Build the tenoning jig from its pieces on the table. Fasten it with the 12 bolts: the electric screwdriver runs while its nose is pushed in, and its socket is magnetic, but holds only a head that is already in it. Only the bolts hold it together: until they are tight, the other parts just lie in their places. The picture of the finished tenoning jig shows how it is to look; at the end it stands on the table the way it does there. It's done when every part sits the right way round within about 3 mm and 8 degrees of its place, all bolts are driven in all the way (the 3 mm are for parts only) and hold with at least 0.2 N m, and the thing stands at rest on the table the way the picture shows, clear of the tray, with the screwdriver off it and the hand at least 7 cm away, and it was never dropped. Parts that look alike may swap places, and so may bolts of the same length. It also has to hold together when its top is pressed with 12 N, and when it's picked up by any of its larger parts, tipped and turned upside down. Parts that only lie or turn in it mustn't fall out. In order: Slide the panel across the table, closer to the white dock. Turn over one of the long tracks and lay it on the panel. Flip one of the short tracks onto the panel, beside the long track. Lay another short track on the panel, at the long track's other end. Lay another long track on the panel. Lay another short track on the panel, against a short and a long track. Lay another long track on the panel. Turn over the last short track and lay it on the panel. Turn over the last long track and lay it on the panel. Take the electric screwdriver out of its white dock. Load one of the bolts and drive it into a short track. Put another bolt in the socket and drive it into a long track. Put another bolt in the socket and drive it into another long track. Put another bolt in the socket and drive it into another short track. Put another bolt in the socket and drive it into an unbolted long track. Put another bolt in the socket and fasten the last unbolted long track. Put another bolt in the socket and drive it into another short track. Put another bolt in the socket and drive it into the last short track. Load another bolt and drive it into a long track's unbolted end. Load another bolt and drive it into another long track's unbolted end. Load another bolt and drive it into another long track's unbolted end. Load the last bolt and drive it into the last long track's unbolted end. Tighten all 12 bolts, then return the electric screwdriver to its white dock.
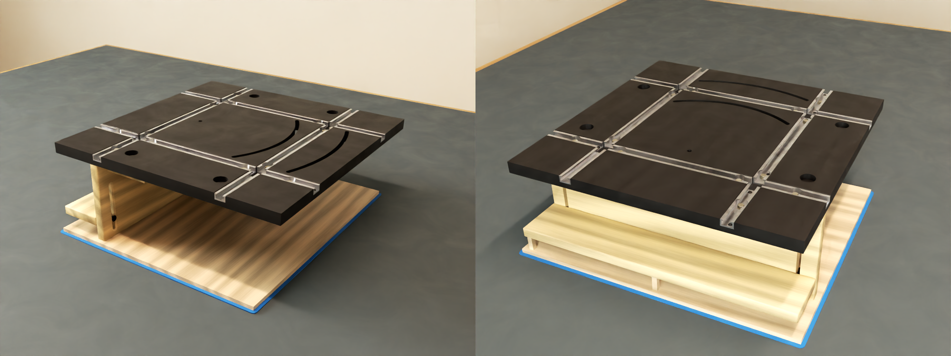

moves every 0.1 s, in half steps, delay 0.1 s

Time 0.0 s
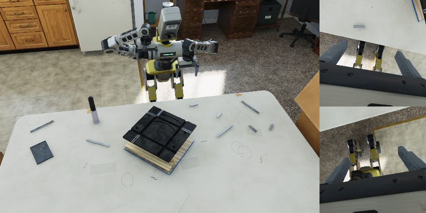C543 R478735610500600500401500486110e415714622 L541741574500600500401500485110e584718622

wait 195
R500492500 L500492500
R500480500e500480500 L500480500e500480500
R500466500e497464499 L500466500e502464499
R500456500e497452499 L500456500e503452498
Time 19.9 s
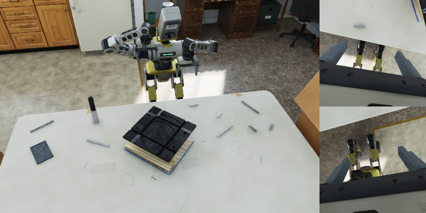C543 R478731610500600500401500485110e415709622 L541738574500600500401500485110e584714622

R500448500e500446500 L500448500e502446499
R500440500e499438498 L500440500e502438499
R500436500e498432497 L500436500e503434498
R500436500e496428493 L500436500e507432493
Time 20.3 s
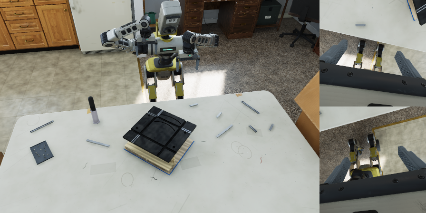C543 R478721610500600500401500485110e415701622 L541727574500600500401500485110e583705623

R500440500e492428491 L499438498e511432491
R500444500e491432487 L499444498e515436486
R500454500e490440480 L499452498e518444484
R500464500e489452479 L499464498e520454483
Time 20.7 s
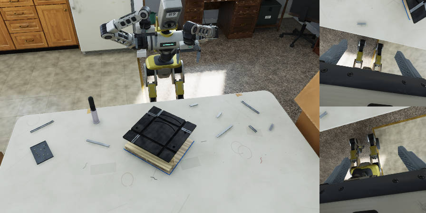C543 R478706610500600500401500486110e416685624 L541712574500600499401500485110e581690624

R500478500e489466479 L499480498e521466484
Re489480483 L499492498e517482486
hold
hold
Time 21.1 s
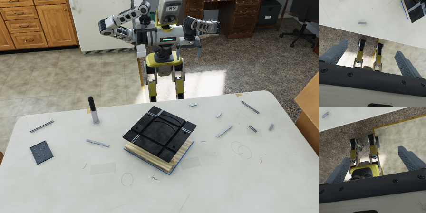C543 R478702610500600500401500486110e415681622 L541708574500600500401500485110e584685622

hold
hold
hold
hold
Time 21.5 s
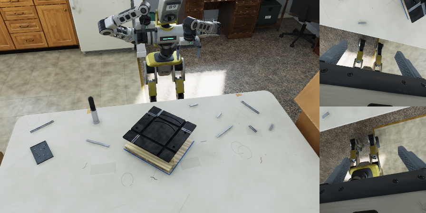C543 R478702610500600500401500486110e415681622 L541708574500600500401500485110e584685622

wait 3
L503500501 B501500504
R505500497500498500500 L509500503500498500500 B503500513
R515500493500494500500 L522500505500494500500 B505500525
R525500491500492500500 L533500507500492500500 B508500536
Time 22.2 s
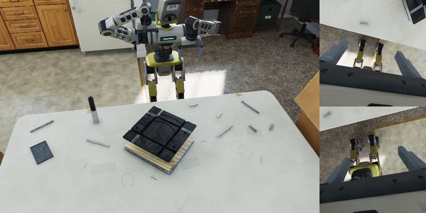C543 R482702607500600500402500480110e419681616 L548708575501600500402501479110e589686624

R528500492500492500500 L536500512500490500500 B510501546
R526498493500490500500 L536500515501490502500 B512501555
R526498495500490500500 L533500514501492502500 B513501562
R521500496500492500500 L526500514500494500500e525494517 B515501568
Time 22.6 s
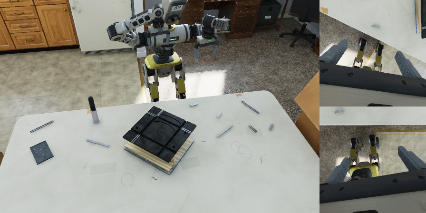C543 R504702598500600500410500457110e439680596 L574708581500600500410500457110e606686637

R518502498500494500500 L520500513500494500500 B516501573
R514500500500496500500 L518500512500494500500 B516501576
R512500500 L512500511 B516501576
R506500501500498500500 L504498507 B516501575
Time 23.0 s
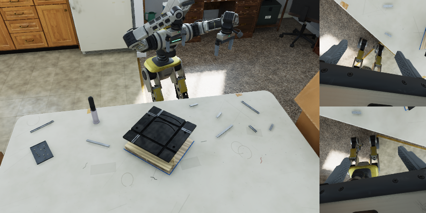C543 R530702592500600500424500435110e467679575 L602709596500600500424500435110e620686657

R500500500 L500498500 B516501572
R494500499500502500500 L497500495 B515501567
R492500498 L492500491502502499500 B513501561
R486498497499504498500 L487500484500504500500 B511500553
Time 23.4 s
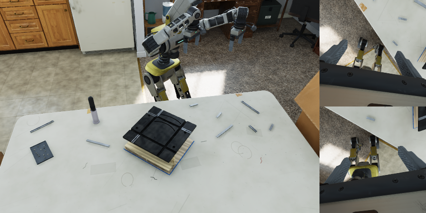C543 R551702592500600500439500421110e493679562 L621709610500600500439500421110e626686674

R482498495499506498500 L486500478500506500500 B509500543
R477500491500508500500 L483500473500508500500 B507500533
R476500489500510500500 L483500470500510500500 B505500522
R475500490500510500500 L482500469500510500500 B502500510
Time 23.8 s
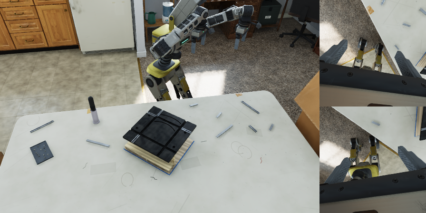C543 R557702591500600500443500418110e503680556 L627709613500600500443500418110e625685677

R472500490500510500500 L479500464500510500500 B501500499
R472500490500510500500 L477498465499510498500 B502500490
R474500488500508500500e469500501 L478500466499508498500 B504500481
R476500492500508500500 L481500470500508500500 B506500471
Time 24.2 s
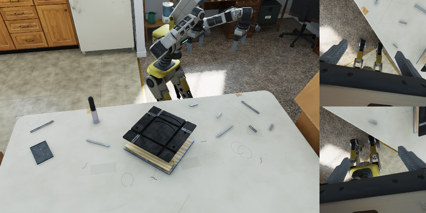C543 R550702588500600500435500424110e495681555 L621708602500600500435500424110e621685667

R477498494500508500500e471498502 L480500472500508500500 B508500463
R477500494500508500500 L480500472500508500500 B509500455
R478500495500508500500e474500505 L482500476500508500500 B511500448
R478500495501508502500 L480500480500508500500 B512499441
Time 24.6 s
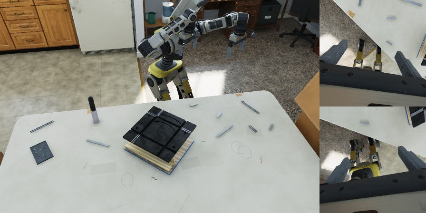C543 R536702581501600500421500438110e477681558 L609708581500600500421500438110e618685646

R482500497501506502500e480500506 L481500481499506498500 B514499435
R483500499500504500500 L480500484499506498500 B515499430
R486500500500504500500 L482500488500504500500 B515499426
R488500500500504500500e487498509 L486500490500504500500 B515499423
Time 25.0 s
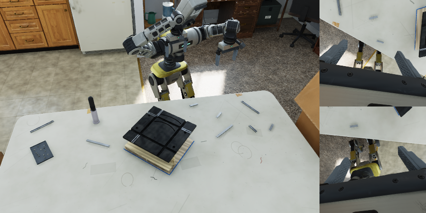C543 R518702576500600500408500460110e455682567 L588708557500600500408500460110e610685619

R491500501500504500500 L488500493 B516499422
R494500502 L491500497500502500500 B517499421
R496500500500502500500 L496500498 B516499421
B516498422
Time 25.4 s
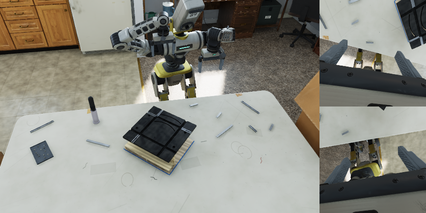C543 R499702575500600500401500486110e436682583 L562709538500600501401501485110e597685593

R501498502 L499498503 B515498425
R504500500500498500500 L504500502 B515499428
R508500497500496500500 L511500502500498500500 B514500433
R510500494 L517500501500496500500 B513500438
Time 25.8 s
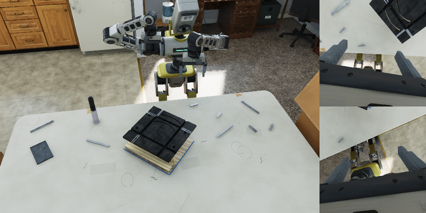C543 R484702577501600500400501507110e424681599 L538708528501600500400501507110e584685573

R512500492500496500500 L519500500500494500500 B511499445
R511500491500494500500 L519500500500494500500 B510499452
R511500491500494500500e509502480 L523500499500494500500 B508500459
R516500487500494500500 L528500499500494500500 B507500467
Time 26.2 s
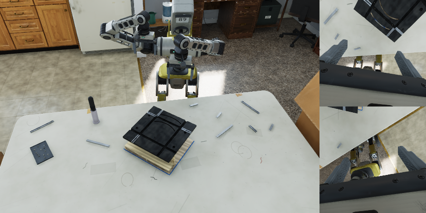C543 R476702579501600500402501519110e420681609 L524708524501600500402501518110e577685561

R517500486500494500500 L531500499498494501500 B505500476
R516500485500492500500e513500475 L531500499500492500500 B503500486
R517498486500492500500 L532500498501492502500 B501500494
R517500486500492500500 L531500497501492502500 B502500499
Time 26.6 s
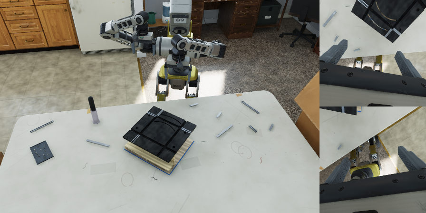C543 R476702577501600500402501518110e420681608 L524708522500600500402500518110e580685556

R514500489 L525500498500494500500 B504500501
R506500491500496500500 L513500499 B506500500
R502500496e504506488 L506500498 B508500500
B509500500
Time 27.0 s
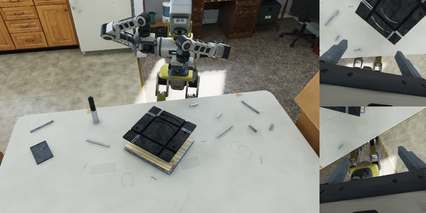C543 R478702573500600500401500515110e422681603 L528708520500600500401500515110e583685553

B508500500
B506500500
hold
hold
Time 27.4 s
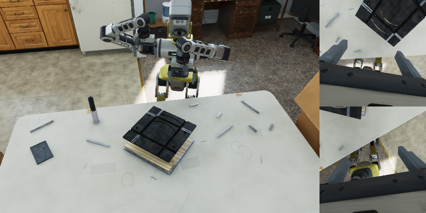C543 R478702570500600500401500515110e421681600 L528708517500600500401500515110e583685551

hold
R500500500
hold
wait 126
R499502498500500500460 L500502500500498500460
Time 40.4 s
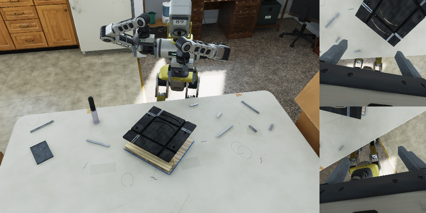C543 R478702570500600500401500515110e421681600 L528708517500600500401500515110e583685551

R500510493500502500460e499496506 L506508501500494500460
R501524483500506500468e499492510 L514520500500486500460e526500500
R504544466500510500500e501494509 L529536498500472500476e545498504
R505562452500512500500 L543550496500458500500
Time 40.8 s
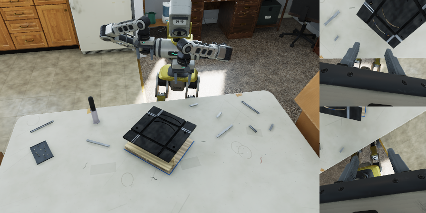C543 R478708566501600500402500519066e421680601 L531713517501600500400501503046e589685551

R502574444500514500500e500516478 L554562491500448500500e568516499
R500580441500516500500 L560568490501442502500
R501580442498518501500 L562572493501440502500
R503578441498518501500 L564578492500438500500
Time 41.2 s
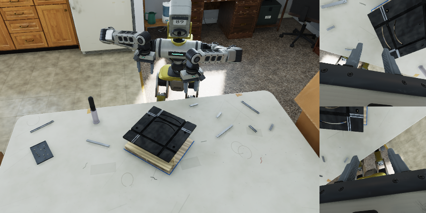C543 R479725553500600500405500531066e422685595 L544728516500600500408500461046e604690551

R503578438499516498500e509522466 L567578490500438500500
R503580438499516498500 L568578492500440500500
R502578440498516501500 L567580497502440499500
R500576441498516501500 L564582499502438499500
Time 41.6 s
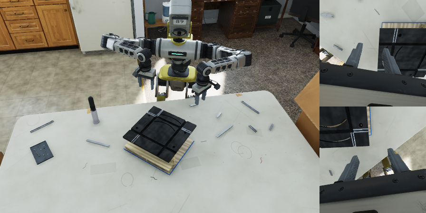C543 R479743540500600500409500543066e424691587 L559746514500600500436500423046e619698554

R505576445500516500500 L562580496500438500500
R509576447499514498500 L562576493500438500500
R507572452497512499500 L564574492500440500500e540526522
R504566462498512501500 L566574491500440500500
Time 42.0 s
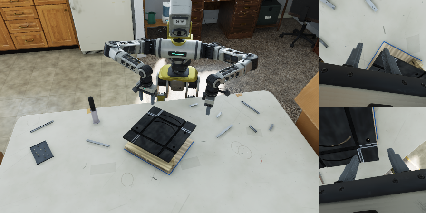C543 R480759528500600500415500552066e429698578 L573763513500600500478500402046e629705558

R503558472500508500500 L564574492500438500500
R501550480500504500500 L563578495500438500500
R500534488 L558578494499442498500
R499518498 L555572493499444498500
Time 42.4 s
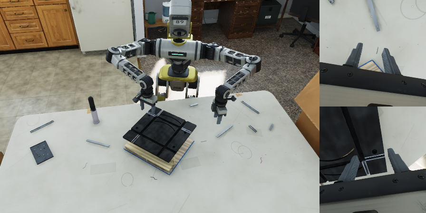C543 R481770523500600501417500556066e431703574 L587781512500600500525500403046e636713562

R498508501 L552562493500450500500
L548552493498456501500
R500500500 L539540494498464501500
L530528495500474500500e506504506
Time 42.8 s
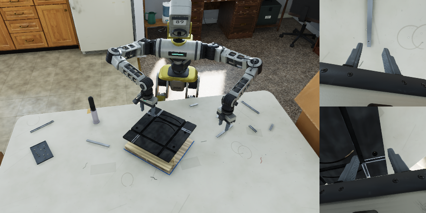C543 R481771523500600500417500555066e431704574 L597792510500600500556500417046e639718565

L519520497500482500500
L511512498500490500500
hold
L500502500500498500500
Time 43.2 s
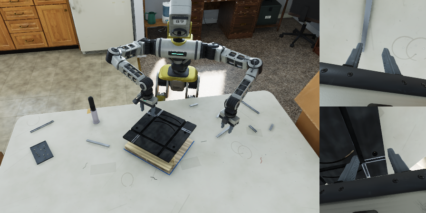C543 R481771523500600500417500555066e431704574 L600795510500600500563500422046e640718566

L500500500
hold
hold
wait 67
R500504500
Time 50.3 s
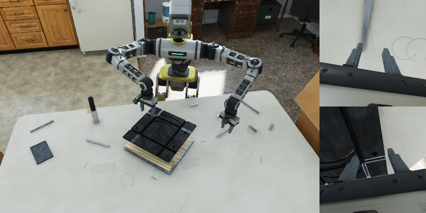C543 R481771523500600500417500555066e431704574 L600795510500600500564500423046e640718566

R500518500
R501532502
R503538501
R503536498
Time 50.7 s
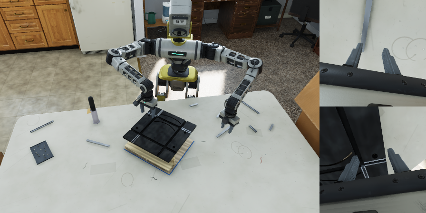C543 R481777524500600500417500555066e431706574 L600795510500600500564500423046e640718566

R502526499
R501516497
R500512500
R500510500
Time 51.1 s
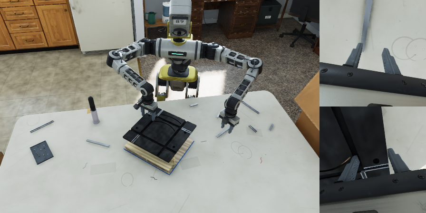C543 R481782523500600500417500555066e432709573 L600795510500600500564500423046e640718566

R500508500
R500506500
R501506502
hold
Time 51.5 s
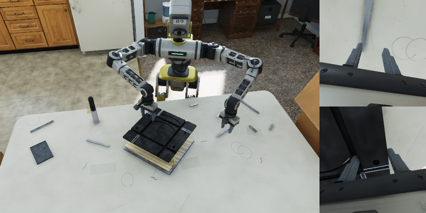C543 R481782523500600500417500556066e432709573 L600795510500600500564500423046e640718566

hold
R501506502500500500460
R501506502500500500460
R502506499500500500490
R502506499500500500490
R502506499500500500490
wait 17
R503506501
R500506504
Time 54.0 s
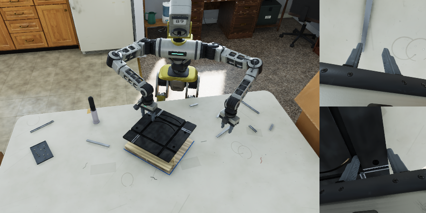C543 R481782523500600500417500556063e431709573 L600795510500600500564500423046e640718566

R498506508
R496506512
R492506517
R489506524
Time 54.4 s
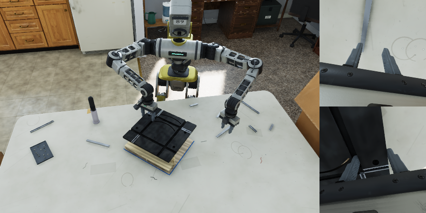C543 R481782523500600498417501556063e431709573 L600796510500600500564500423046e640718566

R485506531
R480506539
R475506547 L497496502
R471506547
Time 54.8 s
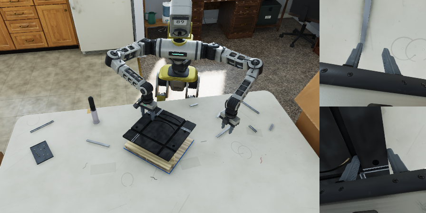C543 R480782527500600497417502555063e427708576 L600796509500600500564500423046e640718565

R475506542
R483506532 L501500502
R485506529
R483506530
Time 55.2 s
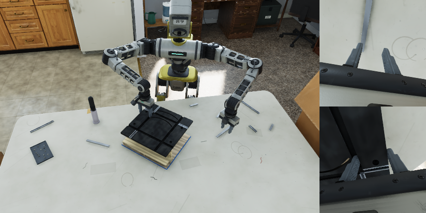C543 R476782533501600498417502555063e423708580 L600796510500600500564500423046e640718566

R480506532
R480506532
R480506532
R480506532e486496519
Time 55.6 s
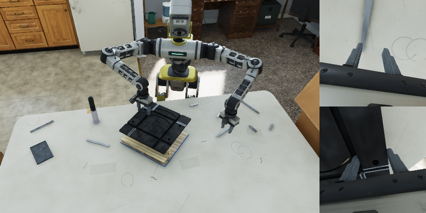C543 R473782537501600498416502555063e420708584 L600796510500600500564500423046e640718566

R480506532
R480506532
R480506532
R481506534
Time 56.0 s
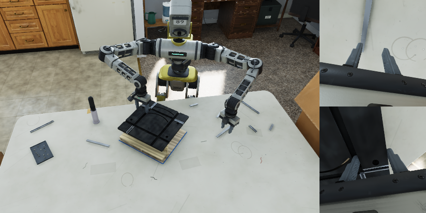C543 R470782542501600498416502555063e416708588 L600796510500600500564500423046e640718566

R483506532
R482504531
R480504532
R480504532
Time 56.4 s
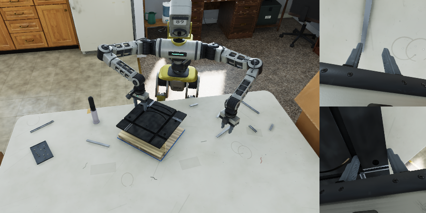C543 R467782547501600498416502555063e413708593 L600796510500600500564500423046e640718566

R480504532
R482504531
R483504530
R485504529
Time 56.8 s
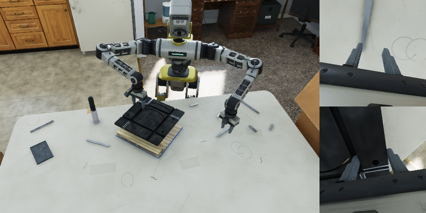C543 R464782552501600498416502555063e410709598 L600796510500600500564500423046e640718566

R486504526
R487504525
R488504522
R494504516
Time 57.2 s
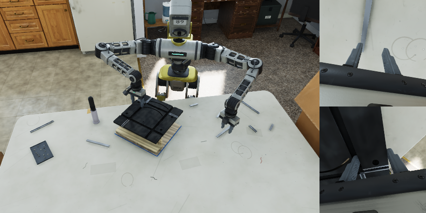C543 R463782555501600498416502555063e408710601 L600796510500600500564500423046e640718566

R497504509
R499504506
R500504504506502501514
R500504504506502501504
hold
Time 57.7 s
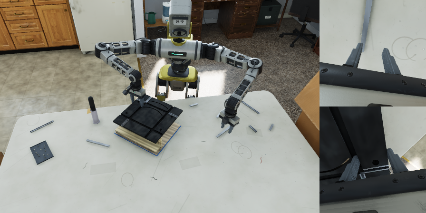C543 R462782556500600499417501555075e408710601 L600795510500600500564500423046e640718566

hold
hold
hold
hold
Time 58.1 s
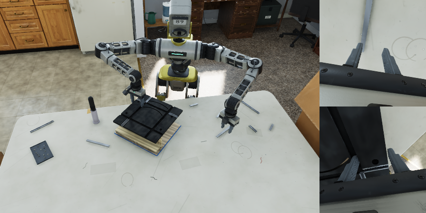C543 R463782555501600500417501556067e408710601 L600795510500600500564500423046e640718566

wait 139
L498506504500500500480
L494516513
L492528522
L491538527500498500500
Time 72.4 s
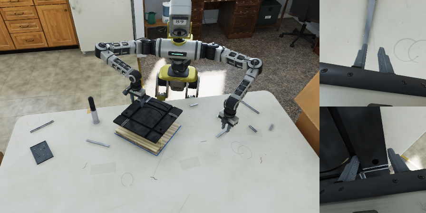C543 R463782556501600500417501556067e408710600 L599799513500600500564500423026e640719566

L493542526
L495540518500498500500
L497532509
L499522506
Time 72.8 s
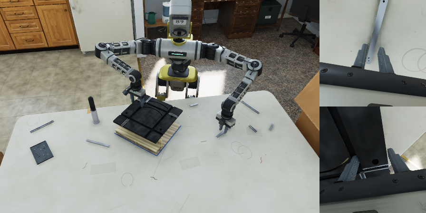C543 R463782555501600500417501556067e408710600 L598807517500600500565500424026e641722566

L500514500
L500510500
L500508500
hold
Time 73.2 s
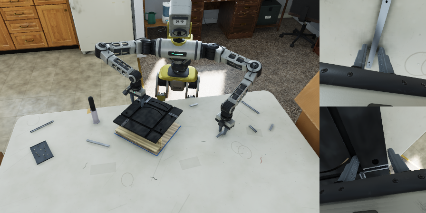C543 R463782556501600500417501556067e408710600 L598810517500600500565500424026e640723566

hold
L500500500500500500474
hold
hold
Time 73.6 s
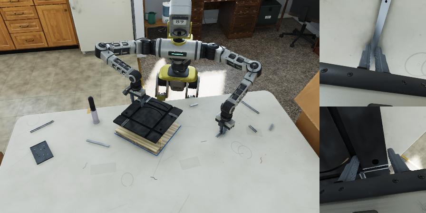C543 R463782555501600500417501556067e408710600 L598810517500600500565500424012e640723566

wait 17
L499498498
R498498501 L500486500
R498488501 L497468502501498502500e507482507
R500468500499500498500 L484444505501490509500
R507452500499502491500 L466426506505480518500
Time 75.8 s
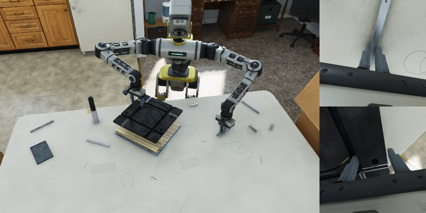C543 R462780556500600500417500556067e408708601 L597805517498600500566501425012e642720568

R520442494498506478500 L445422511510472530500
R534436486496508467473 L427424516512464537500
R543434486495510456500 L415428516517460541500
R550434489495510448500 L410432515522458545500
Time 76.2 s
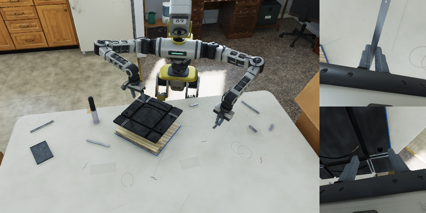C543 R468767554520598497421518559041e406708608 L583788520474597504579523443012e644718571

R553434490498510444500 L408434519526458545500
R553434487496510443500 L409434521528460544500e501496502
R558436486496510443500 L410432520533462543500
R561436487499510443500 L411428517535466544500
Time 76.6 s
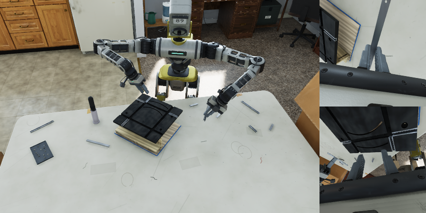C543 R480752551558581491441549564040e403711613 L563772524442581509578558478012e644718571

R559436484502508444500 L409426518539468542500
R556434483501508442500 L410424520541470542500
R551436486500506445500 L413422520544474543500
R545438488502504448500 L416420518546478542500
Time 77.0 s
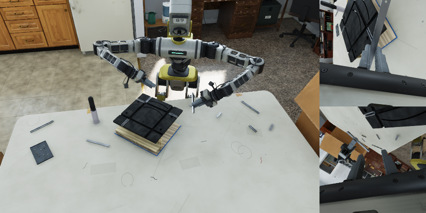C543 R493738548586549487471568567040e403715613 L543756528417554513556581516012e642720568

R537444488503504453500 L419424514547482539500e481510479
R533450488502504458500 L425432513545486537500
R529458493502502466500 L435440513542490535500
R523466495502500470500 L444446512537492531500
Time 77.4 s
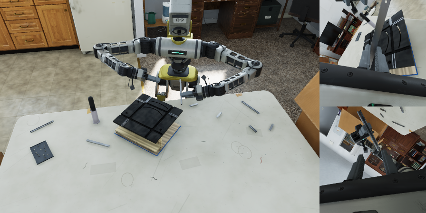C543 R501726546597519485497572569040e403719611 L526740532404523515527581551012e638723563

R517472496501500476500 L456456509530496524500
R513478499500500481500 L467466507522498519500
R512486500501500487500 L479478504515498512500
R507492500500500493500 L489488505509500506500
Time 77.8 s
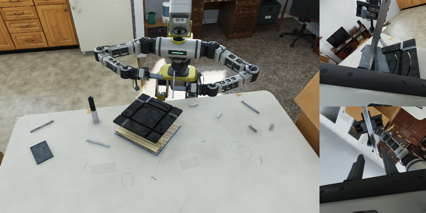C543 R504720545599502485509571570040e404722609 L516731533401503515512572568012e634728560

L495496503
R500498500 L498498501501500502500
hold
hold
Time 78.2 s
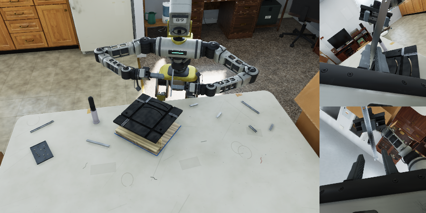C543 R505719545599500485510571570040e404722608 L515729534401500515511570570012e633728560

hold
R500500500502500499500
hold
R500500500500500500500
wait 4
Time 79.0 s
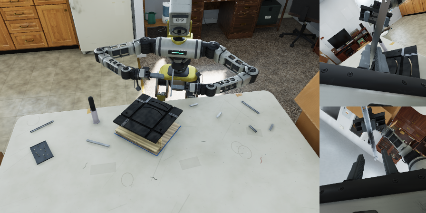C543 R505719545599500485510571570040e404722608 L516729534401500515511570570012e634728560

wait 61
R503502498500500500484
R514506496
R523508492499500498500
R532510487501502497500
R535510487
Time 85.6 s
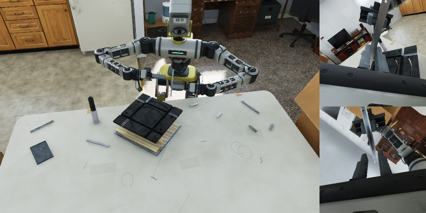C543 R508720544599499486511571570024e405723606 L516729534401500515511570570012e634728560

R531506489
R525502494
R517500496
R512500497
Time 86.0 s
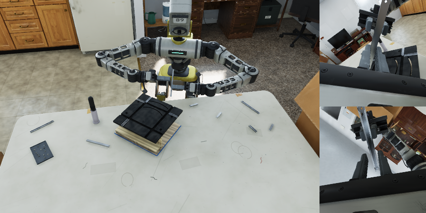C543 R515722541599499485512570570024e408725599 L516729534401500515511570570012e634728560

R509502499
R506502498
hold
hold
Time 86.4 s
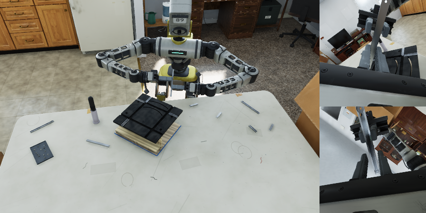C543 R517722541599499485512570570024e409725598 L516729534401500515511570570012e634728560

hold
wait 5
R500500500499500498476
hold
R500500500500500500500
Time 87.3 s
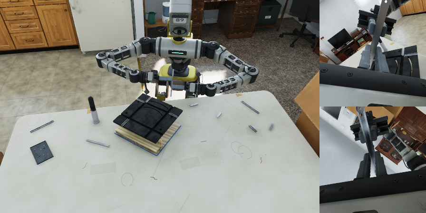C543 R517722541599498485512571570012e409726598 L516729534401500514510570570012e634728560

hold
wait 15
L500502500500500500522
hold
L500500500
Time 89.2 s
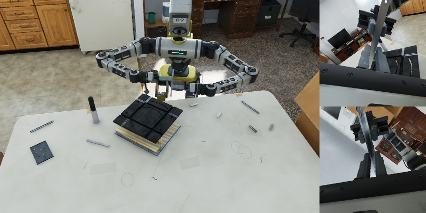C543 R517722541599498485512571570012e409726598 L516730534401500514510570570034e634728560

hold
hold
R491500501 L511500498
R479502504 L528500496
R471512502499500510500 L550506496495500496500
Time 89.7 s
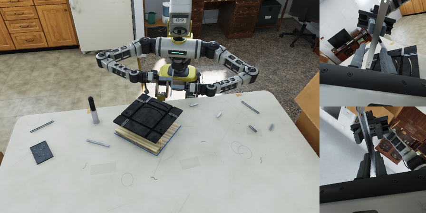C543 R515722541599498485512571570012e408726600 L517730534401500515511570570034e635728562

R469528496499498524500 L567518497486502490512
R479548485499498543500e501444494 L578540502474502479500
R488566474498496560500 L582560509465504468500e543472548
R492576469498494570500e528420456 L583570518458508460500
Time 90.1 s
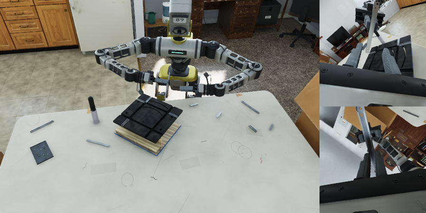C543 R510728540598516485499572569012e407719601 L530734533402511514517576562046e642724569

R490578466499494572500 L581570522456512457500
R489572469499490572500 L580566520456516457500
R489576472502488573500e570424438 L579572516457520456500
R487574468503488572500 L577572517459524458500
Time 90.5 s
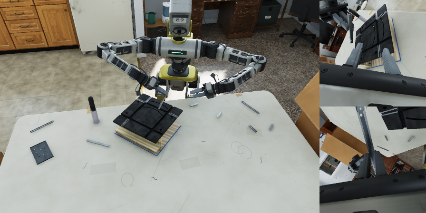C543 R508747532572569492452558566012e420699586 L551752538414549513550582528046e651720581

R484568465503488572500 L576572522460526457500
R484564468504486569500 L578574526464528454500
R485562474505484563500e607470441 L582578523466530455500
R489560479507486555500 L582578521469534456500
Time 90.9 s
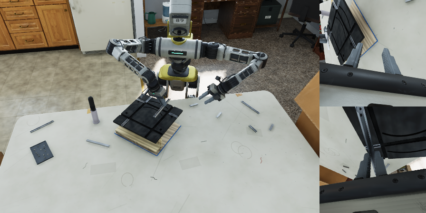C543 R504762525527596499424522561012e442689572 L568768543438578509577563493046e654720589

R491556482508488545500 L582572521474536455500
R493552485506492534500 L581568519478536455500
R494544487504494524500 L579562516479536456500
R497532492503496512500 L571552514484532460500
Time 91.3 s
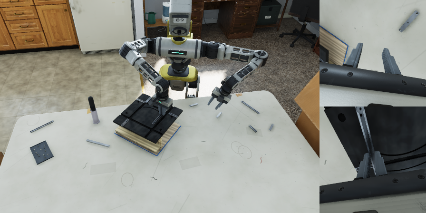C543 R502774521495600505417493555012e458692565 L586784547469595505587530460046e656721594

R499520498 L559542514489528464500
R500510500500500500500 L546534513492524472500
R501504502 L538528511496518479500
L528520506497512485500
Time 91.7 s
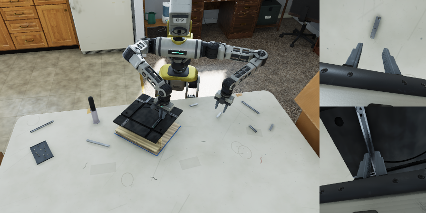C543 R502778520491599506417490554012e459694564 L598792550492600501582507443046e656721595

L518512503498508489500
L510506501
hold
hold
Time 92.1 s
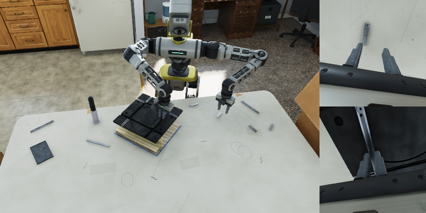C543 R502778520491599506417490554012e459694564 L602795551500600500578500437046e656722595

hold
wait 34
R500502500
R502506499
R502508499
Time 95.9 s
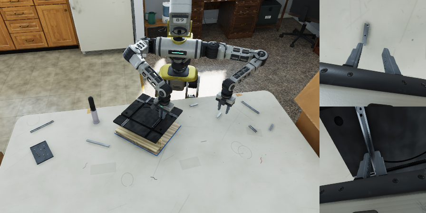C543 R502778520492599506417490554012e460694564 L602795551500600500578500438046e656722595

R500506500
R500504500
R500504500
hold
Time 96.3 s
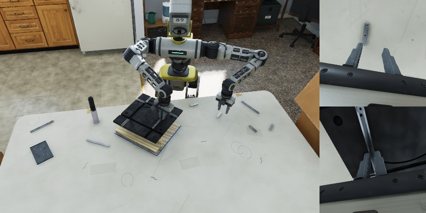C543 R502780520491599506417490554012e460695563 L602795551500600500578500438046e656722595

R502500499
R504500500501500497500
R504500500498500497500
R503502498496500493500
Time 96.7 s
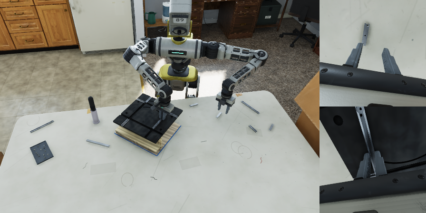C543 R502780520492600506417491554012e459695563 L602795551500600500578500437046e656722595

R503502498495500492500
R501504497494500490500
R501504497494500490500
R502504499496500493500
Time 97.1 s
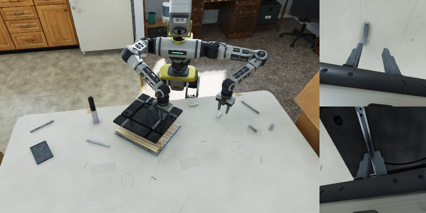C543 R502780520499600502416498555012e455695564 L602795551500600500578500438046e656722595

R500504500498500497500e498494504
hold
hold
R502502499
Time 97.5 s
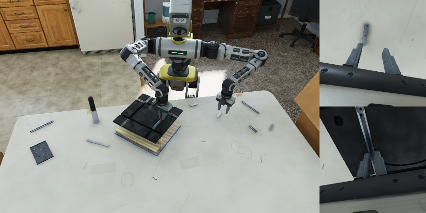C543 R502781520500600501416500555012e455694565 L602795551500600500578500438046e656722595

R502500499
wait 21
R502500499500500500514
R502500499500500500507
hold
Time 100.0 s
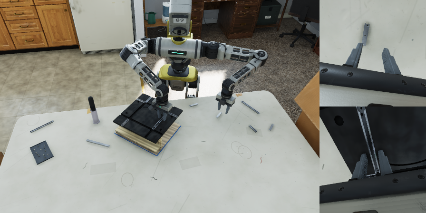C543 R503780520500600501416500555024e455694565 L602795551500600500578500438046e656722595

hold
hold
hold
R500498500500500500489
hold
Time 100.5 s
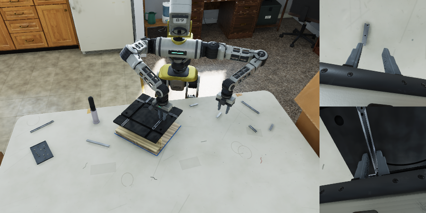C543 R502780520500600501416500555005e455694565 L602795551500600500578500438046e656722595

R500500500
R500502500
R500504500
hold
hold
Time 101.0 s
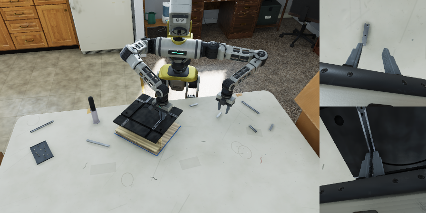C543 R502781520500600501416500555005e455694565 L602795551500600500578500438046e656722595

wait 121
L497502499500500500480
L491512501
L482526502
L473536503
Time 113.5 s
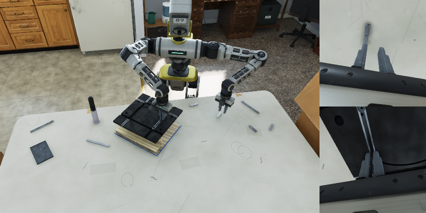C543 R502781520500600501416500555005e455694565 L600798551500600500578500438026e656723593

L471542502e484508460
L475540502
L484532501
L494524502
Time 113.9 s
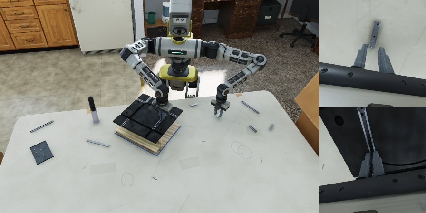C543 R502781520500600501416500555005e455694565 L595806551500600500578500437026e653724586

L500516500
L500512500
L500510500
hold
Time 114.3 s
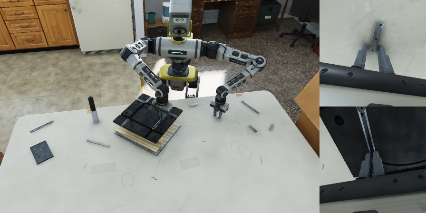C543 R502781520500600501416500555005e455694565 L595810552500600500578500437026e652726584

L502502499
L502500499500500500474
hold
hold
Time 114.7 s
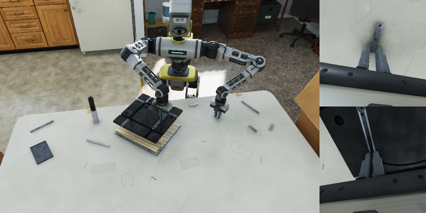C543 R502781520500600501416500555005e455694565 L595810552500600500578500437012e652726585

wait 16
R500500500 L499496498
R500492500 L499482498500498500500
R501478502499500498500 L492464498500496504500
R503460508498502489500 L474444500503488512500
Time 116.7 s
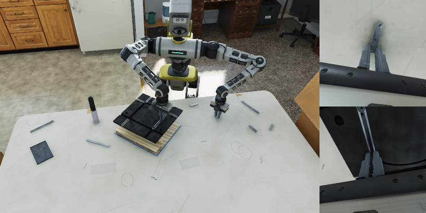C543 R503779520500600501416500555005e455693565 L595807551500600500579500438012e653725586

R504450514497504481535 L455430500505480523500
R505446526497508466500 L435424499511470536500
R510444538496512453500 L418426498515464545500
R513446542495512444500 L408426497520460549500
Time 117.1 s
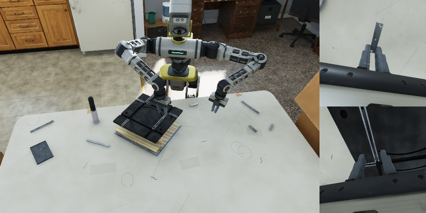C543 R504768525520598498421518558040e439690573 L583792551478597504586521454012e654722588

R514448543495512441500 L405426497525458550500
R510450546498512442500e407540570 L405430497530460550500
R507452548500510441500 L407432500534464549500e494496487
R505454552500510441500e422562574 L408430502537466550500
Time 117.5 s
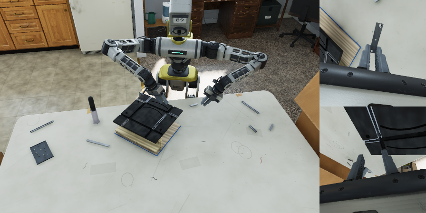C543 R506758533555583492439547563040e423695584 L565778551446584508582555484012e653722587

R505452552502508440500 L407432503540468551500e490502478
R506452551503506441500 L408430505543472548500
R503450546504506443500 L411426502545476547500
R501454542504504447500 L415428500546482546500
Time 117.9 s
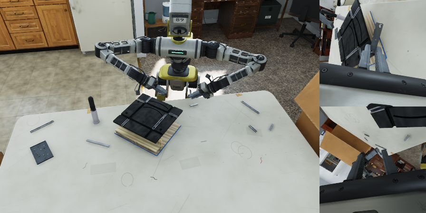C543 R507746546588546487474569567040e406714604 L542760551414550513552581528012e650723580

R499458536503502453500 L421430499545486545500
R499466532502502458500 L431438497541490538500
R498472527502500466500 L445448495535492532500
R500476522502500473500 L456458498529496527500
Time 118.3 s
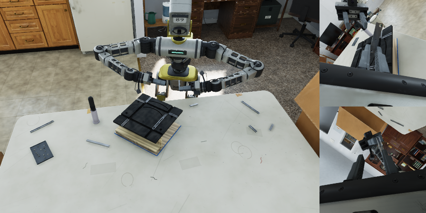C543 R507737554598514485500572569040e403723614 L525745551403517515522578558012e644730571

R501482516500500478500 L467468500522498519500
R502488511500500486500 L478478500513500513500
R502492506502500492500 L488488500507500507500
hold
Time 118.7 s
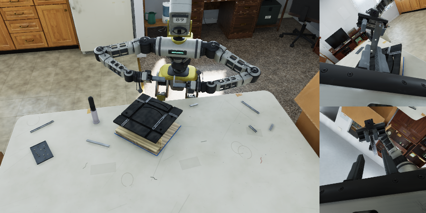C543 R507733557599501485510571569040e402726617 L519739550401501515512571569012e640735568

L498500501501500502500
L500500500
hold
hold
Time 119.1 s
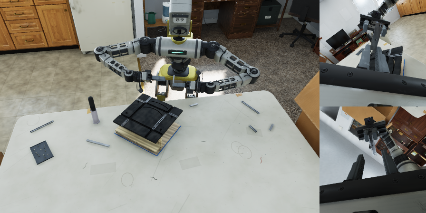C543 R507733557599500485511571570040e402726617 L518738550401500515511571570012e640736568

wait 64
R504500500500500500484
R517502496
R528502496
R537500495501498502500
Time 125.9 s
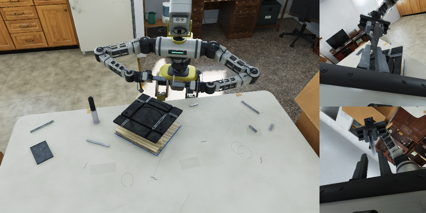C543 R509734557599500485511571570024e403727614 L518738550401500515511571570012e640736568

R541498493
R533498493e511496465
R523498495
R515498497
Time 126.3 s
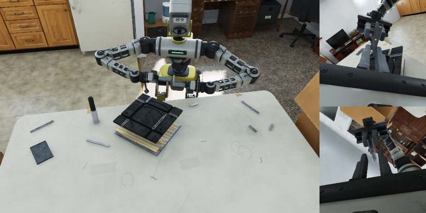C543 R517733555599501486509571570024e405726606 L518738550401500515511571570012e640736568

R512500500
R507502500
R506502501
hold
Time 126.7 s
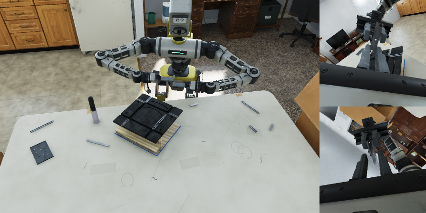C543 R519733555599501486510571570024e406727604 L518738550401500515511571570012e640736568

hold
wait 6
R500500500500500500476
hold
hold
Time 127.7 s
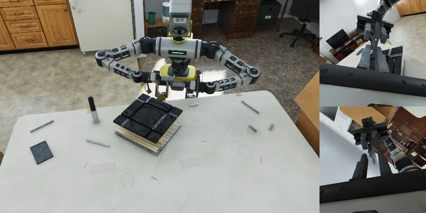C543 R520733555599501486509571570012e406727604 L518738550401500515511571570012e640736568

hold
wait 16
L500500500500500500522
hold
hold
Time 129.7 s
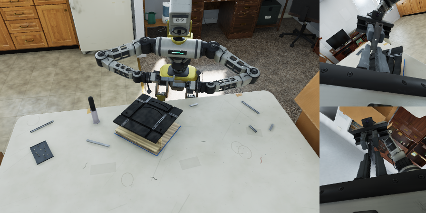C543 R520733555599501486509571570012e406727604 L518738550401500515511571570027e640736568

hold
R496500500 L504500500
R482502502 L518502498
R469506496500500507500 L537506495499500498500
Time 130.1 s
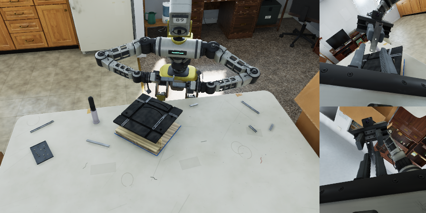C543 R518734555599501486509571570012e405727606 L520739550401500515511571570034e641736570

R459516481499500520500 L560512490498500494500
R459528458499498536500 L578520485496500486512
R461546432498496552500 L589530483495500477500
R463558417498494563500 L593538483493500471500
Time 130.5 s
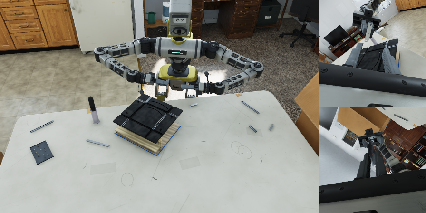C543 R509740547596526487490572569012e406718604 L536743547402511514518571568046e650729580

R463560410498494568500e544422424 L596544483494502468500
R461558406498492568500 L595546482493502467500
R461554406499490569500 L593546483492502465500
R459550407501490568500e587438418 L592544484492502465500
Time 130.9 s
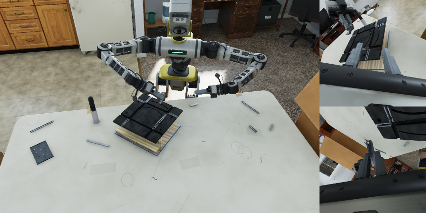C543 R502751529576565492456560567012e414706591 L555752544406532514533569565046e654724588

R456550409500488567500 L592544484492502465500
R453550412502486565500 L593544485494500466500
R454552413506486565500 L595544482494502466500
R460552419507486559500 L599546479492502465500
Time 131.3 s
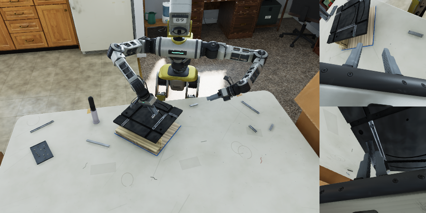C543 R490763506529596500425523562012e442697569 L579762540420559512553559560046e657721596

R463548428506486553500 L599546479492502465500
R470546443504488543500 L600544481492502465500
R483544459505492530500 L600544481493502467500
R493540474506494520500 L601546480494502466500
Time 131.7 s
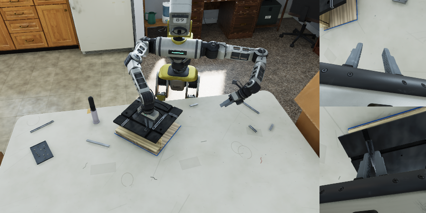C543 R483772493496600505417494556012e466708559 L601772536439578509568547556046e657720599

R500534488 L600544481493502464500
R501524497499498503500 L599540484493502464500
R500512500 L600540486493502464500
L599540484494504466500
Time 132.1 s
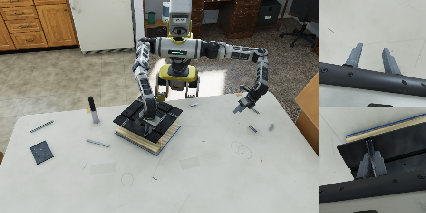C543 R482777491491599506417489555012e471713558 L624782532462592506579529554046e657720599

L595538482494504466500
L589534479493502467500
L582534480494502468500
L573532484494502473500
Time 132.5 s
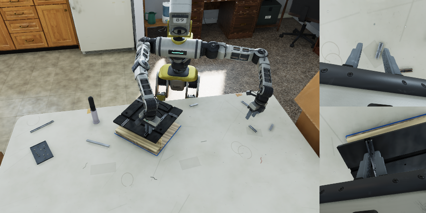C543 R482777491491599506417490555012e471713558 L644790528486599503585511551046e657721597

L559528488496502479500
L544520491496502483500
L529514493497500488500
L517508496498500494500
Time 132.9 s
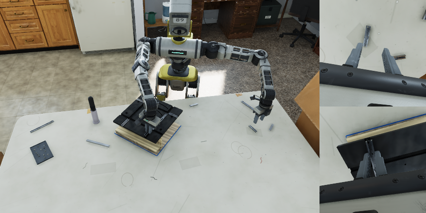C543 R482777491491599506417490555012e471713558 L654795526499600500587501550046e657722596

hold
hold
L499500498
hold
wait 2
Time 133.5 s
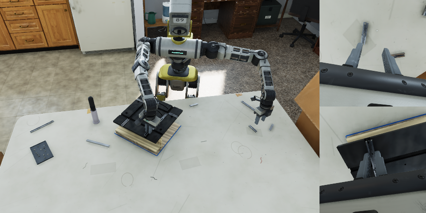C543 R482777491491599506417490555012e471713558 L655795526500600500587500550046e657722596

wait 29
R500502500
R500508500
R500510500
R500510500
R500506500
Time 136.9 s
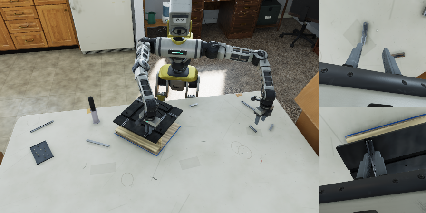C543 R482779491491599506417490555012e471714558 L655795526500600500587500550046e657722596

R502504499
R501504497
R502504499
R503502498499498498500
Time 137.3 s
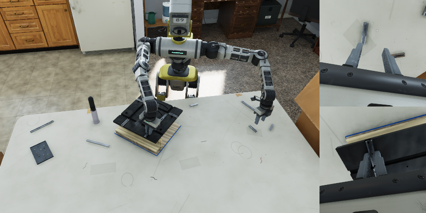C543 R483780491491599506417490555012e472715558 L655795526500600500587500550046e657722596

R503502498497498495500
R503502498496500493500
R501500497496500493500
R502502499495500492500e467496504
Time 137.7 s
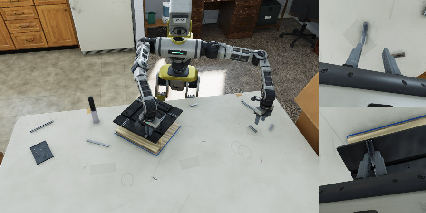C543 R483780491495600504416494554012e469714558 L655795526500600500587500550046e657722596

R502502499494500490500
R500502500
R500504500498500497500
R498504501
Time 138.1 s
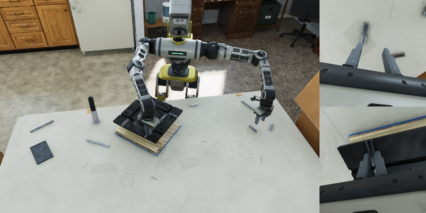C543 R483781491500600500416500554012e463713559 L655795526500600500587500550046e657723596

R498502501
hold
R500502500
hold
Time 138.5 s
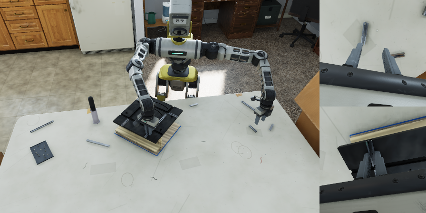C543 R483781491500600500416500554012e463712559 L655795526500600500587500550046e657723596

hold
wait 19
R500502500500500500514
R500502500500500500507
hold
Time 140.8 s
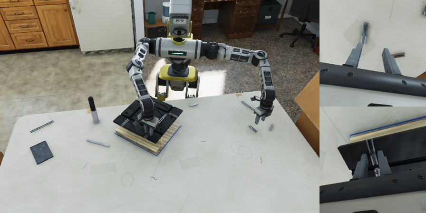C543 R483781491500600500416500554021e463713559 L655795526500600500587500550046e657723596

hold
hold
hold
R498500501500500500489
hold
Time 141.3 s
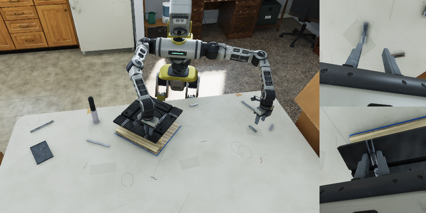C543 R483781491500600500416500554006e463712559 L655795526500600500587500550046e657723596

hold
hold
R500502500
R502504499
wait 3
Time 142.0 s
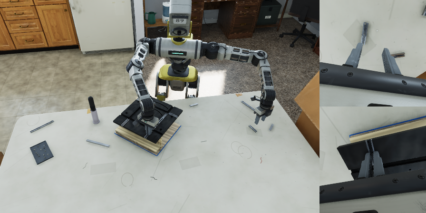C543 R483781491500600500416500554006e463713559 L655795526500600500587500550046e657723596

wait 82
L497504499500500500478
L489514498
L481526496
L475538495
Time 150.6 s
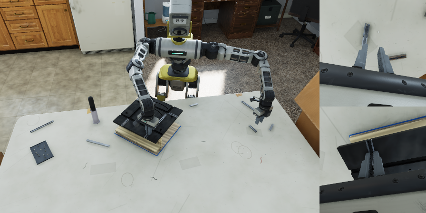C543 R483781491500600500416500554006e463713559 L653798525500600500587500550024e656724595

L472544494
L477538494
L486530497
L494522499500498500500
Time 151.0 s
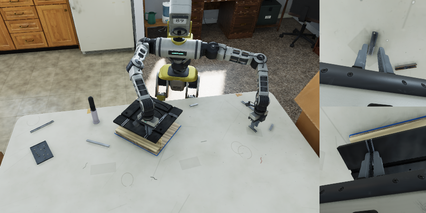C543 R483781491500600500416500554006e463713559 L648805524500600500587500550024e655726592

L500514500
L500510500
L500508500
L500506500
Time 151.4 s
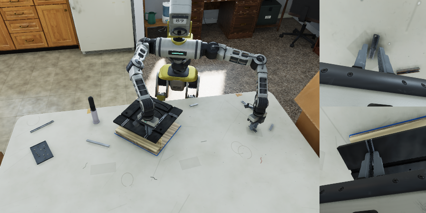C543 R483781491500600500416500554006e463713559 L648809524500600500586500551024e655728591

hold
hold
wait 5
L500500500500500500476
hold
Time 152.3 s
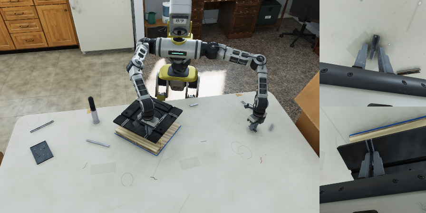C543 R483781491500600500416500554006e463713559 L648809524500600500586500550024e655728591

hold
hold
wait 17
R502502499 L500496500
R503490501 L500484500
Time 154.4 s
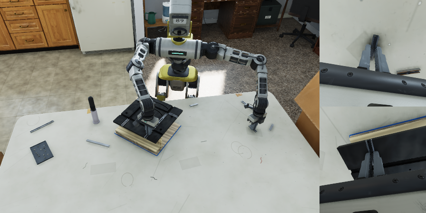C543 R483781491500600500416500554006e463713559 L648809525500600500586500550012e655728591

R499474506 L497468499
R479452519 L486442500499504498500
R459444536 L471420502501508497500
R445450552 L452418507502512499500
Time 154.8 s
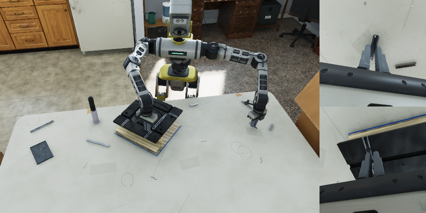C543 R478772495500600500416500554006e454704562 L645797525501600500588499548012e656725594

R439460563 L438428511500516500500
R433470569 L427436512500518500500
R428474573e420462564 L419442511500518500500
R427478571 L415450512499520498500
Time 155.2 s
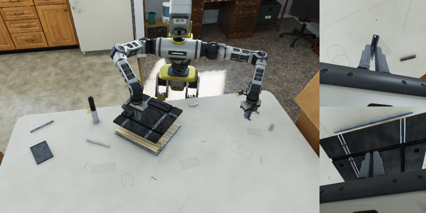C543 R464764510500600499416501554006e435694575 L629782527502600499593499536012e656723594

R426478569e423496569 L413456513501522497500
R426474569 L409464514502522499500
R428472565 L403472512500522500500e481504453
R430470564 L402482511499524498500
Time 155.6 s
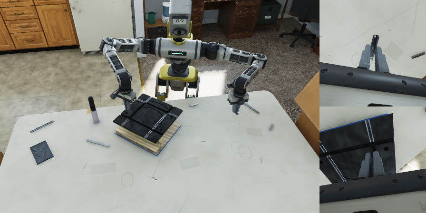C543 R448759525500600499416501554006e419693591 L609773530503600498598497520012e653724586

R430470564e445520573 L399486510501524497500
R430470564 L399492513501524497500
R430470564 L401498516499524498500
R435472561 L405502516500524500500
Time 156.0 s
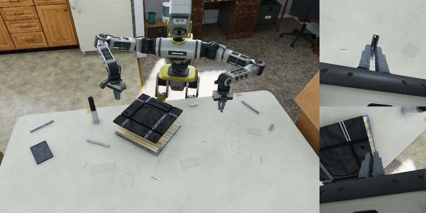C543 R432752539500600499416501554006e408698608 L586771532505600497600495501012e645726572

R438476554 L406502513502524499500
R447480546 L403502512501524497500
R460484538 L402500511499522498500
R474490526 L401496512499522498500e421488439
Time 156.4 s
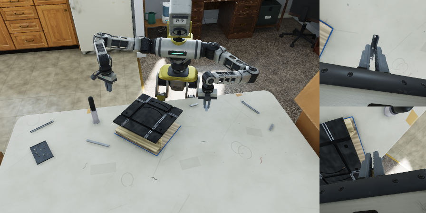C543 R421747550501600499416501554006e404703620 L565771535506600496598493483012e630729557

R485494517 L399496513501524497500e414476444
L399498517502524499500e411470450
Re502500499 L400502519502524499500
L401500516501524497500
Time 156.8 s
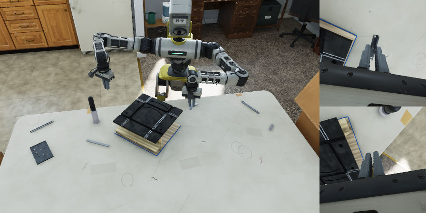C543 R418747552500600500416500555006e403704622 L543771539508600496593491465012e610724546

L401500512499524498500
L406508508500522500500
L414512508502520499500
L435520506502514499500
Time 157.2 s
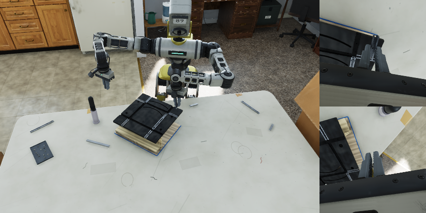C543 R419746552500600500416500554006e403703622 L522772541509599495586490450012e589724541

L459528503500510500500
L481526500
L496518500
L500508500
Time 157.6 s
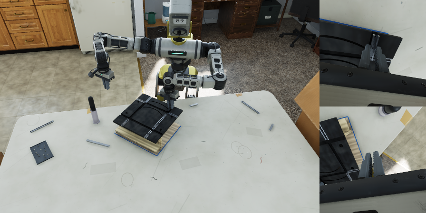C543 R419746552500600500416500554006e403703621 L516778541509599495584490446012e583726541

hold
L500500500
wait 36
L500502500
L500506500
L500510500
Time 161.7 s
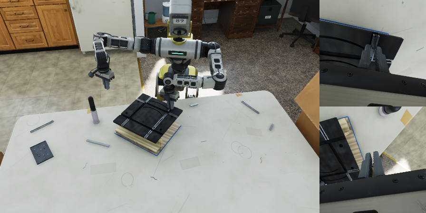C543 R419746552500600500416500554006e403703622 L516778541509599495584490446012e583726541

L500508500
L501504502
L501502502
hold
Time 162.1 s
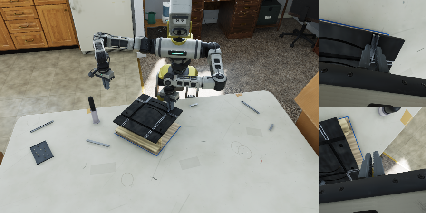C543 R419746552500600500416500554006e403703622 L516779541508599494584490446012e583727541

hold
L499504503503500501500
L498504504504500502500
L498504504503500505500
L499504503505500508500
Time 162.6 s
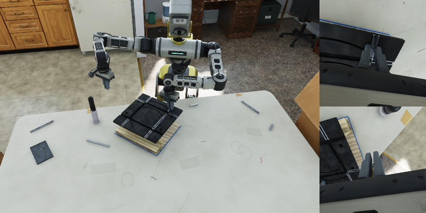C543 R419746552500600500416500554006e403703621 L516780542507600496584492446012e584728542

L500502500506500510500
L500504500505500508500
L500504500503500505500
L502504499502500503500
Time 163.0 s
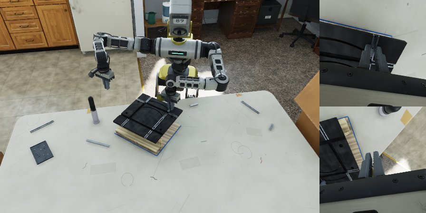C543 R419746552500600500416500554006e403703622 L516780542501600500584499446012e588729542

hold
L501504497
L501502497
hold
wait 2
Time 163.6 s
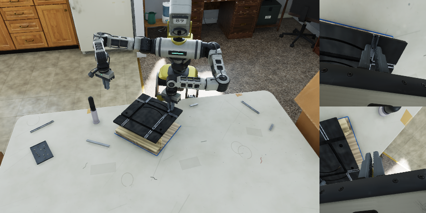C543 R419746552500600500416500554006e403703622 L516781542500600501584500446012e588730542

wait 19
L501502497499500498514
L501502497499500498507
hold
hold
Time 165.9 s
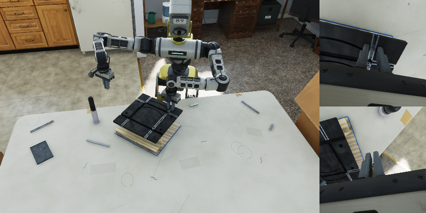C543 R419746552500600500416500554006e403703622 L516781542500600500584500445019e588729542

L502502499500500500488
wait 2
L499504498
L501506497
hold
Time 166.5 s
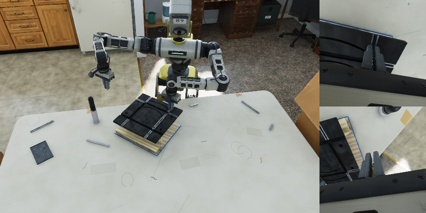C543 R419746552500600500416500554006e403703622 L516781542500600500584500445004e588730542

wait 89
L501502497
L502488499
L512474500500496500500
L540464503500490500500
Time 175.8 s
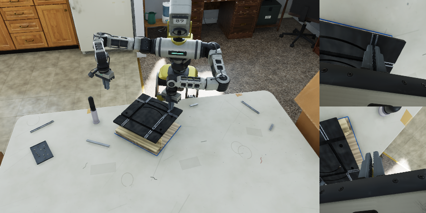C543 R419746552500600500416500554006e403703621 L517778541500600500584500446004e589728542

L572466504500486500540
L594480501500482500540
L604496499500478500534
L605504501500476500500
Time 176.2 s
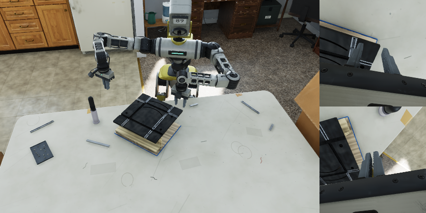C543 R419746552500600500416500554006e403703622 L536773542500600500591500459047e608726545

L603508505502476499500
L601512509501478497500
L599514510501478497500
L600516507500476500500
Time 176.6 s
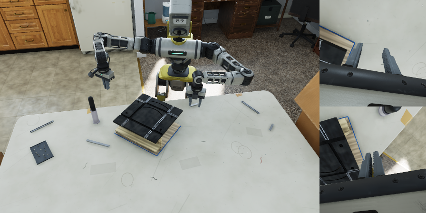C543 R419746552500600500416500554006e403703622 L559775544500600500597500475047e629727556

L601516506500476500500
L599514510502478499500
L595514515502478499500
L600516519499478498500
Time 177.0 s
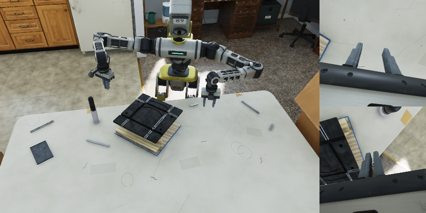C543 R419746552500600500416500554006e403703622 L581779546500600500600500493047e647726575

L604518521499476498500
L601518520500476500500
L598518520500478500500
L599520524502478499500
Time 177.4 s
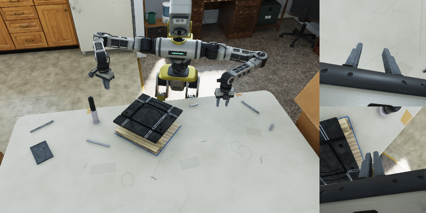C543 R419746552500600500416500554006e403703622 L603783551500600500599500511047e657721599

L598520527502478499500
L597518528499478498500e508476590
L599516529499476498500
L598516530500476500500
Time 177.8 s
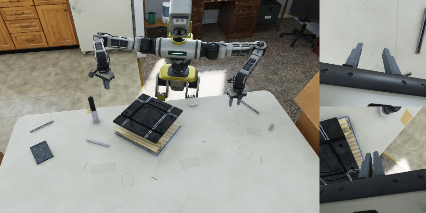C543 R419746552500600500416500554006e403703622 L625787557500600500596500528047e659715619

L597518533500478500500
L598522534500478500500e490486559
L599524536500478500500
L594522535499480498500
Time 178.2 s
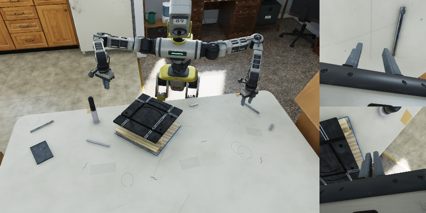C543 R419746552500600500416500555006e403703621 L647792565500600500590500544047e657712632

L585520533499480498500
L572514527500484500500e496500519
L557508523502488499500
L539506516501492497500
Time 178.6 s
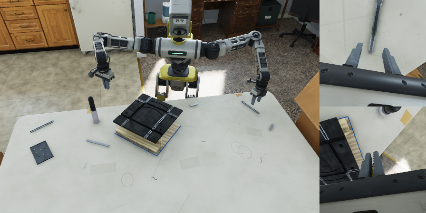C543 R419746552500600500416500554006e403702622 L663795571500600500583500555047e656710637

L523504509499494498500
L511502502500498500500
hold
hold
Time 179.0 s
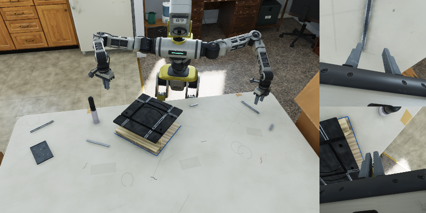C543 R419746552500600500416500554006e403703622 L667795572500600500582500557047e656710637

hold
hold
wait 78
L498502501500500500478
L490512499500498500500
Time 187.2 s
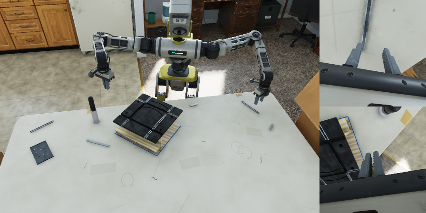C543 R419746552500600500416500554006e403703622 L666796572500600500582500557032e656710637

L482524495
L477534494
L473542496500498500500
L479538497
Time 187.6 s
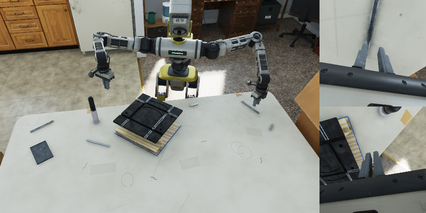C543 R419746552500600500416500554006e403703622 L662803571500600500581500558025e657711633

L486532497e504512488
L494522499
L499514498
L502510499
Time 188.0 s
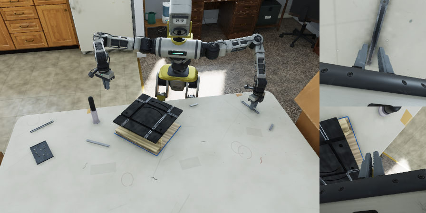C543 R419746552500600500416500554006e403703622 L660808571500600500581500558025e657713631

L500508500
hold
hold
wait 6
L500500500500500500476
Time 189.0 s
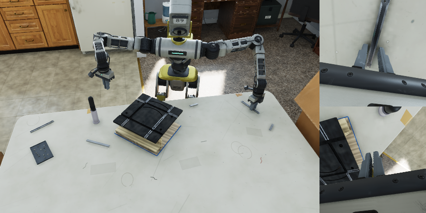C543 R419746552500600500416500554006e403703622 L660809571500600500581500558025e658713630

hold
hold
hold
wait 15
L500494500
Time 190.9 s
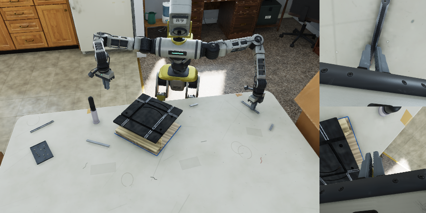C543 R419746552500600500416500554006e403703622 L660809571500600500581500558012e658713630

L499480498
L485458495500498500500
L465436489
L443430482502496499500
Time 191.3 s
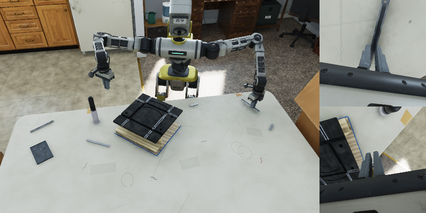C543 R419746552500600500416500554006e403703622 L657802570500600500581500559012e657712632

L427440476502494499500
L417450470503494501500e506512477
L411456469503494501500
L408460469502494499500
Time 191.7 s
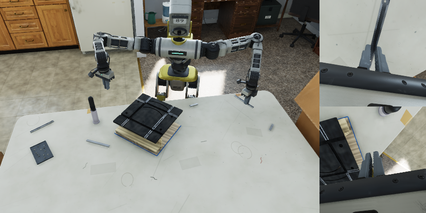C543 R419746552500600500416500554006e403703622 L639788563501600501578498563012e658713629

L408464471502494499500
L408464471503494501500
L409464470503494501500
L407468470500494500500
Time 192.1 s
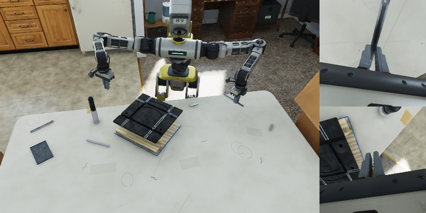C543 R419746552500600500416500554006e403703622 L618780557502600503575497566012e659717613

L402472470500494500500
L397476473502494499500
L396478479502492499500
L393482481503492501500e451516384
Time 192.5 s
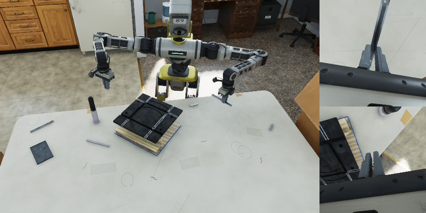C543 R419746552500600500416500554006e403703622 L599775551503600503572496569012e656721595

L392484479503494501500
L393488481502494499500
L396490486500492500500e424508404
L398492490500492500500
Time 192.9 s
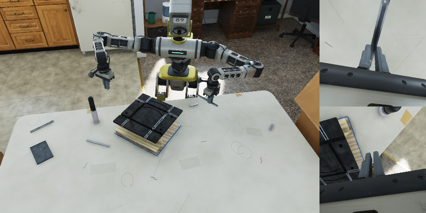C543 R419747552500600500416500555006e403703621 L572771547503600505568494573012e639725565

L397494492502494499500
L397498495502494499500
L399502498500494500500
L399502498500494500500
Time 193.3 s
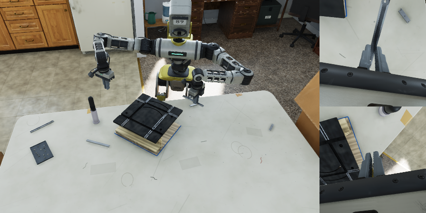C543 R419746552500600500416500554006e403704621 L549770546504600506564493577012e618726549

L400500496502492499500
L399500494503492501500
L396502493501494502500
L397504495500494500500
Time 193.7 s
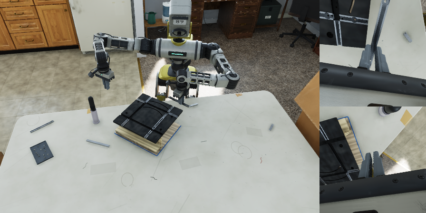C543 R419746552500600500416500554006e403704621 L527771544505600508559491580012e595726542

L400506496500494500500
L407510496500494500500
L419512495500494500500
L433516496
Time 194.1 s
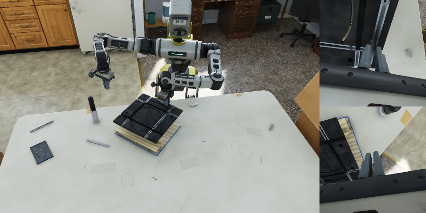C543 R419746552500600500416500554006e403704621 L506773544506599509555489583012e574726542

L446522494500498500500
L463524495500498500500
L482522497
R500500500 L494516499
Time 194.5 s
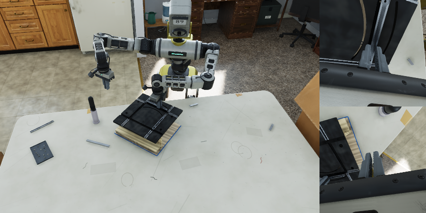C543 R419746552500600500416500554006e403704621 L497777543506599509554489583012e566727544

hold
hold
hold
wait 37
L500504500
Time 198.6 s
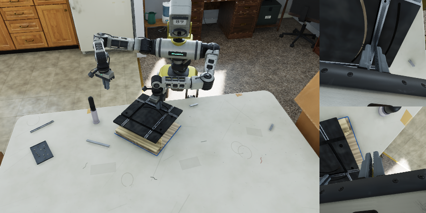C543 R419746552500600500416500554006e403704621 L497778543506599509554489583012e566728544

L501506497
L501506497
L502506499
hold
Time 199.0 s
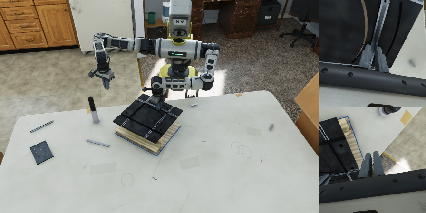C543 R419746552500600500416500554006e403704621 L498780542506599509554489583012e566729544

hold
L500502500
L501502497498500501500
L499502498497500502500
L499500498497500502500
L497500499493500504500
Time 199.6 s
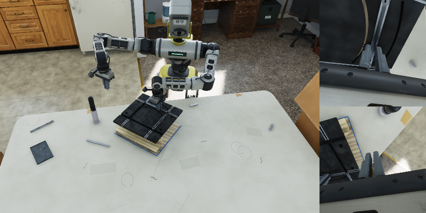C543 R419746552500600500416500554006e403704621 L498780542505600507554491583012e567729544

L499502498492500505500
L499502498492500505500
L499504498492500505500
hold
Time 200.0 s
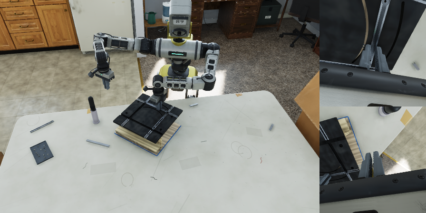C543 R419746552500600500416500554006e403704621 L497780542501600502555498584012e569729543

L502504499
hold
hold
L501502497
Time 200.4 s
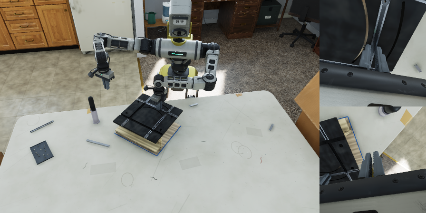C543 R419746552500600500416500554006e403704621 L497781542500600500555500584012e570729543

L499500498
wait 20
L501500497498500501514
L501500497498500501507
L500500500
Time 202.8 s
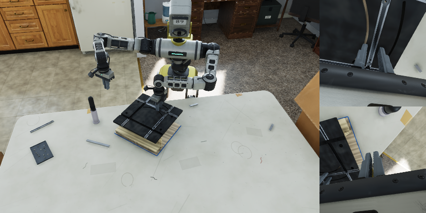C543 R419746552500600500416500554006e403704621 L498781542500600500555500584021e570729543

hold
L500500500500500500489
L500500500
hold
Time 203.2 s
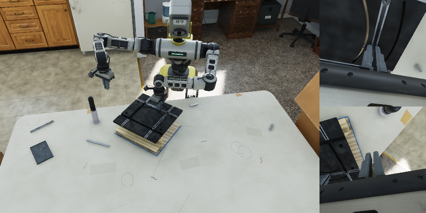C543 R419746552500600500416500554006e403704621 L497781542500600500554500584005e570729543

L500502500
hold
L500504500
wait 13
L500498500
L503486501
L516470499500496500500
L544464498500488500500
L572470497500482500540
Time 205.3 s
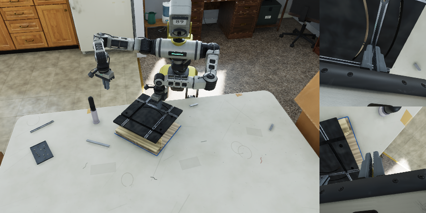C543 R418746552500600500416500554006e403704621 L499777542500600500554500584005e571727543

L589486495500478500500
L601500494502474499500
L607510496502474499500
L608514497502474499500
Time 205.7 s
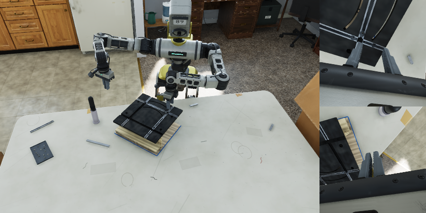C543 R419746552500600500416500554006e403704621 L521774541500600500536500593045e596727542

L607516496502474499500
L607518493500474500500
L608518495500474500500
L607518496502474499500
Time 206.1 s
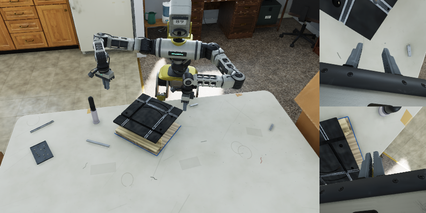C543 R419746552500600500416500554006e403704621 L542777540499600499520501598045e614728547

L604516492501474497500
L603514491501474497500
L604514492500474500500
L604514495500474500500
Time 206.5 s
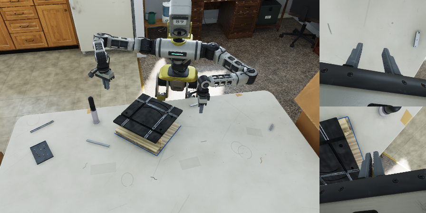C543 R419746552500600500416500554006e403704621 L568781538500600500497500600045e639729565

L602514496502474499500
L601512494501474497500
L603510493499474498500
L603510493500474500500
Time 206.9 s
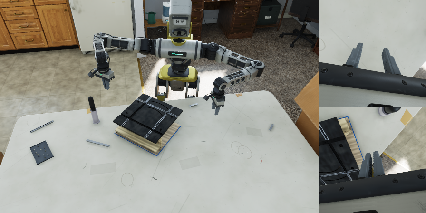C543 R419746552500600500416500554006e403704621 L591784537500600500477500597045e651727582

L601514494500474500500
L601514494500474500500
L602512496500474500500
L604512495499474498500
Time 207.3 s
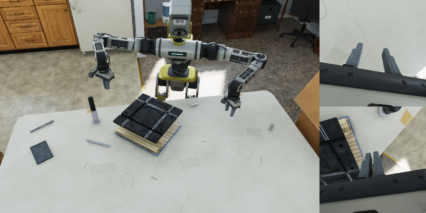C543 R419746552500600500416500554006e403704621 L614786536500600500458500591045e657723596

L607514493499474498500
L608514490500474500500
L605514489502474499500
L602512489499474498500
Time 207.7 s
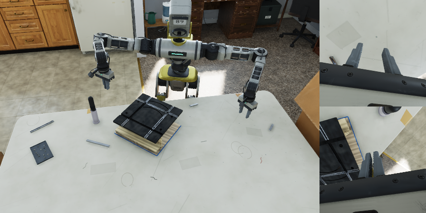C543 R419746552500600500416500554006e403704621 L635789535500600500443500582045e658721602

L603514491499474498500
L603516493500474500500
L595516496500476500500
L584514498499478498500
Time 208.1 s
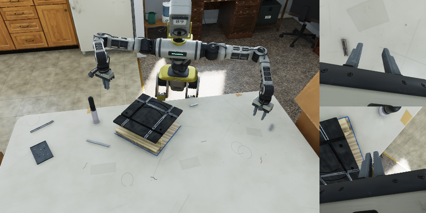C543 R419746552500600500416500554006e403704621 L660793533499600500426499567045e658721603

L567510497499482498500
L551508498500486500500
L535504499500492500500
L521502499501496497500
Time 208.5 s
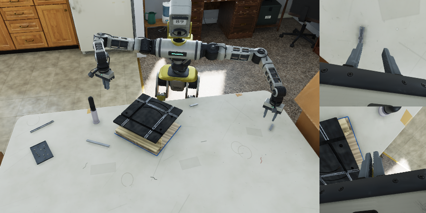C543 R419746552500600500416500554006e403704621 L674795533499600500418499557045e658722601

hold
hold
L500500500
hold
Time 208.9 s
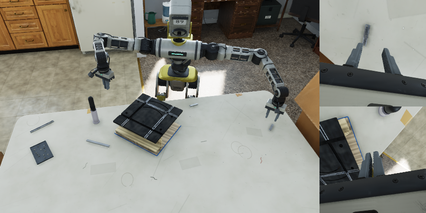C543 R419746552500600500416500554006e403704621 L676795533501600500417500556045e658723601

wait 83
L502506496500500500479
L506518491
L509532485
L513542480
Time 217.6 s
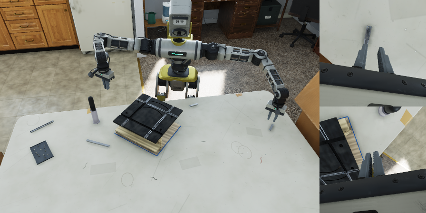C543 R419746552500600500416500554006e403704621 L677798531500600500417500556024e657723599

L511542481500502500500
L507534486
L506526494
L504518500
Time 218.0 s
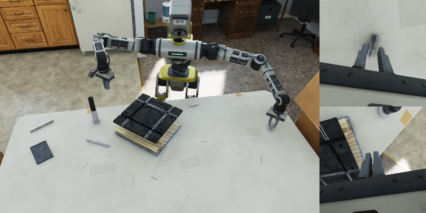C543 R419746552500600500416500554006e403704621 L679807528500600501418500557024e655728592

L501510502
L501506502
L500506500
hold
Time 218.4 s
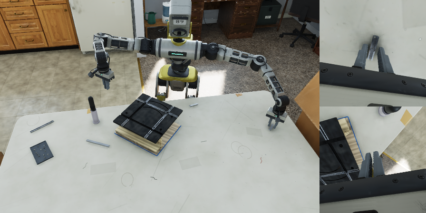C543 R419746552500600500416500554006e403704621 L679809528500600500418500557024e655729591

L500500500
hold
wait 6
L499500503
L500502504500500500476
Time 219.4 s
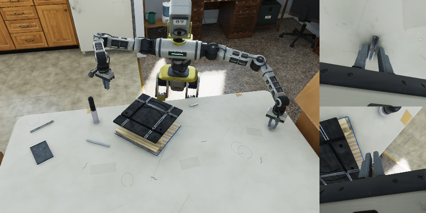C543 R419746552500600500416500554006e403704621 L679809528500600500418500557024e655729592

hold
hold
L500500500
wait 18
L500496500
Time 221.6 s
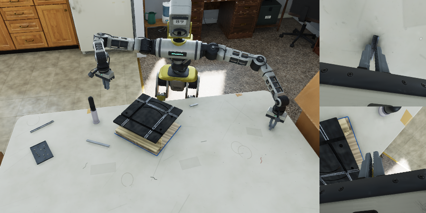C543 R419746552500600500416500554006e403704621 L679809529500600500418500557012e655729592

L501484502
L498468504498504501500
L484446508498518501500
L469428511500532500500
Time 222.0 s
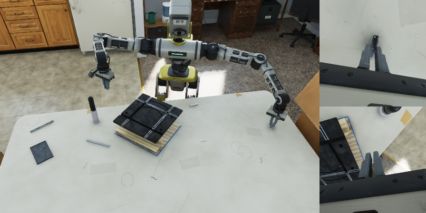C543 R419746552500600500416500554006e403704621 L678802529500600499421500562012e656726596

L447426517502548499500
L431434526503560501500
L425442532501568502500
L423444533501572502500
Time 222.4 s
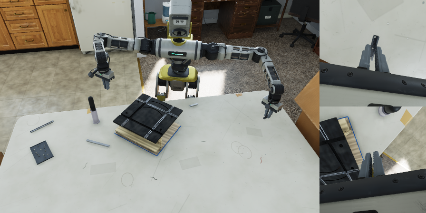C543 R419746552500600500416500554006e403704621 L664787534501600500455501589012e659720606

L421444532501574502500
L419444533501574502500
L415446531501574502500
L413446527501574502500e501504509
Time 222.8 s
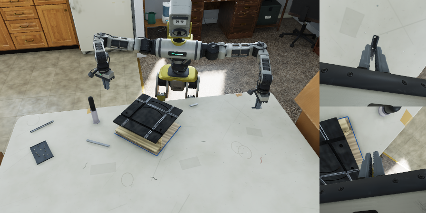C543 R419746552500600500416500554006e403704621 L649776541501600500503500600012e659717612

L414446525501572502500
L416448528501572502500
L418448531501574502500
L420448535501574502500
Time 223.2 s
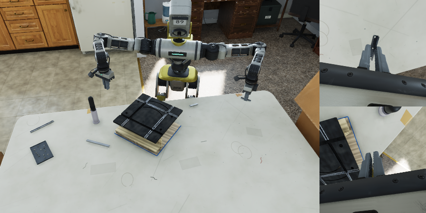C543 R419746552500600500416500554006e403704621 L628762548501600499561500579012e659717612

L423450533503570501500
L427452528503566501500
L434458523501558502500
L445464521501550502500
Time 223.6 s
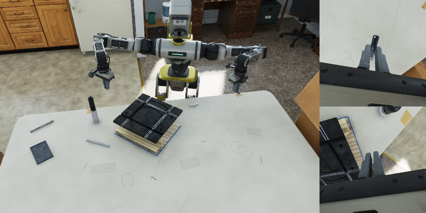C543 R419746552500600500416500554006e403704621 L612752554501600499591499540012e658719605

L456472516501540502500
L465480513501530502500
L475488509501520502500
L484492505500512500500
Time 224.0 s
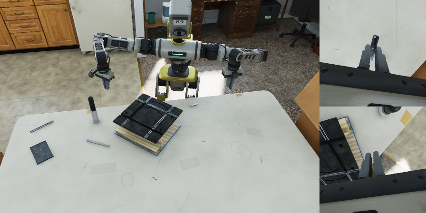C543 R419746552500600500416500554006e403704621 L604747557500600500599500517012e657720598

hold
hold
hold
hold
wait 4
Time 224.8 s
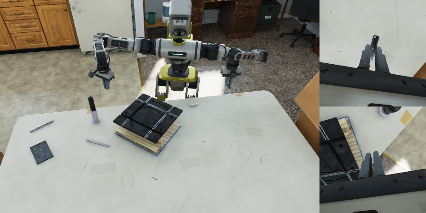C543 R419746552500600500416500554006e403704621 L604746558500600500599500515012e657720597

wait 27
B499500498
R496500505500502500500 L496500498 B497500493
R490500514500504500500 L491500494500504500500 B495500485
R485500521500506500500 L485500488500506500500 B492500476
R483500525500506500500 L480500484500506500500e490498470 B488500469
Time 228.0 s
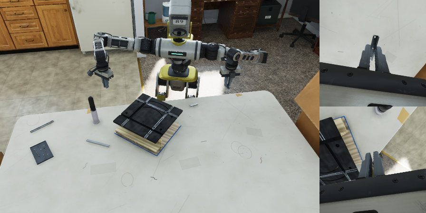C543 R415746559500600500419500559006e402706632 L600746556500600500599500510012e654720590

R482500531500506500500 L479500485500506500500 B485501462
R483500530500506500500 L479500490500506500500 B483501455
R485500529500506500500 L481500489500506500500 B482501448
R487498528500506500500 L478498488500508500500 B479501442
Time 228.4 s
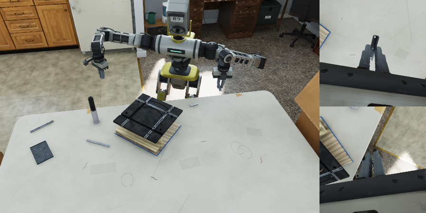C543 R404746588500600500430500572006e404710662 L586747552500600500600500493012e645721575

R490500528500506500500 L480498491 B477501437
R493500526500506500500 L482500495498504501500 B475501432
R494500523 L482500495498506501500e490496488 B474502428
R496500519501504502500e502516511 L485500495 B473502424
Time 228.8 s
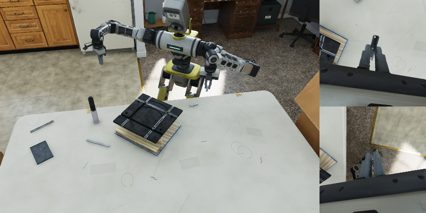C543 R398747630500600500450501587006e416714703 L566746552500600500595500469012e628721559

R498500516501504502500 L489500498500504500500e489498490 B472502422
R500500514 L490500499 B471502420
R500498512500502500500 L493498500 B470502419
R502500506 L496502500 B470502419
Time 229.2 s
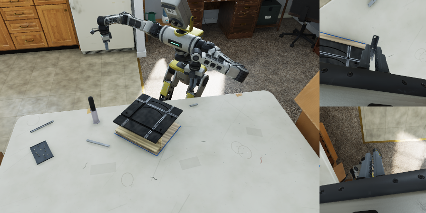C543 R404747679500600500475500597006e441716744 L545746558500600500583500444012e607721549

B471503420
L502500499 B471503421
R500498496 B472502423
R498500494 L504500500 B473501426
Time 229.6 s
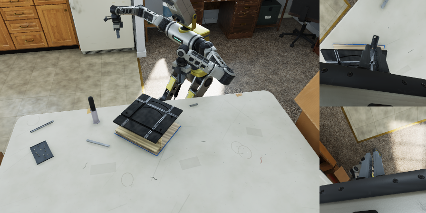C543 R423746722500600500500500600006e473716775 L528746570500600500567500426012e587721546

R495502492500498500500 L508500497 B475501430
R494500487500496500500 L511500495500498500500 B476502434
R494498483500496500500 L513500494500496500500 B478502439
R491498479500496500500 L515500493500496500500 B480501445
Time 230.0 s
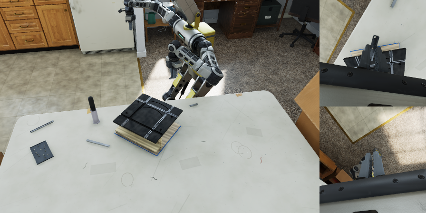C543 R442747749500600500518500598006e497715790 L520746581500600499552500415012e576721546

R487500480500496500500 L515500490500494500500 B482501451
R484502479500494500500 L517500489500494500500 B485500458
R485500476502494499500 L518500488500494500500 B488500465
R481500474502494499500 L518500488500494500500 B490500473
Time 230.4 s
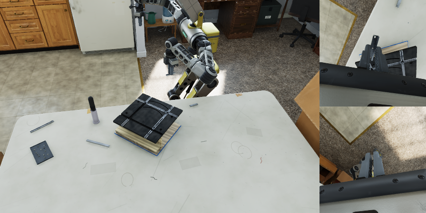C543 R459746765500600500529501596006e520712800 L516746589500600499542500409012e568720548

R480500472500494500500 L519502485500494500500 B492500480
R480498472498494501500 L522500486500494500500 B495500488
R478500474500494500500 L520500487502494499500 B499500495
R481500474500494500500 L517500486502494499500e529502500 B505500500
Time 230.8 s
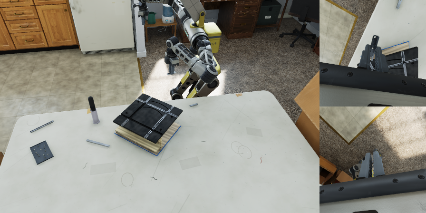C543 R464746767500600500531500595006e525706800 L519746590500600499541500409012e572719549

R484500479500494500500e487482487 L514500489500494500500 B513500501
R490500488 L508500495 B521500500
R492500495 B529500500
R497502499 L500500500 B537500500
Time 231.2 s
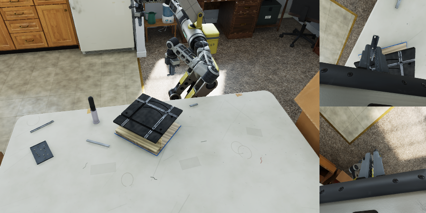C543 R454746762500600500527500596006e514704797 L515746587500600500544500410012e567720548

B544500500
B550500500
B555500501
B560500501
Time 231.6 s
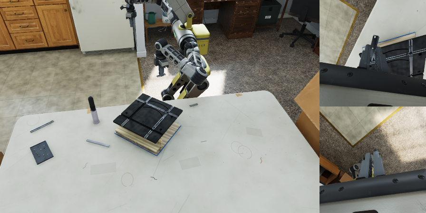C543 R434746758500600500527500596006e492704793 L495746584500600500544500410012e545720544

B563500500
B566500500
B568500500
B569500501
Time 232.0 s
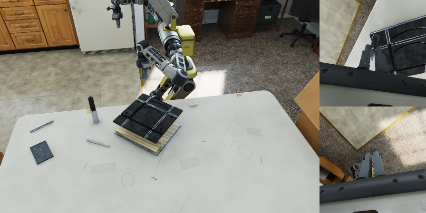C543 R406746754500600500527500596006e463704789 L467746579500600500544500410012e516720540

B568500501
L502500499 B567500500
L500500500 B565500500
B561500501
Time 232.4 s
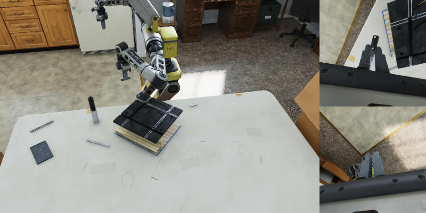C543 R375746749500600500527500596006e433704784 L437746574500600500544500410012e487720535

L502500499 B557500501
L502500499 B552500500
B546500500
B539500500
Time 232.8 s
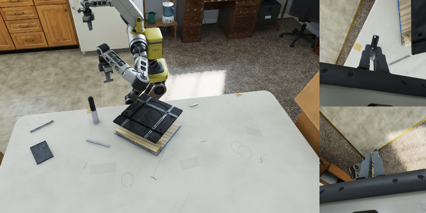C543 R351746745500600500527500596006e410704780 L413746570500600500544500410012e464720531

B532500500
B525500500
B517500500
B508500500
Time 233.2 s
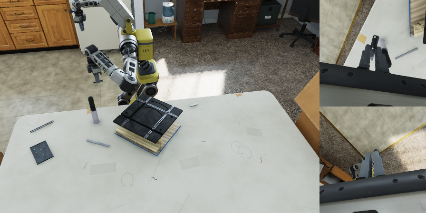C543 R338746742500600500527500596006e399704778 L399746568500600500544500410012e453720529

R502500499 L504498500 B502500502
R500498496500498500500 L508498497500498500500 B501500507
R492500488500496500500 L510500494500496500500 B504500514
R485500481500496500500 L513502491500496500500 B507501521
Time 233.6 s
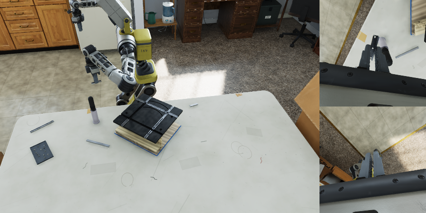C543 R335746740500600500524500597006e394703776 L401746567500600500547500412012e456720529

R483500478500494500500 L516502492500496500500 B509501527
R484500475500494500500 L518500491500494500500 B511500534
R487500475500494500500 L519500493500494500500 B512500540
R488500477500494500500 L518500495500494500500 B514500546
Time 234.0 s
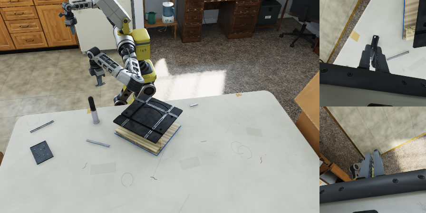C543 R321746723500600500511500599006e374700765 L409746560500600499558500418012e471719531

R489500476498494501500 L519500493500494500500 B516501551
R489500476 L517500494500494500500 B517501556
R490500478500496500500 L517500496502496499500 B518501561
R493500478501494502500 L518500498502496499500 B520501566
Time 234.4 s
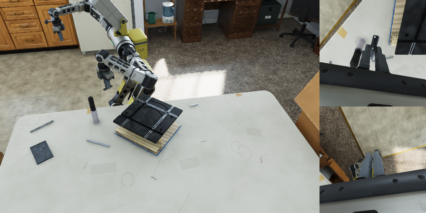C543 R304746693500600500491500600006e348699744 L423746552500600499574500432012e491718537

R496500479 L515500497500496500500 B521501570
R497500481500496500500 L513500499499496498500e513504509 B522502573
R499500484e494494487 L514500500 B523502576
R499500487500498500500 L512500500500498500500e510504508 B524502578
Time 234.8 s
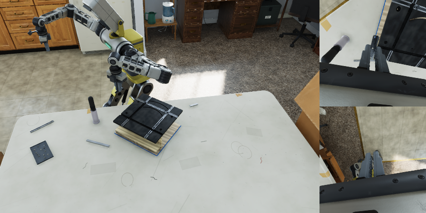C543 R291747653500600500466500594006e321698712 L442746546501600499588499452012e512717550

R500500488500498500500 L508500502500496500500 B524502580
R502500492500498500500 L506500501 B524502582
R502498492 L506500501 B525502583
R501500494500498500500 B525502582
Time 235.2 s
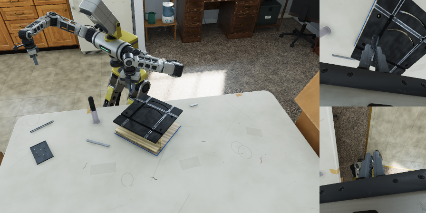C543 R288746608500600500443500582006e302697673 L462746545501600500597499478012e528718567

B525501582
R499500503 B524501581
B524502580
R499500506 L499500498 B523502577
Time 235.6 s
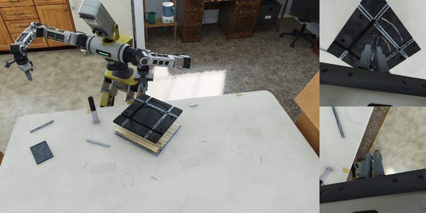C543 R294746570500600500425500567006e294697642 L478746548501600500600499500012e536718581

R499500506498502501500 L497500495 B523502575
R494500509 L494500494500502500500 B522501571
R492500510500502500500 L494500494 B520501568
R490500511500504500500 L493500493500504500500 B519501564
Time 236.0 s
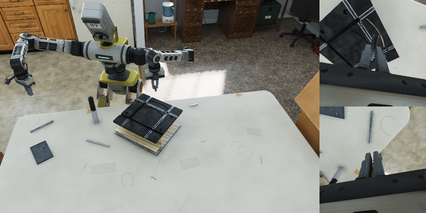C543 R311747530500600500411500546006e293698596 L495746554501600500597499525012e543718602

R491498513500504500500 L492500491 B518501559
R487500513500504500500 L492500488500504500500 B517501554
R483500514500504500500 L492500488500504500500 B515501549
R484500515500504500500 L490500488500504500500 B513501543
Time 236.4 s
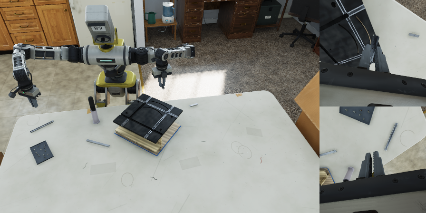C543 R326747508500600500405500533006e297699571 L504746559501600500592499539012e545718612

R484500515500504500500 L490500485500506500500 B511500537
R480500517500506500500 L489500483500506500500 B509500531
R478500517500506500500e487504520 L489500483500506500500 B507500524
R478500517500506500500 L489500483500506500500 B505500517
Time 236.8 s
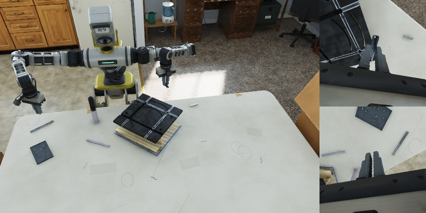C543 R334747497500600500403500526006e299701559 L508746560501600500589499545012e546719615

R478500517500506500500 L489500483500506500500 B503500511
R478500517500506500500 L489500483500506500500
R479500516500506500500 L491498482
R483500514 L491498487498504501500
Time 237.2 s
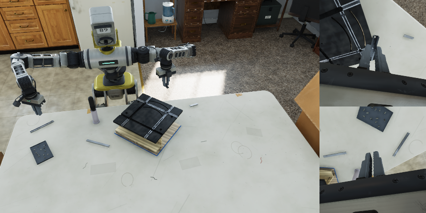C543 R333746498500600500404500528006e297703560 L508746558500600500590499543012e547719610

R488500508500502500500 L495500492
hold
R498498501 L499500498
hold
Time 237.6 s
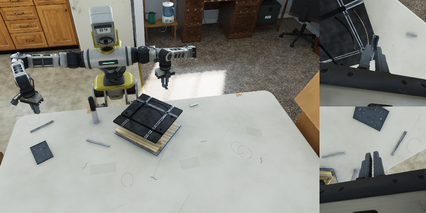C543 R331746499500600500404500529006e296704562 L507746556500600500591500542012e547720609

R500500500 L500500500
hold
hold
R500500500
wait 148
R500502500500500500540 L499500498500502500500
R497508507500504500500 L499502491500508500500
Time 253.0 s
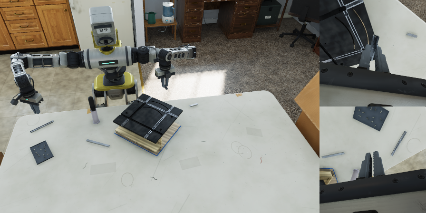C543 R330746499500600500404500529011e296704562 L506746556500600500591500542012e547720609

R494520513500508500500 L499506484500518500500
R490540525500514500500 L493512471498536501500
R484558539500520500500 L487516458497552502500
R478570547500526500500 L487520447496564500500
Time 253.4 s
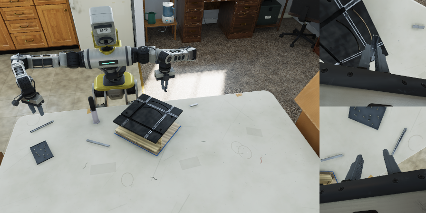C543 R328755505500600500408500539046e293711567 L505749550499600499599501517012e547721603

R478576550500528500500 L489522438496572500500
R480580553500526500500 L490524433496574500500
R482582554500526500500 L490524433494574499500
R482580554500528500500 L489524435494574499500
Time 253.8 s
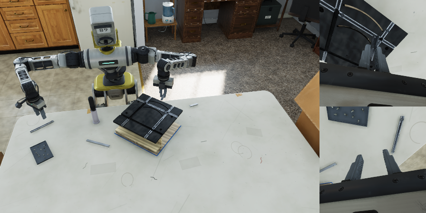C543 R324772516500600500418500557046e289723580 L503754536498600497592501462012e545725590

R480576553500528500500 L490524437494574499500
R482568550500524500500e499528558 L490526437494574499500e486510457
R485562543500522500500 L490528437494574499500
R486552533500518500500 L489528435492576498500
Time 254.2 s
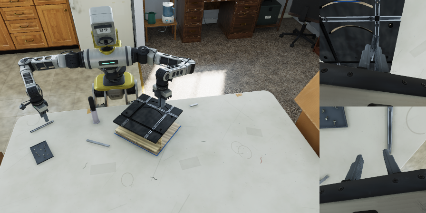C543 R320788527500600500431500572046e288730593 L501760521496600496557499418012e542728580

R489542524500514500500e501502528 L488528437493576497500
R492528517500510500500 L488526437493574497500
R496516512 L489524438493574497500
R499506506500502500500 L488524441493572497500
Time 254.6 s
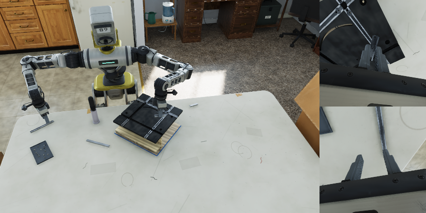C543 R318795531500600499436500577046e289731597 L498766507495600494503494400012e537731570

L489524443493568497500
R500500500 L490528447493562497500
L491530456493552497500
L494532468494540499500
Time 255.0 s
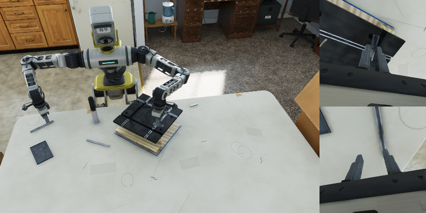C543 R318795532500600499437500578046e289731597 L496772496494600492458491410012e531733563

L498532478496528498500
L500526488499514498500
L498518497
L500510500
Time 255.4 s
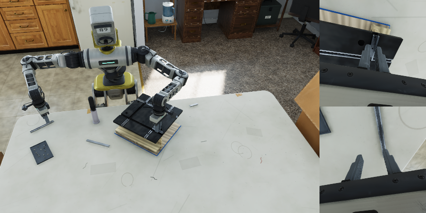C543 R318795532500600500437500578046e289731597 L496778493494600492446490416012e530735561

L500504500498500501500
hold
hold
hold
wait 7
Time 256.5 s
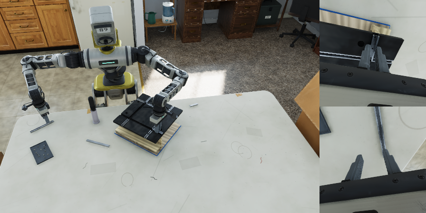C543 R318795532500600499437500578046e289731597 L496778493493599491446489417012e530735562

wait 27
L502500499
L502504499
L501506497499500498500
L500506500
L500506500
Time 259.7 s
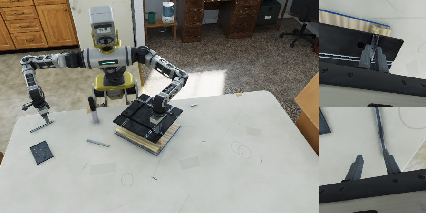C543 R318795532500600499437500578046e289731597 L496779492494599491446489417012e530736562

hold
L500504500
L499502503502500499500
hold
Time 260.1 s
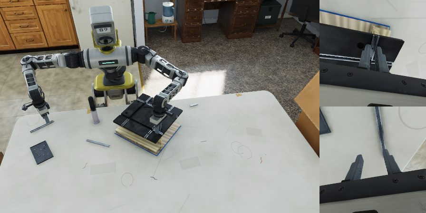C543 R318795532500600499437500578046e289731597 L496780493494599491446490416012e530736562

L501502502503500498500
L502502503505500497500
L501502502508500495500
L501504502510500494500
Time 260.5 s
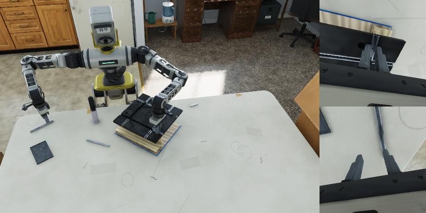C543 R318795532500600499437500578046e289731597 L496780493497600495446494416012e529736560

L500504500508500495500
L500502500507500496500
L500502500
L499502498
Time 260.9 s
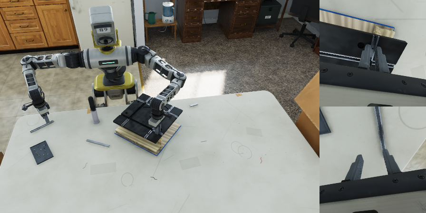C543 R318795532500600500437500577046e289731597 L496781493500600500445500416012e526735557

L500502500
hold
L502500499
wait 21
L500500500500500500514
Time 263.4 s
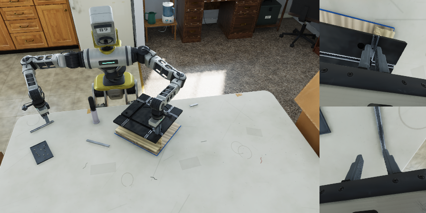C543 R318795532500600499437500578046e289731597 L496781493500600500446500416012e526735557

L500500500500500500507
hold
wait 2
L498498501
L498498501500500500489
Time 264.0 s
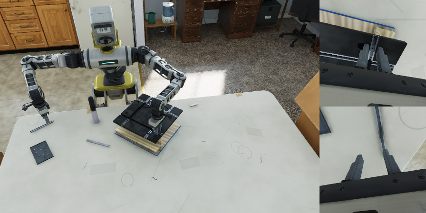C543 R318795532500600499437500578046e289731597 L496781493500600500446500416019e526735557

L500498500
hold
L500502500
L501504502
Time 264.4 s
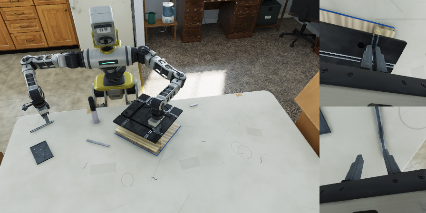C543 R318795532500600499437500578046e289731597 L496780493500600500446500416006e526735557

hold
hold
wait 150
R498502501500500500478
R492510505
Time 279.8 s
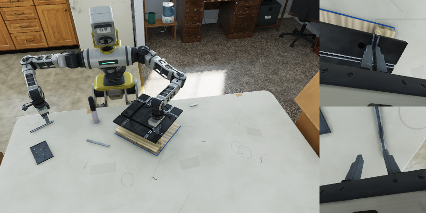C543 R318795532500600499437500577045e289731598 L496781493500600500446500416006e527735557

R482522509
R475534513
R474544515500498500500e500490512
R479544511
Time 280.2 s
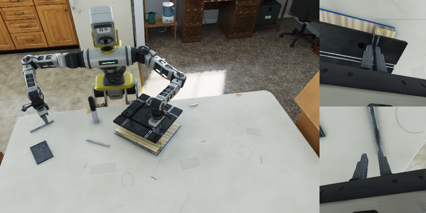C543 R313801534500600500437500577024e289731601 L496781493500600500446500416006e527735557

R484534505e497486495
R492522503
R497514499
R501510497
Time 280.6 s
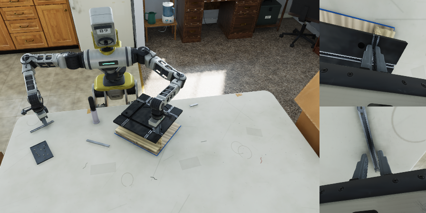C543 R311808535500600500436500577024e288729600 L496781493500600500446500416006e527736557

R500510500
hold
hold
hold
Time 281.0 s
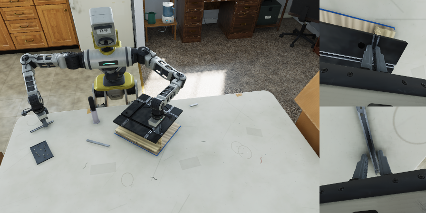C543 R310809535500600500436500577024e288728599 L496781493500600500446500416006e527736557

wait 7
R498498501500500500476
hold
R501500502
hold
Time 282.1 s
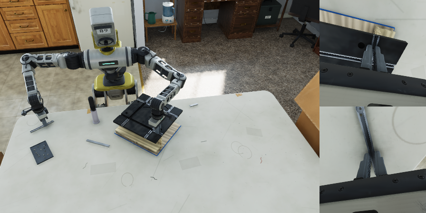C543 R310809535500600499436500577012e288728599 L496781493500600500446500416006e527736557

hold
R500500500
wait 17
R500498500 L500500500
R500488500 L500490500
R503472501 L499476503
R513448501500496500500 L509460513500496500500
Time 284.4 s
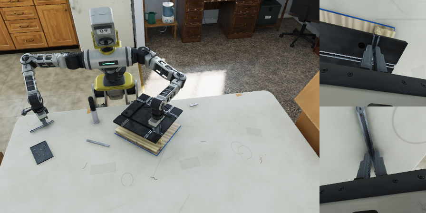C543 R310807535500600500436500577012e288728601 L496779493500600500446500416006e527735557

R523426499500492500500 L522454531500490500540
R532414498500490500500e501506502 L539466553500482500500
R540412496500486500500 L554482570500476500500
R545410492501484502500 L560492575501474502500
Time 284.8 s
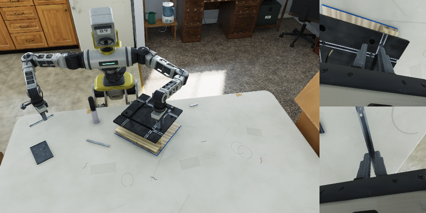C543 R316791535500600499431501573012e289729602 L502771502500600500454500411046e535733567

R548408490501482502500 L561496577501474502500
R551412491500482500500 L561500580502472499500
R552414493500482500500 L560500583502472499500
R556414490500480500500 L561500580500474500500
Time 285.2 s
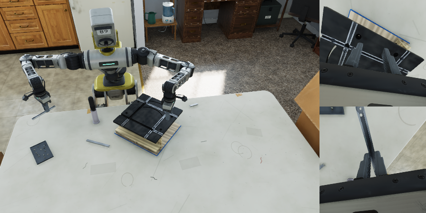C543 R327771533499600498422500563012e288727592 L516770520500600500474500403046e544731587

R561416487500478500500 L560498578501474502500e521466599
R567422486500476500500 L560500578501474502500
R573432488500476500500 L563506579500474500500
R579442490498474501500 L563516579502474499500
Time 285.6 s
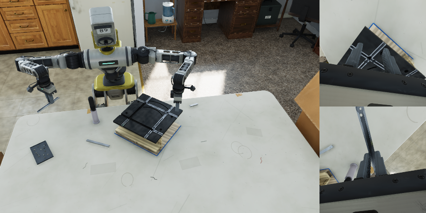C543 R339754531499600498414500551012e289721579 L527770535500600500491499400046e547725604

R584448486498470501500e535446413 L560522575502474499500
R588458486501468502500 L556532576500474500500
R592468488499466503500 L553538575500476500500e479468575
R599480488498466501500 L553542571500476500500
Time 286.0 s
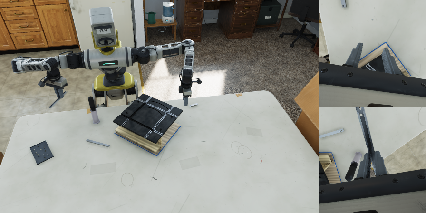C543 R360742528498600497404498527012e300707555 L542776555500600500514500401046e543715628

R603490483500466500500 L553546564500478500500
R604496481500466500500e578460426 L548550557500480500500
R604498481498464501500 L542552551500482500500
R599498484498464501500 L533546543500486500500
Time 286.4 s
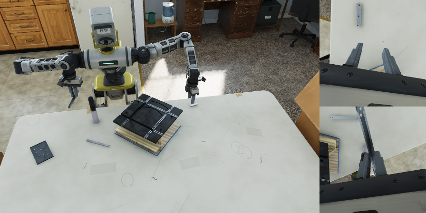C543 R383740525497600496400497501012e317698538 L553787568500600500530500405046e540710637

R595502484498466501500 L525538531500488500500
R596504486498466501500e589484457 L517528520502492499500
R600508486498464501500 L512518511502496499500
R603510483498466501500 L506508506
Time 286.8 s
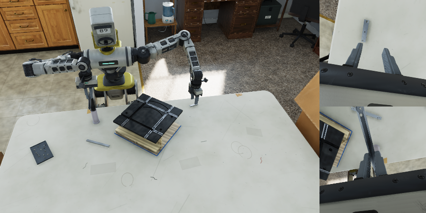C543 R402740522496600495403495477012e332695530 L557794574500600500537500407046e539710638

R603514479499466503500
R600520481499466503500e599504479
R597528485498466501500
R593538485498468501500
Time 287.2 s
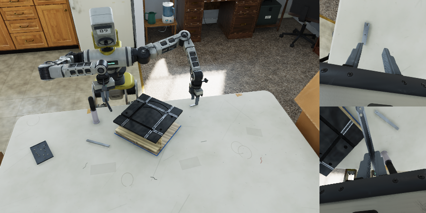C543 R428744518495600494414493450012e361696523 L558795575500600500537500407046e539710638

R589546483499470503500
R586552485499470503500
R582558487498472501500
R575562487498474501500
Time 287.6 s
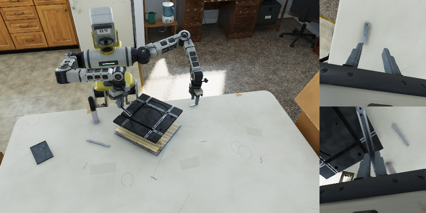C543 R447754516495600493428491431012e380703522 L558795575500600500537500407046e539710638

R565564487498478501500
R551562486500482500500
R540556488500484500500
R530552490498488501500
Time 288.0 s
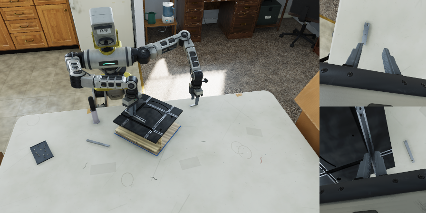C543 R461768513495600492441490420012e393711525 L558795575500600500537500407046e539710638

R520546494498492501500
R511534498500494500500
R503522501
R500512500
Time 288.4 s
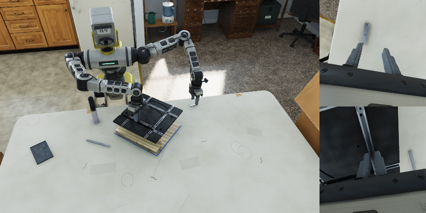C543 R465777513495599491446490417012e396716526 L558795575500600500537500407046e539710638

hold
hold
hold
R499500498
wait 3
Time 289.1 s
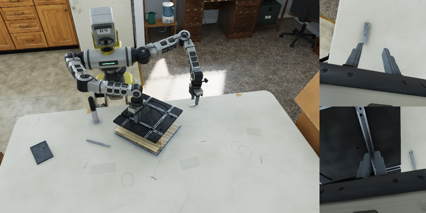C543 R465778512495599491446490417012e396716526 L558795575500600500537500407046e539710638

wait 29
R500502500
R502506499
R501508497
R499506498
R498504501
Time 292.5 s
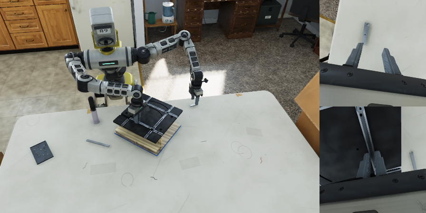C543 R465779512495599491446490417012e396717526 L558795575500600500537500407046e539710638

hold
R500502500
R501500502
R501500502502500499500
R502500503503500498500
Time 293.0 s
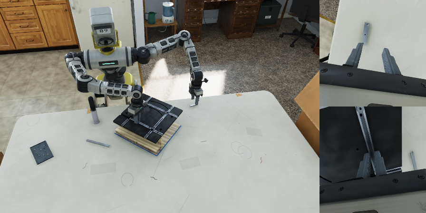C543 R465780513495600492446490417012e396717526 L558795575500600500537500407046e539710638

R501502502507500496500
R501502502508500495500
R502504499508500495500
R502506499508500495500
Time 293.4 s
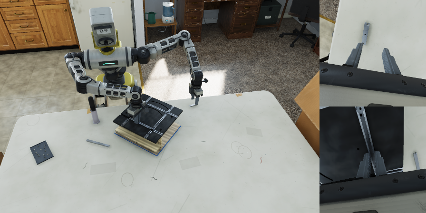C543 R465780513498600497445497416012e395719525 L558795575500600500537500407046e539710638

R499504498507500496500
R499502498
hold
hold
R500500500
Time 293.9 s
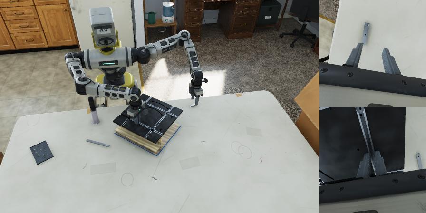C543 R465781513500600500445500416012e394719525 L558795575500600500537500407046e539710638

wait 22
R500500500500500500514
R500500500500500500507
hold
hold
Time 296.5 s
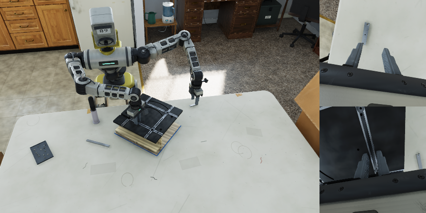C543 R465781513500600500445500416019e394719525 L558795575500600500537500407046e539710638

hold
R500498500
R500498500500500500489
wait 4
R500502500
R500504500
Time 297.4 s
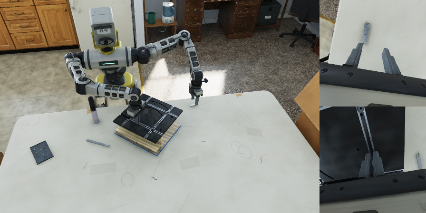C543 R465780513500600500445500416005e394719525 L558795575500600500537500407046e539710638

hold
hold
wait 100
L500500500500500500480
L497508502
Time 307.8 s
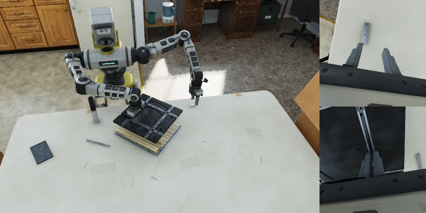C543 R465781513500600500445500416005e394719525 L558795575500600500537500407034e539710638

L490518506
L483530514
L479540519
L479544516
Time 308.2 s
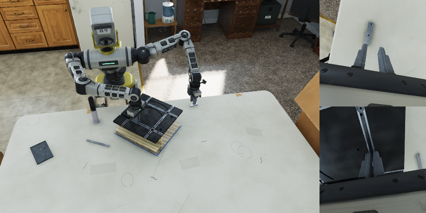C543 R465781513500600500445500416005e394719525 L555801578500600500537500407026e539709638

L484540513
L493528507
L498518501
L500512500
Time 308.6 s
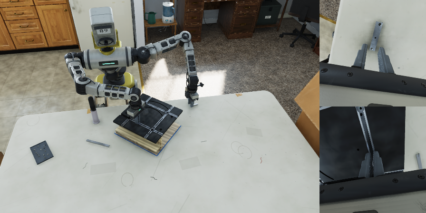C543 R465781513500600500445500416005e394719525 L553808579500600500537500407026e540710636

L500510500
L500506500
hold
L500500500500500500474
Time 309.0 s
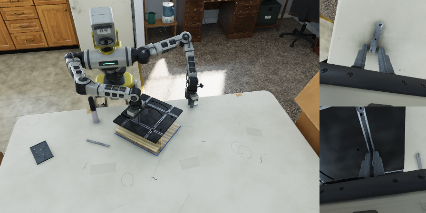C543 R465781513500600500445500416005e394719525 L553810579500600500537500407026e540710635

hold
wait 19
L500498500
R500496500 L497486499e496502512
R502488499 L493468497499498503500
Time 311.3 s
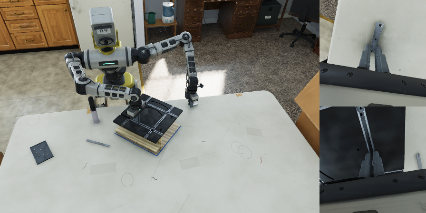C543 R465781513500600500445500416005e394719525 L553809579500600500537500407012e540710636

R497474499501502497500 L479446490498494508500
R494464502501504494500 L458430479498488516500
R484454505501508487500 L435428473500482522500
R479448509504510481535 L420436468501478528500
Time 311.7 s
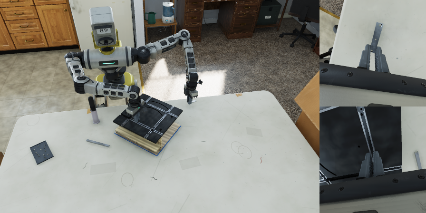C543 R464774513503600501444502417005e389715523 L546796576492600499544502410012e538708640

R473450510505514475500 L411440465501476531500
R470452512507516470500 L406442465502474532500e503512498
R465452513509518466500 L406444465503474534500
R463454512511520465500e397502492 L410444463506476534500
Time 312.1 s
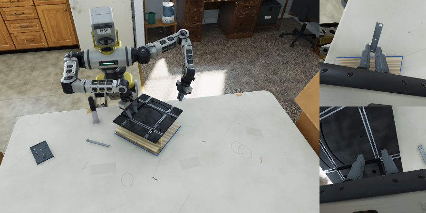C543 R458763515525597503437518425040e369714518 L526783569470595496558515420012e538710640

R461454513513520465500 L411444462507478533500
R460450516515518464500 L413444461507478533500
R460452516517516463500 L415444460507476533500
R460454516517516463500 L414444458510478534500
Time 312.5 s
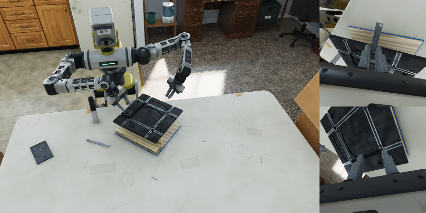C543 R449752518551586507435543437040e347717519 L506770560448585493565534432012e541714634

R459454514518516465500 L414440458513480535500
R458452515519516466500 L415438460513480535500
R459452514521514465500 L416438461514480534500
R459454514522512464500 L414440463514482534500
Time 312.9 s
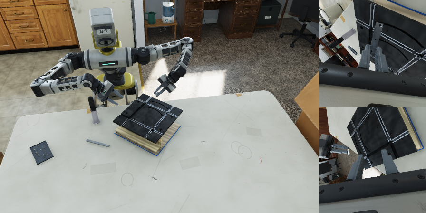C543 R440741522573567509444568453040e328724526 L487757551429570491563557447012e545718624

R459454514522512464500 L414442463516484535500
R458454515522510464500e431526552 L415442464517484534500
R458454515523508466500 L415442464517486534500
R457452514522506467500 L415442464518486536500
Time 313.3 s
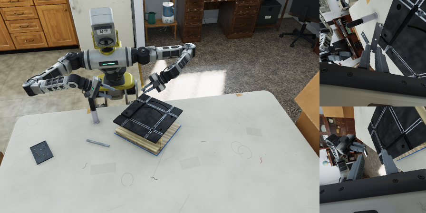C543 R430731525589543512462588471040e313730537 L468744543415551489551577463012e547722611

R459456514521506470500 L416442461520488535500
R463462512519504471500 L416438459520490535500
R468466509519502474500 L416438459520492535500
R470470505516502478500 L417438460520492535500e482516416
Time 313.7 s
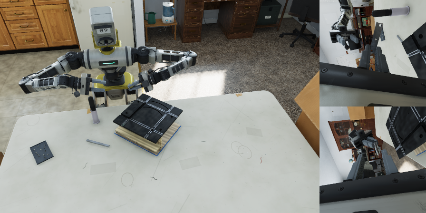C543 R421722528597520513482597487040e304735547 L449730534405529488531593480012e546728593

R473474506514500481500 L423442466521494532500
R477478505511500484500 L433448470518496529500
R483482504509500487500 L448458474513496525500
R486486504508500490500 L460470478510498520500
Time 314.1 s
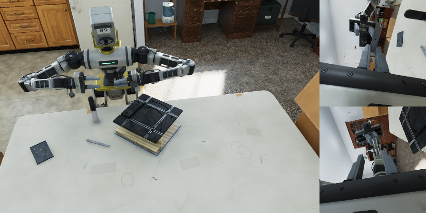C543 R416716529599505513495600497040e300737553 L433718527401508488509599495012e540731578

R489490502505500492500 L473480484508498512500
R493494500502500496500 L483488492504498507500
R496496500 L492494498
hold
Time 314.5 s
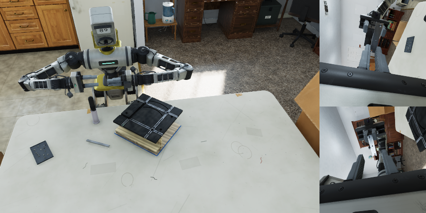C543 R413714529599500513500600500040e299738555 L427714524401500487500600500012e538731573

L500500500
hold
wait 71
R508500502500500500484
R518500503
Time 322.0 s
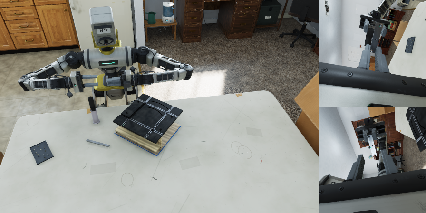C543 R414714529599500513500600500039e300738555 L427714524401500487500600500012e538731573

R529498505
R538498507499500498500
R538498507
R532500506
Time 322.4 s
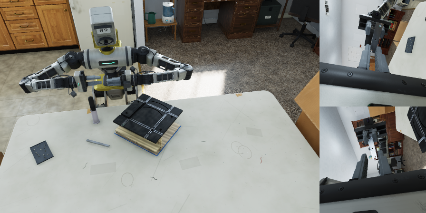C543 R419714530599500513500600500024e303738550 L427714524401500487500600500012e538731573

R524500504
R516500502
R510502501
R508500502
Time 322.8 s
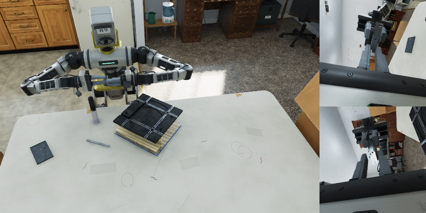C543 R425714531599500513500600500024e306738545 L427714524401500487500600500012e538731573

R506500501
hold
hold
R500500500
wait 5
R500500500500500500476
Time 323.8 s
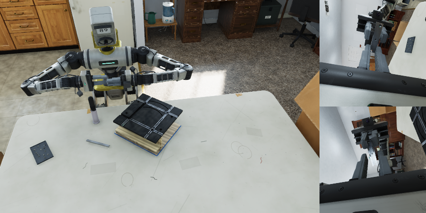C543 R426714531599500513500600499024e307738545 L427714524401500487500600500012e538731573

hold
hold
hold
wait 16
L500500500500500500522
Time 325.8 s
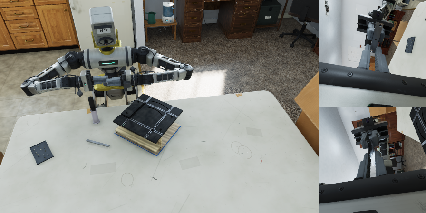C543 R426714531599500513501600499012e307738545 L427714524401500487500600500012e538731573

hold
hold
hold
R496500500 L504500500
R482500497 L518502503
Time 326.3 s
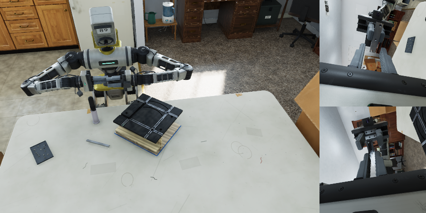C543 R426714531599500513500600499012e307738545 L427714524401500487500600500034e538731573

R475506495498500504500 L538506507501500497500
R481520493488500515500e484480513 L561514513502500489500
R495540496478498528500 L578524521504500476500
R518564498469496544500 L585536529505502459500
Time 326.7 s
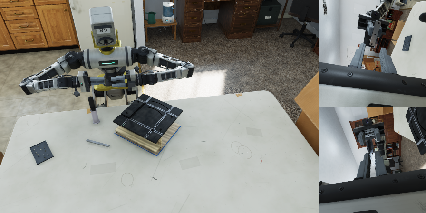C543 R422717530599508513493599493012e304735547 L438716526401507486506600501034e543729585

R533580496460494557500 L584544534508502445500
R535586492457490563500 L587546535509500440500
R533588493458488565500e570444431 L589548538508500435500
R533586493460484564500 L594548542508500435500e504482533
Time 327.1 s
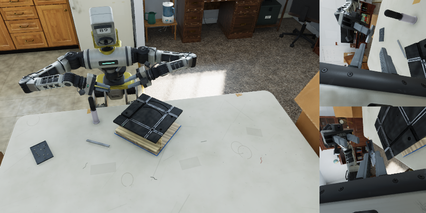C543 R429735529585552510455581464012e316724534 L457725534412546488545589506034e546721597

R532584494461478565500e604442433 L596548545508500435500
R531582497466476565500 L599546543508500435500
R531576499468474566500 L598542542508502435500
R528576499475472564500 L596544543509500437500
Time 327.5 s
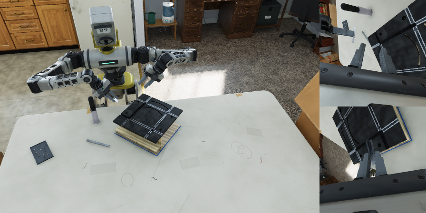C543 R436753528548588502433538436012e342713521 L478735544444582492582557511034e547719603

R527572497480472561500 L593540540507500441500
R524566496484474553500 L582536535507502448500
R519556497489480543500 L571530528507500455500
R513550499493486530500 L557522523505500463500
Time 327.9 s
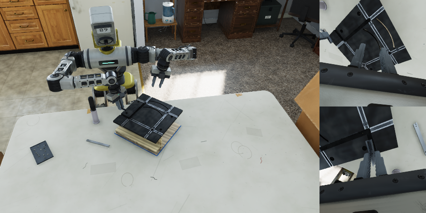C543 R442769528507600494440499420012e369709519 L497744552482598497597519513034e547719607

R509542499497490518500 L544514517503500475500
R504530500498494508500 L528508510501500483500
R502518499 L514504507501500490500
R499508498
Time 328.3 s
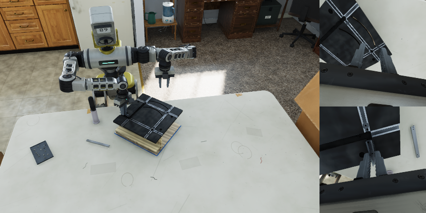C543 R443777527494599491446489417012e376712519 L506747555499600499599501513034e547719609

R500502500 L500500500502500499500
hold
L500500500
hold
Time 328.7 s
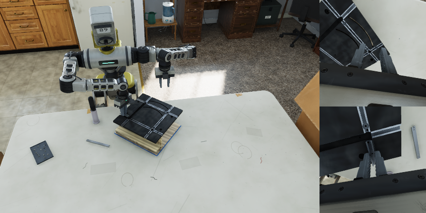C543 R443778527495599491446490417012e376712519 L506747556500600500599500513034e547719608

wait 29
R500502500
R499506498
R501508497501500502500
R499508498
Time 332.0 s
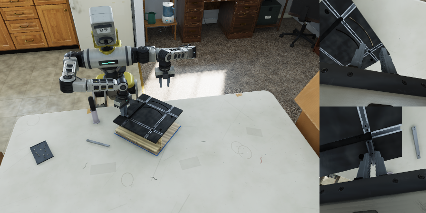C543 R443779527494599491446490417012e376713519 L506747556500600500599500513034e547719609

R500508500
hold
R500502500
hold
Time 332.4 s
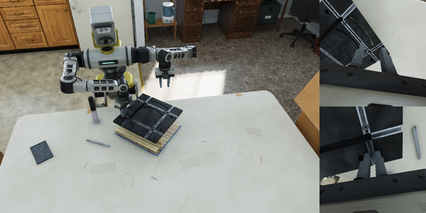C543 R443780527494599491446490417012e376713519 L506747556500600500599500513034e547719609

R501500502502500499500
R501500502503502498500
R501500502505500497500
R501502502508500495500
R501504502510500494500
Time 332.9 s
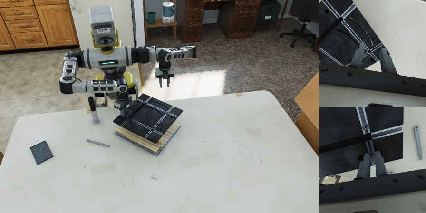C543 R443780527496600495445494417012e375714519 L506747556500600500599500513034e547719608

R500504500508500495500
R502504499507500496500
R501504497
hold
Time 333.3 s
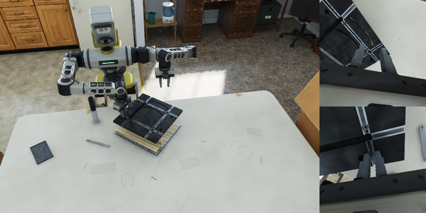C543 R443781527500600501445500416012e372716518 L506747556500600500599500513034e547719609

hold
R500502500
R498500501
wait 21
R500500500500500500515
R500500500500500500507
hold
hold
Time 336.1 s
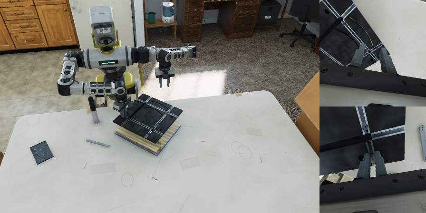C543 R443781527499600500445500416012e372716518 L506747556500600500599500513034e547719609

hold
hold
hold
hold
R500498500500500500489
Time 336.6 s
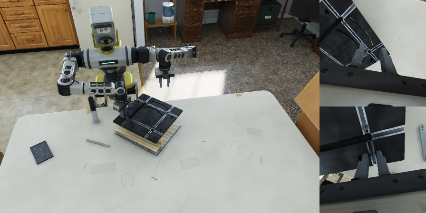C543 R443781527499600500445500416019e372716518 L506747556500600500599500513034e547719609

hold
R498500501
R498502501
R500504500
R500504500
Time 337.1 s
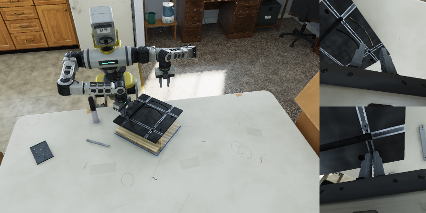C543 R443781527499600500445500416006e372716518 L506747556500600500599500513034e547719609

hold
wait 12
R500494500
R498480501
R494462494500512500500
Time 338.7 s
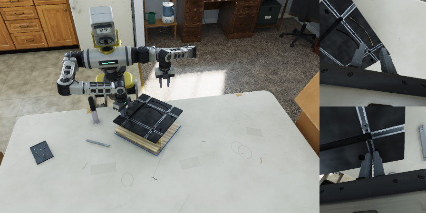C543 R443779527499600500445500416006e372715518 L506747556500600500599500513034e547719609

R489450486500530500540
R480460477500550500500
R473482470500566500500
R470496465500576500500
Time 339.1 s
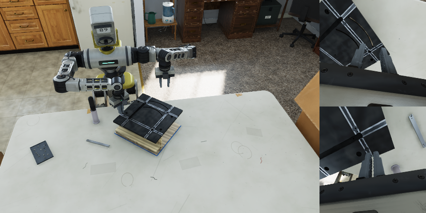C543 R439771522500600500419500441006e367711518 L506747556500600500599500513034e547719609

R467502464500578500500
R466502462500576500500
R468500461498576501500
R469500463498578501500e473488503
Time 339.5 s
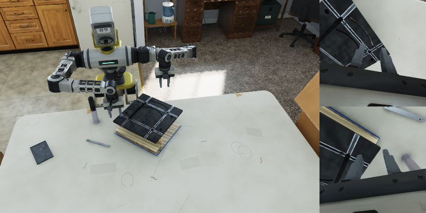C543 R431771514500600500400500496046e360710518 L506747556500600500599500513034e547719609

R470502465500578500500
R470500465500578500500
R469502463500578500500
R469506463500576500500
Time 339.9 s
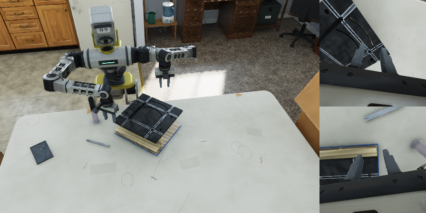C543 R425771506500600500416500554046e354709519 L506747556500600500599500513034e547719609

R467512464498576501500
R470522465498576501500
R472532463500578500500
R470542465500578500500e486512500
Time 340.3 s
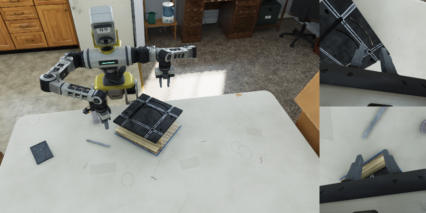C543 R418776498500600500460500592046e350711519 L506747556500600500599500513034e547719609

R467550467500576500500 Le500502500
R471554469500568500500
R477558472500558500500
R481552479498546501500
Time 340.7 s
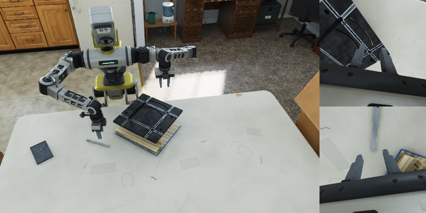C543 R412786491500600501507499600046e348715519 L506747556500600500599500513034e547719609

R483544485498536501500e499514498
R488532489499526498500 Le500500500
R491520494499516498500e498506501
R496510498 Le501508497
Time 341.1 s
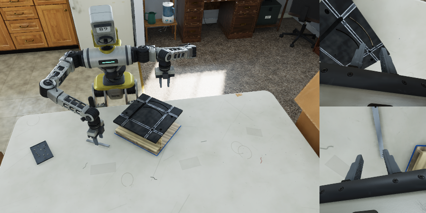C543 R409796488500600500533500595046e347720519 L506747556500600500599500513034e547721608

R501498497e502496499
R498500501500500500500
hold
hold
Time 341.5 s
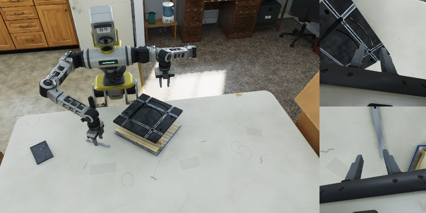C543 R408796488500600500533500594046e347719519 L506747556500600500599500513034e547719609

hold
hold
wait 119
R500502500500500500480
R502510506
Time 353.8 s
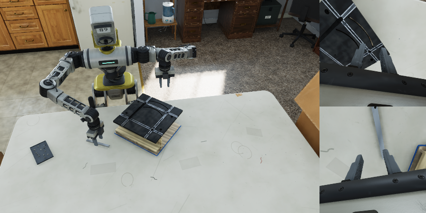C543 R408796488500600500533500594034e347719519 L506747556500600500599500513034e547719609

R503522515
R502536522500498500500
R500546526500496500500
R497544521
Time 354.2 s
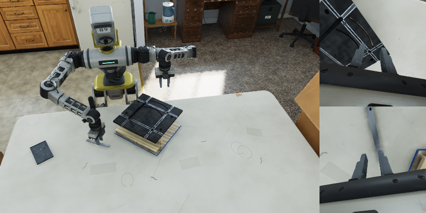C543 R409803492500600500532500595026e347723519 L506747556500600500599500513034e547719609

R495534515
R498524508
R500514504
R503510501
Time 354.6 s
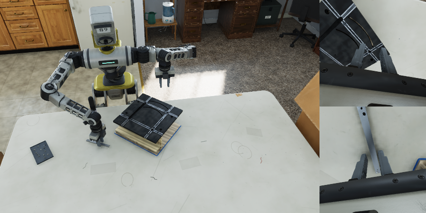C543 R408809495500600500531500595026e346725519 L506747556500600500599500513034e547719609

R502510499
hold
hold
R502500499500500500474
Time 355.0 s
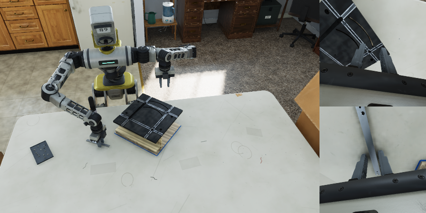C543 R409810494500600500531500595026e347726519 L506747556500600500599500513034e547719609

hold
R500500500
hold
hold
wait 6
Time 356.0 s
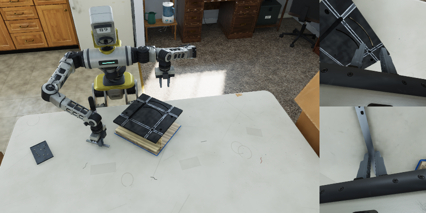C543 R409810494500600500531500595012e347726519 L506747556500600500599500513034e547719609

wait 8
R500498500 L499500498500500500506
R498484501 L493500497499498506500
R498466501499498498500 L484500494498494511500
R504442509500490488500 L465498487498488523500
R512422523502480477500 L445498478498484534500
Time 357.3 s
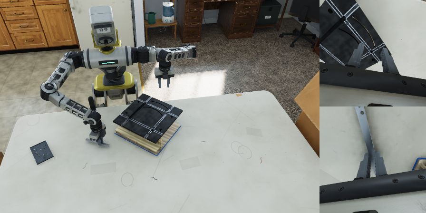C543 R409805495502600500530500596012e343723520 L503747555494600499598506517040e547719608

R520410535501470461500 L428498470499478546500
R524408544500462448500 L416496466501474557500
R526410552495456441500 L410494463503472560500
R532412558490456437500 L410492460507472562500
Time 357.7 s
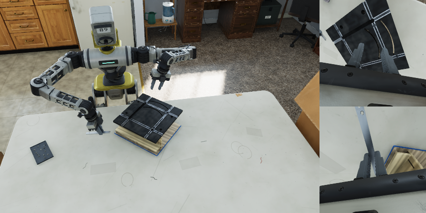C543 R413785503533594503504495600012e326720527 L487746548458591495585541533040e547720608

R532412558484458434500 L412492459511476565500
R531408556478460433500 L414490458512478563500
R529404553476464432500e446526549 L415488460515478564500
R529402553473468432500 L415488460517482563500
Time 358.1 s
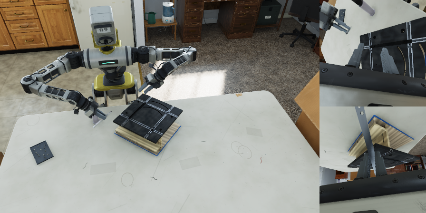C543 R420765516572568509474515595012e311726538 L467744539422562490550570551040e547722604

R527402549469474434500 L420488464517486560500
R522406545466480436500 L426490467517490556500
R518416543469486441500 L437492472514492548500
R513428539474490448500 L446492475512494540500
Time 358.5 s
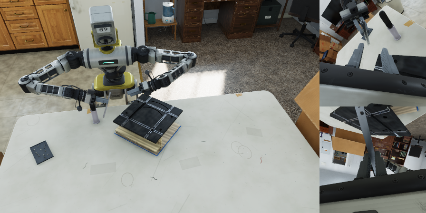C543 R424746525593535512472547584012e306732545 L452742532405529488516576562040e546727597

R508440531477494457500 L458492479511496531500
R506454525482498469500 L466494484509498525500
R506468517489498479500 L476496489505500518500
R505482508493498485500 L487496494502500511500
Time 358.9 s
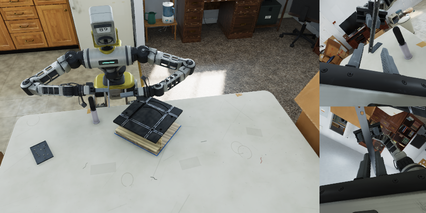C543 R427731533599504513488569572012e305742549 L441740527401504487493572569040e543737588

R502492503 L494496499502500506500
R501498502499500498500 L498498501501500502500
L500500500
hold
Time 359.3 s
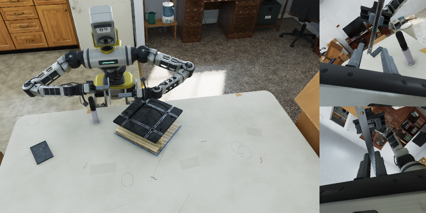C543 R427730534599500513490571570012e305744550 L440739526401500487491571570040e542738588

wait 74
L500500500500500500484
L491498501
L479496501
L468494502e495500477
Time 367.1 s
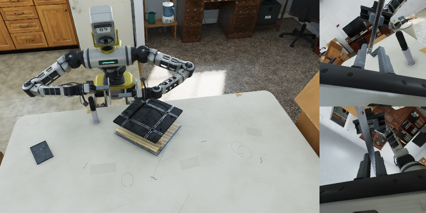C543 R427730534599500513490571570012e305744549 L439739526401500487491571570024e542738586

L461492499
L465492497501498502500
L470494498
L478498500
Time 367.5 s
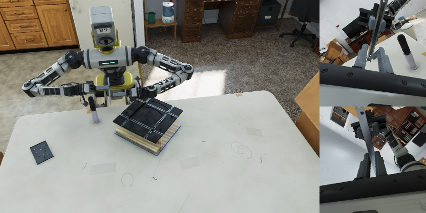C543 R427730534599500513490571570012e305744549 L431738526401499486490570570024e540739580

L486500500
L490500499
L493498500
L496498500
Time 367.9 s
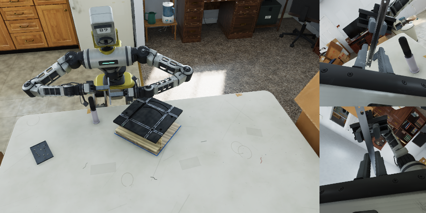C543 R427730534599500513490571570012e305744549 L428737526401499486490570570024e539739578

hold
hold
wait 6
L500500500498500501476
hold
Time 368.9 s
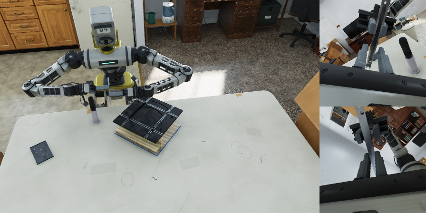C543 R427730534599500513490571570012e305744549 L428737526401499486490571570024e539739578

hold
hold
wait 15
R500500500500500500522
hold
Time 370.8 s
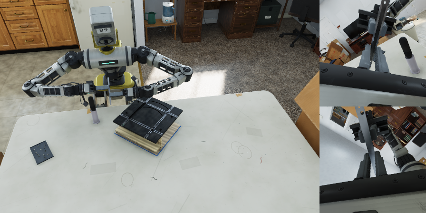C543 R427730534599500513490571570012e305744549 L427737526401499486489571570012e539739578

hold
hold
R494500499 L503500501
R482500497 L516500502
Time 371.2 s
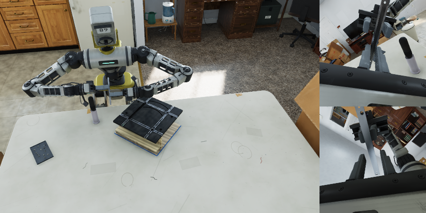C543 R427730534599500513490571570034e305744550 L428737526401499486489571570012e539739578

R462504493e476490532 L529504505496500493500
R438514485498500508500 L540516507486500478500
R420526475497500518475 L541528509474502464500
R415542464498500527500 L533540510466508451500
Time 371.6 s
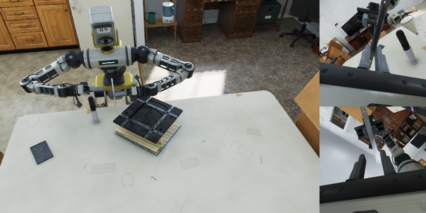C543 R416732531599505513487571569034e300741556 L435740527401509486498577564012e542735583

R417552456497500535500 L527546509459512441500
R418554450495500541500 L527548509459516436500
R415552450497500543500 L530546509462520437500
R413554449497500543500 L530542509464524437500
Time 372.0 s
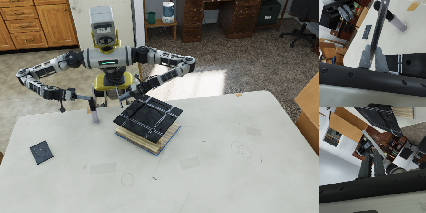C543 R398743521594531512469567568007e294733564 L441750529413547487540584537012e543726584

R413556449497502543500 L531540508466530436500
R410556449497502543500 L531540508469534437500
R408558450497500543500 L531542508473538439500
R414558451497500543500 L533540507477542439500e475470450
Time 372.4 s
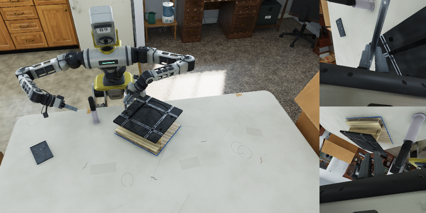C543 R375756509577562511448554566007e294731563 L449760532445583489584555499012e540718576

R415556450495502544500 L533536507484542439500
R413552449495502544500 L534534509489542443500
R408552450494502542500 L531534508493542445500
R408552450494502542500 L527532509497540452500
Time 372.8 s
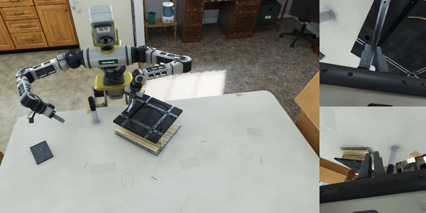C543 R356768498554584507434537565007e296731559 L457768533484598492593512465012e533713564

R409554451495502544500 L522532508500534460500e460482457
R413554449495502544500e517506470 L518536505503526467500
R416550447494502542500 L513534501502518477500
R420546449494500539500 L507528503
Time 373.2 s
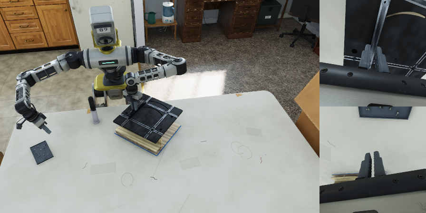C543 R336779487525597503426517565007e299732554 L461775534508599493584490446012e526711556

R429540456496500534500 L502520503501502497500
R441532464495502529500
R454524473496502524500 L500502500
R473516480495500515500
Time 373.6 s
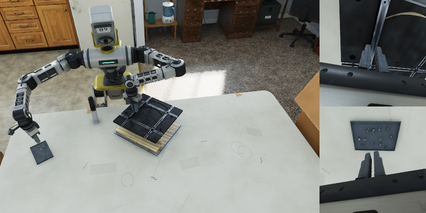C543 R324786480506600501425503566007e302734550 L461778535509599494583489446012e525712555

R485508488497500509500
R494504494 L498500501
hold
hold
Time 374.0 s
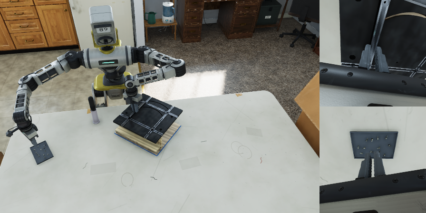C543 R321788478500600500425500566007e304734548 L461778535509599494583489446012e525712555

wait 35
L502504499
L502508499
L502508499
L500506500
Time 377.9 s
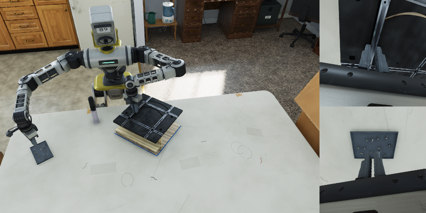C543 R321787478500600500425500566007e304734548 L461779534509599494583489446012e525712555

L500504500
L498504501
hold
L497502502499500503500
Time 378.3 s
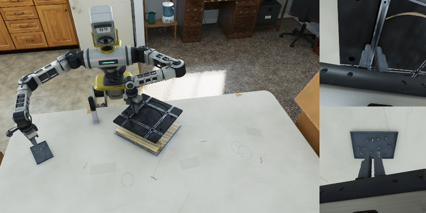C543 R321787478500600500425500566007e304734548 L461780534509599494583489446012e525713555

L497502502500500504500
L498502501503500505500
L500502500504500507500
L500502500504500509500
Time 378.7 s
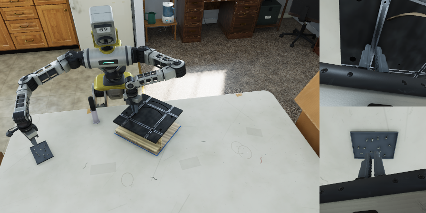C543 R321788478500600500425500566007e304734548 L461780535506600496583492445012e526714556

L500504500504500509500
L502506499505500508500
hold
L503502498
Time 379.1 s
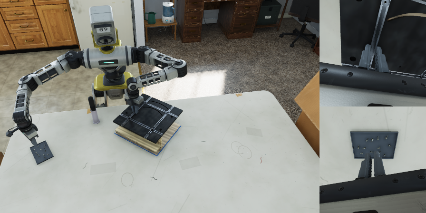C543 R321787478500600500425500566007e304734548 L461781535500600500584500445012e528715558

hold
L502502499
hold
L500502500
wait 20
L500502500500500500514
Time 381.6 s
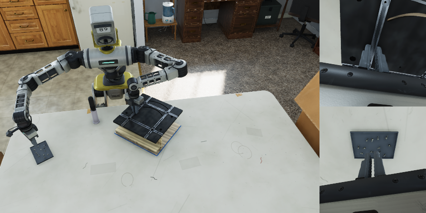C543 R321787478500600500425500566007e304734548 L461781535500600499584500445012e528715558

L500502500500500500507
hold
hold
hold
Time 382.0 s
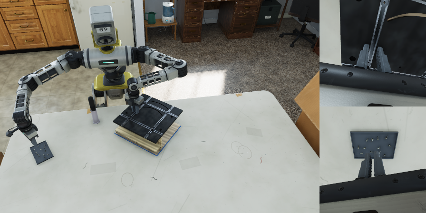C543 R321787478500600500425500566007e304734548 L461781535500600499584500445019e528715558

L500500500
L500500500500500500489
hold
hold
L502502499
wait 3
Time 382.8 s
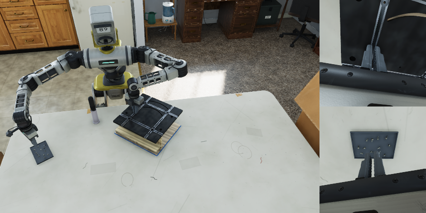C543 R321787478500600500425500566007e304734548 L461781535500600500584500445005e528715558

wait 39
L501492502
R500502500 L498476501500502500500
L478458502500508500500
L451444505500518500540
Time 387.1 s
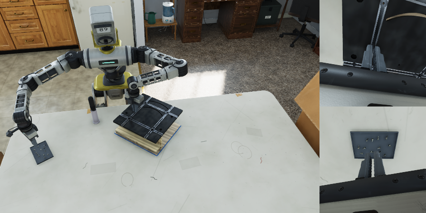C543 R321788478500600500425500566007e304734548 L459775535500600500582500443005e527713557

L426446507500526500540
L409456514500532500540
L400464514500534500540
L395468515500536500540e403470449
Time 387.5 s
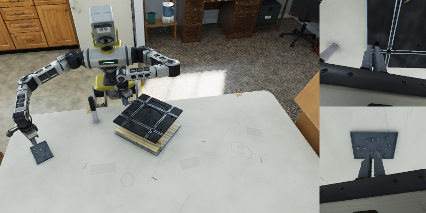C543 R321788478500600500425500566007e304734548 L440765537500600499567500426005e512707545

L400470514500536500540
L404472514500536500540
L405472511501536502517
R500500500 L401472512501536502500
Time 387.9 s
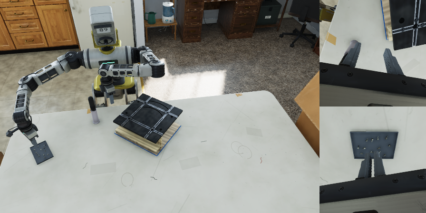C543 R321788478500600500425500566007e304734548 L418759540500600500544500410063e490702537

L405472511498534501500
L415476512498530501500
L429480508501526502500
L439484506501522502500
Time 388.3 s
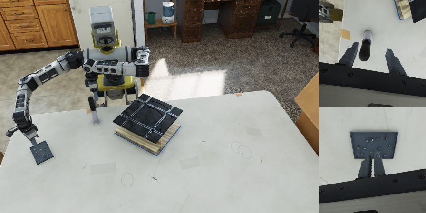C543 R321788478500600500425500566007e304734548 L399753543500600500521500402063e470700535

L456490502498516501500
L472492501498508501500
L487496501500504500500
L497498499
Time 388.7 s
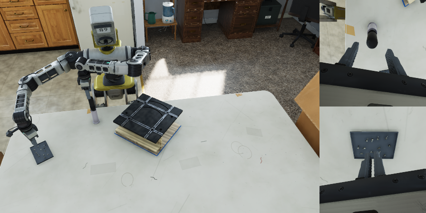C543 R321788478500600500425500566007e304734548 L392751543500600500514500401063e464699536

hold
hold
hold
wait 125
L498508501500500500493
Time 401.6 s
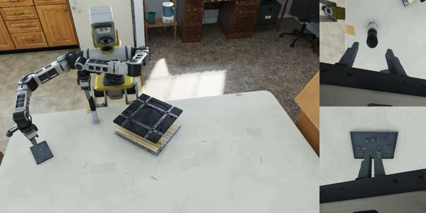C543 R321788478500600500425500566007e304734548 L392751543500600500513500401063e464699536

L498520501
L498536501
L501552502
L501560502
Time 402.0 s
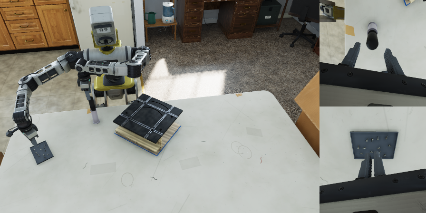C543 R321788478500600500425500566007e304734548 L392757543500600500513500401056e463703535

L500562504
L500558504
L501552502
L502544499
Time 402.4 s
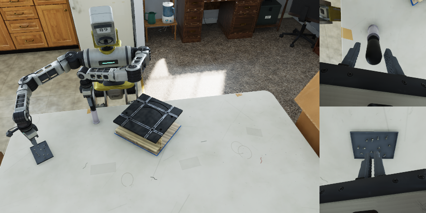C543 R321788478500600500425500566007e304734548 L392770544500600500513500401056e463709534

L502532499
L503520498
L502512499
L502508499
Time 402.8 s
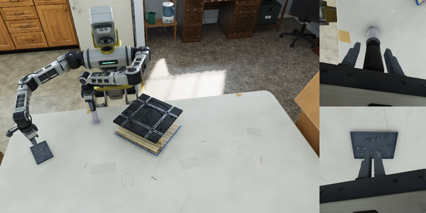C543 R321788478500600500425500566007e304734548 L392777544500600500513500401056e463711534

L500504500
hold
L500500500500500500460
L500500500500500500460
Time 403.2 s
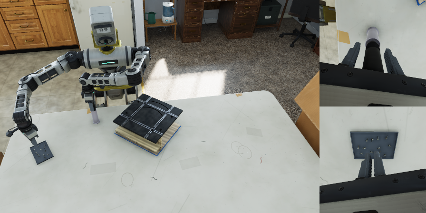C543 R321788478500600500425500566007e304734548 L392777544500600500513500401056e463712534

L500500500500500500460
L500500500500500500490
L500500500500500500490
L500500500500500500490
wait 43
R500500500500500500506 L500498500
R502504496500504500500 L499488498
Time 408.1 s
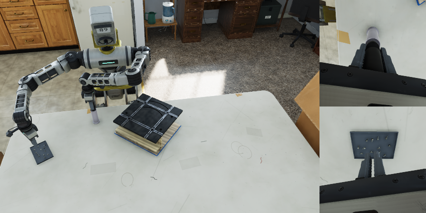C543 R321788478500600500425500566007e304734548 L392777544500600500513500401032e463712534

R506510491500510500497 L501472497
R515520483500522500500 L501444497
R524530475500532500500 L498418497
R528536473500536500500 L499406498
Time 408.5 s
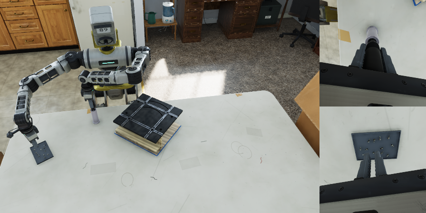C543 R323791475500600500433500574011e307737544 L392769543500600500513500401032e464706534

R527540471500534500500 L503406501
R520540475500526500500 L504414500499502503500
R512538482500518500500 L507426496499504506500
R505528492 L524450485497516514500
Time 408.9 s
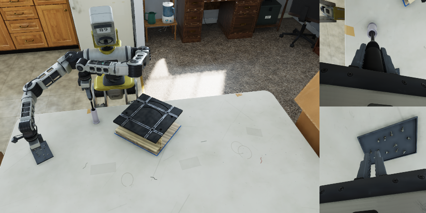C543 R328800469500600500452500588011e313741539 L393749543499600500512500401032e466698536

R502518499 L547474470495532522500
R501508502 L568492454490544533500
L576500444486552538500
R500500500 L577504446482552538500
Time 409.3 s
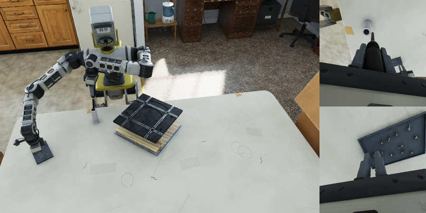C543 R329803469500600500454500589011e314742539 L404744535478598496486493401032e491706536

R500500500500502500500 L575504450476550537500
L572504456476544532500
L566502462475538528500
L553502468479530523500
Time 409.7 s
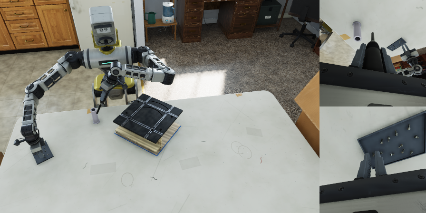C543 R329803469500600500454500589011e314742539 L421745524451587493457469415032e516722546

L541502471483524518500
L528502480486516511500
L517502489493510507500
L507500496
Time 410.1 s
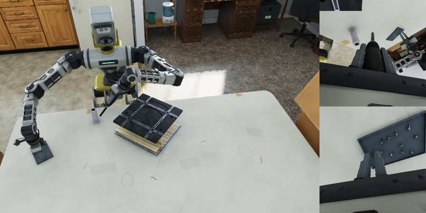C543 R329803469500600500454500589011e314742539 L429746519440580492449454427032e523728553

L502500499498500501500
hold
hold
hold
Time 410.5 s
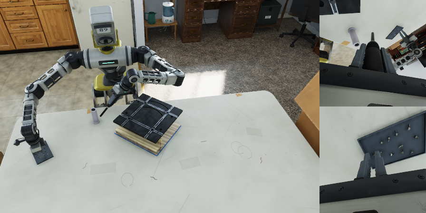C543 R329803469500600500454500589011e314742539 L430746519439579491449453428032e524728553

hold
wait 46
R497504499498502504500
R497512499495504508500
R500516500495506510500
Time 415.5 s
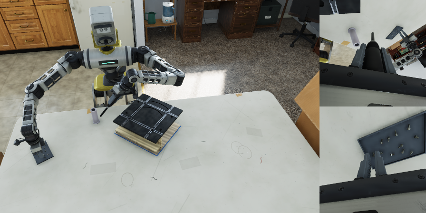C543 R328804469498600499455500590011e314742540 L430746519439579491449453428032e524728553

R502518499493506512500
R502516499494504509500
R500514500498502504500
R497510499
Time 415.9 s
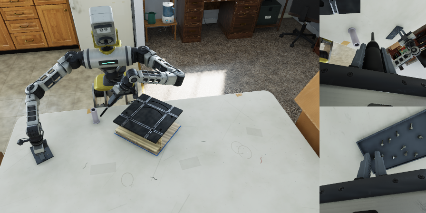C543 R328808468491599495459501591011e314743540 L430746519439579491449453428032e524728553

R498508501
R500506500
R500504500
hold
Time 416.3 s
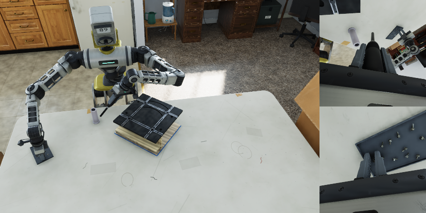C543 R328809468491599495459501591011e314744540 L430746519439579491449453428032e524728553

R501502502500500500497
hold
hold
R500502500500500500497
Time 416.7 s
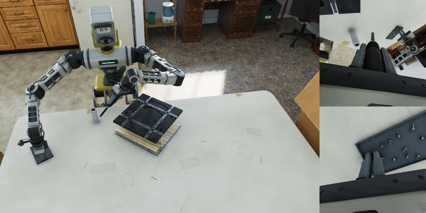C543 R328809469491599495459501591006e314744540 L430746519439579491449453428032e524728553

hold
hold
hold
hold
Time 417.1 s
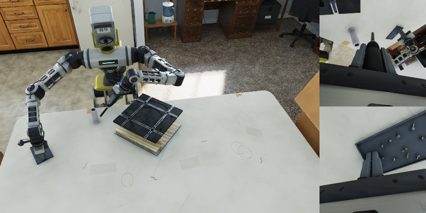C543 R328809469491599495459501591002e314744540 L430746519439579491449453428032e524728553

R499502498
hold
R499502498500500500509
hold
R500500500
R500492500
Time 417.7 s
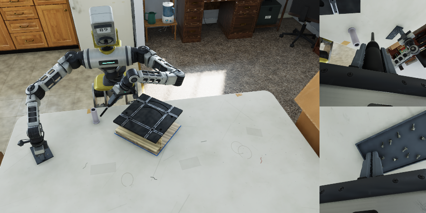C543 R328809468491599495459501591002e314744540 L430746519439579491449453428032e524728553

R499478503
R516464514501502494500
R539456532502504489500
R562458548504508483500
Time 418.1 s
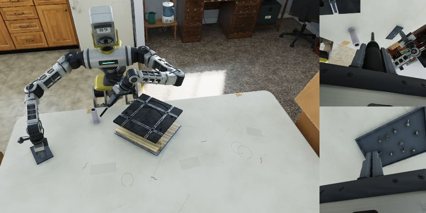C543 R332802472495600496460502592002e311741542 L430746519439579492449453428032e524728553

R576466558505510478500
R585476562505510475500
R590484559507510474500e485496517
R592484555507510474500
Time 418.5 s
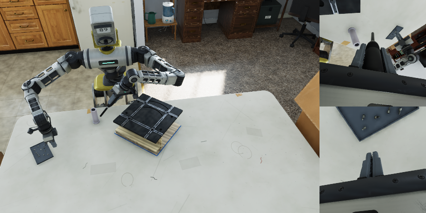C543 R348797483509600498467505594002e307741546 L430746519439579492449453428032e524728553

R593482552507510474500
R590484554508510476500
R586486556508510476500
R583486558508510476500
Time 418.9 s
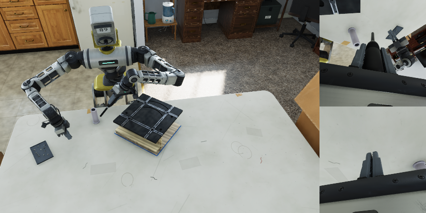C543 R370793497530595503476505597002e305742549 L430746519439579492449453428032e524728553

R581484560508510476500
R579484556508510476500
R575484549508508478500
R563484543507506481500
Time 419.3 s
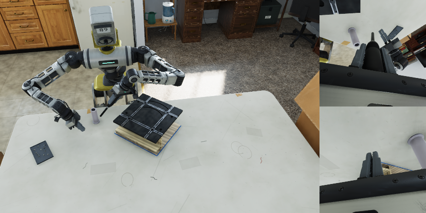C543 R388789509546589505484502599002e305744550 L430746519439579491449453428032e524728553

R549486535506504484500
R535488525505504490500
R522492516503502493500
R511496510
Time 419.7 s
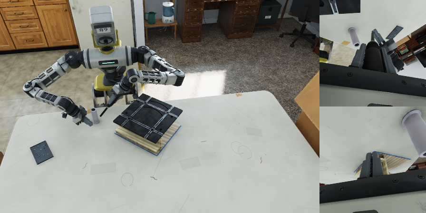C543 R396787515554584507487500599002e306746550 L430746519439579491449453428032e524728553

hold
hold
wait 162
L496506498
L489516498
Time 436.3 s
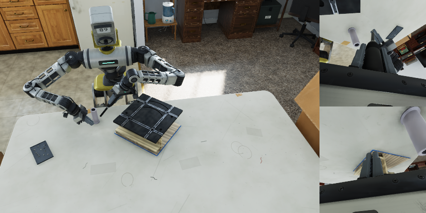C543 R396787516554584507487500599002e306746550 L429746519439579491449453428032e523728553

L480528499
L473536496
L473538496
L475534497
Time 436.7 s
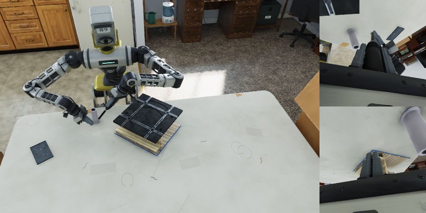C543 R396787516554584507487500599002e306746550 L425753518439579492449453428032e520732551

L480526499
L487516499
L494506499
hold
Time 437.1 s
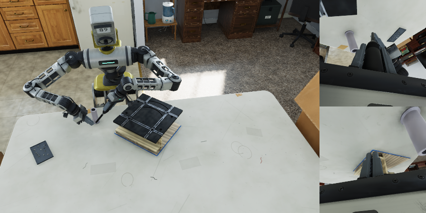C543 R396787516554584507487500599002e306746550 L421759517439579492449453428032e518734549

hold
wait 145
L495498503
L490498506
L488496508e496490493
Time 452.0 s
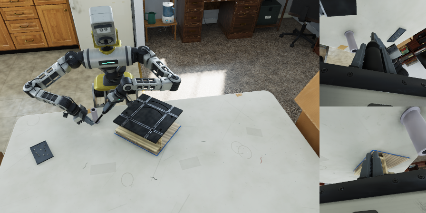C543 R396787516554584507487500599002e306746550 L420759518439579491449453428032e518734549

Re499496498 L490496506
L492498503
L496500500
L497502499
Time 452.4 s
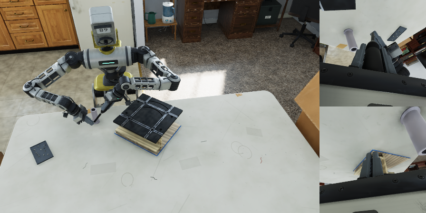C543 R396786516554584507487500599002e305745550 L418758519439579491449453428032e517732548

L498502501
L498502501
L498500501
L498500501
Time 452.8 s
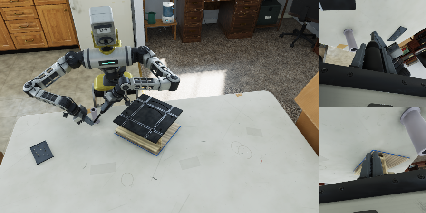C543 R396787516554584507487500599002e305746550 L418759519439579491449453428032e517733548

L498502501
L497504499
L497504499
L496506498
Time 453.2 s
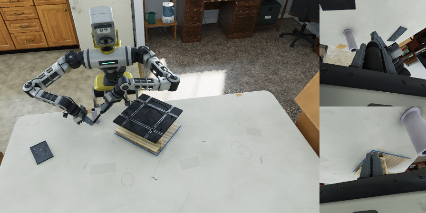C543 R396787516554584507487500599003e305746550 L417759519439579491449453428032e516733548

L494506499
L498510501499500506500
L503512501498500511500
L508516502498500516500
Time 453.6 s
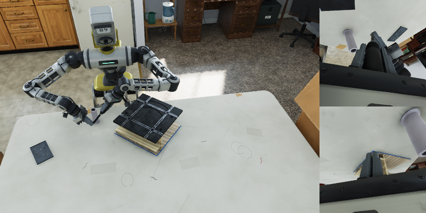C543 R396787516553584507487500599002e305746550 L417761519437577491450451429032e518735549

L513520501497500521500
L514524503497500525500
L514524503497500525500
L509522503498500523500
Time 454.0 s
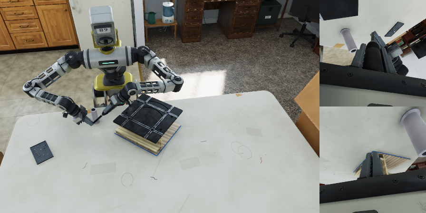C543 R396787516553584507487500599003e305745550 L421765519425566490459442430032e525743559

L505518504497500518500
L501512502
R506494501
R506496501 L494502499
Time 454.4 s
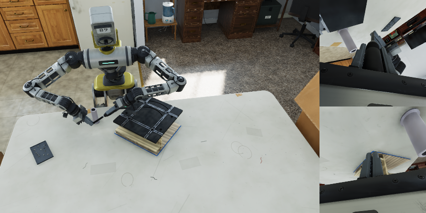C543 R395787516553585507487500599002e305745550 L423767519419557489465437430032e528747563

hold
R506494501 L496500500
R506496501
R506496501 L498500501
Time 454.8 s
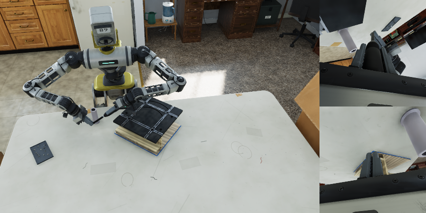C543 R395787516553584507487500599003e305745550 L422767519419558489465437430032e527746563

L501498502
L503498501
L503498501
hold
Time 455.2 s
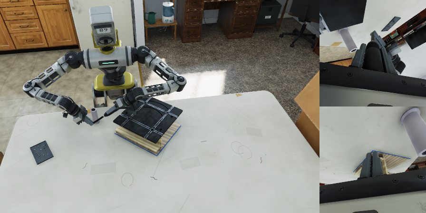C543 R396787516554584507487500599002e305745550 L423767519419558489465437431032e528746564

hold
hold
hold
hold
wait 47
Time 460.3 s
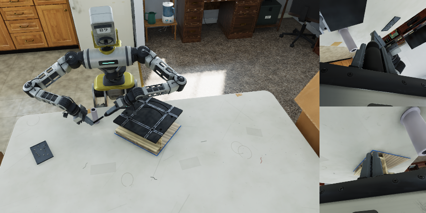C543 R396787516554584507487500599002e305745550 L423767519419558489465437430032e528746564

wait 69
R503500501500500500515
R503500501500500500509
hold
hold
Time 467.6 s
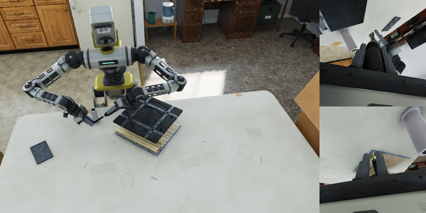C543 R396787516554584507487500599011e306746550 L423767519419558489465437430032e528746564

R497500499 L500498500
hold
hold
R490498499500502500500 L508492502
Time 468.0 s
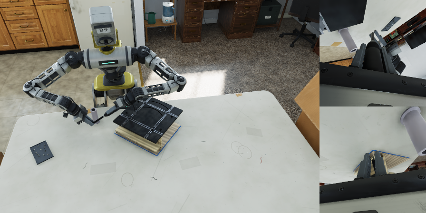C543 R396787516554584507487500599011e306746550 L423767519419558489465437430032e528746564

R473496496501504502503 L518486503
R451500486507514507500 L529466505501500497500
R431508473515528516497 L538444504501500494500
R415512464521542522500 L535428503504502488500
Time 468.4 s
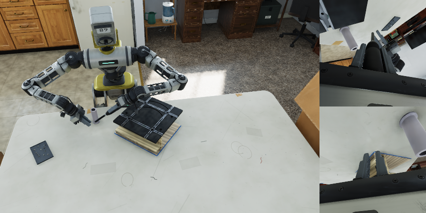C543 R388787513551586506495496600012e302742554 L428761520420559489464438430032e531742566

R404518457523552525500 L528420506505502482500
R396520453521556529500 L528422503509502473500
R395518451519558530500 L537432502513504461500
R399518453517560530500 L546454501516506451500
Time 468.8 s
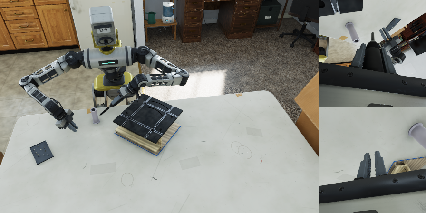C543 R367790504535594504536482592011e300739556 L435745521432573494453450428032e529728559

R400520455514562529503 L549480502518506443500
R400520455510562527500 L547496503518504446500
R403520453507560526497 L543502503515504453500
R413520454505554526500 L535512503512504464500
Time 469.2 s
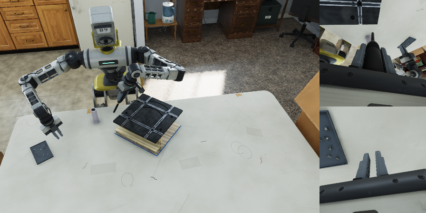C543 R344795493516599502577486562014e300738555 L446741522465593507436482425032e522717551

R425522458501548521500 L523522502508502476500
R440524465499538517500 L513526501504500488500
R455526474499528513500 L504522502e504502502
R476524485498516508500 L500512500
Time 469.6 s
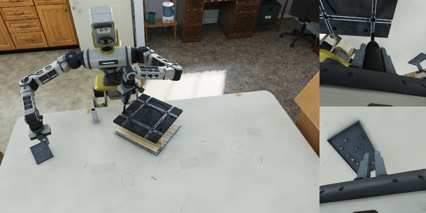C543 R329800485502600501595498532011e302739552 L450746522480597513433496426032e520716550

R491522497
R498514501498500501503
R500506500
R500500500500500500497
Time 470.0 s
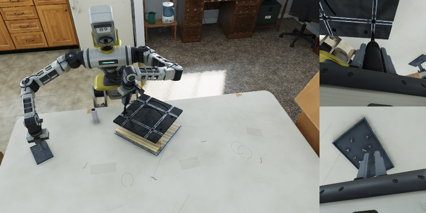C543 R326804484500600500596500528014e303740552 L450747522480597513433496426032e520716550

hold
hold
hold
hold
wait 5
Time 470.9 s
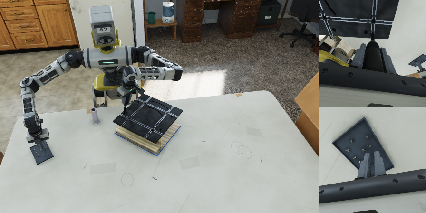C543 R326804484500600500596500528009e303740551 L450747522480597513433496426032e520716550

hold
hold
hold
hold
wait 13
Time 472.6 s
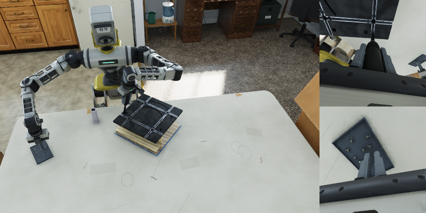C543 R326804484500600500596500528009e303740551 L450747522480597513433496426032e520716550

hold
hold
hold
hold
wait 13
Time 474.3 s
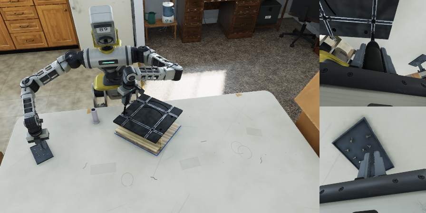C543 R326804484500600500596500528009e303740551 L450747522480597513433496426032e520716550

hold
hold
hold
hold
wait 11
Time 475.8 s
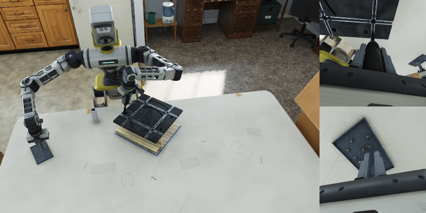C543 R326804484500600500596500528009e303740551 L450747522480597513433496426032e520716550

hold
hold
hold
hold
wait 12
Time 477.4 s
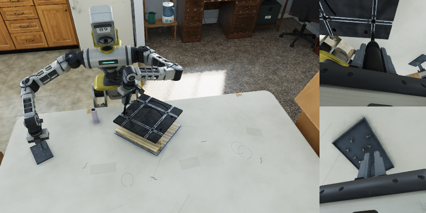C543 R326804484500600500596500528009e303740551 L450747522480597513433496426032e520716550

hold
hold
hold
hold
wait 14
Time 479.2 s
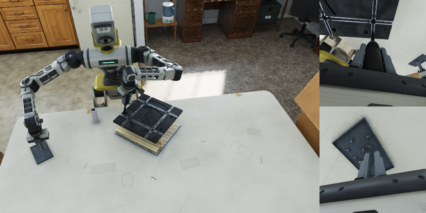C543 R326804484500600500596500528009e303740551 L450747522480597513433496426032e520716550

hold
hold
hold
hold
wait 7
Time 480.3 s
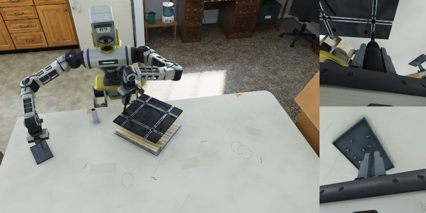C543 R326804484500600500596500528009e303740551 L450747522480597513433496426032e520716550

hold
hold
hold
hold
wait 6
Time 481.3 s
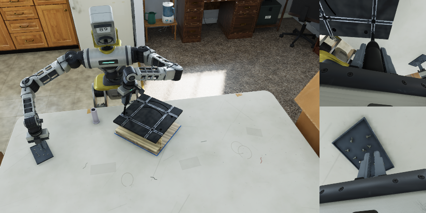C543 R326804484500600500596500528009e303740551 L450747522480597513433496426032e520716550

hold
hold
hold
hold
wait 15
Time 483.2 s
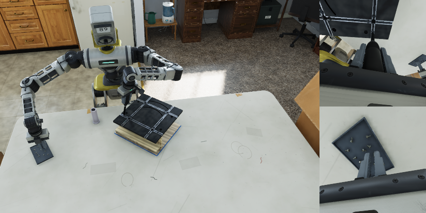C543 R326804484500600500596500528009e303740551 L450747522480597513433496426032e520716550

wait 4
R502502499500500500505
R504508495500504500500 L500504500
R505512490500506500500 L498508501
R506516487500506500497 L500510500
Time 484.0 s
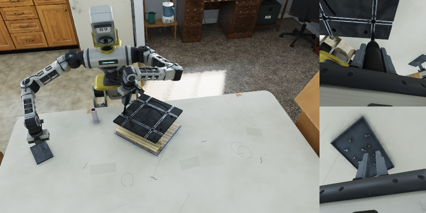C543 R327805483500600500597500526014e304741550 L450748522480597513433496426032e520716550

R504516488500506500500 L502508499
R503514493500504500500 L502506499
R499512498 L499504498
R498508501 L499504498
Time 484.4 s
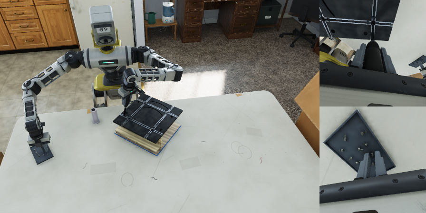C543 R328808481500600500597500523011e306742549 L450750522480597513433496426032e521717550

R498506501
R500506500
L503504501
R500502500 L507504503
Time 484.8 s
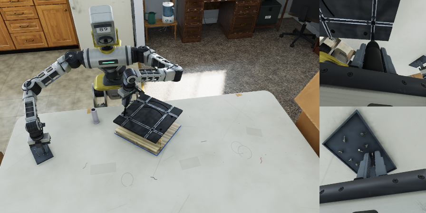C543 R328809481500600500597500523011e306743549 L450750522480597513433496426032e521718550

R500500500500500500497 L507504503
L503504501
R500500500500502500497 L501502497
R500500500 L498502494
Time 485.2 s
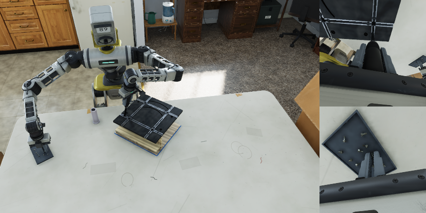C543 R328809481500600500598500522006e306743549 L451750522479597513433496426032e521718551

L498502494
hold
L503502498
L504502500
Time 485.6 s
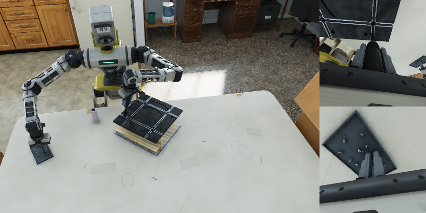C543 R328809481500600500598500522006e306743549 L451750522479597514433496426032e521718550

R499500498 L506502501
R501492497 L504502500
R503484493 L503502498498500497500
R503492491 L496500500494500490500
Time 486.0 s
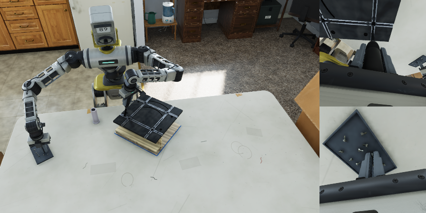C543 R328808480500600500598500522006e306742548 L451750522479597513433496426032e522718551

R503506491 L487498506489500483500
R501510494 L480498510487500480500
R500506500 L478500514486500478500
L479500516486500478500
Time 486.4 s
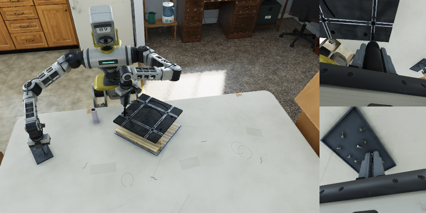C543 R328809479500600500598500522006e307743547 L447750524491599506433498426032e516714547

R500502500500500500505 L482502516487500480500e472466487
L490502511492500488500
L498502504497500495500
hold
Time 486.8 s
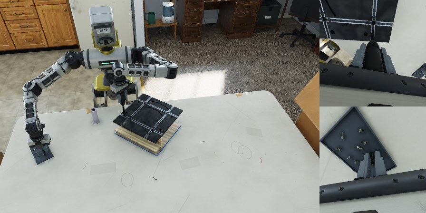C543 R328809479500600500598500522011e307744547 L444749526499600499433499426032e513710545

hold
hold
R500498500
R500492500
R500484500
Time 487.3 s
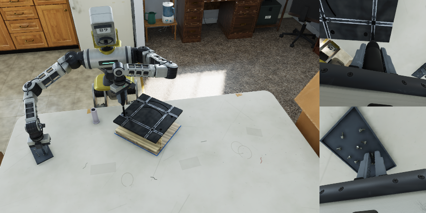C543 R328808479500600500598500522011e307744547 L444749526500600499433499426032e513710545

R497478507
R496478512500500500503
R496484512
R498490511500498500497
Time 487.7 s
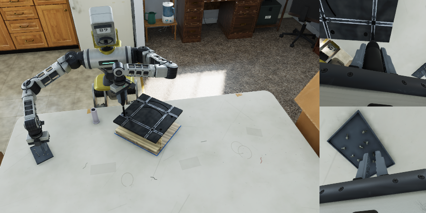C543 R327804481500600500598500522014e304742549 L444749526500600499433499426032e513710545

hold
hold
hold
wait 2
R500500500500500500503
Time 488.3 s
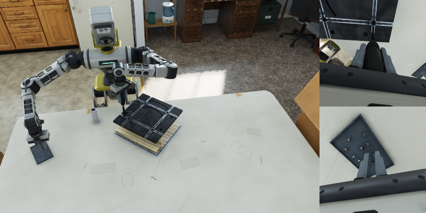C543 R327804482500600500597500523011e304741550 L444749526500600499433499426032e513710545

hold
R500500500500500500497
hold
hold
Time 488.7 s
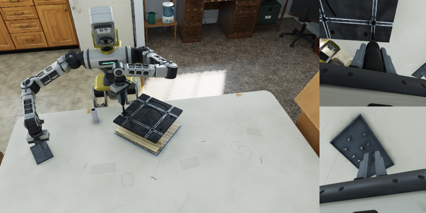C543 R327804482500600500597500523011e304741550 L444749526500600499433499426032e513710545

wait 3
R500500500500502500503
hold
R500500500500500500497
hold
hold
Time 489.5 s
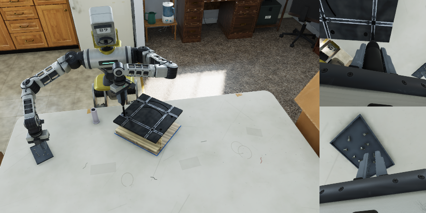C543 R327804482500600500598500522011e304741550 L444749526500600499433499426032e513710545

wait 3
R502500499500500500503
hold
R500500500500500500497
hold
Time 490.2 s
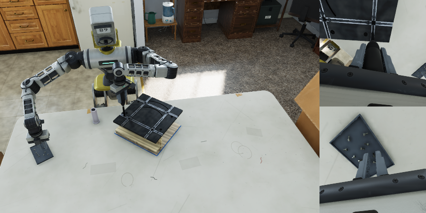C543 R327804482500600500598500522014e304741550 L444749526500600499433499426032e513710545

hold
hold
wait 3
R500500500500500500503
hold
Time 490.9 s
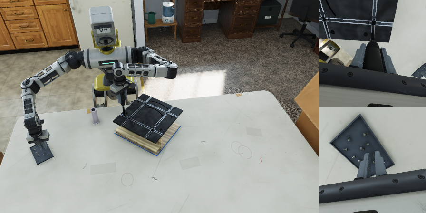C543 R327804482500600500598500522013e304741550 L444749526500600499433499426032e513710545

R502500499500500500497
hold
hold
hold
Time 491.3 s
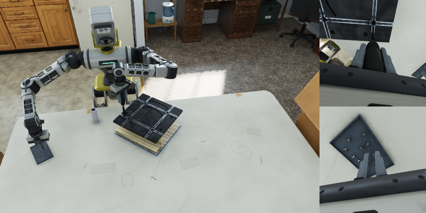C543 R327804482500600500598500522011e304741550 L444749526500600499433499426032e513710545

hold
hold
R500500500500500500503
hold
R500500500500500500497
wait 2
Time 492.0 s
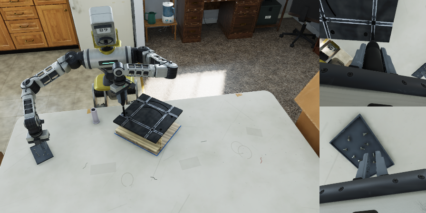C543 R327804482500600500598500522011e304741550 L444749526500600499433499426032e513710545

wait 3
R500500500500500500503
hold
R500500500500500500497
hold
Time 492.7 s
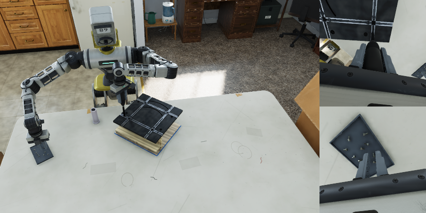C543 R327803482500600500598500522014e304741550 L444749526500600499433499426032e513710545

hold
hold
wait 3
R500500500500500500503
hold
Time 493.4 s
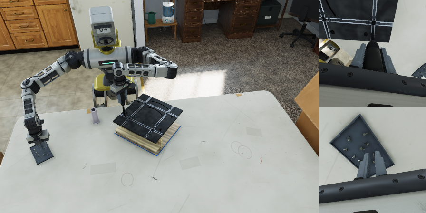C543 R327803482500600500598500522015e304741550 L444749526500600499433499426032e513710545

R500500500500500500497
hold
hold
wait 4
R500500500500500500503
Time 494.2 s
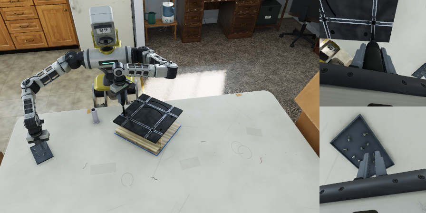C543 R327803482500600500598500522012e304741550 L444749526500600499433499426032e513710545

hold
R500500500500500500497
hold
hold
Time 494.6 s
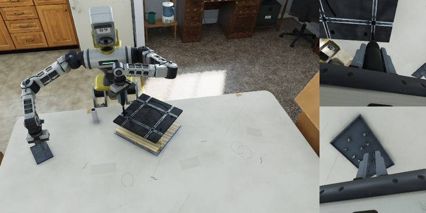C543 R327803482500600500598500522012e304741550 L444749526500600499433499426032e513710545

R502500499500500500497
hold
hold
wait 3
R500500500500500500505
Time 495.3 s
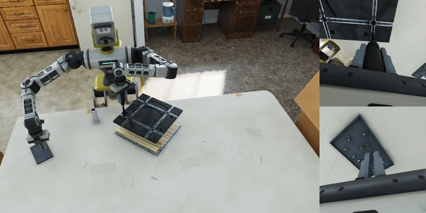C543 R327803482500600500598500522008e304741550 L444749526500600499433499426032e513710545

hold
R500500500500500500497
hold
hold
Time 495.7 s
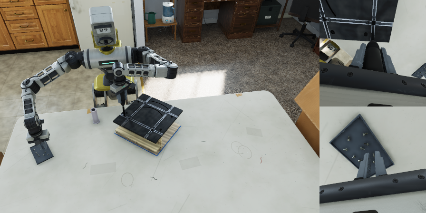C543 R327803482500600500598500522010e304741550 L444749526500600499433499426032e513710545

hold
R499506498
R499518498500502500500 L501506502
R502524499 L500510500
R503522501 L500510500
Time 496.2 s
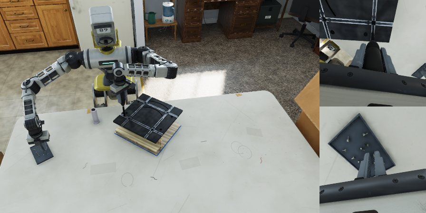C543 R327807482500600500598500521010e304742550 L444750527500600499433499426032e513710545

R502516499500502500500 L499510498
R502512499 L499510498
R500510500 L499510498
hold
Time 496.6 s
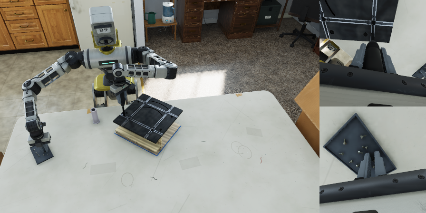C543 R328809482500600500598500520010e305743550 L444751526500600500433500426032e512710545

R500504500
hold
R500504500500500500497 L500510500
L502510499
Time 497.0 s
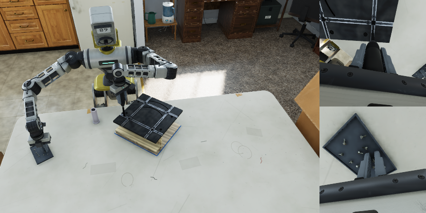C543 R328809482500600500598500520010e305743550 L444751526500600499433500426032e512710545

R500504500501500502497
hold
hold
hold
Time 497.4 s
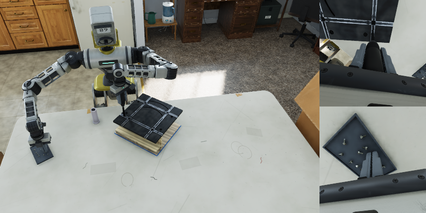C543 R328809482499600500598501520002e305743550 L444751526500600499433499426032e512711545

hold
R498502501500498500509 L499510498
hold
R498500501
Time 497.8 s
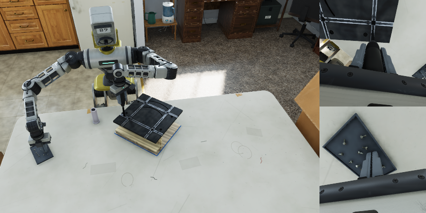C543 R328809482500600499598500521002e305743550 L444751526500600500433500426032e512711545

R500492500
R503480501
R515466505500494496500
R534456512501480490500
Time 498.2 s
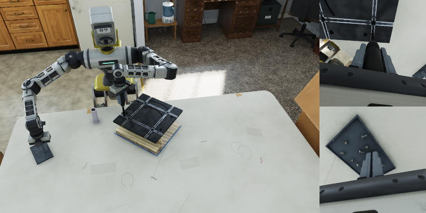C543 R329805483501600499597499523002e304742550 L444751526500600500433500426032e512711545

R553456523501464483500e488480508
R572466537500452478500
R584474546497446473500
R591480546494444473500
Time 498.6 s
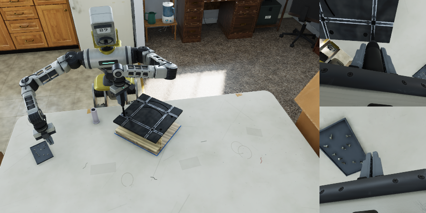C543 R341798489513599501586488549002e302739552 L444751526500600500433500426032e512711545

R593480545492444472500
R594482546489444472500
R596482545485444469500
R595482544483446470500
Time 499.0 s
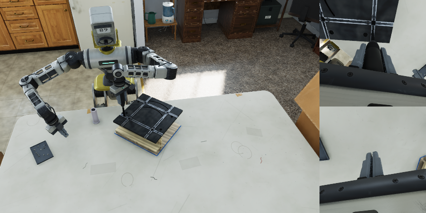C543 R364793501535593504548478585002e300740555 L444751526500600500433500426032e512711545

R594482542482448471500 L502508499
R593482540479450471500 L502510499
R585484536480456472500
R575486532480464477500 L501508497
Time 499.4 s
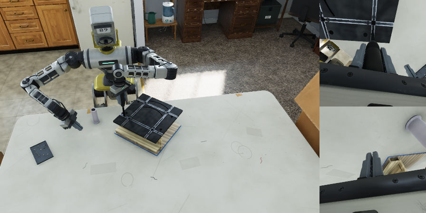C543 R382789509551586506513485598002e301742555 L444752526500600500433500426032e512711545

R562488527483470480500
R547492522485476484500
R533494514490484488500
R520496509493490493500
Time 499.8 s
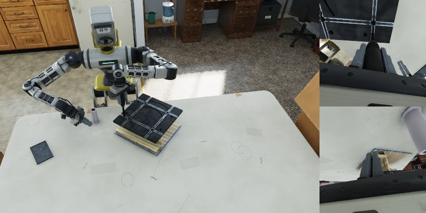C543 R395787515561579508489498599002e304747553 L444752526500600500433500426032e512711545

R509498503 L500508500
hold
hold
R500500500500500500500
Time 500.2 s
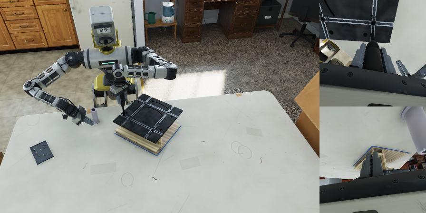C543 R397786516562578508487500599002e304747553 L444752526500600500433500426032e512711545

hold
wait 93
L500508500
L498500501
L498488501
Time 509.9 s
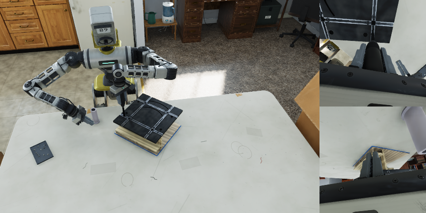C543 R397786516562578508487500599002e304747553 L444752526500600499433500426032e512710545

L497478499
L497468499e498468504
R500500500 L498456501e500452512
L498452501500500504500
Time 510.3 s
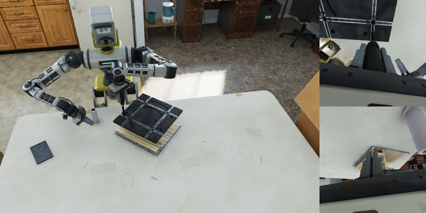C543 R397786516562578508487500599002e304747553 L444746526500600499433500426032e511704546

L488464493498500516500
L474480486496500527500
L458492479494502542500
L445496474492502555500
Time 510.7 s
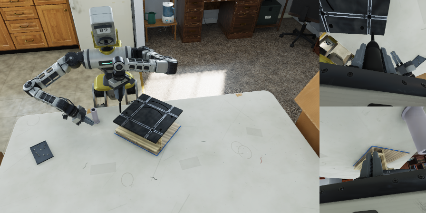C543 R397786516562578508487500599002e304747553 L439740524485599497434488426032e515706547

L445512474493500559500
L449534476494500554500
L458552482494500539500
L466562488496500527500
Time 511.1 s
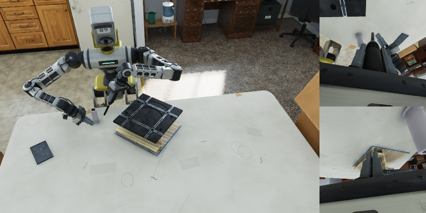C543 R397786516562578508487500599002e304747553 L428745519447585493444459428032e520722550

L472558494497500514500
L478546495499500506500
L482530497499500503500
L487518499
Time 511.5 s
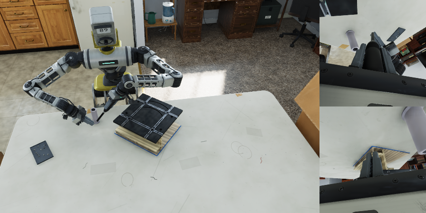C543 R397786516562578508487500599002e304747553 L423755517440579491448453429032e520728550

L494506499
hold
hold
hold
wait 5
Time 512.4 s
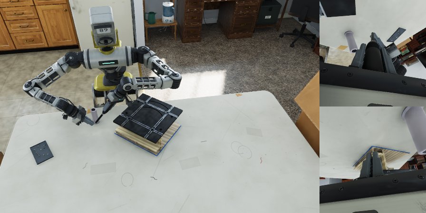C543 R397787516562578508487500599002e304747553 L421758517439579491448453429032e519730549

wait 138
L498498501
L495498503
L493496507
L493498507
L493500504
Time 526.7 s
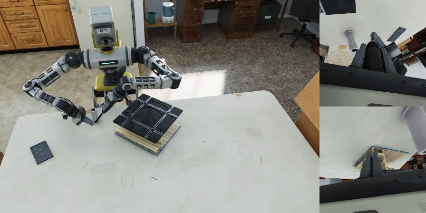C543 R397787516562578508487500599002e304747553 L420758518439579491448453429032e519729549

L495502503
L494504502
R500498500
L498502501
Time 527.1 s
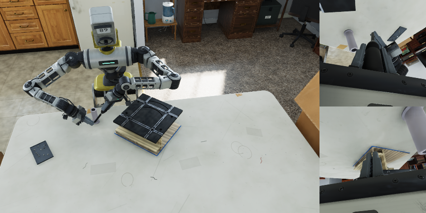C543 R397786516562578508487500599002e304747553 L418759518439579491448452429032e518730548

hold
L498502501
L498502501
L498502501
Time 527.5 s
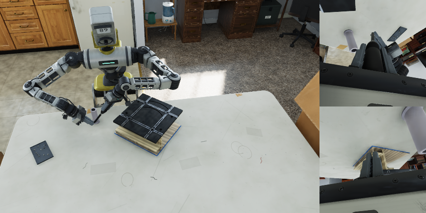C543 R397786516562578508487500599002e304747553 L418759518439579491448452429032e518730548

R500500500 L496502500
L494502499
L494504499
L494506499
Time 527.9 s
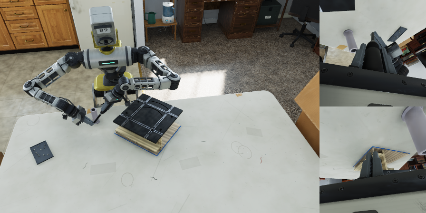C543 R396787515562578508487500599002e304747553 L418759518440579491448453429032e517730548

L496508500500500504500
L496512500498500508500
L500514500498500511500
L506516501497500514500
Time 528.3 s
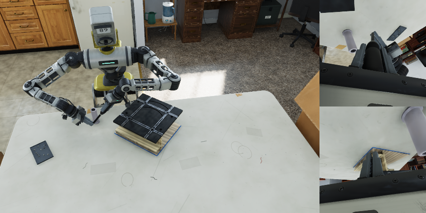C543 R396787515561579508488500599002e304747553 L418761518436576491451450429032e519733550

L508518502498500516500
L508516502497500518500
L506514501497500514500
R506494501501498497509 L501510502498500511500
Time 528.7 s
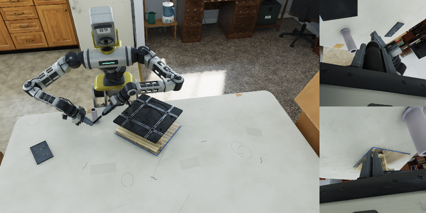C543 R396787515561579508488500599003e304747554 L420764519428569490457444430032e523737554

L500506500
L498506501
L497504499
L497502499
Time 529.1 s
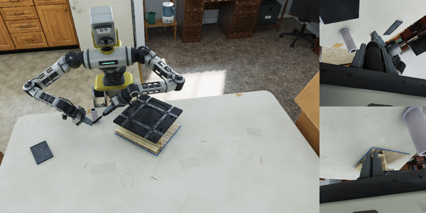C543 R396787515561579508487500599003e304747553 L421765519425566489459442430032e525740557

hold
hold
L498500501
L500498500
L500496500
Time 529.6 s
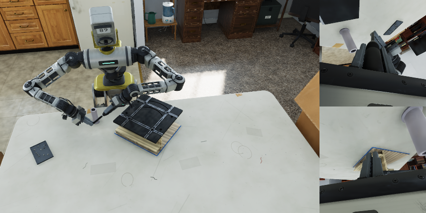C543 R396787515561579508487500599002e304747553 L421764519426566490458442430032e525740557

L500496500
hold
hold
hold
hold
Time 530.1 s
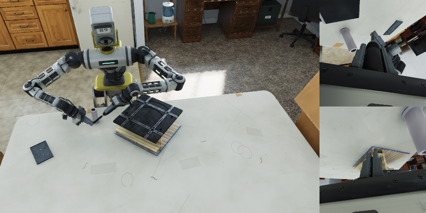C543 R396787515562578508487500599002e304747553 L421764519426566490458442430032e525739557

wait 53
R503500501499500498514
R503500501499500498509
hold
hold
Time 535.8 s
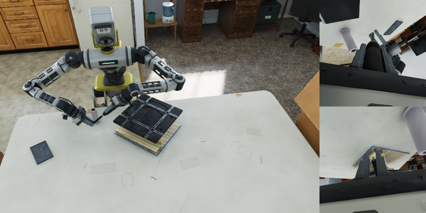C543 R397787515562578508487501599011e304747553 L421764519426566489458442430032e525739557

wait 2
R496500500 L503496501
R484498498503502501500 L511488502
R472498494507508503503 L522474505
R464500488517524508500 L537456509500500496500
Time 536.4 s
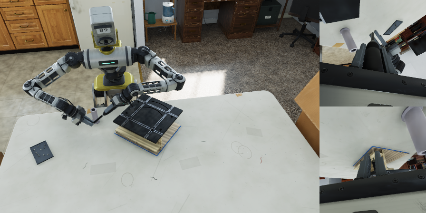C543 R394786515562578508488499599011e302746555 L423762519426566489458442430032e527738559

R462504482529540512500 L545440514499500491500
R463506476539554516497 L542428513497498485500
R464508473541560519500 L540426515498498475500
R463508472540562517500e500486493 L552438519497496462500
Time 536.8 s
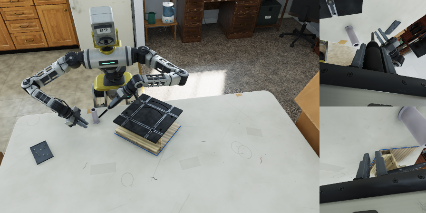C543 R386787511557582507523476594011e301743555 L432749522432573488454445430032e530727560

R463508472540564517500 L566458524494494454500
R463506472538566518500 L578480528494494449500
R465506472535566518500 L581496529495494448500
R464506473532566517503 L570500524495494456500e502458511
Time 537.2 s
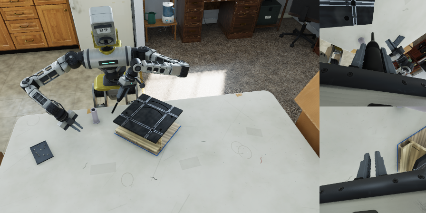C543 R379789505550587507562459567011e302742554 L445741527458589483441459430032e531717561

R464508473532568517500 L557504518496496464500
R464508473531568518497 L541516512498498475500
R465508475528568518500 L525526505499498484500
R465506475527570516500 L512524504
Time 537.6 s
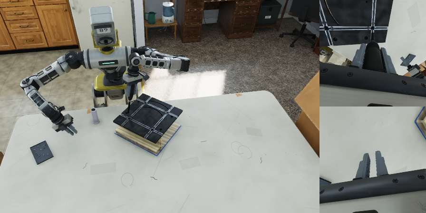C543 R370791498540592505591460509011e303741551 L458744531485597479434475429032e532712563

R464506473527572516500 L502514503
R464504473524572515500
R464504473522572516500 L500500500
R465506475520572516503
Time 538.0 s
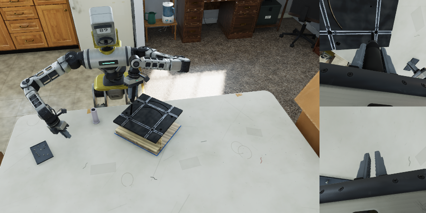C543 R363792493532595504587472459011e304740550 L459747532487597479434476429032e532713563

R465508475520572516500
R464508471517574515497
R464508471514574515500
R463506472513574516500
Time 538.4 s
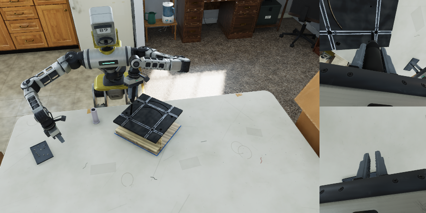C543 R354793486522598503547492412011e306740547 L459747531487597479434476429032e532713563

R463506472511574514500
R464508473509576513500e509494487
R463510476509576513500
R465508475506574513503
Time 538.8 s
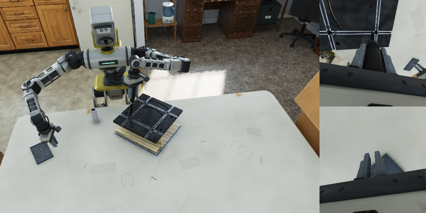C543 R346795480512599501491502400011e308739544 L459747531487597479434476429032e532712563

R466510477504570514500
R469512477503562512497
R474514481501554509500
R480520487500544507500
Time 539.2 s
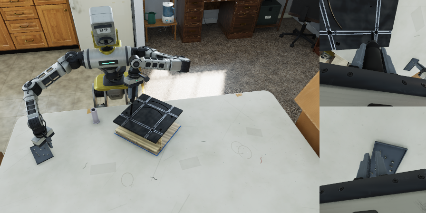C543 R339798475503600501443502418011e310740542 L459747532487597479434476429032e532713563

R485526491499532506500
R492524495
R499518498500504500500
R502510499500500500503
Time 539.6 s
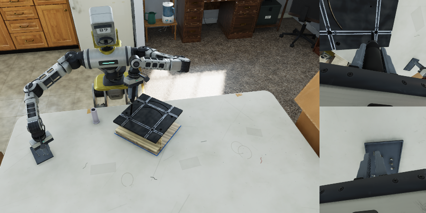C543 R336803473500600500428500430011e312742541 L459747531487597479434476429032e532713563

hold
R498500501500500500497
hold
hold
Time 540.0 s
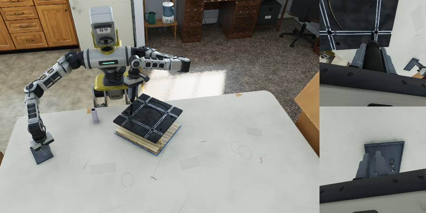C543 R336803473500600500428500430011e312742541 L459747531487597479434476429032e532713563

hold
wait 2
R500498500500500500503
hold
R500500500500500500497
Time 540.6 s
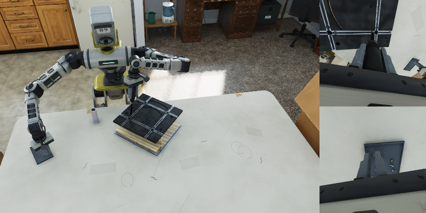C543 R336803473500600500428500430014e312742541 L459747531487597479434476429032e532712563

hold
hold
hold
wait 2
R500500500500500500503
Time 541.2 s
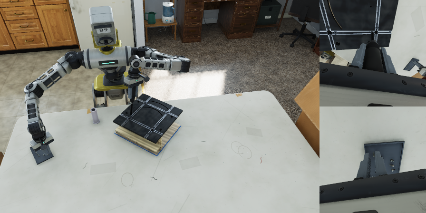C543 R336803473500600500428500430012e312742541 L459747532487597479434476429032e532713563

hold
R500500500500500500497
hold
hold
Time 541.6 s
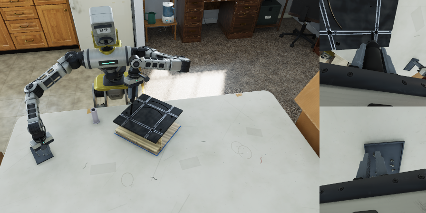C543 R336803473500600500428500430012e312742541 L459747531487597479434476429032e532713563

hold
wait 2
R500500500500500500503
hold
R500500500500500500497
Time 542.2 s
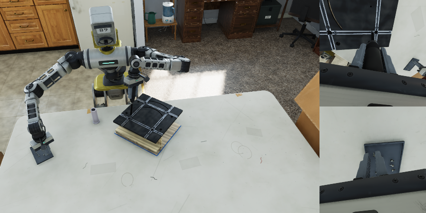C543 R336803473500600500428500430015e312742541 L459747531487597479434476429032e532713563

hold
hold
hold
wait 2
R500498500500500500503
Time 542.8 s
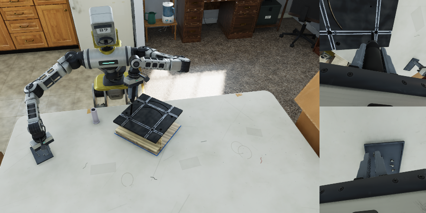C543 R336803473500600500428500430012e312742541 L459747531487597479434476429032e532713563

hold
R500500500500500500497
hold
hold
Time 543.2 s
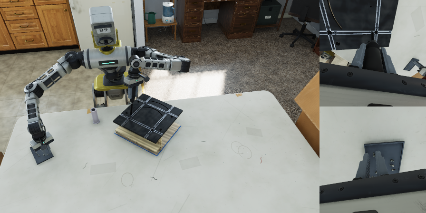C543 R336803473500600500428500430012e312742541 L459747531487597479434476429032e532712563

hold
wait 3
R500500500500500500503
hold
hold
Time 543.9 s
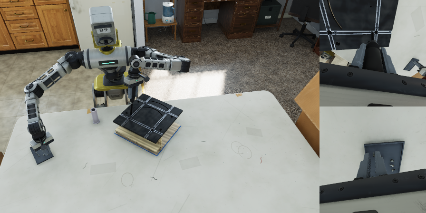C543 R336803473500600500428501430015e312742541 L459747531487597479434476429032e532713563

R500500500498500501497
hold
R498500501500500500500
hold
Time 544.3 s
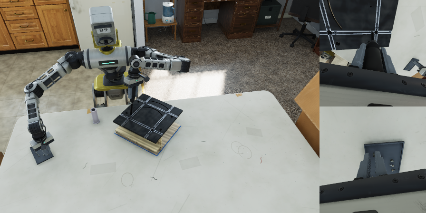C543 R336803473500600500428500430012e312742541 L459747532487597479434476429032e532713563

hold
hold
R500500500500500500503
hold
R500500500500500500497
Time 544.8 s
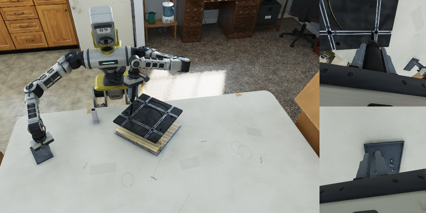C543 R336803473500600500428500430015e312742541 L459747531487597479434476429032e532713563

hold
hold
hold
hold
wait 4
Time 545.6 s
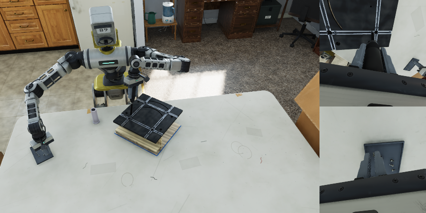C543 R336803473500600500428500430010e312742541 L459747531487597479434476429032e532712563

hold
hold
hold
hold
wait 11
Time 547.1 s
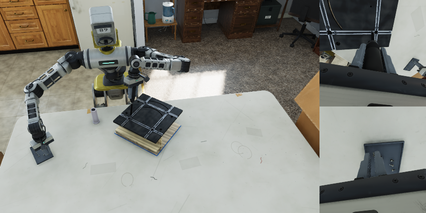C543 R336803473500600500428500430010e312742541 L459747531487597479434476429032e532713563

hold
hold
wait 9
R502504499 L500500500
R502516499500504500500 L499504498
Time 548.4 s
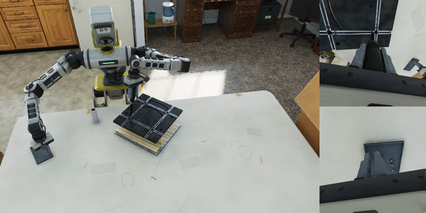C543 R336804473500600500428500430010e312742541 L459747531487597479434476429032e532713563

R502524499500508500500 L499508498
R502524499 L499508498
R502518499500502500500 L500508500
R500512500 L500506500
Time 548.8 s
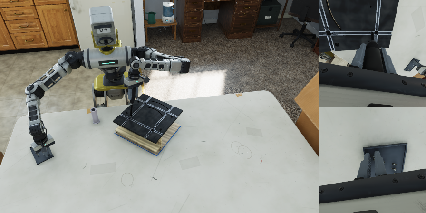C543 R336808473500600500426500433010e313744541 L459749531487597479434476429032e532714563

R500508500 L502506499
R498506501 L503504501
L503504501
L501504502
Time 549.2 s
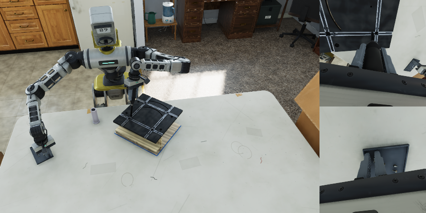C543 R336809473500600500426500433010e313745541 L459750531486597479434475429032e533714564

R500502500500500500497 L497504502501500497500
L495504503
R499502498500500500497
L501504502
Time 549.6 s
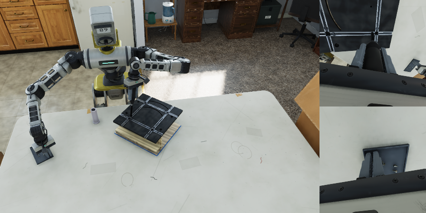C543 R336809473500600500426500433002e313745541 L458750531487597478434475429032e532714563

R499502498 L504504500
L506506498
L508506497
R497500499500500500509 L506504501
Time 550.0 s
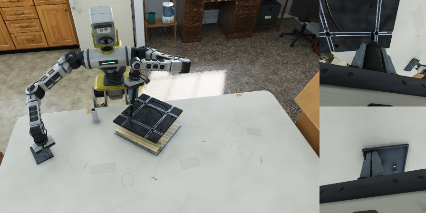C543 R336809473500600500426500433002e313745541 L459750531486597478434475429032e533715565

R497496499 L502504503
R499490498 L499504506
R502482499 L499504506
R500476500
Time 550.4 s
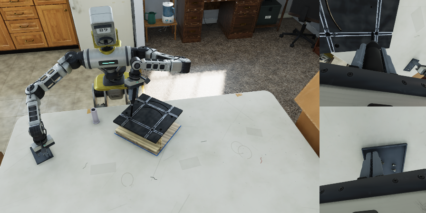C543 R336807473500600500426500433002e313744541 L459750532487596477434474429032e533714564

R499474498 L501504502507500496500
R500482500 L497502495512500492500
R500490500 L493502485518500488500
R500496500 L488502482522500486500
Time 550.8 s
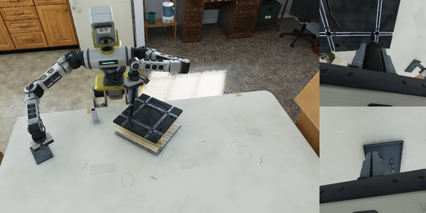C543 R336803473500600500426500433002e312742541 L458749530490598484433481428032e530713560

L485504481522500486500
L484504479522502486500
L486502483518502488500
hold
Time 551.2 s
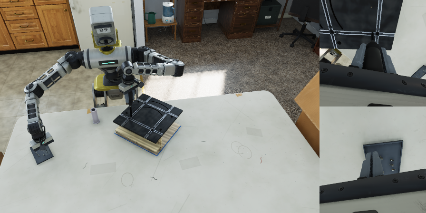C543 R336803473500600500426500433002e312742541 L455749526499600497432497427032e523711553

L499504498
hold
hold
hold
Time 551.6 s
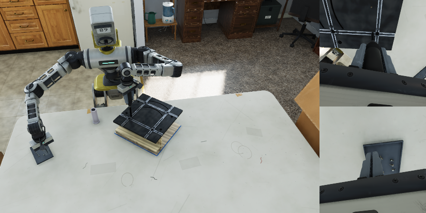C543 R336803473500600500426500433002e312742541 L455749525500600499432500427032e520711550

hold
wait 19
L501498502e502490503
L502490506498500501500
L506486513492500505500e519478521
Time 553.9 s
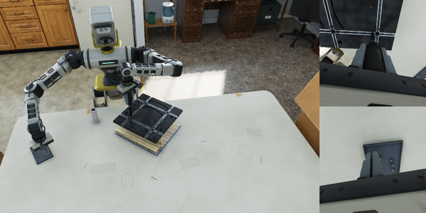C543 R336803473500600500426500433002e312742541 L455748525500600499432499427032e521709551

L510486520483500511500
L513492525480500513500
L514498522480500513500
L511498517485500510500
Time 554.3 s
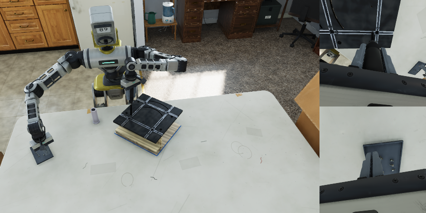C543 R336803473500600500426500433002e312742541 L458747530491598484433482428032e529709560

L508498512491500508500
L505498504495500503500
L503500501498500501500
hold
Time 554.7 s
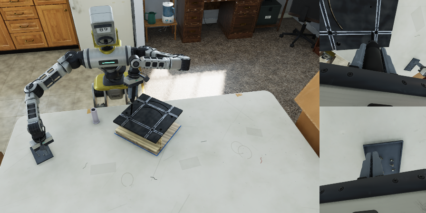C543 R336803473500600500426500433002e312742541 L459747531488597479433477429032e532710564

hold
hold
hold
hold
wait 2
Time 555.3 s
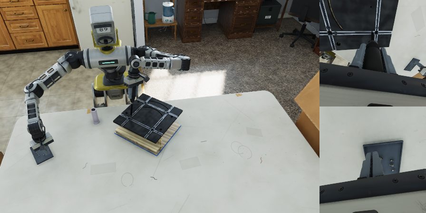C543 R336803473500600500426500433002e312742541 L459747531488597480433477429032e532710564

hold
hold
hold
hold
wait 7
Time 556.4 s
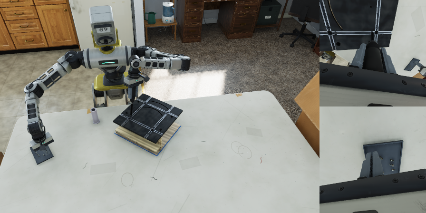C543 R336803473500600500426500433002e312742541 L459747531488597480433477429032e532710564

hold
hold
hold
hold
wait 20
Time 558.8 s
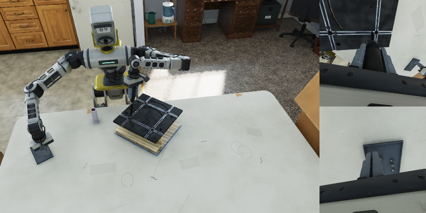C543 R336803473500600500426500433002e312742541 L459747531488597480433477429032e532710564

hold
hold
hold
hold
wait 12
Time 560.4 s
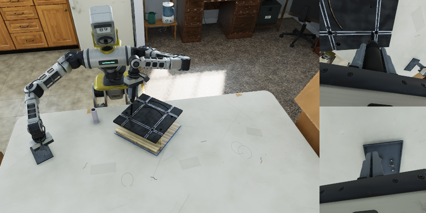C543 R336803473500600500426500433002e312742541 L459747531488597480433477429032e532710564

hold
hold
hold
hold
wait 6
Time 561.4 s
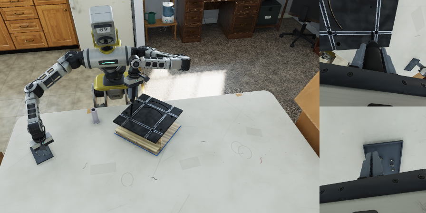C543 R336803473500600500426500433002e312742541 L459747531488597480433477429032e532710564

hold
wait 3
L499502498
L499508498
L500510500
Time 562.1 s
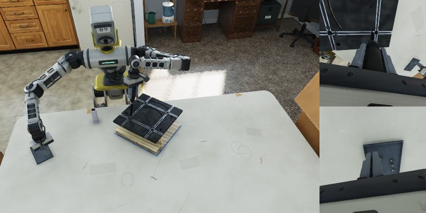C543 R336803473500600500426500433002e312742541 L459747531488597480433477429032e532711564

L500508500
L500506500
L500506500e502496503
hold
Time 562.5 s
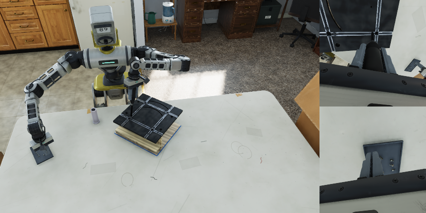C543 R336803473500600500426500433002e312742541 L459750531488597480433477429032e533711564

L500502500
L498502501
L498504504
L496504505500500500500
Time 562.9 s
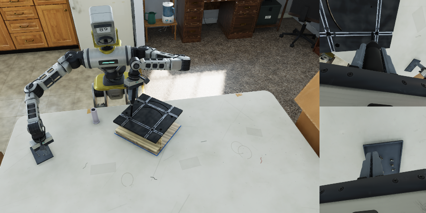C543 R336803473500600500426500433002e312742541 L459750531488597479434476429032e533711564

L498504504
L501504502
L504504500
L508504497
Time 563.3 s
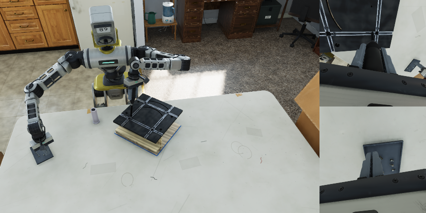C543 R336803473500600500426500433002e312742541 L459750532487597478434476429032e533711565

L507506500
L504506502
L500504504
L496504505
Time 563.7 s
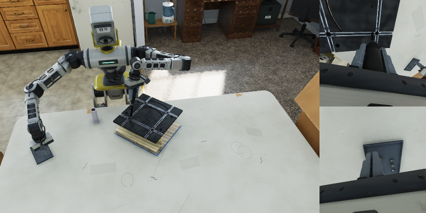C543 R336803473500600500426500433002e312742541 L459750532486597478434475429032e534711565

L496504505
L499502503
L501502497506500498500
L497500488513502494500
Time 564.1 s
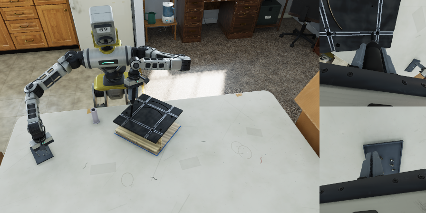C543 R336803473500600500426500433002e312742541 L459750532488597478434476429032e533711565

L490498480517502489500
L486498478517500486500
L485500476517500486500
L485498476518500488500
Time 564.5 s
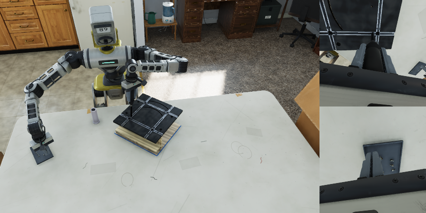C543 R336803473500600500426500433002e312742541 L456750528495599491432490427032e525709555

L488498482515500490500
hold
hold
L500498500
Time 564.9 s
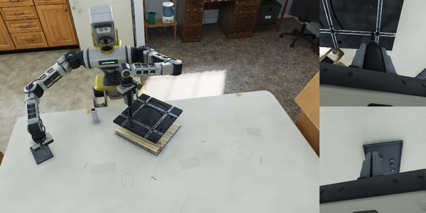C543 R336803473500600500426500433002e312742541 L454750525501600500432501427032e520708551

hold
hold
hold
hold
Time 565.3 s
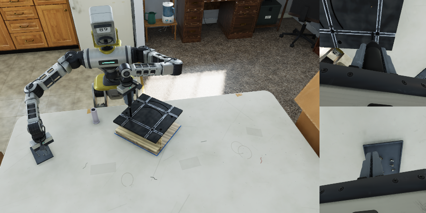C543 R336803473500600500426500433002e312742541 L454750525501600500432500427032e520708551

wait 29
R500498500
R505490504502492499500 L500502500
R510480508501482497500 L501504502
R520478513498462494500 L501506502
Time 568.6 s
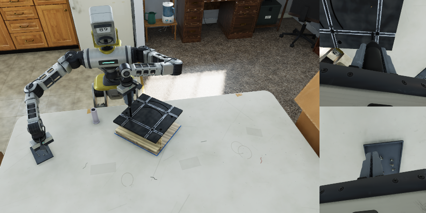C543 R336802473501600500427501431002e312742541 L454750525501600500432500427032e520708551

R532482520498442489500 L501510502
R538488526499428487500 L500510500
R539490527497424488500 L500510500
R542490528494422487500 L500512500500500500500
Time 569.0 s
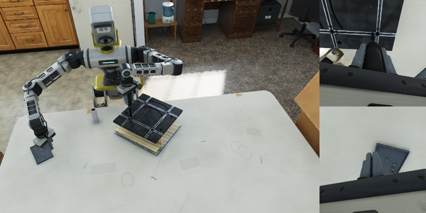C543 R343798478508600501468503405002e309740544 L454750525500600499432500427032e520708551

R541492526493422485500
R541492526490424485500 L500510500
R542492528489424486500 L499510498
R541492531487424487500
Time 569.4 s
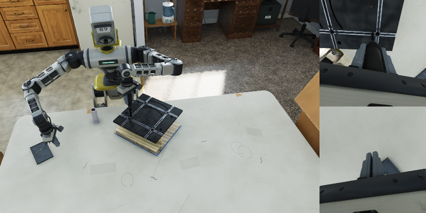C543 R353796484518598502526497404002e307740546 L454751525501600499432500427032e520708551

R541494531486424485500
R540494529483424485500
R539492527482424483500
R538490526480424484500
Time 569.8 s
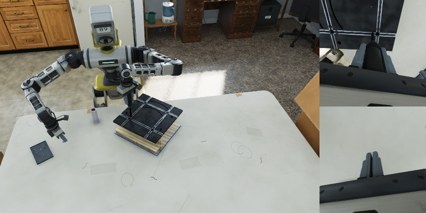C543 R362794491527596503574481435002e305741549 L454751525501600499432500427032e520709551

R540490524478426484500 L501510497
R541490526475428483500
R539490527473428484500 L502510499
R540490529472428482500 L502510499
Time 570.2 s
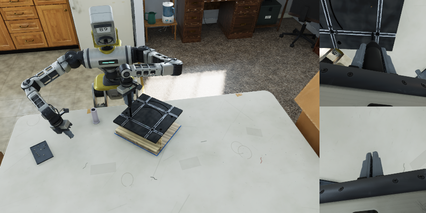C543 R370792497537593504593464489002e304742551 L454751525501600500432500427032e520709551

R540492529470428483500
R539494527468430483500
R541492526466430481500 L502510499
R541490526465432482500
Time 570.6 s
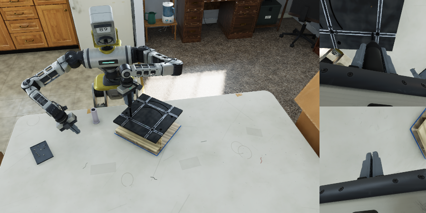C543 R379790504546589506577457547002e303743552 L454751525500600500432500427032e520709551

R541490526463432483500e498502501 L502510499
R541492526462432482500
R541492526462434482500
R538494526460440483500
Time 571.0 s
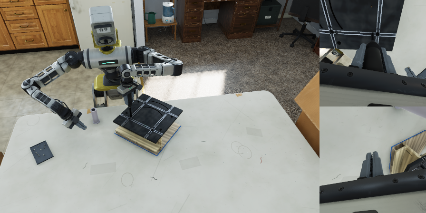C543 R388788510555584507535470589002e303744552 L455751525500600499432500427032e520709551

R534496523463446483500 L500510500
R526496519470456486500
R521498515476466489500
R515498509483476492500
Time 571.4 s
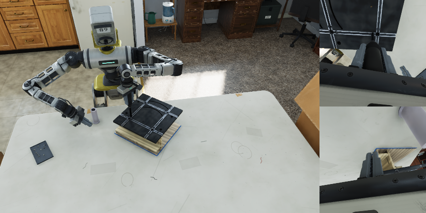C543 R395787515561579508497493600002e304746553 L454751525500600499432500427032e520709551

R509498506490486495500
R504498502494494499500
hold
L501508497
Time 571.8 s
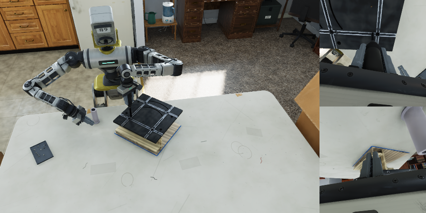C543 R397787516563578508487500599002e304746553 L454751525500600499432500427032e520709551

hold
hold
hold
hold
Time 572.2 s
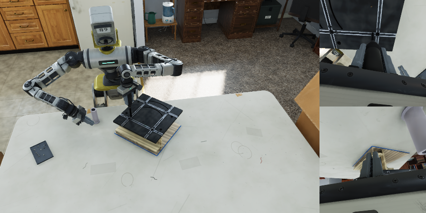C543 R397787516562578508487500599002e304746553 L454751525500600500432500426032e520709551

L500510500
hold
hold
hold
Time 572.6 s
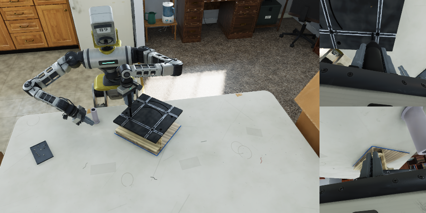C543 R397787516562578508487500599002e304746553 L454752525501600499432500427032e520709551

hold
hold
hold
hold
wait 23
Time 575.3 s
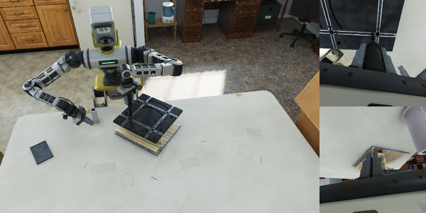C543 R397787516562578508487500599002e304746553 L454752525501600499432500427032e520709551

hold
hold
hold
hold
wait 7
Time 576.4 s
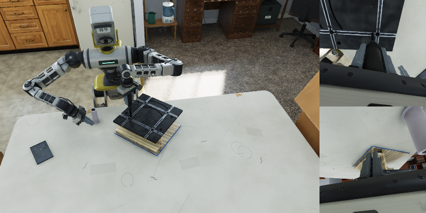C543 R397787516562578508487500599002e304746553 L454752525501600499432500427032e520709551

hold
hold
hold
hold
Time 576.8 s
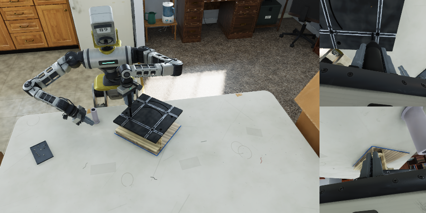C543 R397787516562578508487500599002e304746553 L454752525501600499432500427032e520709551

hold
hold
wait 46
L502508499
L502498499
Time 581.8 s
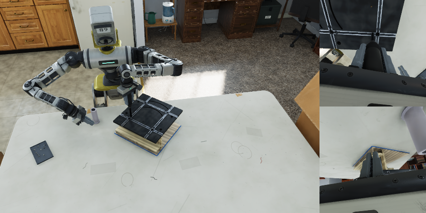C543 R397787516562578508487500599002e304746553 L454752525500600499432500427032e520709551

L502488499
L499480498
L497468499
L496456500498500501500e494472502
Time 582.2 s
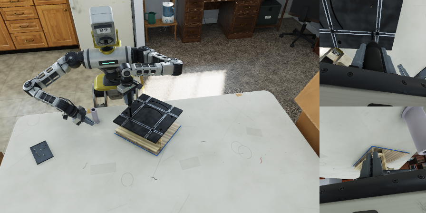C543 R397787516562578508487500599002e304746553 L454747525500600499432500427032e520707551

L492450498499500506500
L477464494498500516500
L457484489497500528500
L434494483495498544500
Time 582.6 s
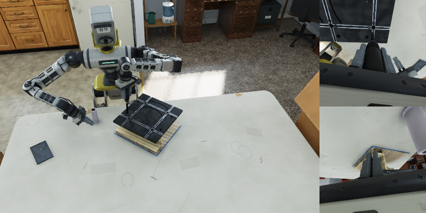C543 R397787516562578508487500599002e304746553 L449740524488599498432490427032e519705551

L415500479494498556500
L414518477494500556500
L424536478493500552500
L443552485494500539500e510560505
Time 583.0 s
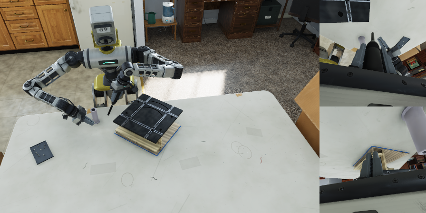C543 R397787516562578508487500599002e304746553 L431744519450586493443461428032e521718551

L460562493497500525500
L469556496499500513500
L475542497499500506500
L480526499
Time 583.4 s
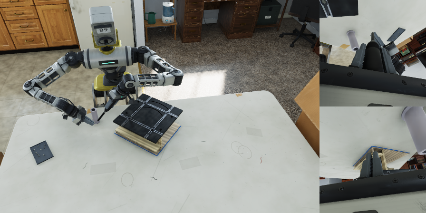C543 R397787516562578508487500599002e304746553 L423756517440579492448453429032e521726550

L488516500
hold
hold
L500498500
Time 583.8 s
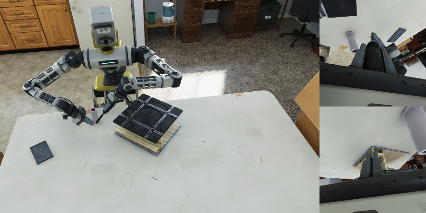C543 R397787516562578508487500599002e304746553 L422758517440579492448453429032e520728550

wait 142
L498498501
L493498504
L489498509
L489498509
L492498505
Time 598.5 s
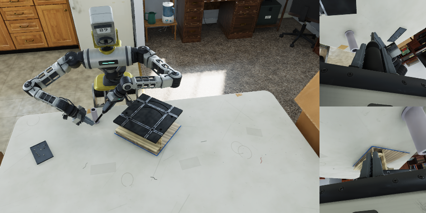C543 R397787516562578508487500599002e304746553 L420758518440579492448453429032e519727549

L495500503501500502500
L496502500
hold
hold
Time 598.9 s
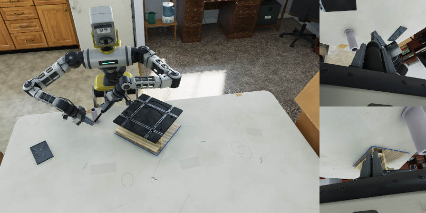C543 R397787516562578508487500599002e304746553 L419758519439579492448453429032e518728549

L498502501
L496504500
L494504499
L494504499
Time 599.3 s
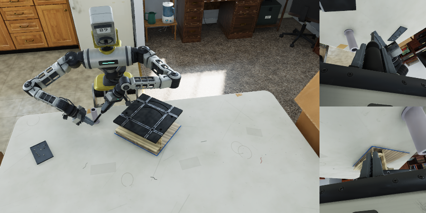C543 R397787516562578508487500599002e304746553 L418759519439579492448453428032e518728548

R501498502 L494506499
L494506499
R503496501499500498509 L494506499
L496506498
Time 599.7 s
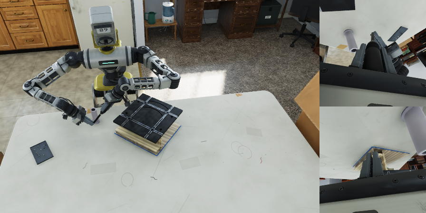C543 R396787516562578508487500599003e304746554 L417760518439579492448453429032e517728548

L499508498498500504500
L502510499498500508500
L504512500496500512500
L506514501496500517500
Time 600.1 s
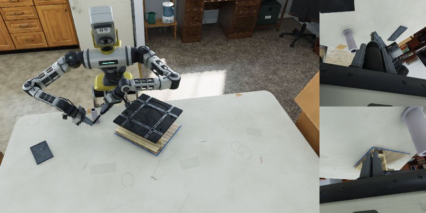C543 R396787516562578507488501599003e303746554 L418761518436577492450451429032e519731550

R507496503501498497500 L508514505497500518500
R507496503 L507512503498500516500
L504512502499500513500
R500500500500500500500 L500498500500500500500
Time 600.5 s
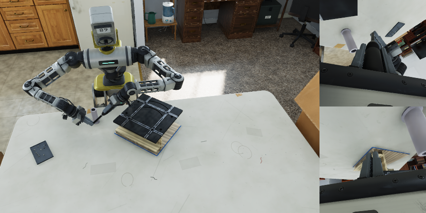C543 R396787516561579508487500599003e304746553 L420764519428569490456444430032e524737555

hold
hold
hold
hold
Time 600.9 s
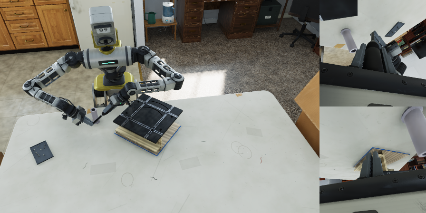C543 R396787516561579508487500599002e303746554 L420763519429570491455445430032e523735554

R500498500
hold
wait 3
L500504500499500503500
L501510502498500508500
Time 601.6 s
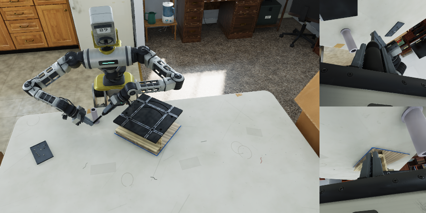C543 R396787516561579508487500599002e303746554 L420763519429569490455444430032e524736555

L501510502
L498506501499500503500
hold
hold
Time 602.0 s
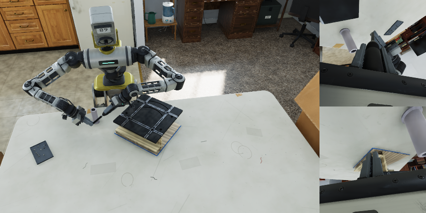C543 R395788516561579508487500599002e303746554 L420765519426566490458442430032e525738556

hold
L498502501
L500500500
L503498501
L503498501
L503498501
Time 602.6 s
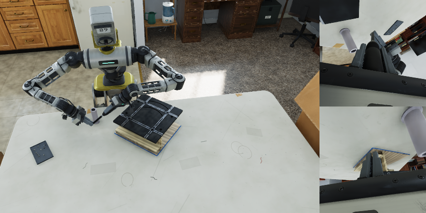C543 R396787516561579508487500599002e303746554 L421764519426566490458442430032e525737557

L503498501
hold
hold
hold
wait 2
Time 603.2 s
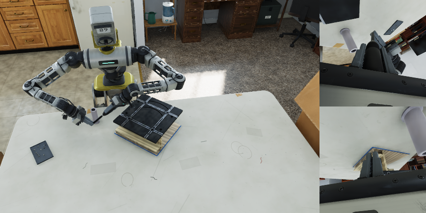C543 R396787516562578508487500599002e304746553 L421764519426566490458442430032e526737557

hold
hold
hold
hold
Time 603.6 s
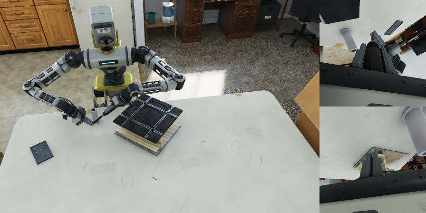C543 R396787516562578508487500599002e304746553 L421764519426566490458442430032e525737557

hold
hold
hold
hold
hold
hold
hold
hold
hold
hold
hold
L501498502
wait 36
R500500500500500500514
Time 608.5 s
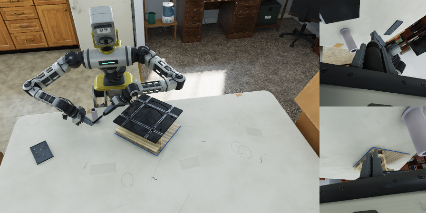C543 R396787516562578508487500599002e304746554 L421764519426566490458442430032e526737557

R500500500500500500509
hold
hold
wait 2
R494500499 L504494500
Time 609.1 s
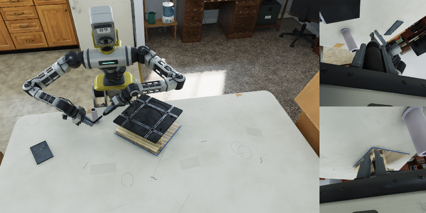C543 R396787516562578508487500599011e304746554 L421764519426567490458442430032e526737557

R482498497500502500500 L513488501
R467500493508512505503 L524472504
R460502485520528509500 L538450504502500496500
R457504478532542513497 L546432501503500491500
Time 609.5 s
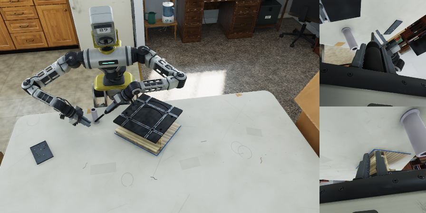C543 R390787514560580507498493600014e301744556 L426758520427568490457443430032e529734559

R457506473539554516500 L546422497505502485500
R458508472541560519500 L551424494508502476500
R458508472539562520500 L563436490513504465500
R460508471536564519500 L573456488515504457500
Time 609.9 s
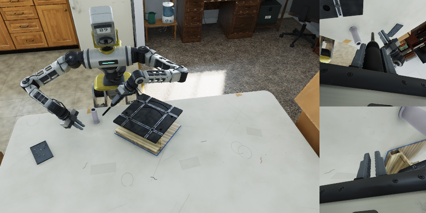C543 R380789508552585507542467584011e301742555 L439742519441580496446457428032e528722557

R459508469536566519500 L584482486517504453500
R458508472535566518503 L585498488516504454500e485458488
R458510472532566517500 L576504489513504461500
R457510470531568518497 L560512490511504469500
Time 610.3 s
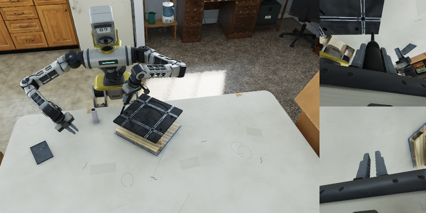C543 R371791501543590507581458542014e302740553 L456740516470595508434485426032e525713555

R459508469529570519500 L540524491509502477500
R460506471526570519500 L522528493506500487500
R460506471525570517500 L509522499
R460506471522570516500 L503514501
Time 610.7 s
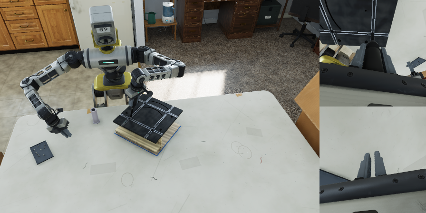C543 R362792494534594506593467485010e303740551 L462746515480597513433496426032e524713554

R457506470521570518500
R457506470520572516500
R457506470517574515500
R458508472515574516500
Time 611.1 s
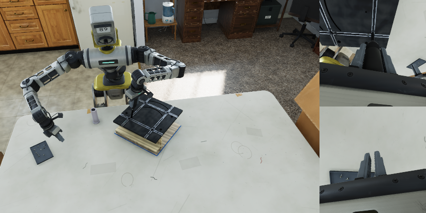C543 R352794488525597504573484434010e304740549 L462747515480597513433496426032e524714554

R457508473514574517500
R457508473513574516500
R457506470510574515500
R458508468507574515500
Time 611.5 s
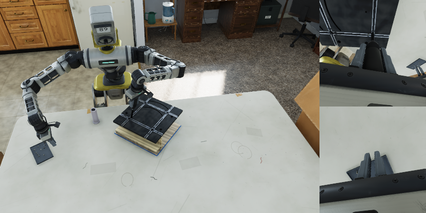C543 R344795482516599503533497406010e306740547 L462746515480597513433496426032e524714554

R462510470507572515500
R464510473504568514500
R466512477501562513500
R468518480501552509500
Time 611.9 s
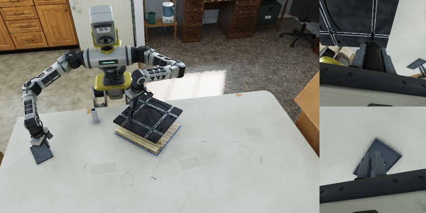C543 R334798475505600501474502403010e309740544 L462746515480597513433496426032e524714554

R474524486500540507500
R482526490499526506500
R490522495499512503500
R496516498
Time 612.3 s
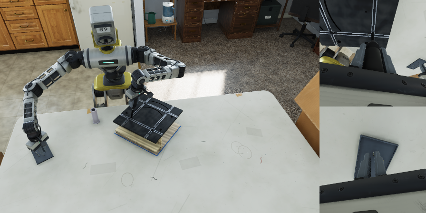C543 R330803473501600500454501411010e311742542 L462746515480597513433496426032e524714554

hold
hold
hold
hold
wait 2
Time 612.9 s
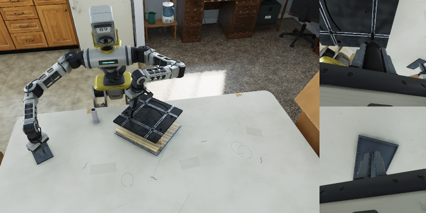C543 R330804473501600500454500411010e311742542 L462746515480597513433496426032e524714554

hold
hold
hold
hold
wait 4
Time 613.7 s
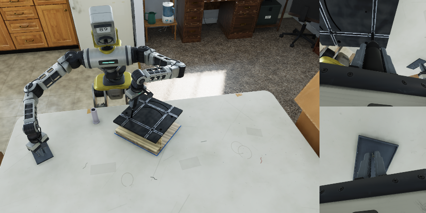C543 R330804473501600500454500411010e311742542 L462746515480597513433496426032e524714554

hold
hold
hold
hold
hold
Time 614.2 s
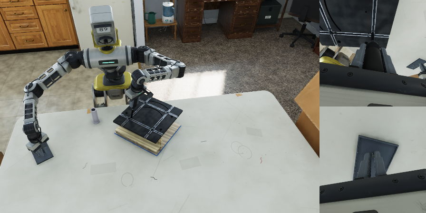C543 R330804473501600500454500411010e311742542 L462746515480597513433496426032e524714554

hold
hold
hold
hold
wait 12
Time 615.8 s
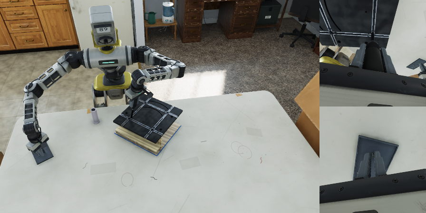C543 R330804473501600500454500411010e311742542 L462746515480597513433496426032e524714554

hold
hold
hold
hold
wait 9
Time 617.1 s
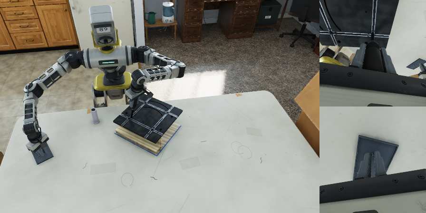C543 R330804473501600500454500411010e311742542 L462746515480597513433496426032e524714554

hold
hold
hold
hold
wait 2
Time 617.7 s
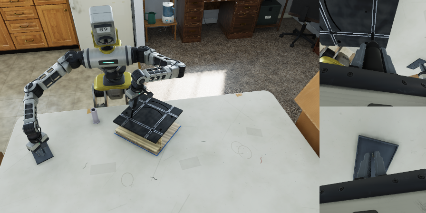C543 R330804473501600500454500411010e311742542 L462746515480597513433496426032e524714554

hold
hold
hold
hold
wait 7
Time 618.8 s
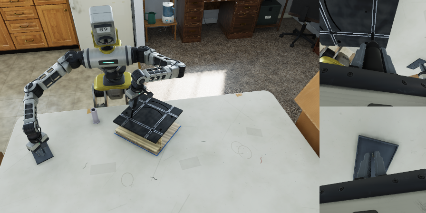C543 R330804473501600500454500411010e311742542 L462746515480597513433496426032e524714554

hold
hold
hold
hold
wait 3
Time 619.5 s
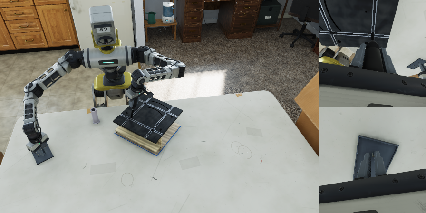C543 R330804473501600500454500411010e311742542 L462746515480597513433496426032e524714554

hold
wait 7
R500504500 L500500500
R501514502 L501504497
R501522502 L501510497
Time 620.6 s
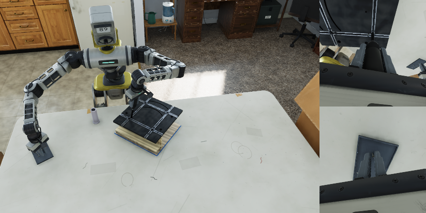C543 R330805473501600500454500411010e311743542 L462747515480597513433496426032e524714554

R501520502499498503500 L499512498
R501516502 L500510500
R500514500500500500500 L500506500
R499510498 L502504499
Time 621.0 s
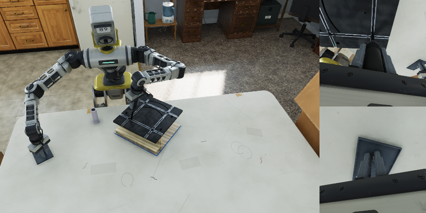C543 R331809473500600500455500411010e312744542 L462749515480597513433496426032e525715554

R500506500 L501504497
R500506500
hold
R500506500500500500497 L501504502
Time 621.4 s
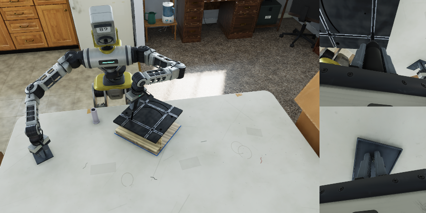C543 R330809473500600500455500411010e312744542 L462750514480597513432496426032e524716554

R500506500500500500509 L504504502
R500506500500500500497
R501506502502500499497 L502506499
R500506500500500500500 L500506496
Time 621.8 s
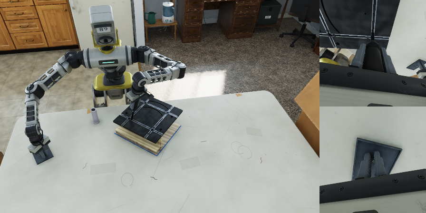C543 R331809473500600500455500411002e312744542 L463750515479597513433495426032e525716554

R498504501500500500497 L498506494
L497504492
R500504500 L500502496
R500500500500500500509 L503502498
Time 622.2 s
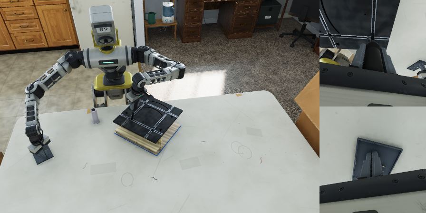C543 R331809473500600499455500411001e312744542 L462750514480597514432497426032e524716553

R500492500 L506502501
R500482500 L506502501
R500474500 L504502500
R499474498500500500509 L501500497497500495500
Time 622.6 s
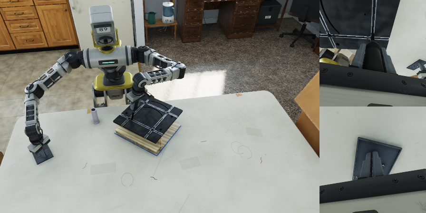C543 R330807473500600499455500411002e311743543 L463750514479597513433495426032e525716554

R499482498 L492498503494500487500
R502490499 L484498508488500482500
L480498510486500478500
L479500511486500478500
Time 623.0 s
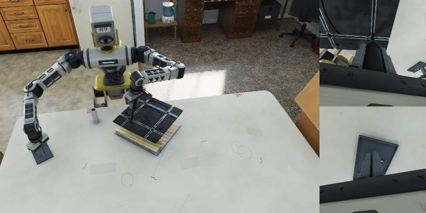C543 R330803473500600499455500411002e311742542 L460750516487599509432497427032e522714552

R500500500 L480502513484500479500e481476489
Re498494497 L485502510486500483500
L492502503
hold
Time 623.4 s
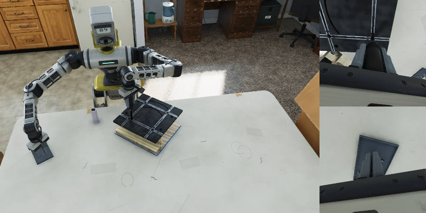C543 R330803473500600499455500411002e311741542 L456750518500600500432500427032e519710550

hold
hold
hold
hold
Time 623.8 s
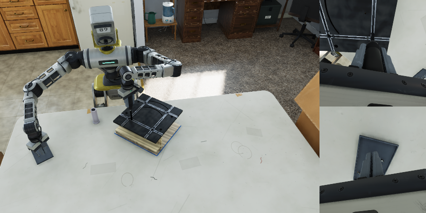C543 R330803473500600499455500411002e311741542 L456750518500600501432500427032e519710550

hold
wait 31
R503494501500494500500 L500502500
R508484505502488499500 L500504500
R519480511501470494500 L500506500
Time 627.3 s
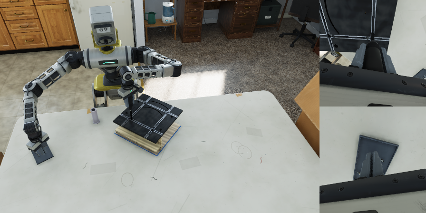C543 R331802473501600500457500409002e310741542 L456750518500600500432500427032e519710550

R533482522501448490500 L500510500
R542488528499434487500 L500510500
R546492530496426486500 L499510498
R547492529495424484500 L499510498
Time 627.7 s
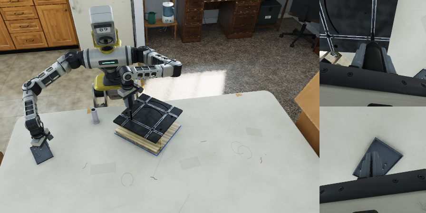C543 R337799477507600501490501400002e308740544 L456750518500600500432500427032e519710550

R549490528493424485500 L500510500
R550490530490424485500
R549492532489424483500 L500510500
R548492531486424483500
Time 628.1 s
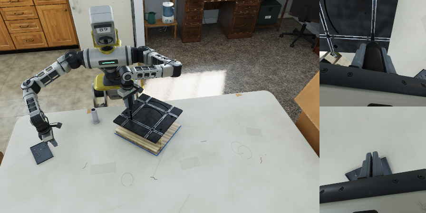C543 R349797485519598502553492416002e305740548 L456751519500600500432500427032e519710550

R547490529485424484500
R549488528482426483500
R549490528480426484500
R547494529478426484500
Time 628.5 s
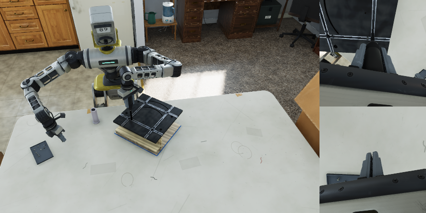C543 R359795491528596503586477454002e304740550 L456751519501600500432500427032e519710550

R547494529476428482500 L500510500
R546492530475428483500
R548490531474428481500
R548492531471430481500
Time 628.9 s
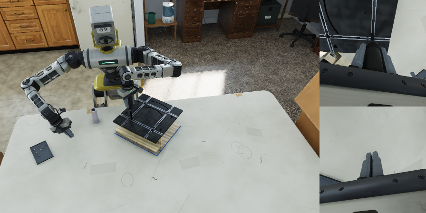C543 R370792499539592505590461519002e303742552 L456751519501600499432500427032e519710550

R547492529469432482500
R547490529466432481500 L500510500
R547490529465432482500
R544492528464434481500
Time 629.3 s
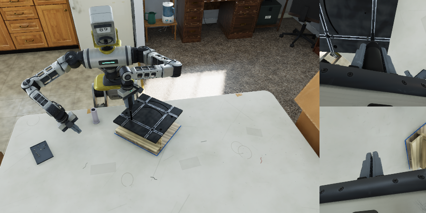C543 R381790505549587506560461570002e303744553 L456751519501600499432500427032e519710550

R544492528461434480500 L500510500
R543490527462438482500e500502500
R541490526463444483500 L499510498
R533492522469454485500
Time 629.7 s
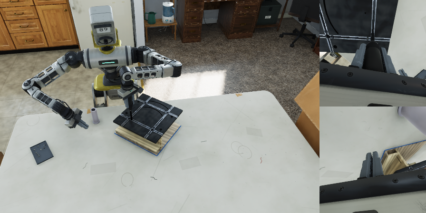C543 R391788512557582507514481597002e303745553 L456751519501600499432500427032e519710550

R526494519475464487500
R519496511483476492500 L500510500
R512498507488486496500
R505498504493492497500
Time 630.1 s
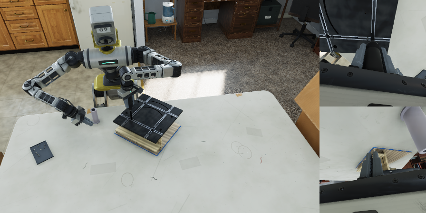C543 R396787515562578508489498599002e304746553 L456751519501600499432500427032e519710550

hold
hold
hold
R502502499
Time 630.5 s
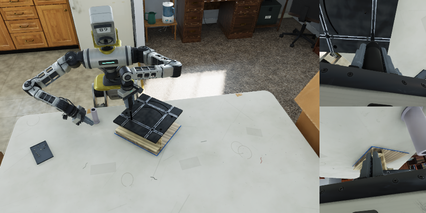C543 R396787516563578508487500599002e303746554 L456752519501600499432500427032e519710550

hold
hold
hold
hold
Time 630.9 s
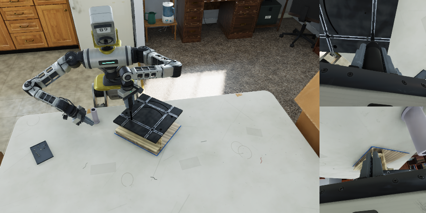C543 R397787516562578508487500599002e304746554 L456752519501600499432500427032e519710550

hold
hold
hold
hold
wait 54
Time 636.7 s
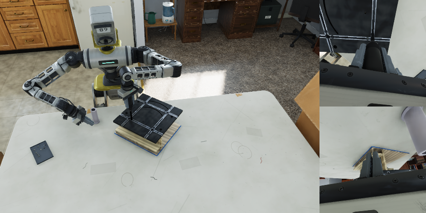C543 R397787516562578508487500599002e304746554 L456752519501600499432500427032e519710550

hold
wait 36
L499506498
L500496500
L498484501
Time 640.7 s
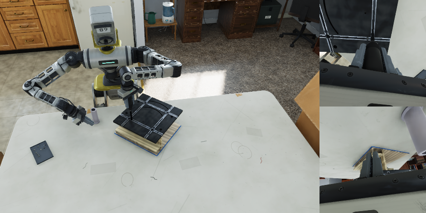C543 R397787516562578508487500599002e304746554 L456751519501600500432500427032e519710550

L500476500
L499460503
L495448503499500503500e498460508
L484452501498500511500
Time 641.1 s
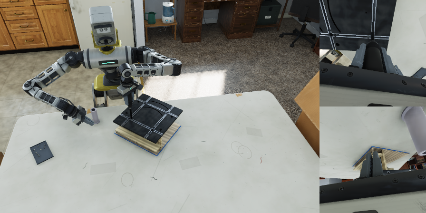C543 R397787516562578508487500599002e304746553 L455743519500600499432499427032e518705550

L463472498497500521500e502488506
L438492497497500535500
L412500500495500551500
L405512500492500558500
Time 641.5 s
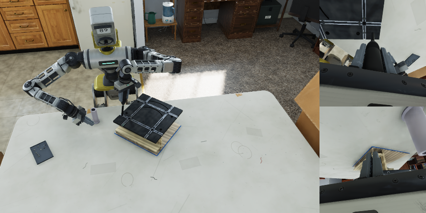C543 R397787516562578508487500599002e303747553 L442740519474596496435479427032e519707551

L412530497492498555500
L430546498496498545500
L448558500496500531500
L464558499496500519500
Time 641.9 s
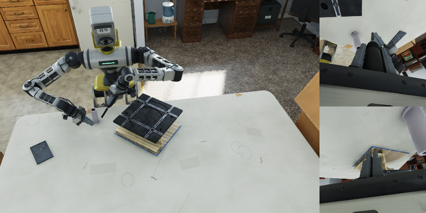C543 R397787516562578508487500599002e303747553 L426750518444582492446456428032e521721551

L473550498498500511500
L480536499
L484522501
L490512499
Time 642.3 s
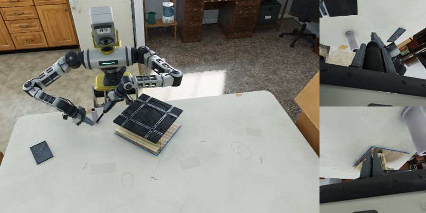C543 R397787516562578508487500599002e304747553 L421758518440579491448453429032e520726550

hold
L500500500501500502500
hold
hold
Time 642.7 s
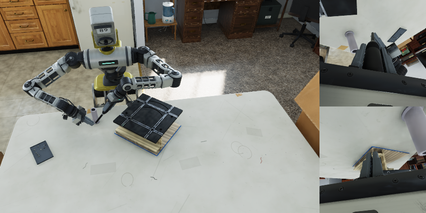C543 R397787516562578508487500599002e304747553 L421759518439579492448453428032e520727549

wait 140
L498498501
L493498504
L490498506
L492498505
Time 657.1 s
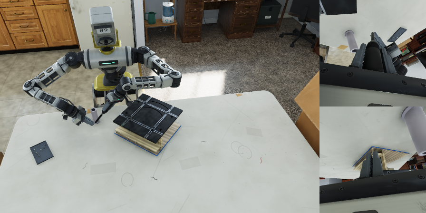C543 R397787516562578508487500599002e304747553 L419759518440579491449453428032e519727549

L492500503
R500498500
L498500501
L498500501
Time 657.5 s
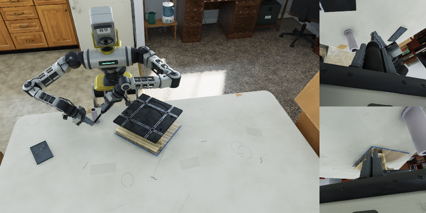C543 R397787516562578508487500599002e303747553 L418759519440579491448453428032e518727548

hold
L497502499
hold
L497502499
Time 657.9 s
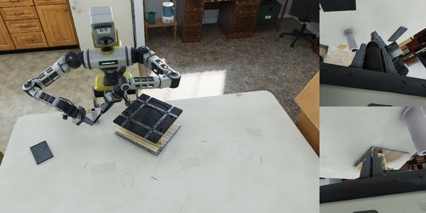C543 R396787516562578508487500599002e303747553 L418759519439579492448453428032e518727548

L497502499
R500498500 L496504498
L496506498
L494508499
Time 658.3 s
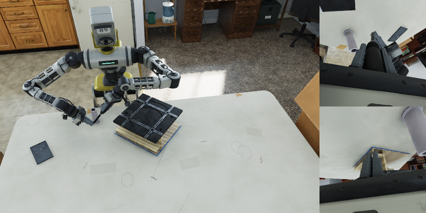C543 R396787516562578508487500599003e303747554 L417760518439579492448453428032e517728548

L494508499
L497508499499500503500
L502512499498500508500
L506514501498500511500
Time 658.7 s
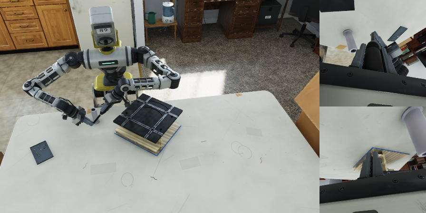C543 R396787516562578508487500599003e303746554 L417761518437577492450451429032e518729549

L509514499497500514500
L510516501498500516500
L508516502498498516500
L504514502497498514500
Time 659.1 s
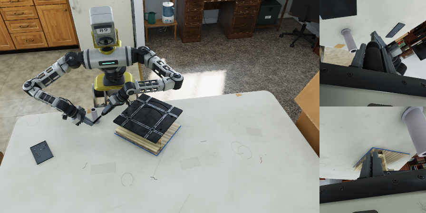C543 R396787516562578508487500599003e303746554 L419764518429570491455445429032e522734553

L501510502498500508500
L500508500
L497506499498500501500
hold
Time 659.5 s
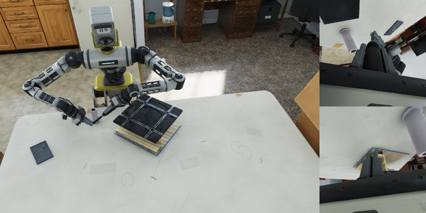C543 R396787515562578508487500599003e303746554 L420765519426566490458442430032e525737556

hold
R507496503
L496502500
R507496503 L500498500
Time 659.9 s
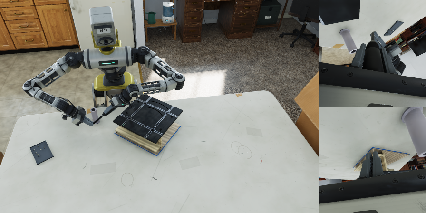C543 R396787515561578508487500599003e303746553 L420765519426566489458442430032e525737556

hold
L499498498
L499498498
hold
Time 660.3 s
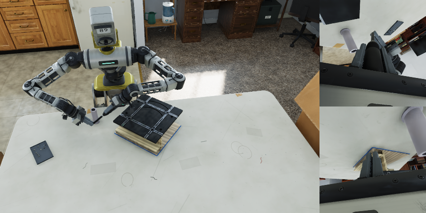C543 R396787516562578508487500599002e303746554 L421764519426567490458443430032e526737557

hold
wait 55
R504498502500498500514
R504498502500498500509
hold
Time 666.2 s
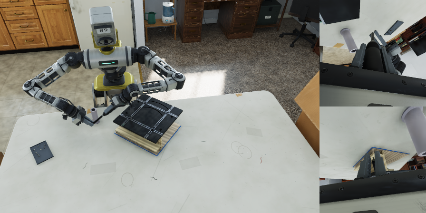C543 R396787516562578508487500599012e304747553 L421765519426566490458442430032e525737556

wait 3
R494498499 L504494500
R479496497 L516484502
R458500487500502504504 L531466504499498498500
R437504469500504512500 L549444502500500496500
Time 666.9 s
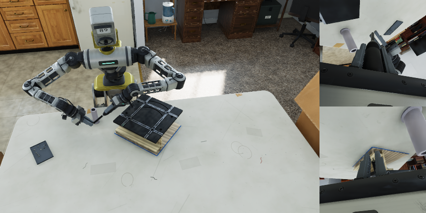C543 R393787515562578508487500599011e302745555 L423762519426566489458442430032e528735559

R420508454502506518497 L558430494500500488500
R410514449502506522500 L565424482498498482500
R404518447500508526500 L571430473496498476500
R400516448501508528500 L583442466496496472500
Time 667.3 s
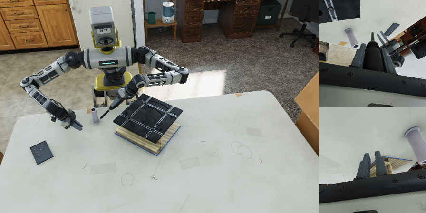C543 R375789505550586507491497600013e300741556 L436747517434574488453446430032e531725561

R402512447500508526500 L592458462497496469500
R408514445500508526500 L599478458497496466500
R408516445498508527500 L604492454495496463500e503468505
R404516447498508527500 L611502455495496463500
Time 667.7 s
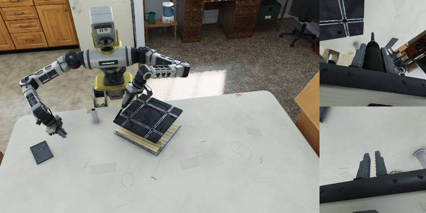C543 R354792493532595504498496600013e301739553 L457740508454587484443457430032e532717562

R403516449498508527500 L609504458496496464500
R408516450498508527500 L600506459497494466500
R415514450496508524500 L583508463497496469500
R425518453497508521500 L562518474496498476500
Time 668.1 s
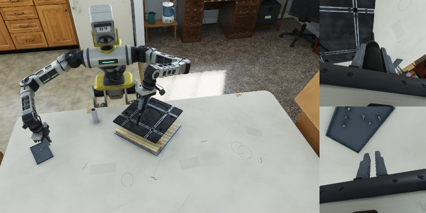C543 R333795481513599502505497600013e304738549 L479741499478596481436471429032e532714563

R435526458497506518500 L541526483497498485500
R450528466498504516500 L520526490
R466526477498502511500 L504518495
R485524488
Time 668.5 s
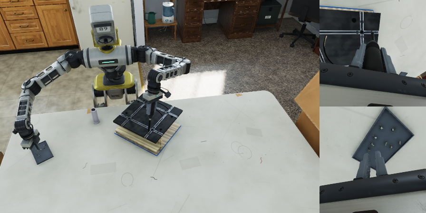C543 R320801473501600501510499600013e309740544 L487746496487597479434476429032e533715563

R496518498
hold
hold
hold
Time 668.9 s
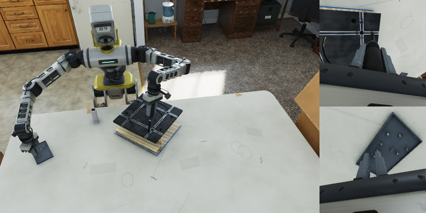C543 R319804473500600500510500600013e309741544 L487747496487597479434476429032e533715563

hold
hold
hold
hold
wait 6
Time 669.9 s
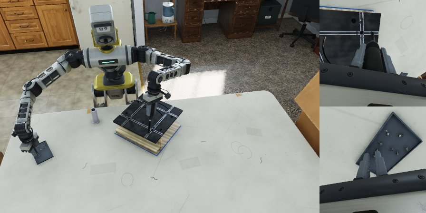C543 R319804473500600500510500600013e309740544 L487747496487597479434476429032e533715563

hold
hold
hold
hold
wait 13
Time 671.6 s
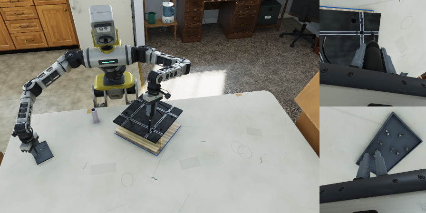C543 R319804473500600500510500600013e309740544 L487747496487597479434476429032e533715563

hold
hold
hold
hold
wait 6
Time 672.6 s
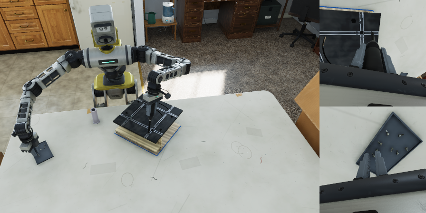C543 R319804473500600500510500600013e309740544 L487747496487597479434476429032e533715563

hold
hold
hold
hold
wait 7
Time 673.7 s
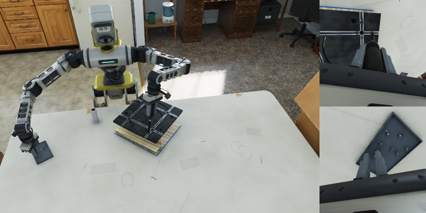C543 R319804473500600500510500600013e309740544 L487747496487597479434476429032e533715563

hold
hold
hold
hold
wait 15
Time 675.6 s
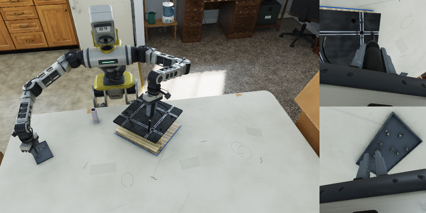C543 R319804473500600500510500600013e309740544 L487747496487597479434476429032e533715563

hold
hold
hold
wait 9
R503502501500502500500
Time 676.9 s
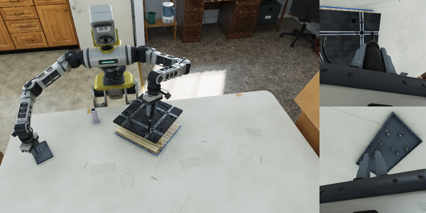C543 R319804473500600500510500600013e309740544 L487747496487597479434476429032e533715563

R511506498 L500504500
R517512496500502500500 L498508501
R519516497500504500500 L500508500
R518518498 L500506500
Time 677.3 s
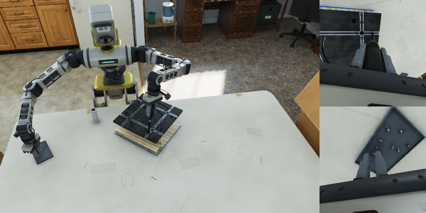C543 R322806472500600500512500599013e311742543 L487748496488597479434476429032e533716564

R512516500 L500506500
R504512500 L500506500
R500508500 L501504502
R498508501 L501502502
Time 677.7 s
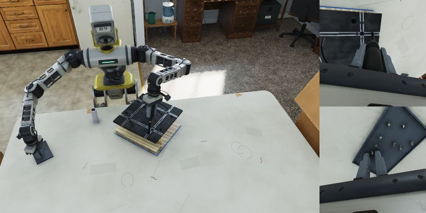C543 R323809472500600500512500599013e312743542 L487750496487597479434476429032e533717564

R499506503 L501502502
R501504502 L498502504
hold
R500504500500500500497 L498504504
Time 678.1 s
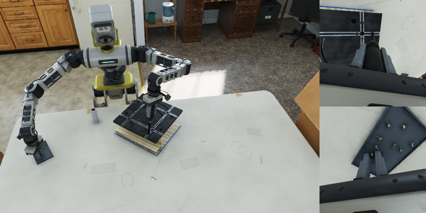C543 R323809472500600500512500599013e312743542 L486750496487597478434476429032e534717564

hold
R500504500500500500497 L501504502
L504504500
L506504498
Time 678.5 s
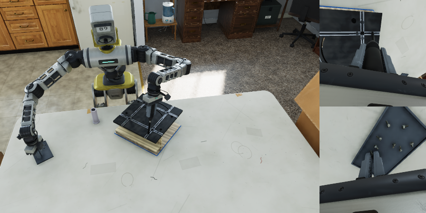C543 R323809472500600500512500599006e312743542 L487750497487597478434475429032e534717565

R499504498
R499502498 L503504501
L499504503
R499500498 L499504506
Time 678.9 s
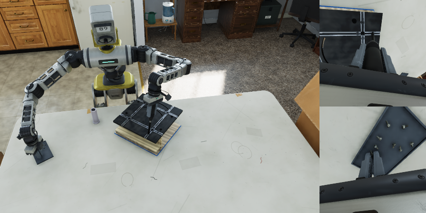C543 R323809472500600500512500599006e312743542 L487750497487597479434475429032e534717565

R501494497
R507486496 L501502502503500498500
R516488492 L497500492508500495500
R524498489 L490498485515500490500
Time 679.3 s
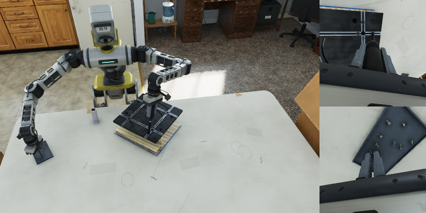C543 R325807471500600500512500599006e312743542 L487750496488597480434478428032e533717564

R519508493 L486498478518500488500
R512510497 L485498476518500488500
R504508500 L485498476518500488500
R502506499 L485498476517500486500
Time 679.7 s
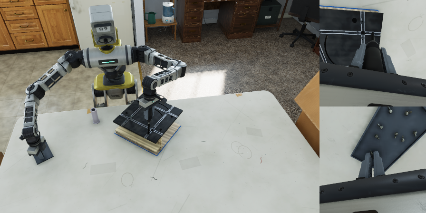C543 R328809470500600500512500599006e314744540 L483750491497600495433494426032e523714553

hold
R500500500500500500505 L497496495502500499500
hold
hold
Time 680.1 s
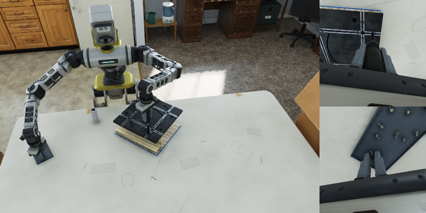C543 R328809470500600500512500599011e314744540 L482749490501600500433500426032e519712549

hold
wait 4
R500498500
R498492501
R498482501500500500503
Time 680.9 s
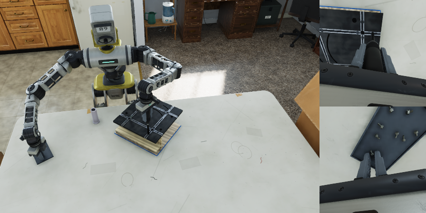C543 R328809470500600500512500599011e314743540 L482749490501600500432500426032e519712549

R489476502500500500503
R481476503500500500497
R478482502
R484490501
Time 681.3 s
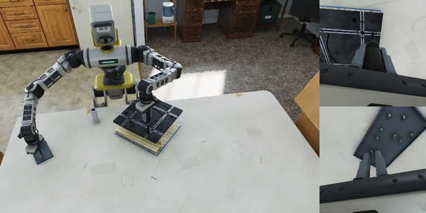C543 R325804470500600500512500599011e312741541 L482749490501600500432500426032e519712549

R491496501
hold
hold
R500500500500500500503
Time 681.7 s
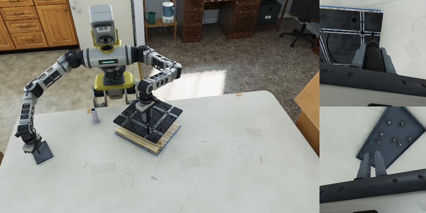C543 R323803471500600500512500599011e312741541 L482749490501600500432500426032e519712549

hold
R500500500500500500497
hold
hold
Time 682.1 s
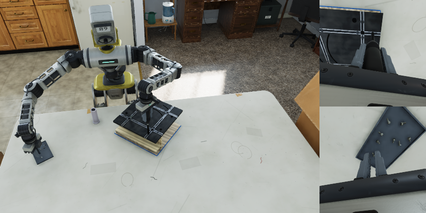C543 R323803471500600500512500599011e312741541 L482749490501600500432500426032e519712549

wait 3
R500500500500500500503
hold
hold
R500500500500500500497
hold
hold
R498500501500500500496
R498500501500500500509
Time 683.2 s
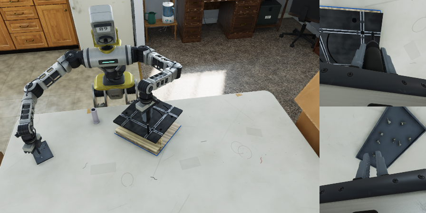C543 R323803470500600500512500599014e312741541 L482749490501600500432500426032e519712549

hold
R500500500500500500497
hold
hold
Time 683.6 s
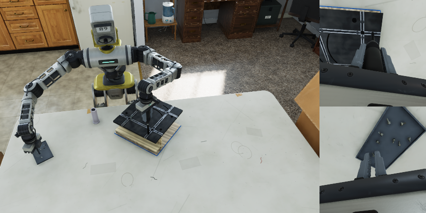C543 R323803471500600500512500599010e312741542 L482749490501600500432500426032e519712549

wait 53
R500504500500496500500 L500500500
R501510497500490500500 L500502500
R501516497500484500500 L501504502
R501520497500480500500 L501506502
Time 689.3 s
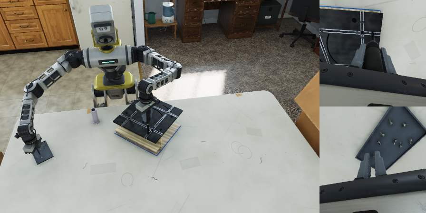C543 R323805470500600500505500600010e312742541 L482750490501600499432500426032e519712549

R501520497500482500500 L501508502
R501516497500490500500 L500512500500500500500
R499510498500496500500 L500512500
R498508501 L500512500
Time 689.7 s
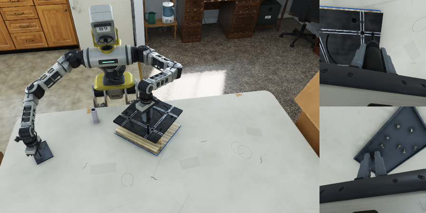C543 R323809470500600500496500600010e314743540 L482750490501600499432500426032e519713549

R500508500
R500506500 L502510499
R500506500 L501510497
L501512497
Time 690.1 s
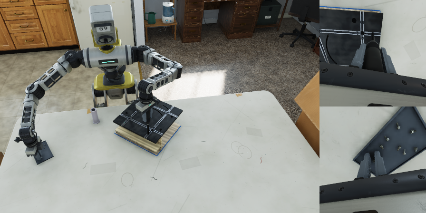C543 R323809470500600500496500600010e314743541 L482750490501600499432500426032e519713549

hold
R500506500500500500497
R500506500500500500509
R500506500500500500497
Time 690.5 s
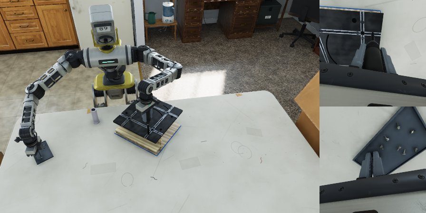C543 R323809470500600500496500600009e314743541 L482751490501600499432500426032e519713549

R500506500500500500497
hold
R500506500501500502497 L501512497
hold
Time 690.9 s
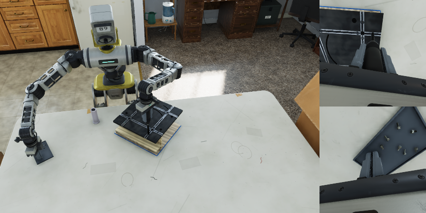C543 R323809470500600500496500600001e314743541 L482751490501600499432500426032e519713549

R500506500500500500500
hold
hold
R500506500500500500509
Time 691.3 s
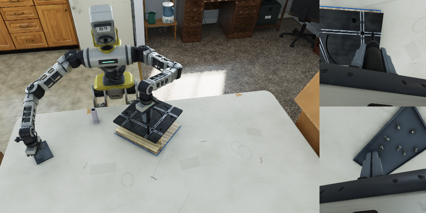C543 R323809470500600499496501600002e313743541 L482751490501600499432500426032e519713549

R500504500
hold
L501512497
R500500500
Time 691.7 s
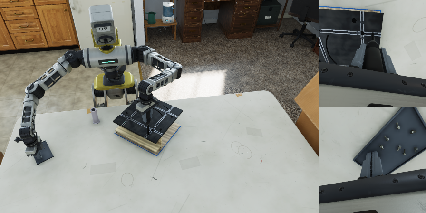C543 R323809470500600499496501600002e313743541 L482751490501600499432500426032e519713549

R500488500
R504474502502500499500 L500510500
R527462516503500493500
R556456531503498486500
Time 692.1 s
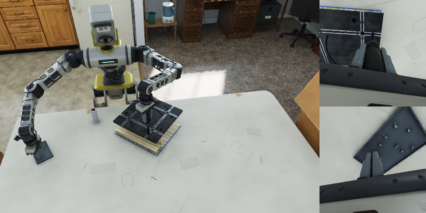C543 R326804472502600500496500600002e311741542 L482751490501600499432500426032e519713549

R574462545503498482500
R586472552502498477500
R591480556504496476500 L500510500
R592482557504496473500
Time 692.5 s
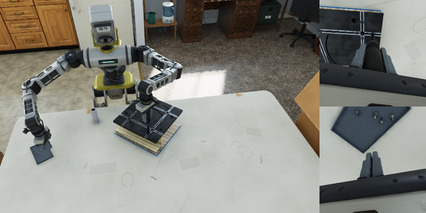C543 R343797483517598502493500600002e306741548 L482751490501600499432500426032e520713549

R590484559504496473500
R588484555503498475500
R590486554503498475500
R588486555503496475500
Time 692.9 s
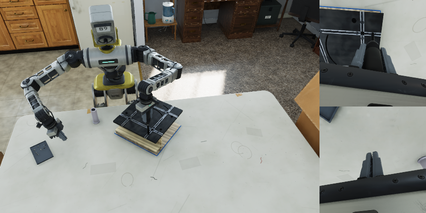C543 R363794495536593504491499600002e303742553 L482751490501600499432500426032e520713550

R591482556503496475500
R591478556503496475500 L501510497
R587480551504498476500
R581486545502498477500 L502510499
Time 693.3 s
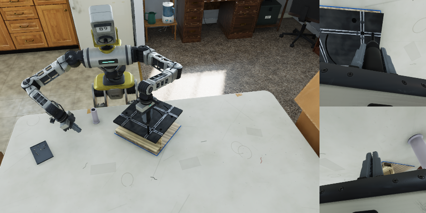C543 R383789508552585507489499599002e303744554 L482751490501600499433500426032e519713549

R568490539501498480500
R552492533500498486500
R536494522501498490500
R525494513
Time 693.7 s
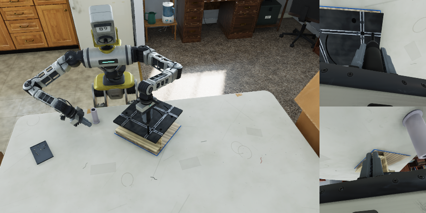C543 R394788515561579508487500599002e303746555 L482751490501600499432500426032e520713549

R513496506501500497500
hold
hold
hold
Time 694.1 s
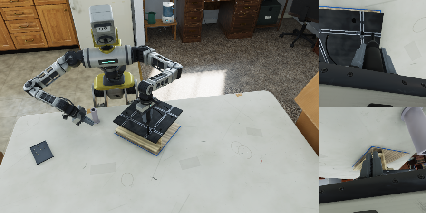C543 R396787516562578508487500599002e304747554 L482751490501600499432500426032e520713549

hold
hold
hold
hold
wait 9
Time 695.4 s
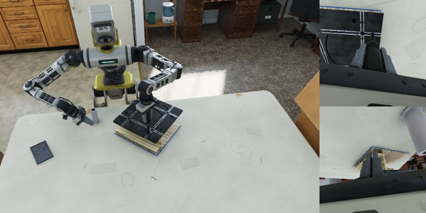C543 R396787516562578508487500599002e304747554 L482751490501600499432500426032e520713549

hold
hold
hold
hold
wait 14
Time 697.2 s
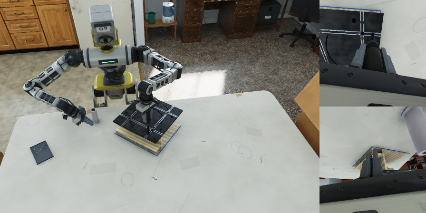C543 R396787516562578508487500599002e304747554 L482751490501600499432500426032e520713549

hold
hold
hold
hold
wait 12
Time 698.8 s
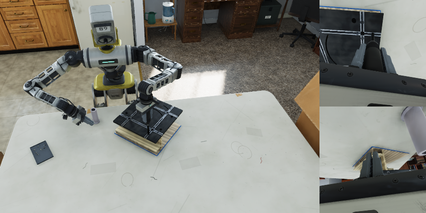C543 R396787516562578508487500599002e304747554 L482751490501600499432500426032e520713549

hold
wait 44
L501506497
L499496498
L499484498
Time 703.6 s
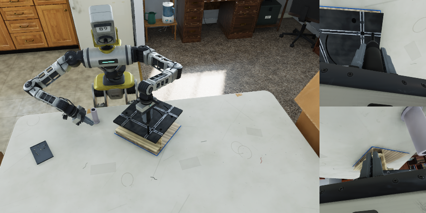C543 R396787516562578508487500599002e304747554 L482751490501600499432500426032e519713549

L501474497
L497458499e497468502
L490452506499500503500e497456507
L476454515498500508500e501460509
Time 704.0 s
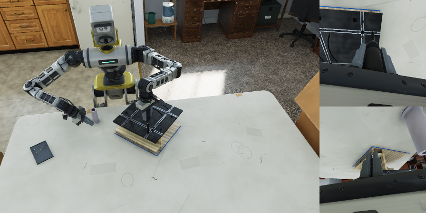C543 R396787516562578508487500599002e304747554 L482745490500600499432499426032e519707550

L449472528497500518500
L425488539497500525500e514500510
L411498543497500528500
L404498543496500531500
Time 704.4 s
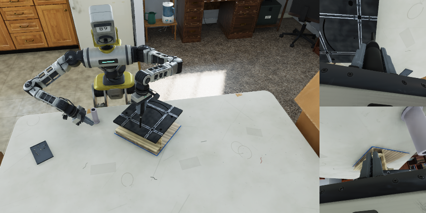C543 R396787516562578508487500599002e304747554 L469740496486599497433488426032e521706552

L402496544497500533500
L403498546497500533500
L404504547497500533500
L408516545496500531500
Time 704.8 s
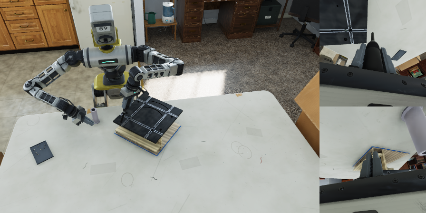C543 R396787516562578508487500599002e304747554 L448740506463593494438470427032e522711552

L416532540495500529500
L426544536497500528500
L437550531498500523500
L450552525500500514500
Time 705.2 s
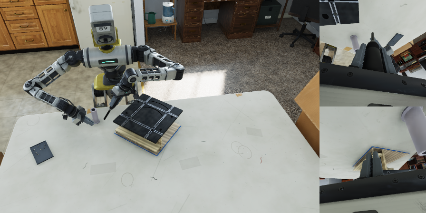C543 R396787516562578508487500599002e304747554 L430747515444583491446456428032e522720552

L460546516500500507500
L471536507499500506500
L481526500
L490516499
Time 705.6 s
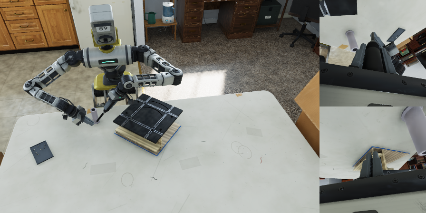C543 R396787516562578508487500599002e304747554 L422757517439579491449453428032e520725550

hold
L500500500
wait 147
L498498501
L493498504
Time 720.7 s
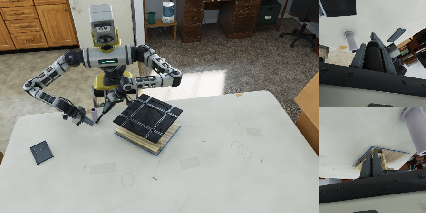C543 R396787516562578508487500599002e304747554 L421758517439579491449453428032e520726550

L491498508
L491498508
L493500507
R500498500 L495500503
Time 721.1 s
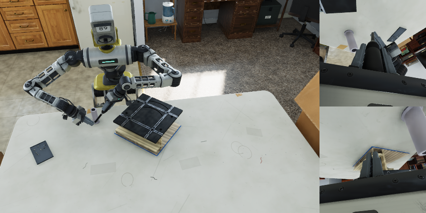C543 R396787516562578508487500599002e304747554 L419758519439579491449452428032e519726549

L497502502
L496502500
hold
L497500499
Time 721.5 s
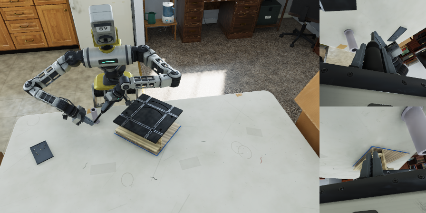C543 R396787516562578508487500599002e304747554 L418759519439579491449452428032e518726548

L497500499
L497502499
L496504498
L496506498
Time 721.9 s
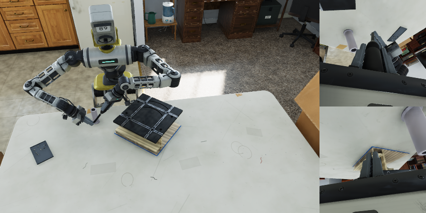C543 R396787516562578508487500599002e304747554 L417759519440579491449453428032e518726548

L496506498
L494508499500500500500
L496508500
L498510501498500504500
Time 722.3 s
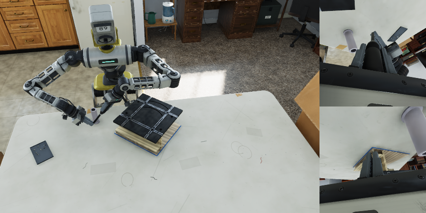C543 R396787516561578508487500599002e304747554 L417760518439579491448453428032e517727548

L500512500498500508500
L504514500498498511500
L506514501497500514500
L507516500496500517500
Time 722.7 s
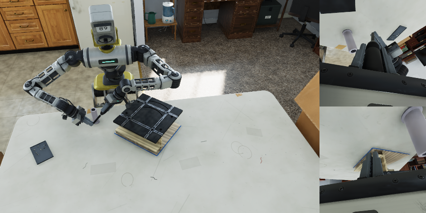C543 R396788516561579508487500599002e304747554 L418762519434575490452449429032e521731551

L506516501498500516500
L506514501498500516500
R506494501501498497509 L504510502498500511500
L500506500
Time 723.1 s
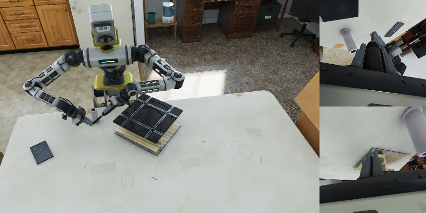C543 R395787516561579508487500599003e304747554 L420765519426567489458443430032e525735557

R507496503
hold
R507494503
hold
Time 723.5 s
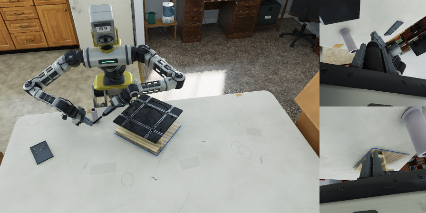C543 R395788516561579508487500599003e304747554 L420765519426566490458442430032e525736557

L497500499
L498498501
L501496502
hold
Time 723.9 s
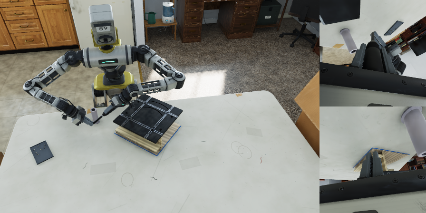C543 R396787516561579508487500599002e304747554 L421765519426567489458442430032e526735557

L500498500
hold
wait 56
R503498501499500498514
R503498501499500498509
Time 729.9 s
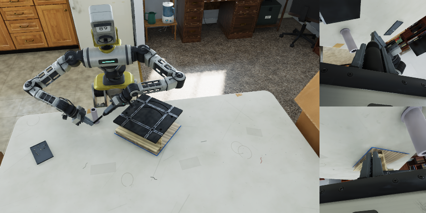C543 R396787516562578508487500599002e304747554 L421764519426566489458442430032e526735557

R503500501
hold
hold
hold
R494500499 L504494500
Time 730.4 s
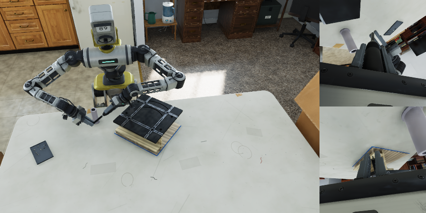C543 R396787516562578508487500599011e304747554 L421765519426566489458442430032e526735557

R482498497503502501500 L514484500
R466498491508510505503 L529466505
R451502484518526510500 L545446511502500496500
R442504476529542515497 L557432518505500490500
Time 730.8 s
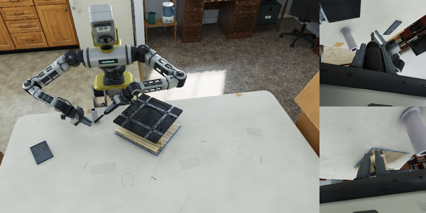C543 R391787514561579508493495600014e302744556 L425759520426567489458442430032e530732561

R437508469536554519500 L563426528506502484500
R437512465538562523500 L569430537508502478500
R441512464537566524500 L578442543510502475500
R441510464536566522500 L589458545510504472500e525454539
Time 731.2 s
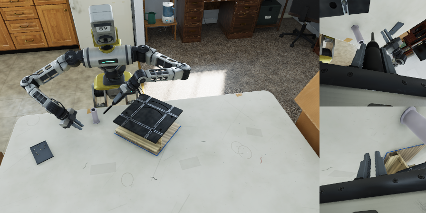C543 R379789508553585507531474591011e300741557 L438746525434575493452450428032e534724565

R436510467533568522500e497488495 L599478546511504469500
R432512468531568523500 L605494549512504466500e525478550
R432512465528570522503 L605502552514504467500
R434508464526572521500 L600500552513504468500
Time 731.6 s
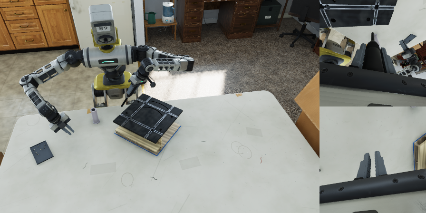C543 R363791499539592505579463548011e300739556 L462740537456590502439472426032e541716578

R436510467524572523497 L595504551511502469500
R435508466521572522500 L584506541510502472500
R434506464519572521500 L566516532510502479500
R434508464516574521500 L545522521507502486500
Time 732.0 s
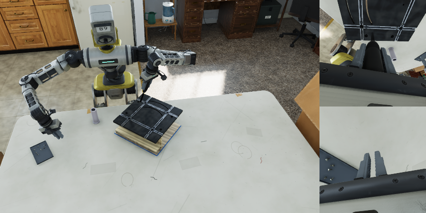C543 R348793492526596504596474492011e301738554 L481742547476596510434491426032e544716587

R435510466513574520500 L522522512
R437512465510574520500 L506516506501500497500
R438510466507574519503 L501508502
R442510469505572518500
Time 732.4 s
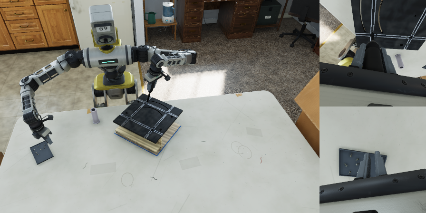C543 R336795485515599502582489444011e303738551 L485746550480597513433496426032e545717590

R447512470503566515497
R454518473501554513500
R465526479500540512500
R477528486500528507500
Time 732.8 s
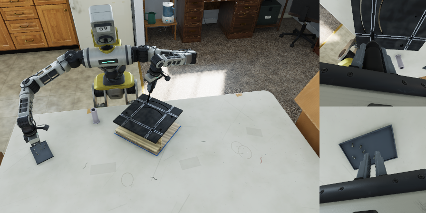C543 R323799478503600501543499410011e306740547 L485746550480597513433496426032e545717590

R490526492499514503500
R496518498
R500508500498500501503
hold
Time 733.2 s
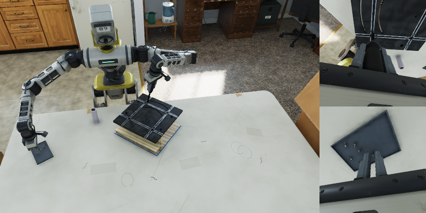C543 R321804476500600500534500406012e307741547 L485746550480597513433496426032e545717590

R500500500500498500497
hold
hold
hold
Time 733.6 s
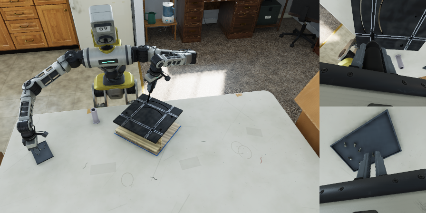C543 R321804476500600500535500406011e307741547 L485746550480597513433496426032e545717590

hold
hold
R500498500500500500503
hold
R500500500500500500497
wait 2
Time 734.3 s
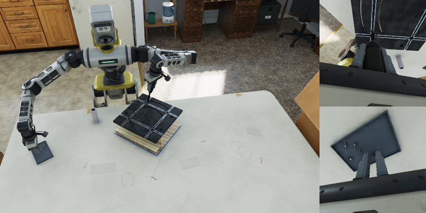C543 R321803476500600500535500406010e307741547 L485746550480597513433496426032e545717590

hold
hold
hold
hold
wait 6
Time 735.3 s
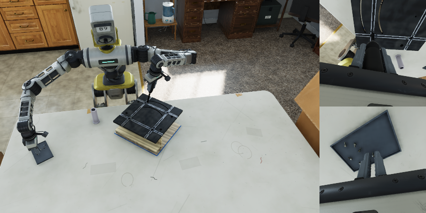C543 R321804476500600500535500406010e307741547 L485746550480597513433496426032e545717590

hold
hold
hold
hold
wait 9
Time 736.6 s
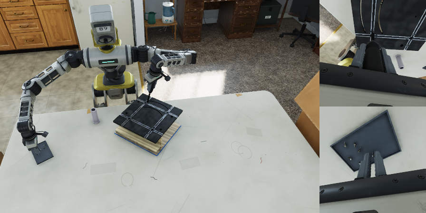C543 R321803476500600500535500406010e307741547 L485746550480597513433496426032e545717590

hold
hold
hold
hold
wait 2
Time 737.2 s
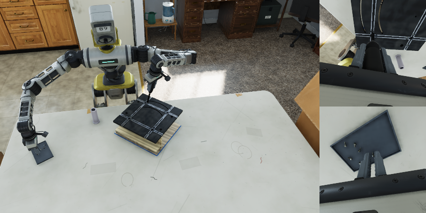C543 R321804476500600500535500406010e307741547 L485746550480597513433496426032e545717590

hold
hold
hold
hold
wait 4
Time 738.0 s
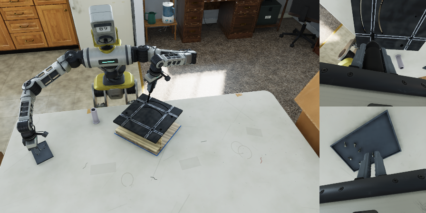C543 R321803476500600500535500406010e307741547 L485746550480597513433496426032e545717590

hold
hold
hold
hold
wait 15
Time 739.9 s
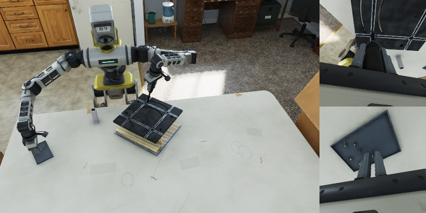C543 R321804476500600500535500406010e307741547 L485746550480597513433496426032e545717590

hold
hold
hold
hold
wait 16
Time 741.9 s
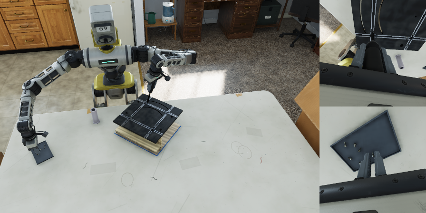C543 R321803476500600500535500406010e307741547 L485746550480597513433496426032e545717590

R501508502 L500502500
R501520502 L499508503
R500524500 L499510503
R500520500 L498510501
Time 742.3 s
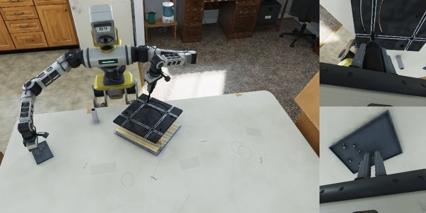C543 R321807476500600500535500406010e308742547 L485748550480597513433496426032e545717591

R501516502 L500508500
R501512502 L500508500
R500508500 L499506498
L499504498
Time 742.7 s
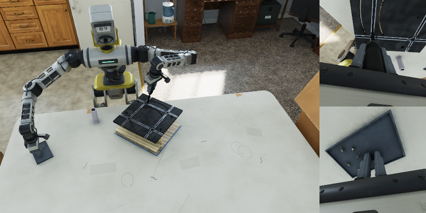C543 R321809476500600500535500406010e308743546 L485750550480597513433496426032e545718591

R500504500 L500502500
R500504500500500500497 L502504503
R500504500500500500509 L503504505
R500504500500500500497 L503504505
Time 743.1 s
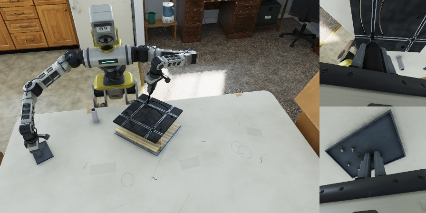C543 R321809476500600500535500406009e308743546 L486750550480597512433495426032e545718592

hold
R500504500500500500497 L502506499
L500506496
R500502500 L498504494
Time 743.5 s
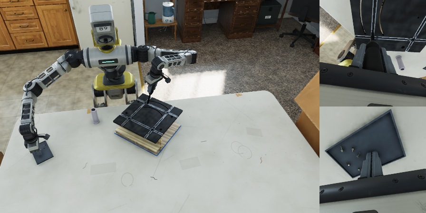C543 R321809476500600500535500406001e308743547 L486750550479597512433495426032e546718593

L498504494
L500504496
R500496500 L502504499
R500490500500500500509 L504504502
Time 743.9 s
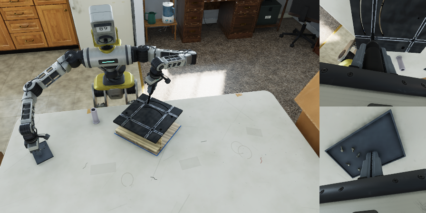C543 R321809477500600500535500406001e308743547 L486750550480597514433497426032e545718591

R500480500 L504504502
R500476500 L504504500
R500478500 L498502501496500493500
R501484497 L490502506491500487500
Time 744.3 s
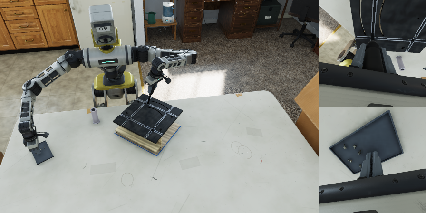C543 R321805477500600500535500406002e307741547 L486750550480597512433496426032e545718592

R499490498 L483500511488500482500
L480498513487500480500e493484474
L478498514487500480500
L478500514487500480500
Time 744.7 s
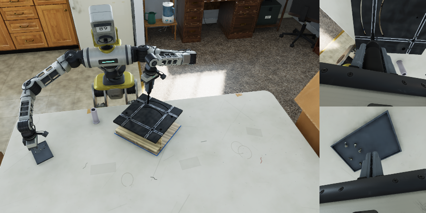C543 R321803476500600500535500406002e307741547 L481749553494600503433498426032e544715586

L483500511490500485500
hold
hold
hold
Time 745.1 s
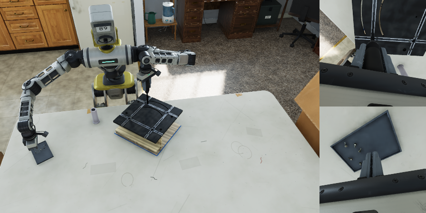C543 R321804476500600500535500406002e307741547 L479750554500600499433500426032e543714582

hold
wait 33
R504494502502496499500
R508484505501490497500 L500502500
R519480511500478496500 L500506500
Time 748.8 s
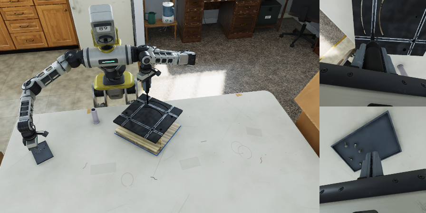C543 R322803477501600500537500407002e307740547 L479750554500600499433500426032e543714582

R538482523499460491500 L500508500
R556484531500442486500 L500510500
R562486534498432482500 L501510497
R563488535495428482500 L501510497
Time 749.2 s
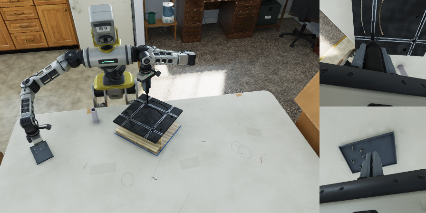C543 R331798482508600501567495426002e304739550 L479751554501600499433500426032e543714582

R563490535493428481500 L501510497
R565490534490428480500
R568488532488428482500
R568484532485428481500
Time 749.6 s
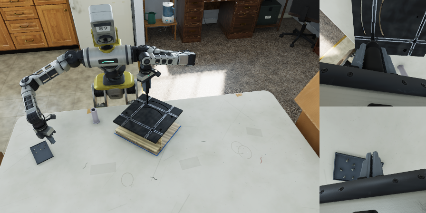C543 R345796490522598503594480473002e302739553 L479751554501600500433500426032e543714582

R568486532483430480500 L502510499
R567490533480430480500
R565492534480430480500
R565490534477432479500e495500503
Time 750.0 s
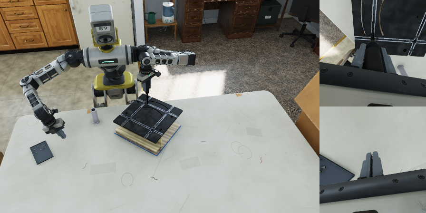C543 R358794497532595504592468522002e301740555 L479751554500600500433500426032e543715582

R566486532474434479500 L499510498e501500502
R566484532472434478500
R567486530469434477500 L502512499
R567490530467436478500
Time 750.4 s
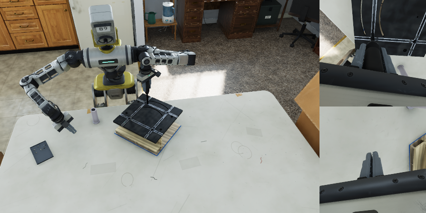C543 R373791504545589506562465570002e301740555 L479751554501600500433500426032e543714582

R566490529465438479500
R561490528466442481500
R554490525469450482500 L500512500
R545490521473460484500
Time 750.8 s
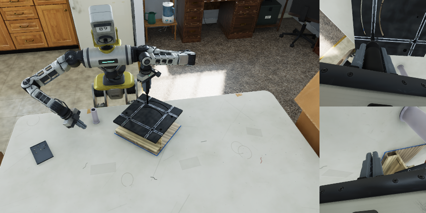C543 R388788512556582507512483598002e303744554 L479751554500600500433500426032e543714583

R535492518478468488500
R526494514485476491500
R518498510490486492500
R510498505495492496500
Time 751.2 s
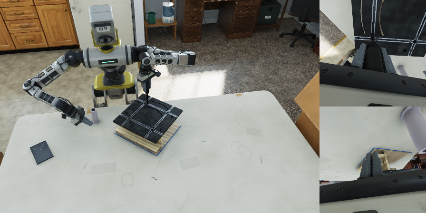C543 R395787515562578508489498599002e304746554 L479751554501600499433500426032e543714583

hold
R502500499500500500500
hold
hold
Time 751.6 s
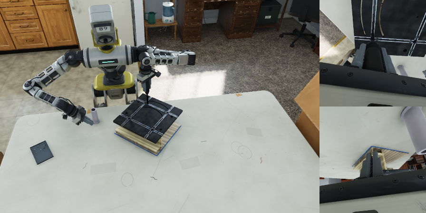C543 R396786516562578508487500599002e304746554 L479751554501600499433500426032e543714583

L499508498
hold
L500510500
hold
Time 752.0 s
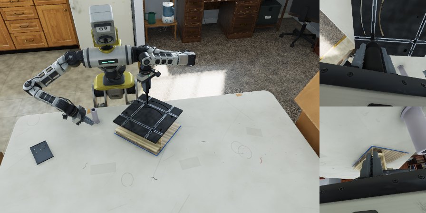C543 R396786516562578508487500599002e304746554 L479752554501600500433500426032e543714582

hold
hold
hold
hold
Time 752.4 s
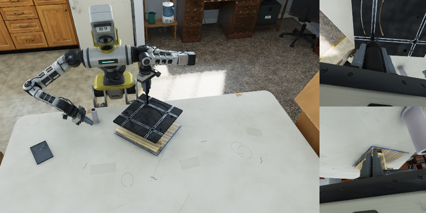C543 R396786516562578508487500599002e304746554 L479752554501600499433500425032e543714583

hold
R500500500
hold
hold
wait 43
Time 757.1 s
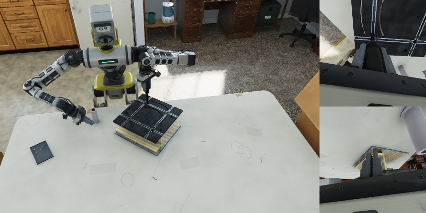C543 R396786516562578508487500599002e304746554 L479752554501600499433500426032e543714583

hold
hold
hold
hold
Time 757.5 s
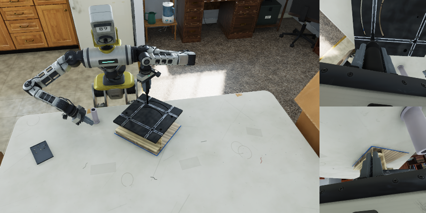C543 R396786516562578508487500599002e304746554 L479752554501600499433500426032e543714583

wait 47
L499506498
L498496501
L498484501
L498476501
L497462499
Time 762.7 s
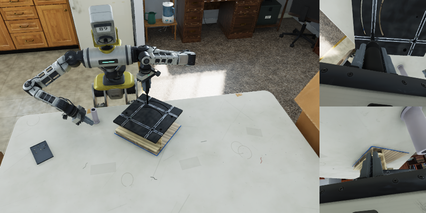C543 R396786516562578508487500599002e304746554 L479750554501600499433500426032e542714582

L491454494499500503500
L475456483499500510500
L448472467499500517500
L428488454496500524500
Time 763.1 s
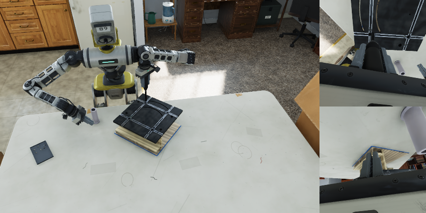C543 R396786516562578508487500599002e304746554 L475741552495600498433496426032e539710575

L418494446495500529500e474500452
L414496441494500532500
L413500442494500532500
L413504442496500531500
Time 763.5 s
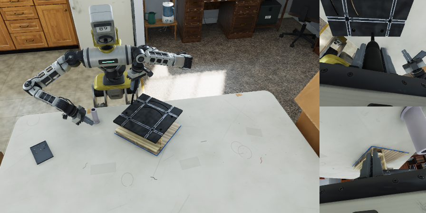C543 R396786516562578508487500599002e304746554 L456740540474596496435479426032e533712564

L412506440496500531500e468520458
Re500502500 L412514440494500532500
L417528444493500530500e472538463
L426540455496500527500
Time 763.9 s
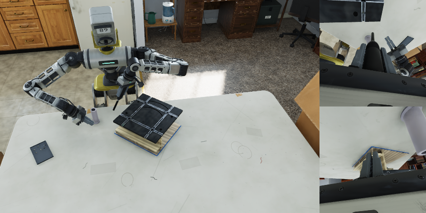C543 R396786516562578509487500599002e304747554 L439742528455589494441465427032e528715557

L438550464497500521500
L453550471498500516500
L464544481498500511500
L472536490
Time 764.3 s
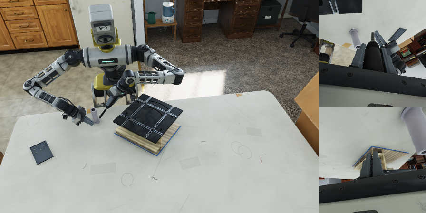C543 R396786516562578508487500599002e304745554 L424753519441580492448454428032e521727551

L482526495
L489516498
hold
hold
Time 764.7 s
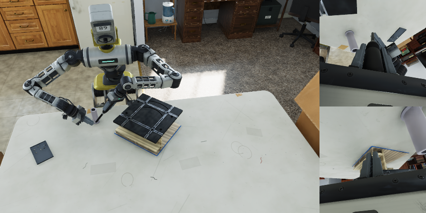C543 R396786516562578508487500599002e304745554 L421758518440579491448453429032e519729549

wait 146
L498500501
L494500502
L489498505
L489498505
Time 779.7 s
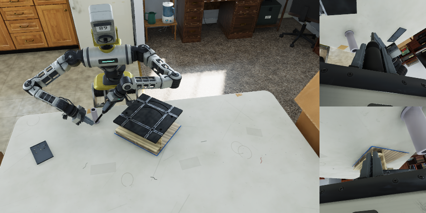C543 R396786516562578508487500599002e304745554 L420758518440579491448453428032e518729549

L493498504
R500498500 L497500502
L498500501
L498500501
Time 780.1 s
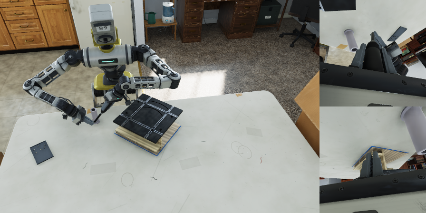C543 R396786516562578508487500599002e304745554 L418758519440579491448453429032e518729548

L498500501
L497502499
L497502499
L497502499
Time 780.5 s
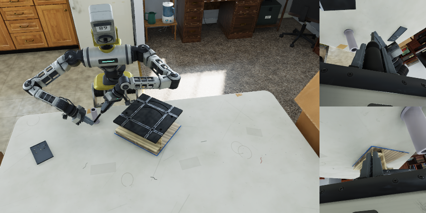C543 R396786516562578508487500599002e304745554 L418759519440579491448453429032e517729548

L496504500
L494506499
R503498501500500500509 L494508499
L494508499
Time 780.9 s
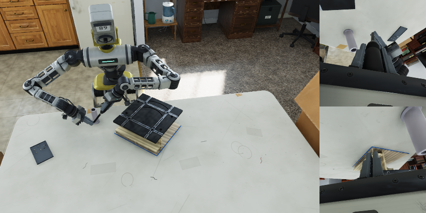C543 R396787516562578508487500599002e304745554 L417759519439579491448453429032e517730548

L494508499
L496510498499500503500
L499512498498500508500
L503514501498498511500
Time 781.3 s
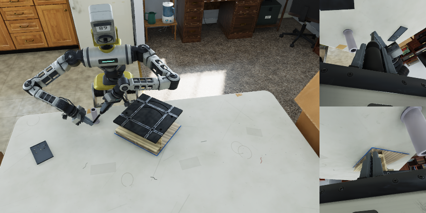C543 R396787516561579508487500599003e304745554 L417760518438578492449452429032e517731549

L506514501497500514500
L507516500496500517500
L507514500496500517500
L504512502495498515500
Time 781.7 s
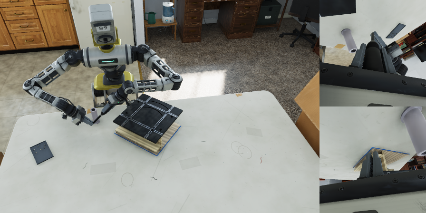C543 R396787516561579508487500599003e304745554 L419763519431572491453447429032e521735553

R500500500500500500500 L497494499501500494500
hold
R500500500
L500502500
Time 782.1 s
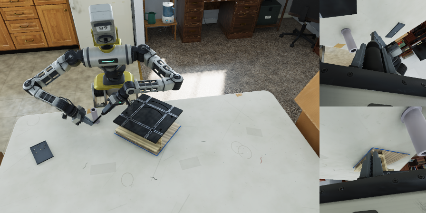C543 R395787516561579508487500599002e304745554 L419763519431572491454447429032e521735553

hold
R500496500
hold
hold
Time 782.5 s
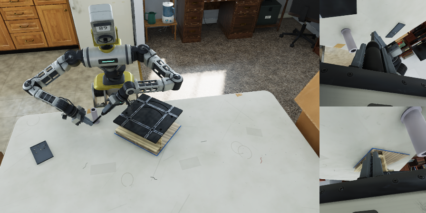C543 R395787516560579508487500599002e304745554 L419763519431572491454446429032e521735553

hold
L501504502499500503500
L505512504498500511500
L503514505497500514500
L500508504
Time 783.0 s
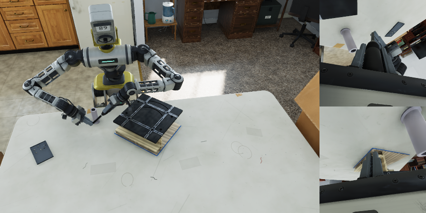C543 R395787516560579508487500599002e304745554 L420764519427568490457443430032e524738557

hold
L496500500
L497500499
hold
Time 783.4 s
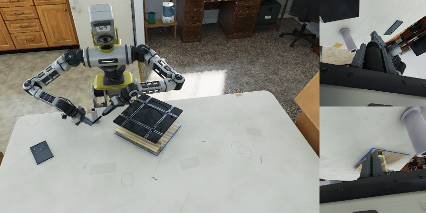C543 R395787516560579508487500599002e304745554 L420764519426567489458442430032e524739557

L497500499
L500498500
L503498501
L503496501
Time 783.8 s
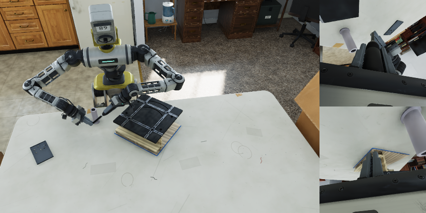C543 R395787516561579508487500599002e304745554 L420764519426566490458442430032e525738557

hold
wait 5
L501498502
hold
hold
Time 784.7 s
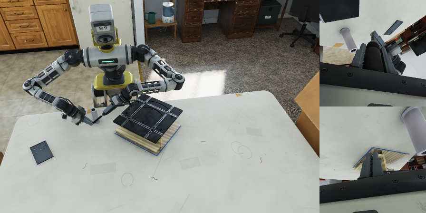C543 R396787516561579508487500599002e304745554 L421764519426566489458442430032e525738557

hold
hold
hold
hold
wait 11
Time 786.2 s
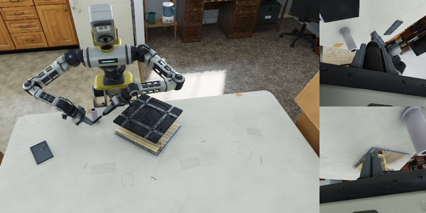C543 R396787516561579508487500599002e304745554 L421764519426566489458442430032e525738557

hold
hold
hold
hold
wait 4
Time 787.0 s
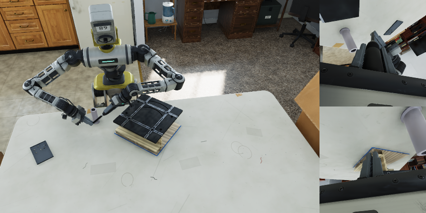C543 R395787516561579508487500599002e304745554 L421764519426566489458442430032e525738557

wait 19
R500502500500500500514
R500502500500500500509
hold
hold
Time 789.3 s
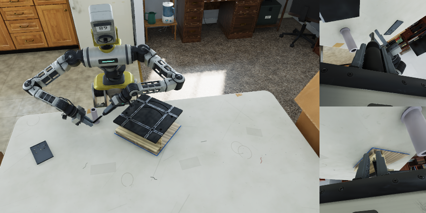C543 R395787516561579508487500599011e304745554 L421764519426567490458442430032e525738557

hold
R490500499 L507492500
R476500496 L517484501
R455502486496498505500 L533466500499500498500
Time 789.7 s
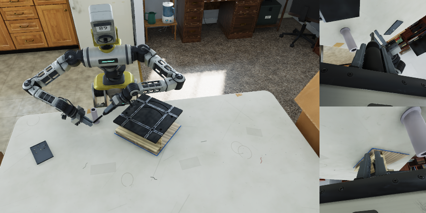C543 R394787515561579508487500599011e303745555 L422763519426567490458442430032e525738558

R436506475493494512500 L549448499498500494500
R422508464491490515500 L557438496498498489500
R415508460490488518500 L559434493499498484500
R411508458491488523500 L570438491499498479500
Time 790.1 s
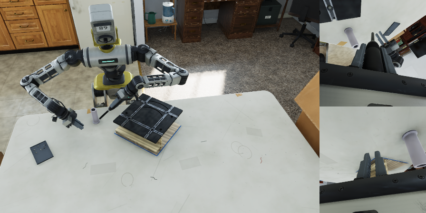C543 R377789508551585506480505598011e300740558 L434750519432572488454445430032e531729562

R409510459489488524500 L582448487496498476500
R409512459489486524500 L595462484497496473500
R406514458491486523500 L600474481498496471500
R408514457492486522500 L603488479497496469500e516468525
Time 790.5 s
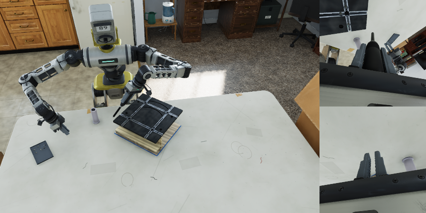C543 R356791498535593504469508595011e299738558 L454741515448584486445454430032e535721566

R408512452492486522500e504494488 L604500481496496467500
R406514451492486524500 L606504484496496467500e515482526
R404516450492486524500 L606500484497496469500
R408514452494486523500 L601496483498496471500
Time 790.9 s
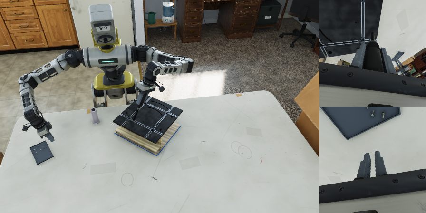C543 R335794487519598501458507590011e300737555 L478740512470594482438466430032e538716572

R414520458495486522500 L591506479497496473500
R423520462496488519500 L572516480498498478500
R432520468496488517500 L547524489499498484500
R445522474495490515500 L524526496499498491500
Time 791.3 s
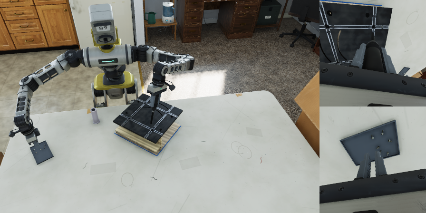C543 R318798479504600500448502586011e304737550 L493744508486597480434476429032e540716574

R461526480496494512500 L509520499498500497500
R478524488 L503510501
R495520496499498503500
R500512500
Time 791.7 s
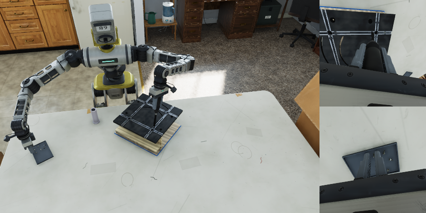C543 R312803476499600499445500584011e305739548 L495747508487597479434476429032e540717576

hold
hold
R500500500
hold
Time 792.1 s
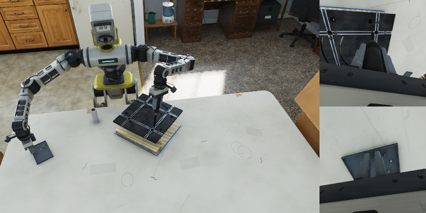C543 R312804476498600499445500584011e305739548 L495747508487597479434476429032e540717576

hold
hold
hold
hold
hold
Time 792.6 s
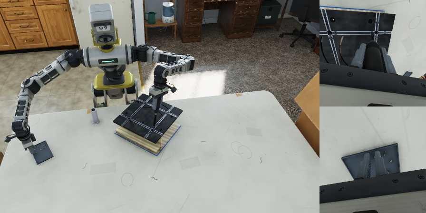C543 R312804476498600499445500584011e305739548 L495747508487597479434476429032e540717576

hold
hold
hold
hold
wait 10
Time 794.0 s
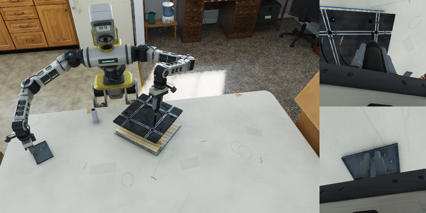C543 R312804476498600498445500584011e305739548 L495747508487597479434476429032e540717576

hold
hold
hold
hold
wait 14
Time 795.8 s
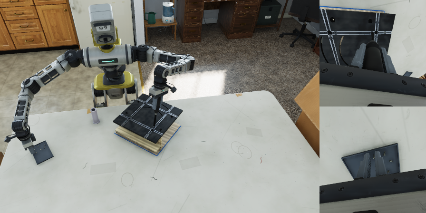C543 R312804476498600498445500584011e305739548 L495747508487597479434476429032e540717576

hold
hold
hold
hold
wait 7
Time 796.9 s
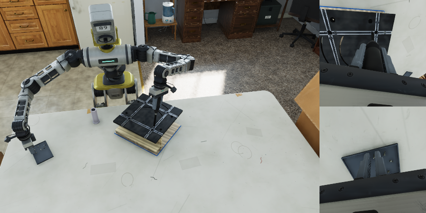C543 R312804476498600498445500584011e305739548 L495747508487597479434476429032e540717576

hold
hold
hold
hold
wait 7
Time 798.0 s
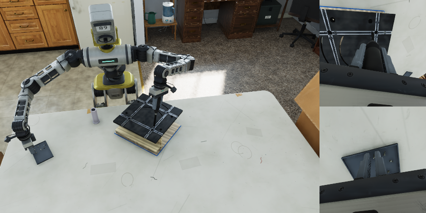C543 R312804476498600499445500584011e305739548 L495747508487597479434476429032e540717576

hold
hold
hold
hold
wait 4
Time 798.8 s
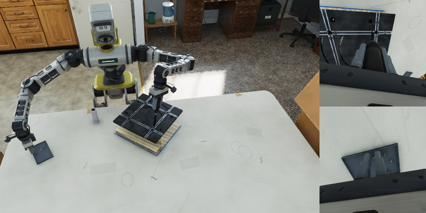C543 R312804476498600498445500584011e305739548 L495747508487597479434476429032e540717576

hold
hold
hold
hold
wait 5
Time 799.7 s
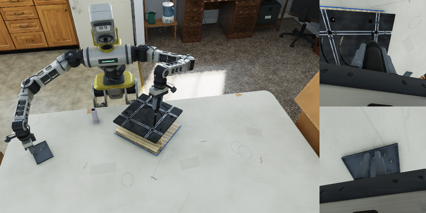C543 R312804476498600498445500584011e305739548 L495747508487597479434476429032e540717576

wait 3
R502504503 L500500500
R509514506502500499500 L498506501
R513520509502498496500 L498508501
R512520507 L497508499
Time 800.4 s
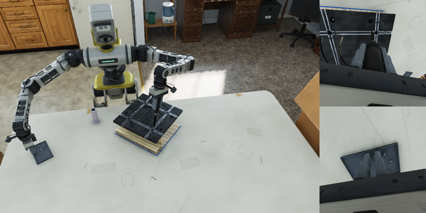C543 R313806477499600499445500584011e306740549 L494748508487597479434476429032e540718576

R508516505 L499508498
R505514504 L500506500
R501510502 L500506500
R498506501 L502504499
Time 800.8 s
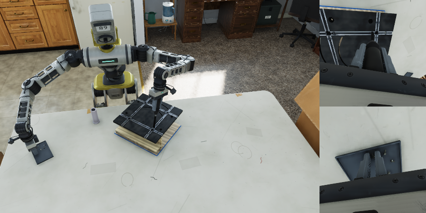C543 R315809478500600500444500583011e306741549 L494750508487597479434476429032e540718576

R498506501 L502504499
L500504500
R498506501501500502497 L498506501
L498506504
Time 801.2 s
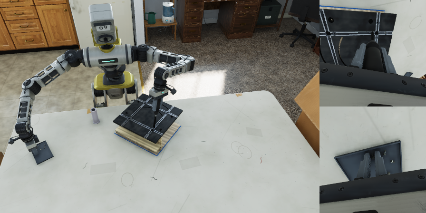C543 R315809478500600499444501583011e306741549 L494750508487597479434475429032e541719576

L498504504
R502506499500500500497
L500504500
R500506500 L503504498
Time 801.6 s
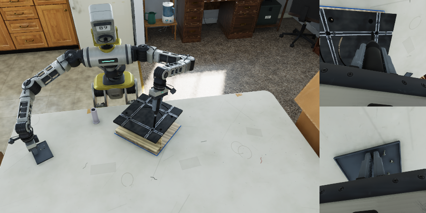C543 R315809479500600500445500583006e306741549 L494750509487597478434475429032e541719577

R500504500 L504504500
R500504500500500500509 L503506501
R501500502 L501506502
R505490504 L498506504
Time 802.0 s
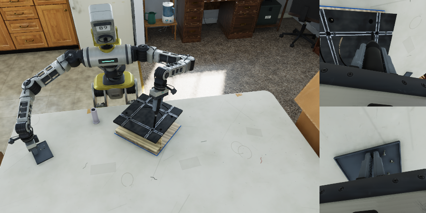C543 R315809479500600500445500583006e306741549 L494750508486597478434475429032e541719577

R509486506 L497504507
R510494508 L500504504
R510506508 L500504500506500498500
R505510504 L494500487511500495500
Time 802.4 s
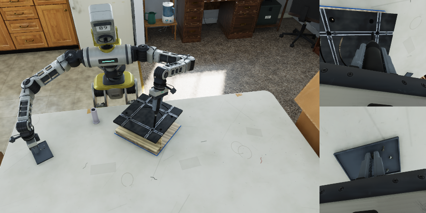C543 R316808480500600500444500583006e305740550 L494750509488597478434475429032e541719577

R503506501 L488498482515502490500
L486496478518502488500
R500502500500500500514 L485496476518500488500
R500500500500500500504 L485498476518500488500e461478447
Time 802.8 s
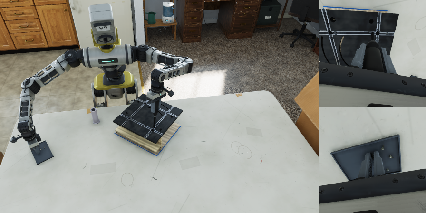C543 R317809480500600500445500583009e305741551 L492749505495599491432490427032e534717564

R500500500500500500497 L485498481514500489500
hold
L498496497502500499500
R500500500500500500497
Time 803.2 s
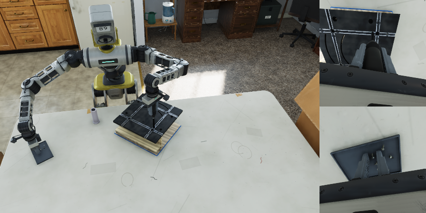C543 R317809480500600500445500583018e304741551 L490749502501600500432501427032e529714559

R500498500 L500498500
R499490498500500500497
R496480498
R492476495
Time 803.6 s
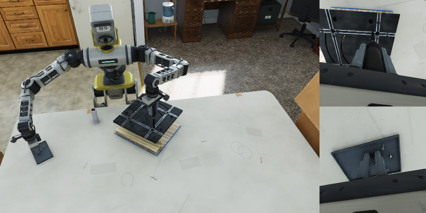C543 R317808480500600500445500583012e304741551 L490749502501600500432501427032e529714559

R488478493
R488484493
R492490495
R496496498500500500503
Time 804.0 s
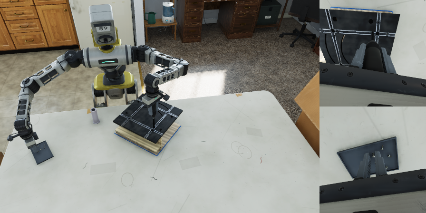C543 R315803479500600500445500583012e304739550 L490749502501600500432501427032e529714559

hold
R500502500500500500497
hold
hold
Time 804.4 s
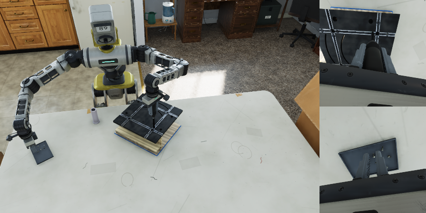C543 R314803479500600500445500583012e304739550 L490749502501600500432501427032e529714559

hold
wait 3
R500500500500500500503
hold
R500500500500500500497
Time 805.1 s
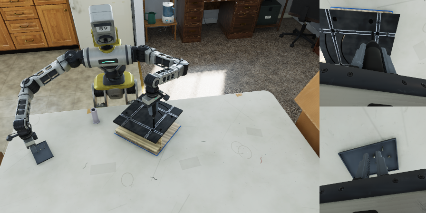C543 R314803479500600500445500583015e304739550 L490749502501600500432501427032e529714559

hold
R500500500500500500497
hold
hold
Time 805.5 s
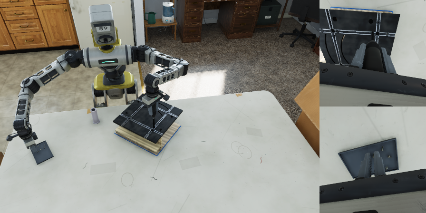C543 R314803479500600500445500583008e304739550 L490749502501600500432501427032e529714559

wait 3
R498500501500500500505
hold
R501500502500500500497
hold
hold
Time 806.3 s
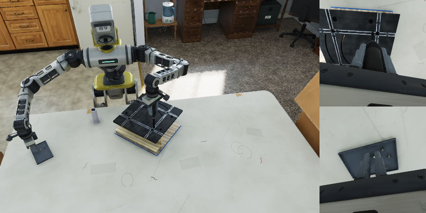C543 R315803479500600500445500583010e304739550 L490749502501600500432501427032e529714559

hold
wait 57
R500510500500504500500 L500500500
R500522500500510500500 L500504500
R500524500500508500500 L500506500
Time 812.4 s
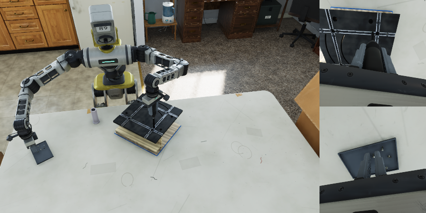C543 R314805479500600500447500585010e305740550 L490750502501600500432501427032e529714559

R500518500499504498500 L499506498
R500514500 L499508498
R502510499500502500500 L500510500
R502508499 L500510500
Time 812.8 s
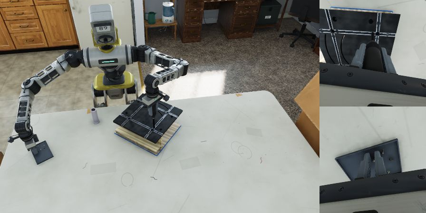C543 R315809479500600499449501586010e305741550 L490750502501600500432501427032e529714559

hold
R500502500
R500502500500500500497 L501510497
hold
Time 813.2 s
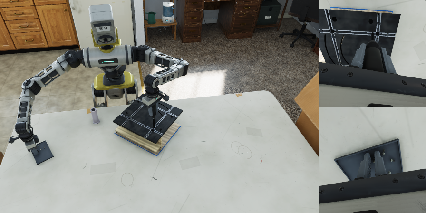C543 R315809479500600499450501587010e305742549 L490750502501600500432501427032e529714559

hold
R502502499500500500497
hold
hold
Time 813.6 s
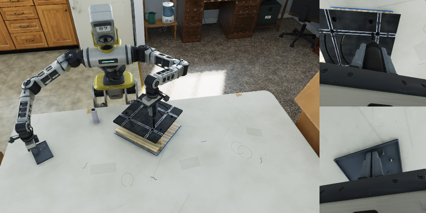C543 R315809479500600500450500587002e305742550 L490751502501600500432501427032e529714559

hold
hold
R499502498500500500509 L501510497
hold
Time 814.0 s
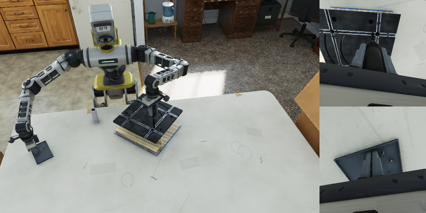C543 R315809479500600500450500587002e305742550 L490751502501600500432501427032e529715559

hold
L499510498
R499498498
R500486500
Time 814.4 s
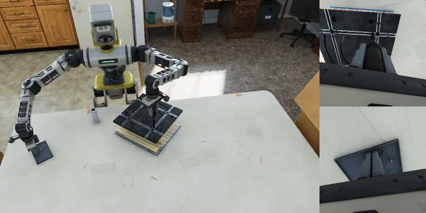C543 R315809479500600500450500587002e305742550 L490751502501600500432501427032e529715559

R507472503502500499500 L502510499498500501500
R533460514502504492500
R562456527503508486500
R582462538504510481500
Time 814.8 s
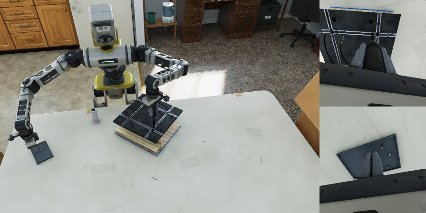C543 R319803481504600500452502588002e303739552 L490751502501600500432501427032e529715559

R596470545505512478500 L502510499
R602480548506514477500
R604486547507514474500
R601486547507514474500
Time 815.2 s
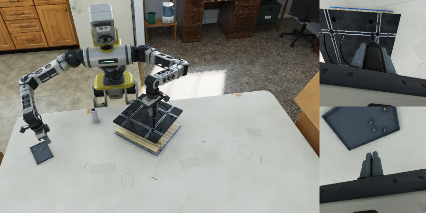C543 R340797491520598502461506592002e300738556 L490751502501600500432500427032e530715559

R600484548508514476500
R600482545508514476500
R602482544510514475500
R602482544510512475500
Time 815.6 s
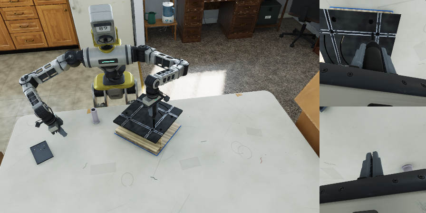C543 R362793502538592505472507596002e299740558 L490751502501600500432500427032e530715559

R599482543509512477500e507508496 L499510498
R594484542510512479500
R587486539510510479500 L500508500
R574490531509508480500
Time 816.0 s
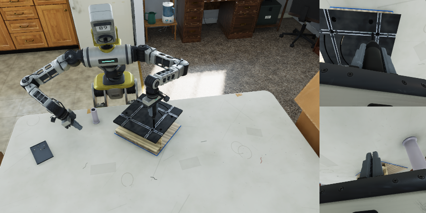C543 R384789512554584507482503598002e302743556 L490751502501600500432500426032e530715559

R559490521506506484500 L500508500
R542494513505504490500
R523496506
R511496502502502499500
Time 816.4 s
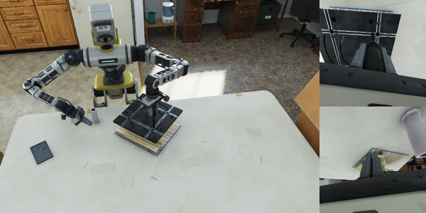C543 R395787516562578508487500599002e304746555 L490751502501600500432500427032e530715559

hold
R500500500
hold
hold
hold
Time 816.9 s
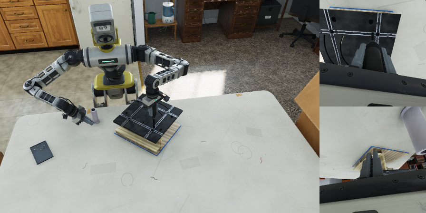C543 R396787516562578508487500599002e304746555 L490751502501600499432500427032e530715559

hold
hold
hold
hold
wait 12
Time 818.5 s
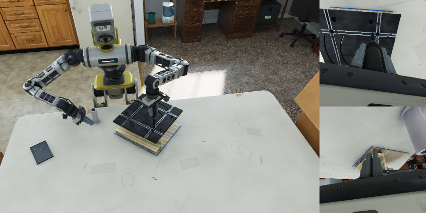C543 R396787516562578508487500599002e304746555 L490751502501600499432500427032e530715559

hold
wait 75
L500500500
L500490500
L500480500e498482501
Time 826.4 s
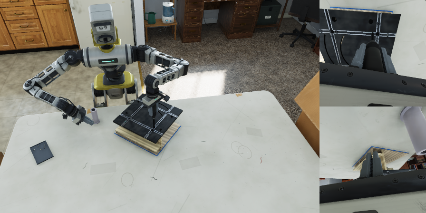C543 R396787516562578508487500599002e304746555 L490751502501600500432500427032e530714559

R500500500 L498464501e498466501
L491450504499500503500
L480450506499500506500e494460502
L453468509499500513500
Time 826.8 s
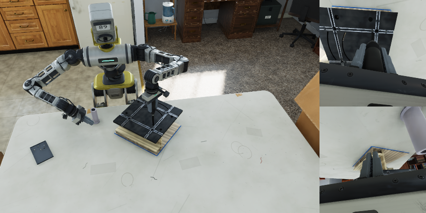C543 R396787516562578508487499599002e304746555 L488742503499600499432499427032e529707559

L423482514498500523500
L405494523497500528500e497504495
L398496530496500531500
L395496532496500531500
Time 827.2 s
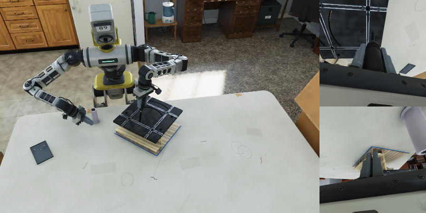C543 R396787516562578508487500599002e304746555 L468740507479598497434483427032e528707558

L395498529496500531500
L396502527497500533500
L398510526497500533500
L400524526498500530500
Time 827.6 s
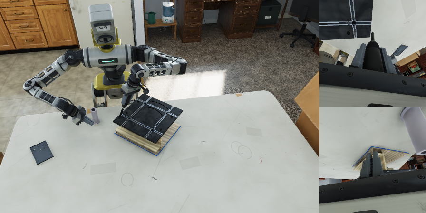C543 R396787516562578508487500599002e304746555 L445741513457590494440466428032e526712555

L406538525497500528500
L419548519496500524500
L435554513497500518500
L449552506499500513500
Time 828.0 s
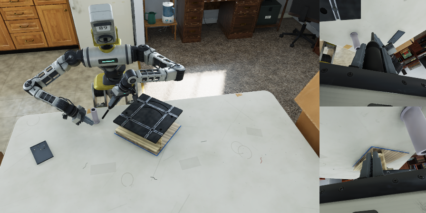C543 R396787516562578508487500599002e304746555 L429749517443582492446456428032e524718553

L462542503500500507500
L472530501499500503500
L483522499
hold
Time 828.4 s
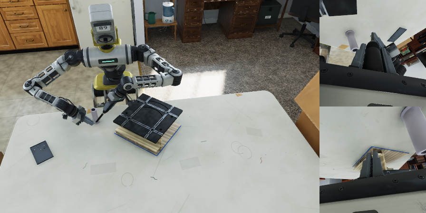C543 R396787516562578508487500599002e304746555 L421758517440579492448453428032e520725549

L500502500
hold
hold
L500500500
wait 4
L500496500
R500498500
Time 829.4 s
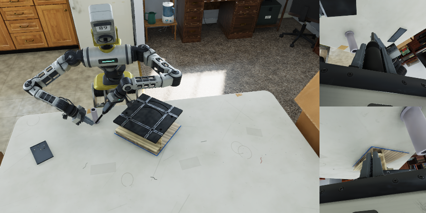C543 R396787516562578508487500599002e304746555 L421759517440579492448453428032e520725549

Re498514497 Le500510500
R500500500e497522495 L500500500
hold
R500498500e499510498 L500496500
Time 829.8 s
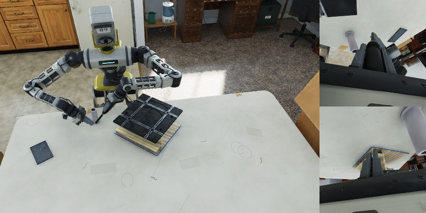C543 R396787516562578508488500599002e304749554 L421759517440579492448453428032e519728549

hold
hold
hold
hold
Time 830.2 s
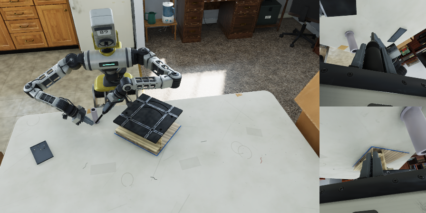C543 R396787516562578508487500599002e304750554 L421759517440579492448453428032e519728549

hold
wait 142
L498498501
L493498504
L490498506
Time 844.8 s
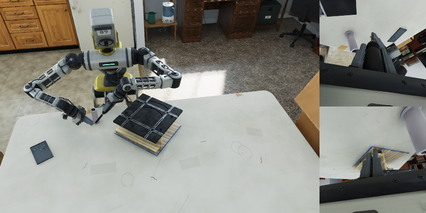C543 R396787516562578508487500599002e304750554 L420759518440579492448453428032e519728549

L490498506
L492498505
L496498505
L498500504
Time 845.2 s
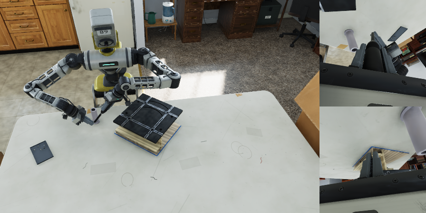C543 R396787516562578508487500599002e304750554 L418759519440579492448453429032e518728548

L498500501
L497500499
L497502499
hold
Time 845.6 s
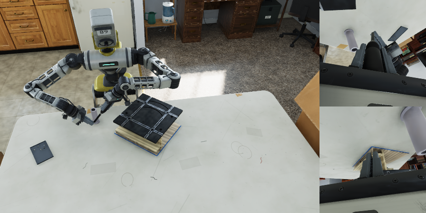C543 R396787516562578508487500599002e304750554 L418759519439579492448453428032e517728548

L498502501
L498502501
L497504499
R502496499499500498500 L496506498
L494508499
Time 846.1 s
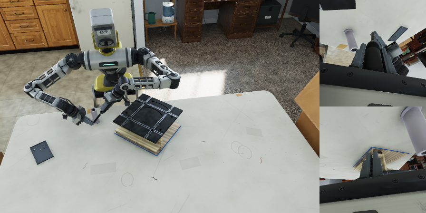C543 R396787516562578508487499599003e304750554 L417760519439579492448453429032e517728547

L496508500
L498508501499500503500
L500512500498500508500
R503496501 L504514502499500513500
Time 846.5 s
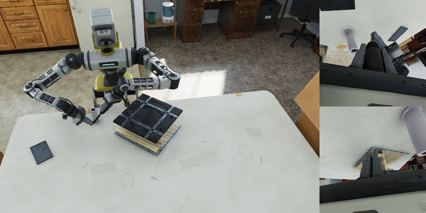C543 R396787516562578508488500599002e303750554 L417761519438578492449452429032e518730548

L507512503498500516500
L507514503498500516500
L504514502498500516500
L502512503497500514500
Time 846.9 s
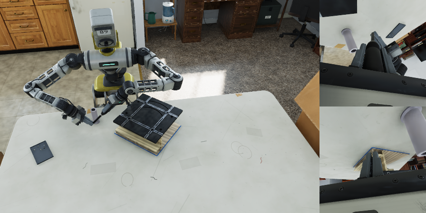C543 R396787516562578508488500599003e303750554 L419763519430571491455446429032e523736554

L501508502499500510500
R507496503501498497509 L498506501
R506496501 L497504499499502503500
R506496501501500497500
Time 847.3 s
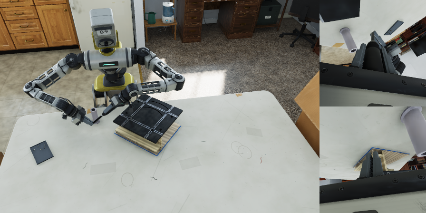C543 R395787516561578508487500599003e304750554 L420765519426567490458443429032e525738556

R506494501
hold
R506496501 L496500500
L498498501
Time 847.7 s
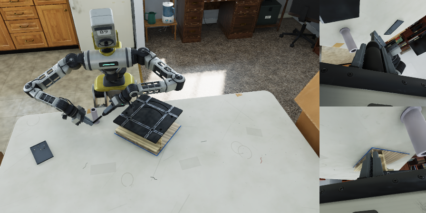C543 R395787516562578508488500599003e303750554 L420765519426566490458442430032e525738556

R500500500500500500500 L500500500
hold
hold
hold
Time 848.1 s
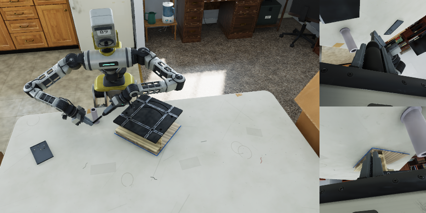C543 R395788516561579508488500599003e303750554 L420765519425566490458442430032e525738556

hold
R500496500
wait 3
L500498500
L501496502501500497500
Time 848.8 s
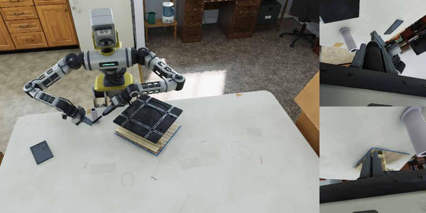C543 R395787516561578508488500599003e303750554 L420764519425566490458442430032e525738556

L501496502
R500500500
hold
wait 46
R500502500500500500514
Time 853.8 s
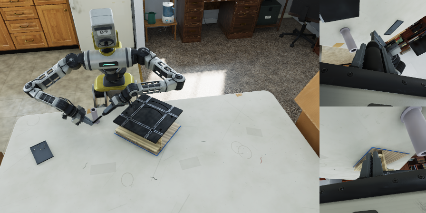C543 R396787516562578508488500599003e303750554 L420764519426566490458443430032e525738556

R500502500500500500508
R500500500
hold
hold
hold
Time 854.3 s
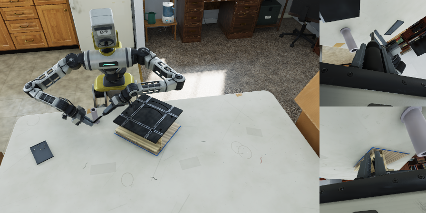C543 R396787516562578508488500599011e303750554 L420764519426567491457443430032e525738556

R496500500 L503496501
R483498499 L514486500
R465498497497496502504 L528472499
R441504486488484508500 L543450496500500493500
R422510474480474513500 L557432492499498484500
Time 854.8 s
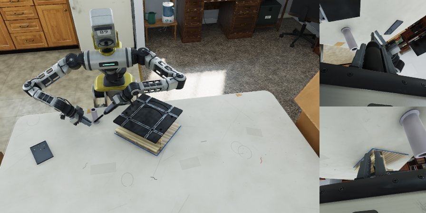C543 R390787515560579508485502599015e300747557 L425760519427567491457443430032e528734558

R408512469473464517497 L567426486499498477500
R403514467471458521500 L574430478500498467500
R401516464472454523500 L585444469499496458500
R398514463473452525500 L594462465499496453500
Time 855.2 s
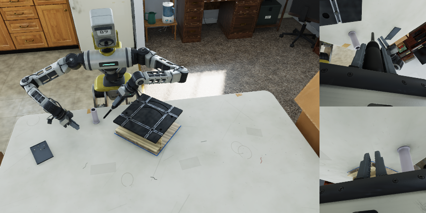C543 R369790508547588506456517588012e297742560 L440745515443581489447453429032e529721558

R397514462475452523500 L604480462498496449500
R397516462477452524500 L611492457499496446500e491454497
R395518463480450525500 L617500456499496446500
R396516465485450524500 L615504457499496446500
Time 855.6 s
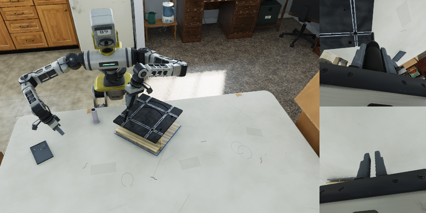C543 R346793499528596503425520562012e296740561 L464741507478597487435476428032e527712558

R399512465486450523500 L606504458498496449500
R403508467487450525500 L589502461498498456500e489470498
R412512471491456523500 L568510473499498465500e492472503
R429518474493462519500 L546520482498498475500
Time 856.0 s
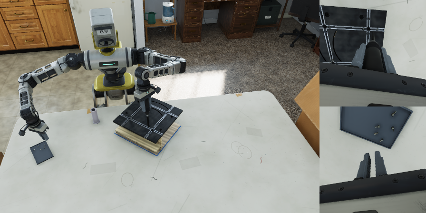C543 R324796492510599501405509528012e297739560 L485742499513598487432499427032e525707557

R448526481497470514500 L522522490
R464528488498480511500 L507516496500500496500
R481526496
R494522499 L498502501
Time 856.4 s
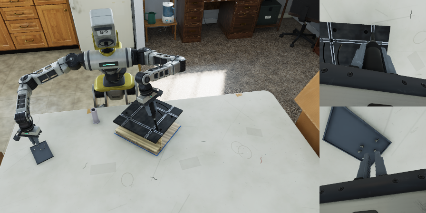C543 R313801488501600499400501509012e297741559 L489746497521597486433504426032e525707557

R499512498500498500500
R502504499
L500498500
hold
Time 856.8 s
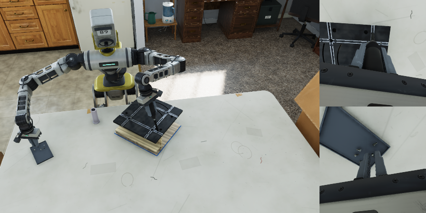C543 R313804488501600499400501508012e298742559 L489747497521597486433504426032e525708557

hold
hold
hold
hold
hold
hold
hold
hold
hold
hold
L500498500
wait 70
R498504501500502500500
R499514503500506500500 L500504500
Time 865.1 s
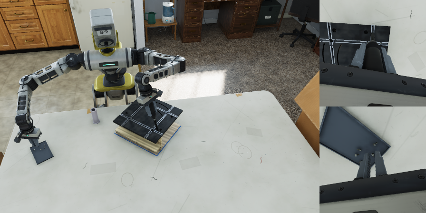C543 R313804488501600499400501508012e298742559 L489747497521597486433504426032e525708557

R500520504500510500500 L498508501
R503520505 L498508501
R502516503500504500500 L500508500
R501512502 L500506500
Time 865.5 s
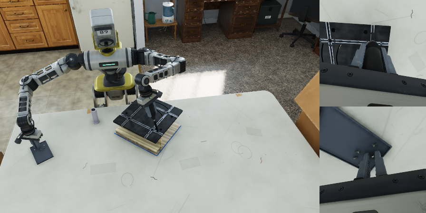C543 R314808489500600499401501514012e298743559 L489749497521597486433504426032e525709557

R501510502 L501504502
R499506503 L501502502
R498504501 L499502503
L498502501
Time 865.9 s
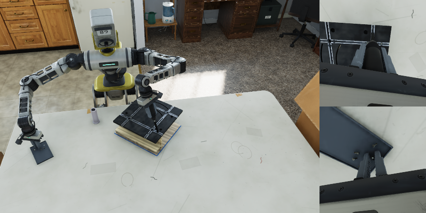C543 R314809489501600499401501514011e298743559 L489750497521597486433504426032e526709557

R500504500500500500497 L496502498
hold
R500504500500500500497 L498502497
L500502500
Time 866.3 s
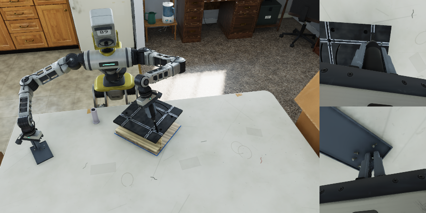C543 R313809489500600499401500514006e298743559 L489750497522597486433505426032e525709556

L499502503
L502502506
L502500506
R500502500 L499498503
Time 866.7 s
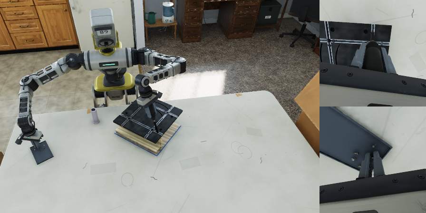C543 R313809489500600499401500514006e298743559 L489750498521597485432503426032e526709557

R502500499 L497500499
R503492498 L495500496
R504488495 L495500496
R505496492500500500509
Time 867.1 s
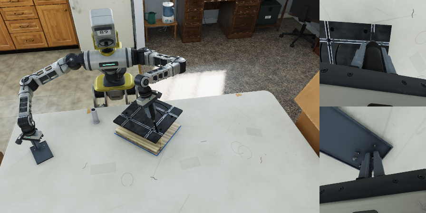C543 R314808489500600499401500514006e298743559 L488750497522597486433505426032e525709557

R505508492 L500498500502500503500
R502510496 L507494496505500508500
L518492491509500513500
R498502501 L523494488510500520500
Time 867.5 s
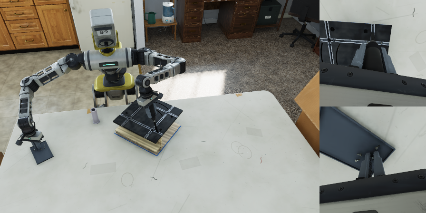C543 R315809488500600500401500514006e299744558 L490749496517598490433504426032e526709557

R498502501500500500514 L525496487511500521500
R498502501500500500505 L524496485512500518500
R498502501500500500497 L518498488511500514500
L510498494505500508500
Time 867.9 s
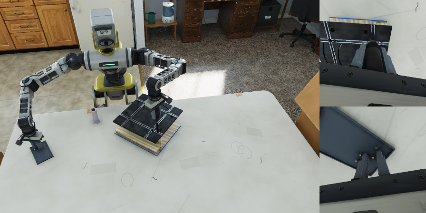C543 R314809488500600499401500514017e299744558 L495749493502600499432500426032e526711556

R500502500500500500497
hold
R502498499500500500497
R502490499
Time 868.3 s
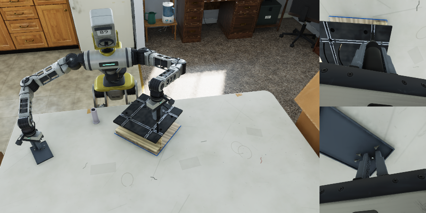C543 R314809488500600500401500514011e299744558 L496749493501600499432500426032e526711556

R502480499500504500497
R501480502500518500500
R503486501500536500500
R501494502500552500500
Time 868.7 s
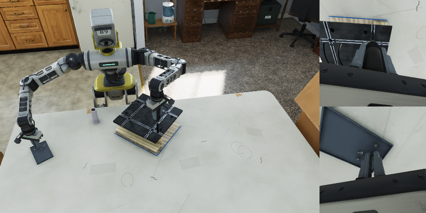C543 R315806488500600499404500528007e298743558 L496749493501600499432500426032e526711556

R501498502500562500500
R499500503500564500500
R501500502500566500500
R501498502500566500500
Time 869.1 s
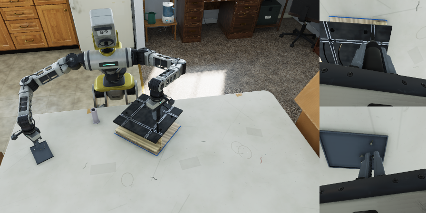C543 R315805488500600500428500570007e298743559 L496749493501600499432500426032e526711556

R501498502500566500500
R499498503500566500500
R500498504500566500500
R500498504500566500500
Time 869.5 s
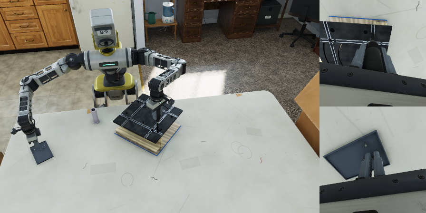C543 R315805489500600500471500596007e298743559 L496749493501600499432500426032e526711556

R499500503500564500500
R499500503500564500500
R499498503500566500500
R499496503500566500500
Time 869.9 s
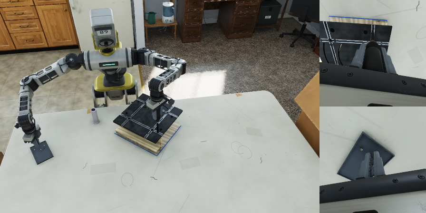C543 R315805490499600500521500598007e298743559 L496749493501600499432500426032e526711556

R499496503500566500500
R499498503500566500500
R499500503500566500500
R499500503500566500500
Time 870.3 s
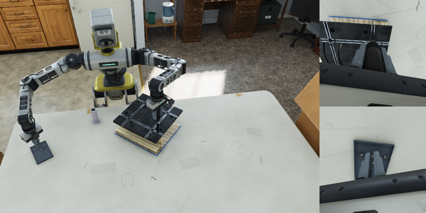C543 R315804490500600500566500575007e298744560 L496749493501600499432500426032e526711556

R499498503500566500500
R500498504500564500500
R502498503500564500500
R499500503500566500500e498494501
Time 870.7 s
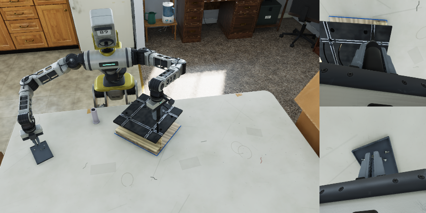C543 R315804491500600500594500534007e297744561 L496749493501600499432500426032e526711556

R499500503501562502500
R499498503500552500500
R503500501500542500500
R500500500500528500500
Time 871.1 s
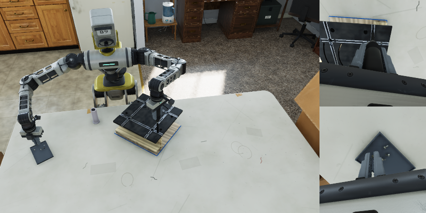C543 R315804491500600501600501494007e297743561 L496749493501600499432500426032e526711556

R500500500500516500500
hold
hold
R501500502500500500500
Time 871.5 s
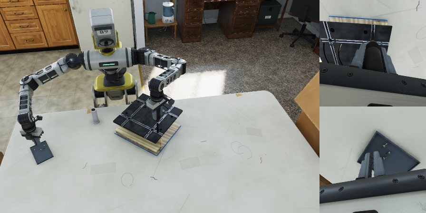C543 R315804491500600501599501486007e297743561 L496749493501600499432500426032e526711557

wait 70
L500500500
L499502498
L499504498
L500504500
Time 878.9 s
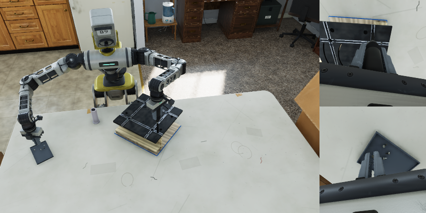C543 R315804492500600501599501486007e297743561 L496750493501600499432500426032e526711556

L500506500
L500508500500500500500
L502510499
hold
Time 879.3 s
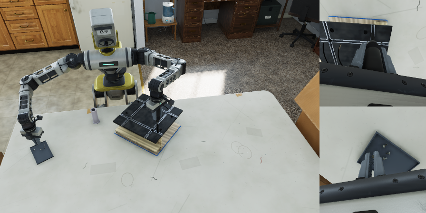C543 R315804492500600501599500486007e297743561 L496750493501600499432500426032e526712556

L502508499
hold
L502508499
hold
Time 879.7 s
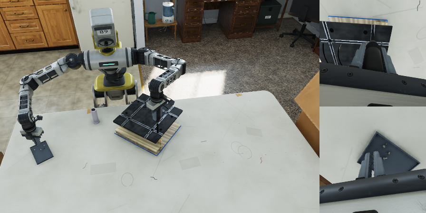C543 R315804492500600501599500486007e297743561 L496750493501600500432500426032e526712556

L502510499
hold
hold
hold
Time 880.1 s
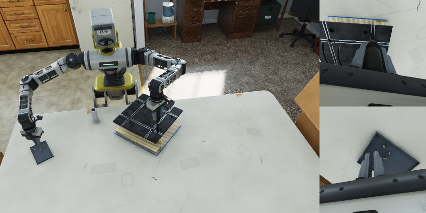C543 R315804492500600501599500486007e297743561 L496751493501600500432500426032e526712556

hold
L501510497
hold
hold
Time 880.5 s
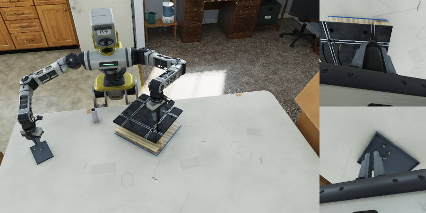C543 R315804492500600501599500486007e297743561 L496751493501600500432500426032e526712556

L502510499
L502512499
hold
hold
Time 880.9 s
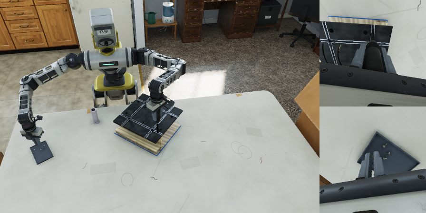C543 R315804492500600501599500486007e297743561 L496751493501600500432500426032e526712556

L500510500
hold
hold
hold
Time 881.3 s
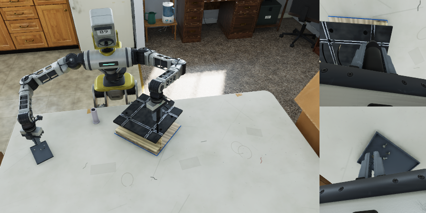C543 R315804492500600501599500486007e297743561 L495751493501600499432500426032e526712556

hold
hold
hold
hold
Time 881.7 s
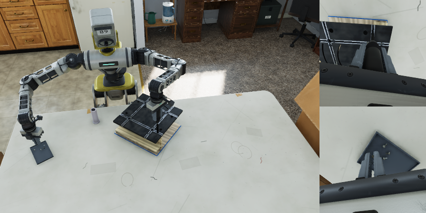C543 R315804492500600501599500486007e297743561 L496751493501600499432500426032e526712556

L499508498
hold
R499500498
hold
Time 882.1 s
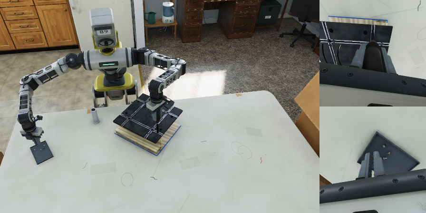C543 R315804492500600501599500486007e297743561 L495751493501600500432501426032e526712556

hold
hold
hold
hold
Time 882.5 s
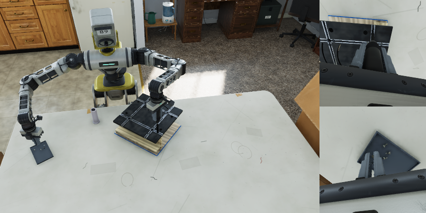C543 R315804491500600501599500486007e297743561 L495751493501600500433500426032e526712556

L500508500
hold
hold
hold
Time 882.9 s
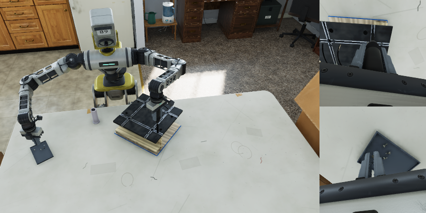C543 R315804491500600501599500486007e297743561 L495751493501600499432500426032e526712556

hold
hold
hold
hold
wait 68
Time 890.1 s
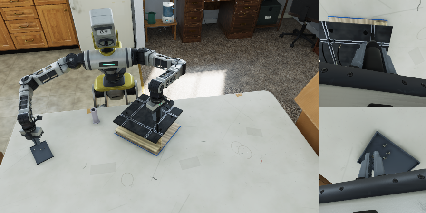C543 R315804491500600501599500486007e297743561 L495751493501600499432500426032e526712556

hold
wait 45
R500494500500498500500 L500502500
R500484500500496500503 L499490498
R500480500500480500500 L499478498
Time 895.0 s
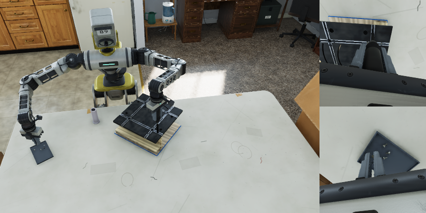C543 R315803492500600501599500487007e297743561 L495751493501600500432500426032e526712556

R500484500500456500500 L500466500
R499490498500438500500 L491458504499500503500
R501496497500426500500 L477460508499500506500
R502500499500422500500 L451472517497500514500
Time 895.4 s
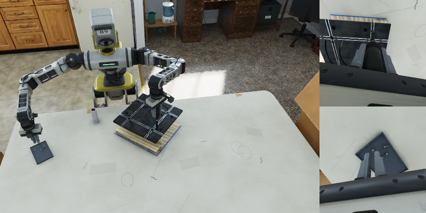C543 R315800491499600500595501531010e297742561 L493743493499600499432498426032e524709556

R500498500500422500500 L425488532498500523500e509500511
R500496500500420500500 L408500538498500527500
R500498500500420500500 L400502536497500528500
R499498498500420500500 L399504539496500531500
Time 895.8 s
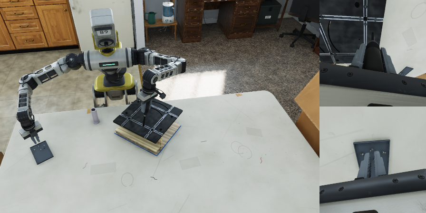C543 R315799491499600500560501580010e297741561 L474742500480598497434484427032e526710557

R499498498500420500500 L399506543496500531500
R500496500500422500500 L399510543496500531500
R500496500500422500500 L400512541498500530500
R500496500500420500500 L403510538498500530500e501516497
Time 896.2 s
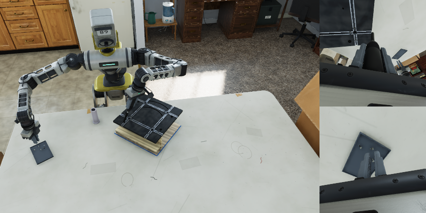C543 R315798491499600499504501600010e297741561 L452744509459591494439468427032e527715557

R500496500500420500500 L406506539497500528500
R500498500500422500500 L418506536496500524500
R502498499502422499500 L435506528499500520500
R502498499502422499500 L455504519500500514500
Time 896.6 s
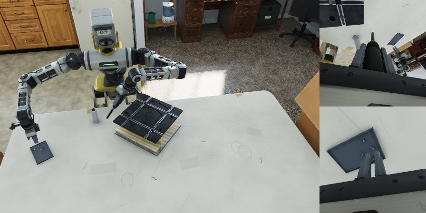C543 R315798491499600499446500584010e296740561 L434746517443582492446456428032e526719556

R500500500500424500500 L472500511499500510500
R500502500500428500500 L484500505
R500504500500436500500 L494500502
R499512498500446500500
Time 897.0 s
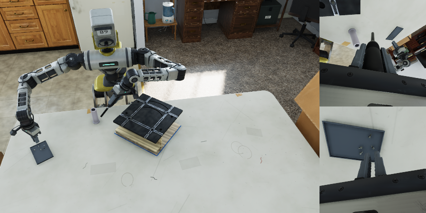C543 R315798491500600499410500544010e296740561 L430746518440579492448453428032e526720555

R499520498500456500500
R502524499500470500500
R502522499
R502514499
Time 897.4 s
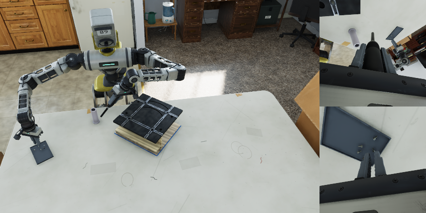C543 R315803490500600499402500522010e297741560 L430746518440579492448453428032e525720555

hold
hold
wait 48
R499502498500498500500
R497510495500496500500
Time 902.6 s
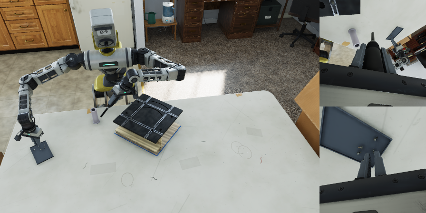C543 R315803490500600499402500522010e297741560 L430746518440580492448453428032e525720555

R496518491500494500500
R495522489
R495522492500496500500
R497516495
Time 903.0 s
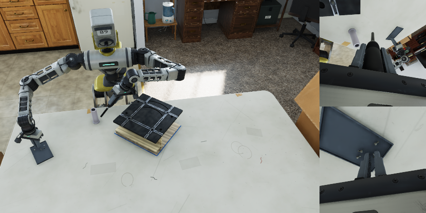C543 R314807488500600500402500519010e299743558 L430746518440580492448453428032e525720555

R499510498
R500508500
R500506500
R500504500
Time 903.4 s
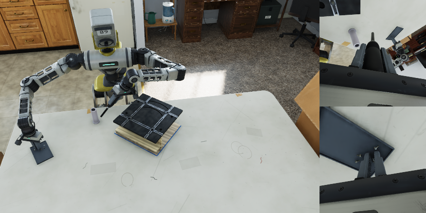C543 R314809488500600499402500518010e299744558 L430746518440579492448453428032e525720555

R500506500
hold
R500506500500500500497
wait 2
R498506501500500500497
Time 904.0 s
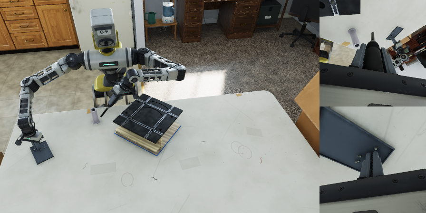C543 R314809487500600499402500518003e299744558 L430746518440579492448453428032e525720555

hold
R500506500
hold
R501504502
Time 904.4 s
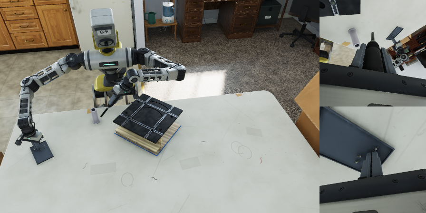C543 R314809487500600499402500518001e299744558 L430746518440579492448453428032e525720555

hold
L500498500
R500498500
R500484500499500498509
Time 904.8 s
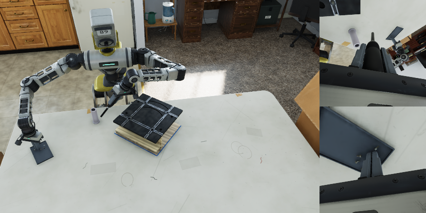C543 R314809487500600499402500518001e299744558 L430746518440579492448453428032e525720555

R510468501501504497500
R538454511502516492500
R568450520502528484500
R588460529506538480509
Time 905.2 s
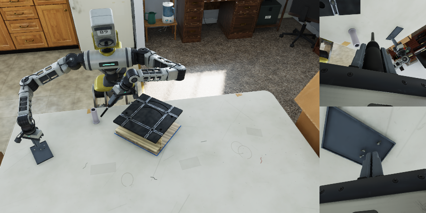C543 R320802489505600499404505526002e298742559 L430746518440580492448453428032e526720555

R601472535509544477500
R605478537511544476500
R604480540514544474500
R604484540517546475500
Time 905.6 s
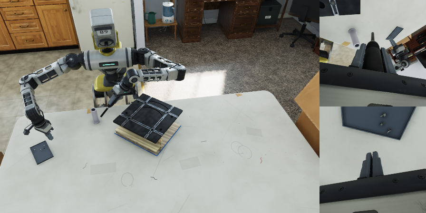C543 R342795497521598502419517556002e297742560 L430746518440580492448453428032e526720555

R605486537517544475500
R605486534518542476500
R604484533521542477500e510512489
R604482533524542478500
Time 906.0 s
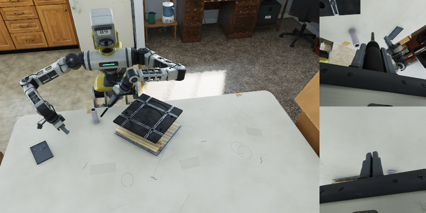C543 R365792505540592505446519582002e299745559 L430746518440580492448453428032e525720555

R602482532525540479500
R593484533525536479500
R579486530521530481500
R561488525517524486500
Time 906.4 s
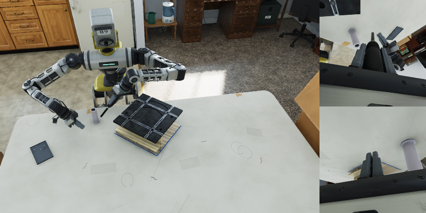C543 R387788513555583507474509596002e302749556 L430746518440580492448453428032e526719555

R547492517515518490500
R531496511510512494500
R518498505505506497500
hold
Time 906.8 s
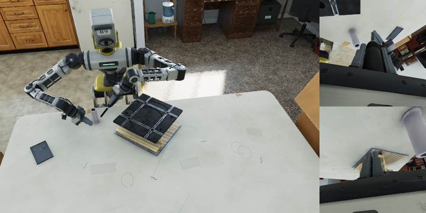C543 R396787516561579508486501599002e304752554 L430746518440580492448453428032e526719555

R502498499
hold
R500500500
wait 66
L500500500
L494508499
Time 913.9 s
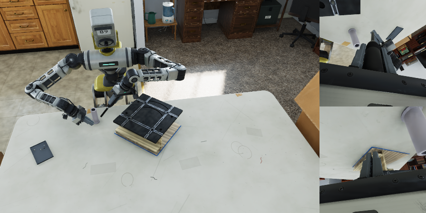C543 R396787516561578508487500599002e305752554 L430746518440580492448453428032e526720555

L484518498499500503500
L475530497
L469538496
L469538496
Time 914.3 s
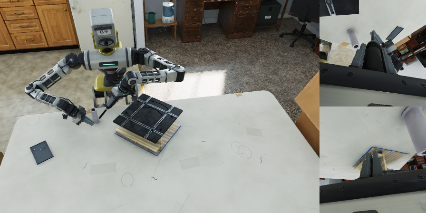C543 R396787516561579508487500599002e305752554 L426752518439579491449453428032e523722552

L475532497
L483522499
L492510498498500501500
L496504500
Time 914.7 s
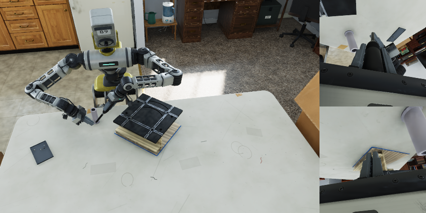C543 R396787516561579508487500599002e305752554 L421758517439579491449452428032e520725550

hold
hold
hold
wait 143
L497498502
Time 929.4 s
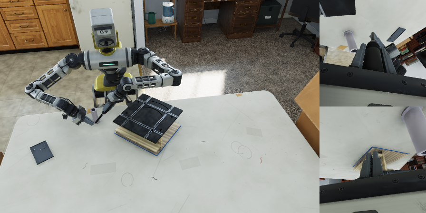C543 R396787516561578508487500599002e305752554 L421758517439579491449452429032e520725550

L493498507
L490498511
L490498511
L494500509
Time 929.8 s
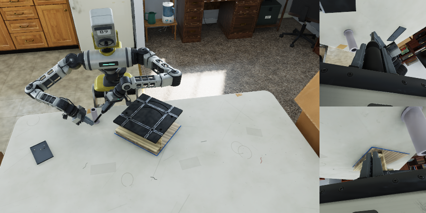C543 R396787516561579508487500599002e305752554 L419758519439579491449452429032e519725549

R500498500
L498500501
L498502501
hold
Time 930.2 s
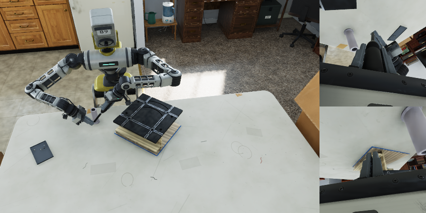C543 R396787516561579508487500599002e305752554 L418759519439579491449452429032e519725549

hold
L498502501
L497504499
L497504499
R501498502501500497500 L497504499
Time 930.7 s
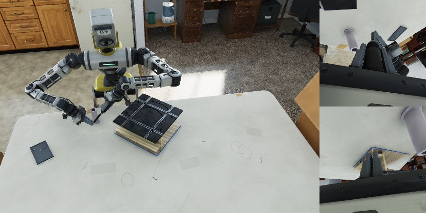C543 R396787516561579508487500599003e304752554 L418759520439579491449452429032e519725549

L494506499
L493506500
L494506499499500503500
L497508499499500506500
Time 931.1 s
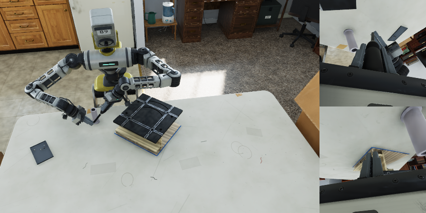C543 R396787516561579508487500599003e304752554 L417760519439579491449452429032e518726548

L501512502498500508500
L504514502498500511500
L507514503498500516500
L507516503497500518500
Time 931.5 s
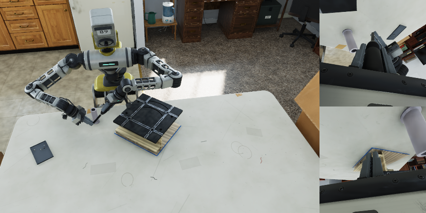C543 R396787516561579508487500599002e304752554 L418762519433574490453448429032e522730552

L505516504498500516500
L502512503499502513500
L501508502500502507500
R504496500 L499506498
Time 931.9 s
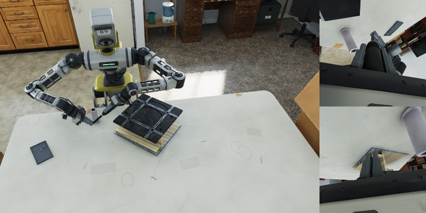C543 R396787516561579508487500599003e304752554 L420765520426566489459442430032e526735556

hold
hold
L496502500
L497502502
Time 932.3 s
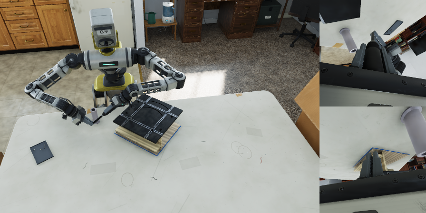C543 R396787516561579508487500599003e304752554 L420765519426566489459442430032e526735556

L498500501
L501498502
L501498502
L501498502
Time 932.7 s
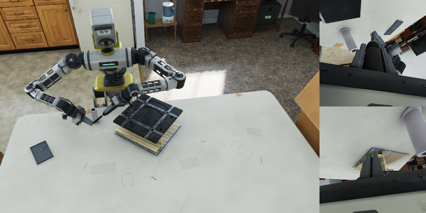C543 R396787516561578508487500599002e304752554 L421765520426566489459442430032e527735557

hold
L500500500
hold
hold
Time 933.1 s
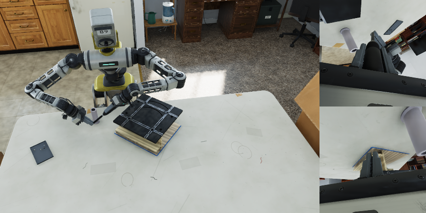C543 R396787516562578508487500599002e304752554 L421764520425566489459442430032e527735557

L498500501500500500500
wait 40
R503498501500500500514
R503498501500500500509
hold
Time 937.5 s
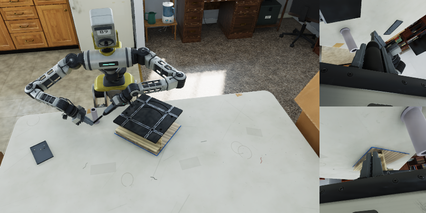C543 R396787516562578508487500599016e304752554 L421765520426566489458442430032e527735557

hold
hold
hold
R493502500 L506494501
R479500497 L516486502e512488511
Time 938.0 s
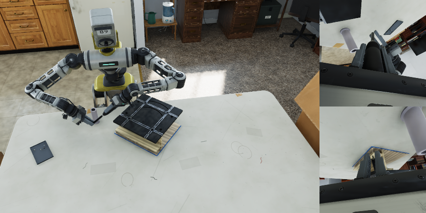C543 R396787516562578508487500599011e304752554 L421764520426566489459442430032e527735557

R457500492499500506500 L531474504
R430506483497498514500 L549456509500500496500
R411514476496498519500 L562442515500500493500
R400514470495498525500 L570436519498500489500
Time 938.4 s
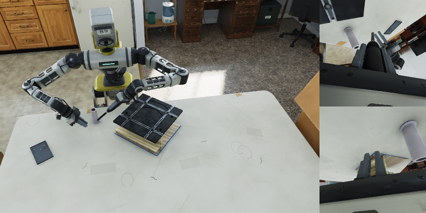C543 R382788512555583507486501599011e300746559 L431755522427568489457443430032e533729563

R393516467495496529500 L576438522497498485500
R391518468495496529500 L583448525498498482500
R391518468495496529500 L589460528499498479500
R395514463493496530500 L596468531498498478500
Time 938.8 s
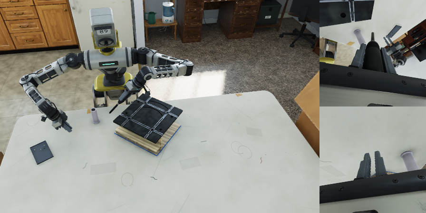C543 R358792505535593505483502598011e297741562 L450744527437577487451448430032e540723575

R399512461495496529500 L598476530498498478500
R401512464495496529500 L600484526498498478500
R404518469497496528500 L600490526499498477500
R410520475497496525500 L599496529499496477500
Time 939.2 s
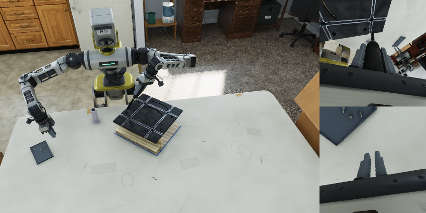C543 R338794498517599502480501598011e296740561 L469740533450585485444454430032e544721586

R422526479497498521500 L602502532498496478500
R438530481496498517500 L606506532496498476500
R459532484497498514500 L608508528498498475500
R480528491 L607510526499496477500
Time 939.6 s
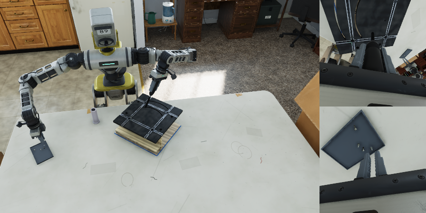C543 R322801493501600500477500597011e297741561 L494741541468593482438465430032e547721606

R494520499 L606508527498496478500
L598506527498498478500e497510554
R500502500 L586506523499498479500
L566514517499498484500
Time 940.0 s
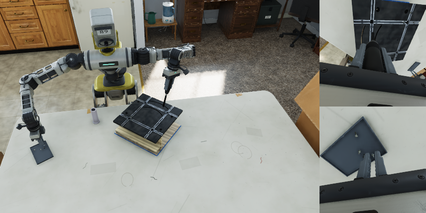C543 R321804493500600500478500597011e297742561 L515743546483596480435474429032e546722618

L542520513499498491500
L519518507500500496500e497506518
Re499494498 L506512501
hold
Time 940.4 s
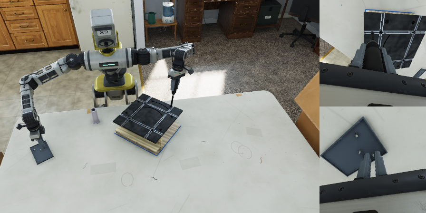C543 R321804493500600500477500597011e297742561 L521747548487597480434476429032e545723623

R500500500
hold
hold
hold
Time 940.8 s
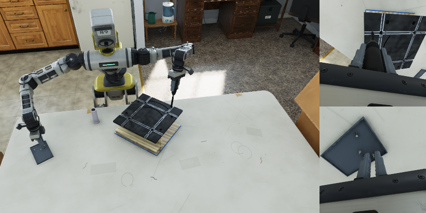C543 R321804493500600500478500597011e297741560 L521747548487597480434476429032e545723623

hold
hold
hold
hold
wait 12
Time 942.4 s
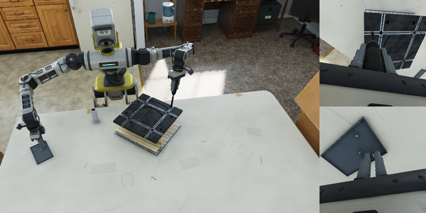C543 R321804493500600500478500597011e297741560 L521747548487597480434476429032e545723623

hold
hold
hold
hold
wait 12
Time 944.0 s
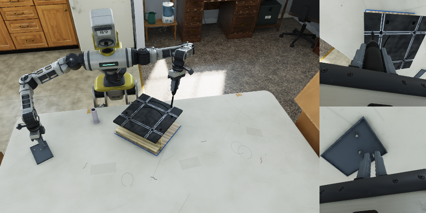C543 R321804493500600500478500597011e297741560 L521747548487597480434476429032e545723623

hold
hold
hold
hold
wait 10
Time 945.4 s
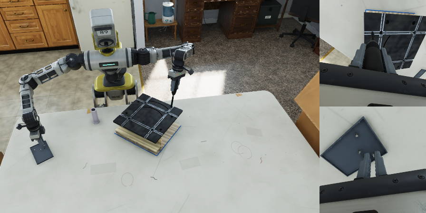C543 R321804493500600500478500597011e297741560 L521747548487597480434476429032e545723623

hold
hold
hold
hold
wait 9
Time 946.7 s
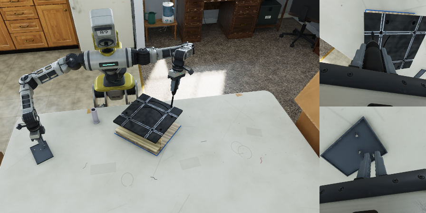C543 R321804493500600500478500597011e297741560 L521747548487597480434476429032e545723623

hold
hold
hold
hold
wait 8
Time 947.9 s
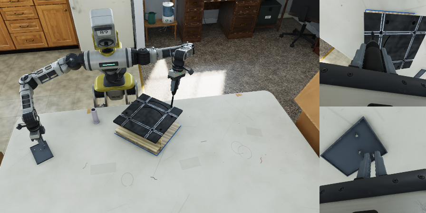C543 R321804493500600500478500597011e297741560 L521747548487597480434476429032e545723623

hold
hold
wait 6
R500506500500498500500 L498500501
R503516501500494500500 L497504499
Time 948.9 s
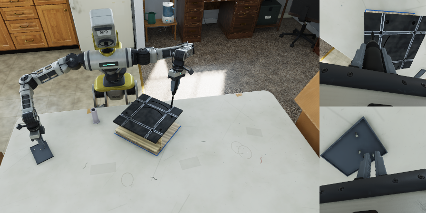C543 R321804493500600500477500597011e297741560 L521747548487597480434476429032e545723623

R504522500500494500500 L499506498
R504518500500496500500 L500508500
R502514499 L498508501
R500510500 L498506501
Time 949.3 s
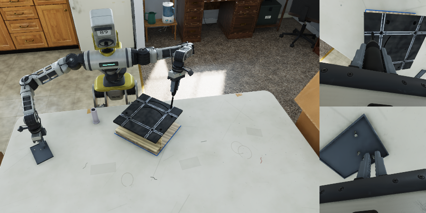C543 R322808492500600500474500597011e297743560 L520749548487597479434476429032e545723624

R500508500 L501502502
R502506499 L503502501
R502504499
R500502500 L501502502
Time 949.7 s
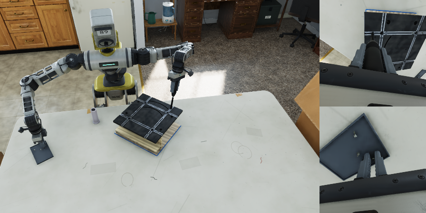C543 R322809492500600500474500597011e298743560 L520750548487597479434476429032e545723624

R498500501500500500497 L498502504
L495502503
R500502500
R500502500500500500497 L501498502
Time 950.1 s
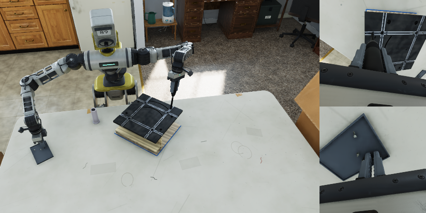C543 R322809492500600500474500597007e298743560 L520750549488597479434476429032e545723625

L503498501
L504498500
R500500500 L504498500
R501500502
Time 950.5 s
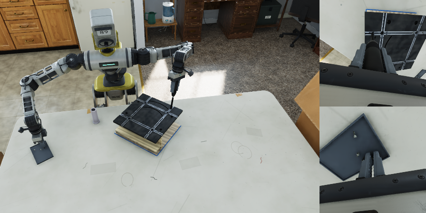C543 R322809492500600500474500597006e298743560 L521750549487597479434476429032e545723625

R498496501 L501500502
R493488497 L498498504e500508500
R487488494 L497498507
R482498495
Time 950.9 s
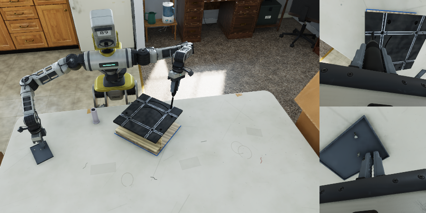C543 R320808492500600500474500597006e297744560 L520750549487597479434476429032e545724626

R485506495 L500498500505500497500
R493510497 L495498492512500492500
R499508498 L489496486517500489500
L487498480520500487500e510490427
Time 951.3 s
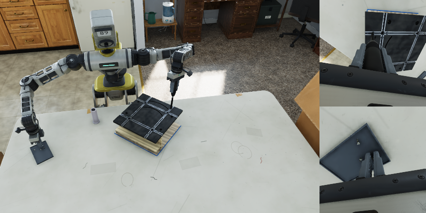C543 R318809491500600500474500597006e297744560 L519750548490598483433481428032e545724622

R500500500500498500505 L486498478520500487500
L485500476520500487500e502490422
L488500482517500489500
L495498492
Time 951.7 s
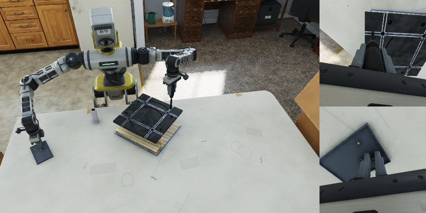C543 R318809491500600500473500596011e298742560 L516749542500600499432500426032e547721602

hold
hold
R500494500
R499486498
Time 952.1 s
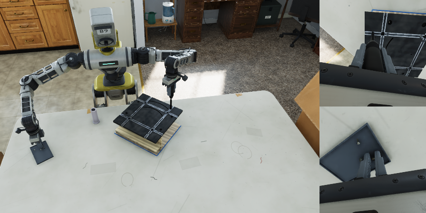C543 R318809491500600500473500596011e298742560 L516749542501600499432500426032e547722602

R499480498500508500503
R502482499500524500500
R503488501500540500497
R503494501500554500500
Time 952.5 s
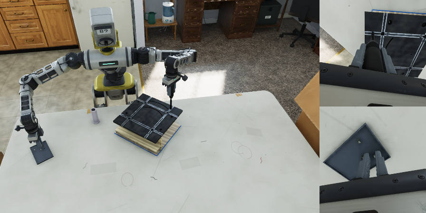C543 R318805491500600500490500600011e298741560 L516749542501600499432500426032e547722602

R503498501500562500500
R504500502500564500500 L500498500502500499500
R503498501500566500500
R500498500500566500500
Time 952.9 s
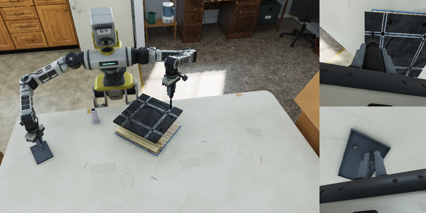C543 R319805491500600500538500592011e298741560 L516749542501600500432500426032e547722601

R501498502500566500503
R502498503500566500500
R502498503500566500497
R503500501500566500500
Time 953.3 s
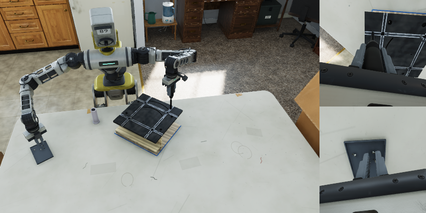C543 R319804492500600499578500562011e297742560 L516749542501600500432500426032e547722601

R503500501500566500500
R503498501500564500500
R503498501500564500500
R504498502500566500500
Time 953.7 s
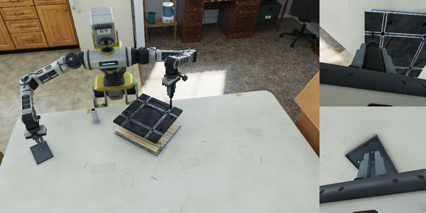C543 R320804492500600499599500517011e298742560 L516749542501600500432500426032e547722601

R504498502500566500503
R503498501500566500500
R503500501500566500497
R503500501500566500500
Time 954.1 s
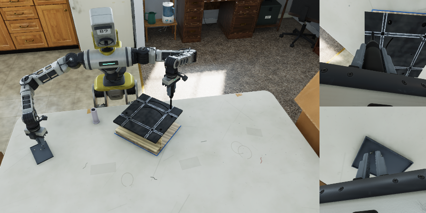C543 R321804492500600499594500467014e298743560 L516749542501600500432500426032e547722601

R503498501500566500500
R503498501500566500500
R501498502500564500500
R501500502500564500500
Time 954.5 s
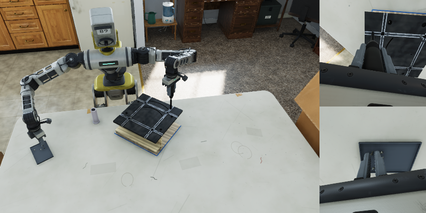C543 R321804492500600499566500425011e298743560 L516749542501600500432500426032e547722601

R503500501500560500500
R503500501500552500503
R503498501500540500500
R501498502502524499497
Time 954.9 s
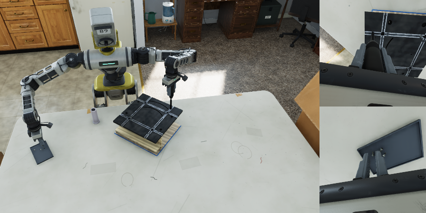C543 R322803492499600499532500405014e298744561 L516749542501600500432500426032e547722601

R500500500502512499500
R500500500500506500500
hold
hold
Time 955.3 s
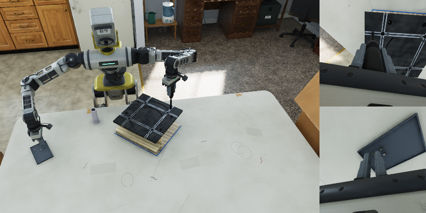C543 R322803492500600500526500403011e298744560 L516749542501600500432500426032e547722601

hold
R500500500500500500503
hold
R500500500500500500497
hold
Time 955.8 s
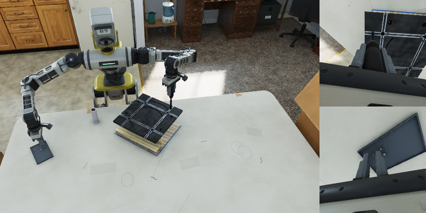C543 R322803492500600500526500403013e298744560 L516749542501600500432500426032e547722601

hold
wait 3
R500500500500500500503
hold
R500500500500500500497
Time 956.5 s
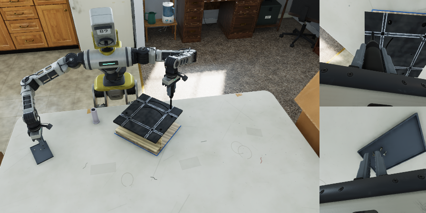C543 R322803492500600500526500403014e298744560 L516749542501600500432500426032e547722601

hold
hold
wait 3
R500500500500500500503
hold
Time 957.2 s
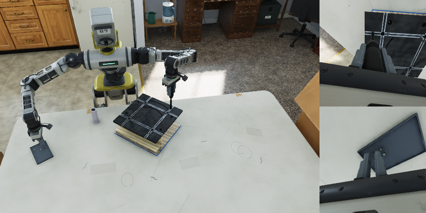C543 R322803492500600500526500403011e298744560 L516749542501600500432500426032e547722601

R500500500500500500497
hold
hold
hold
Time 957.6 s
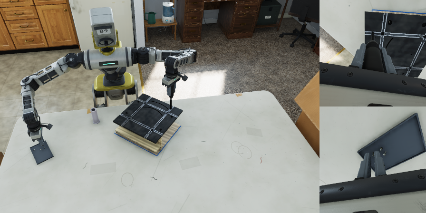C543 R322803492500600500526500403010e298744560 L516749542501600500432500426032e547722601

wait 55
R500510500500502500500 L500500500
R502520499500506500500 L498504501
R503524498500506500500 L498506501
R502520499 L501504502
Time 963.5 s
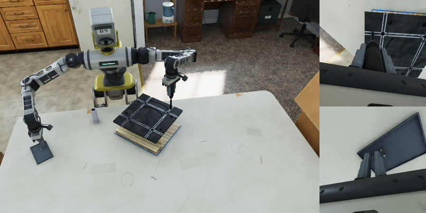C543 R322806492500600500524500403010e299746560 L516750542501600499432500426032e547722601

R503514501 L501506502
R503510501 L500510500
R501508502
R500506500 L500508500
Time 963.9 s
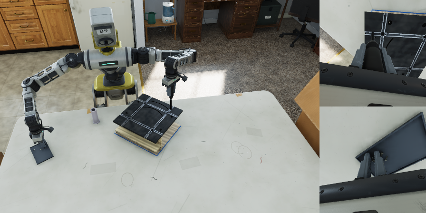C543 R323809492500600500523500403010e299747560 L516750542501600499432500426032e547722601

L500508500
R500504500500502500497 L500510500
hold
hold
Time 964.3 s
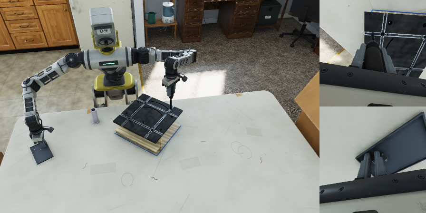C543 R322809492500600500522500403003e299747560 L516751542501600499432500426032e547722602

R502504499500500500497 L502508499
hold
hold
hold
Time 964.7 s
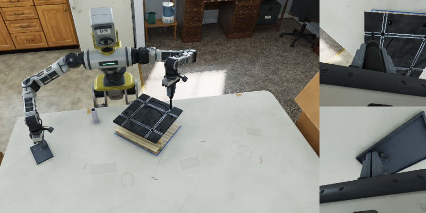C543 R322809492500600500522500403002e299747560 L516751542501600499432500426032e547722602

R501502497
R501500497500500500509
L502510499
hold
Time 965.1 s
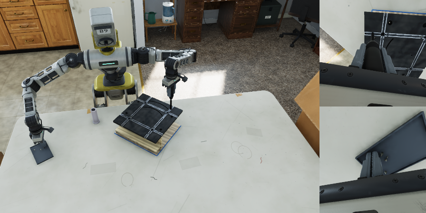C543 R322809492500600500522500403002e299747560 L516751542501600500432500426032e547722602

R502488499500498500500
R504474500500496500500 L500508500
R518462505500480496500
R535460513501460490500
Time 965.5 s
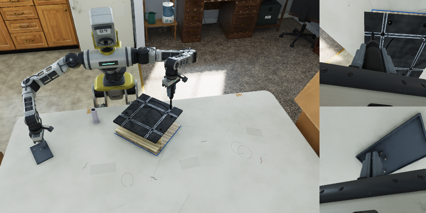C543 R323806492500600500526500403002e299745560 L516751542501600500432500426032e547722601

R551466520499440487500
R562476522497428485500
R563482521495424482500
R564486518493424481500
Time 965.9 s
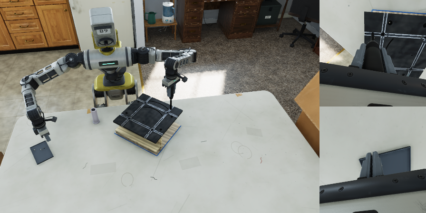C543 R333800496509600501562495421002e298743561 L516751542501600500432500426032e547722601

R566488517490424480500
R569488518487424480500
R569488518485424481500
R567488519483426480500
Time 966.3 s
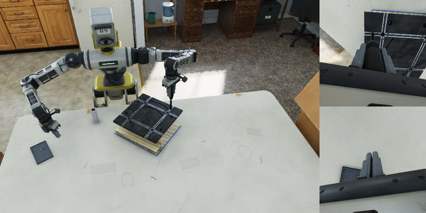C543 R350796501524597503594477477002e299745560 L516751542501600500432500426032e547722601

R567488519480426480500 L502508499
R565488520477426479500
R565488520474428479500
R565490520472430478500 L501508502
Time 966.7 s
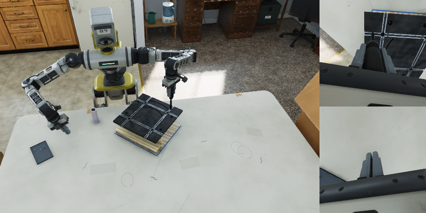C543 R364793505537593505586464535002e300747559 L516751542501600500432500426032e547722601

R563490521470430479500
R563488521467430478500
R565486523464432478500
R565486523464434478500
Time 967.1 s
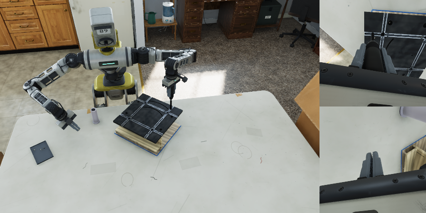C543 R378791510549587506548467581002e302751558 L516751542501600500432500426032e547722602

R562486519465440479500 L500508500
R556490516466446481500
R545492514470456483500
R536494512475466487500 L502508499
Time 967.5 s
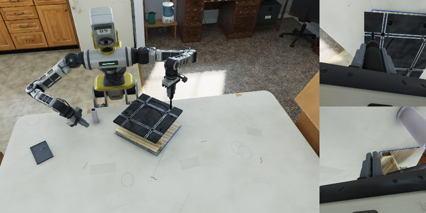C543 R391788514559580508504488599002e305755556 L516751542501600500432500426032e547722602

R524496508482476490500
R515498505490486495500
R507498500495494496500
R502498499499498498500
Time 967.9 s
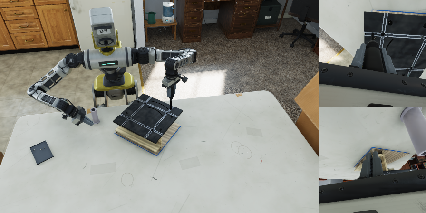C543 R396787516562578508488499599002e306757556 L516752542501600500432500426032e547722602

R500500500
hold
hold
hold
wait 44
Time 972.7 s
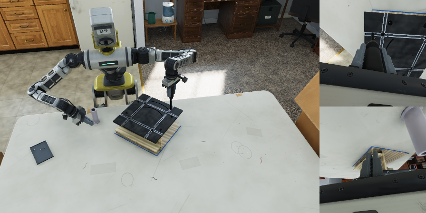C543 R396787516563577508487500599002e306757556 L516752542501600500432500426032e547722602

hold
hold
hold
hold
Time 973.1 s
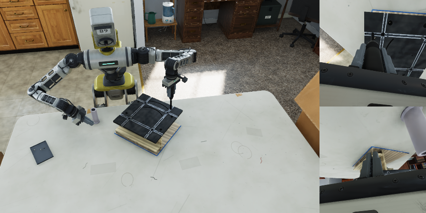C543 R396787516563577508487500599002e306757556 L516752542501600500432500426032e547722602

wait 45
L502498499
L502488499
L502478499
L500464500
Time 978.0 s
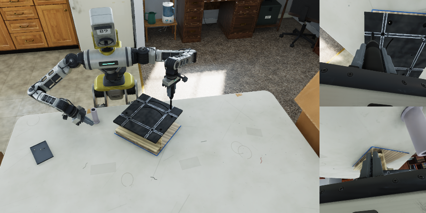C543 R396787516563577508487500599002e306757556 L516750541500600500432500426032e547722601

L486454497498500501500
L471450492499500506500e495478474
L443464485498500511500
L413486480497500518500e492484458
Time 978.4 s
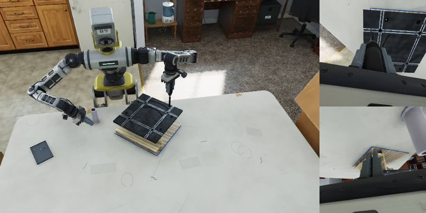C543 R396787516563577508487500599002e306756556 L512740540498600499433498426032e546718594

Re499504498 L398496475499500520500
L393494471497500521500e483492444
L392494469498500523500
L393494471498500523500
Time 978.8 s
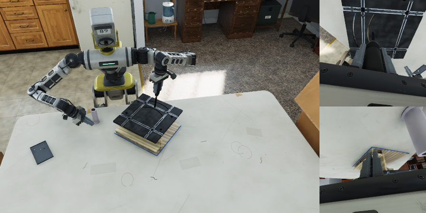C543 R396787516563577508487500599002e306757556 L489739534483599497433487427032e542716582

L394500473496500524500
L394502473496500524500
L394504473496500524500
L393506471496500524500
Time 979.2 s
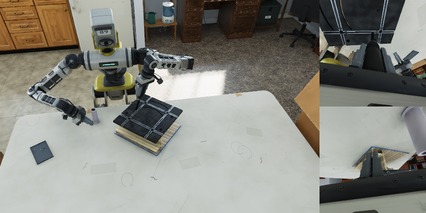C543 R396787516563577508487500599002e306757556 L466740528467594496437474427032e536717569

L398510471498498523500e468506450
L405514471497498521500
L407524474497500521500
L407536477497500521500
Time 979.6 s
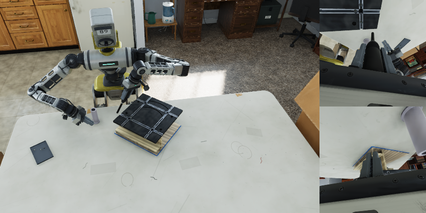C543 R396787516563577508487500599002e306757556 L444742522452588494442463427032e528719558

L415544483496500519500
L430546488497500514500
L447544491498500508500
L458538494497498507500
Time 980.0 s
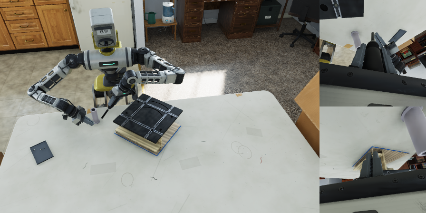C543 R396787516563577508487500599002e306757556 L426752519442581493446456428032e521726550

L471528495
L483518496499500503500
L493508497
hold
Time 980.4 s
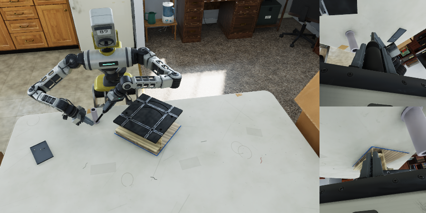C543 R396787516563577508487500599002e306757556 L421758518440580492448454428032e519729549

hold
L500500500
hold
hold
L500498500
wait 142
L499498503
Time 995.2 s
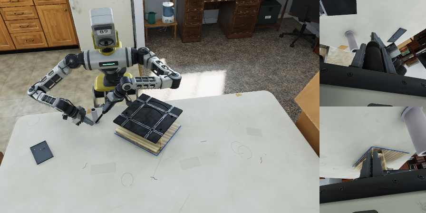C543 R396787516563577508487500599002e306757556 L421758518440580492448453428032e519729549

L494498506
L491496508
L490496506
L492500505
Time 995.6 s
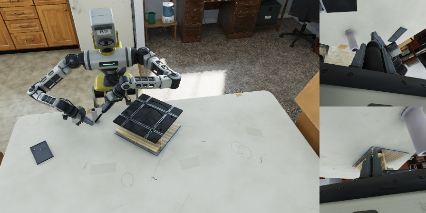C543 R396787516563577508487500599002e306757556 L419758519440580491448453428032e518729548

R500498500 L492502503
L494504502
L496504500
L496502500
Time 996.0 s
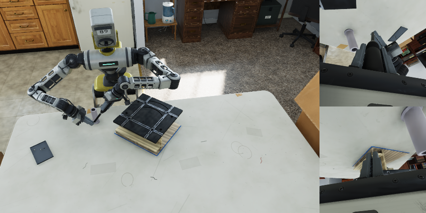C543 R396787516563577508487500599002e306757556 L417759519440580492448453428032e517729547

L497502499
L498502501
hold
L498500501
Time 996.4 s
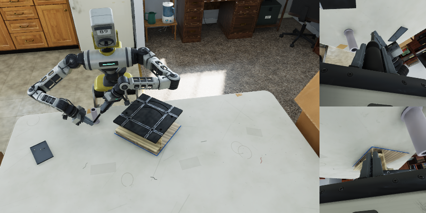C543 R396787516563578508487500599002e306757556 L417759519440580491448453428032e517729547

L497502499
L496506498
L494508499
L494508499
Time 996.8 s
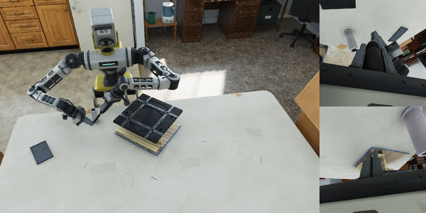C543 R396787516562578508487500599002e306757556 L417760519440580492448453428032e516730547

R503496501 L496508500499500503500
L498512501500500507500
L503514501498500511500e518516517
L506516501498500516500
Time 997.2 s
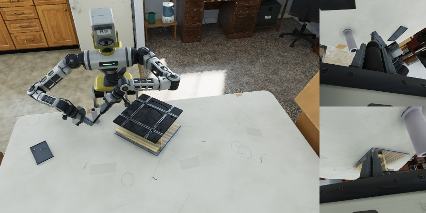C543 R395788516562578508487500599002e306756556 L417761519437577491450451429032e518732549

L507516503499500517500
L506516506499500517500
L505512504498502516500
L503510505498502511500
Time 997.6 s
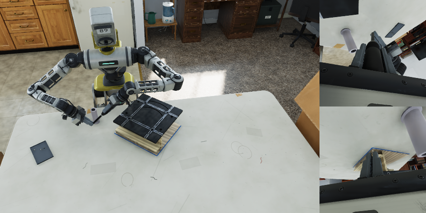C543 R396788516562578508487500599003e306756556 L419764519428569489457444429032e524737555

R506496501499498498509 L499506503
L497504499
R506494501501500497509
L497504499501500502500
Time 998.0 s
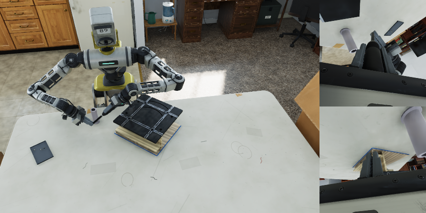C543 R396788516562578508487500599002e306756556 L420765519427567490457443430032e524738556

hold
L498502501
R506496501 L499500503
L501498502
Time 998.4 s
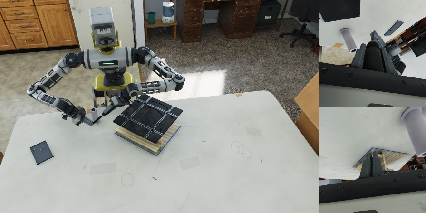C543 R396788516562578508487500599002e306756556 L420765519426567490458443430032e525738556

L501498502
hold
L498498501
hold
hold
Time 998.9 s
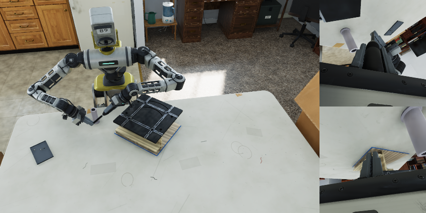C543 R396787516562578508487500599002e306756556 L421764519427567490458443430032e525738556

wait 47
R502500499499500498515
R502500499499500498509
hold
hold
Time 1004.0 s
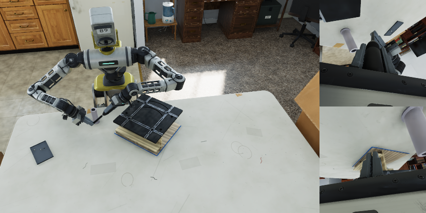C543 R396787516563578508487500599002e306756556 L421764519427567489458443430032e525738556

hold
hold
hold
hold
R498498501 L500498500
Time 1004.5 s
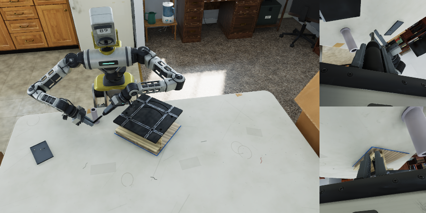C543 R396787516563578508487501599011e306756556 L420764520427567490458443430032e525738556

R489498498 L508490502
R472496494501500502500 L521478503
R451500486500500507500 L538456507508494495500
R431504478497498514500 L549436514520486490500
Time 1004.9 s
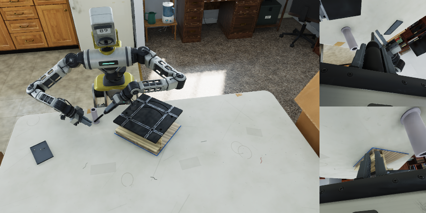C543 R392787515562578508487500599011e305755557 L424761520427568490458444429032e527737558

R415508471496498517500 L550422522531474482500
R403510467496498519500 L551420531544464472500
R401510464495498522500 L553436535548454467500e498420497
R403510460496496524500 L556458535548448464500
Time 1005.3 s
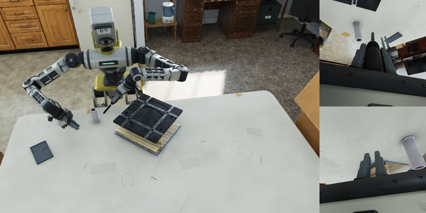C543 R370789507549587506485501599011e299747561 L436743527444583496473477406032e529720559

R406514461496496524500 L559478536547444462500
R407516462496498524500 L559490536542442461500
R405516466495498525500 L560496535537440457500
R405516466494498523500 L560500535533438455500
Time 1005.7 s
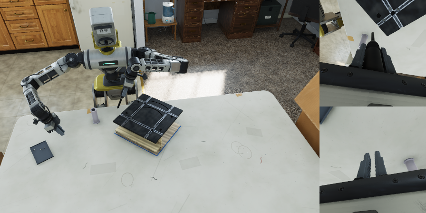C543 R349792499532595504482502598011e298744561 L450740535470595506515511402032e529709560

R403516465496498524500 L559502536527436454500e495458510
R404512462496496524500 L559500536523438454500
R407510462497496521500 L555498534517442456500
R411512465497498521500 L548500531512448459500
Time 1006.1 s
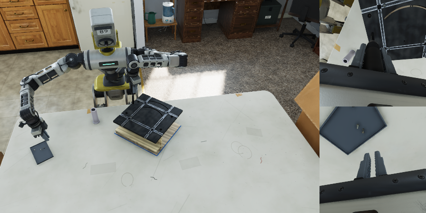C543 R327795490516599502480501598011e299743559 L462741543499599516562513422032e528701562

R418516469497498521500 L537512524507458467500
R428518473496498517500 L527522516504470476500e499484506
R444524476497498514500 L515524509501484487500e500484507
R459528484498498511500 L505520504
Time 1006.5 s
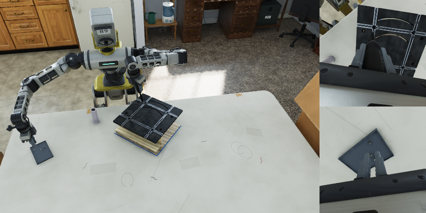C543 R312798485505600501478500598011e300743556 L468744546512597520579503439032e527699563

R477526491 L503510501501500497500e499496503
R492520498499500503500 L500502500
R498510501
hold
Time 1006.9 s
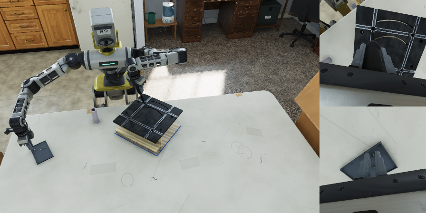C543 R308803483500600500478500597011e301745555 L468746547514597521580502440032e527697563

hold
hold
hold
hold
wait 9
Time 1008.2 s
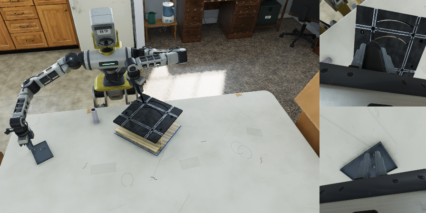C543 R308803483500600500478500597011e301745555 L468746547514597521580502440032e527698563

hold
hold
hold
hold
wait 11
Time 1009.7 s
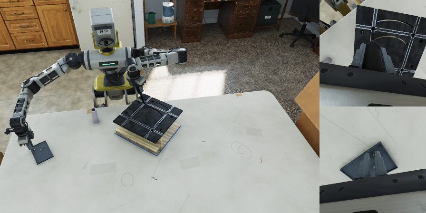C543 R308803483500600500478500597011e301745555 L468746547514597521580502439032e527698563

hold
hold
hold
hold
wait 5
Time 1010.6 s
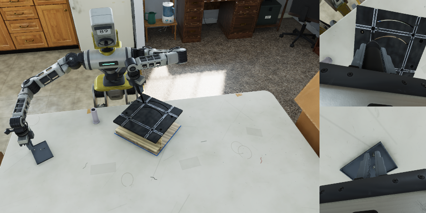C543 R308803483500600500478500597011e301745555 L468746547514597521580502440032e527698563

hold
hold
hold
hold
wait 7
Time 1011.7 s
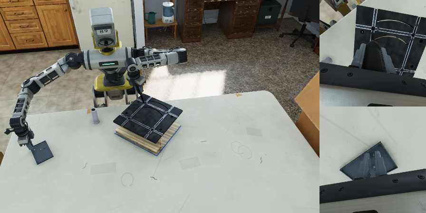C543 R308803483500600500478500597011e301745555 L468746547514597521580502440032e527698563

hold
hold
hold
hold
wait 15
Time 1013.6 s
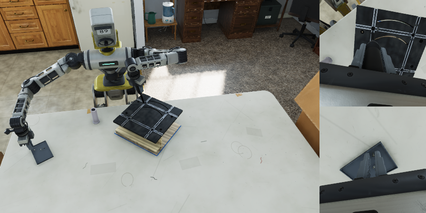C543 R308803483500600500478500597011e301745555 L468746547514597521580502440032e527698563

hold
hold
hold
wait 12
R503504501 L500500500
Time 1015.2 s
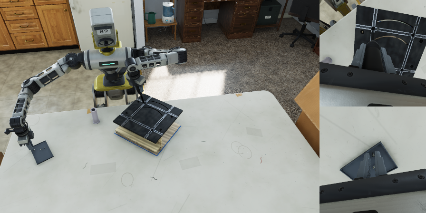C543 R308803483500600500478500597011e301745555 L468746547514597521580502440032e527698563

R510510501500502500500 L500504500
R516516502 L498508501
R517518501500502500500 L499510503
R513518501 L499508503
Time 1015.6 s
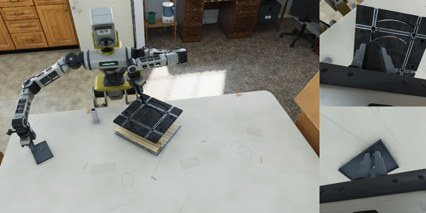C543 R311806484500600500479500598011e302746555 L468748547514597521580502439032e527698563

R508514502500502500500 L498506501
R503510501 L498504501
R500508500 L500502500
R498506501 L501502497
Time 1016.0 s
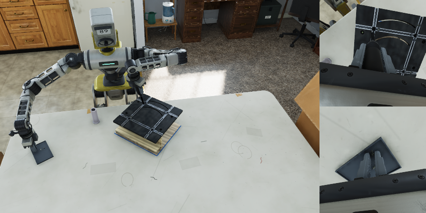C543 R312809484500600500480500598011e302747555 L468750547514597521580502439032e527699563

R500504500 L501502497
L502504496
R500502500 L504504495
R500500500500500500497
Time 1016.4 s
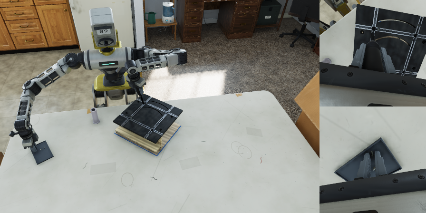C543 R312809484500600500480500598011e302748555 L468750547513597522580502440032e527699563

L499504498
R500500500500500500497 L496504500
L495504503
L495502503
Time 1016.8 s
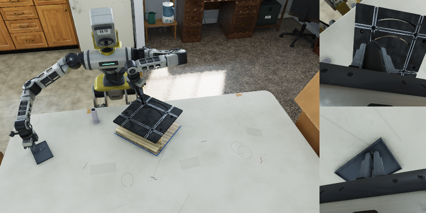C543 R312809484500600500480500598006e302748555 L468750546514597520580501439032e527699562

R498500501
L499502498
L502502496
R500496500 L502502496
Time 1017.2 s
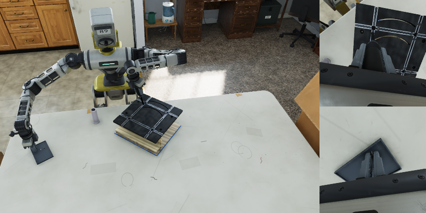C543 R312809484500600500480500598006e302748555 L468750546514597521580501439032e527699562

R501490502 L501502497
R505486504 L500500500497500502500
R514492510 L504498509490500506500
R517500515 L511498517483500511500
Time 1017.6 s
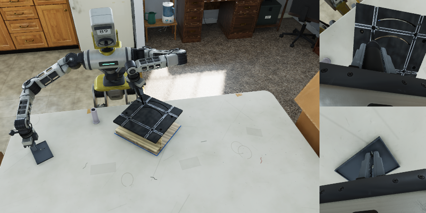C543 R313808485500600500480500598006e301747556 L468750547512597519580501439032e528699564

R514506510 L513498520482500512500
R508510505 L514498522481500515500
L515500524481500515500
R500504500 L514500522483500511500
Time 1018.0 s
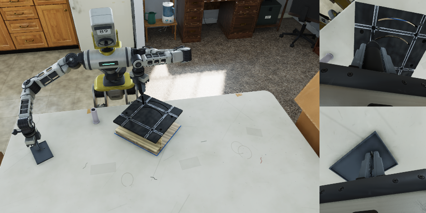C543 R315809487500600500480500598006e301747557 L471749551504600506579500439032e535701572

R500502500
R500502500500500500505 L501500502
hold
hold
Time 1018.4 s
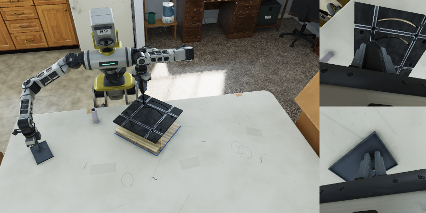C543 R315809487500600500480500598011e301747557 L472750553501600500579500439032e539704579

L501498502
hold
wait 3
R500496500
R500488500
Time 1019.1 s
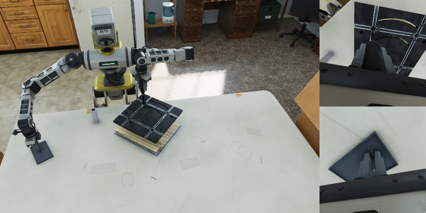C543 R315809487500600500480500598011e301747557 L473750553500600500579500439032e539704579

R497480499500500500503
R489476498
R483478496500500500497
R483484496
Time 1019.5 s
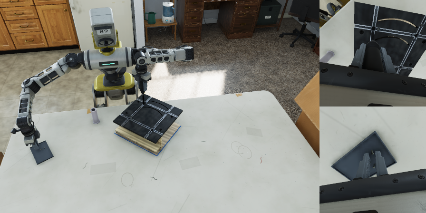C543 R314806486500600500480500598014e300746557 L473750553500600500579500439032e539704579

R489492498
R494498499
hold
hold
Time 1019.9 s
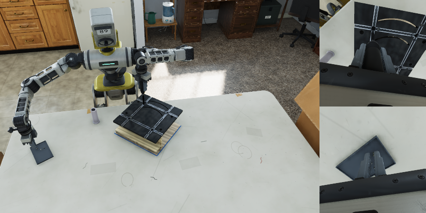C543 R311803486500600500480500598009e300745557 L473750553500600500579500439032e539704579

hold
hold
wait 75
R498502501
R497512502500504500500 L500502500
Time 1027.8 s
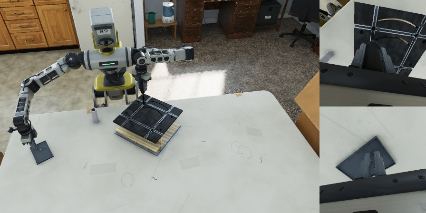C543 R312803486500600500480500598009e300745557 L473750553500600500579500439032e539704579

R496522500500506500500 L500504500
R497524499500504500500 L501506502
R499520498 L501510502
R502512499500502500500 L501510502
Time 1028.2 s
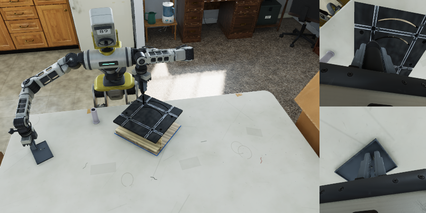C543 R311808486500600500483500599009e301746557 L472750553500600500579500439032e539704579

R502508499 L502510499
R502508499 L502510499
R502506499
R502504499 L500508500
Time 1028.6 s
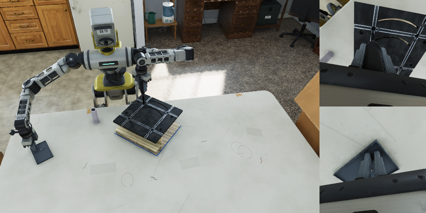C543 R311809486500600500484500599009e301747557 L473751553500600500579500439032e539705579

R502504499500500500497
L500508500
R502504499500500500497
R500504500
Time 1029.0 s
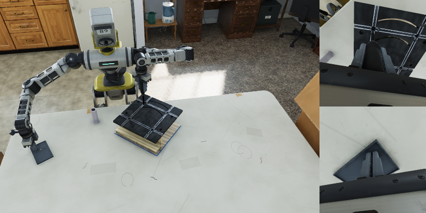C543 R311809486500600500484500599002e301747557 L472751553500600500579500439032e539704579

L500508500
R501504502500500500509
L499510503
R500502500
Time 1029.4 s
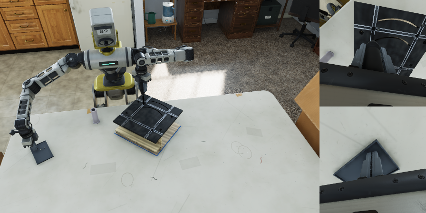C543 R311809486500600500484500599002e301747557 L472751553500600500579500439032e539704579

hold
R501492502
R501478502
R520462506501500494500 L500510500
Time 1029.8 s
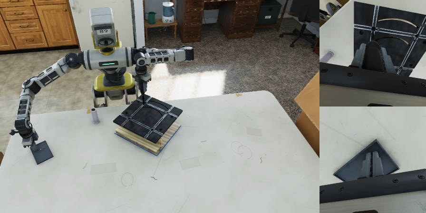C543 R311809486500600500484500599002e301747557 L472751553501600500579499439032e539704579

R551452517501500487500
R579456527503500482500
R599468536505500478500 L503510501501500502500
R606478539504502476500
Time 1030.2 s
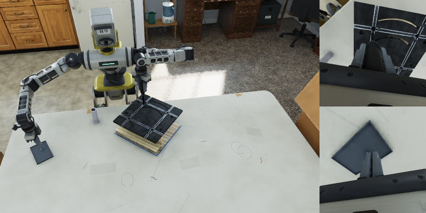C543 R324799490510599501484501599002e298744559 L472751553501600500579499439032e539705579

R604484540504502476500
R603486538504502473500
R602484537504500473500 L498508501
R605484537504500476500
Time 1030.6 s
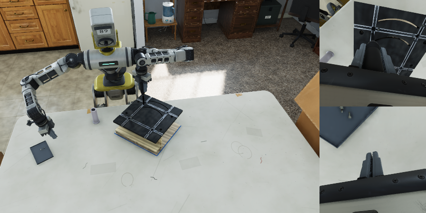C543 R347795499528596503485501599002e298745561 L473751553500600500580500439032e539705579

R608480538504502476500
R605480537505502475500
R604480535504500473500
R602480532504500476500
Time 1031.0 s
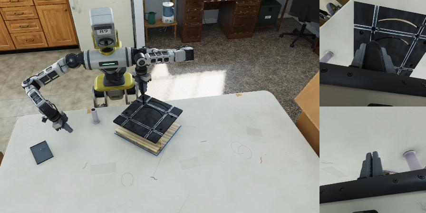C543 R370791508545589506486500599002e300749560 L472752553500600500580500439032e539705579

R598482530503500479500
R586486526501500480500
R571488521504502483500
R550490515502502489500
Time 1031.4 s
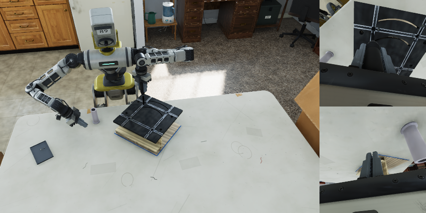C543 R391787514559581508487500599002e305755556 L472752553500600500580500440032e539705579

R531496508500500493500
R517500504
R506500501501500497500
hold
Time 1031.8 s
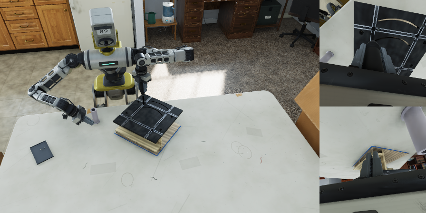C543 R397786516562578508487500599002e307757556 L472752553500600500580500439032e539705579

hold
hold
hold
hold
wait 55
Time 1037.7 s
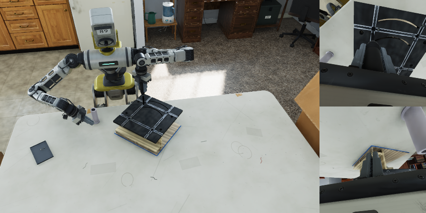C543 R397786516563577508487500599002e306757556 L472752553500600500580500439032e539705579

hold
hold
hold
hold
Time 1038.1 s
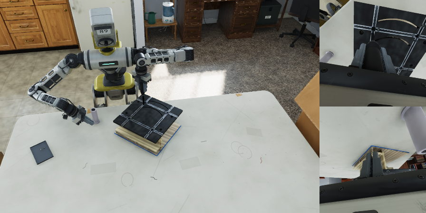C543 R397786516563577508487500599002e306757556 L472752553500600500580500439032e539705579

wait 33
L500502500
L498492501
L499480503e499486506
L501470502
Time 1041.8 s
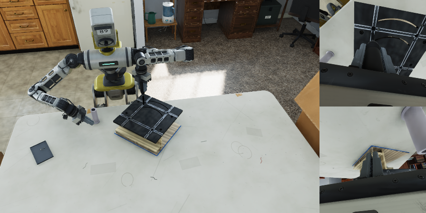C543 R397786516563577508487500599002e306757556 L472750553500600500579500439032e539704579

L499458498501504502500
L489454490499512506500
L473460480497526509500
L452476467495546518500
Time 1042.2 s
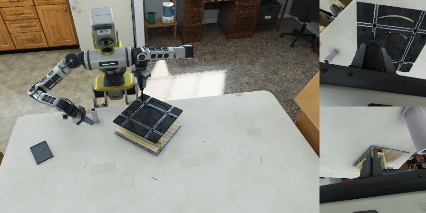C543 R397786516563577508487500599002e306757556 L470741551496600500573502431032e537700578

L436490453492562524500
L432496446486568526500e481510460
L429496446480570527500
L425498443477572527500
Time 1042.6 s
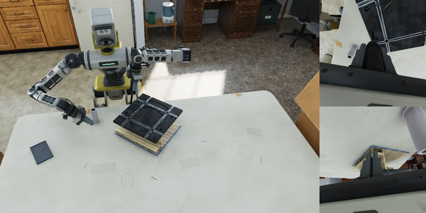C543 R397786516563577508487500599002e306757556 L455739540477597497529504404032e533702568

L423500443474570526500
L424504444470568527500e477528457
L428510447465566527500
L428524451463562524500
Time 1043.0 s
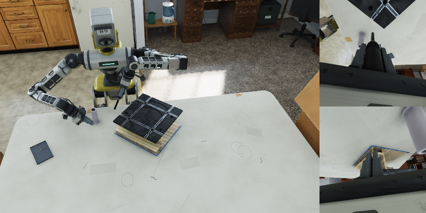C543 R397786516563577508487500599002e306757556 L439740528456590494478483404032e527709558

L434536457464556521500
L447546465469546518500
L458550472475532513500
L465546479483520511500
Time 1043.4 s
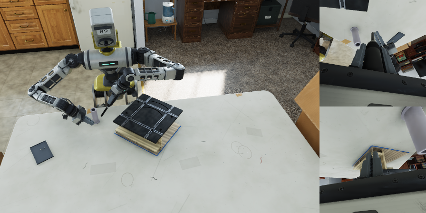C543 R397786516563577508487500599002e306757556 L426750520442581492451458424032e523720552

L471538485490510506500e488520489
L478528492
L487516499
L496506500500500500500
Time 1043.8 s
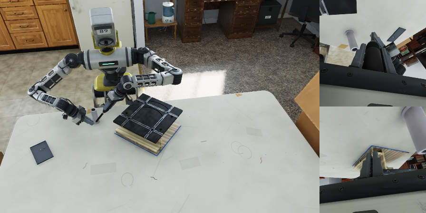C543 R397786516563577508487500599002e306757556 L421757517440579492449453428032e520723550

hold
hold
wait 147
L498498504
L493498507
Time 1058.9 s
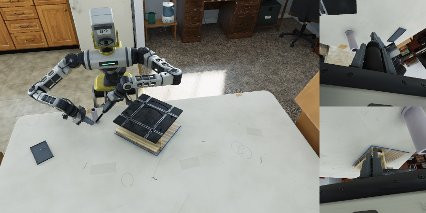C543 R397786516563577508487500599002e306757556 L421757518440579492448453428032e520723549

L491498508
L492498505
L492500503
L493504500
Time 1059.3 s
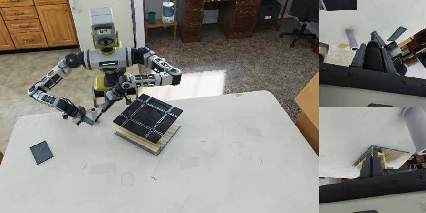C543 R397786516563577508487500599002e306757556 L419757519440580492448453428032e519723549

L496504500
L497502499
L497502499
L497502499
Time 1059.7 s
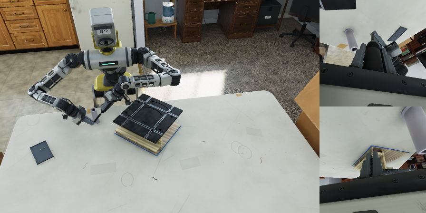C543 R397786516563577508487500599002e306757556 L418758519440579492448453428032e518723548

L496502500
hold
R500498500 L497502499
L497504499
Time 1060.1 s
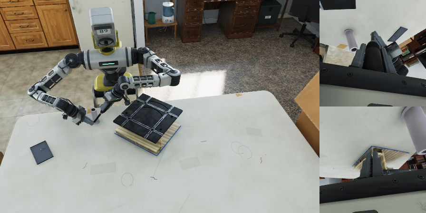C543 R397786516563577508487500599002e306757556 L418758519440580492448454428032e518723548

L496506500
L494508502
R503496501500500500509 L496510500499500503500
L500512500499500506500
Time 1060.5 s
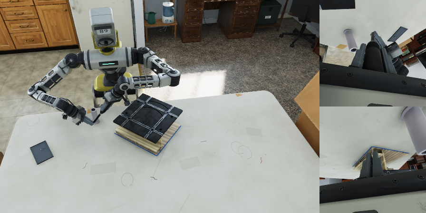C543 R396787516562578508487500599003e306757556 L417759519440579491448453428032e517724547

L504512502499500510500
L506514501499500513500
R506498501 L506516501498500516500
R504496502 L507516503499500517500
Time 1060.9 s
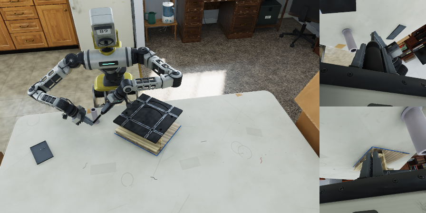C543 R396787516561578508487500599003e307757556 L419762519433573490453448429032e522729551

L507514503498500516500
L504512502499500513500
R506496501
L497506502499500503500
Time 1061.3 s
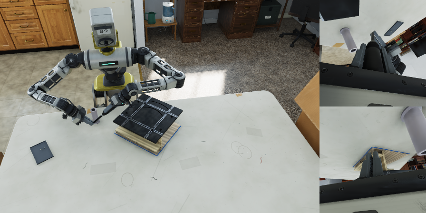C543 R396787516561578508487500599003e306757556 L420764519427567490458443429032e526733555

hold
R507496503 L496504500
hold
L497502502
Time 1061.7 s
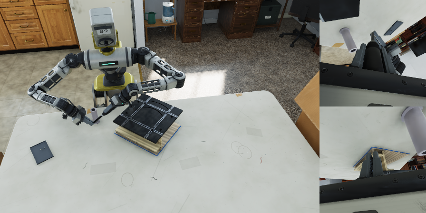C543 R396787516561579508487500599003e306757556 L420764519426567489458443429032e526733556

L498500501
L501500502
L501500502
L501500502
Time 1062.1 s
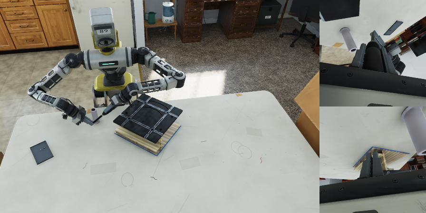C543 R396787516562578508487500599002e306757556 L421763519426567489458443429032e526733556

L501500502
hold
hold
hold
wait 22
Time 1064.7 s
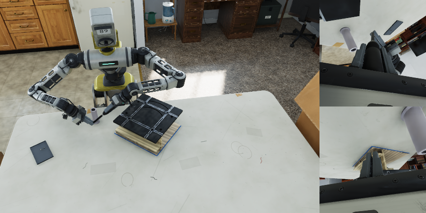C543 R396786516562578508487500599002e307757556 L421763519426567490458443429032e526733556

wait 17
R503498501501500497514
R503498501501500497509
hold
hold
hold
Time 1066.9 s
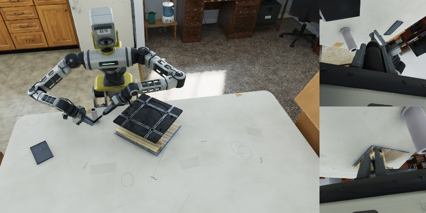C543 R397786516563577508487500599011e307757556 L421764519426567490458443429032e526733556

hold
R494500499 L503496501
R483500496498498501500 L513486501
R469502492497496502505 L527470502
R446506482491490508500 L544448498500500493500
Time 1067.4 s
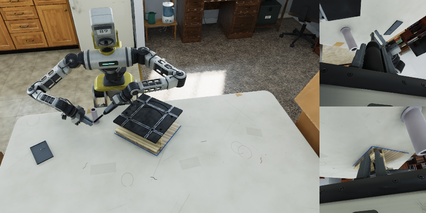C543 R393786515562578508486501599016e305755557 L424760520426567490458443429032e528732558

R427510471484480515500 L555432493500500481500
R418512462479472519500 L561426487499498469500
R414516458476466522500 L569430482500498460500e493424493
R406516458477464524500 L585448474500498448500
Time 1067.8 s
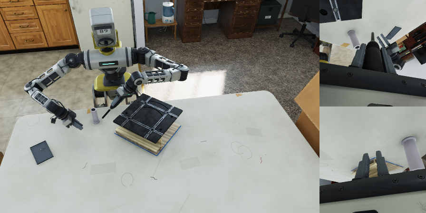C543 R376789507550587507465513593016e302750558 L438746517443581489447453429032e529719559

R401516457477464524500 L603468467498496437500
R399514458480462525500 L611486466497494433500
R401510457483462525500 L611496466497494433500
R404512457483460525500 L601498468499496439500
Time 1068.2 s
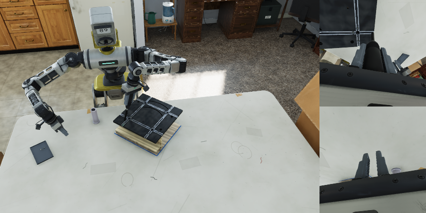C543 R353792498531595505438517577016e301746558 L461742510488598487434482427032e525707556

R406514458485460524500 L587500473499496446500e480468494
R407514460487462525500 L565510479497496459500
R410516460490462525500 L546520487499498472500e493486500
R421520463492466522500 L526522493500500486500
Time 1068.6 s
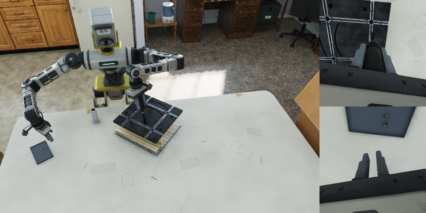C543 R333795488512599502416509553016e301745555 L476744506519597486433503426032e523702556

R436524467495470518500 L509518496e499492503
R450528475497478514500 L502510499
R466530484498486511500
R483526492497492507500
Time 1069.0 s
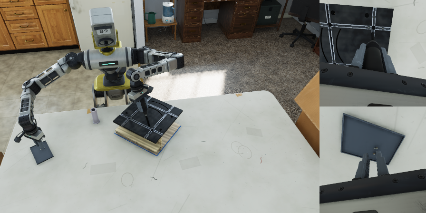C543 R321801483501600501407501538016e303746553 L477747505521597487433504426032e523701556

R495516496
R501508497
hold
R501500502
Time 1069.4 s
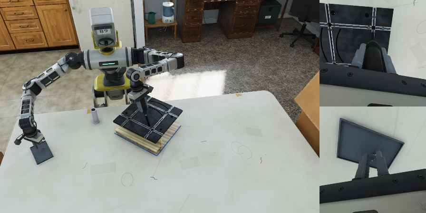C543 R321804482500600500407500536016e304746553 L477747505521597486433504426032e523701556

hold
hold
hold
hold
hold
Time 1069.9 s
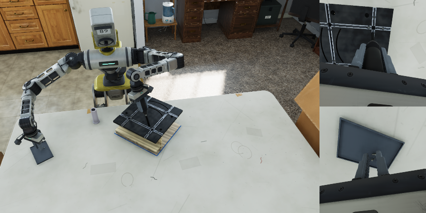C543 R321803482500600500407500536016e303746553 L477747505521597487433504426032e523701556

hold
hold
hold
hold
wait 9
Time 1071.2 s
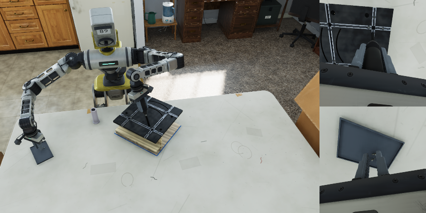C543 R321803482500600500407500536016e303746553 L477747505521597487433504426032e523701556

hold
hold
hold
hold
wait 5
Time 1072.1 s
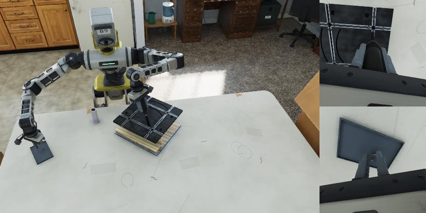C543 R321803482500600500407500536016e303746553 L477747505521597487433504426032e523701556

hold
hold
hold
hold
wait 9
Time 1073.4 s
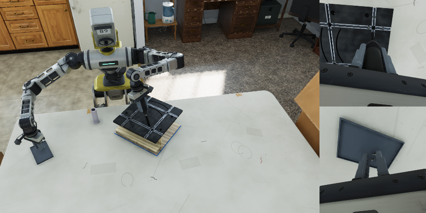C543 R321803482500600500407500536016e303746553 L477747505521597487433504426032e523701556

hold
hold
hold
hold
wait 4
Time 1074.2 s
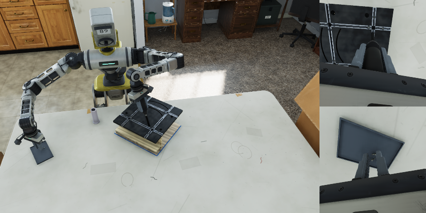C543 R321803482500600500407500536016e303746553 L477747505521597487433504426032e523701556

hold
hold
hold
hold
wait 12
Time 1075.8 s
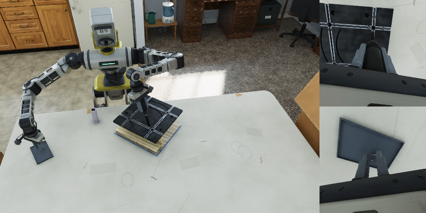C543 R321803482500600500407500536016e303746553 L477747505521597487433504426032e523701556

hold
hold
hold
hold
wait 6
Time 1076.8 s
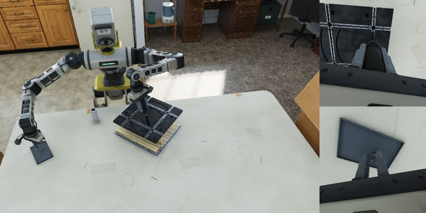C543 R321803482500600500407500536016e303746553 L477747505521597487433504426032e523701556

hold
hold
hold
hold
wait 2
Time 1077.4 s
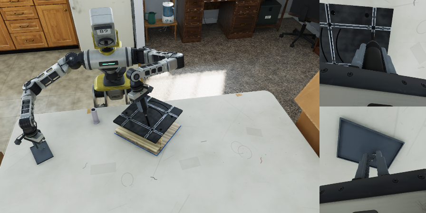C543 R321803482500600500407500536016e303746553 L477747505521597487433504426032e523701556

R500502500
R502510506 L502502499
R503518512 L501508497
R504518509 L501510497
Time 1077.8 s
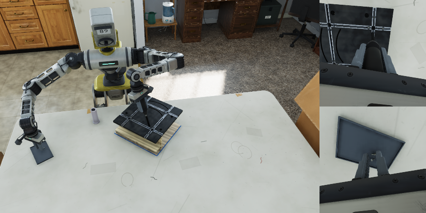C543 R321806484500600500407500536016e303747554 L477748505521597487433504426032e523702556

R502516506 L500508500
R499514503 L500506500
R497512499 L502504499
R500510500 L502504499
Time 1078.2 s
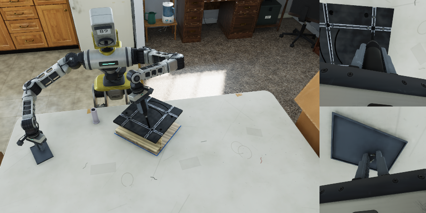C543 R321809484500600500407500536016e303748554 L477749505521597486433504426032e523703556

R499506503
L498502501
R498502501500500500497 L497502499
L495502496
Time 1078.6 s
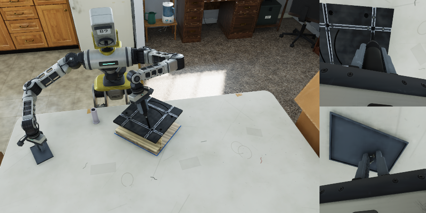C543 R321809485500600500407500536014e303748554 L477750505521597486433504426032e523703556

R500502500500500500497 L495504496
hold
R502502499500500500497 L500502500498500501500
L502502503
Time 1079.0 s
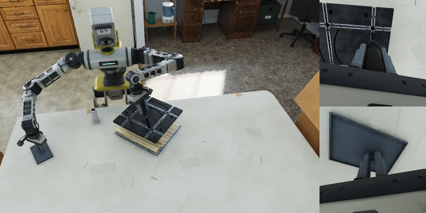C543 R321809485500600500407500536011e303748554 L477750505522597487433505426032e522703555

L503502505
L502502503
R502500499 L498500501
R502494496 L496500498
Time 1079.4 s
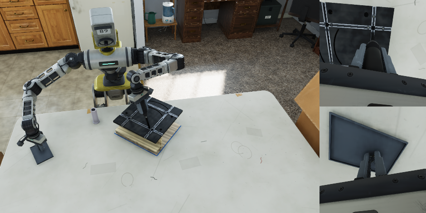C543 R321809485500600500407500536010e303748554 L477750505521597486433503426032e523703556

R501488494 L495500496
R499494491
R501504490
R500508493 L505500497503500508500
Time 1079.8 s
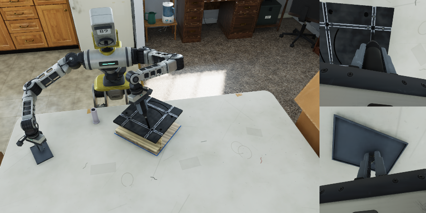C543 R321809483500600500407500536010e304748553 L477750505522597487433505426032e522703555

R500506496 L515500493507502515500
L521500489512502518500
R500500500500500500504 L524500485513500520500
L525502484513500520500
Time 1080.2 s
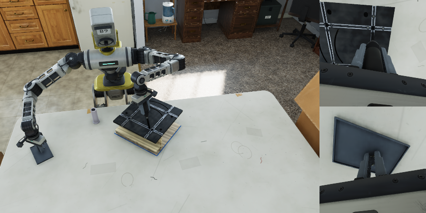C543 R321809482500600500407500536015e304748553 L481750502510599494433502426032e525705557

L523498488512500518500
L515498493506500510500
hold
hold
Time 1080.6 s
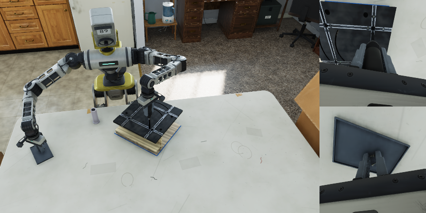C543 R321809482500600500407500536014e304748553 L484750501500600499432500426032e526707558

L502500499
R500490500
R499480498500502500497
R499480498500514500509
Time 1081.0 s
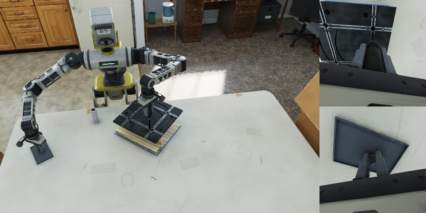C543 R321807482500600500407500537011e304748553 L484750500500600500432500426032e526707558

R501486502502530499500
R503492501502548499497
R503496501500560500500
R503500501501566502500
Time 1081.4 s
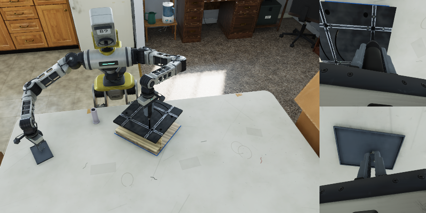C543 R321805482501600500425501566010e304747553 L484750500500600500432500426032e526707558

R500500500501566502500
R502500499500566500500
R502498499500566500500
R502498499500566500500
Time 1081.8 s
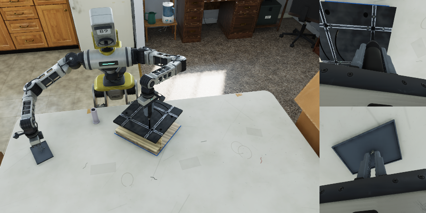C543 R322805482500600500466500594010e304748552 L484750500500600500432500426032e526707558

R502500499500566500500
R502500499500566500500
R502500499500566500500
R502498499500566500500
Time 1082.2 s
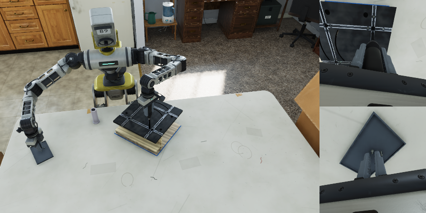C543 R322805482501600500517500599010e305749552 L484750500500600500432500426032e526707558

R502498499500566500500
R500500500500566500500
R501500502500566500500e504512502
R502498499500568500500
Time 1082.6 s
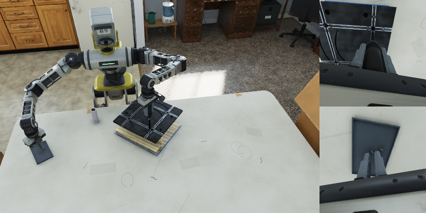C543 R322805482501600500563500578010e305751553 L484750500500600500432500426032e526707558

R502498499500568500500
R500500500501566502500
R500500500501566502500
R501498497500566500500
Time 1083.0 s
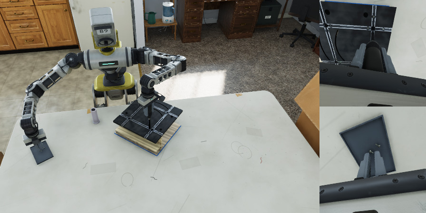C543 R322804482500600500593500537010e306752552 L484750500500600500432500426032e526707558

R501498497500566500500
R502498499500566500500
R503500501500566500500
R503500501500566500500
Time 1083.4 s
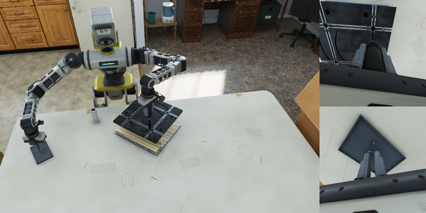C543 R322804482500600500599500487010e307754552 L484750500500600500432500426032e526707558

R500498500500566500500
R500498500500566500500
R502500499500566500500e509514499
R502500499501566502500
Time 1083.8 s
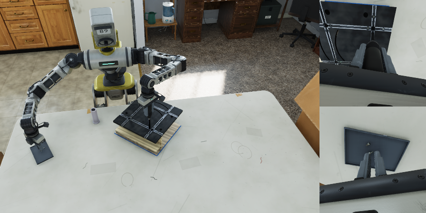C543 R323804482500600499580500440010e308756552 L484750500500600500432500426032e526707558

R500500500501566502500
R500500500500566500500
R501500502500566500500
R500498500500566500500
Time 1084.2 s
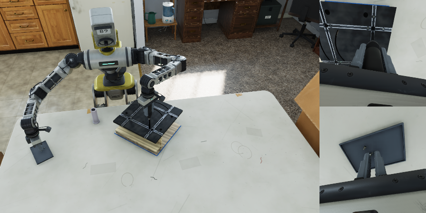C543 R323804482500600500540500408010e309758552 L484750500500600500432500426032e526707558

R502500499500566500500
R502500499500566500500
R502500499500564500500
R503498501500556500500
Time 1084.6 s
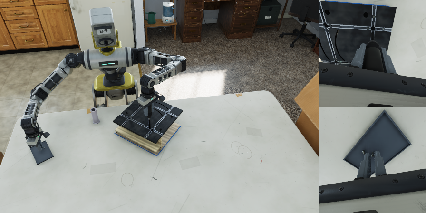C543 R323804481500600500491500400010e311759552 L484750500500600500432500426032e526707558

R503498501500546500500
R502500499500534500500e511510498
R500500500500520500500
R498500501500508500500
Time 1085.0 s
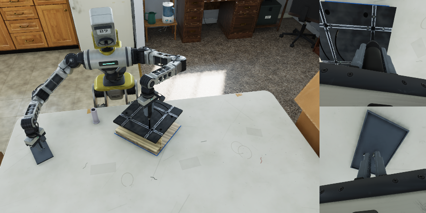C543 R323804482500600500465500406010e313761552 L484750500500600500432500426032e526707558

R500500500500502500500
hold
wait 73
R500502500
R501512497500502500500 L500502500
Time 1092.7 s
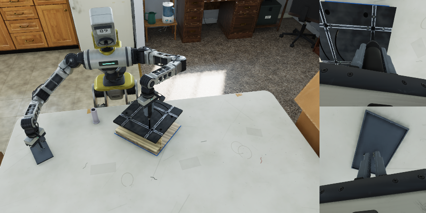C543 R323804482500600500464500407010e313761552 L484750500500600500432500426032e526707558

R501522497500504500500 L500506500
R501522497500504500500 L500508500
R501518497 L500510500
R499512498 L500510500
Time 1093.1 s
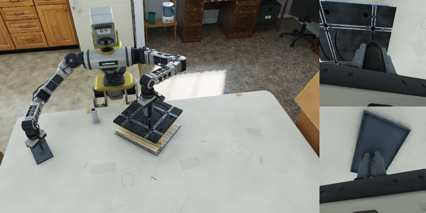C543 R323808481500600500462500408010e314763552 L484750501500600499433500426032e526707558

R499508498 L502510499
R500508500 L502510499
R500506500 L502510499
hold
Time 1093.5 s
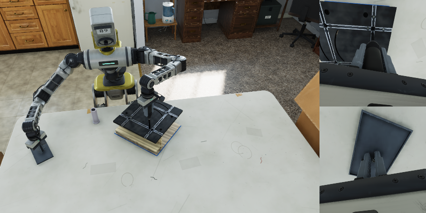C543 R323809481500600500462500408010e314763552 L484751501500600499432500426032e526707558

R500502500501500502497
R500502500501500502509 L502510499
R499504498500500500497
R502504499502500499497 L502510499
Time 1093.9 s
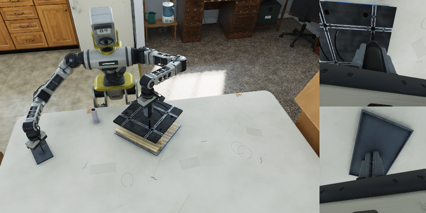C543 R323809481499600500462500408005e314763552 L484751501500600499432500426032e526707558

R500504500502500499497
R500502500500500500500
hold
hold
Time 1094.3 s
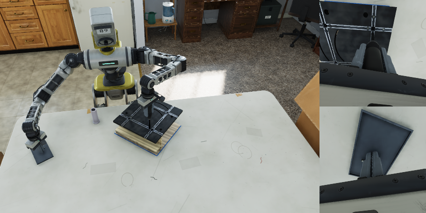C543 R323809481500600500462500408002e314763552 L484751501500600499433500426032e526708558

hold
R501502502500500500509 L500510500
hold
hold
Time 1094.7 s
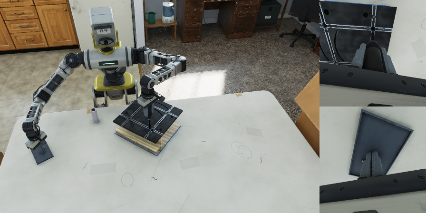C543 R323809481500600499462499408002e314763552 L484751501500600499433500426032e526708558

R500498500
R503484501
R507468500502494499500 L502510499
R520460506501474494500
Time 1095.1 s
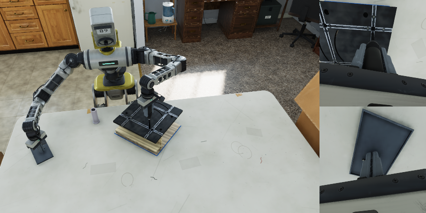C543 R324807481500600500462500407002e313762552 L484751501501600499433500426032e526708558

R533462514499452491500 L499510498
R545470521497436488500 L499510498
R551480524497426485500e480484510
R557486525497422485500
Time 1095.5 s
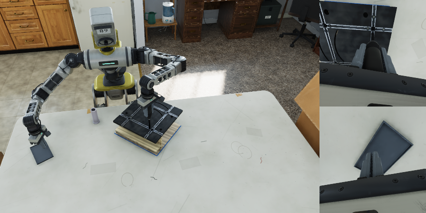C543 R332800485507600500501500400002e310759554 L484751500501600500433500426032e526708557

R557488525495422484500
R555492526491424482500
R553492527489424483500 L501510497
R554490525485424484500
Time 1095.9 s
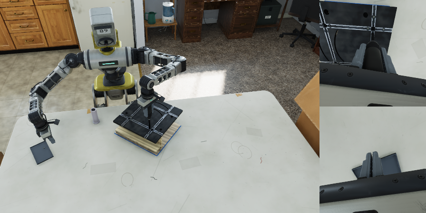C543 R344797491518598502557491418002e308758556 L484751500501600500433500426032e526708557

R557490523485424484500
R555492522482426483500 L502508499
R550492522481426481500
R551490524479426482500
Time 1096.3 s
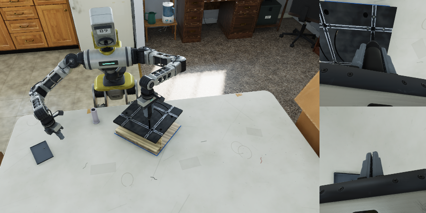C543 R356795497529596503590474465002e307759557 L484751500500600500433500426032e526708557

R554490525476426482500
R555492526474428481500e504514507 L500508500
R553492527472430482500
R552490526469430482500
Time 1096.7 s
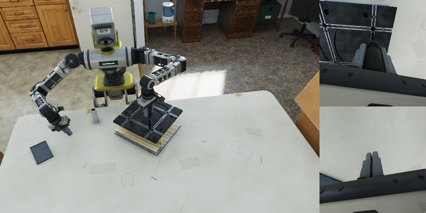C543 R366793502538592504591462516002e307760558 L484751500501600500433500426032e526708557

R554490525468430480500
R556488524466430481500
R553484523465432482500
R553486523464434481500
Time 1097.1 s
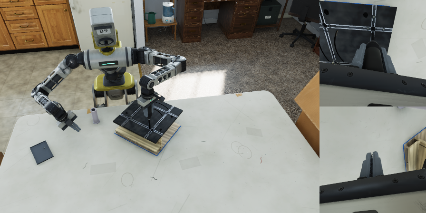C543 R380790508549587506556463574002e309763559 L484751500501600500433500426032e526708558

R552490521463436479500
R546490520462440482500
R542490521466448484500
R535492518471458485500e514516503
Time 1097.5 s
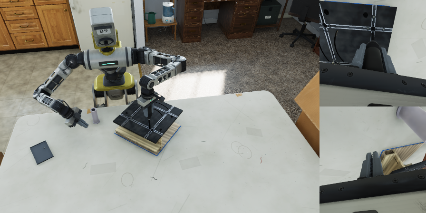C543 R390787513558581507511484598002e311766559 L484751500501600500433500426032e526708558

R528496513476468489500
R520498509484478494500
R512500504491488497500
R506500501
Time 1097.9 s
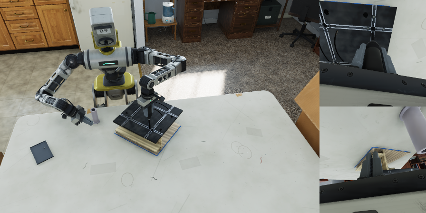C543 R396787516562578508489498599002e313768559 L484751501501600499433500426032e526708558

hold
R500500500500500500500
hold
hold
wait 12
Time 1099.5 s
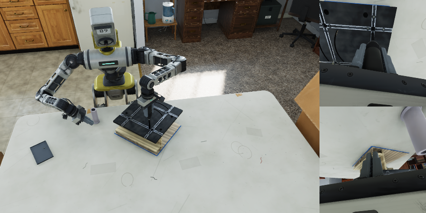C543 R396786516563578508487500599002e313768559 L484751501501600499433500426032e526708558

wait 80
L500504500
L500494500
L500482500
L500472500
L497456502500500500500
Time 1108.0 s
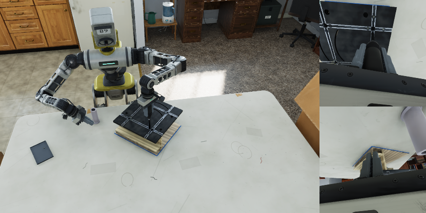C543 R396787516563578508487500599002e313768559 L484749500501600500433500426032e526706558

L491450504499500503500
L472458511499500510500
L444478520497500518500
L421492525497500525500e501500502
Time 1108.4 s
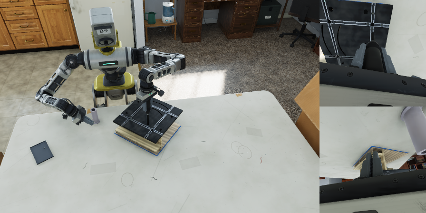C543 R396786516563578508487500599002e313768559 L479740502495600499433496426032e525704557

L410496527496500531500
L404496528496500534500
L400498529497500533500
L397502528497500533500
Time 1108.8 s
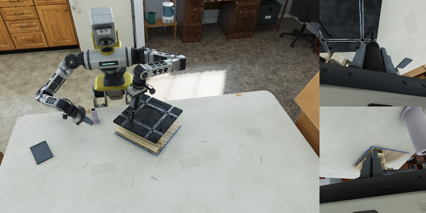C543 R396787516563578508487500599002e313768559 L459740508473596496436479427032e525706557

L399508527496500534500
L405520526494500532500e496522491
L411536524495500529500
L421546522497500525500
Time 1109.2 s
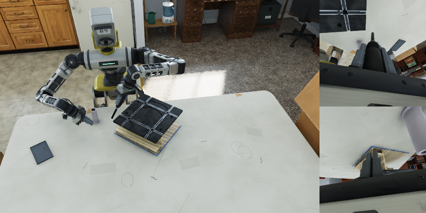C543 R396786516563578508487500599002e313768559 L437743514451587493442462428032e524712554

L439548520499502520500
L454544513499502513500
L462540508498500508500
L469530503
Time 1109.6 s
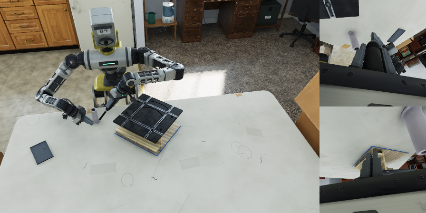C543 R396787516563578508487500599002e313768559 L425753517441580492447454429032e522718551

L479520501
L490512499
hold
L500500500
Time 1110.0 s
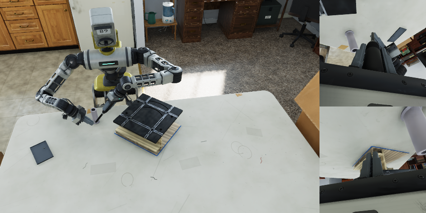C543 R396787516563578508487500599002e313768559 L421758518440579492448453429032e520720550

hold
hold
L500498500
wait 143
L498498501
L493496504
L491496508
L491498508
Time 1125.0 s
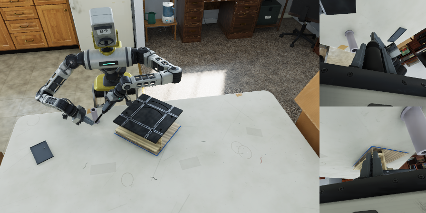C543 R396787516563578508487500599002e313768559 L420758518440579492448453429032e519719549

L492500505
L492502503501500502500
L496504500
L497502499
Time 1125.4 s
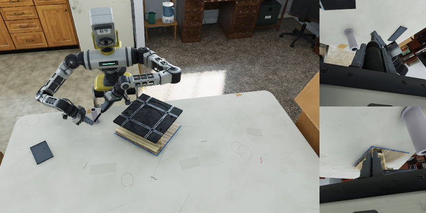C543 R396787516563578508487500599002e313768559 L418758519440579492448453429032e519720548

L497500499
L497502499
L498502501
L498502501
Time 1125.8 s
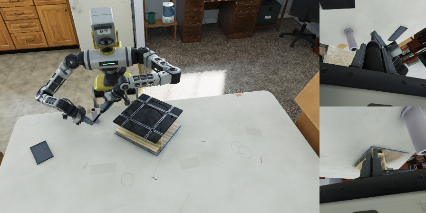C543 R396787516563578508487500599002e313768559 L417759519439579492448453429032e518720548

L498502501
R500498500 L497504499e497494499
Re500500500 L497506499
L494506499
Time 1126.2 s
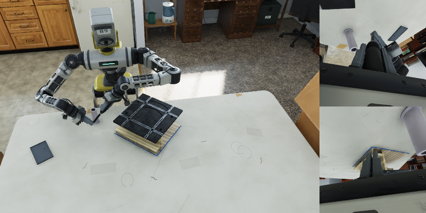C543 R396787516562578508487500599003e313769559 L417759519439579492448453429032e518719548

R503496501501500497509 L494506499
L496512500498500504500
L500512500498500508500
R506496501499498498500 L506512501499500513500
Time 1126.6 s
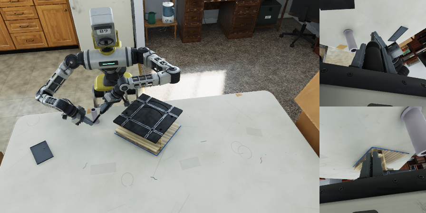C543 R396787516562578508487500599003e313768559 L417761519438578491449452429032e519720549

L507514500498500516500
L507516503497500518500
L507514503496500517500
L505512504497500514500
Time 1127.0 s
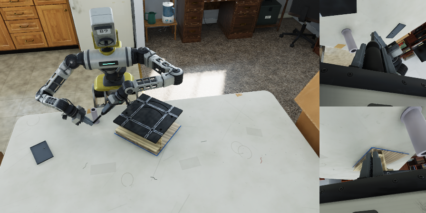C543 R396787516562578508487500599003e313768559 L419763519431572491454446429032e523725552

L501510502499500510500
hold
L497504499
hold
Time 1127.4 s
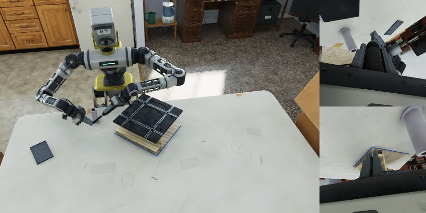C543 R396787516562578508487500599003e313768559 L420764519426567489458442430032e526728555

L497502499
hold
L498500501
L501498502
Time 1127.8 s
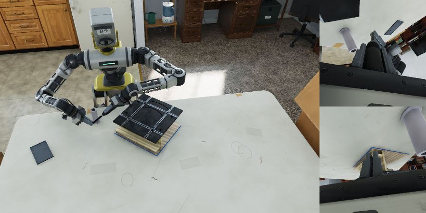C543 R396787516562578508487500599003e313768559 L420764519426567490458443430032e526728555

R504496502501500497500 L503498501
R503496501
L500500500
hold
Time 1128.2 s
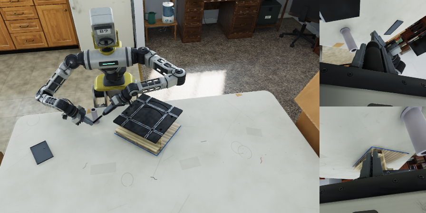C543 R396787516562578508487500599002e313768559 L421764519426566490458442430032e527728556

hold
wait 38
R503500501500500500514
R503500501500500500509
hold
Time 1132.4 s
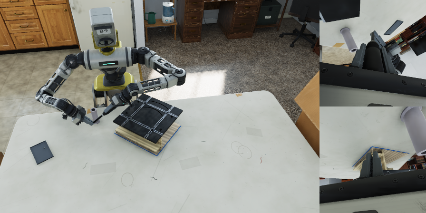C543 R396787516562578508487500599015e313768559 L421764519426567490458442430032e527728556

hold
L500496500
hold
R492500498 L507492500
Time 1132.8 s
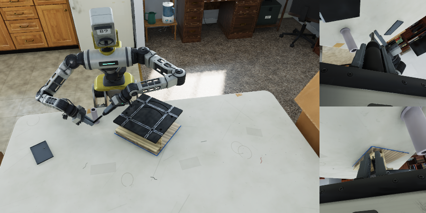C543 R396787516562578508487500599011e313768559 L421764519426567490458442430032e526728556

R481500496 L517482501
R463500491500502504503 L534464504501498497500
R440502481502504511503 L550446511505496492500
R421506473502506518497 L563436517510490486500
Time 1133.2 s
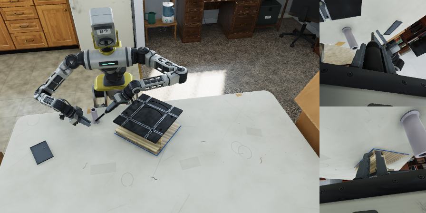C543 R388787514559580508489499599014e309765560 L428757520428569489457445429032e531725560

R412512466502508525500 L569434522515482479500
R407518462501510528500 L580438525517476470500
R404518462501510528500 L592448524519472466500
R402518463501510528500 L602464525519468464500
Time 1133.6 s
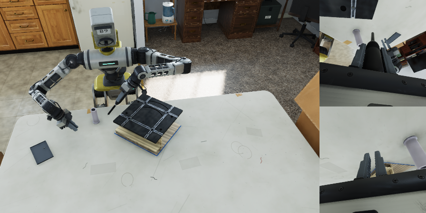C543 R368790506543590505496496600011e304758561 L445744526446583488461463416032e536714568

R404518462501510528500 L609478525517466460500
R406516461501510528503 L610490527515462460500e515470542
R407514462500510526500 L610498527512460459500
R408516464498510527497 L611502528509460459500
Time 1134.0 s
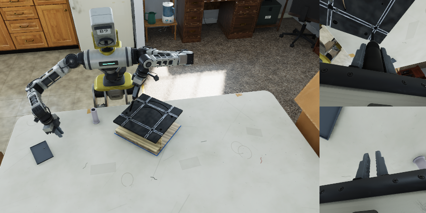C543 R346794497525597503505495600014e302753559 L469741532477596487478482404032e539708578

R412518464498510527500 L610504527506458458500
R419518467498510523500 L604504526501460461500
R426520474497510521500 L594500525499466465500
R438522478497508518500 L576506522499472472500e511502531
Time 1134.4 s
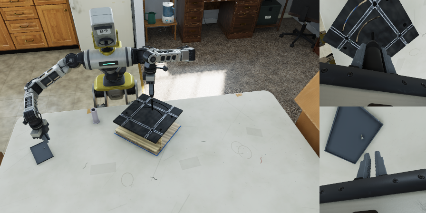C543 R328798490507600501513498599011e302751558 L492741538509599487502486401032e542708586

R453524483499504513500e507508496 L556520514499478479500
R472526490498502508503 L536526508499486487500
R490522495 L516522506
R499512498498502501497 L503512505
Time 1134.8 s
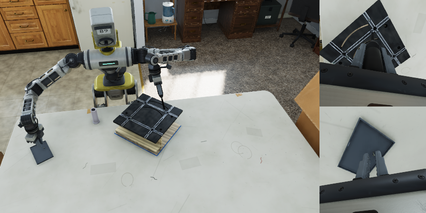C543 R321803487500600500515500599014e303752557 L500746540520597487512485402032e544711590

L499504503499500498500
R500502500
hold
hold
hold
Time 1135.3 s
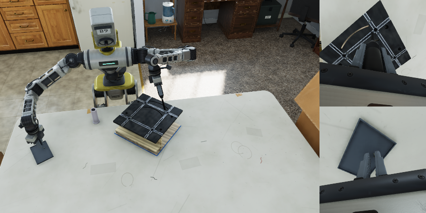C543 R321804487500600500516500599011e303752557 L500747540521597487512484402032e544711590

hold
R500500500500500500503
hold
R500500500500500500497
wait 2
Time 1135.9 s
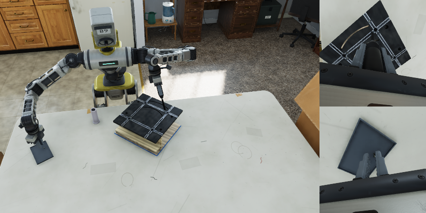C543 R321804487500600500516500599011e303753557 L500747540521597487512484402032e544711590

hold
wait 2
R500500500500500500503
hold
R500500500500500500497
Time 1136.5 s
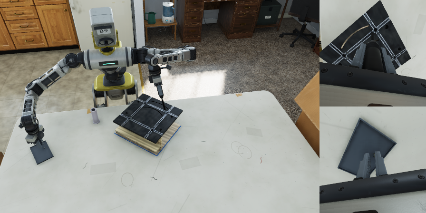C543 R321804487500600500516500599014e303753557 L500747540521597487512484402032e544711590

hold
hold
hold
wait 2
R498500501500500500503
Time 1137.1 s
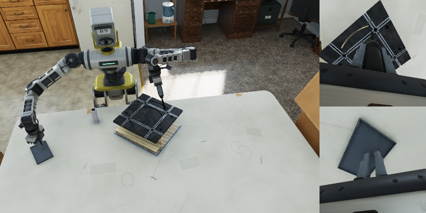C543 R321804487500600500516500599011e303753557 L500747540521597487512484402032e544711590

hold
R500500500500500500497
hold
hold
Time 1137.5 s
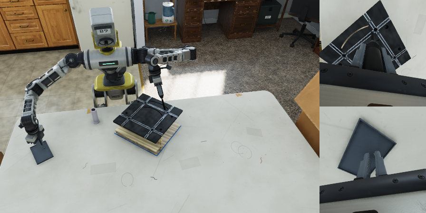C543 R321804487500600500516500599011e303752557 L500747540521597487512484402032e544711590

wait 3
R500500500500500500503
hold
R500500500500500500497
hold
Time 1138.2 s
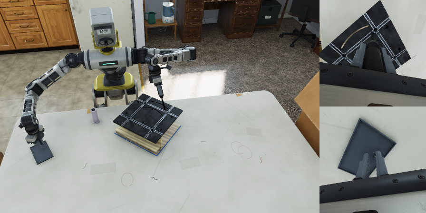C543 R321804487500600500516500599013e303753557 L500747540521597487512484402032e544711590

hold
hold
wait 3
R500500500500500500503
hold
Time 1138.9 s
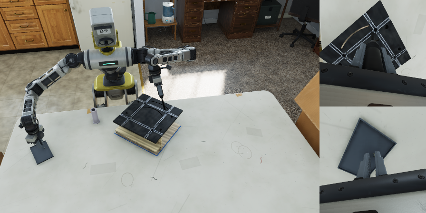C543 R321804487500600500516500599015e303753557 L500747540521597487512484402032e544711590

R500500500500500500497
hold
hold
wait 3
R498500501500500500503
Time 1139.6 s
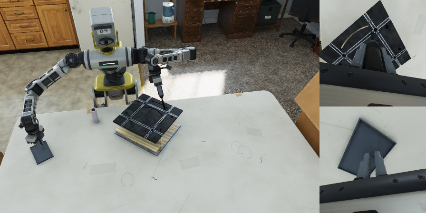C543 R321804487500600500516500599012e303753557 L500747540521597487512484402032e544711590

hold
R500500500500500500497
hold
hold
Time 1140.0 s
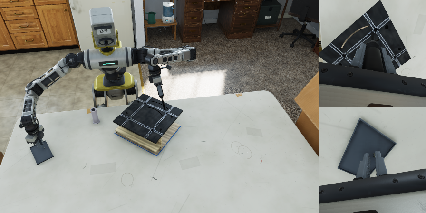C543 R321804487500600500516500599011e303753557 L500747540521597487512484402032e544711590

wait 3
R500500500500500500503
hold
R500500500500500500497
hold
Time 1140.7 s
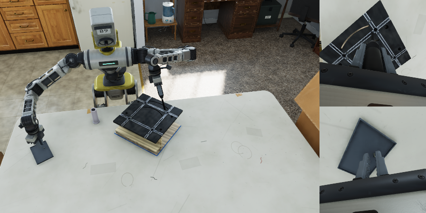C543 R321804487500600500516500599012e303753557 L500747540521597487512484402032e544711590

R500500500500500500497
hold
hold
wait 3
R500500500500500500505
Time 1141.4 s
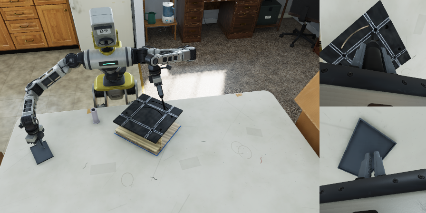C543 R321804487500600500516500599008e303753557 L500747540521597487512484402032e544711590

hold
R500500500500500500497
hold
hold
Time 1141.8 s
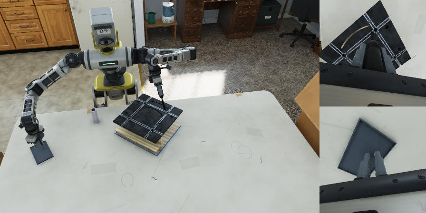C543 R321804487500600500516500599009e303753557 L500747540521597487512484402032e544711590

hold
hold
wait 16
R499510503 L500502500
R499520503 L502504499
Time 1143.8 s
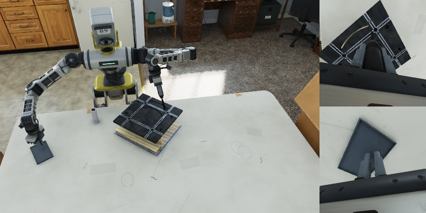C543 R321804487500600500516500599009e303753557 L500747540521597487512484402032e544711590

R500522500 L502508499
R502520499 L500508500
R502514499 L501506502
R500508500 L501504502
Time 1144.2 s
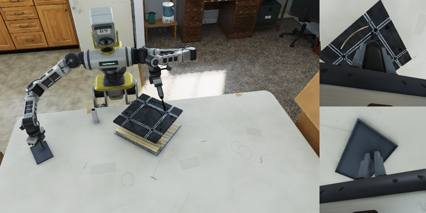C543 R321809487500600500516500599009e304754557 L501749540521597487512484402032e544712591

R498506501500502500500 L501504502
R498506501 L500502504
L499502503
R500502500500500500497 L496502498
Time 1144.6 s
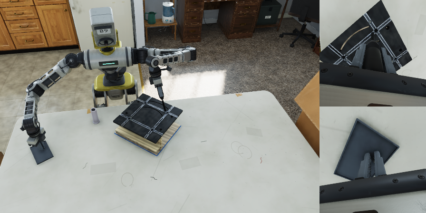C543 R321809487500600500517500599009e304754557 L501750541521597487512484402032e545712591

L497502495
R500502500500500500497 L497502495
L499502498
L501502502
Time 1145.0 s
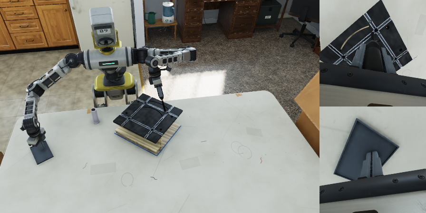C543 R321809487500600500517500599001e304754558 L500750540522597487512484402032e544712590

L500502504
L502502506
R498500501500500500509
L498500501
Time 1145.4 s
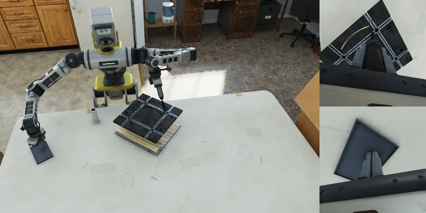C543 R321809487500600500517500599002e304754558 L500750541521597486512484402032e545712591

R501494502 L496500498
R501486502 L495500496
R500478500 L496500498
R500476500 L497500499501500502500
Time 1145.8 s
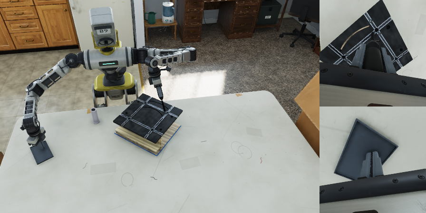C543 R321807488500600500517500599002e303753558 L500750541522597487512484402032e544712590

R498480501 L503498498504500507500
R497486499 L513496494509500513500
R499492498 L521496489510500520500
L523496488511500521500
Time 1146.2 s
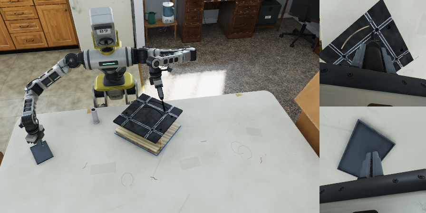C543 R321804488500600500517500599002e303752558 L502750539516598491513489401032e545713592

L523496488513500520500
L522498486512500518500
L513498491508500512500
hold
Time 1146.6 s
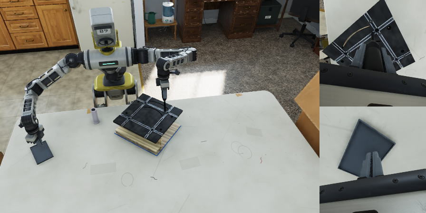C543 R321803487500600500517500599002e303752558 L507749536501600500514499401032e545715594

hold
L501498502
hold
hold
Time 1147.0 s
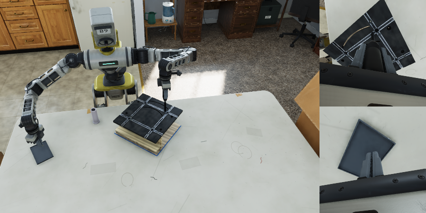C543 R321803487500600500517500599002e303752558 L507749536501600500513500401032e545715594

L500498500502500499500
hold
hold
hold
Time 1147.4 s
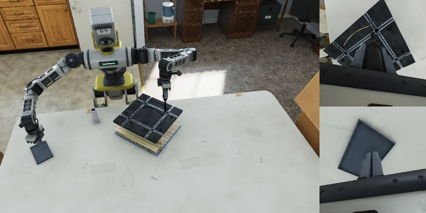C543 R321804487500600500517500599002e303752558 L507749536500600500514500401032e545715594

hold
hold
hold
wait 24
R503498501
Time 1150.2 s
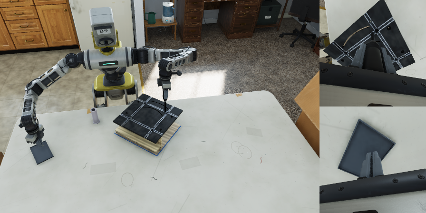C543 R321804487500600500517500599002e303752558 L507749536500600500514500401032e545715594

R509488503501498497500 L499502503502500499500
R524478508501496494500 L499504503
R554474518501494487500 L501506502
R583474525503492479500 L502508499
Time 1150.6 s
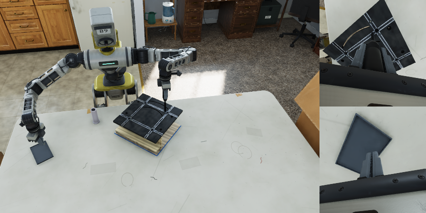C543 R327800490505600500514499599002e303752558 L507750536501600500514499401032e545715594

R599476532503490475500 L500510500
R604480535502488473500 L500510500
R600484538502488473500e507522507 L501510502
R597486540502490473500
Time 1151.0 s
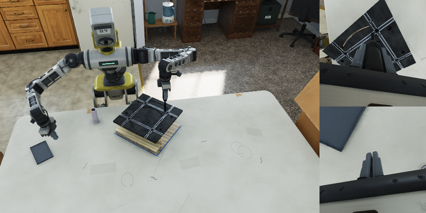C543 R347795496522598502506496600002e303753559 L507751536501600500514500401032e545715594

R599486539502490473500 L500510500
R600484538500488471500
R603482538499488472500
R603482538499490472500
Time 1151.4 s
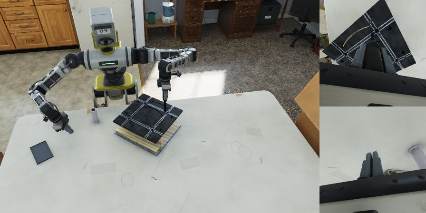C543 R372792506544590505496496600002e306760559 L507751536501600500514500401032e545715594

R599484536500490474500 L502510499
R589488531499492477500e528536499
R572488527497494481500
R555488522497494485500
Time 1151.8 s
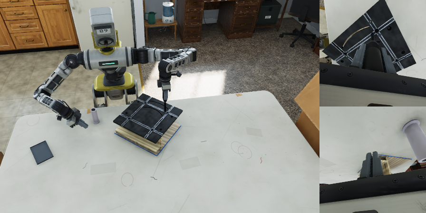C543 R391788514558581508489499599002e312767559 L507751536501600500514500401032e545715594

R536492515498496489500
R522496508500498493500 L500510500
R511498502
L500510500
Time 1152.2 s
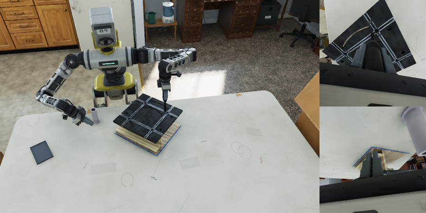C543 R397787516563577509487500599002e314769559 L507751536501600500514500401032e545715594

hold
hold
hold
hold
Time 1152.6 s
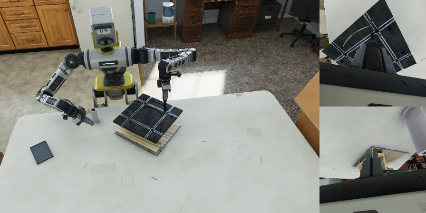C543 R397787516563577509487500599002e314769559 L507751536501600500514500401032e545715594

hold
hold
hold
hold
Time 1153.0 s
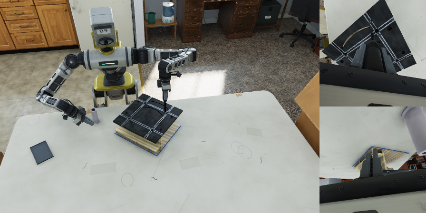C543 R397787516563577508487500599002e314769559 L507751536501600500514500401032e545715594

L501508502
hold
hold
L502508499
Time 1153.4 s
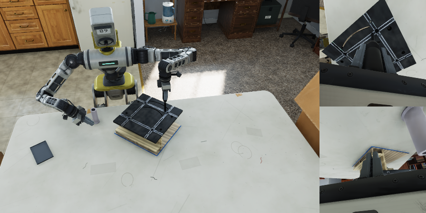C543 R397787516563577508487500599002e314769559 L507751536501600500514500401032e545715594

hold
hold
L501508502
hold
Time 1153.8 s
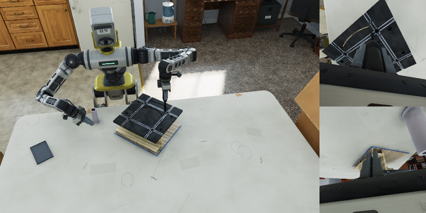C543 R397787516563577508487500599002e314769559 L507752536501600500514500401032e545715594

hold
hold
hold
hold
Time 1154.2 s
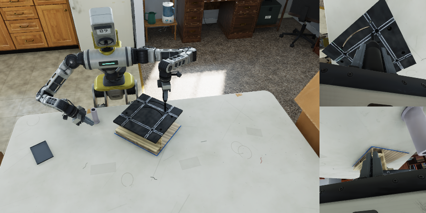C543 R397787516563577508487500599002e314769559 L507752536501600500514500401032e546715594

hold
hold
hold
hold
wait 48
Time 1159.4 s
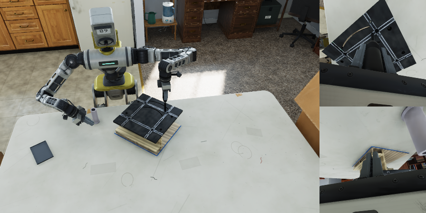C543 R397787516563577508487500599002e314769559 L507752536501600500514500401032e545715594

hold
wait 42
L501504502
L501496502
L501484502
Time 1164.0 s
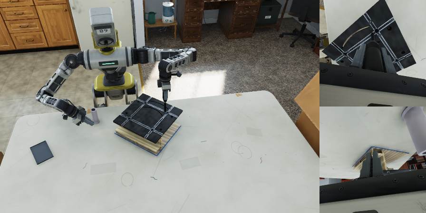C543 R397787516563578509487500599002e314769559 L507751536501600500514500401032e545715594

L501474502
L496460500502502499500
L482454497499506503500e493478485
L464456492498510508500
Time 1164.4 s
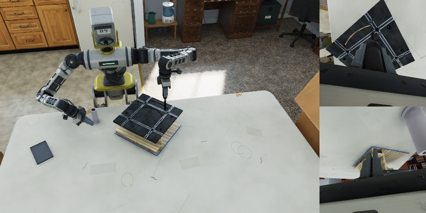C543 R397787516563578509487500599002e314769559 L506745536500600501512501401032e545714593

L434472486497518514500
L407490481494528520500
L394496476492532524500
L391496475493532526500
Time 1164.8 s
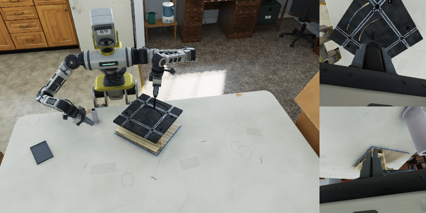C543 R397787516563578508487500599002e314769558 L487740532486599498493497400032e541709583

L391494475490532525500e479488452
L393496474487532525500
L392498477486532526500
L392504479486532526500
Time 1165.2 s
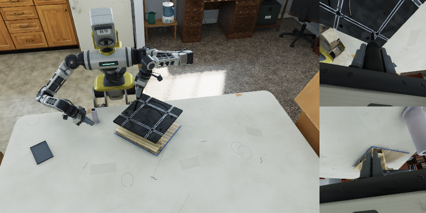C543 R397787516563578508487500599002e314769559 L463739527467594496470485406032e536707571

L393510478483530525500e470506450
L394516476482530524500
L401528476481528522500
L409540477481524522500
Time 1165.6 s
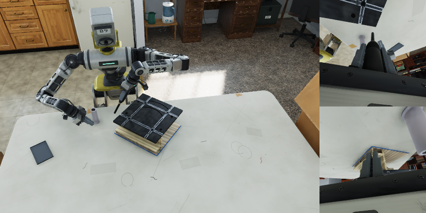C543 R397787516563578509487500599002e314769559 L443742522452588494455470416032e531709562

L424546482483520518500
L436548486487514513500
L446546490491510508500e477522475
L457540492494506506500
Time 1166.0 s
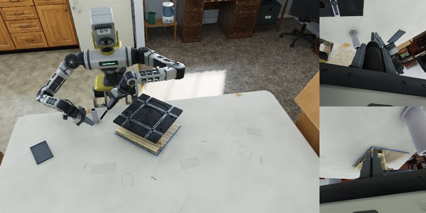C543 R397787516563578509487500599002e314769558 L425754518441581492448455427032e523717552

L472528494
L486516497
hold
hold
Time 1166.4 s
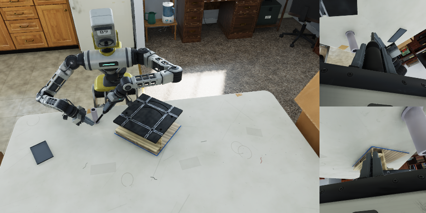C543 R397787516563578508487500599002e314770558 L421758517440580492448454428032e520719550

L500498500
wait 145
L495498503
L492498505
L490498506
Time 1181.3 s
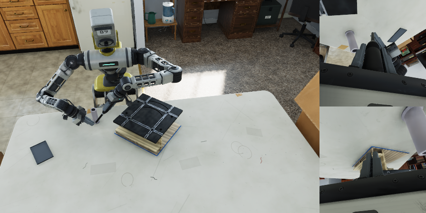C543 R397787516563578509487500599002e314770558 L420758518440580492448454428032e520719549

L490498506
R500498500 L493500504
L494502502
L496502500
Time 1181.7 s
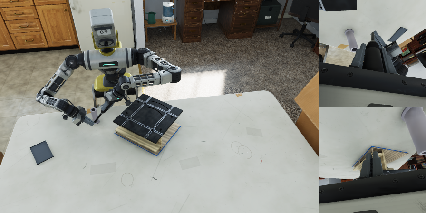C543 R397787516563578509487500599002e314770558 L418758519440580492448454428032e519719549

L497500499
L499500498
L497502499
L497502499
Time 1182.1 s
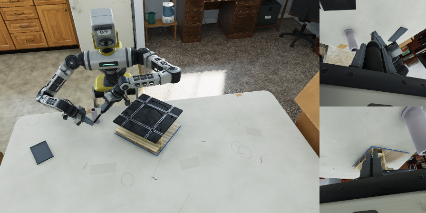C543 R397787516562578509487500599002e314770558 L418759519440580492448454428032e518719548

R500500500 L497502499
L496504498
L494506499
L496506500
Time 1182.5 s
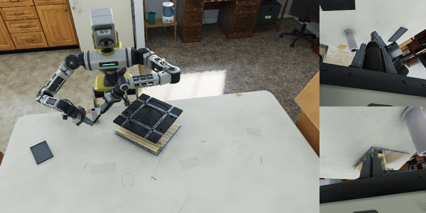C543 R396787516562578508487500599003e314770558 L417760518440580492448454428032e517719548

R503496501499500498509 L496508500
R503496501 L497510499499500503500
L500512500500500507500
L506514501498500511500
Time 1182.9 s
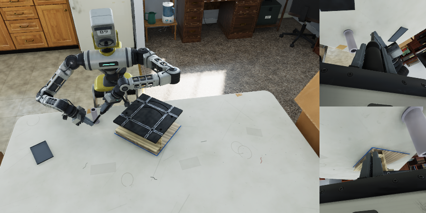C543 R396788516562578508487500599003e313769558 L417761518438578492449453428032e518721548

L507516503497500514500
L507516503498500516500
L507514503498500516500
L507512503498500516500
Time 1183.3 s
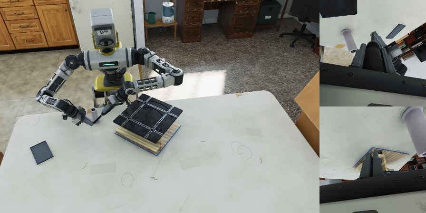C543 R396787516562578508487500599003e313769558 L419764519430571490455446429032e524727553

R506496501 L504510502499500513500
L501508502
L497504499
hold
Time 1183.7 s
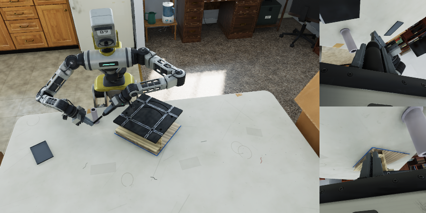C543 R396788516562578508487500599002e313769558 L420765519426567490458443429032e526729555

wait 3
L498500501
L501498502
L501498502
L500498500
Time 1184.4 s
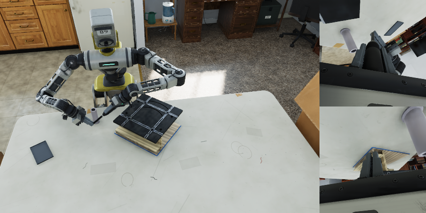C543 R396787516562578508487500599002e313769558 L421764519426567490458443429032e526729556

hold
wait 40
R503500501500500500515
R503500501500500500509
hold
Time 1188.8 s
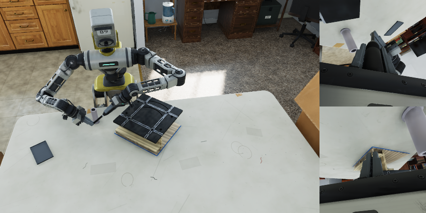C543 R397787516562578508487500599018e314770558 L421764519427567490458443429032e526729555

hold
hold
hold
R493498500 L506494501
R478494500 L517486504
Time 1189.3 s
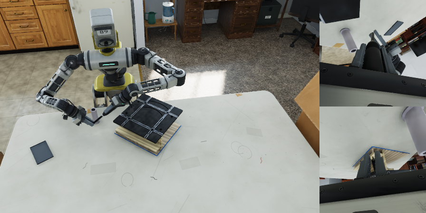C543 R397787516562578508487500599011e313769558 L421764519426567490458443429032e527729556

R457484499499500506500 L532472506499500498500
R433468500498500516500 L550452508500500496500
R418452503496500524500 L564440511499500491500
R414442503498500530500 L572436513499498487500
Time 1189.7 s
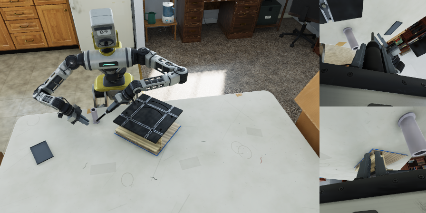C543 R385782515556582507487501599011e306761560 L430756520428569490457444429032e532725563

R414436503497498533500 L579436516498498482500e530458547
R412434504496498534500e466424496 L589442516497498481500
R409436506496500534500e459406507 L596454517498498478500
R407434507497500533500e463406517 L600472519498498475500
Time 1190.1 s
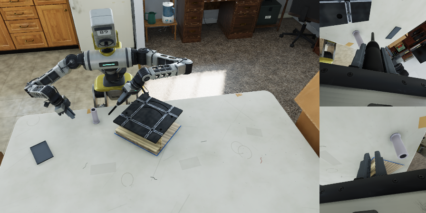C543 R366768516534594504487501599011e298744559 L448744524438578487450449430032e539717574

R409436506496500531500e474424519 L603484519498498475500
R415442505498500530500e484444515 L606490520496498476500
R428450506498500527500e490458511 L605496523495496474500
R444458505497500521500e492466510 L601498523497496473500
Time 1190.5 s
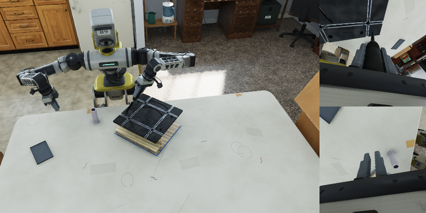C543 R346754518512599502487500599011e294730563 L471740528454587484443457430032e544716588

R456466505498500516500e493466512 L600500522498498475500
R471476502500500512500e497472509 L602502518498498475500
R484486501500500507500 L602502515496496476500e509512547
R493496500e498490504 L598506515496496476500
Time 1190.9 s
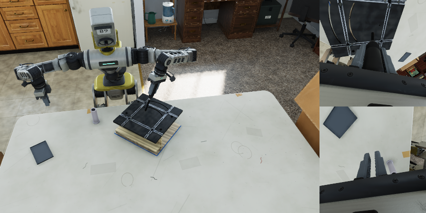C543 R338747518501600500487500599011e293724565 L493740533472594481437467429032e546717599

L589508512498498478500e503518534
Re500496500 L568514509498498482500
L547526506500498488500e501512523
Re499496503 L525524503
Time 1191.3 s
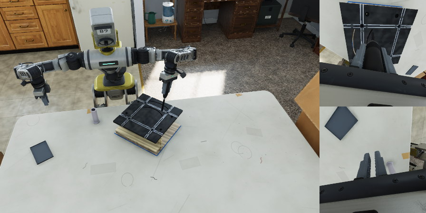C543 R337747518501600500487500599011e293724565 L510743536486597479435475428032e547720607

L510518501501500497500e500508507
Re499496503
Le499504498
Re499496503
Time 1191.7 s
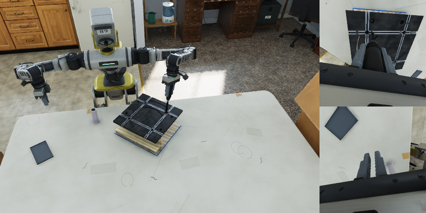C543 R337747518501600500487500599011e293724565 L512747536488597480434477428032e547720608

Le500504500
Re499496503
Le499504498
Re499496503
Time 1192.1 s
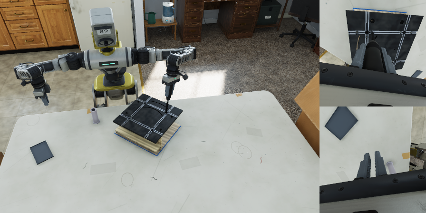C543 R337747518501600500487500599011e293724565 L512747536488597480434477428032e547720608

Le500506500
Re499496503
Le500504500
Re499496503
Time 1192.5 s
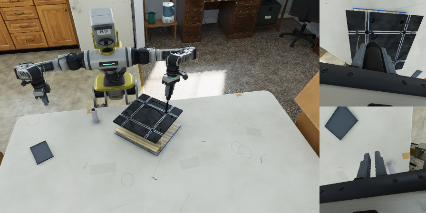C543 R337747518501600500487500599011e293724565 L512747536488597480434477428032e547720608

Le500504500
Re499496503
Le500504500
Re499496503
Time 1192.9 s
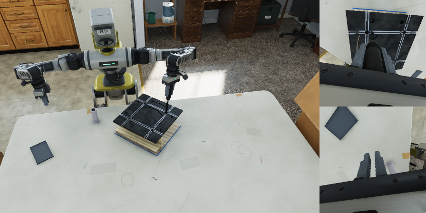C543 R337747518501600500487500599011e293724565 L512747536488597480434477428032e547720608

Le500504500
Re499496503
Le500504500
Re499496503
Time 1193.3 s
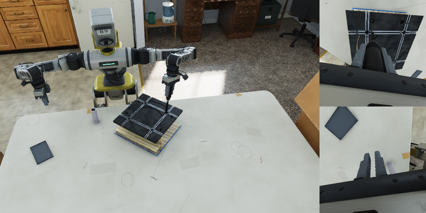C543 R337747518501600500487500599011e293724565 L512747536488597480434477428032e547720608

Le500504500
Re499496503
Le500506500
Re499496503
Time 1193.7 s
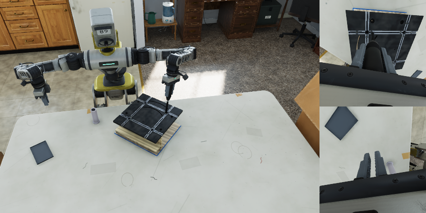C543 R337747518501600500487500599011e293724565 L512747536488597480434477428032e547720608

hold
hold
hold
hold
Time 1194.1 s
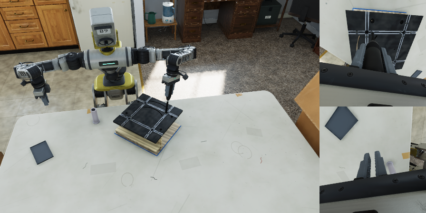C543 R337747518501600500487500599011e293724566 L512747536488597480434477428032e547720608

hold
R500500500
hold
hold
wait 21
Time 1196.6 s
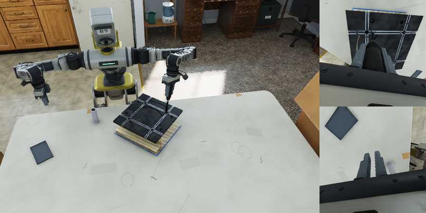C543 R337747518501600500487500599011e293724566 L512747536488597480434477428032e547720608

hold
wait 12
L500502500
L499504503
L499506503
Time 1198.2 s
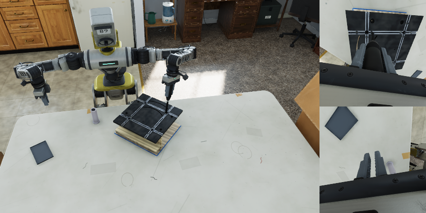C543 R337747518501600500487500599011e293724566 L512748536488597480434477428032e547720608

L500506500
L502506499
L502506499
L502504499
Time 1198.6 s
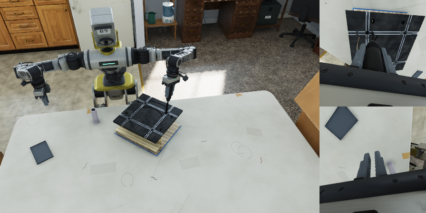C543 R337747518501600500487500599011e293724566 L512749536487597480434477428032e547720609

L502502499
L500502500
L498502504
L496502505
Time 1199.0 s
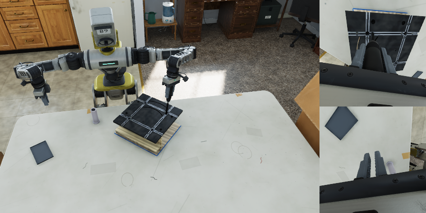C543 R337747518501600500487500599011e293724566 L512750536488597479434476429032e547721609

L496504505
L499502503
L503502501
L506502498
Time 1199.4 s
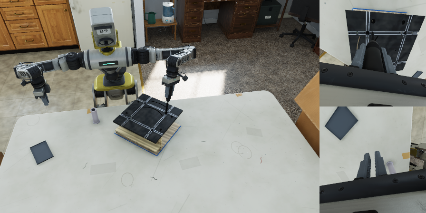C543 R337747518501600500487500599011e293724566 L512750536487597479434476429032e547721610

L506504498
L504502500
L501502502
L499500503
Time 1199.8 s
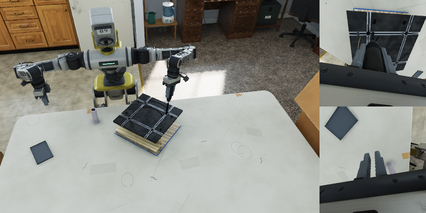C543 R337747518501600500487500599011e293724566 L513750536487597480434476429032e547721610

L498498504
L499498503
L501498502502500499500
L497498495507500496500
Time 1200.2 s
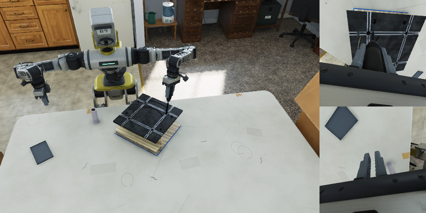C543 R337747518501600500487500599011e293724566 L513750537488597479434476429032e547721610

L491496487513500491500
L485496481518500488500
L483494478520500487500
L484496479518500488500
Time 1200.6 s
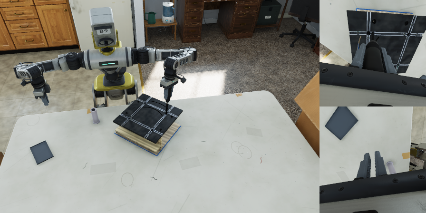C543 R337747518501600500487500599011e293724566 L510749533495600491433491426032e546718597

L485496481517500489500
L491498489510500494500
L496498498503500498500
hold
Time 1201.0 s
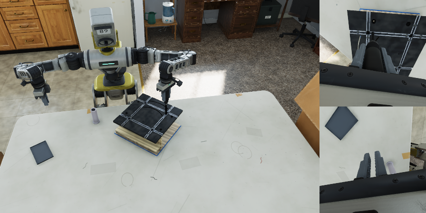C543 R337747518501600500487500599011e293724565 L508749530501600499433500426032e544717588

hold
hold
hold
hold
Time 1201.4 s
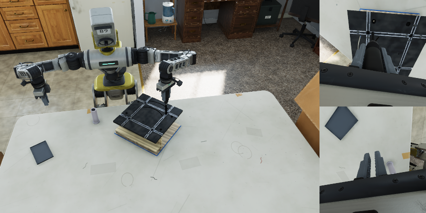C543 R337747518501600500487500599011e293724566 L508749530501600499433500426032e544717588

hold
hold
hold
hold
hold
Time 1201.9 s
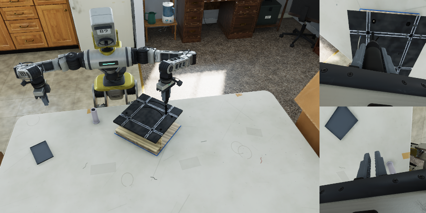C543 R337747518501600500487500599011e293724566 L508749530501600499433500426032e544717588

hold
hold
hold
hold
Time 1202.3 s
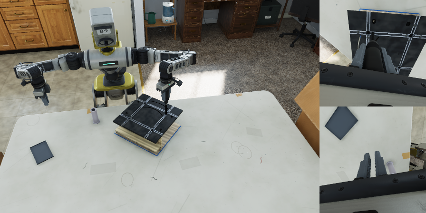C543 R337747518501600500487500599011e293724566 L508749530501600499433500426032e544717588

hold
hold
hold
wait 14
L502502499
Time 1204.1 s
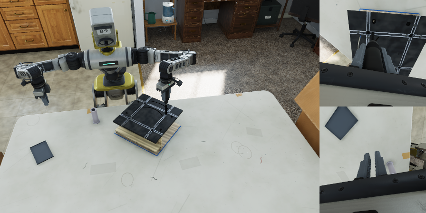C543 R337747518501600500487500599011e293724566 L508749530501600499433500426032e544717588

L502506499
L502508499
L500506500
L502508499
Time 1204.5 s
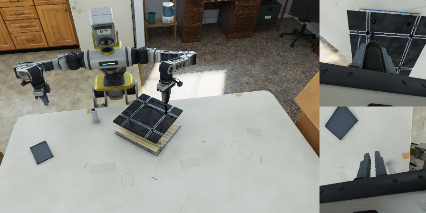C543 R337747518501600500487500599011e293724566 L508750530501600499433500426032e544717588

L502510499
hold
L503508501
hold
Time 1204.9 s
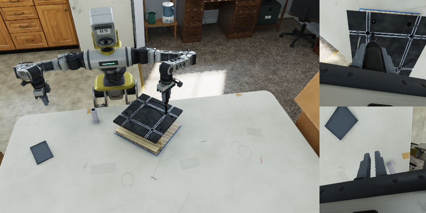C543 R337747518501600500487500599011e293724566 L508751530500600499433500426032e545717589

L500508500
L500508500
L500508500
hold
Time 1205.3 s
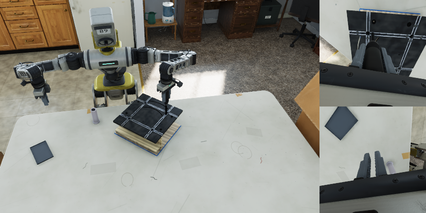C543 R337747518501600500487500599011e293724566 L508751530501600499433500426032e545717589

hold
L502508499
hold
hold
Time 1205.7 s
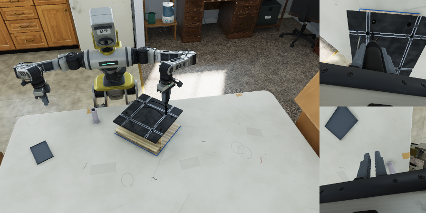C543 R337747518501600500487500599011e293724566 L508751530500600499433500426032e544717589

hold
L502510499
hold
hold
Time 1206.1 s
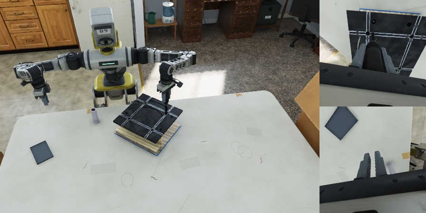C543 R337747518501600500487500599011e293724566 L508751530500600499433500426032e545717589

L500508500
hold
hold
hold
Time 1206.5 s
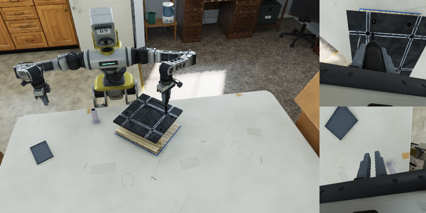C543 R337747518501600500487500599011e293724566 L508751530501600499433500426032e545717589

hold
hold
hold
hold
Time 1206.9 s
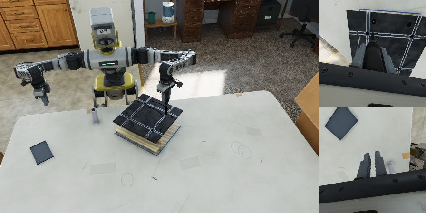C543 R337747518501600500487500599011e293724566 L508751530501600499433500426032e545717589

L503508501
L502508499
L502508499
hold
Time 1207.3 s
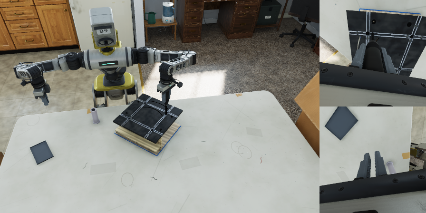C543 R337747518501600500487500599011e293724566 L508751530500600499433500426032e545718589

hold
hold
L502508499
hold
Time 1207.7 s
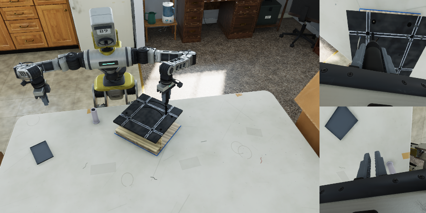C543 R337747518501600500487500599011e293724566 L508751530500600499433500426032e545718589

hold
hold
hold
hold
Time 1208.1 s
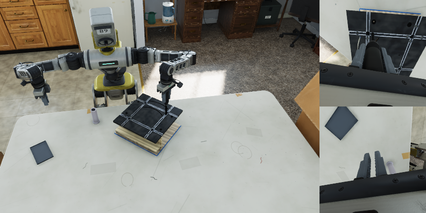C543 R337747518501600500487500599011e293724566 L508751530500600500433500426032e545718589

hold
hold
hold
hold
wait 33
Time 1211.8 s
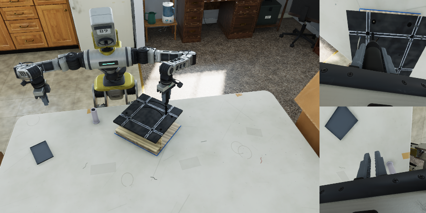C543 R337747518501600500487500599011e293724566 L508751530500600500433500426032e545718589

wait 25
L502504499
L502496499
L500486500
L500478500
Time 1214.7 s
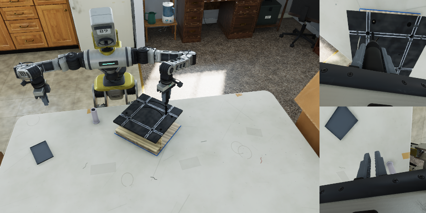C543 R337747518501600500487500599011e293724566 L508750530500600500433500426032e544717588

L502466503
L504466507
L511472517
L523484540
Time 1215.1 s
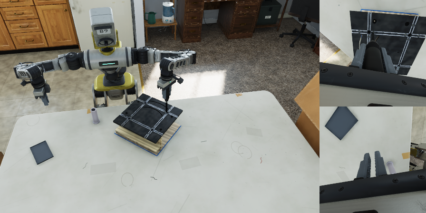C543 R337747518501600500487500599011e293724565 L510744532501600499433500426032e544716589

L532500553
L529514545
L519520530
L510518512
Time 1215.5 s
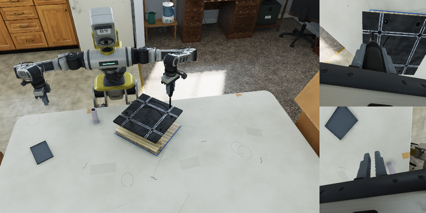C543 R337747518501600500487500599011e293724566 L516746541501600499433500426032e547718600

L504514502
L500506500
hold
hold
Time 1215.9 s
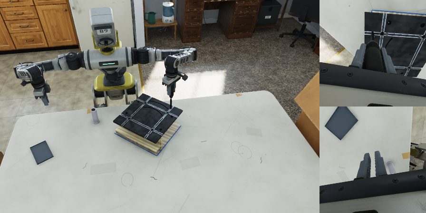C543 R337747518501600500487500599011e293724566 L516748542501600499433500426032e547719601

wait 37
L500500500
L501504502
L499506503
L498504501
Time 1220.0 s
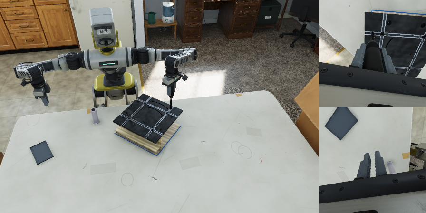C543 R337747518501600500487500599011e293724566 L516749542501600499433500426032e547719602

L498502501
L497502499
L500502500
hold
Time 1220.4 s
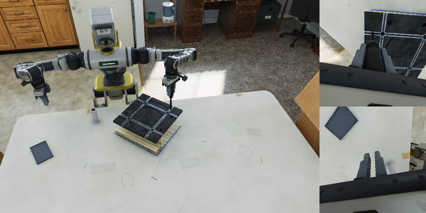C543 R337747518501600500487500599011e293724566 L516750542501600499433500426032e547719602

L501498502
L499498503
L498500501
L497500499
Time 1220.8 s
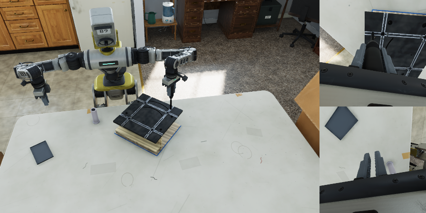C543 R337747518501600500487500599011e293724566 L516750542501600499433500426032e547720603

L497502499
L500504500
L500508500
L502510499
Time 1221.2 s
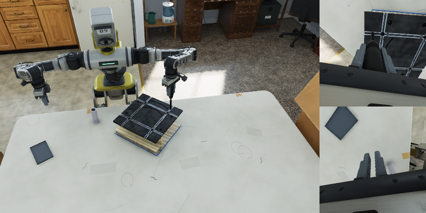C543 R337747518501600500487500599011e293724566 L516750542501600499433500426032e547720602

L502512499
hold
L502510499
L502510499
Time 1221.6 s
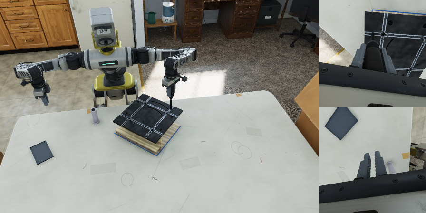C543 R337747518501600500487500599011e293724566 L516751542501600499433500426032e547720603

hold
hold
hold
hold
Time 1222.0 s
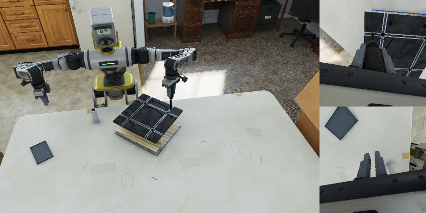C543 R337747518501600500487500599011e293724566 L516751542501600499433500426032e547720603

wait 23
L500500500
L500490500
L498482501
L498470501
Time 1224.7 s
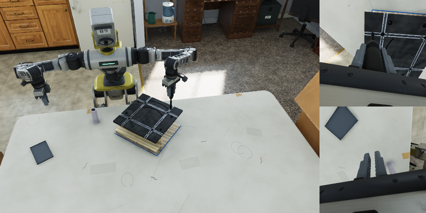C543 R337747518500600500487500599011e293724565 L516750542501600499433500426032e547720602

L491466504
L483470506
L459480514
L433490522e497484481
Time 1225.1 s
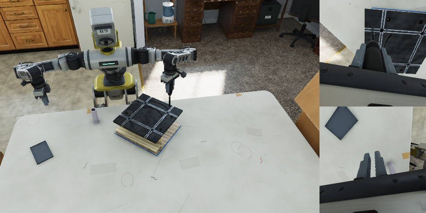C543 R337747518501600500487500599011e293724565 L511744544501600499433500426032e546718599

L416496528
L406498532
L409502532
L417502530e485478455
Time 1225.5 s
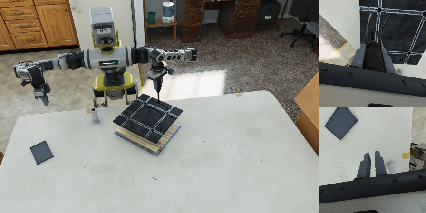C543 R337747518500600500487500599011e292723566 L492743550501600499433500426032e545714591

L432508524
L448514519
L467516512501500502500
L484514505
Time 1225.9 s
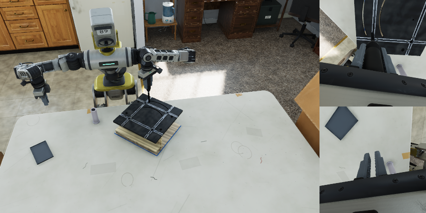C543 R337747518501600500487500599011e293724565 L481746554501600499433500426032e543711585

L496508500
L500502500
hold
hold
hold
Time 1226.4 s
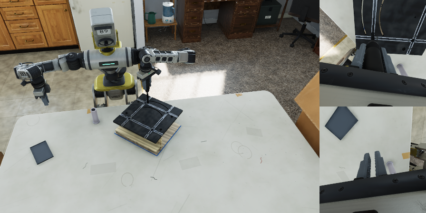C543 R337747518501600500487500599011e293724565 L479747554501600499433500426032e542712583

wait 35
L500500500
L498504501
L498508501
L497508499
L497506499
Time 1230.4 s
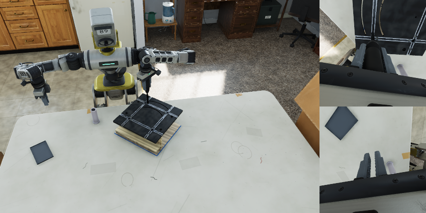C543 R337747518501600500487500599011e293724565 L479749554501600499433500426032e542712583

L499504498
hold
L502500499
L501500502
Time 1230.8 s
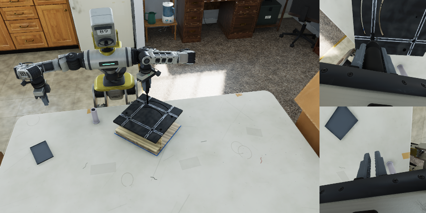C543 R337747518501600500487500599011e293724565 L479750554501600500433500426032e542713583

L499500503
L497500502
L496500500
L497502499
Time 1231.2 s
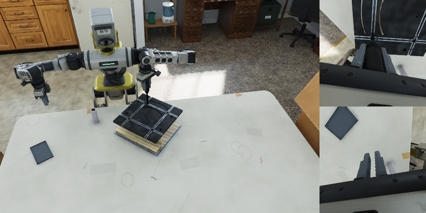C543 R337747518501600500487500599011e293724565 L479750554501600499433500426032e542712583

L499504498
L500506500
L500510500
L503510501
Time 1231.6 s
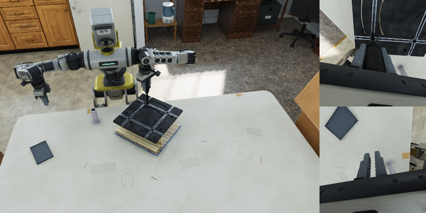C543 R337747518501600500487500599011e293724565 L479751554501600499433500426032e542713583

L502508499
L500508500
hold
hold
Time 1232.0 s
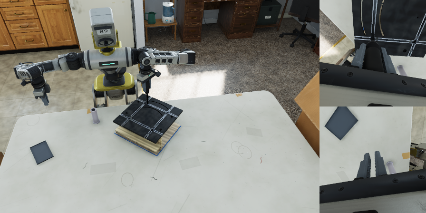C543 R337747518501600500487500599011e293724565 L479752554501600499433500426032e542713583

hold
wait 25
L500502500
L500494500
L500484500
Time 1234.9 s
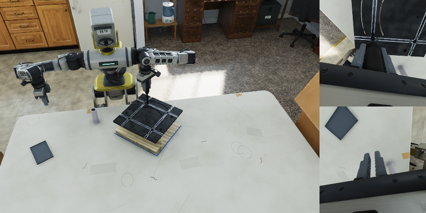C543 R337747518501600500487500599011e293724565 L479751554501600499433500426032e542713583

L500476500
L495470496
L491472489
L479476475
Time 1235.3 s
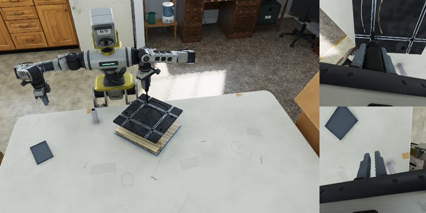C543 R337747518501600500487500599011e293724565 L478745553501600499433500426032e541711581

L459486458e469474441
L443494441
L438498430
L440500429
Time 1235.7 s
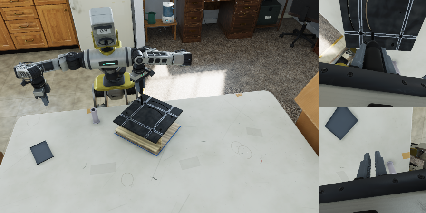C543 R337747518501600500487500599011e293723566 L467743541501600500433501426032e532706565

L446502430
L453506438
L460514449
L473518465
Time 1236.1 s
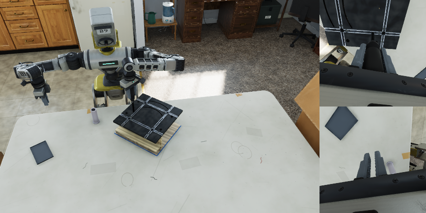C543 R337747518500600500487500599011e293723566 L456745528501600500433501426032e521706553

L486516483e489500490
L497512495
hold
hold
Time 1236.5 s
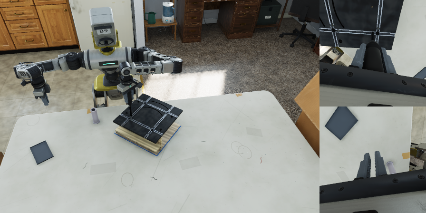C543 R337747518501600500487500599011e293724566 L455748525501600499433500426032e520706552

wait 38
L500500500
L498502501
L497504499
L497504499
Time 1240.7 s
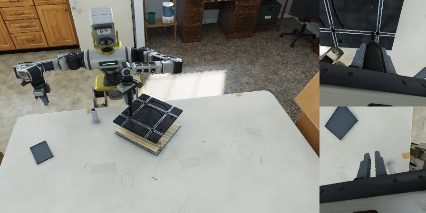C543 R337747518501600500487500599011e293724566 L454749525501600499433500426032e520706552

L499502498
hold
L502500499
hold
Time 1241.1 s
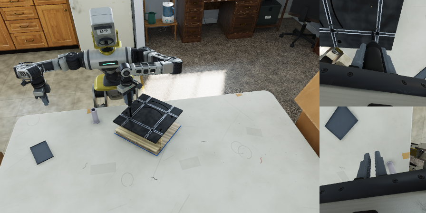C543 R337747518501600500487500599011e293724566 L454749525501600499433500426032e520707552

L501500502
L499502503
hold
L498502501
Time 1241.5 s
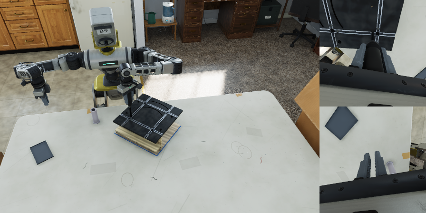C543 R337747518501600500487500599011e293724566 L454750525501600499433500426032e520707552

L497500499
L498502501
L500504500
L501506502
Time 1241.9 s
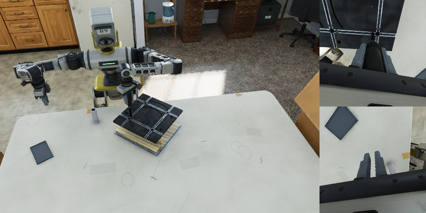C543 R337747518501600500487500599011e293724566 L454751525501600499433500426032e520707552

L500506500
L500508500
L500508500
L500508500
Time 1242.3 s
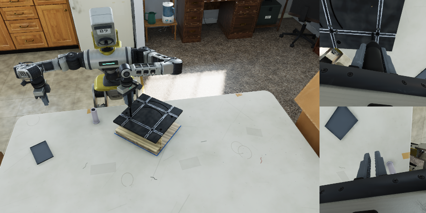C543 R337747518501600500487500599011e293724566 L454751525501600499433500426032e520707552

L499508498
hold
hold
hold
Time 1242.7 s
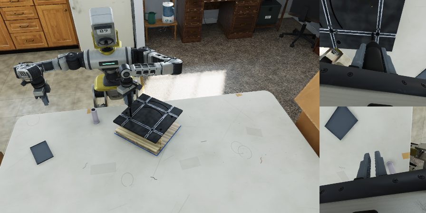C543 R337747518501600500487500599011e293724566 L454751525501600499433500426032e520708551

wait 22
L500506500
L500498500
L500488500
L499480498
L501466497
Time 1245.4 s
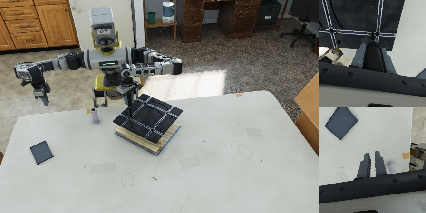C543 R337747518501600500487500599011e293724566 L454750525501600500433500426032e520707552

L502464492
L504468483
L506486477
L509508470
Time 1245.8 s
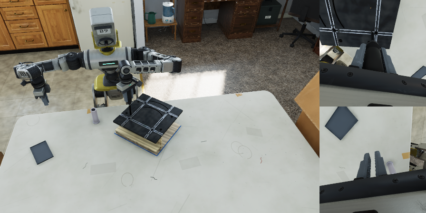C543 R337747518501600500487500599011e293724566 L455743522501600499433500426032e519704551

L506522477
L501520490
L499512498
hold
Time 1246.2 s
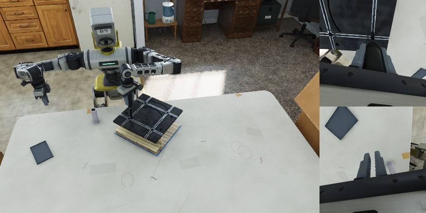C543 R337747518501600500487500599011e293724566 L456747519501600500433500426032e519707551

hold
hold
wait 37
L498502501
L498508501
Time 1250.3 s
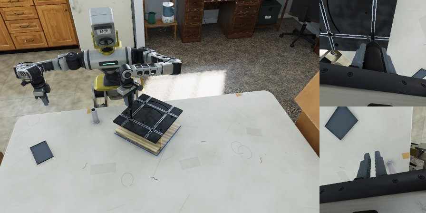C543 R337747518501600500487500599011e293724566 L456748519501600499433500426032e519707551

L498508501
L498506501
hold
L502502499
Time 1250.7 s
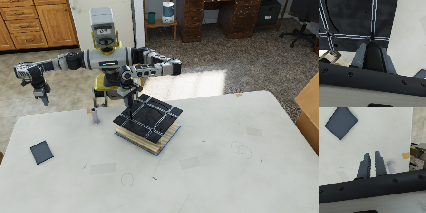C543 R337747518501600500487500599011e293724566 L456749519501600499433500426032e519708550

hold
L501500502
L499500503
hold
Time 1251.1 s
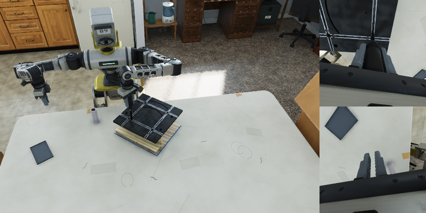C543 R337747518501600500487500599011e293724566 L456750519501600499433500426032e519708550

L497500499
L497502499
L499502498
L500504500
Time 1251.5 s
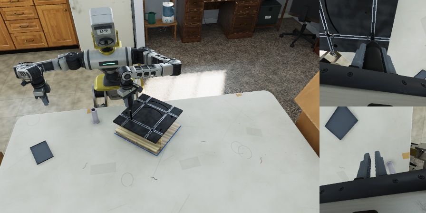C543 R337747518501600500487500599011e293724566 L456751519501600500433500426032e519708550

L500504500
L500506500
L500508500
L499508503
L499508503
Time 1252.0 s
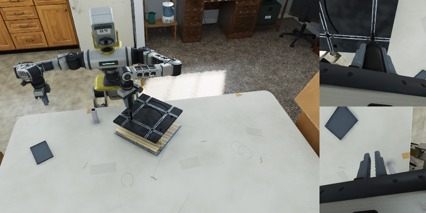C543 R337747518501600500487500599011e293724566 L456751519501600499433500426032e519709550

L500508500
hold
hold
hold
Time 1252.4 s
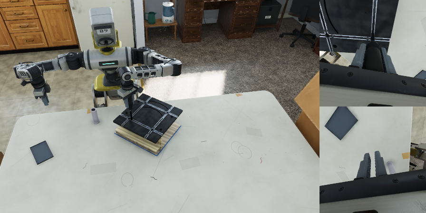C543 R337747518501600500487500599011e293724566 L456751519501600499433500426032e519709550

hold
hold
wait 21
L500498500
L500488500
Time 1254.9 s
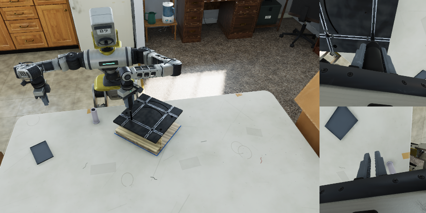C543 R337747518501600500487500599011e293724566 L456751519501600499433500426032e519708550

L502478499
L503466501e498478504
L511466495
L524472485
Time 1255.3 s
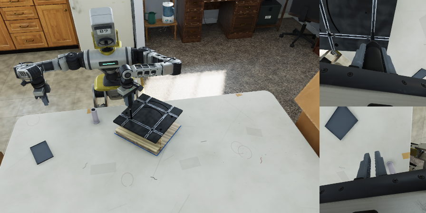C543 R337747518501600500487500599011e293723566 L456747519500600500433500426032e519706551

L546480468
L568486451e520498520
L581494445e522490524
L583502444
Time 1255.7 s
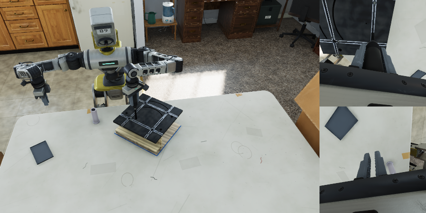C543 R337747518501600500487500599011e293724566 L468742510500600500433500426032e523704555

L571510452
L555520467
L535520480
L516516492
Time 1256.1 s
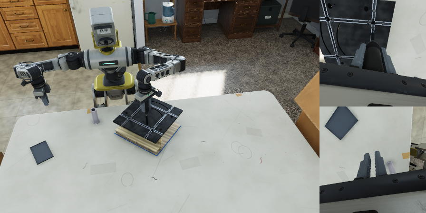C543 R337747518501600500487500599011e293723566 L482746501500600500433500426032e526707557

L504510500
L500504500
hold
hold
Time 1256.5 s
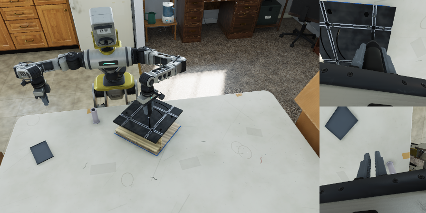C543 R337747518501600500487500599011e293723566 L484748501501600500433500426032e526708557

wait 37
L500502500
L499506498
L499506498
L502504499
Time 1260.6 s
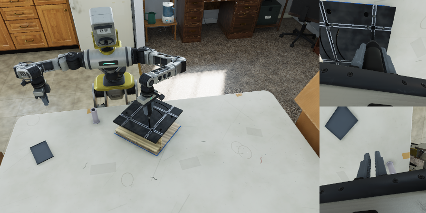C543 R337747518501600500487500599011e293723566 L483749501501600500433500426032e526708557

L502502499
L502502499
L502502499
L501502502
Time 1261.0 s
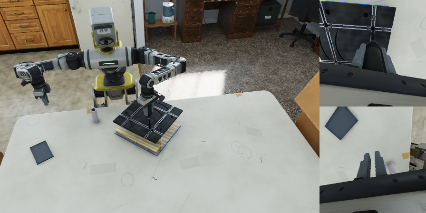C543 R337747518501600500487500599011e293723566 L484750500501600500433500426032e526709557

hold
L498500501
L497500499
L497500499
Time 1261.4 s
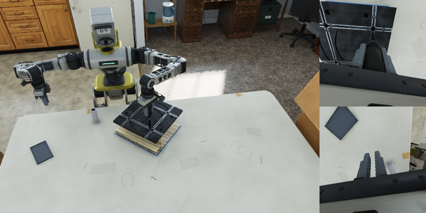C543 R337747518501600500487500599011e293723566 L484750500501600500433500426032e526709557

L499502498
L502506499
L500508500
L500512500
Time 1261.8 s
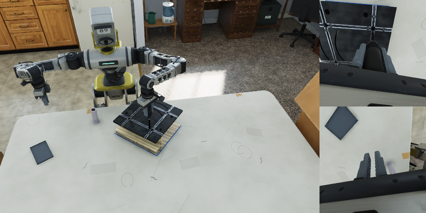C543 R337747518501600500487500599011e293723566 L484750500501600500433500426032e526709557

L500512500
L502510499
hold
hold
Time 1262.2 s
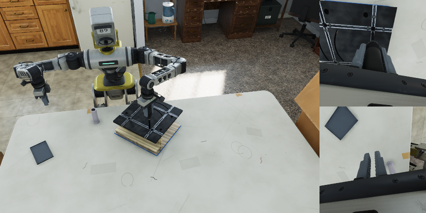C543 R337747518501600500487500599011e293723566 L484751500501600500434500425032e526710557

hold
hold
hold
hold
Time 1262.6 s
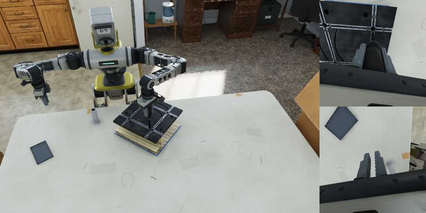C543 R337747518501600500487500599011e293723566 L484751500501600500433500426032e526710557

hold
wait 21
L500502500
L500490500
L500480500
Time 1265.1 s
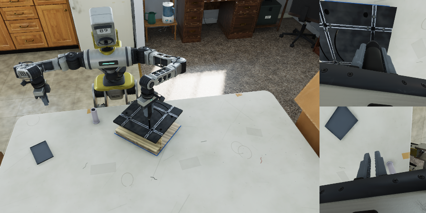C543 R337747518501600500487500599011e293723566 L484751500501600500433500426032e526709557

L502466499
L501464490e488478496
L497470473
L496486460
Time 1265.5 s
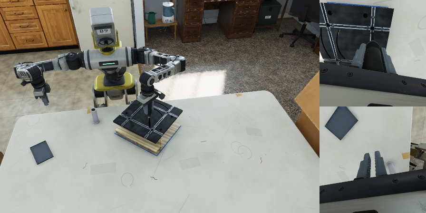C543 R337747518500600500487500599011e293724565 L484744498501600500433500426032e523706555

L496504453
L498516463
L497520481
L498514494
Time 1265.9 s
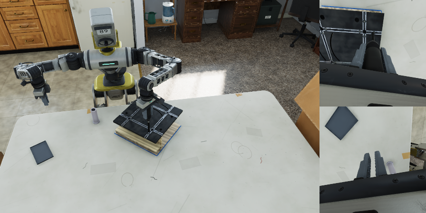C543 R337747518501600500487500599011e293724565 L483747490501600500433500426032e519707551

hold
hold
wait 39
L497502499
L497504499
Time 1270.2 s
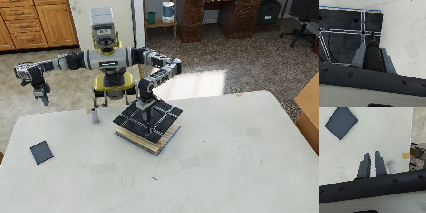C543 R337747518501600500487500599011e293724565 L483748490501600500433500426032e519707551

L497506499
L498504501
L497504499
L499502498
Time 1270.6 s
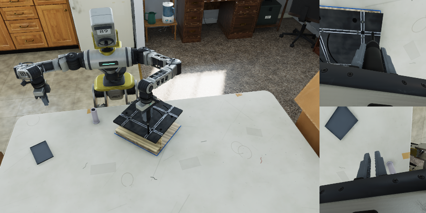C543 R337747518501600500487500599011e293724565 L482749490501600500433500426032e519708550

L500502500
L501500502
L501502502
L499502503
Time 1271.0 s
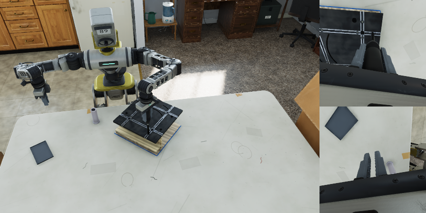C543 R337747518501600500487500599011e293724565 L482749490501600499433500426032e519708551

L498504501
hold
L499502498
L500504500
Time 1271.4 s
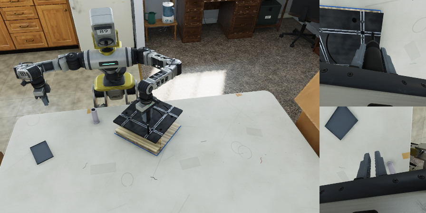C543 R337747518501600500487500599011e293724565 L482750490501600500433500426032e519708551

L500508500
L502510499
L502510499
L500510500
L500510500
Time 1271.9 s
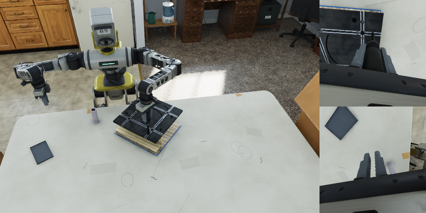C543 R337747518501600500487500599011e293724565 L482751490501600500433500426032e519709551

hold
hold
hold
hold
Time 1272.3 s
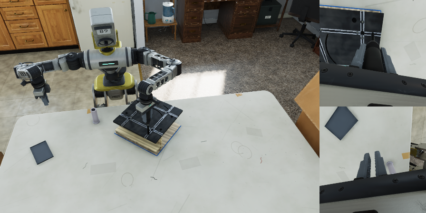C543 R337747518501600500487500599011e293724565 L482751490501600500433500426032e519709551

hold
hold
hold
hold
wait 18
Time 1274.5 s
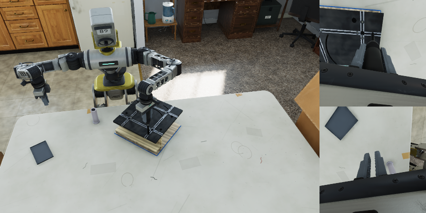C543 R337747518501600500487500599011e293724565 L482751490501600500433500426032e519709551

hold
L500500500
L500490500
L500480500
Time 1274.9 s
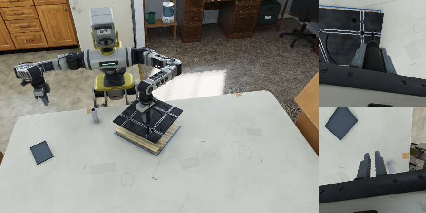C543 R337747518501600500487500599011e293724565 L482751490501600500433500426032e519708551

L500470500
L506466501
L515472505
L536480508
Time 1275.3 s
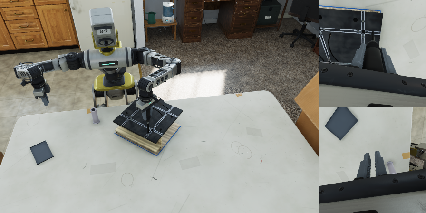C543 R337747518501600500487500599011e293724565 L483745490501600500433500426032e519706551

L555490512
L554504510
L542516506
L524520504
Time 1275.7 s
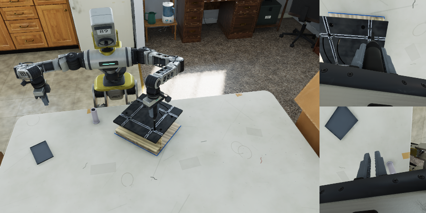C543 R337747518501600500487500599011e293724565 L494745492500600500433500426032e524707556

L510516501
hold
hold
hold
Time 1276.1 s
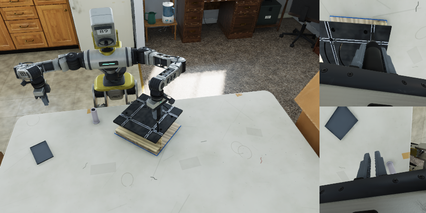C543 R337747518501600500487500599011e293724565 L496747492501600500433500426032e525708556

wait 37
L500502500
L498506501
L498506501
L500504500
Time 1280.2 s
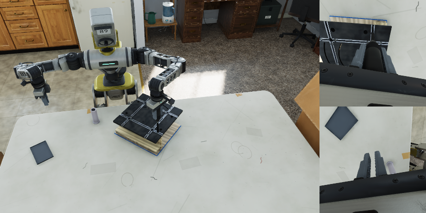C543 R337747518501600500487500599011e293724565 L496749492501600500433500426032e525709556

L500502500
L499502498
hold
L499500503
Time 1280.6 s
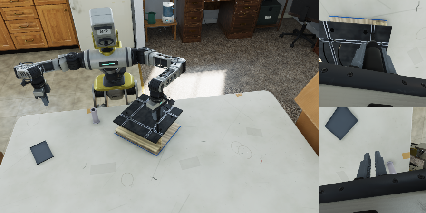C543 R337747518501600500487500599011e293724565 L496749492501600500433500426032e525709556

hold
L499502503
L498504501
hold
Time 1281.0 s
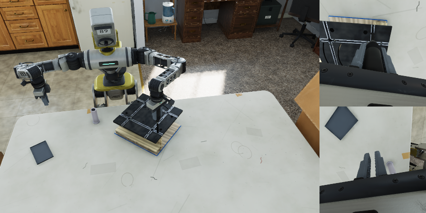C543 R337747518501600500487500599011e293724565 L496749493501600499433500426032e526709557

L499506498
L499508498
L502512499
L499514498
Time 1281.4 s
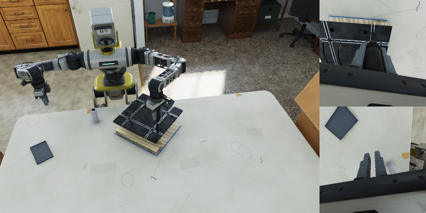C543 R337747518501600500487500599011e293724565 L495750493501600500433500426032e526710556

L499514498
L499514498
L502512499
hold
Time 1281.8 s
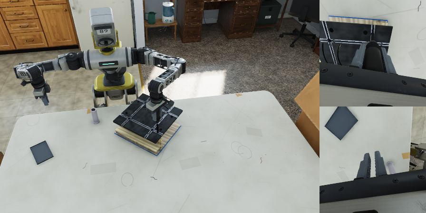C543 R337747518501600500487500599011e293724565 L495751493501600500433501426032e526710556

L500508500
L500508500
hold
hold
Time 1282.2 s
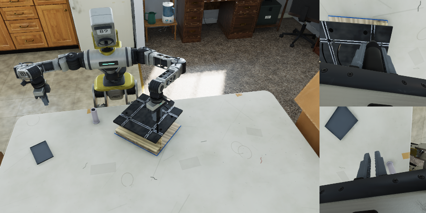C543 R337747518501600500487500599011e293724565 L495751493501600500433500426032e526710557

hold
hold
hold
hold
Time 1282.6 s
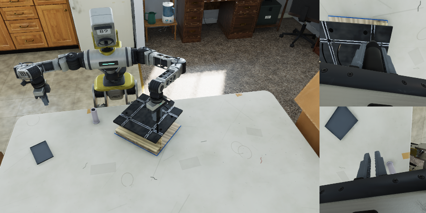C543 R337747518501600500487500599011e293724565 L495751493501600500433500426032e526710557

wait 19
L500502500
L500490500
L500480500
L499468503e497480502
L495464510
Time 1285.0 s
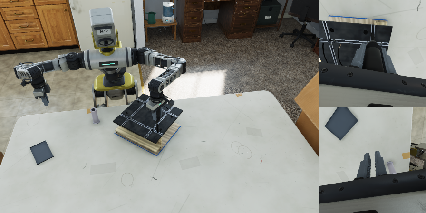C543 R337747518501600500487500599011e293724565 L496749493501600500433500426032e525708557

L487468525
L482484535
L477506541
L478518533
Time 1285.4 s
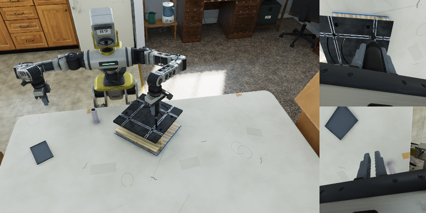C543 R337747518501600500487500599011e293724565 L493744499501600499433500426032e528707560

L488520515
L495514503
L498504501
hold
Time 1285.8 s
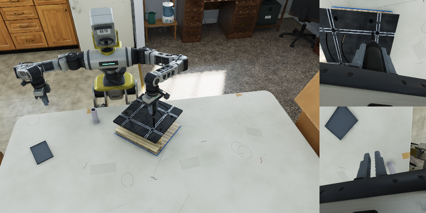C543 R337747518501600500487500599011e293724565 L490748502501600500433500426032e529708561

hold
hold
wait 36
L500502500
L500504500
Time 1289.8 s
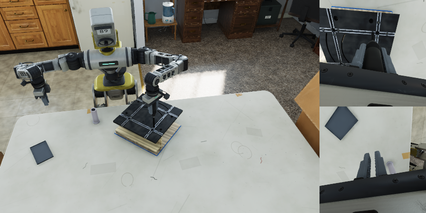C543 R337747518501600500487500599011e293724565 L490748502501600500433500426032e529708561

L500506500
L500506500
L500504500
L501502497
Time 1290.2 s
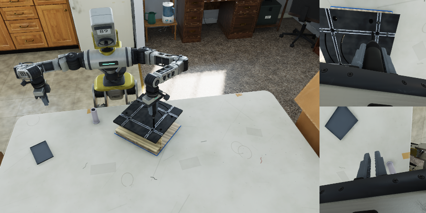C543 R337747518501600500487500599011e293724565 L490749502501600500433500426032e529709561

hold
L499500503
L500502504
L500504504
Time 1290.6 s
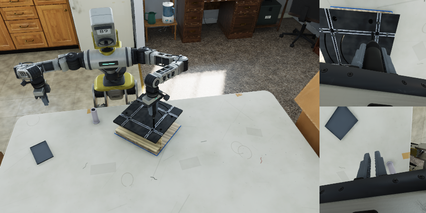C543 R337747518501600500487500599011e293724565 L490750502501600500433500426032e529709561

L498502501
L497500499
L497502499
L499504498
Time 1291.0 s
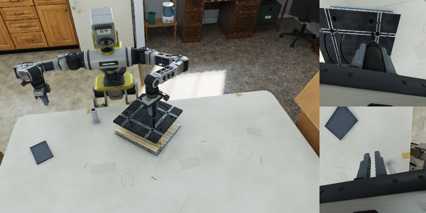C543 R337747518501600500487500599011e293724565 L490750502501600499433501426032e529709561

L500508500
L500510500
L500510500
L502510499
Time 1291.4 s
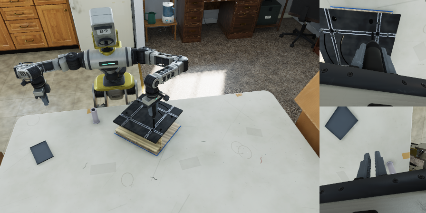C543 R337747518501600500487500599011e293724565 L490751502501600500433500426032e529710561

L500510500
hold
L500508500
hold
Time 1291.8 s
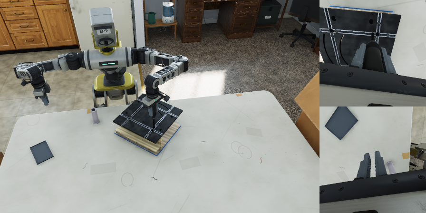C543 R337747518501600500487500599011e293724565 L490751502501600499433500426032e529710561

hold
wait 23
L500504500
L500492500
L500482500
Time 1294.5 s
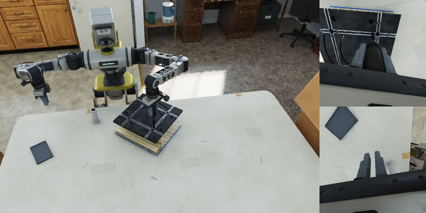C543 R337747518501600500487500599011e293724565 L490751502501600500433500426032e529710561

L501472502
L505462508
L513466520
L528476539
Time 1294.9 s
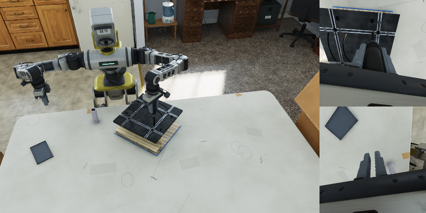C543 R337747518501600500487500599011e293724565 L491744504501600500433500426032e530707562

L544488564
L555496581
L556498583e547512584
L552502574
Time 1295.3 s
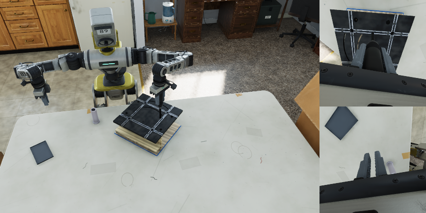C543 R337747518501600500487500599011e293724566 L502743520501600499433500426032e540710578

L542512558
L528520539
L512520518
L502514506
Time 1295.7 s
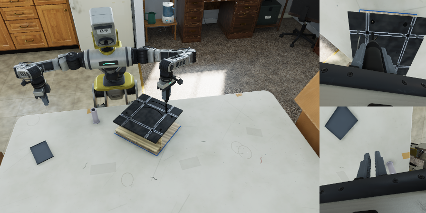C543 R337747518501600500487500599011e293723566 L509747529501600499433500426032e544713588

hold
L500500500
hold
hold
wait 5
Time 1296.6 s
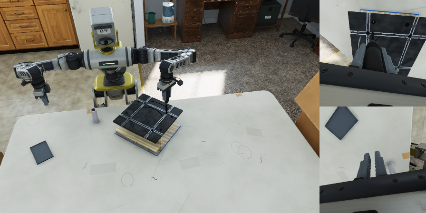C543 R337747518501600500487500599011e293723566 L509748529501600500433500426032e544714589

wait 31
L498500501
L497504502
L498506501
L500506500
L500504500
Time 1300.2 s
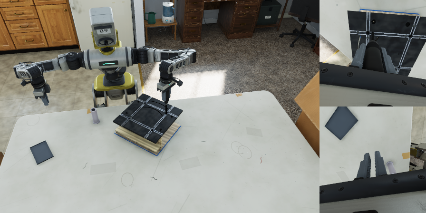C543 R337747518501600500487500599011e293723566 L508749530501600500433500426032e544714589

L499502498
L500500500
L501500502
L499500503
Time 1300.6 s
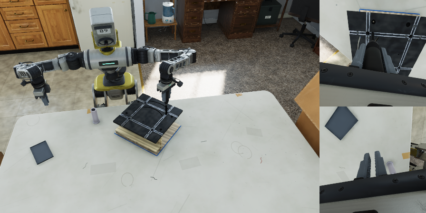C543 R337747518501600500487500599011e293723566 L508749530501600500433500426032e544714589

L498502504
L497504502
L497504499
L497502499
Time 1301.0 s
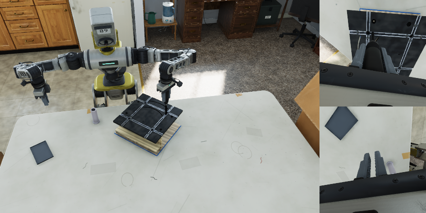C543 R337747518501600500487500599011e293723566 L508750530501600500433500426032e544714589

L500504500
L500508500
L501510502
L501512502
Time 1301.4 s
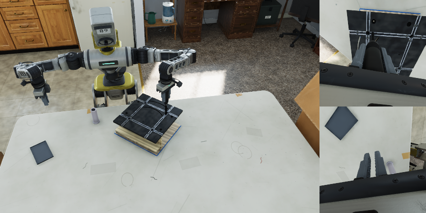C543 R337747518501600500487500599011e293723566 L508751530501600499433500426032e544715589

L501512502
L500510500
L500510500
hold
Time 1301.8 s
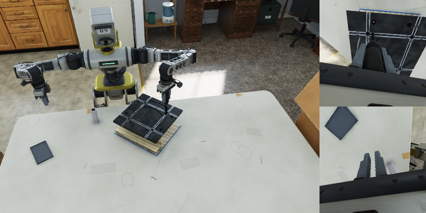C543 R337747518501600500487500599011e293723566 L508751530501600499434500425032e545715589

hold
hold
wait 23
L498504501
L498496501
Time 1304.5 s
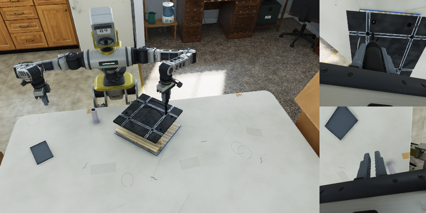C543 R337747518501600500487500599011e293723566 L508751530501600499433500426032e544715589

L498484501
L498474501
L498462504
L499466510
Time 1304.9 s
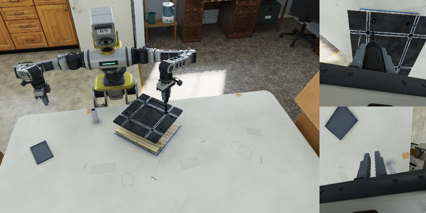C543 R337747518501600500487500599011e293723566 L508746530501600500433500426032e544714588

L499478517
L495500529
L493516530
L496520517
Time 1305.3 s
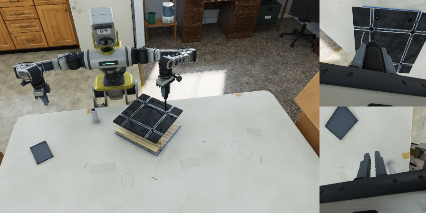C543 R337747518501600500487500599011e293723566 L507746535501600499433500426032e545714592

L499516503
hold
L498500501
hold
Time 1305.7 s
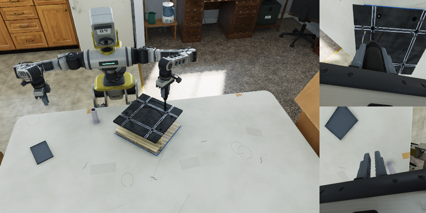C543 R337747518501600500487500599011e293723566 L507748536501600500433500426032e545715593

L500498500
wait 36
L500500500
L498504501
L498506501
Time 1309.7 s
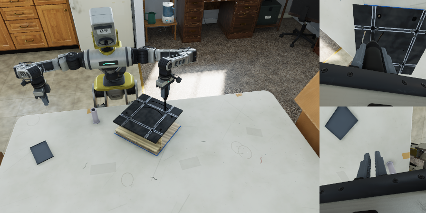C543 R337747518501600500487500599011e293723566 L507748536501600500433500426032e545715593

L501506502
L501504502
L500502500
L500502500
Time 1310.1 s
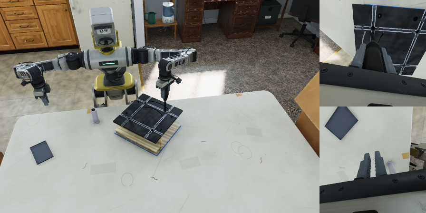C543 R337747518501600500487500599011e293723566 L507750536501600500433500426032e545716593

L501502502
L500500504
L498500504
L497500502
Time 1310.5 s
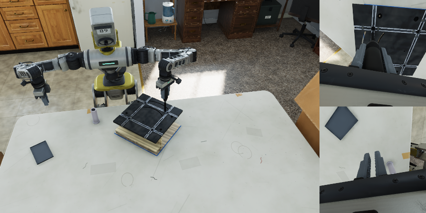C543 R337747518501600500487500599011e293723566 L507750537501600499433500426032e546716594

L497500499
L497502499
L500504500
L501508502
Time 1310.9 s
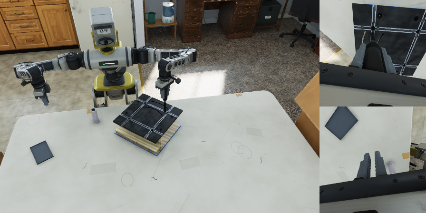C543 R337747518501600500487500599011e293723566 L507750536501600499433500426032e545716593

L503510501
L503510501
L500510500
L500510500
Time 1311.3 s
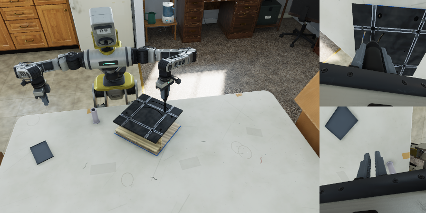C543 R337747518501600500487500599011e293723566 L507751536501600499433500426032e546716594

L500510500
hold
hold
hold
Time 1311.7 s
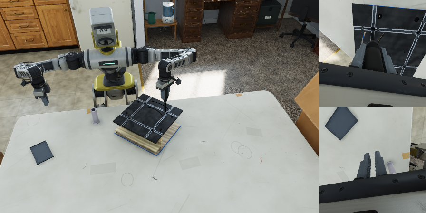C543 R337747518501600500487500599011e293723566 L507751536501600499434500425032e546716594

hold
hold
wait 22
L500500500
L500490500
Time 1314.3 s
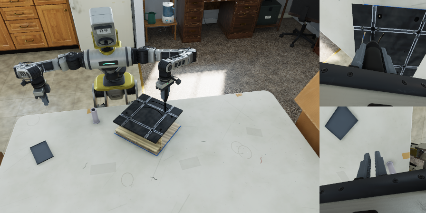C543 R337747518501600500487500599011e293723566 L507751536501600499433500426032e546716594

L500480500
L499470498
L492468503
L484472508e497484495
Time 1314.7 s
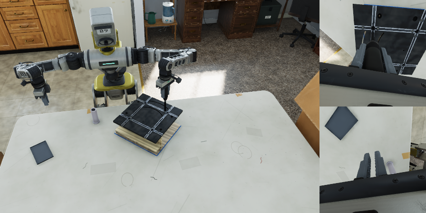C543 R337747518501600500487500599011e293723566 L507747536501600500433500426032e545715592

L464478518
L440486529
L424494537
L413498539
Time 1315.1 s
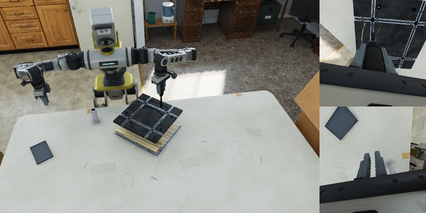C543 R337747518501600500487500599011e293724565 L497743541501600499433500426032e544711589

L413500539
L421502539e481472463
L435508535
L449514528
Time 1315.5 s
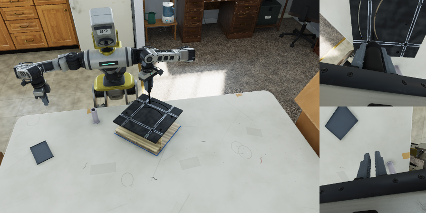C543 R337747518500600500487500599011e293724565 L481743548501600499433500426032e541707582

L467516519
L485516510
L495512503
hold
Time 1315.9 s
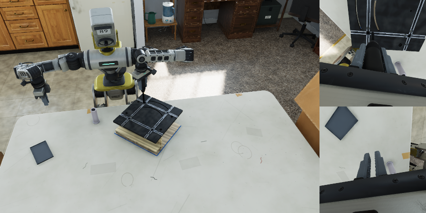C543 R337747518501600500487500599011e293724565 L473747553501600499433500426032e539706578

hold
hold
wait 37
L497502499
L497506499
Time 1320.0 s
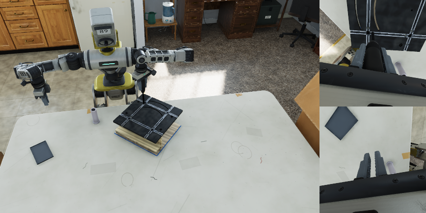C543 R337747518501600500487500599011e293724565 L473748553501600499433500426032e539706578

L498506501
L501504502
L500502500
L499502498
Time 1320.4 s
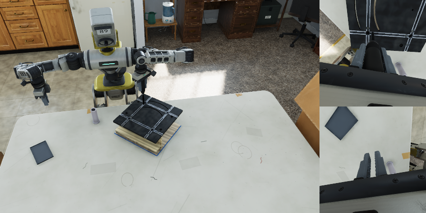C543 R337747518501600500487500599011e293724565 L473749553501600499433500426032e539706578

L500502500
L502500503
L500502504
L498502504
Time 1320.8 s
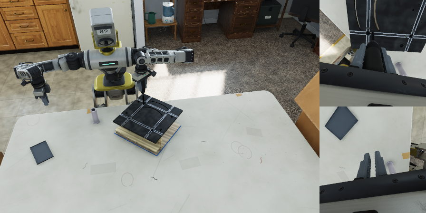C543 R337747518501600500487500599011e293724565 L473750553501600499433500426032e539707578

L496502500
hold
L499502498
L502504499
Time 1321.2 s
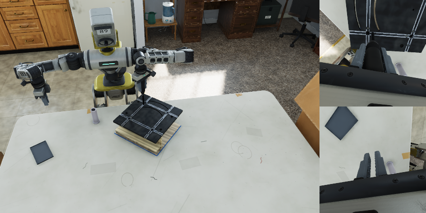C543 R337747518501600500487500599011e293724565 L472750553501600499433500426032e539706577

L500508500
L498512501
L498512501
L500512500
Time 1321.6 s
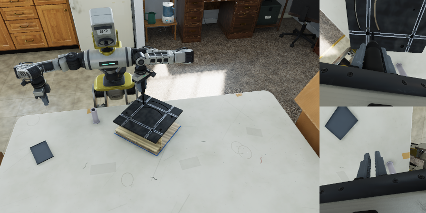C543 R337747518501600500487500599011e293724565 L472751553502600499433500426032e539707577

hold
hold
hold
hold
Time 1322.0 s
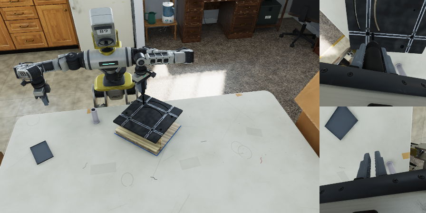C543 R337747518501600500487500599011e293724565 L472752553501600499433500426032e539707577

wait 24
L498506501
L498498501
L498486501
L498478501
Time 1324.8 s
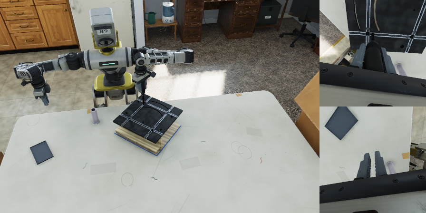C543 R337747518501600500487500599011e293724565 L472751553501600499433500426032e539707577

L497468499
L493468493e491478494
L486472485
L464482466
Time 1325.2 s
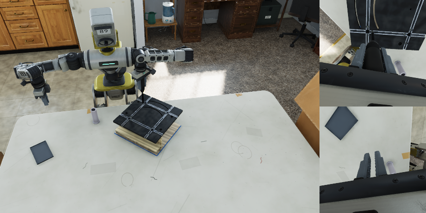C543 R337747518501600500487500599011e293724565 L471745552501600499433500426032e537703575

L442492447
L432498435
L430500431
L433500436e438484440
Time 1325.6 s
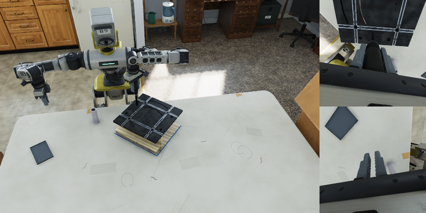C543 R337747518500600500487500599011e293724565 L459743540501600500433501426032e524699559

L440502444
L449508454
L461516466
L477518479
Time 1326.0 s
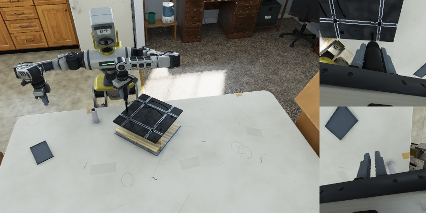C543 R337747518500600500487500599011e293724565 L446745529501600500433500426032e513698550

L491516489
hold
L500500500
hold
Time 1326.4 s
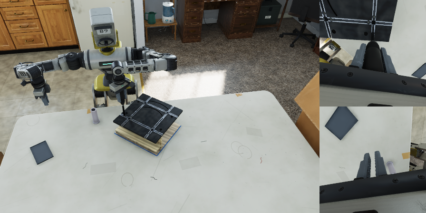C543 R337747518501600500487500599011e293724566 L444748526501600499433500426032e512699549

hold
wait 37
L498502501
L498508501
L498508501
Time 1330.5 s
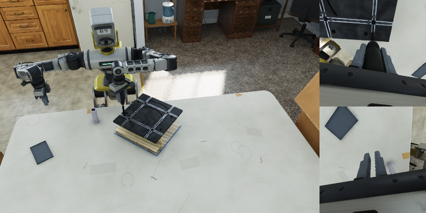C543 R337747518501600500487500599011e293724566 L444749527501600499433500426032e512699548

L498504501
L499502498
L501502497
L500502500
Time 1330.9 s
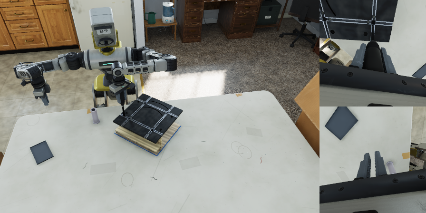C543 R337747518501600500487500599011e293724566 L444750526501600499433500426032e512700548

hold
L499500503
L497500502
hold
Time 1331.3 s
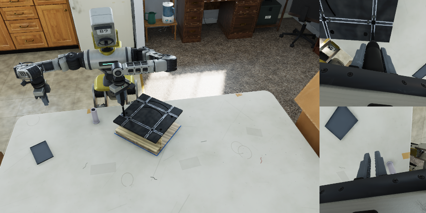C543 R337747518501600500487500599011e293724566 L444750527501600499433500426032e512700548

L497502499
L499504498
L502508499
L502510499
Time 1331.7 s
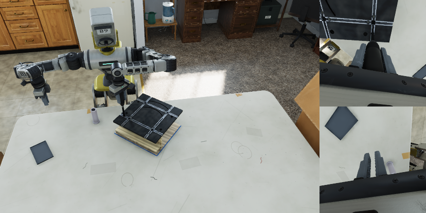C543 R337747518501600500487500599011e293724566 L443750526501600499433500426032e512700548

L503512501
L502512499
L500512500
hold
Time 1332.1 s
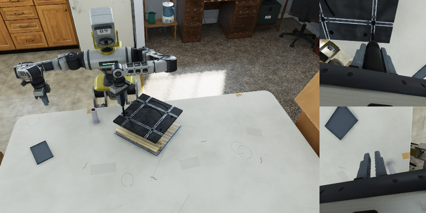C543 R337747518501600500487500599011e293724566 L444752526501600499434500425032e512701548

L499508503
L499508503
hold
hold
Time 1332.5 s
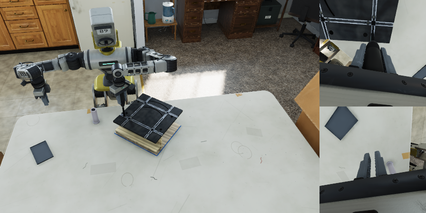C543 R337747518501600500487500599011e293724566 L444752527501600499433500426032e512701548

hold
hold
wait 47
L498498501
L498486501
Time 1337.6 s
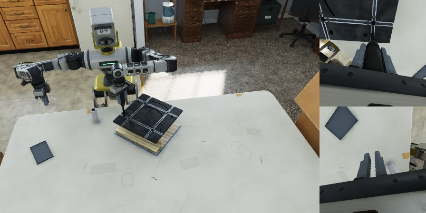C543 R337747518501600500487500599011e293724566 L444751527501600499433500426032e512701548

L497474502e496484505
L497460502
L484456505
L469458511
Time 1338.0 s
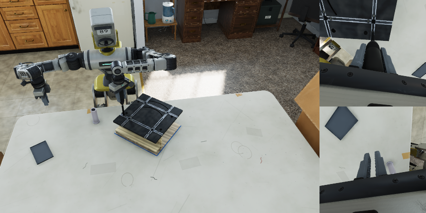C543 R337747518501600500487500599011e293724565 L443746527501600499433500426032e511698549

L444470520
L419486526
L405496530e417474475
L399498532
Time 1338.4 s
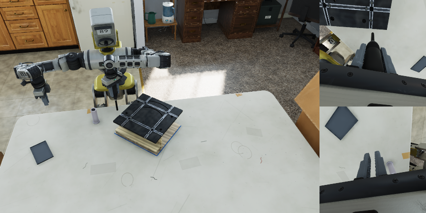C543 R337747518500600500487500599011e293724565 L429740532501600500433500426032e496691544

L402498532
L405498533
L411502529
L419510526
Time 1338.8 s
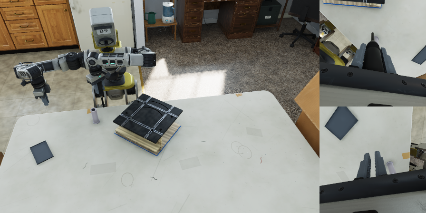C543 R337747518500600500487500599011e293724566 L407740539501600499433500426032e476688541

L430516521
L444522517
L469522511
L491518504
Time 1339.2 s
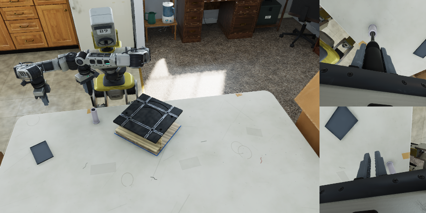C543 R337747518501600500487500599011e293724566 L393744543501600499433500426032e464690541

L501510502
hold
hold
hold
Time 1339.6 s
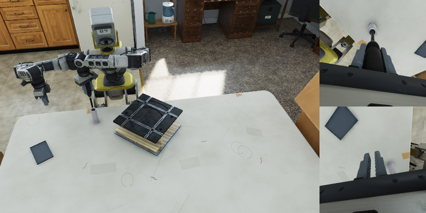C543 R337747518501600500487500599011e293724566 L393746543501600499433500426032e464690540

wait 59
L500500500
L500512500e500500500
L501528502
L500542500
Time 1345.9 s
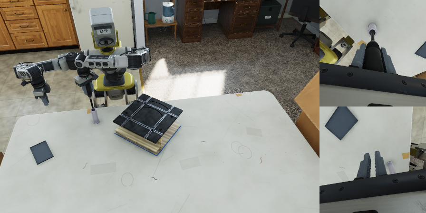C543 R337747518501600500487500599011e293724566 L393750543501600499433500426032e464691540

L498552501
L497556502
L497556502
L498550501
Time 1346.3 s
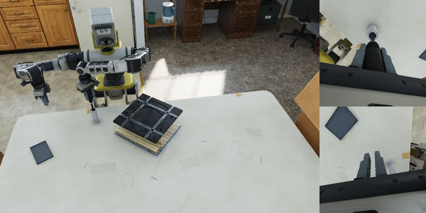C543 R337747518501600500487500599011e293724566 L392762543501600499433500426032e463696538

L503540501
L502536499
L502534499
L499534498
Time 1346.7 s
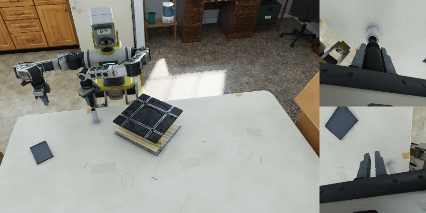C543 R337747518501600500487500599011e293724566 L392770543501600499433500426032e462700537

L499532498
L502522499
L503512501
L503506501
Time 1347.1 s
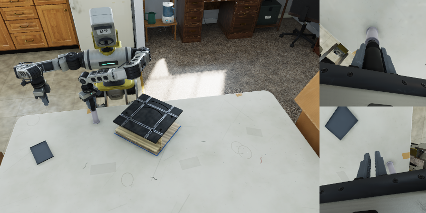C543 R337747518501600500487500599011e293724566 L392776543501600499433500426032e461703536

L500506500
hold
hold
hold
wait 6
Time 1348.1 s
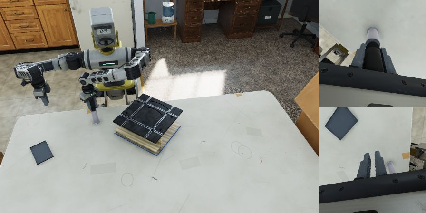C543 R337747518501600500487500599011e293724566 L392777543500600500433500426032e461704536

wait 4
L502500499500500500526
hold
hold
hold
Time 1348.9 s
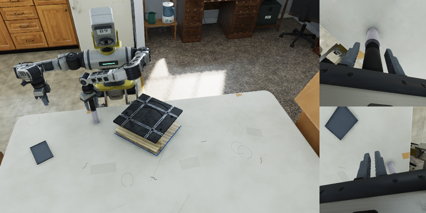C543 R337747518501600500487500599011e293724566 L393777543500600500433500426058e462704536

L498498501
L498488501
L500472500
L500450500e505470508
L501434502
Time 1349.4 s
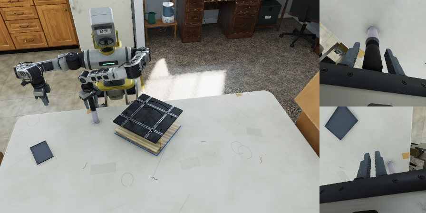C543 R337747518501600500487500599011e293724566 L393771543500600500433500426058e462700537

L499426503
L499430503
L499440503
L500454500
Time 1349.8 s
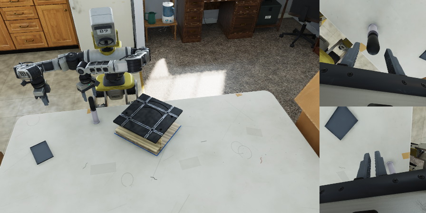C543 R337747518501600500487500599011e293724566 L392756544500600500433500426058e464694539

L501468497
L499480498
hold
hold
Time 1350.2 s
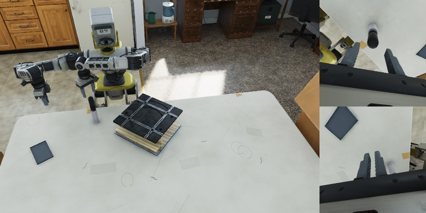C543 R337747518501600500487500599011e293724566 L392751544500600500433500426058e464692540

hold
hold
hold
hold
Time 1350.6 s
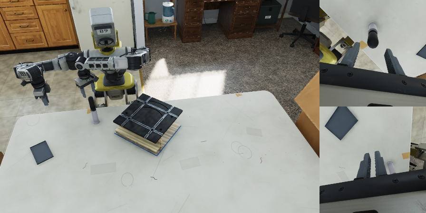C543 R337747518501600500487500599011e293724566 L392751544501600500433500426058e464692540

hold
hold
hold
hold
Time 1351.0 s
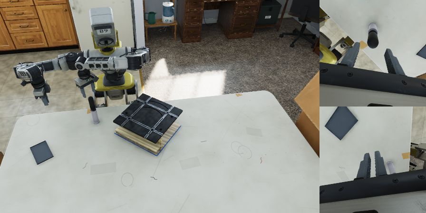C543 R337747518501600500487500599011e293724566 L392751544501600500433500426058e464692540

done
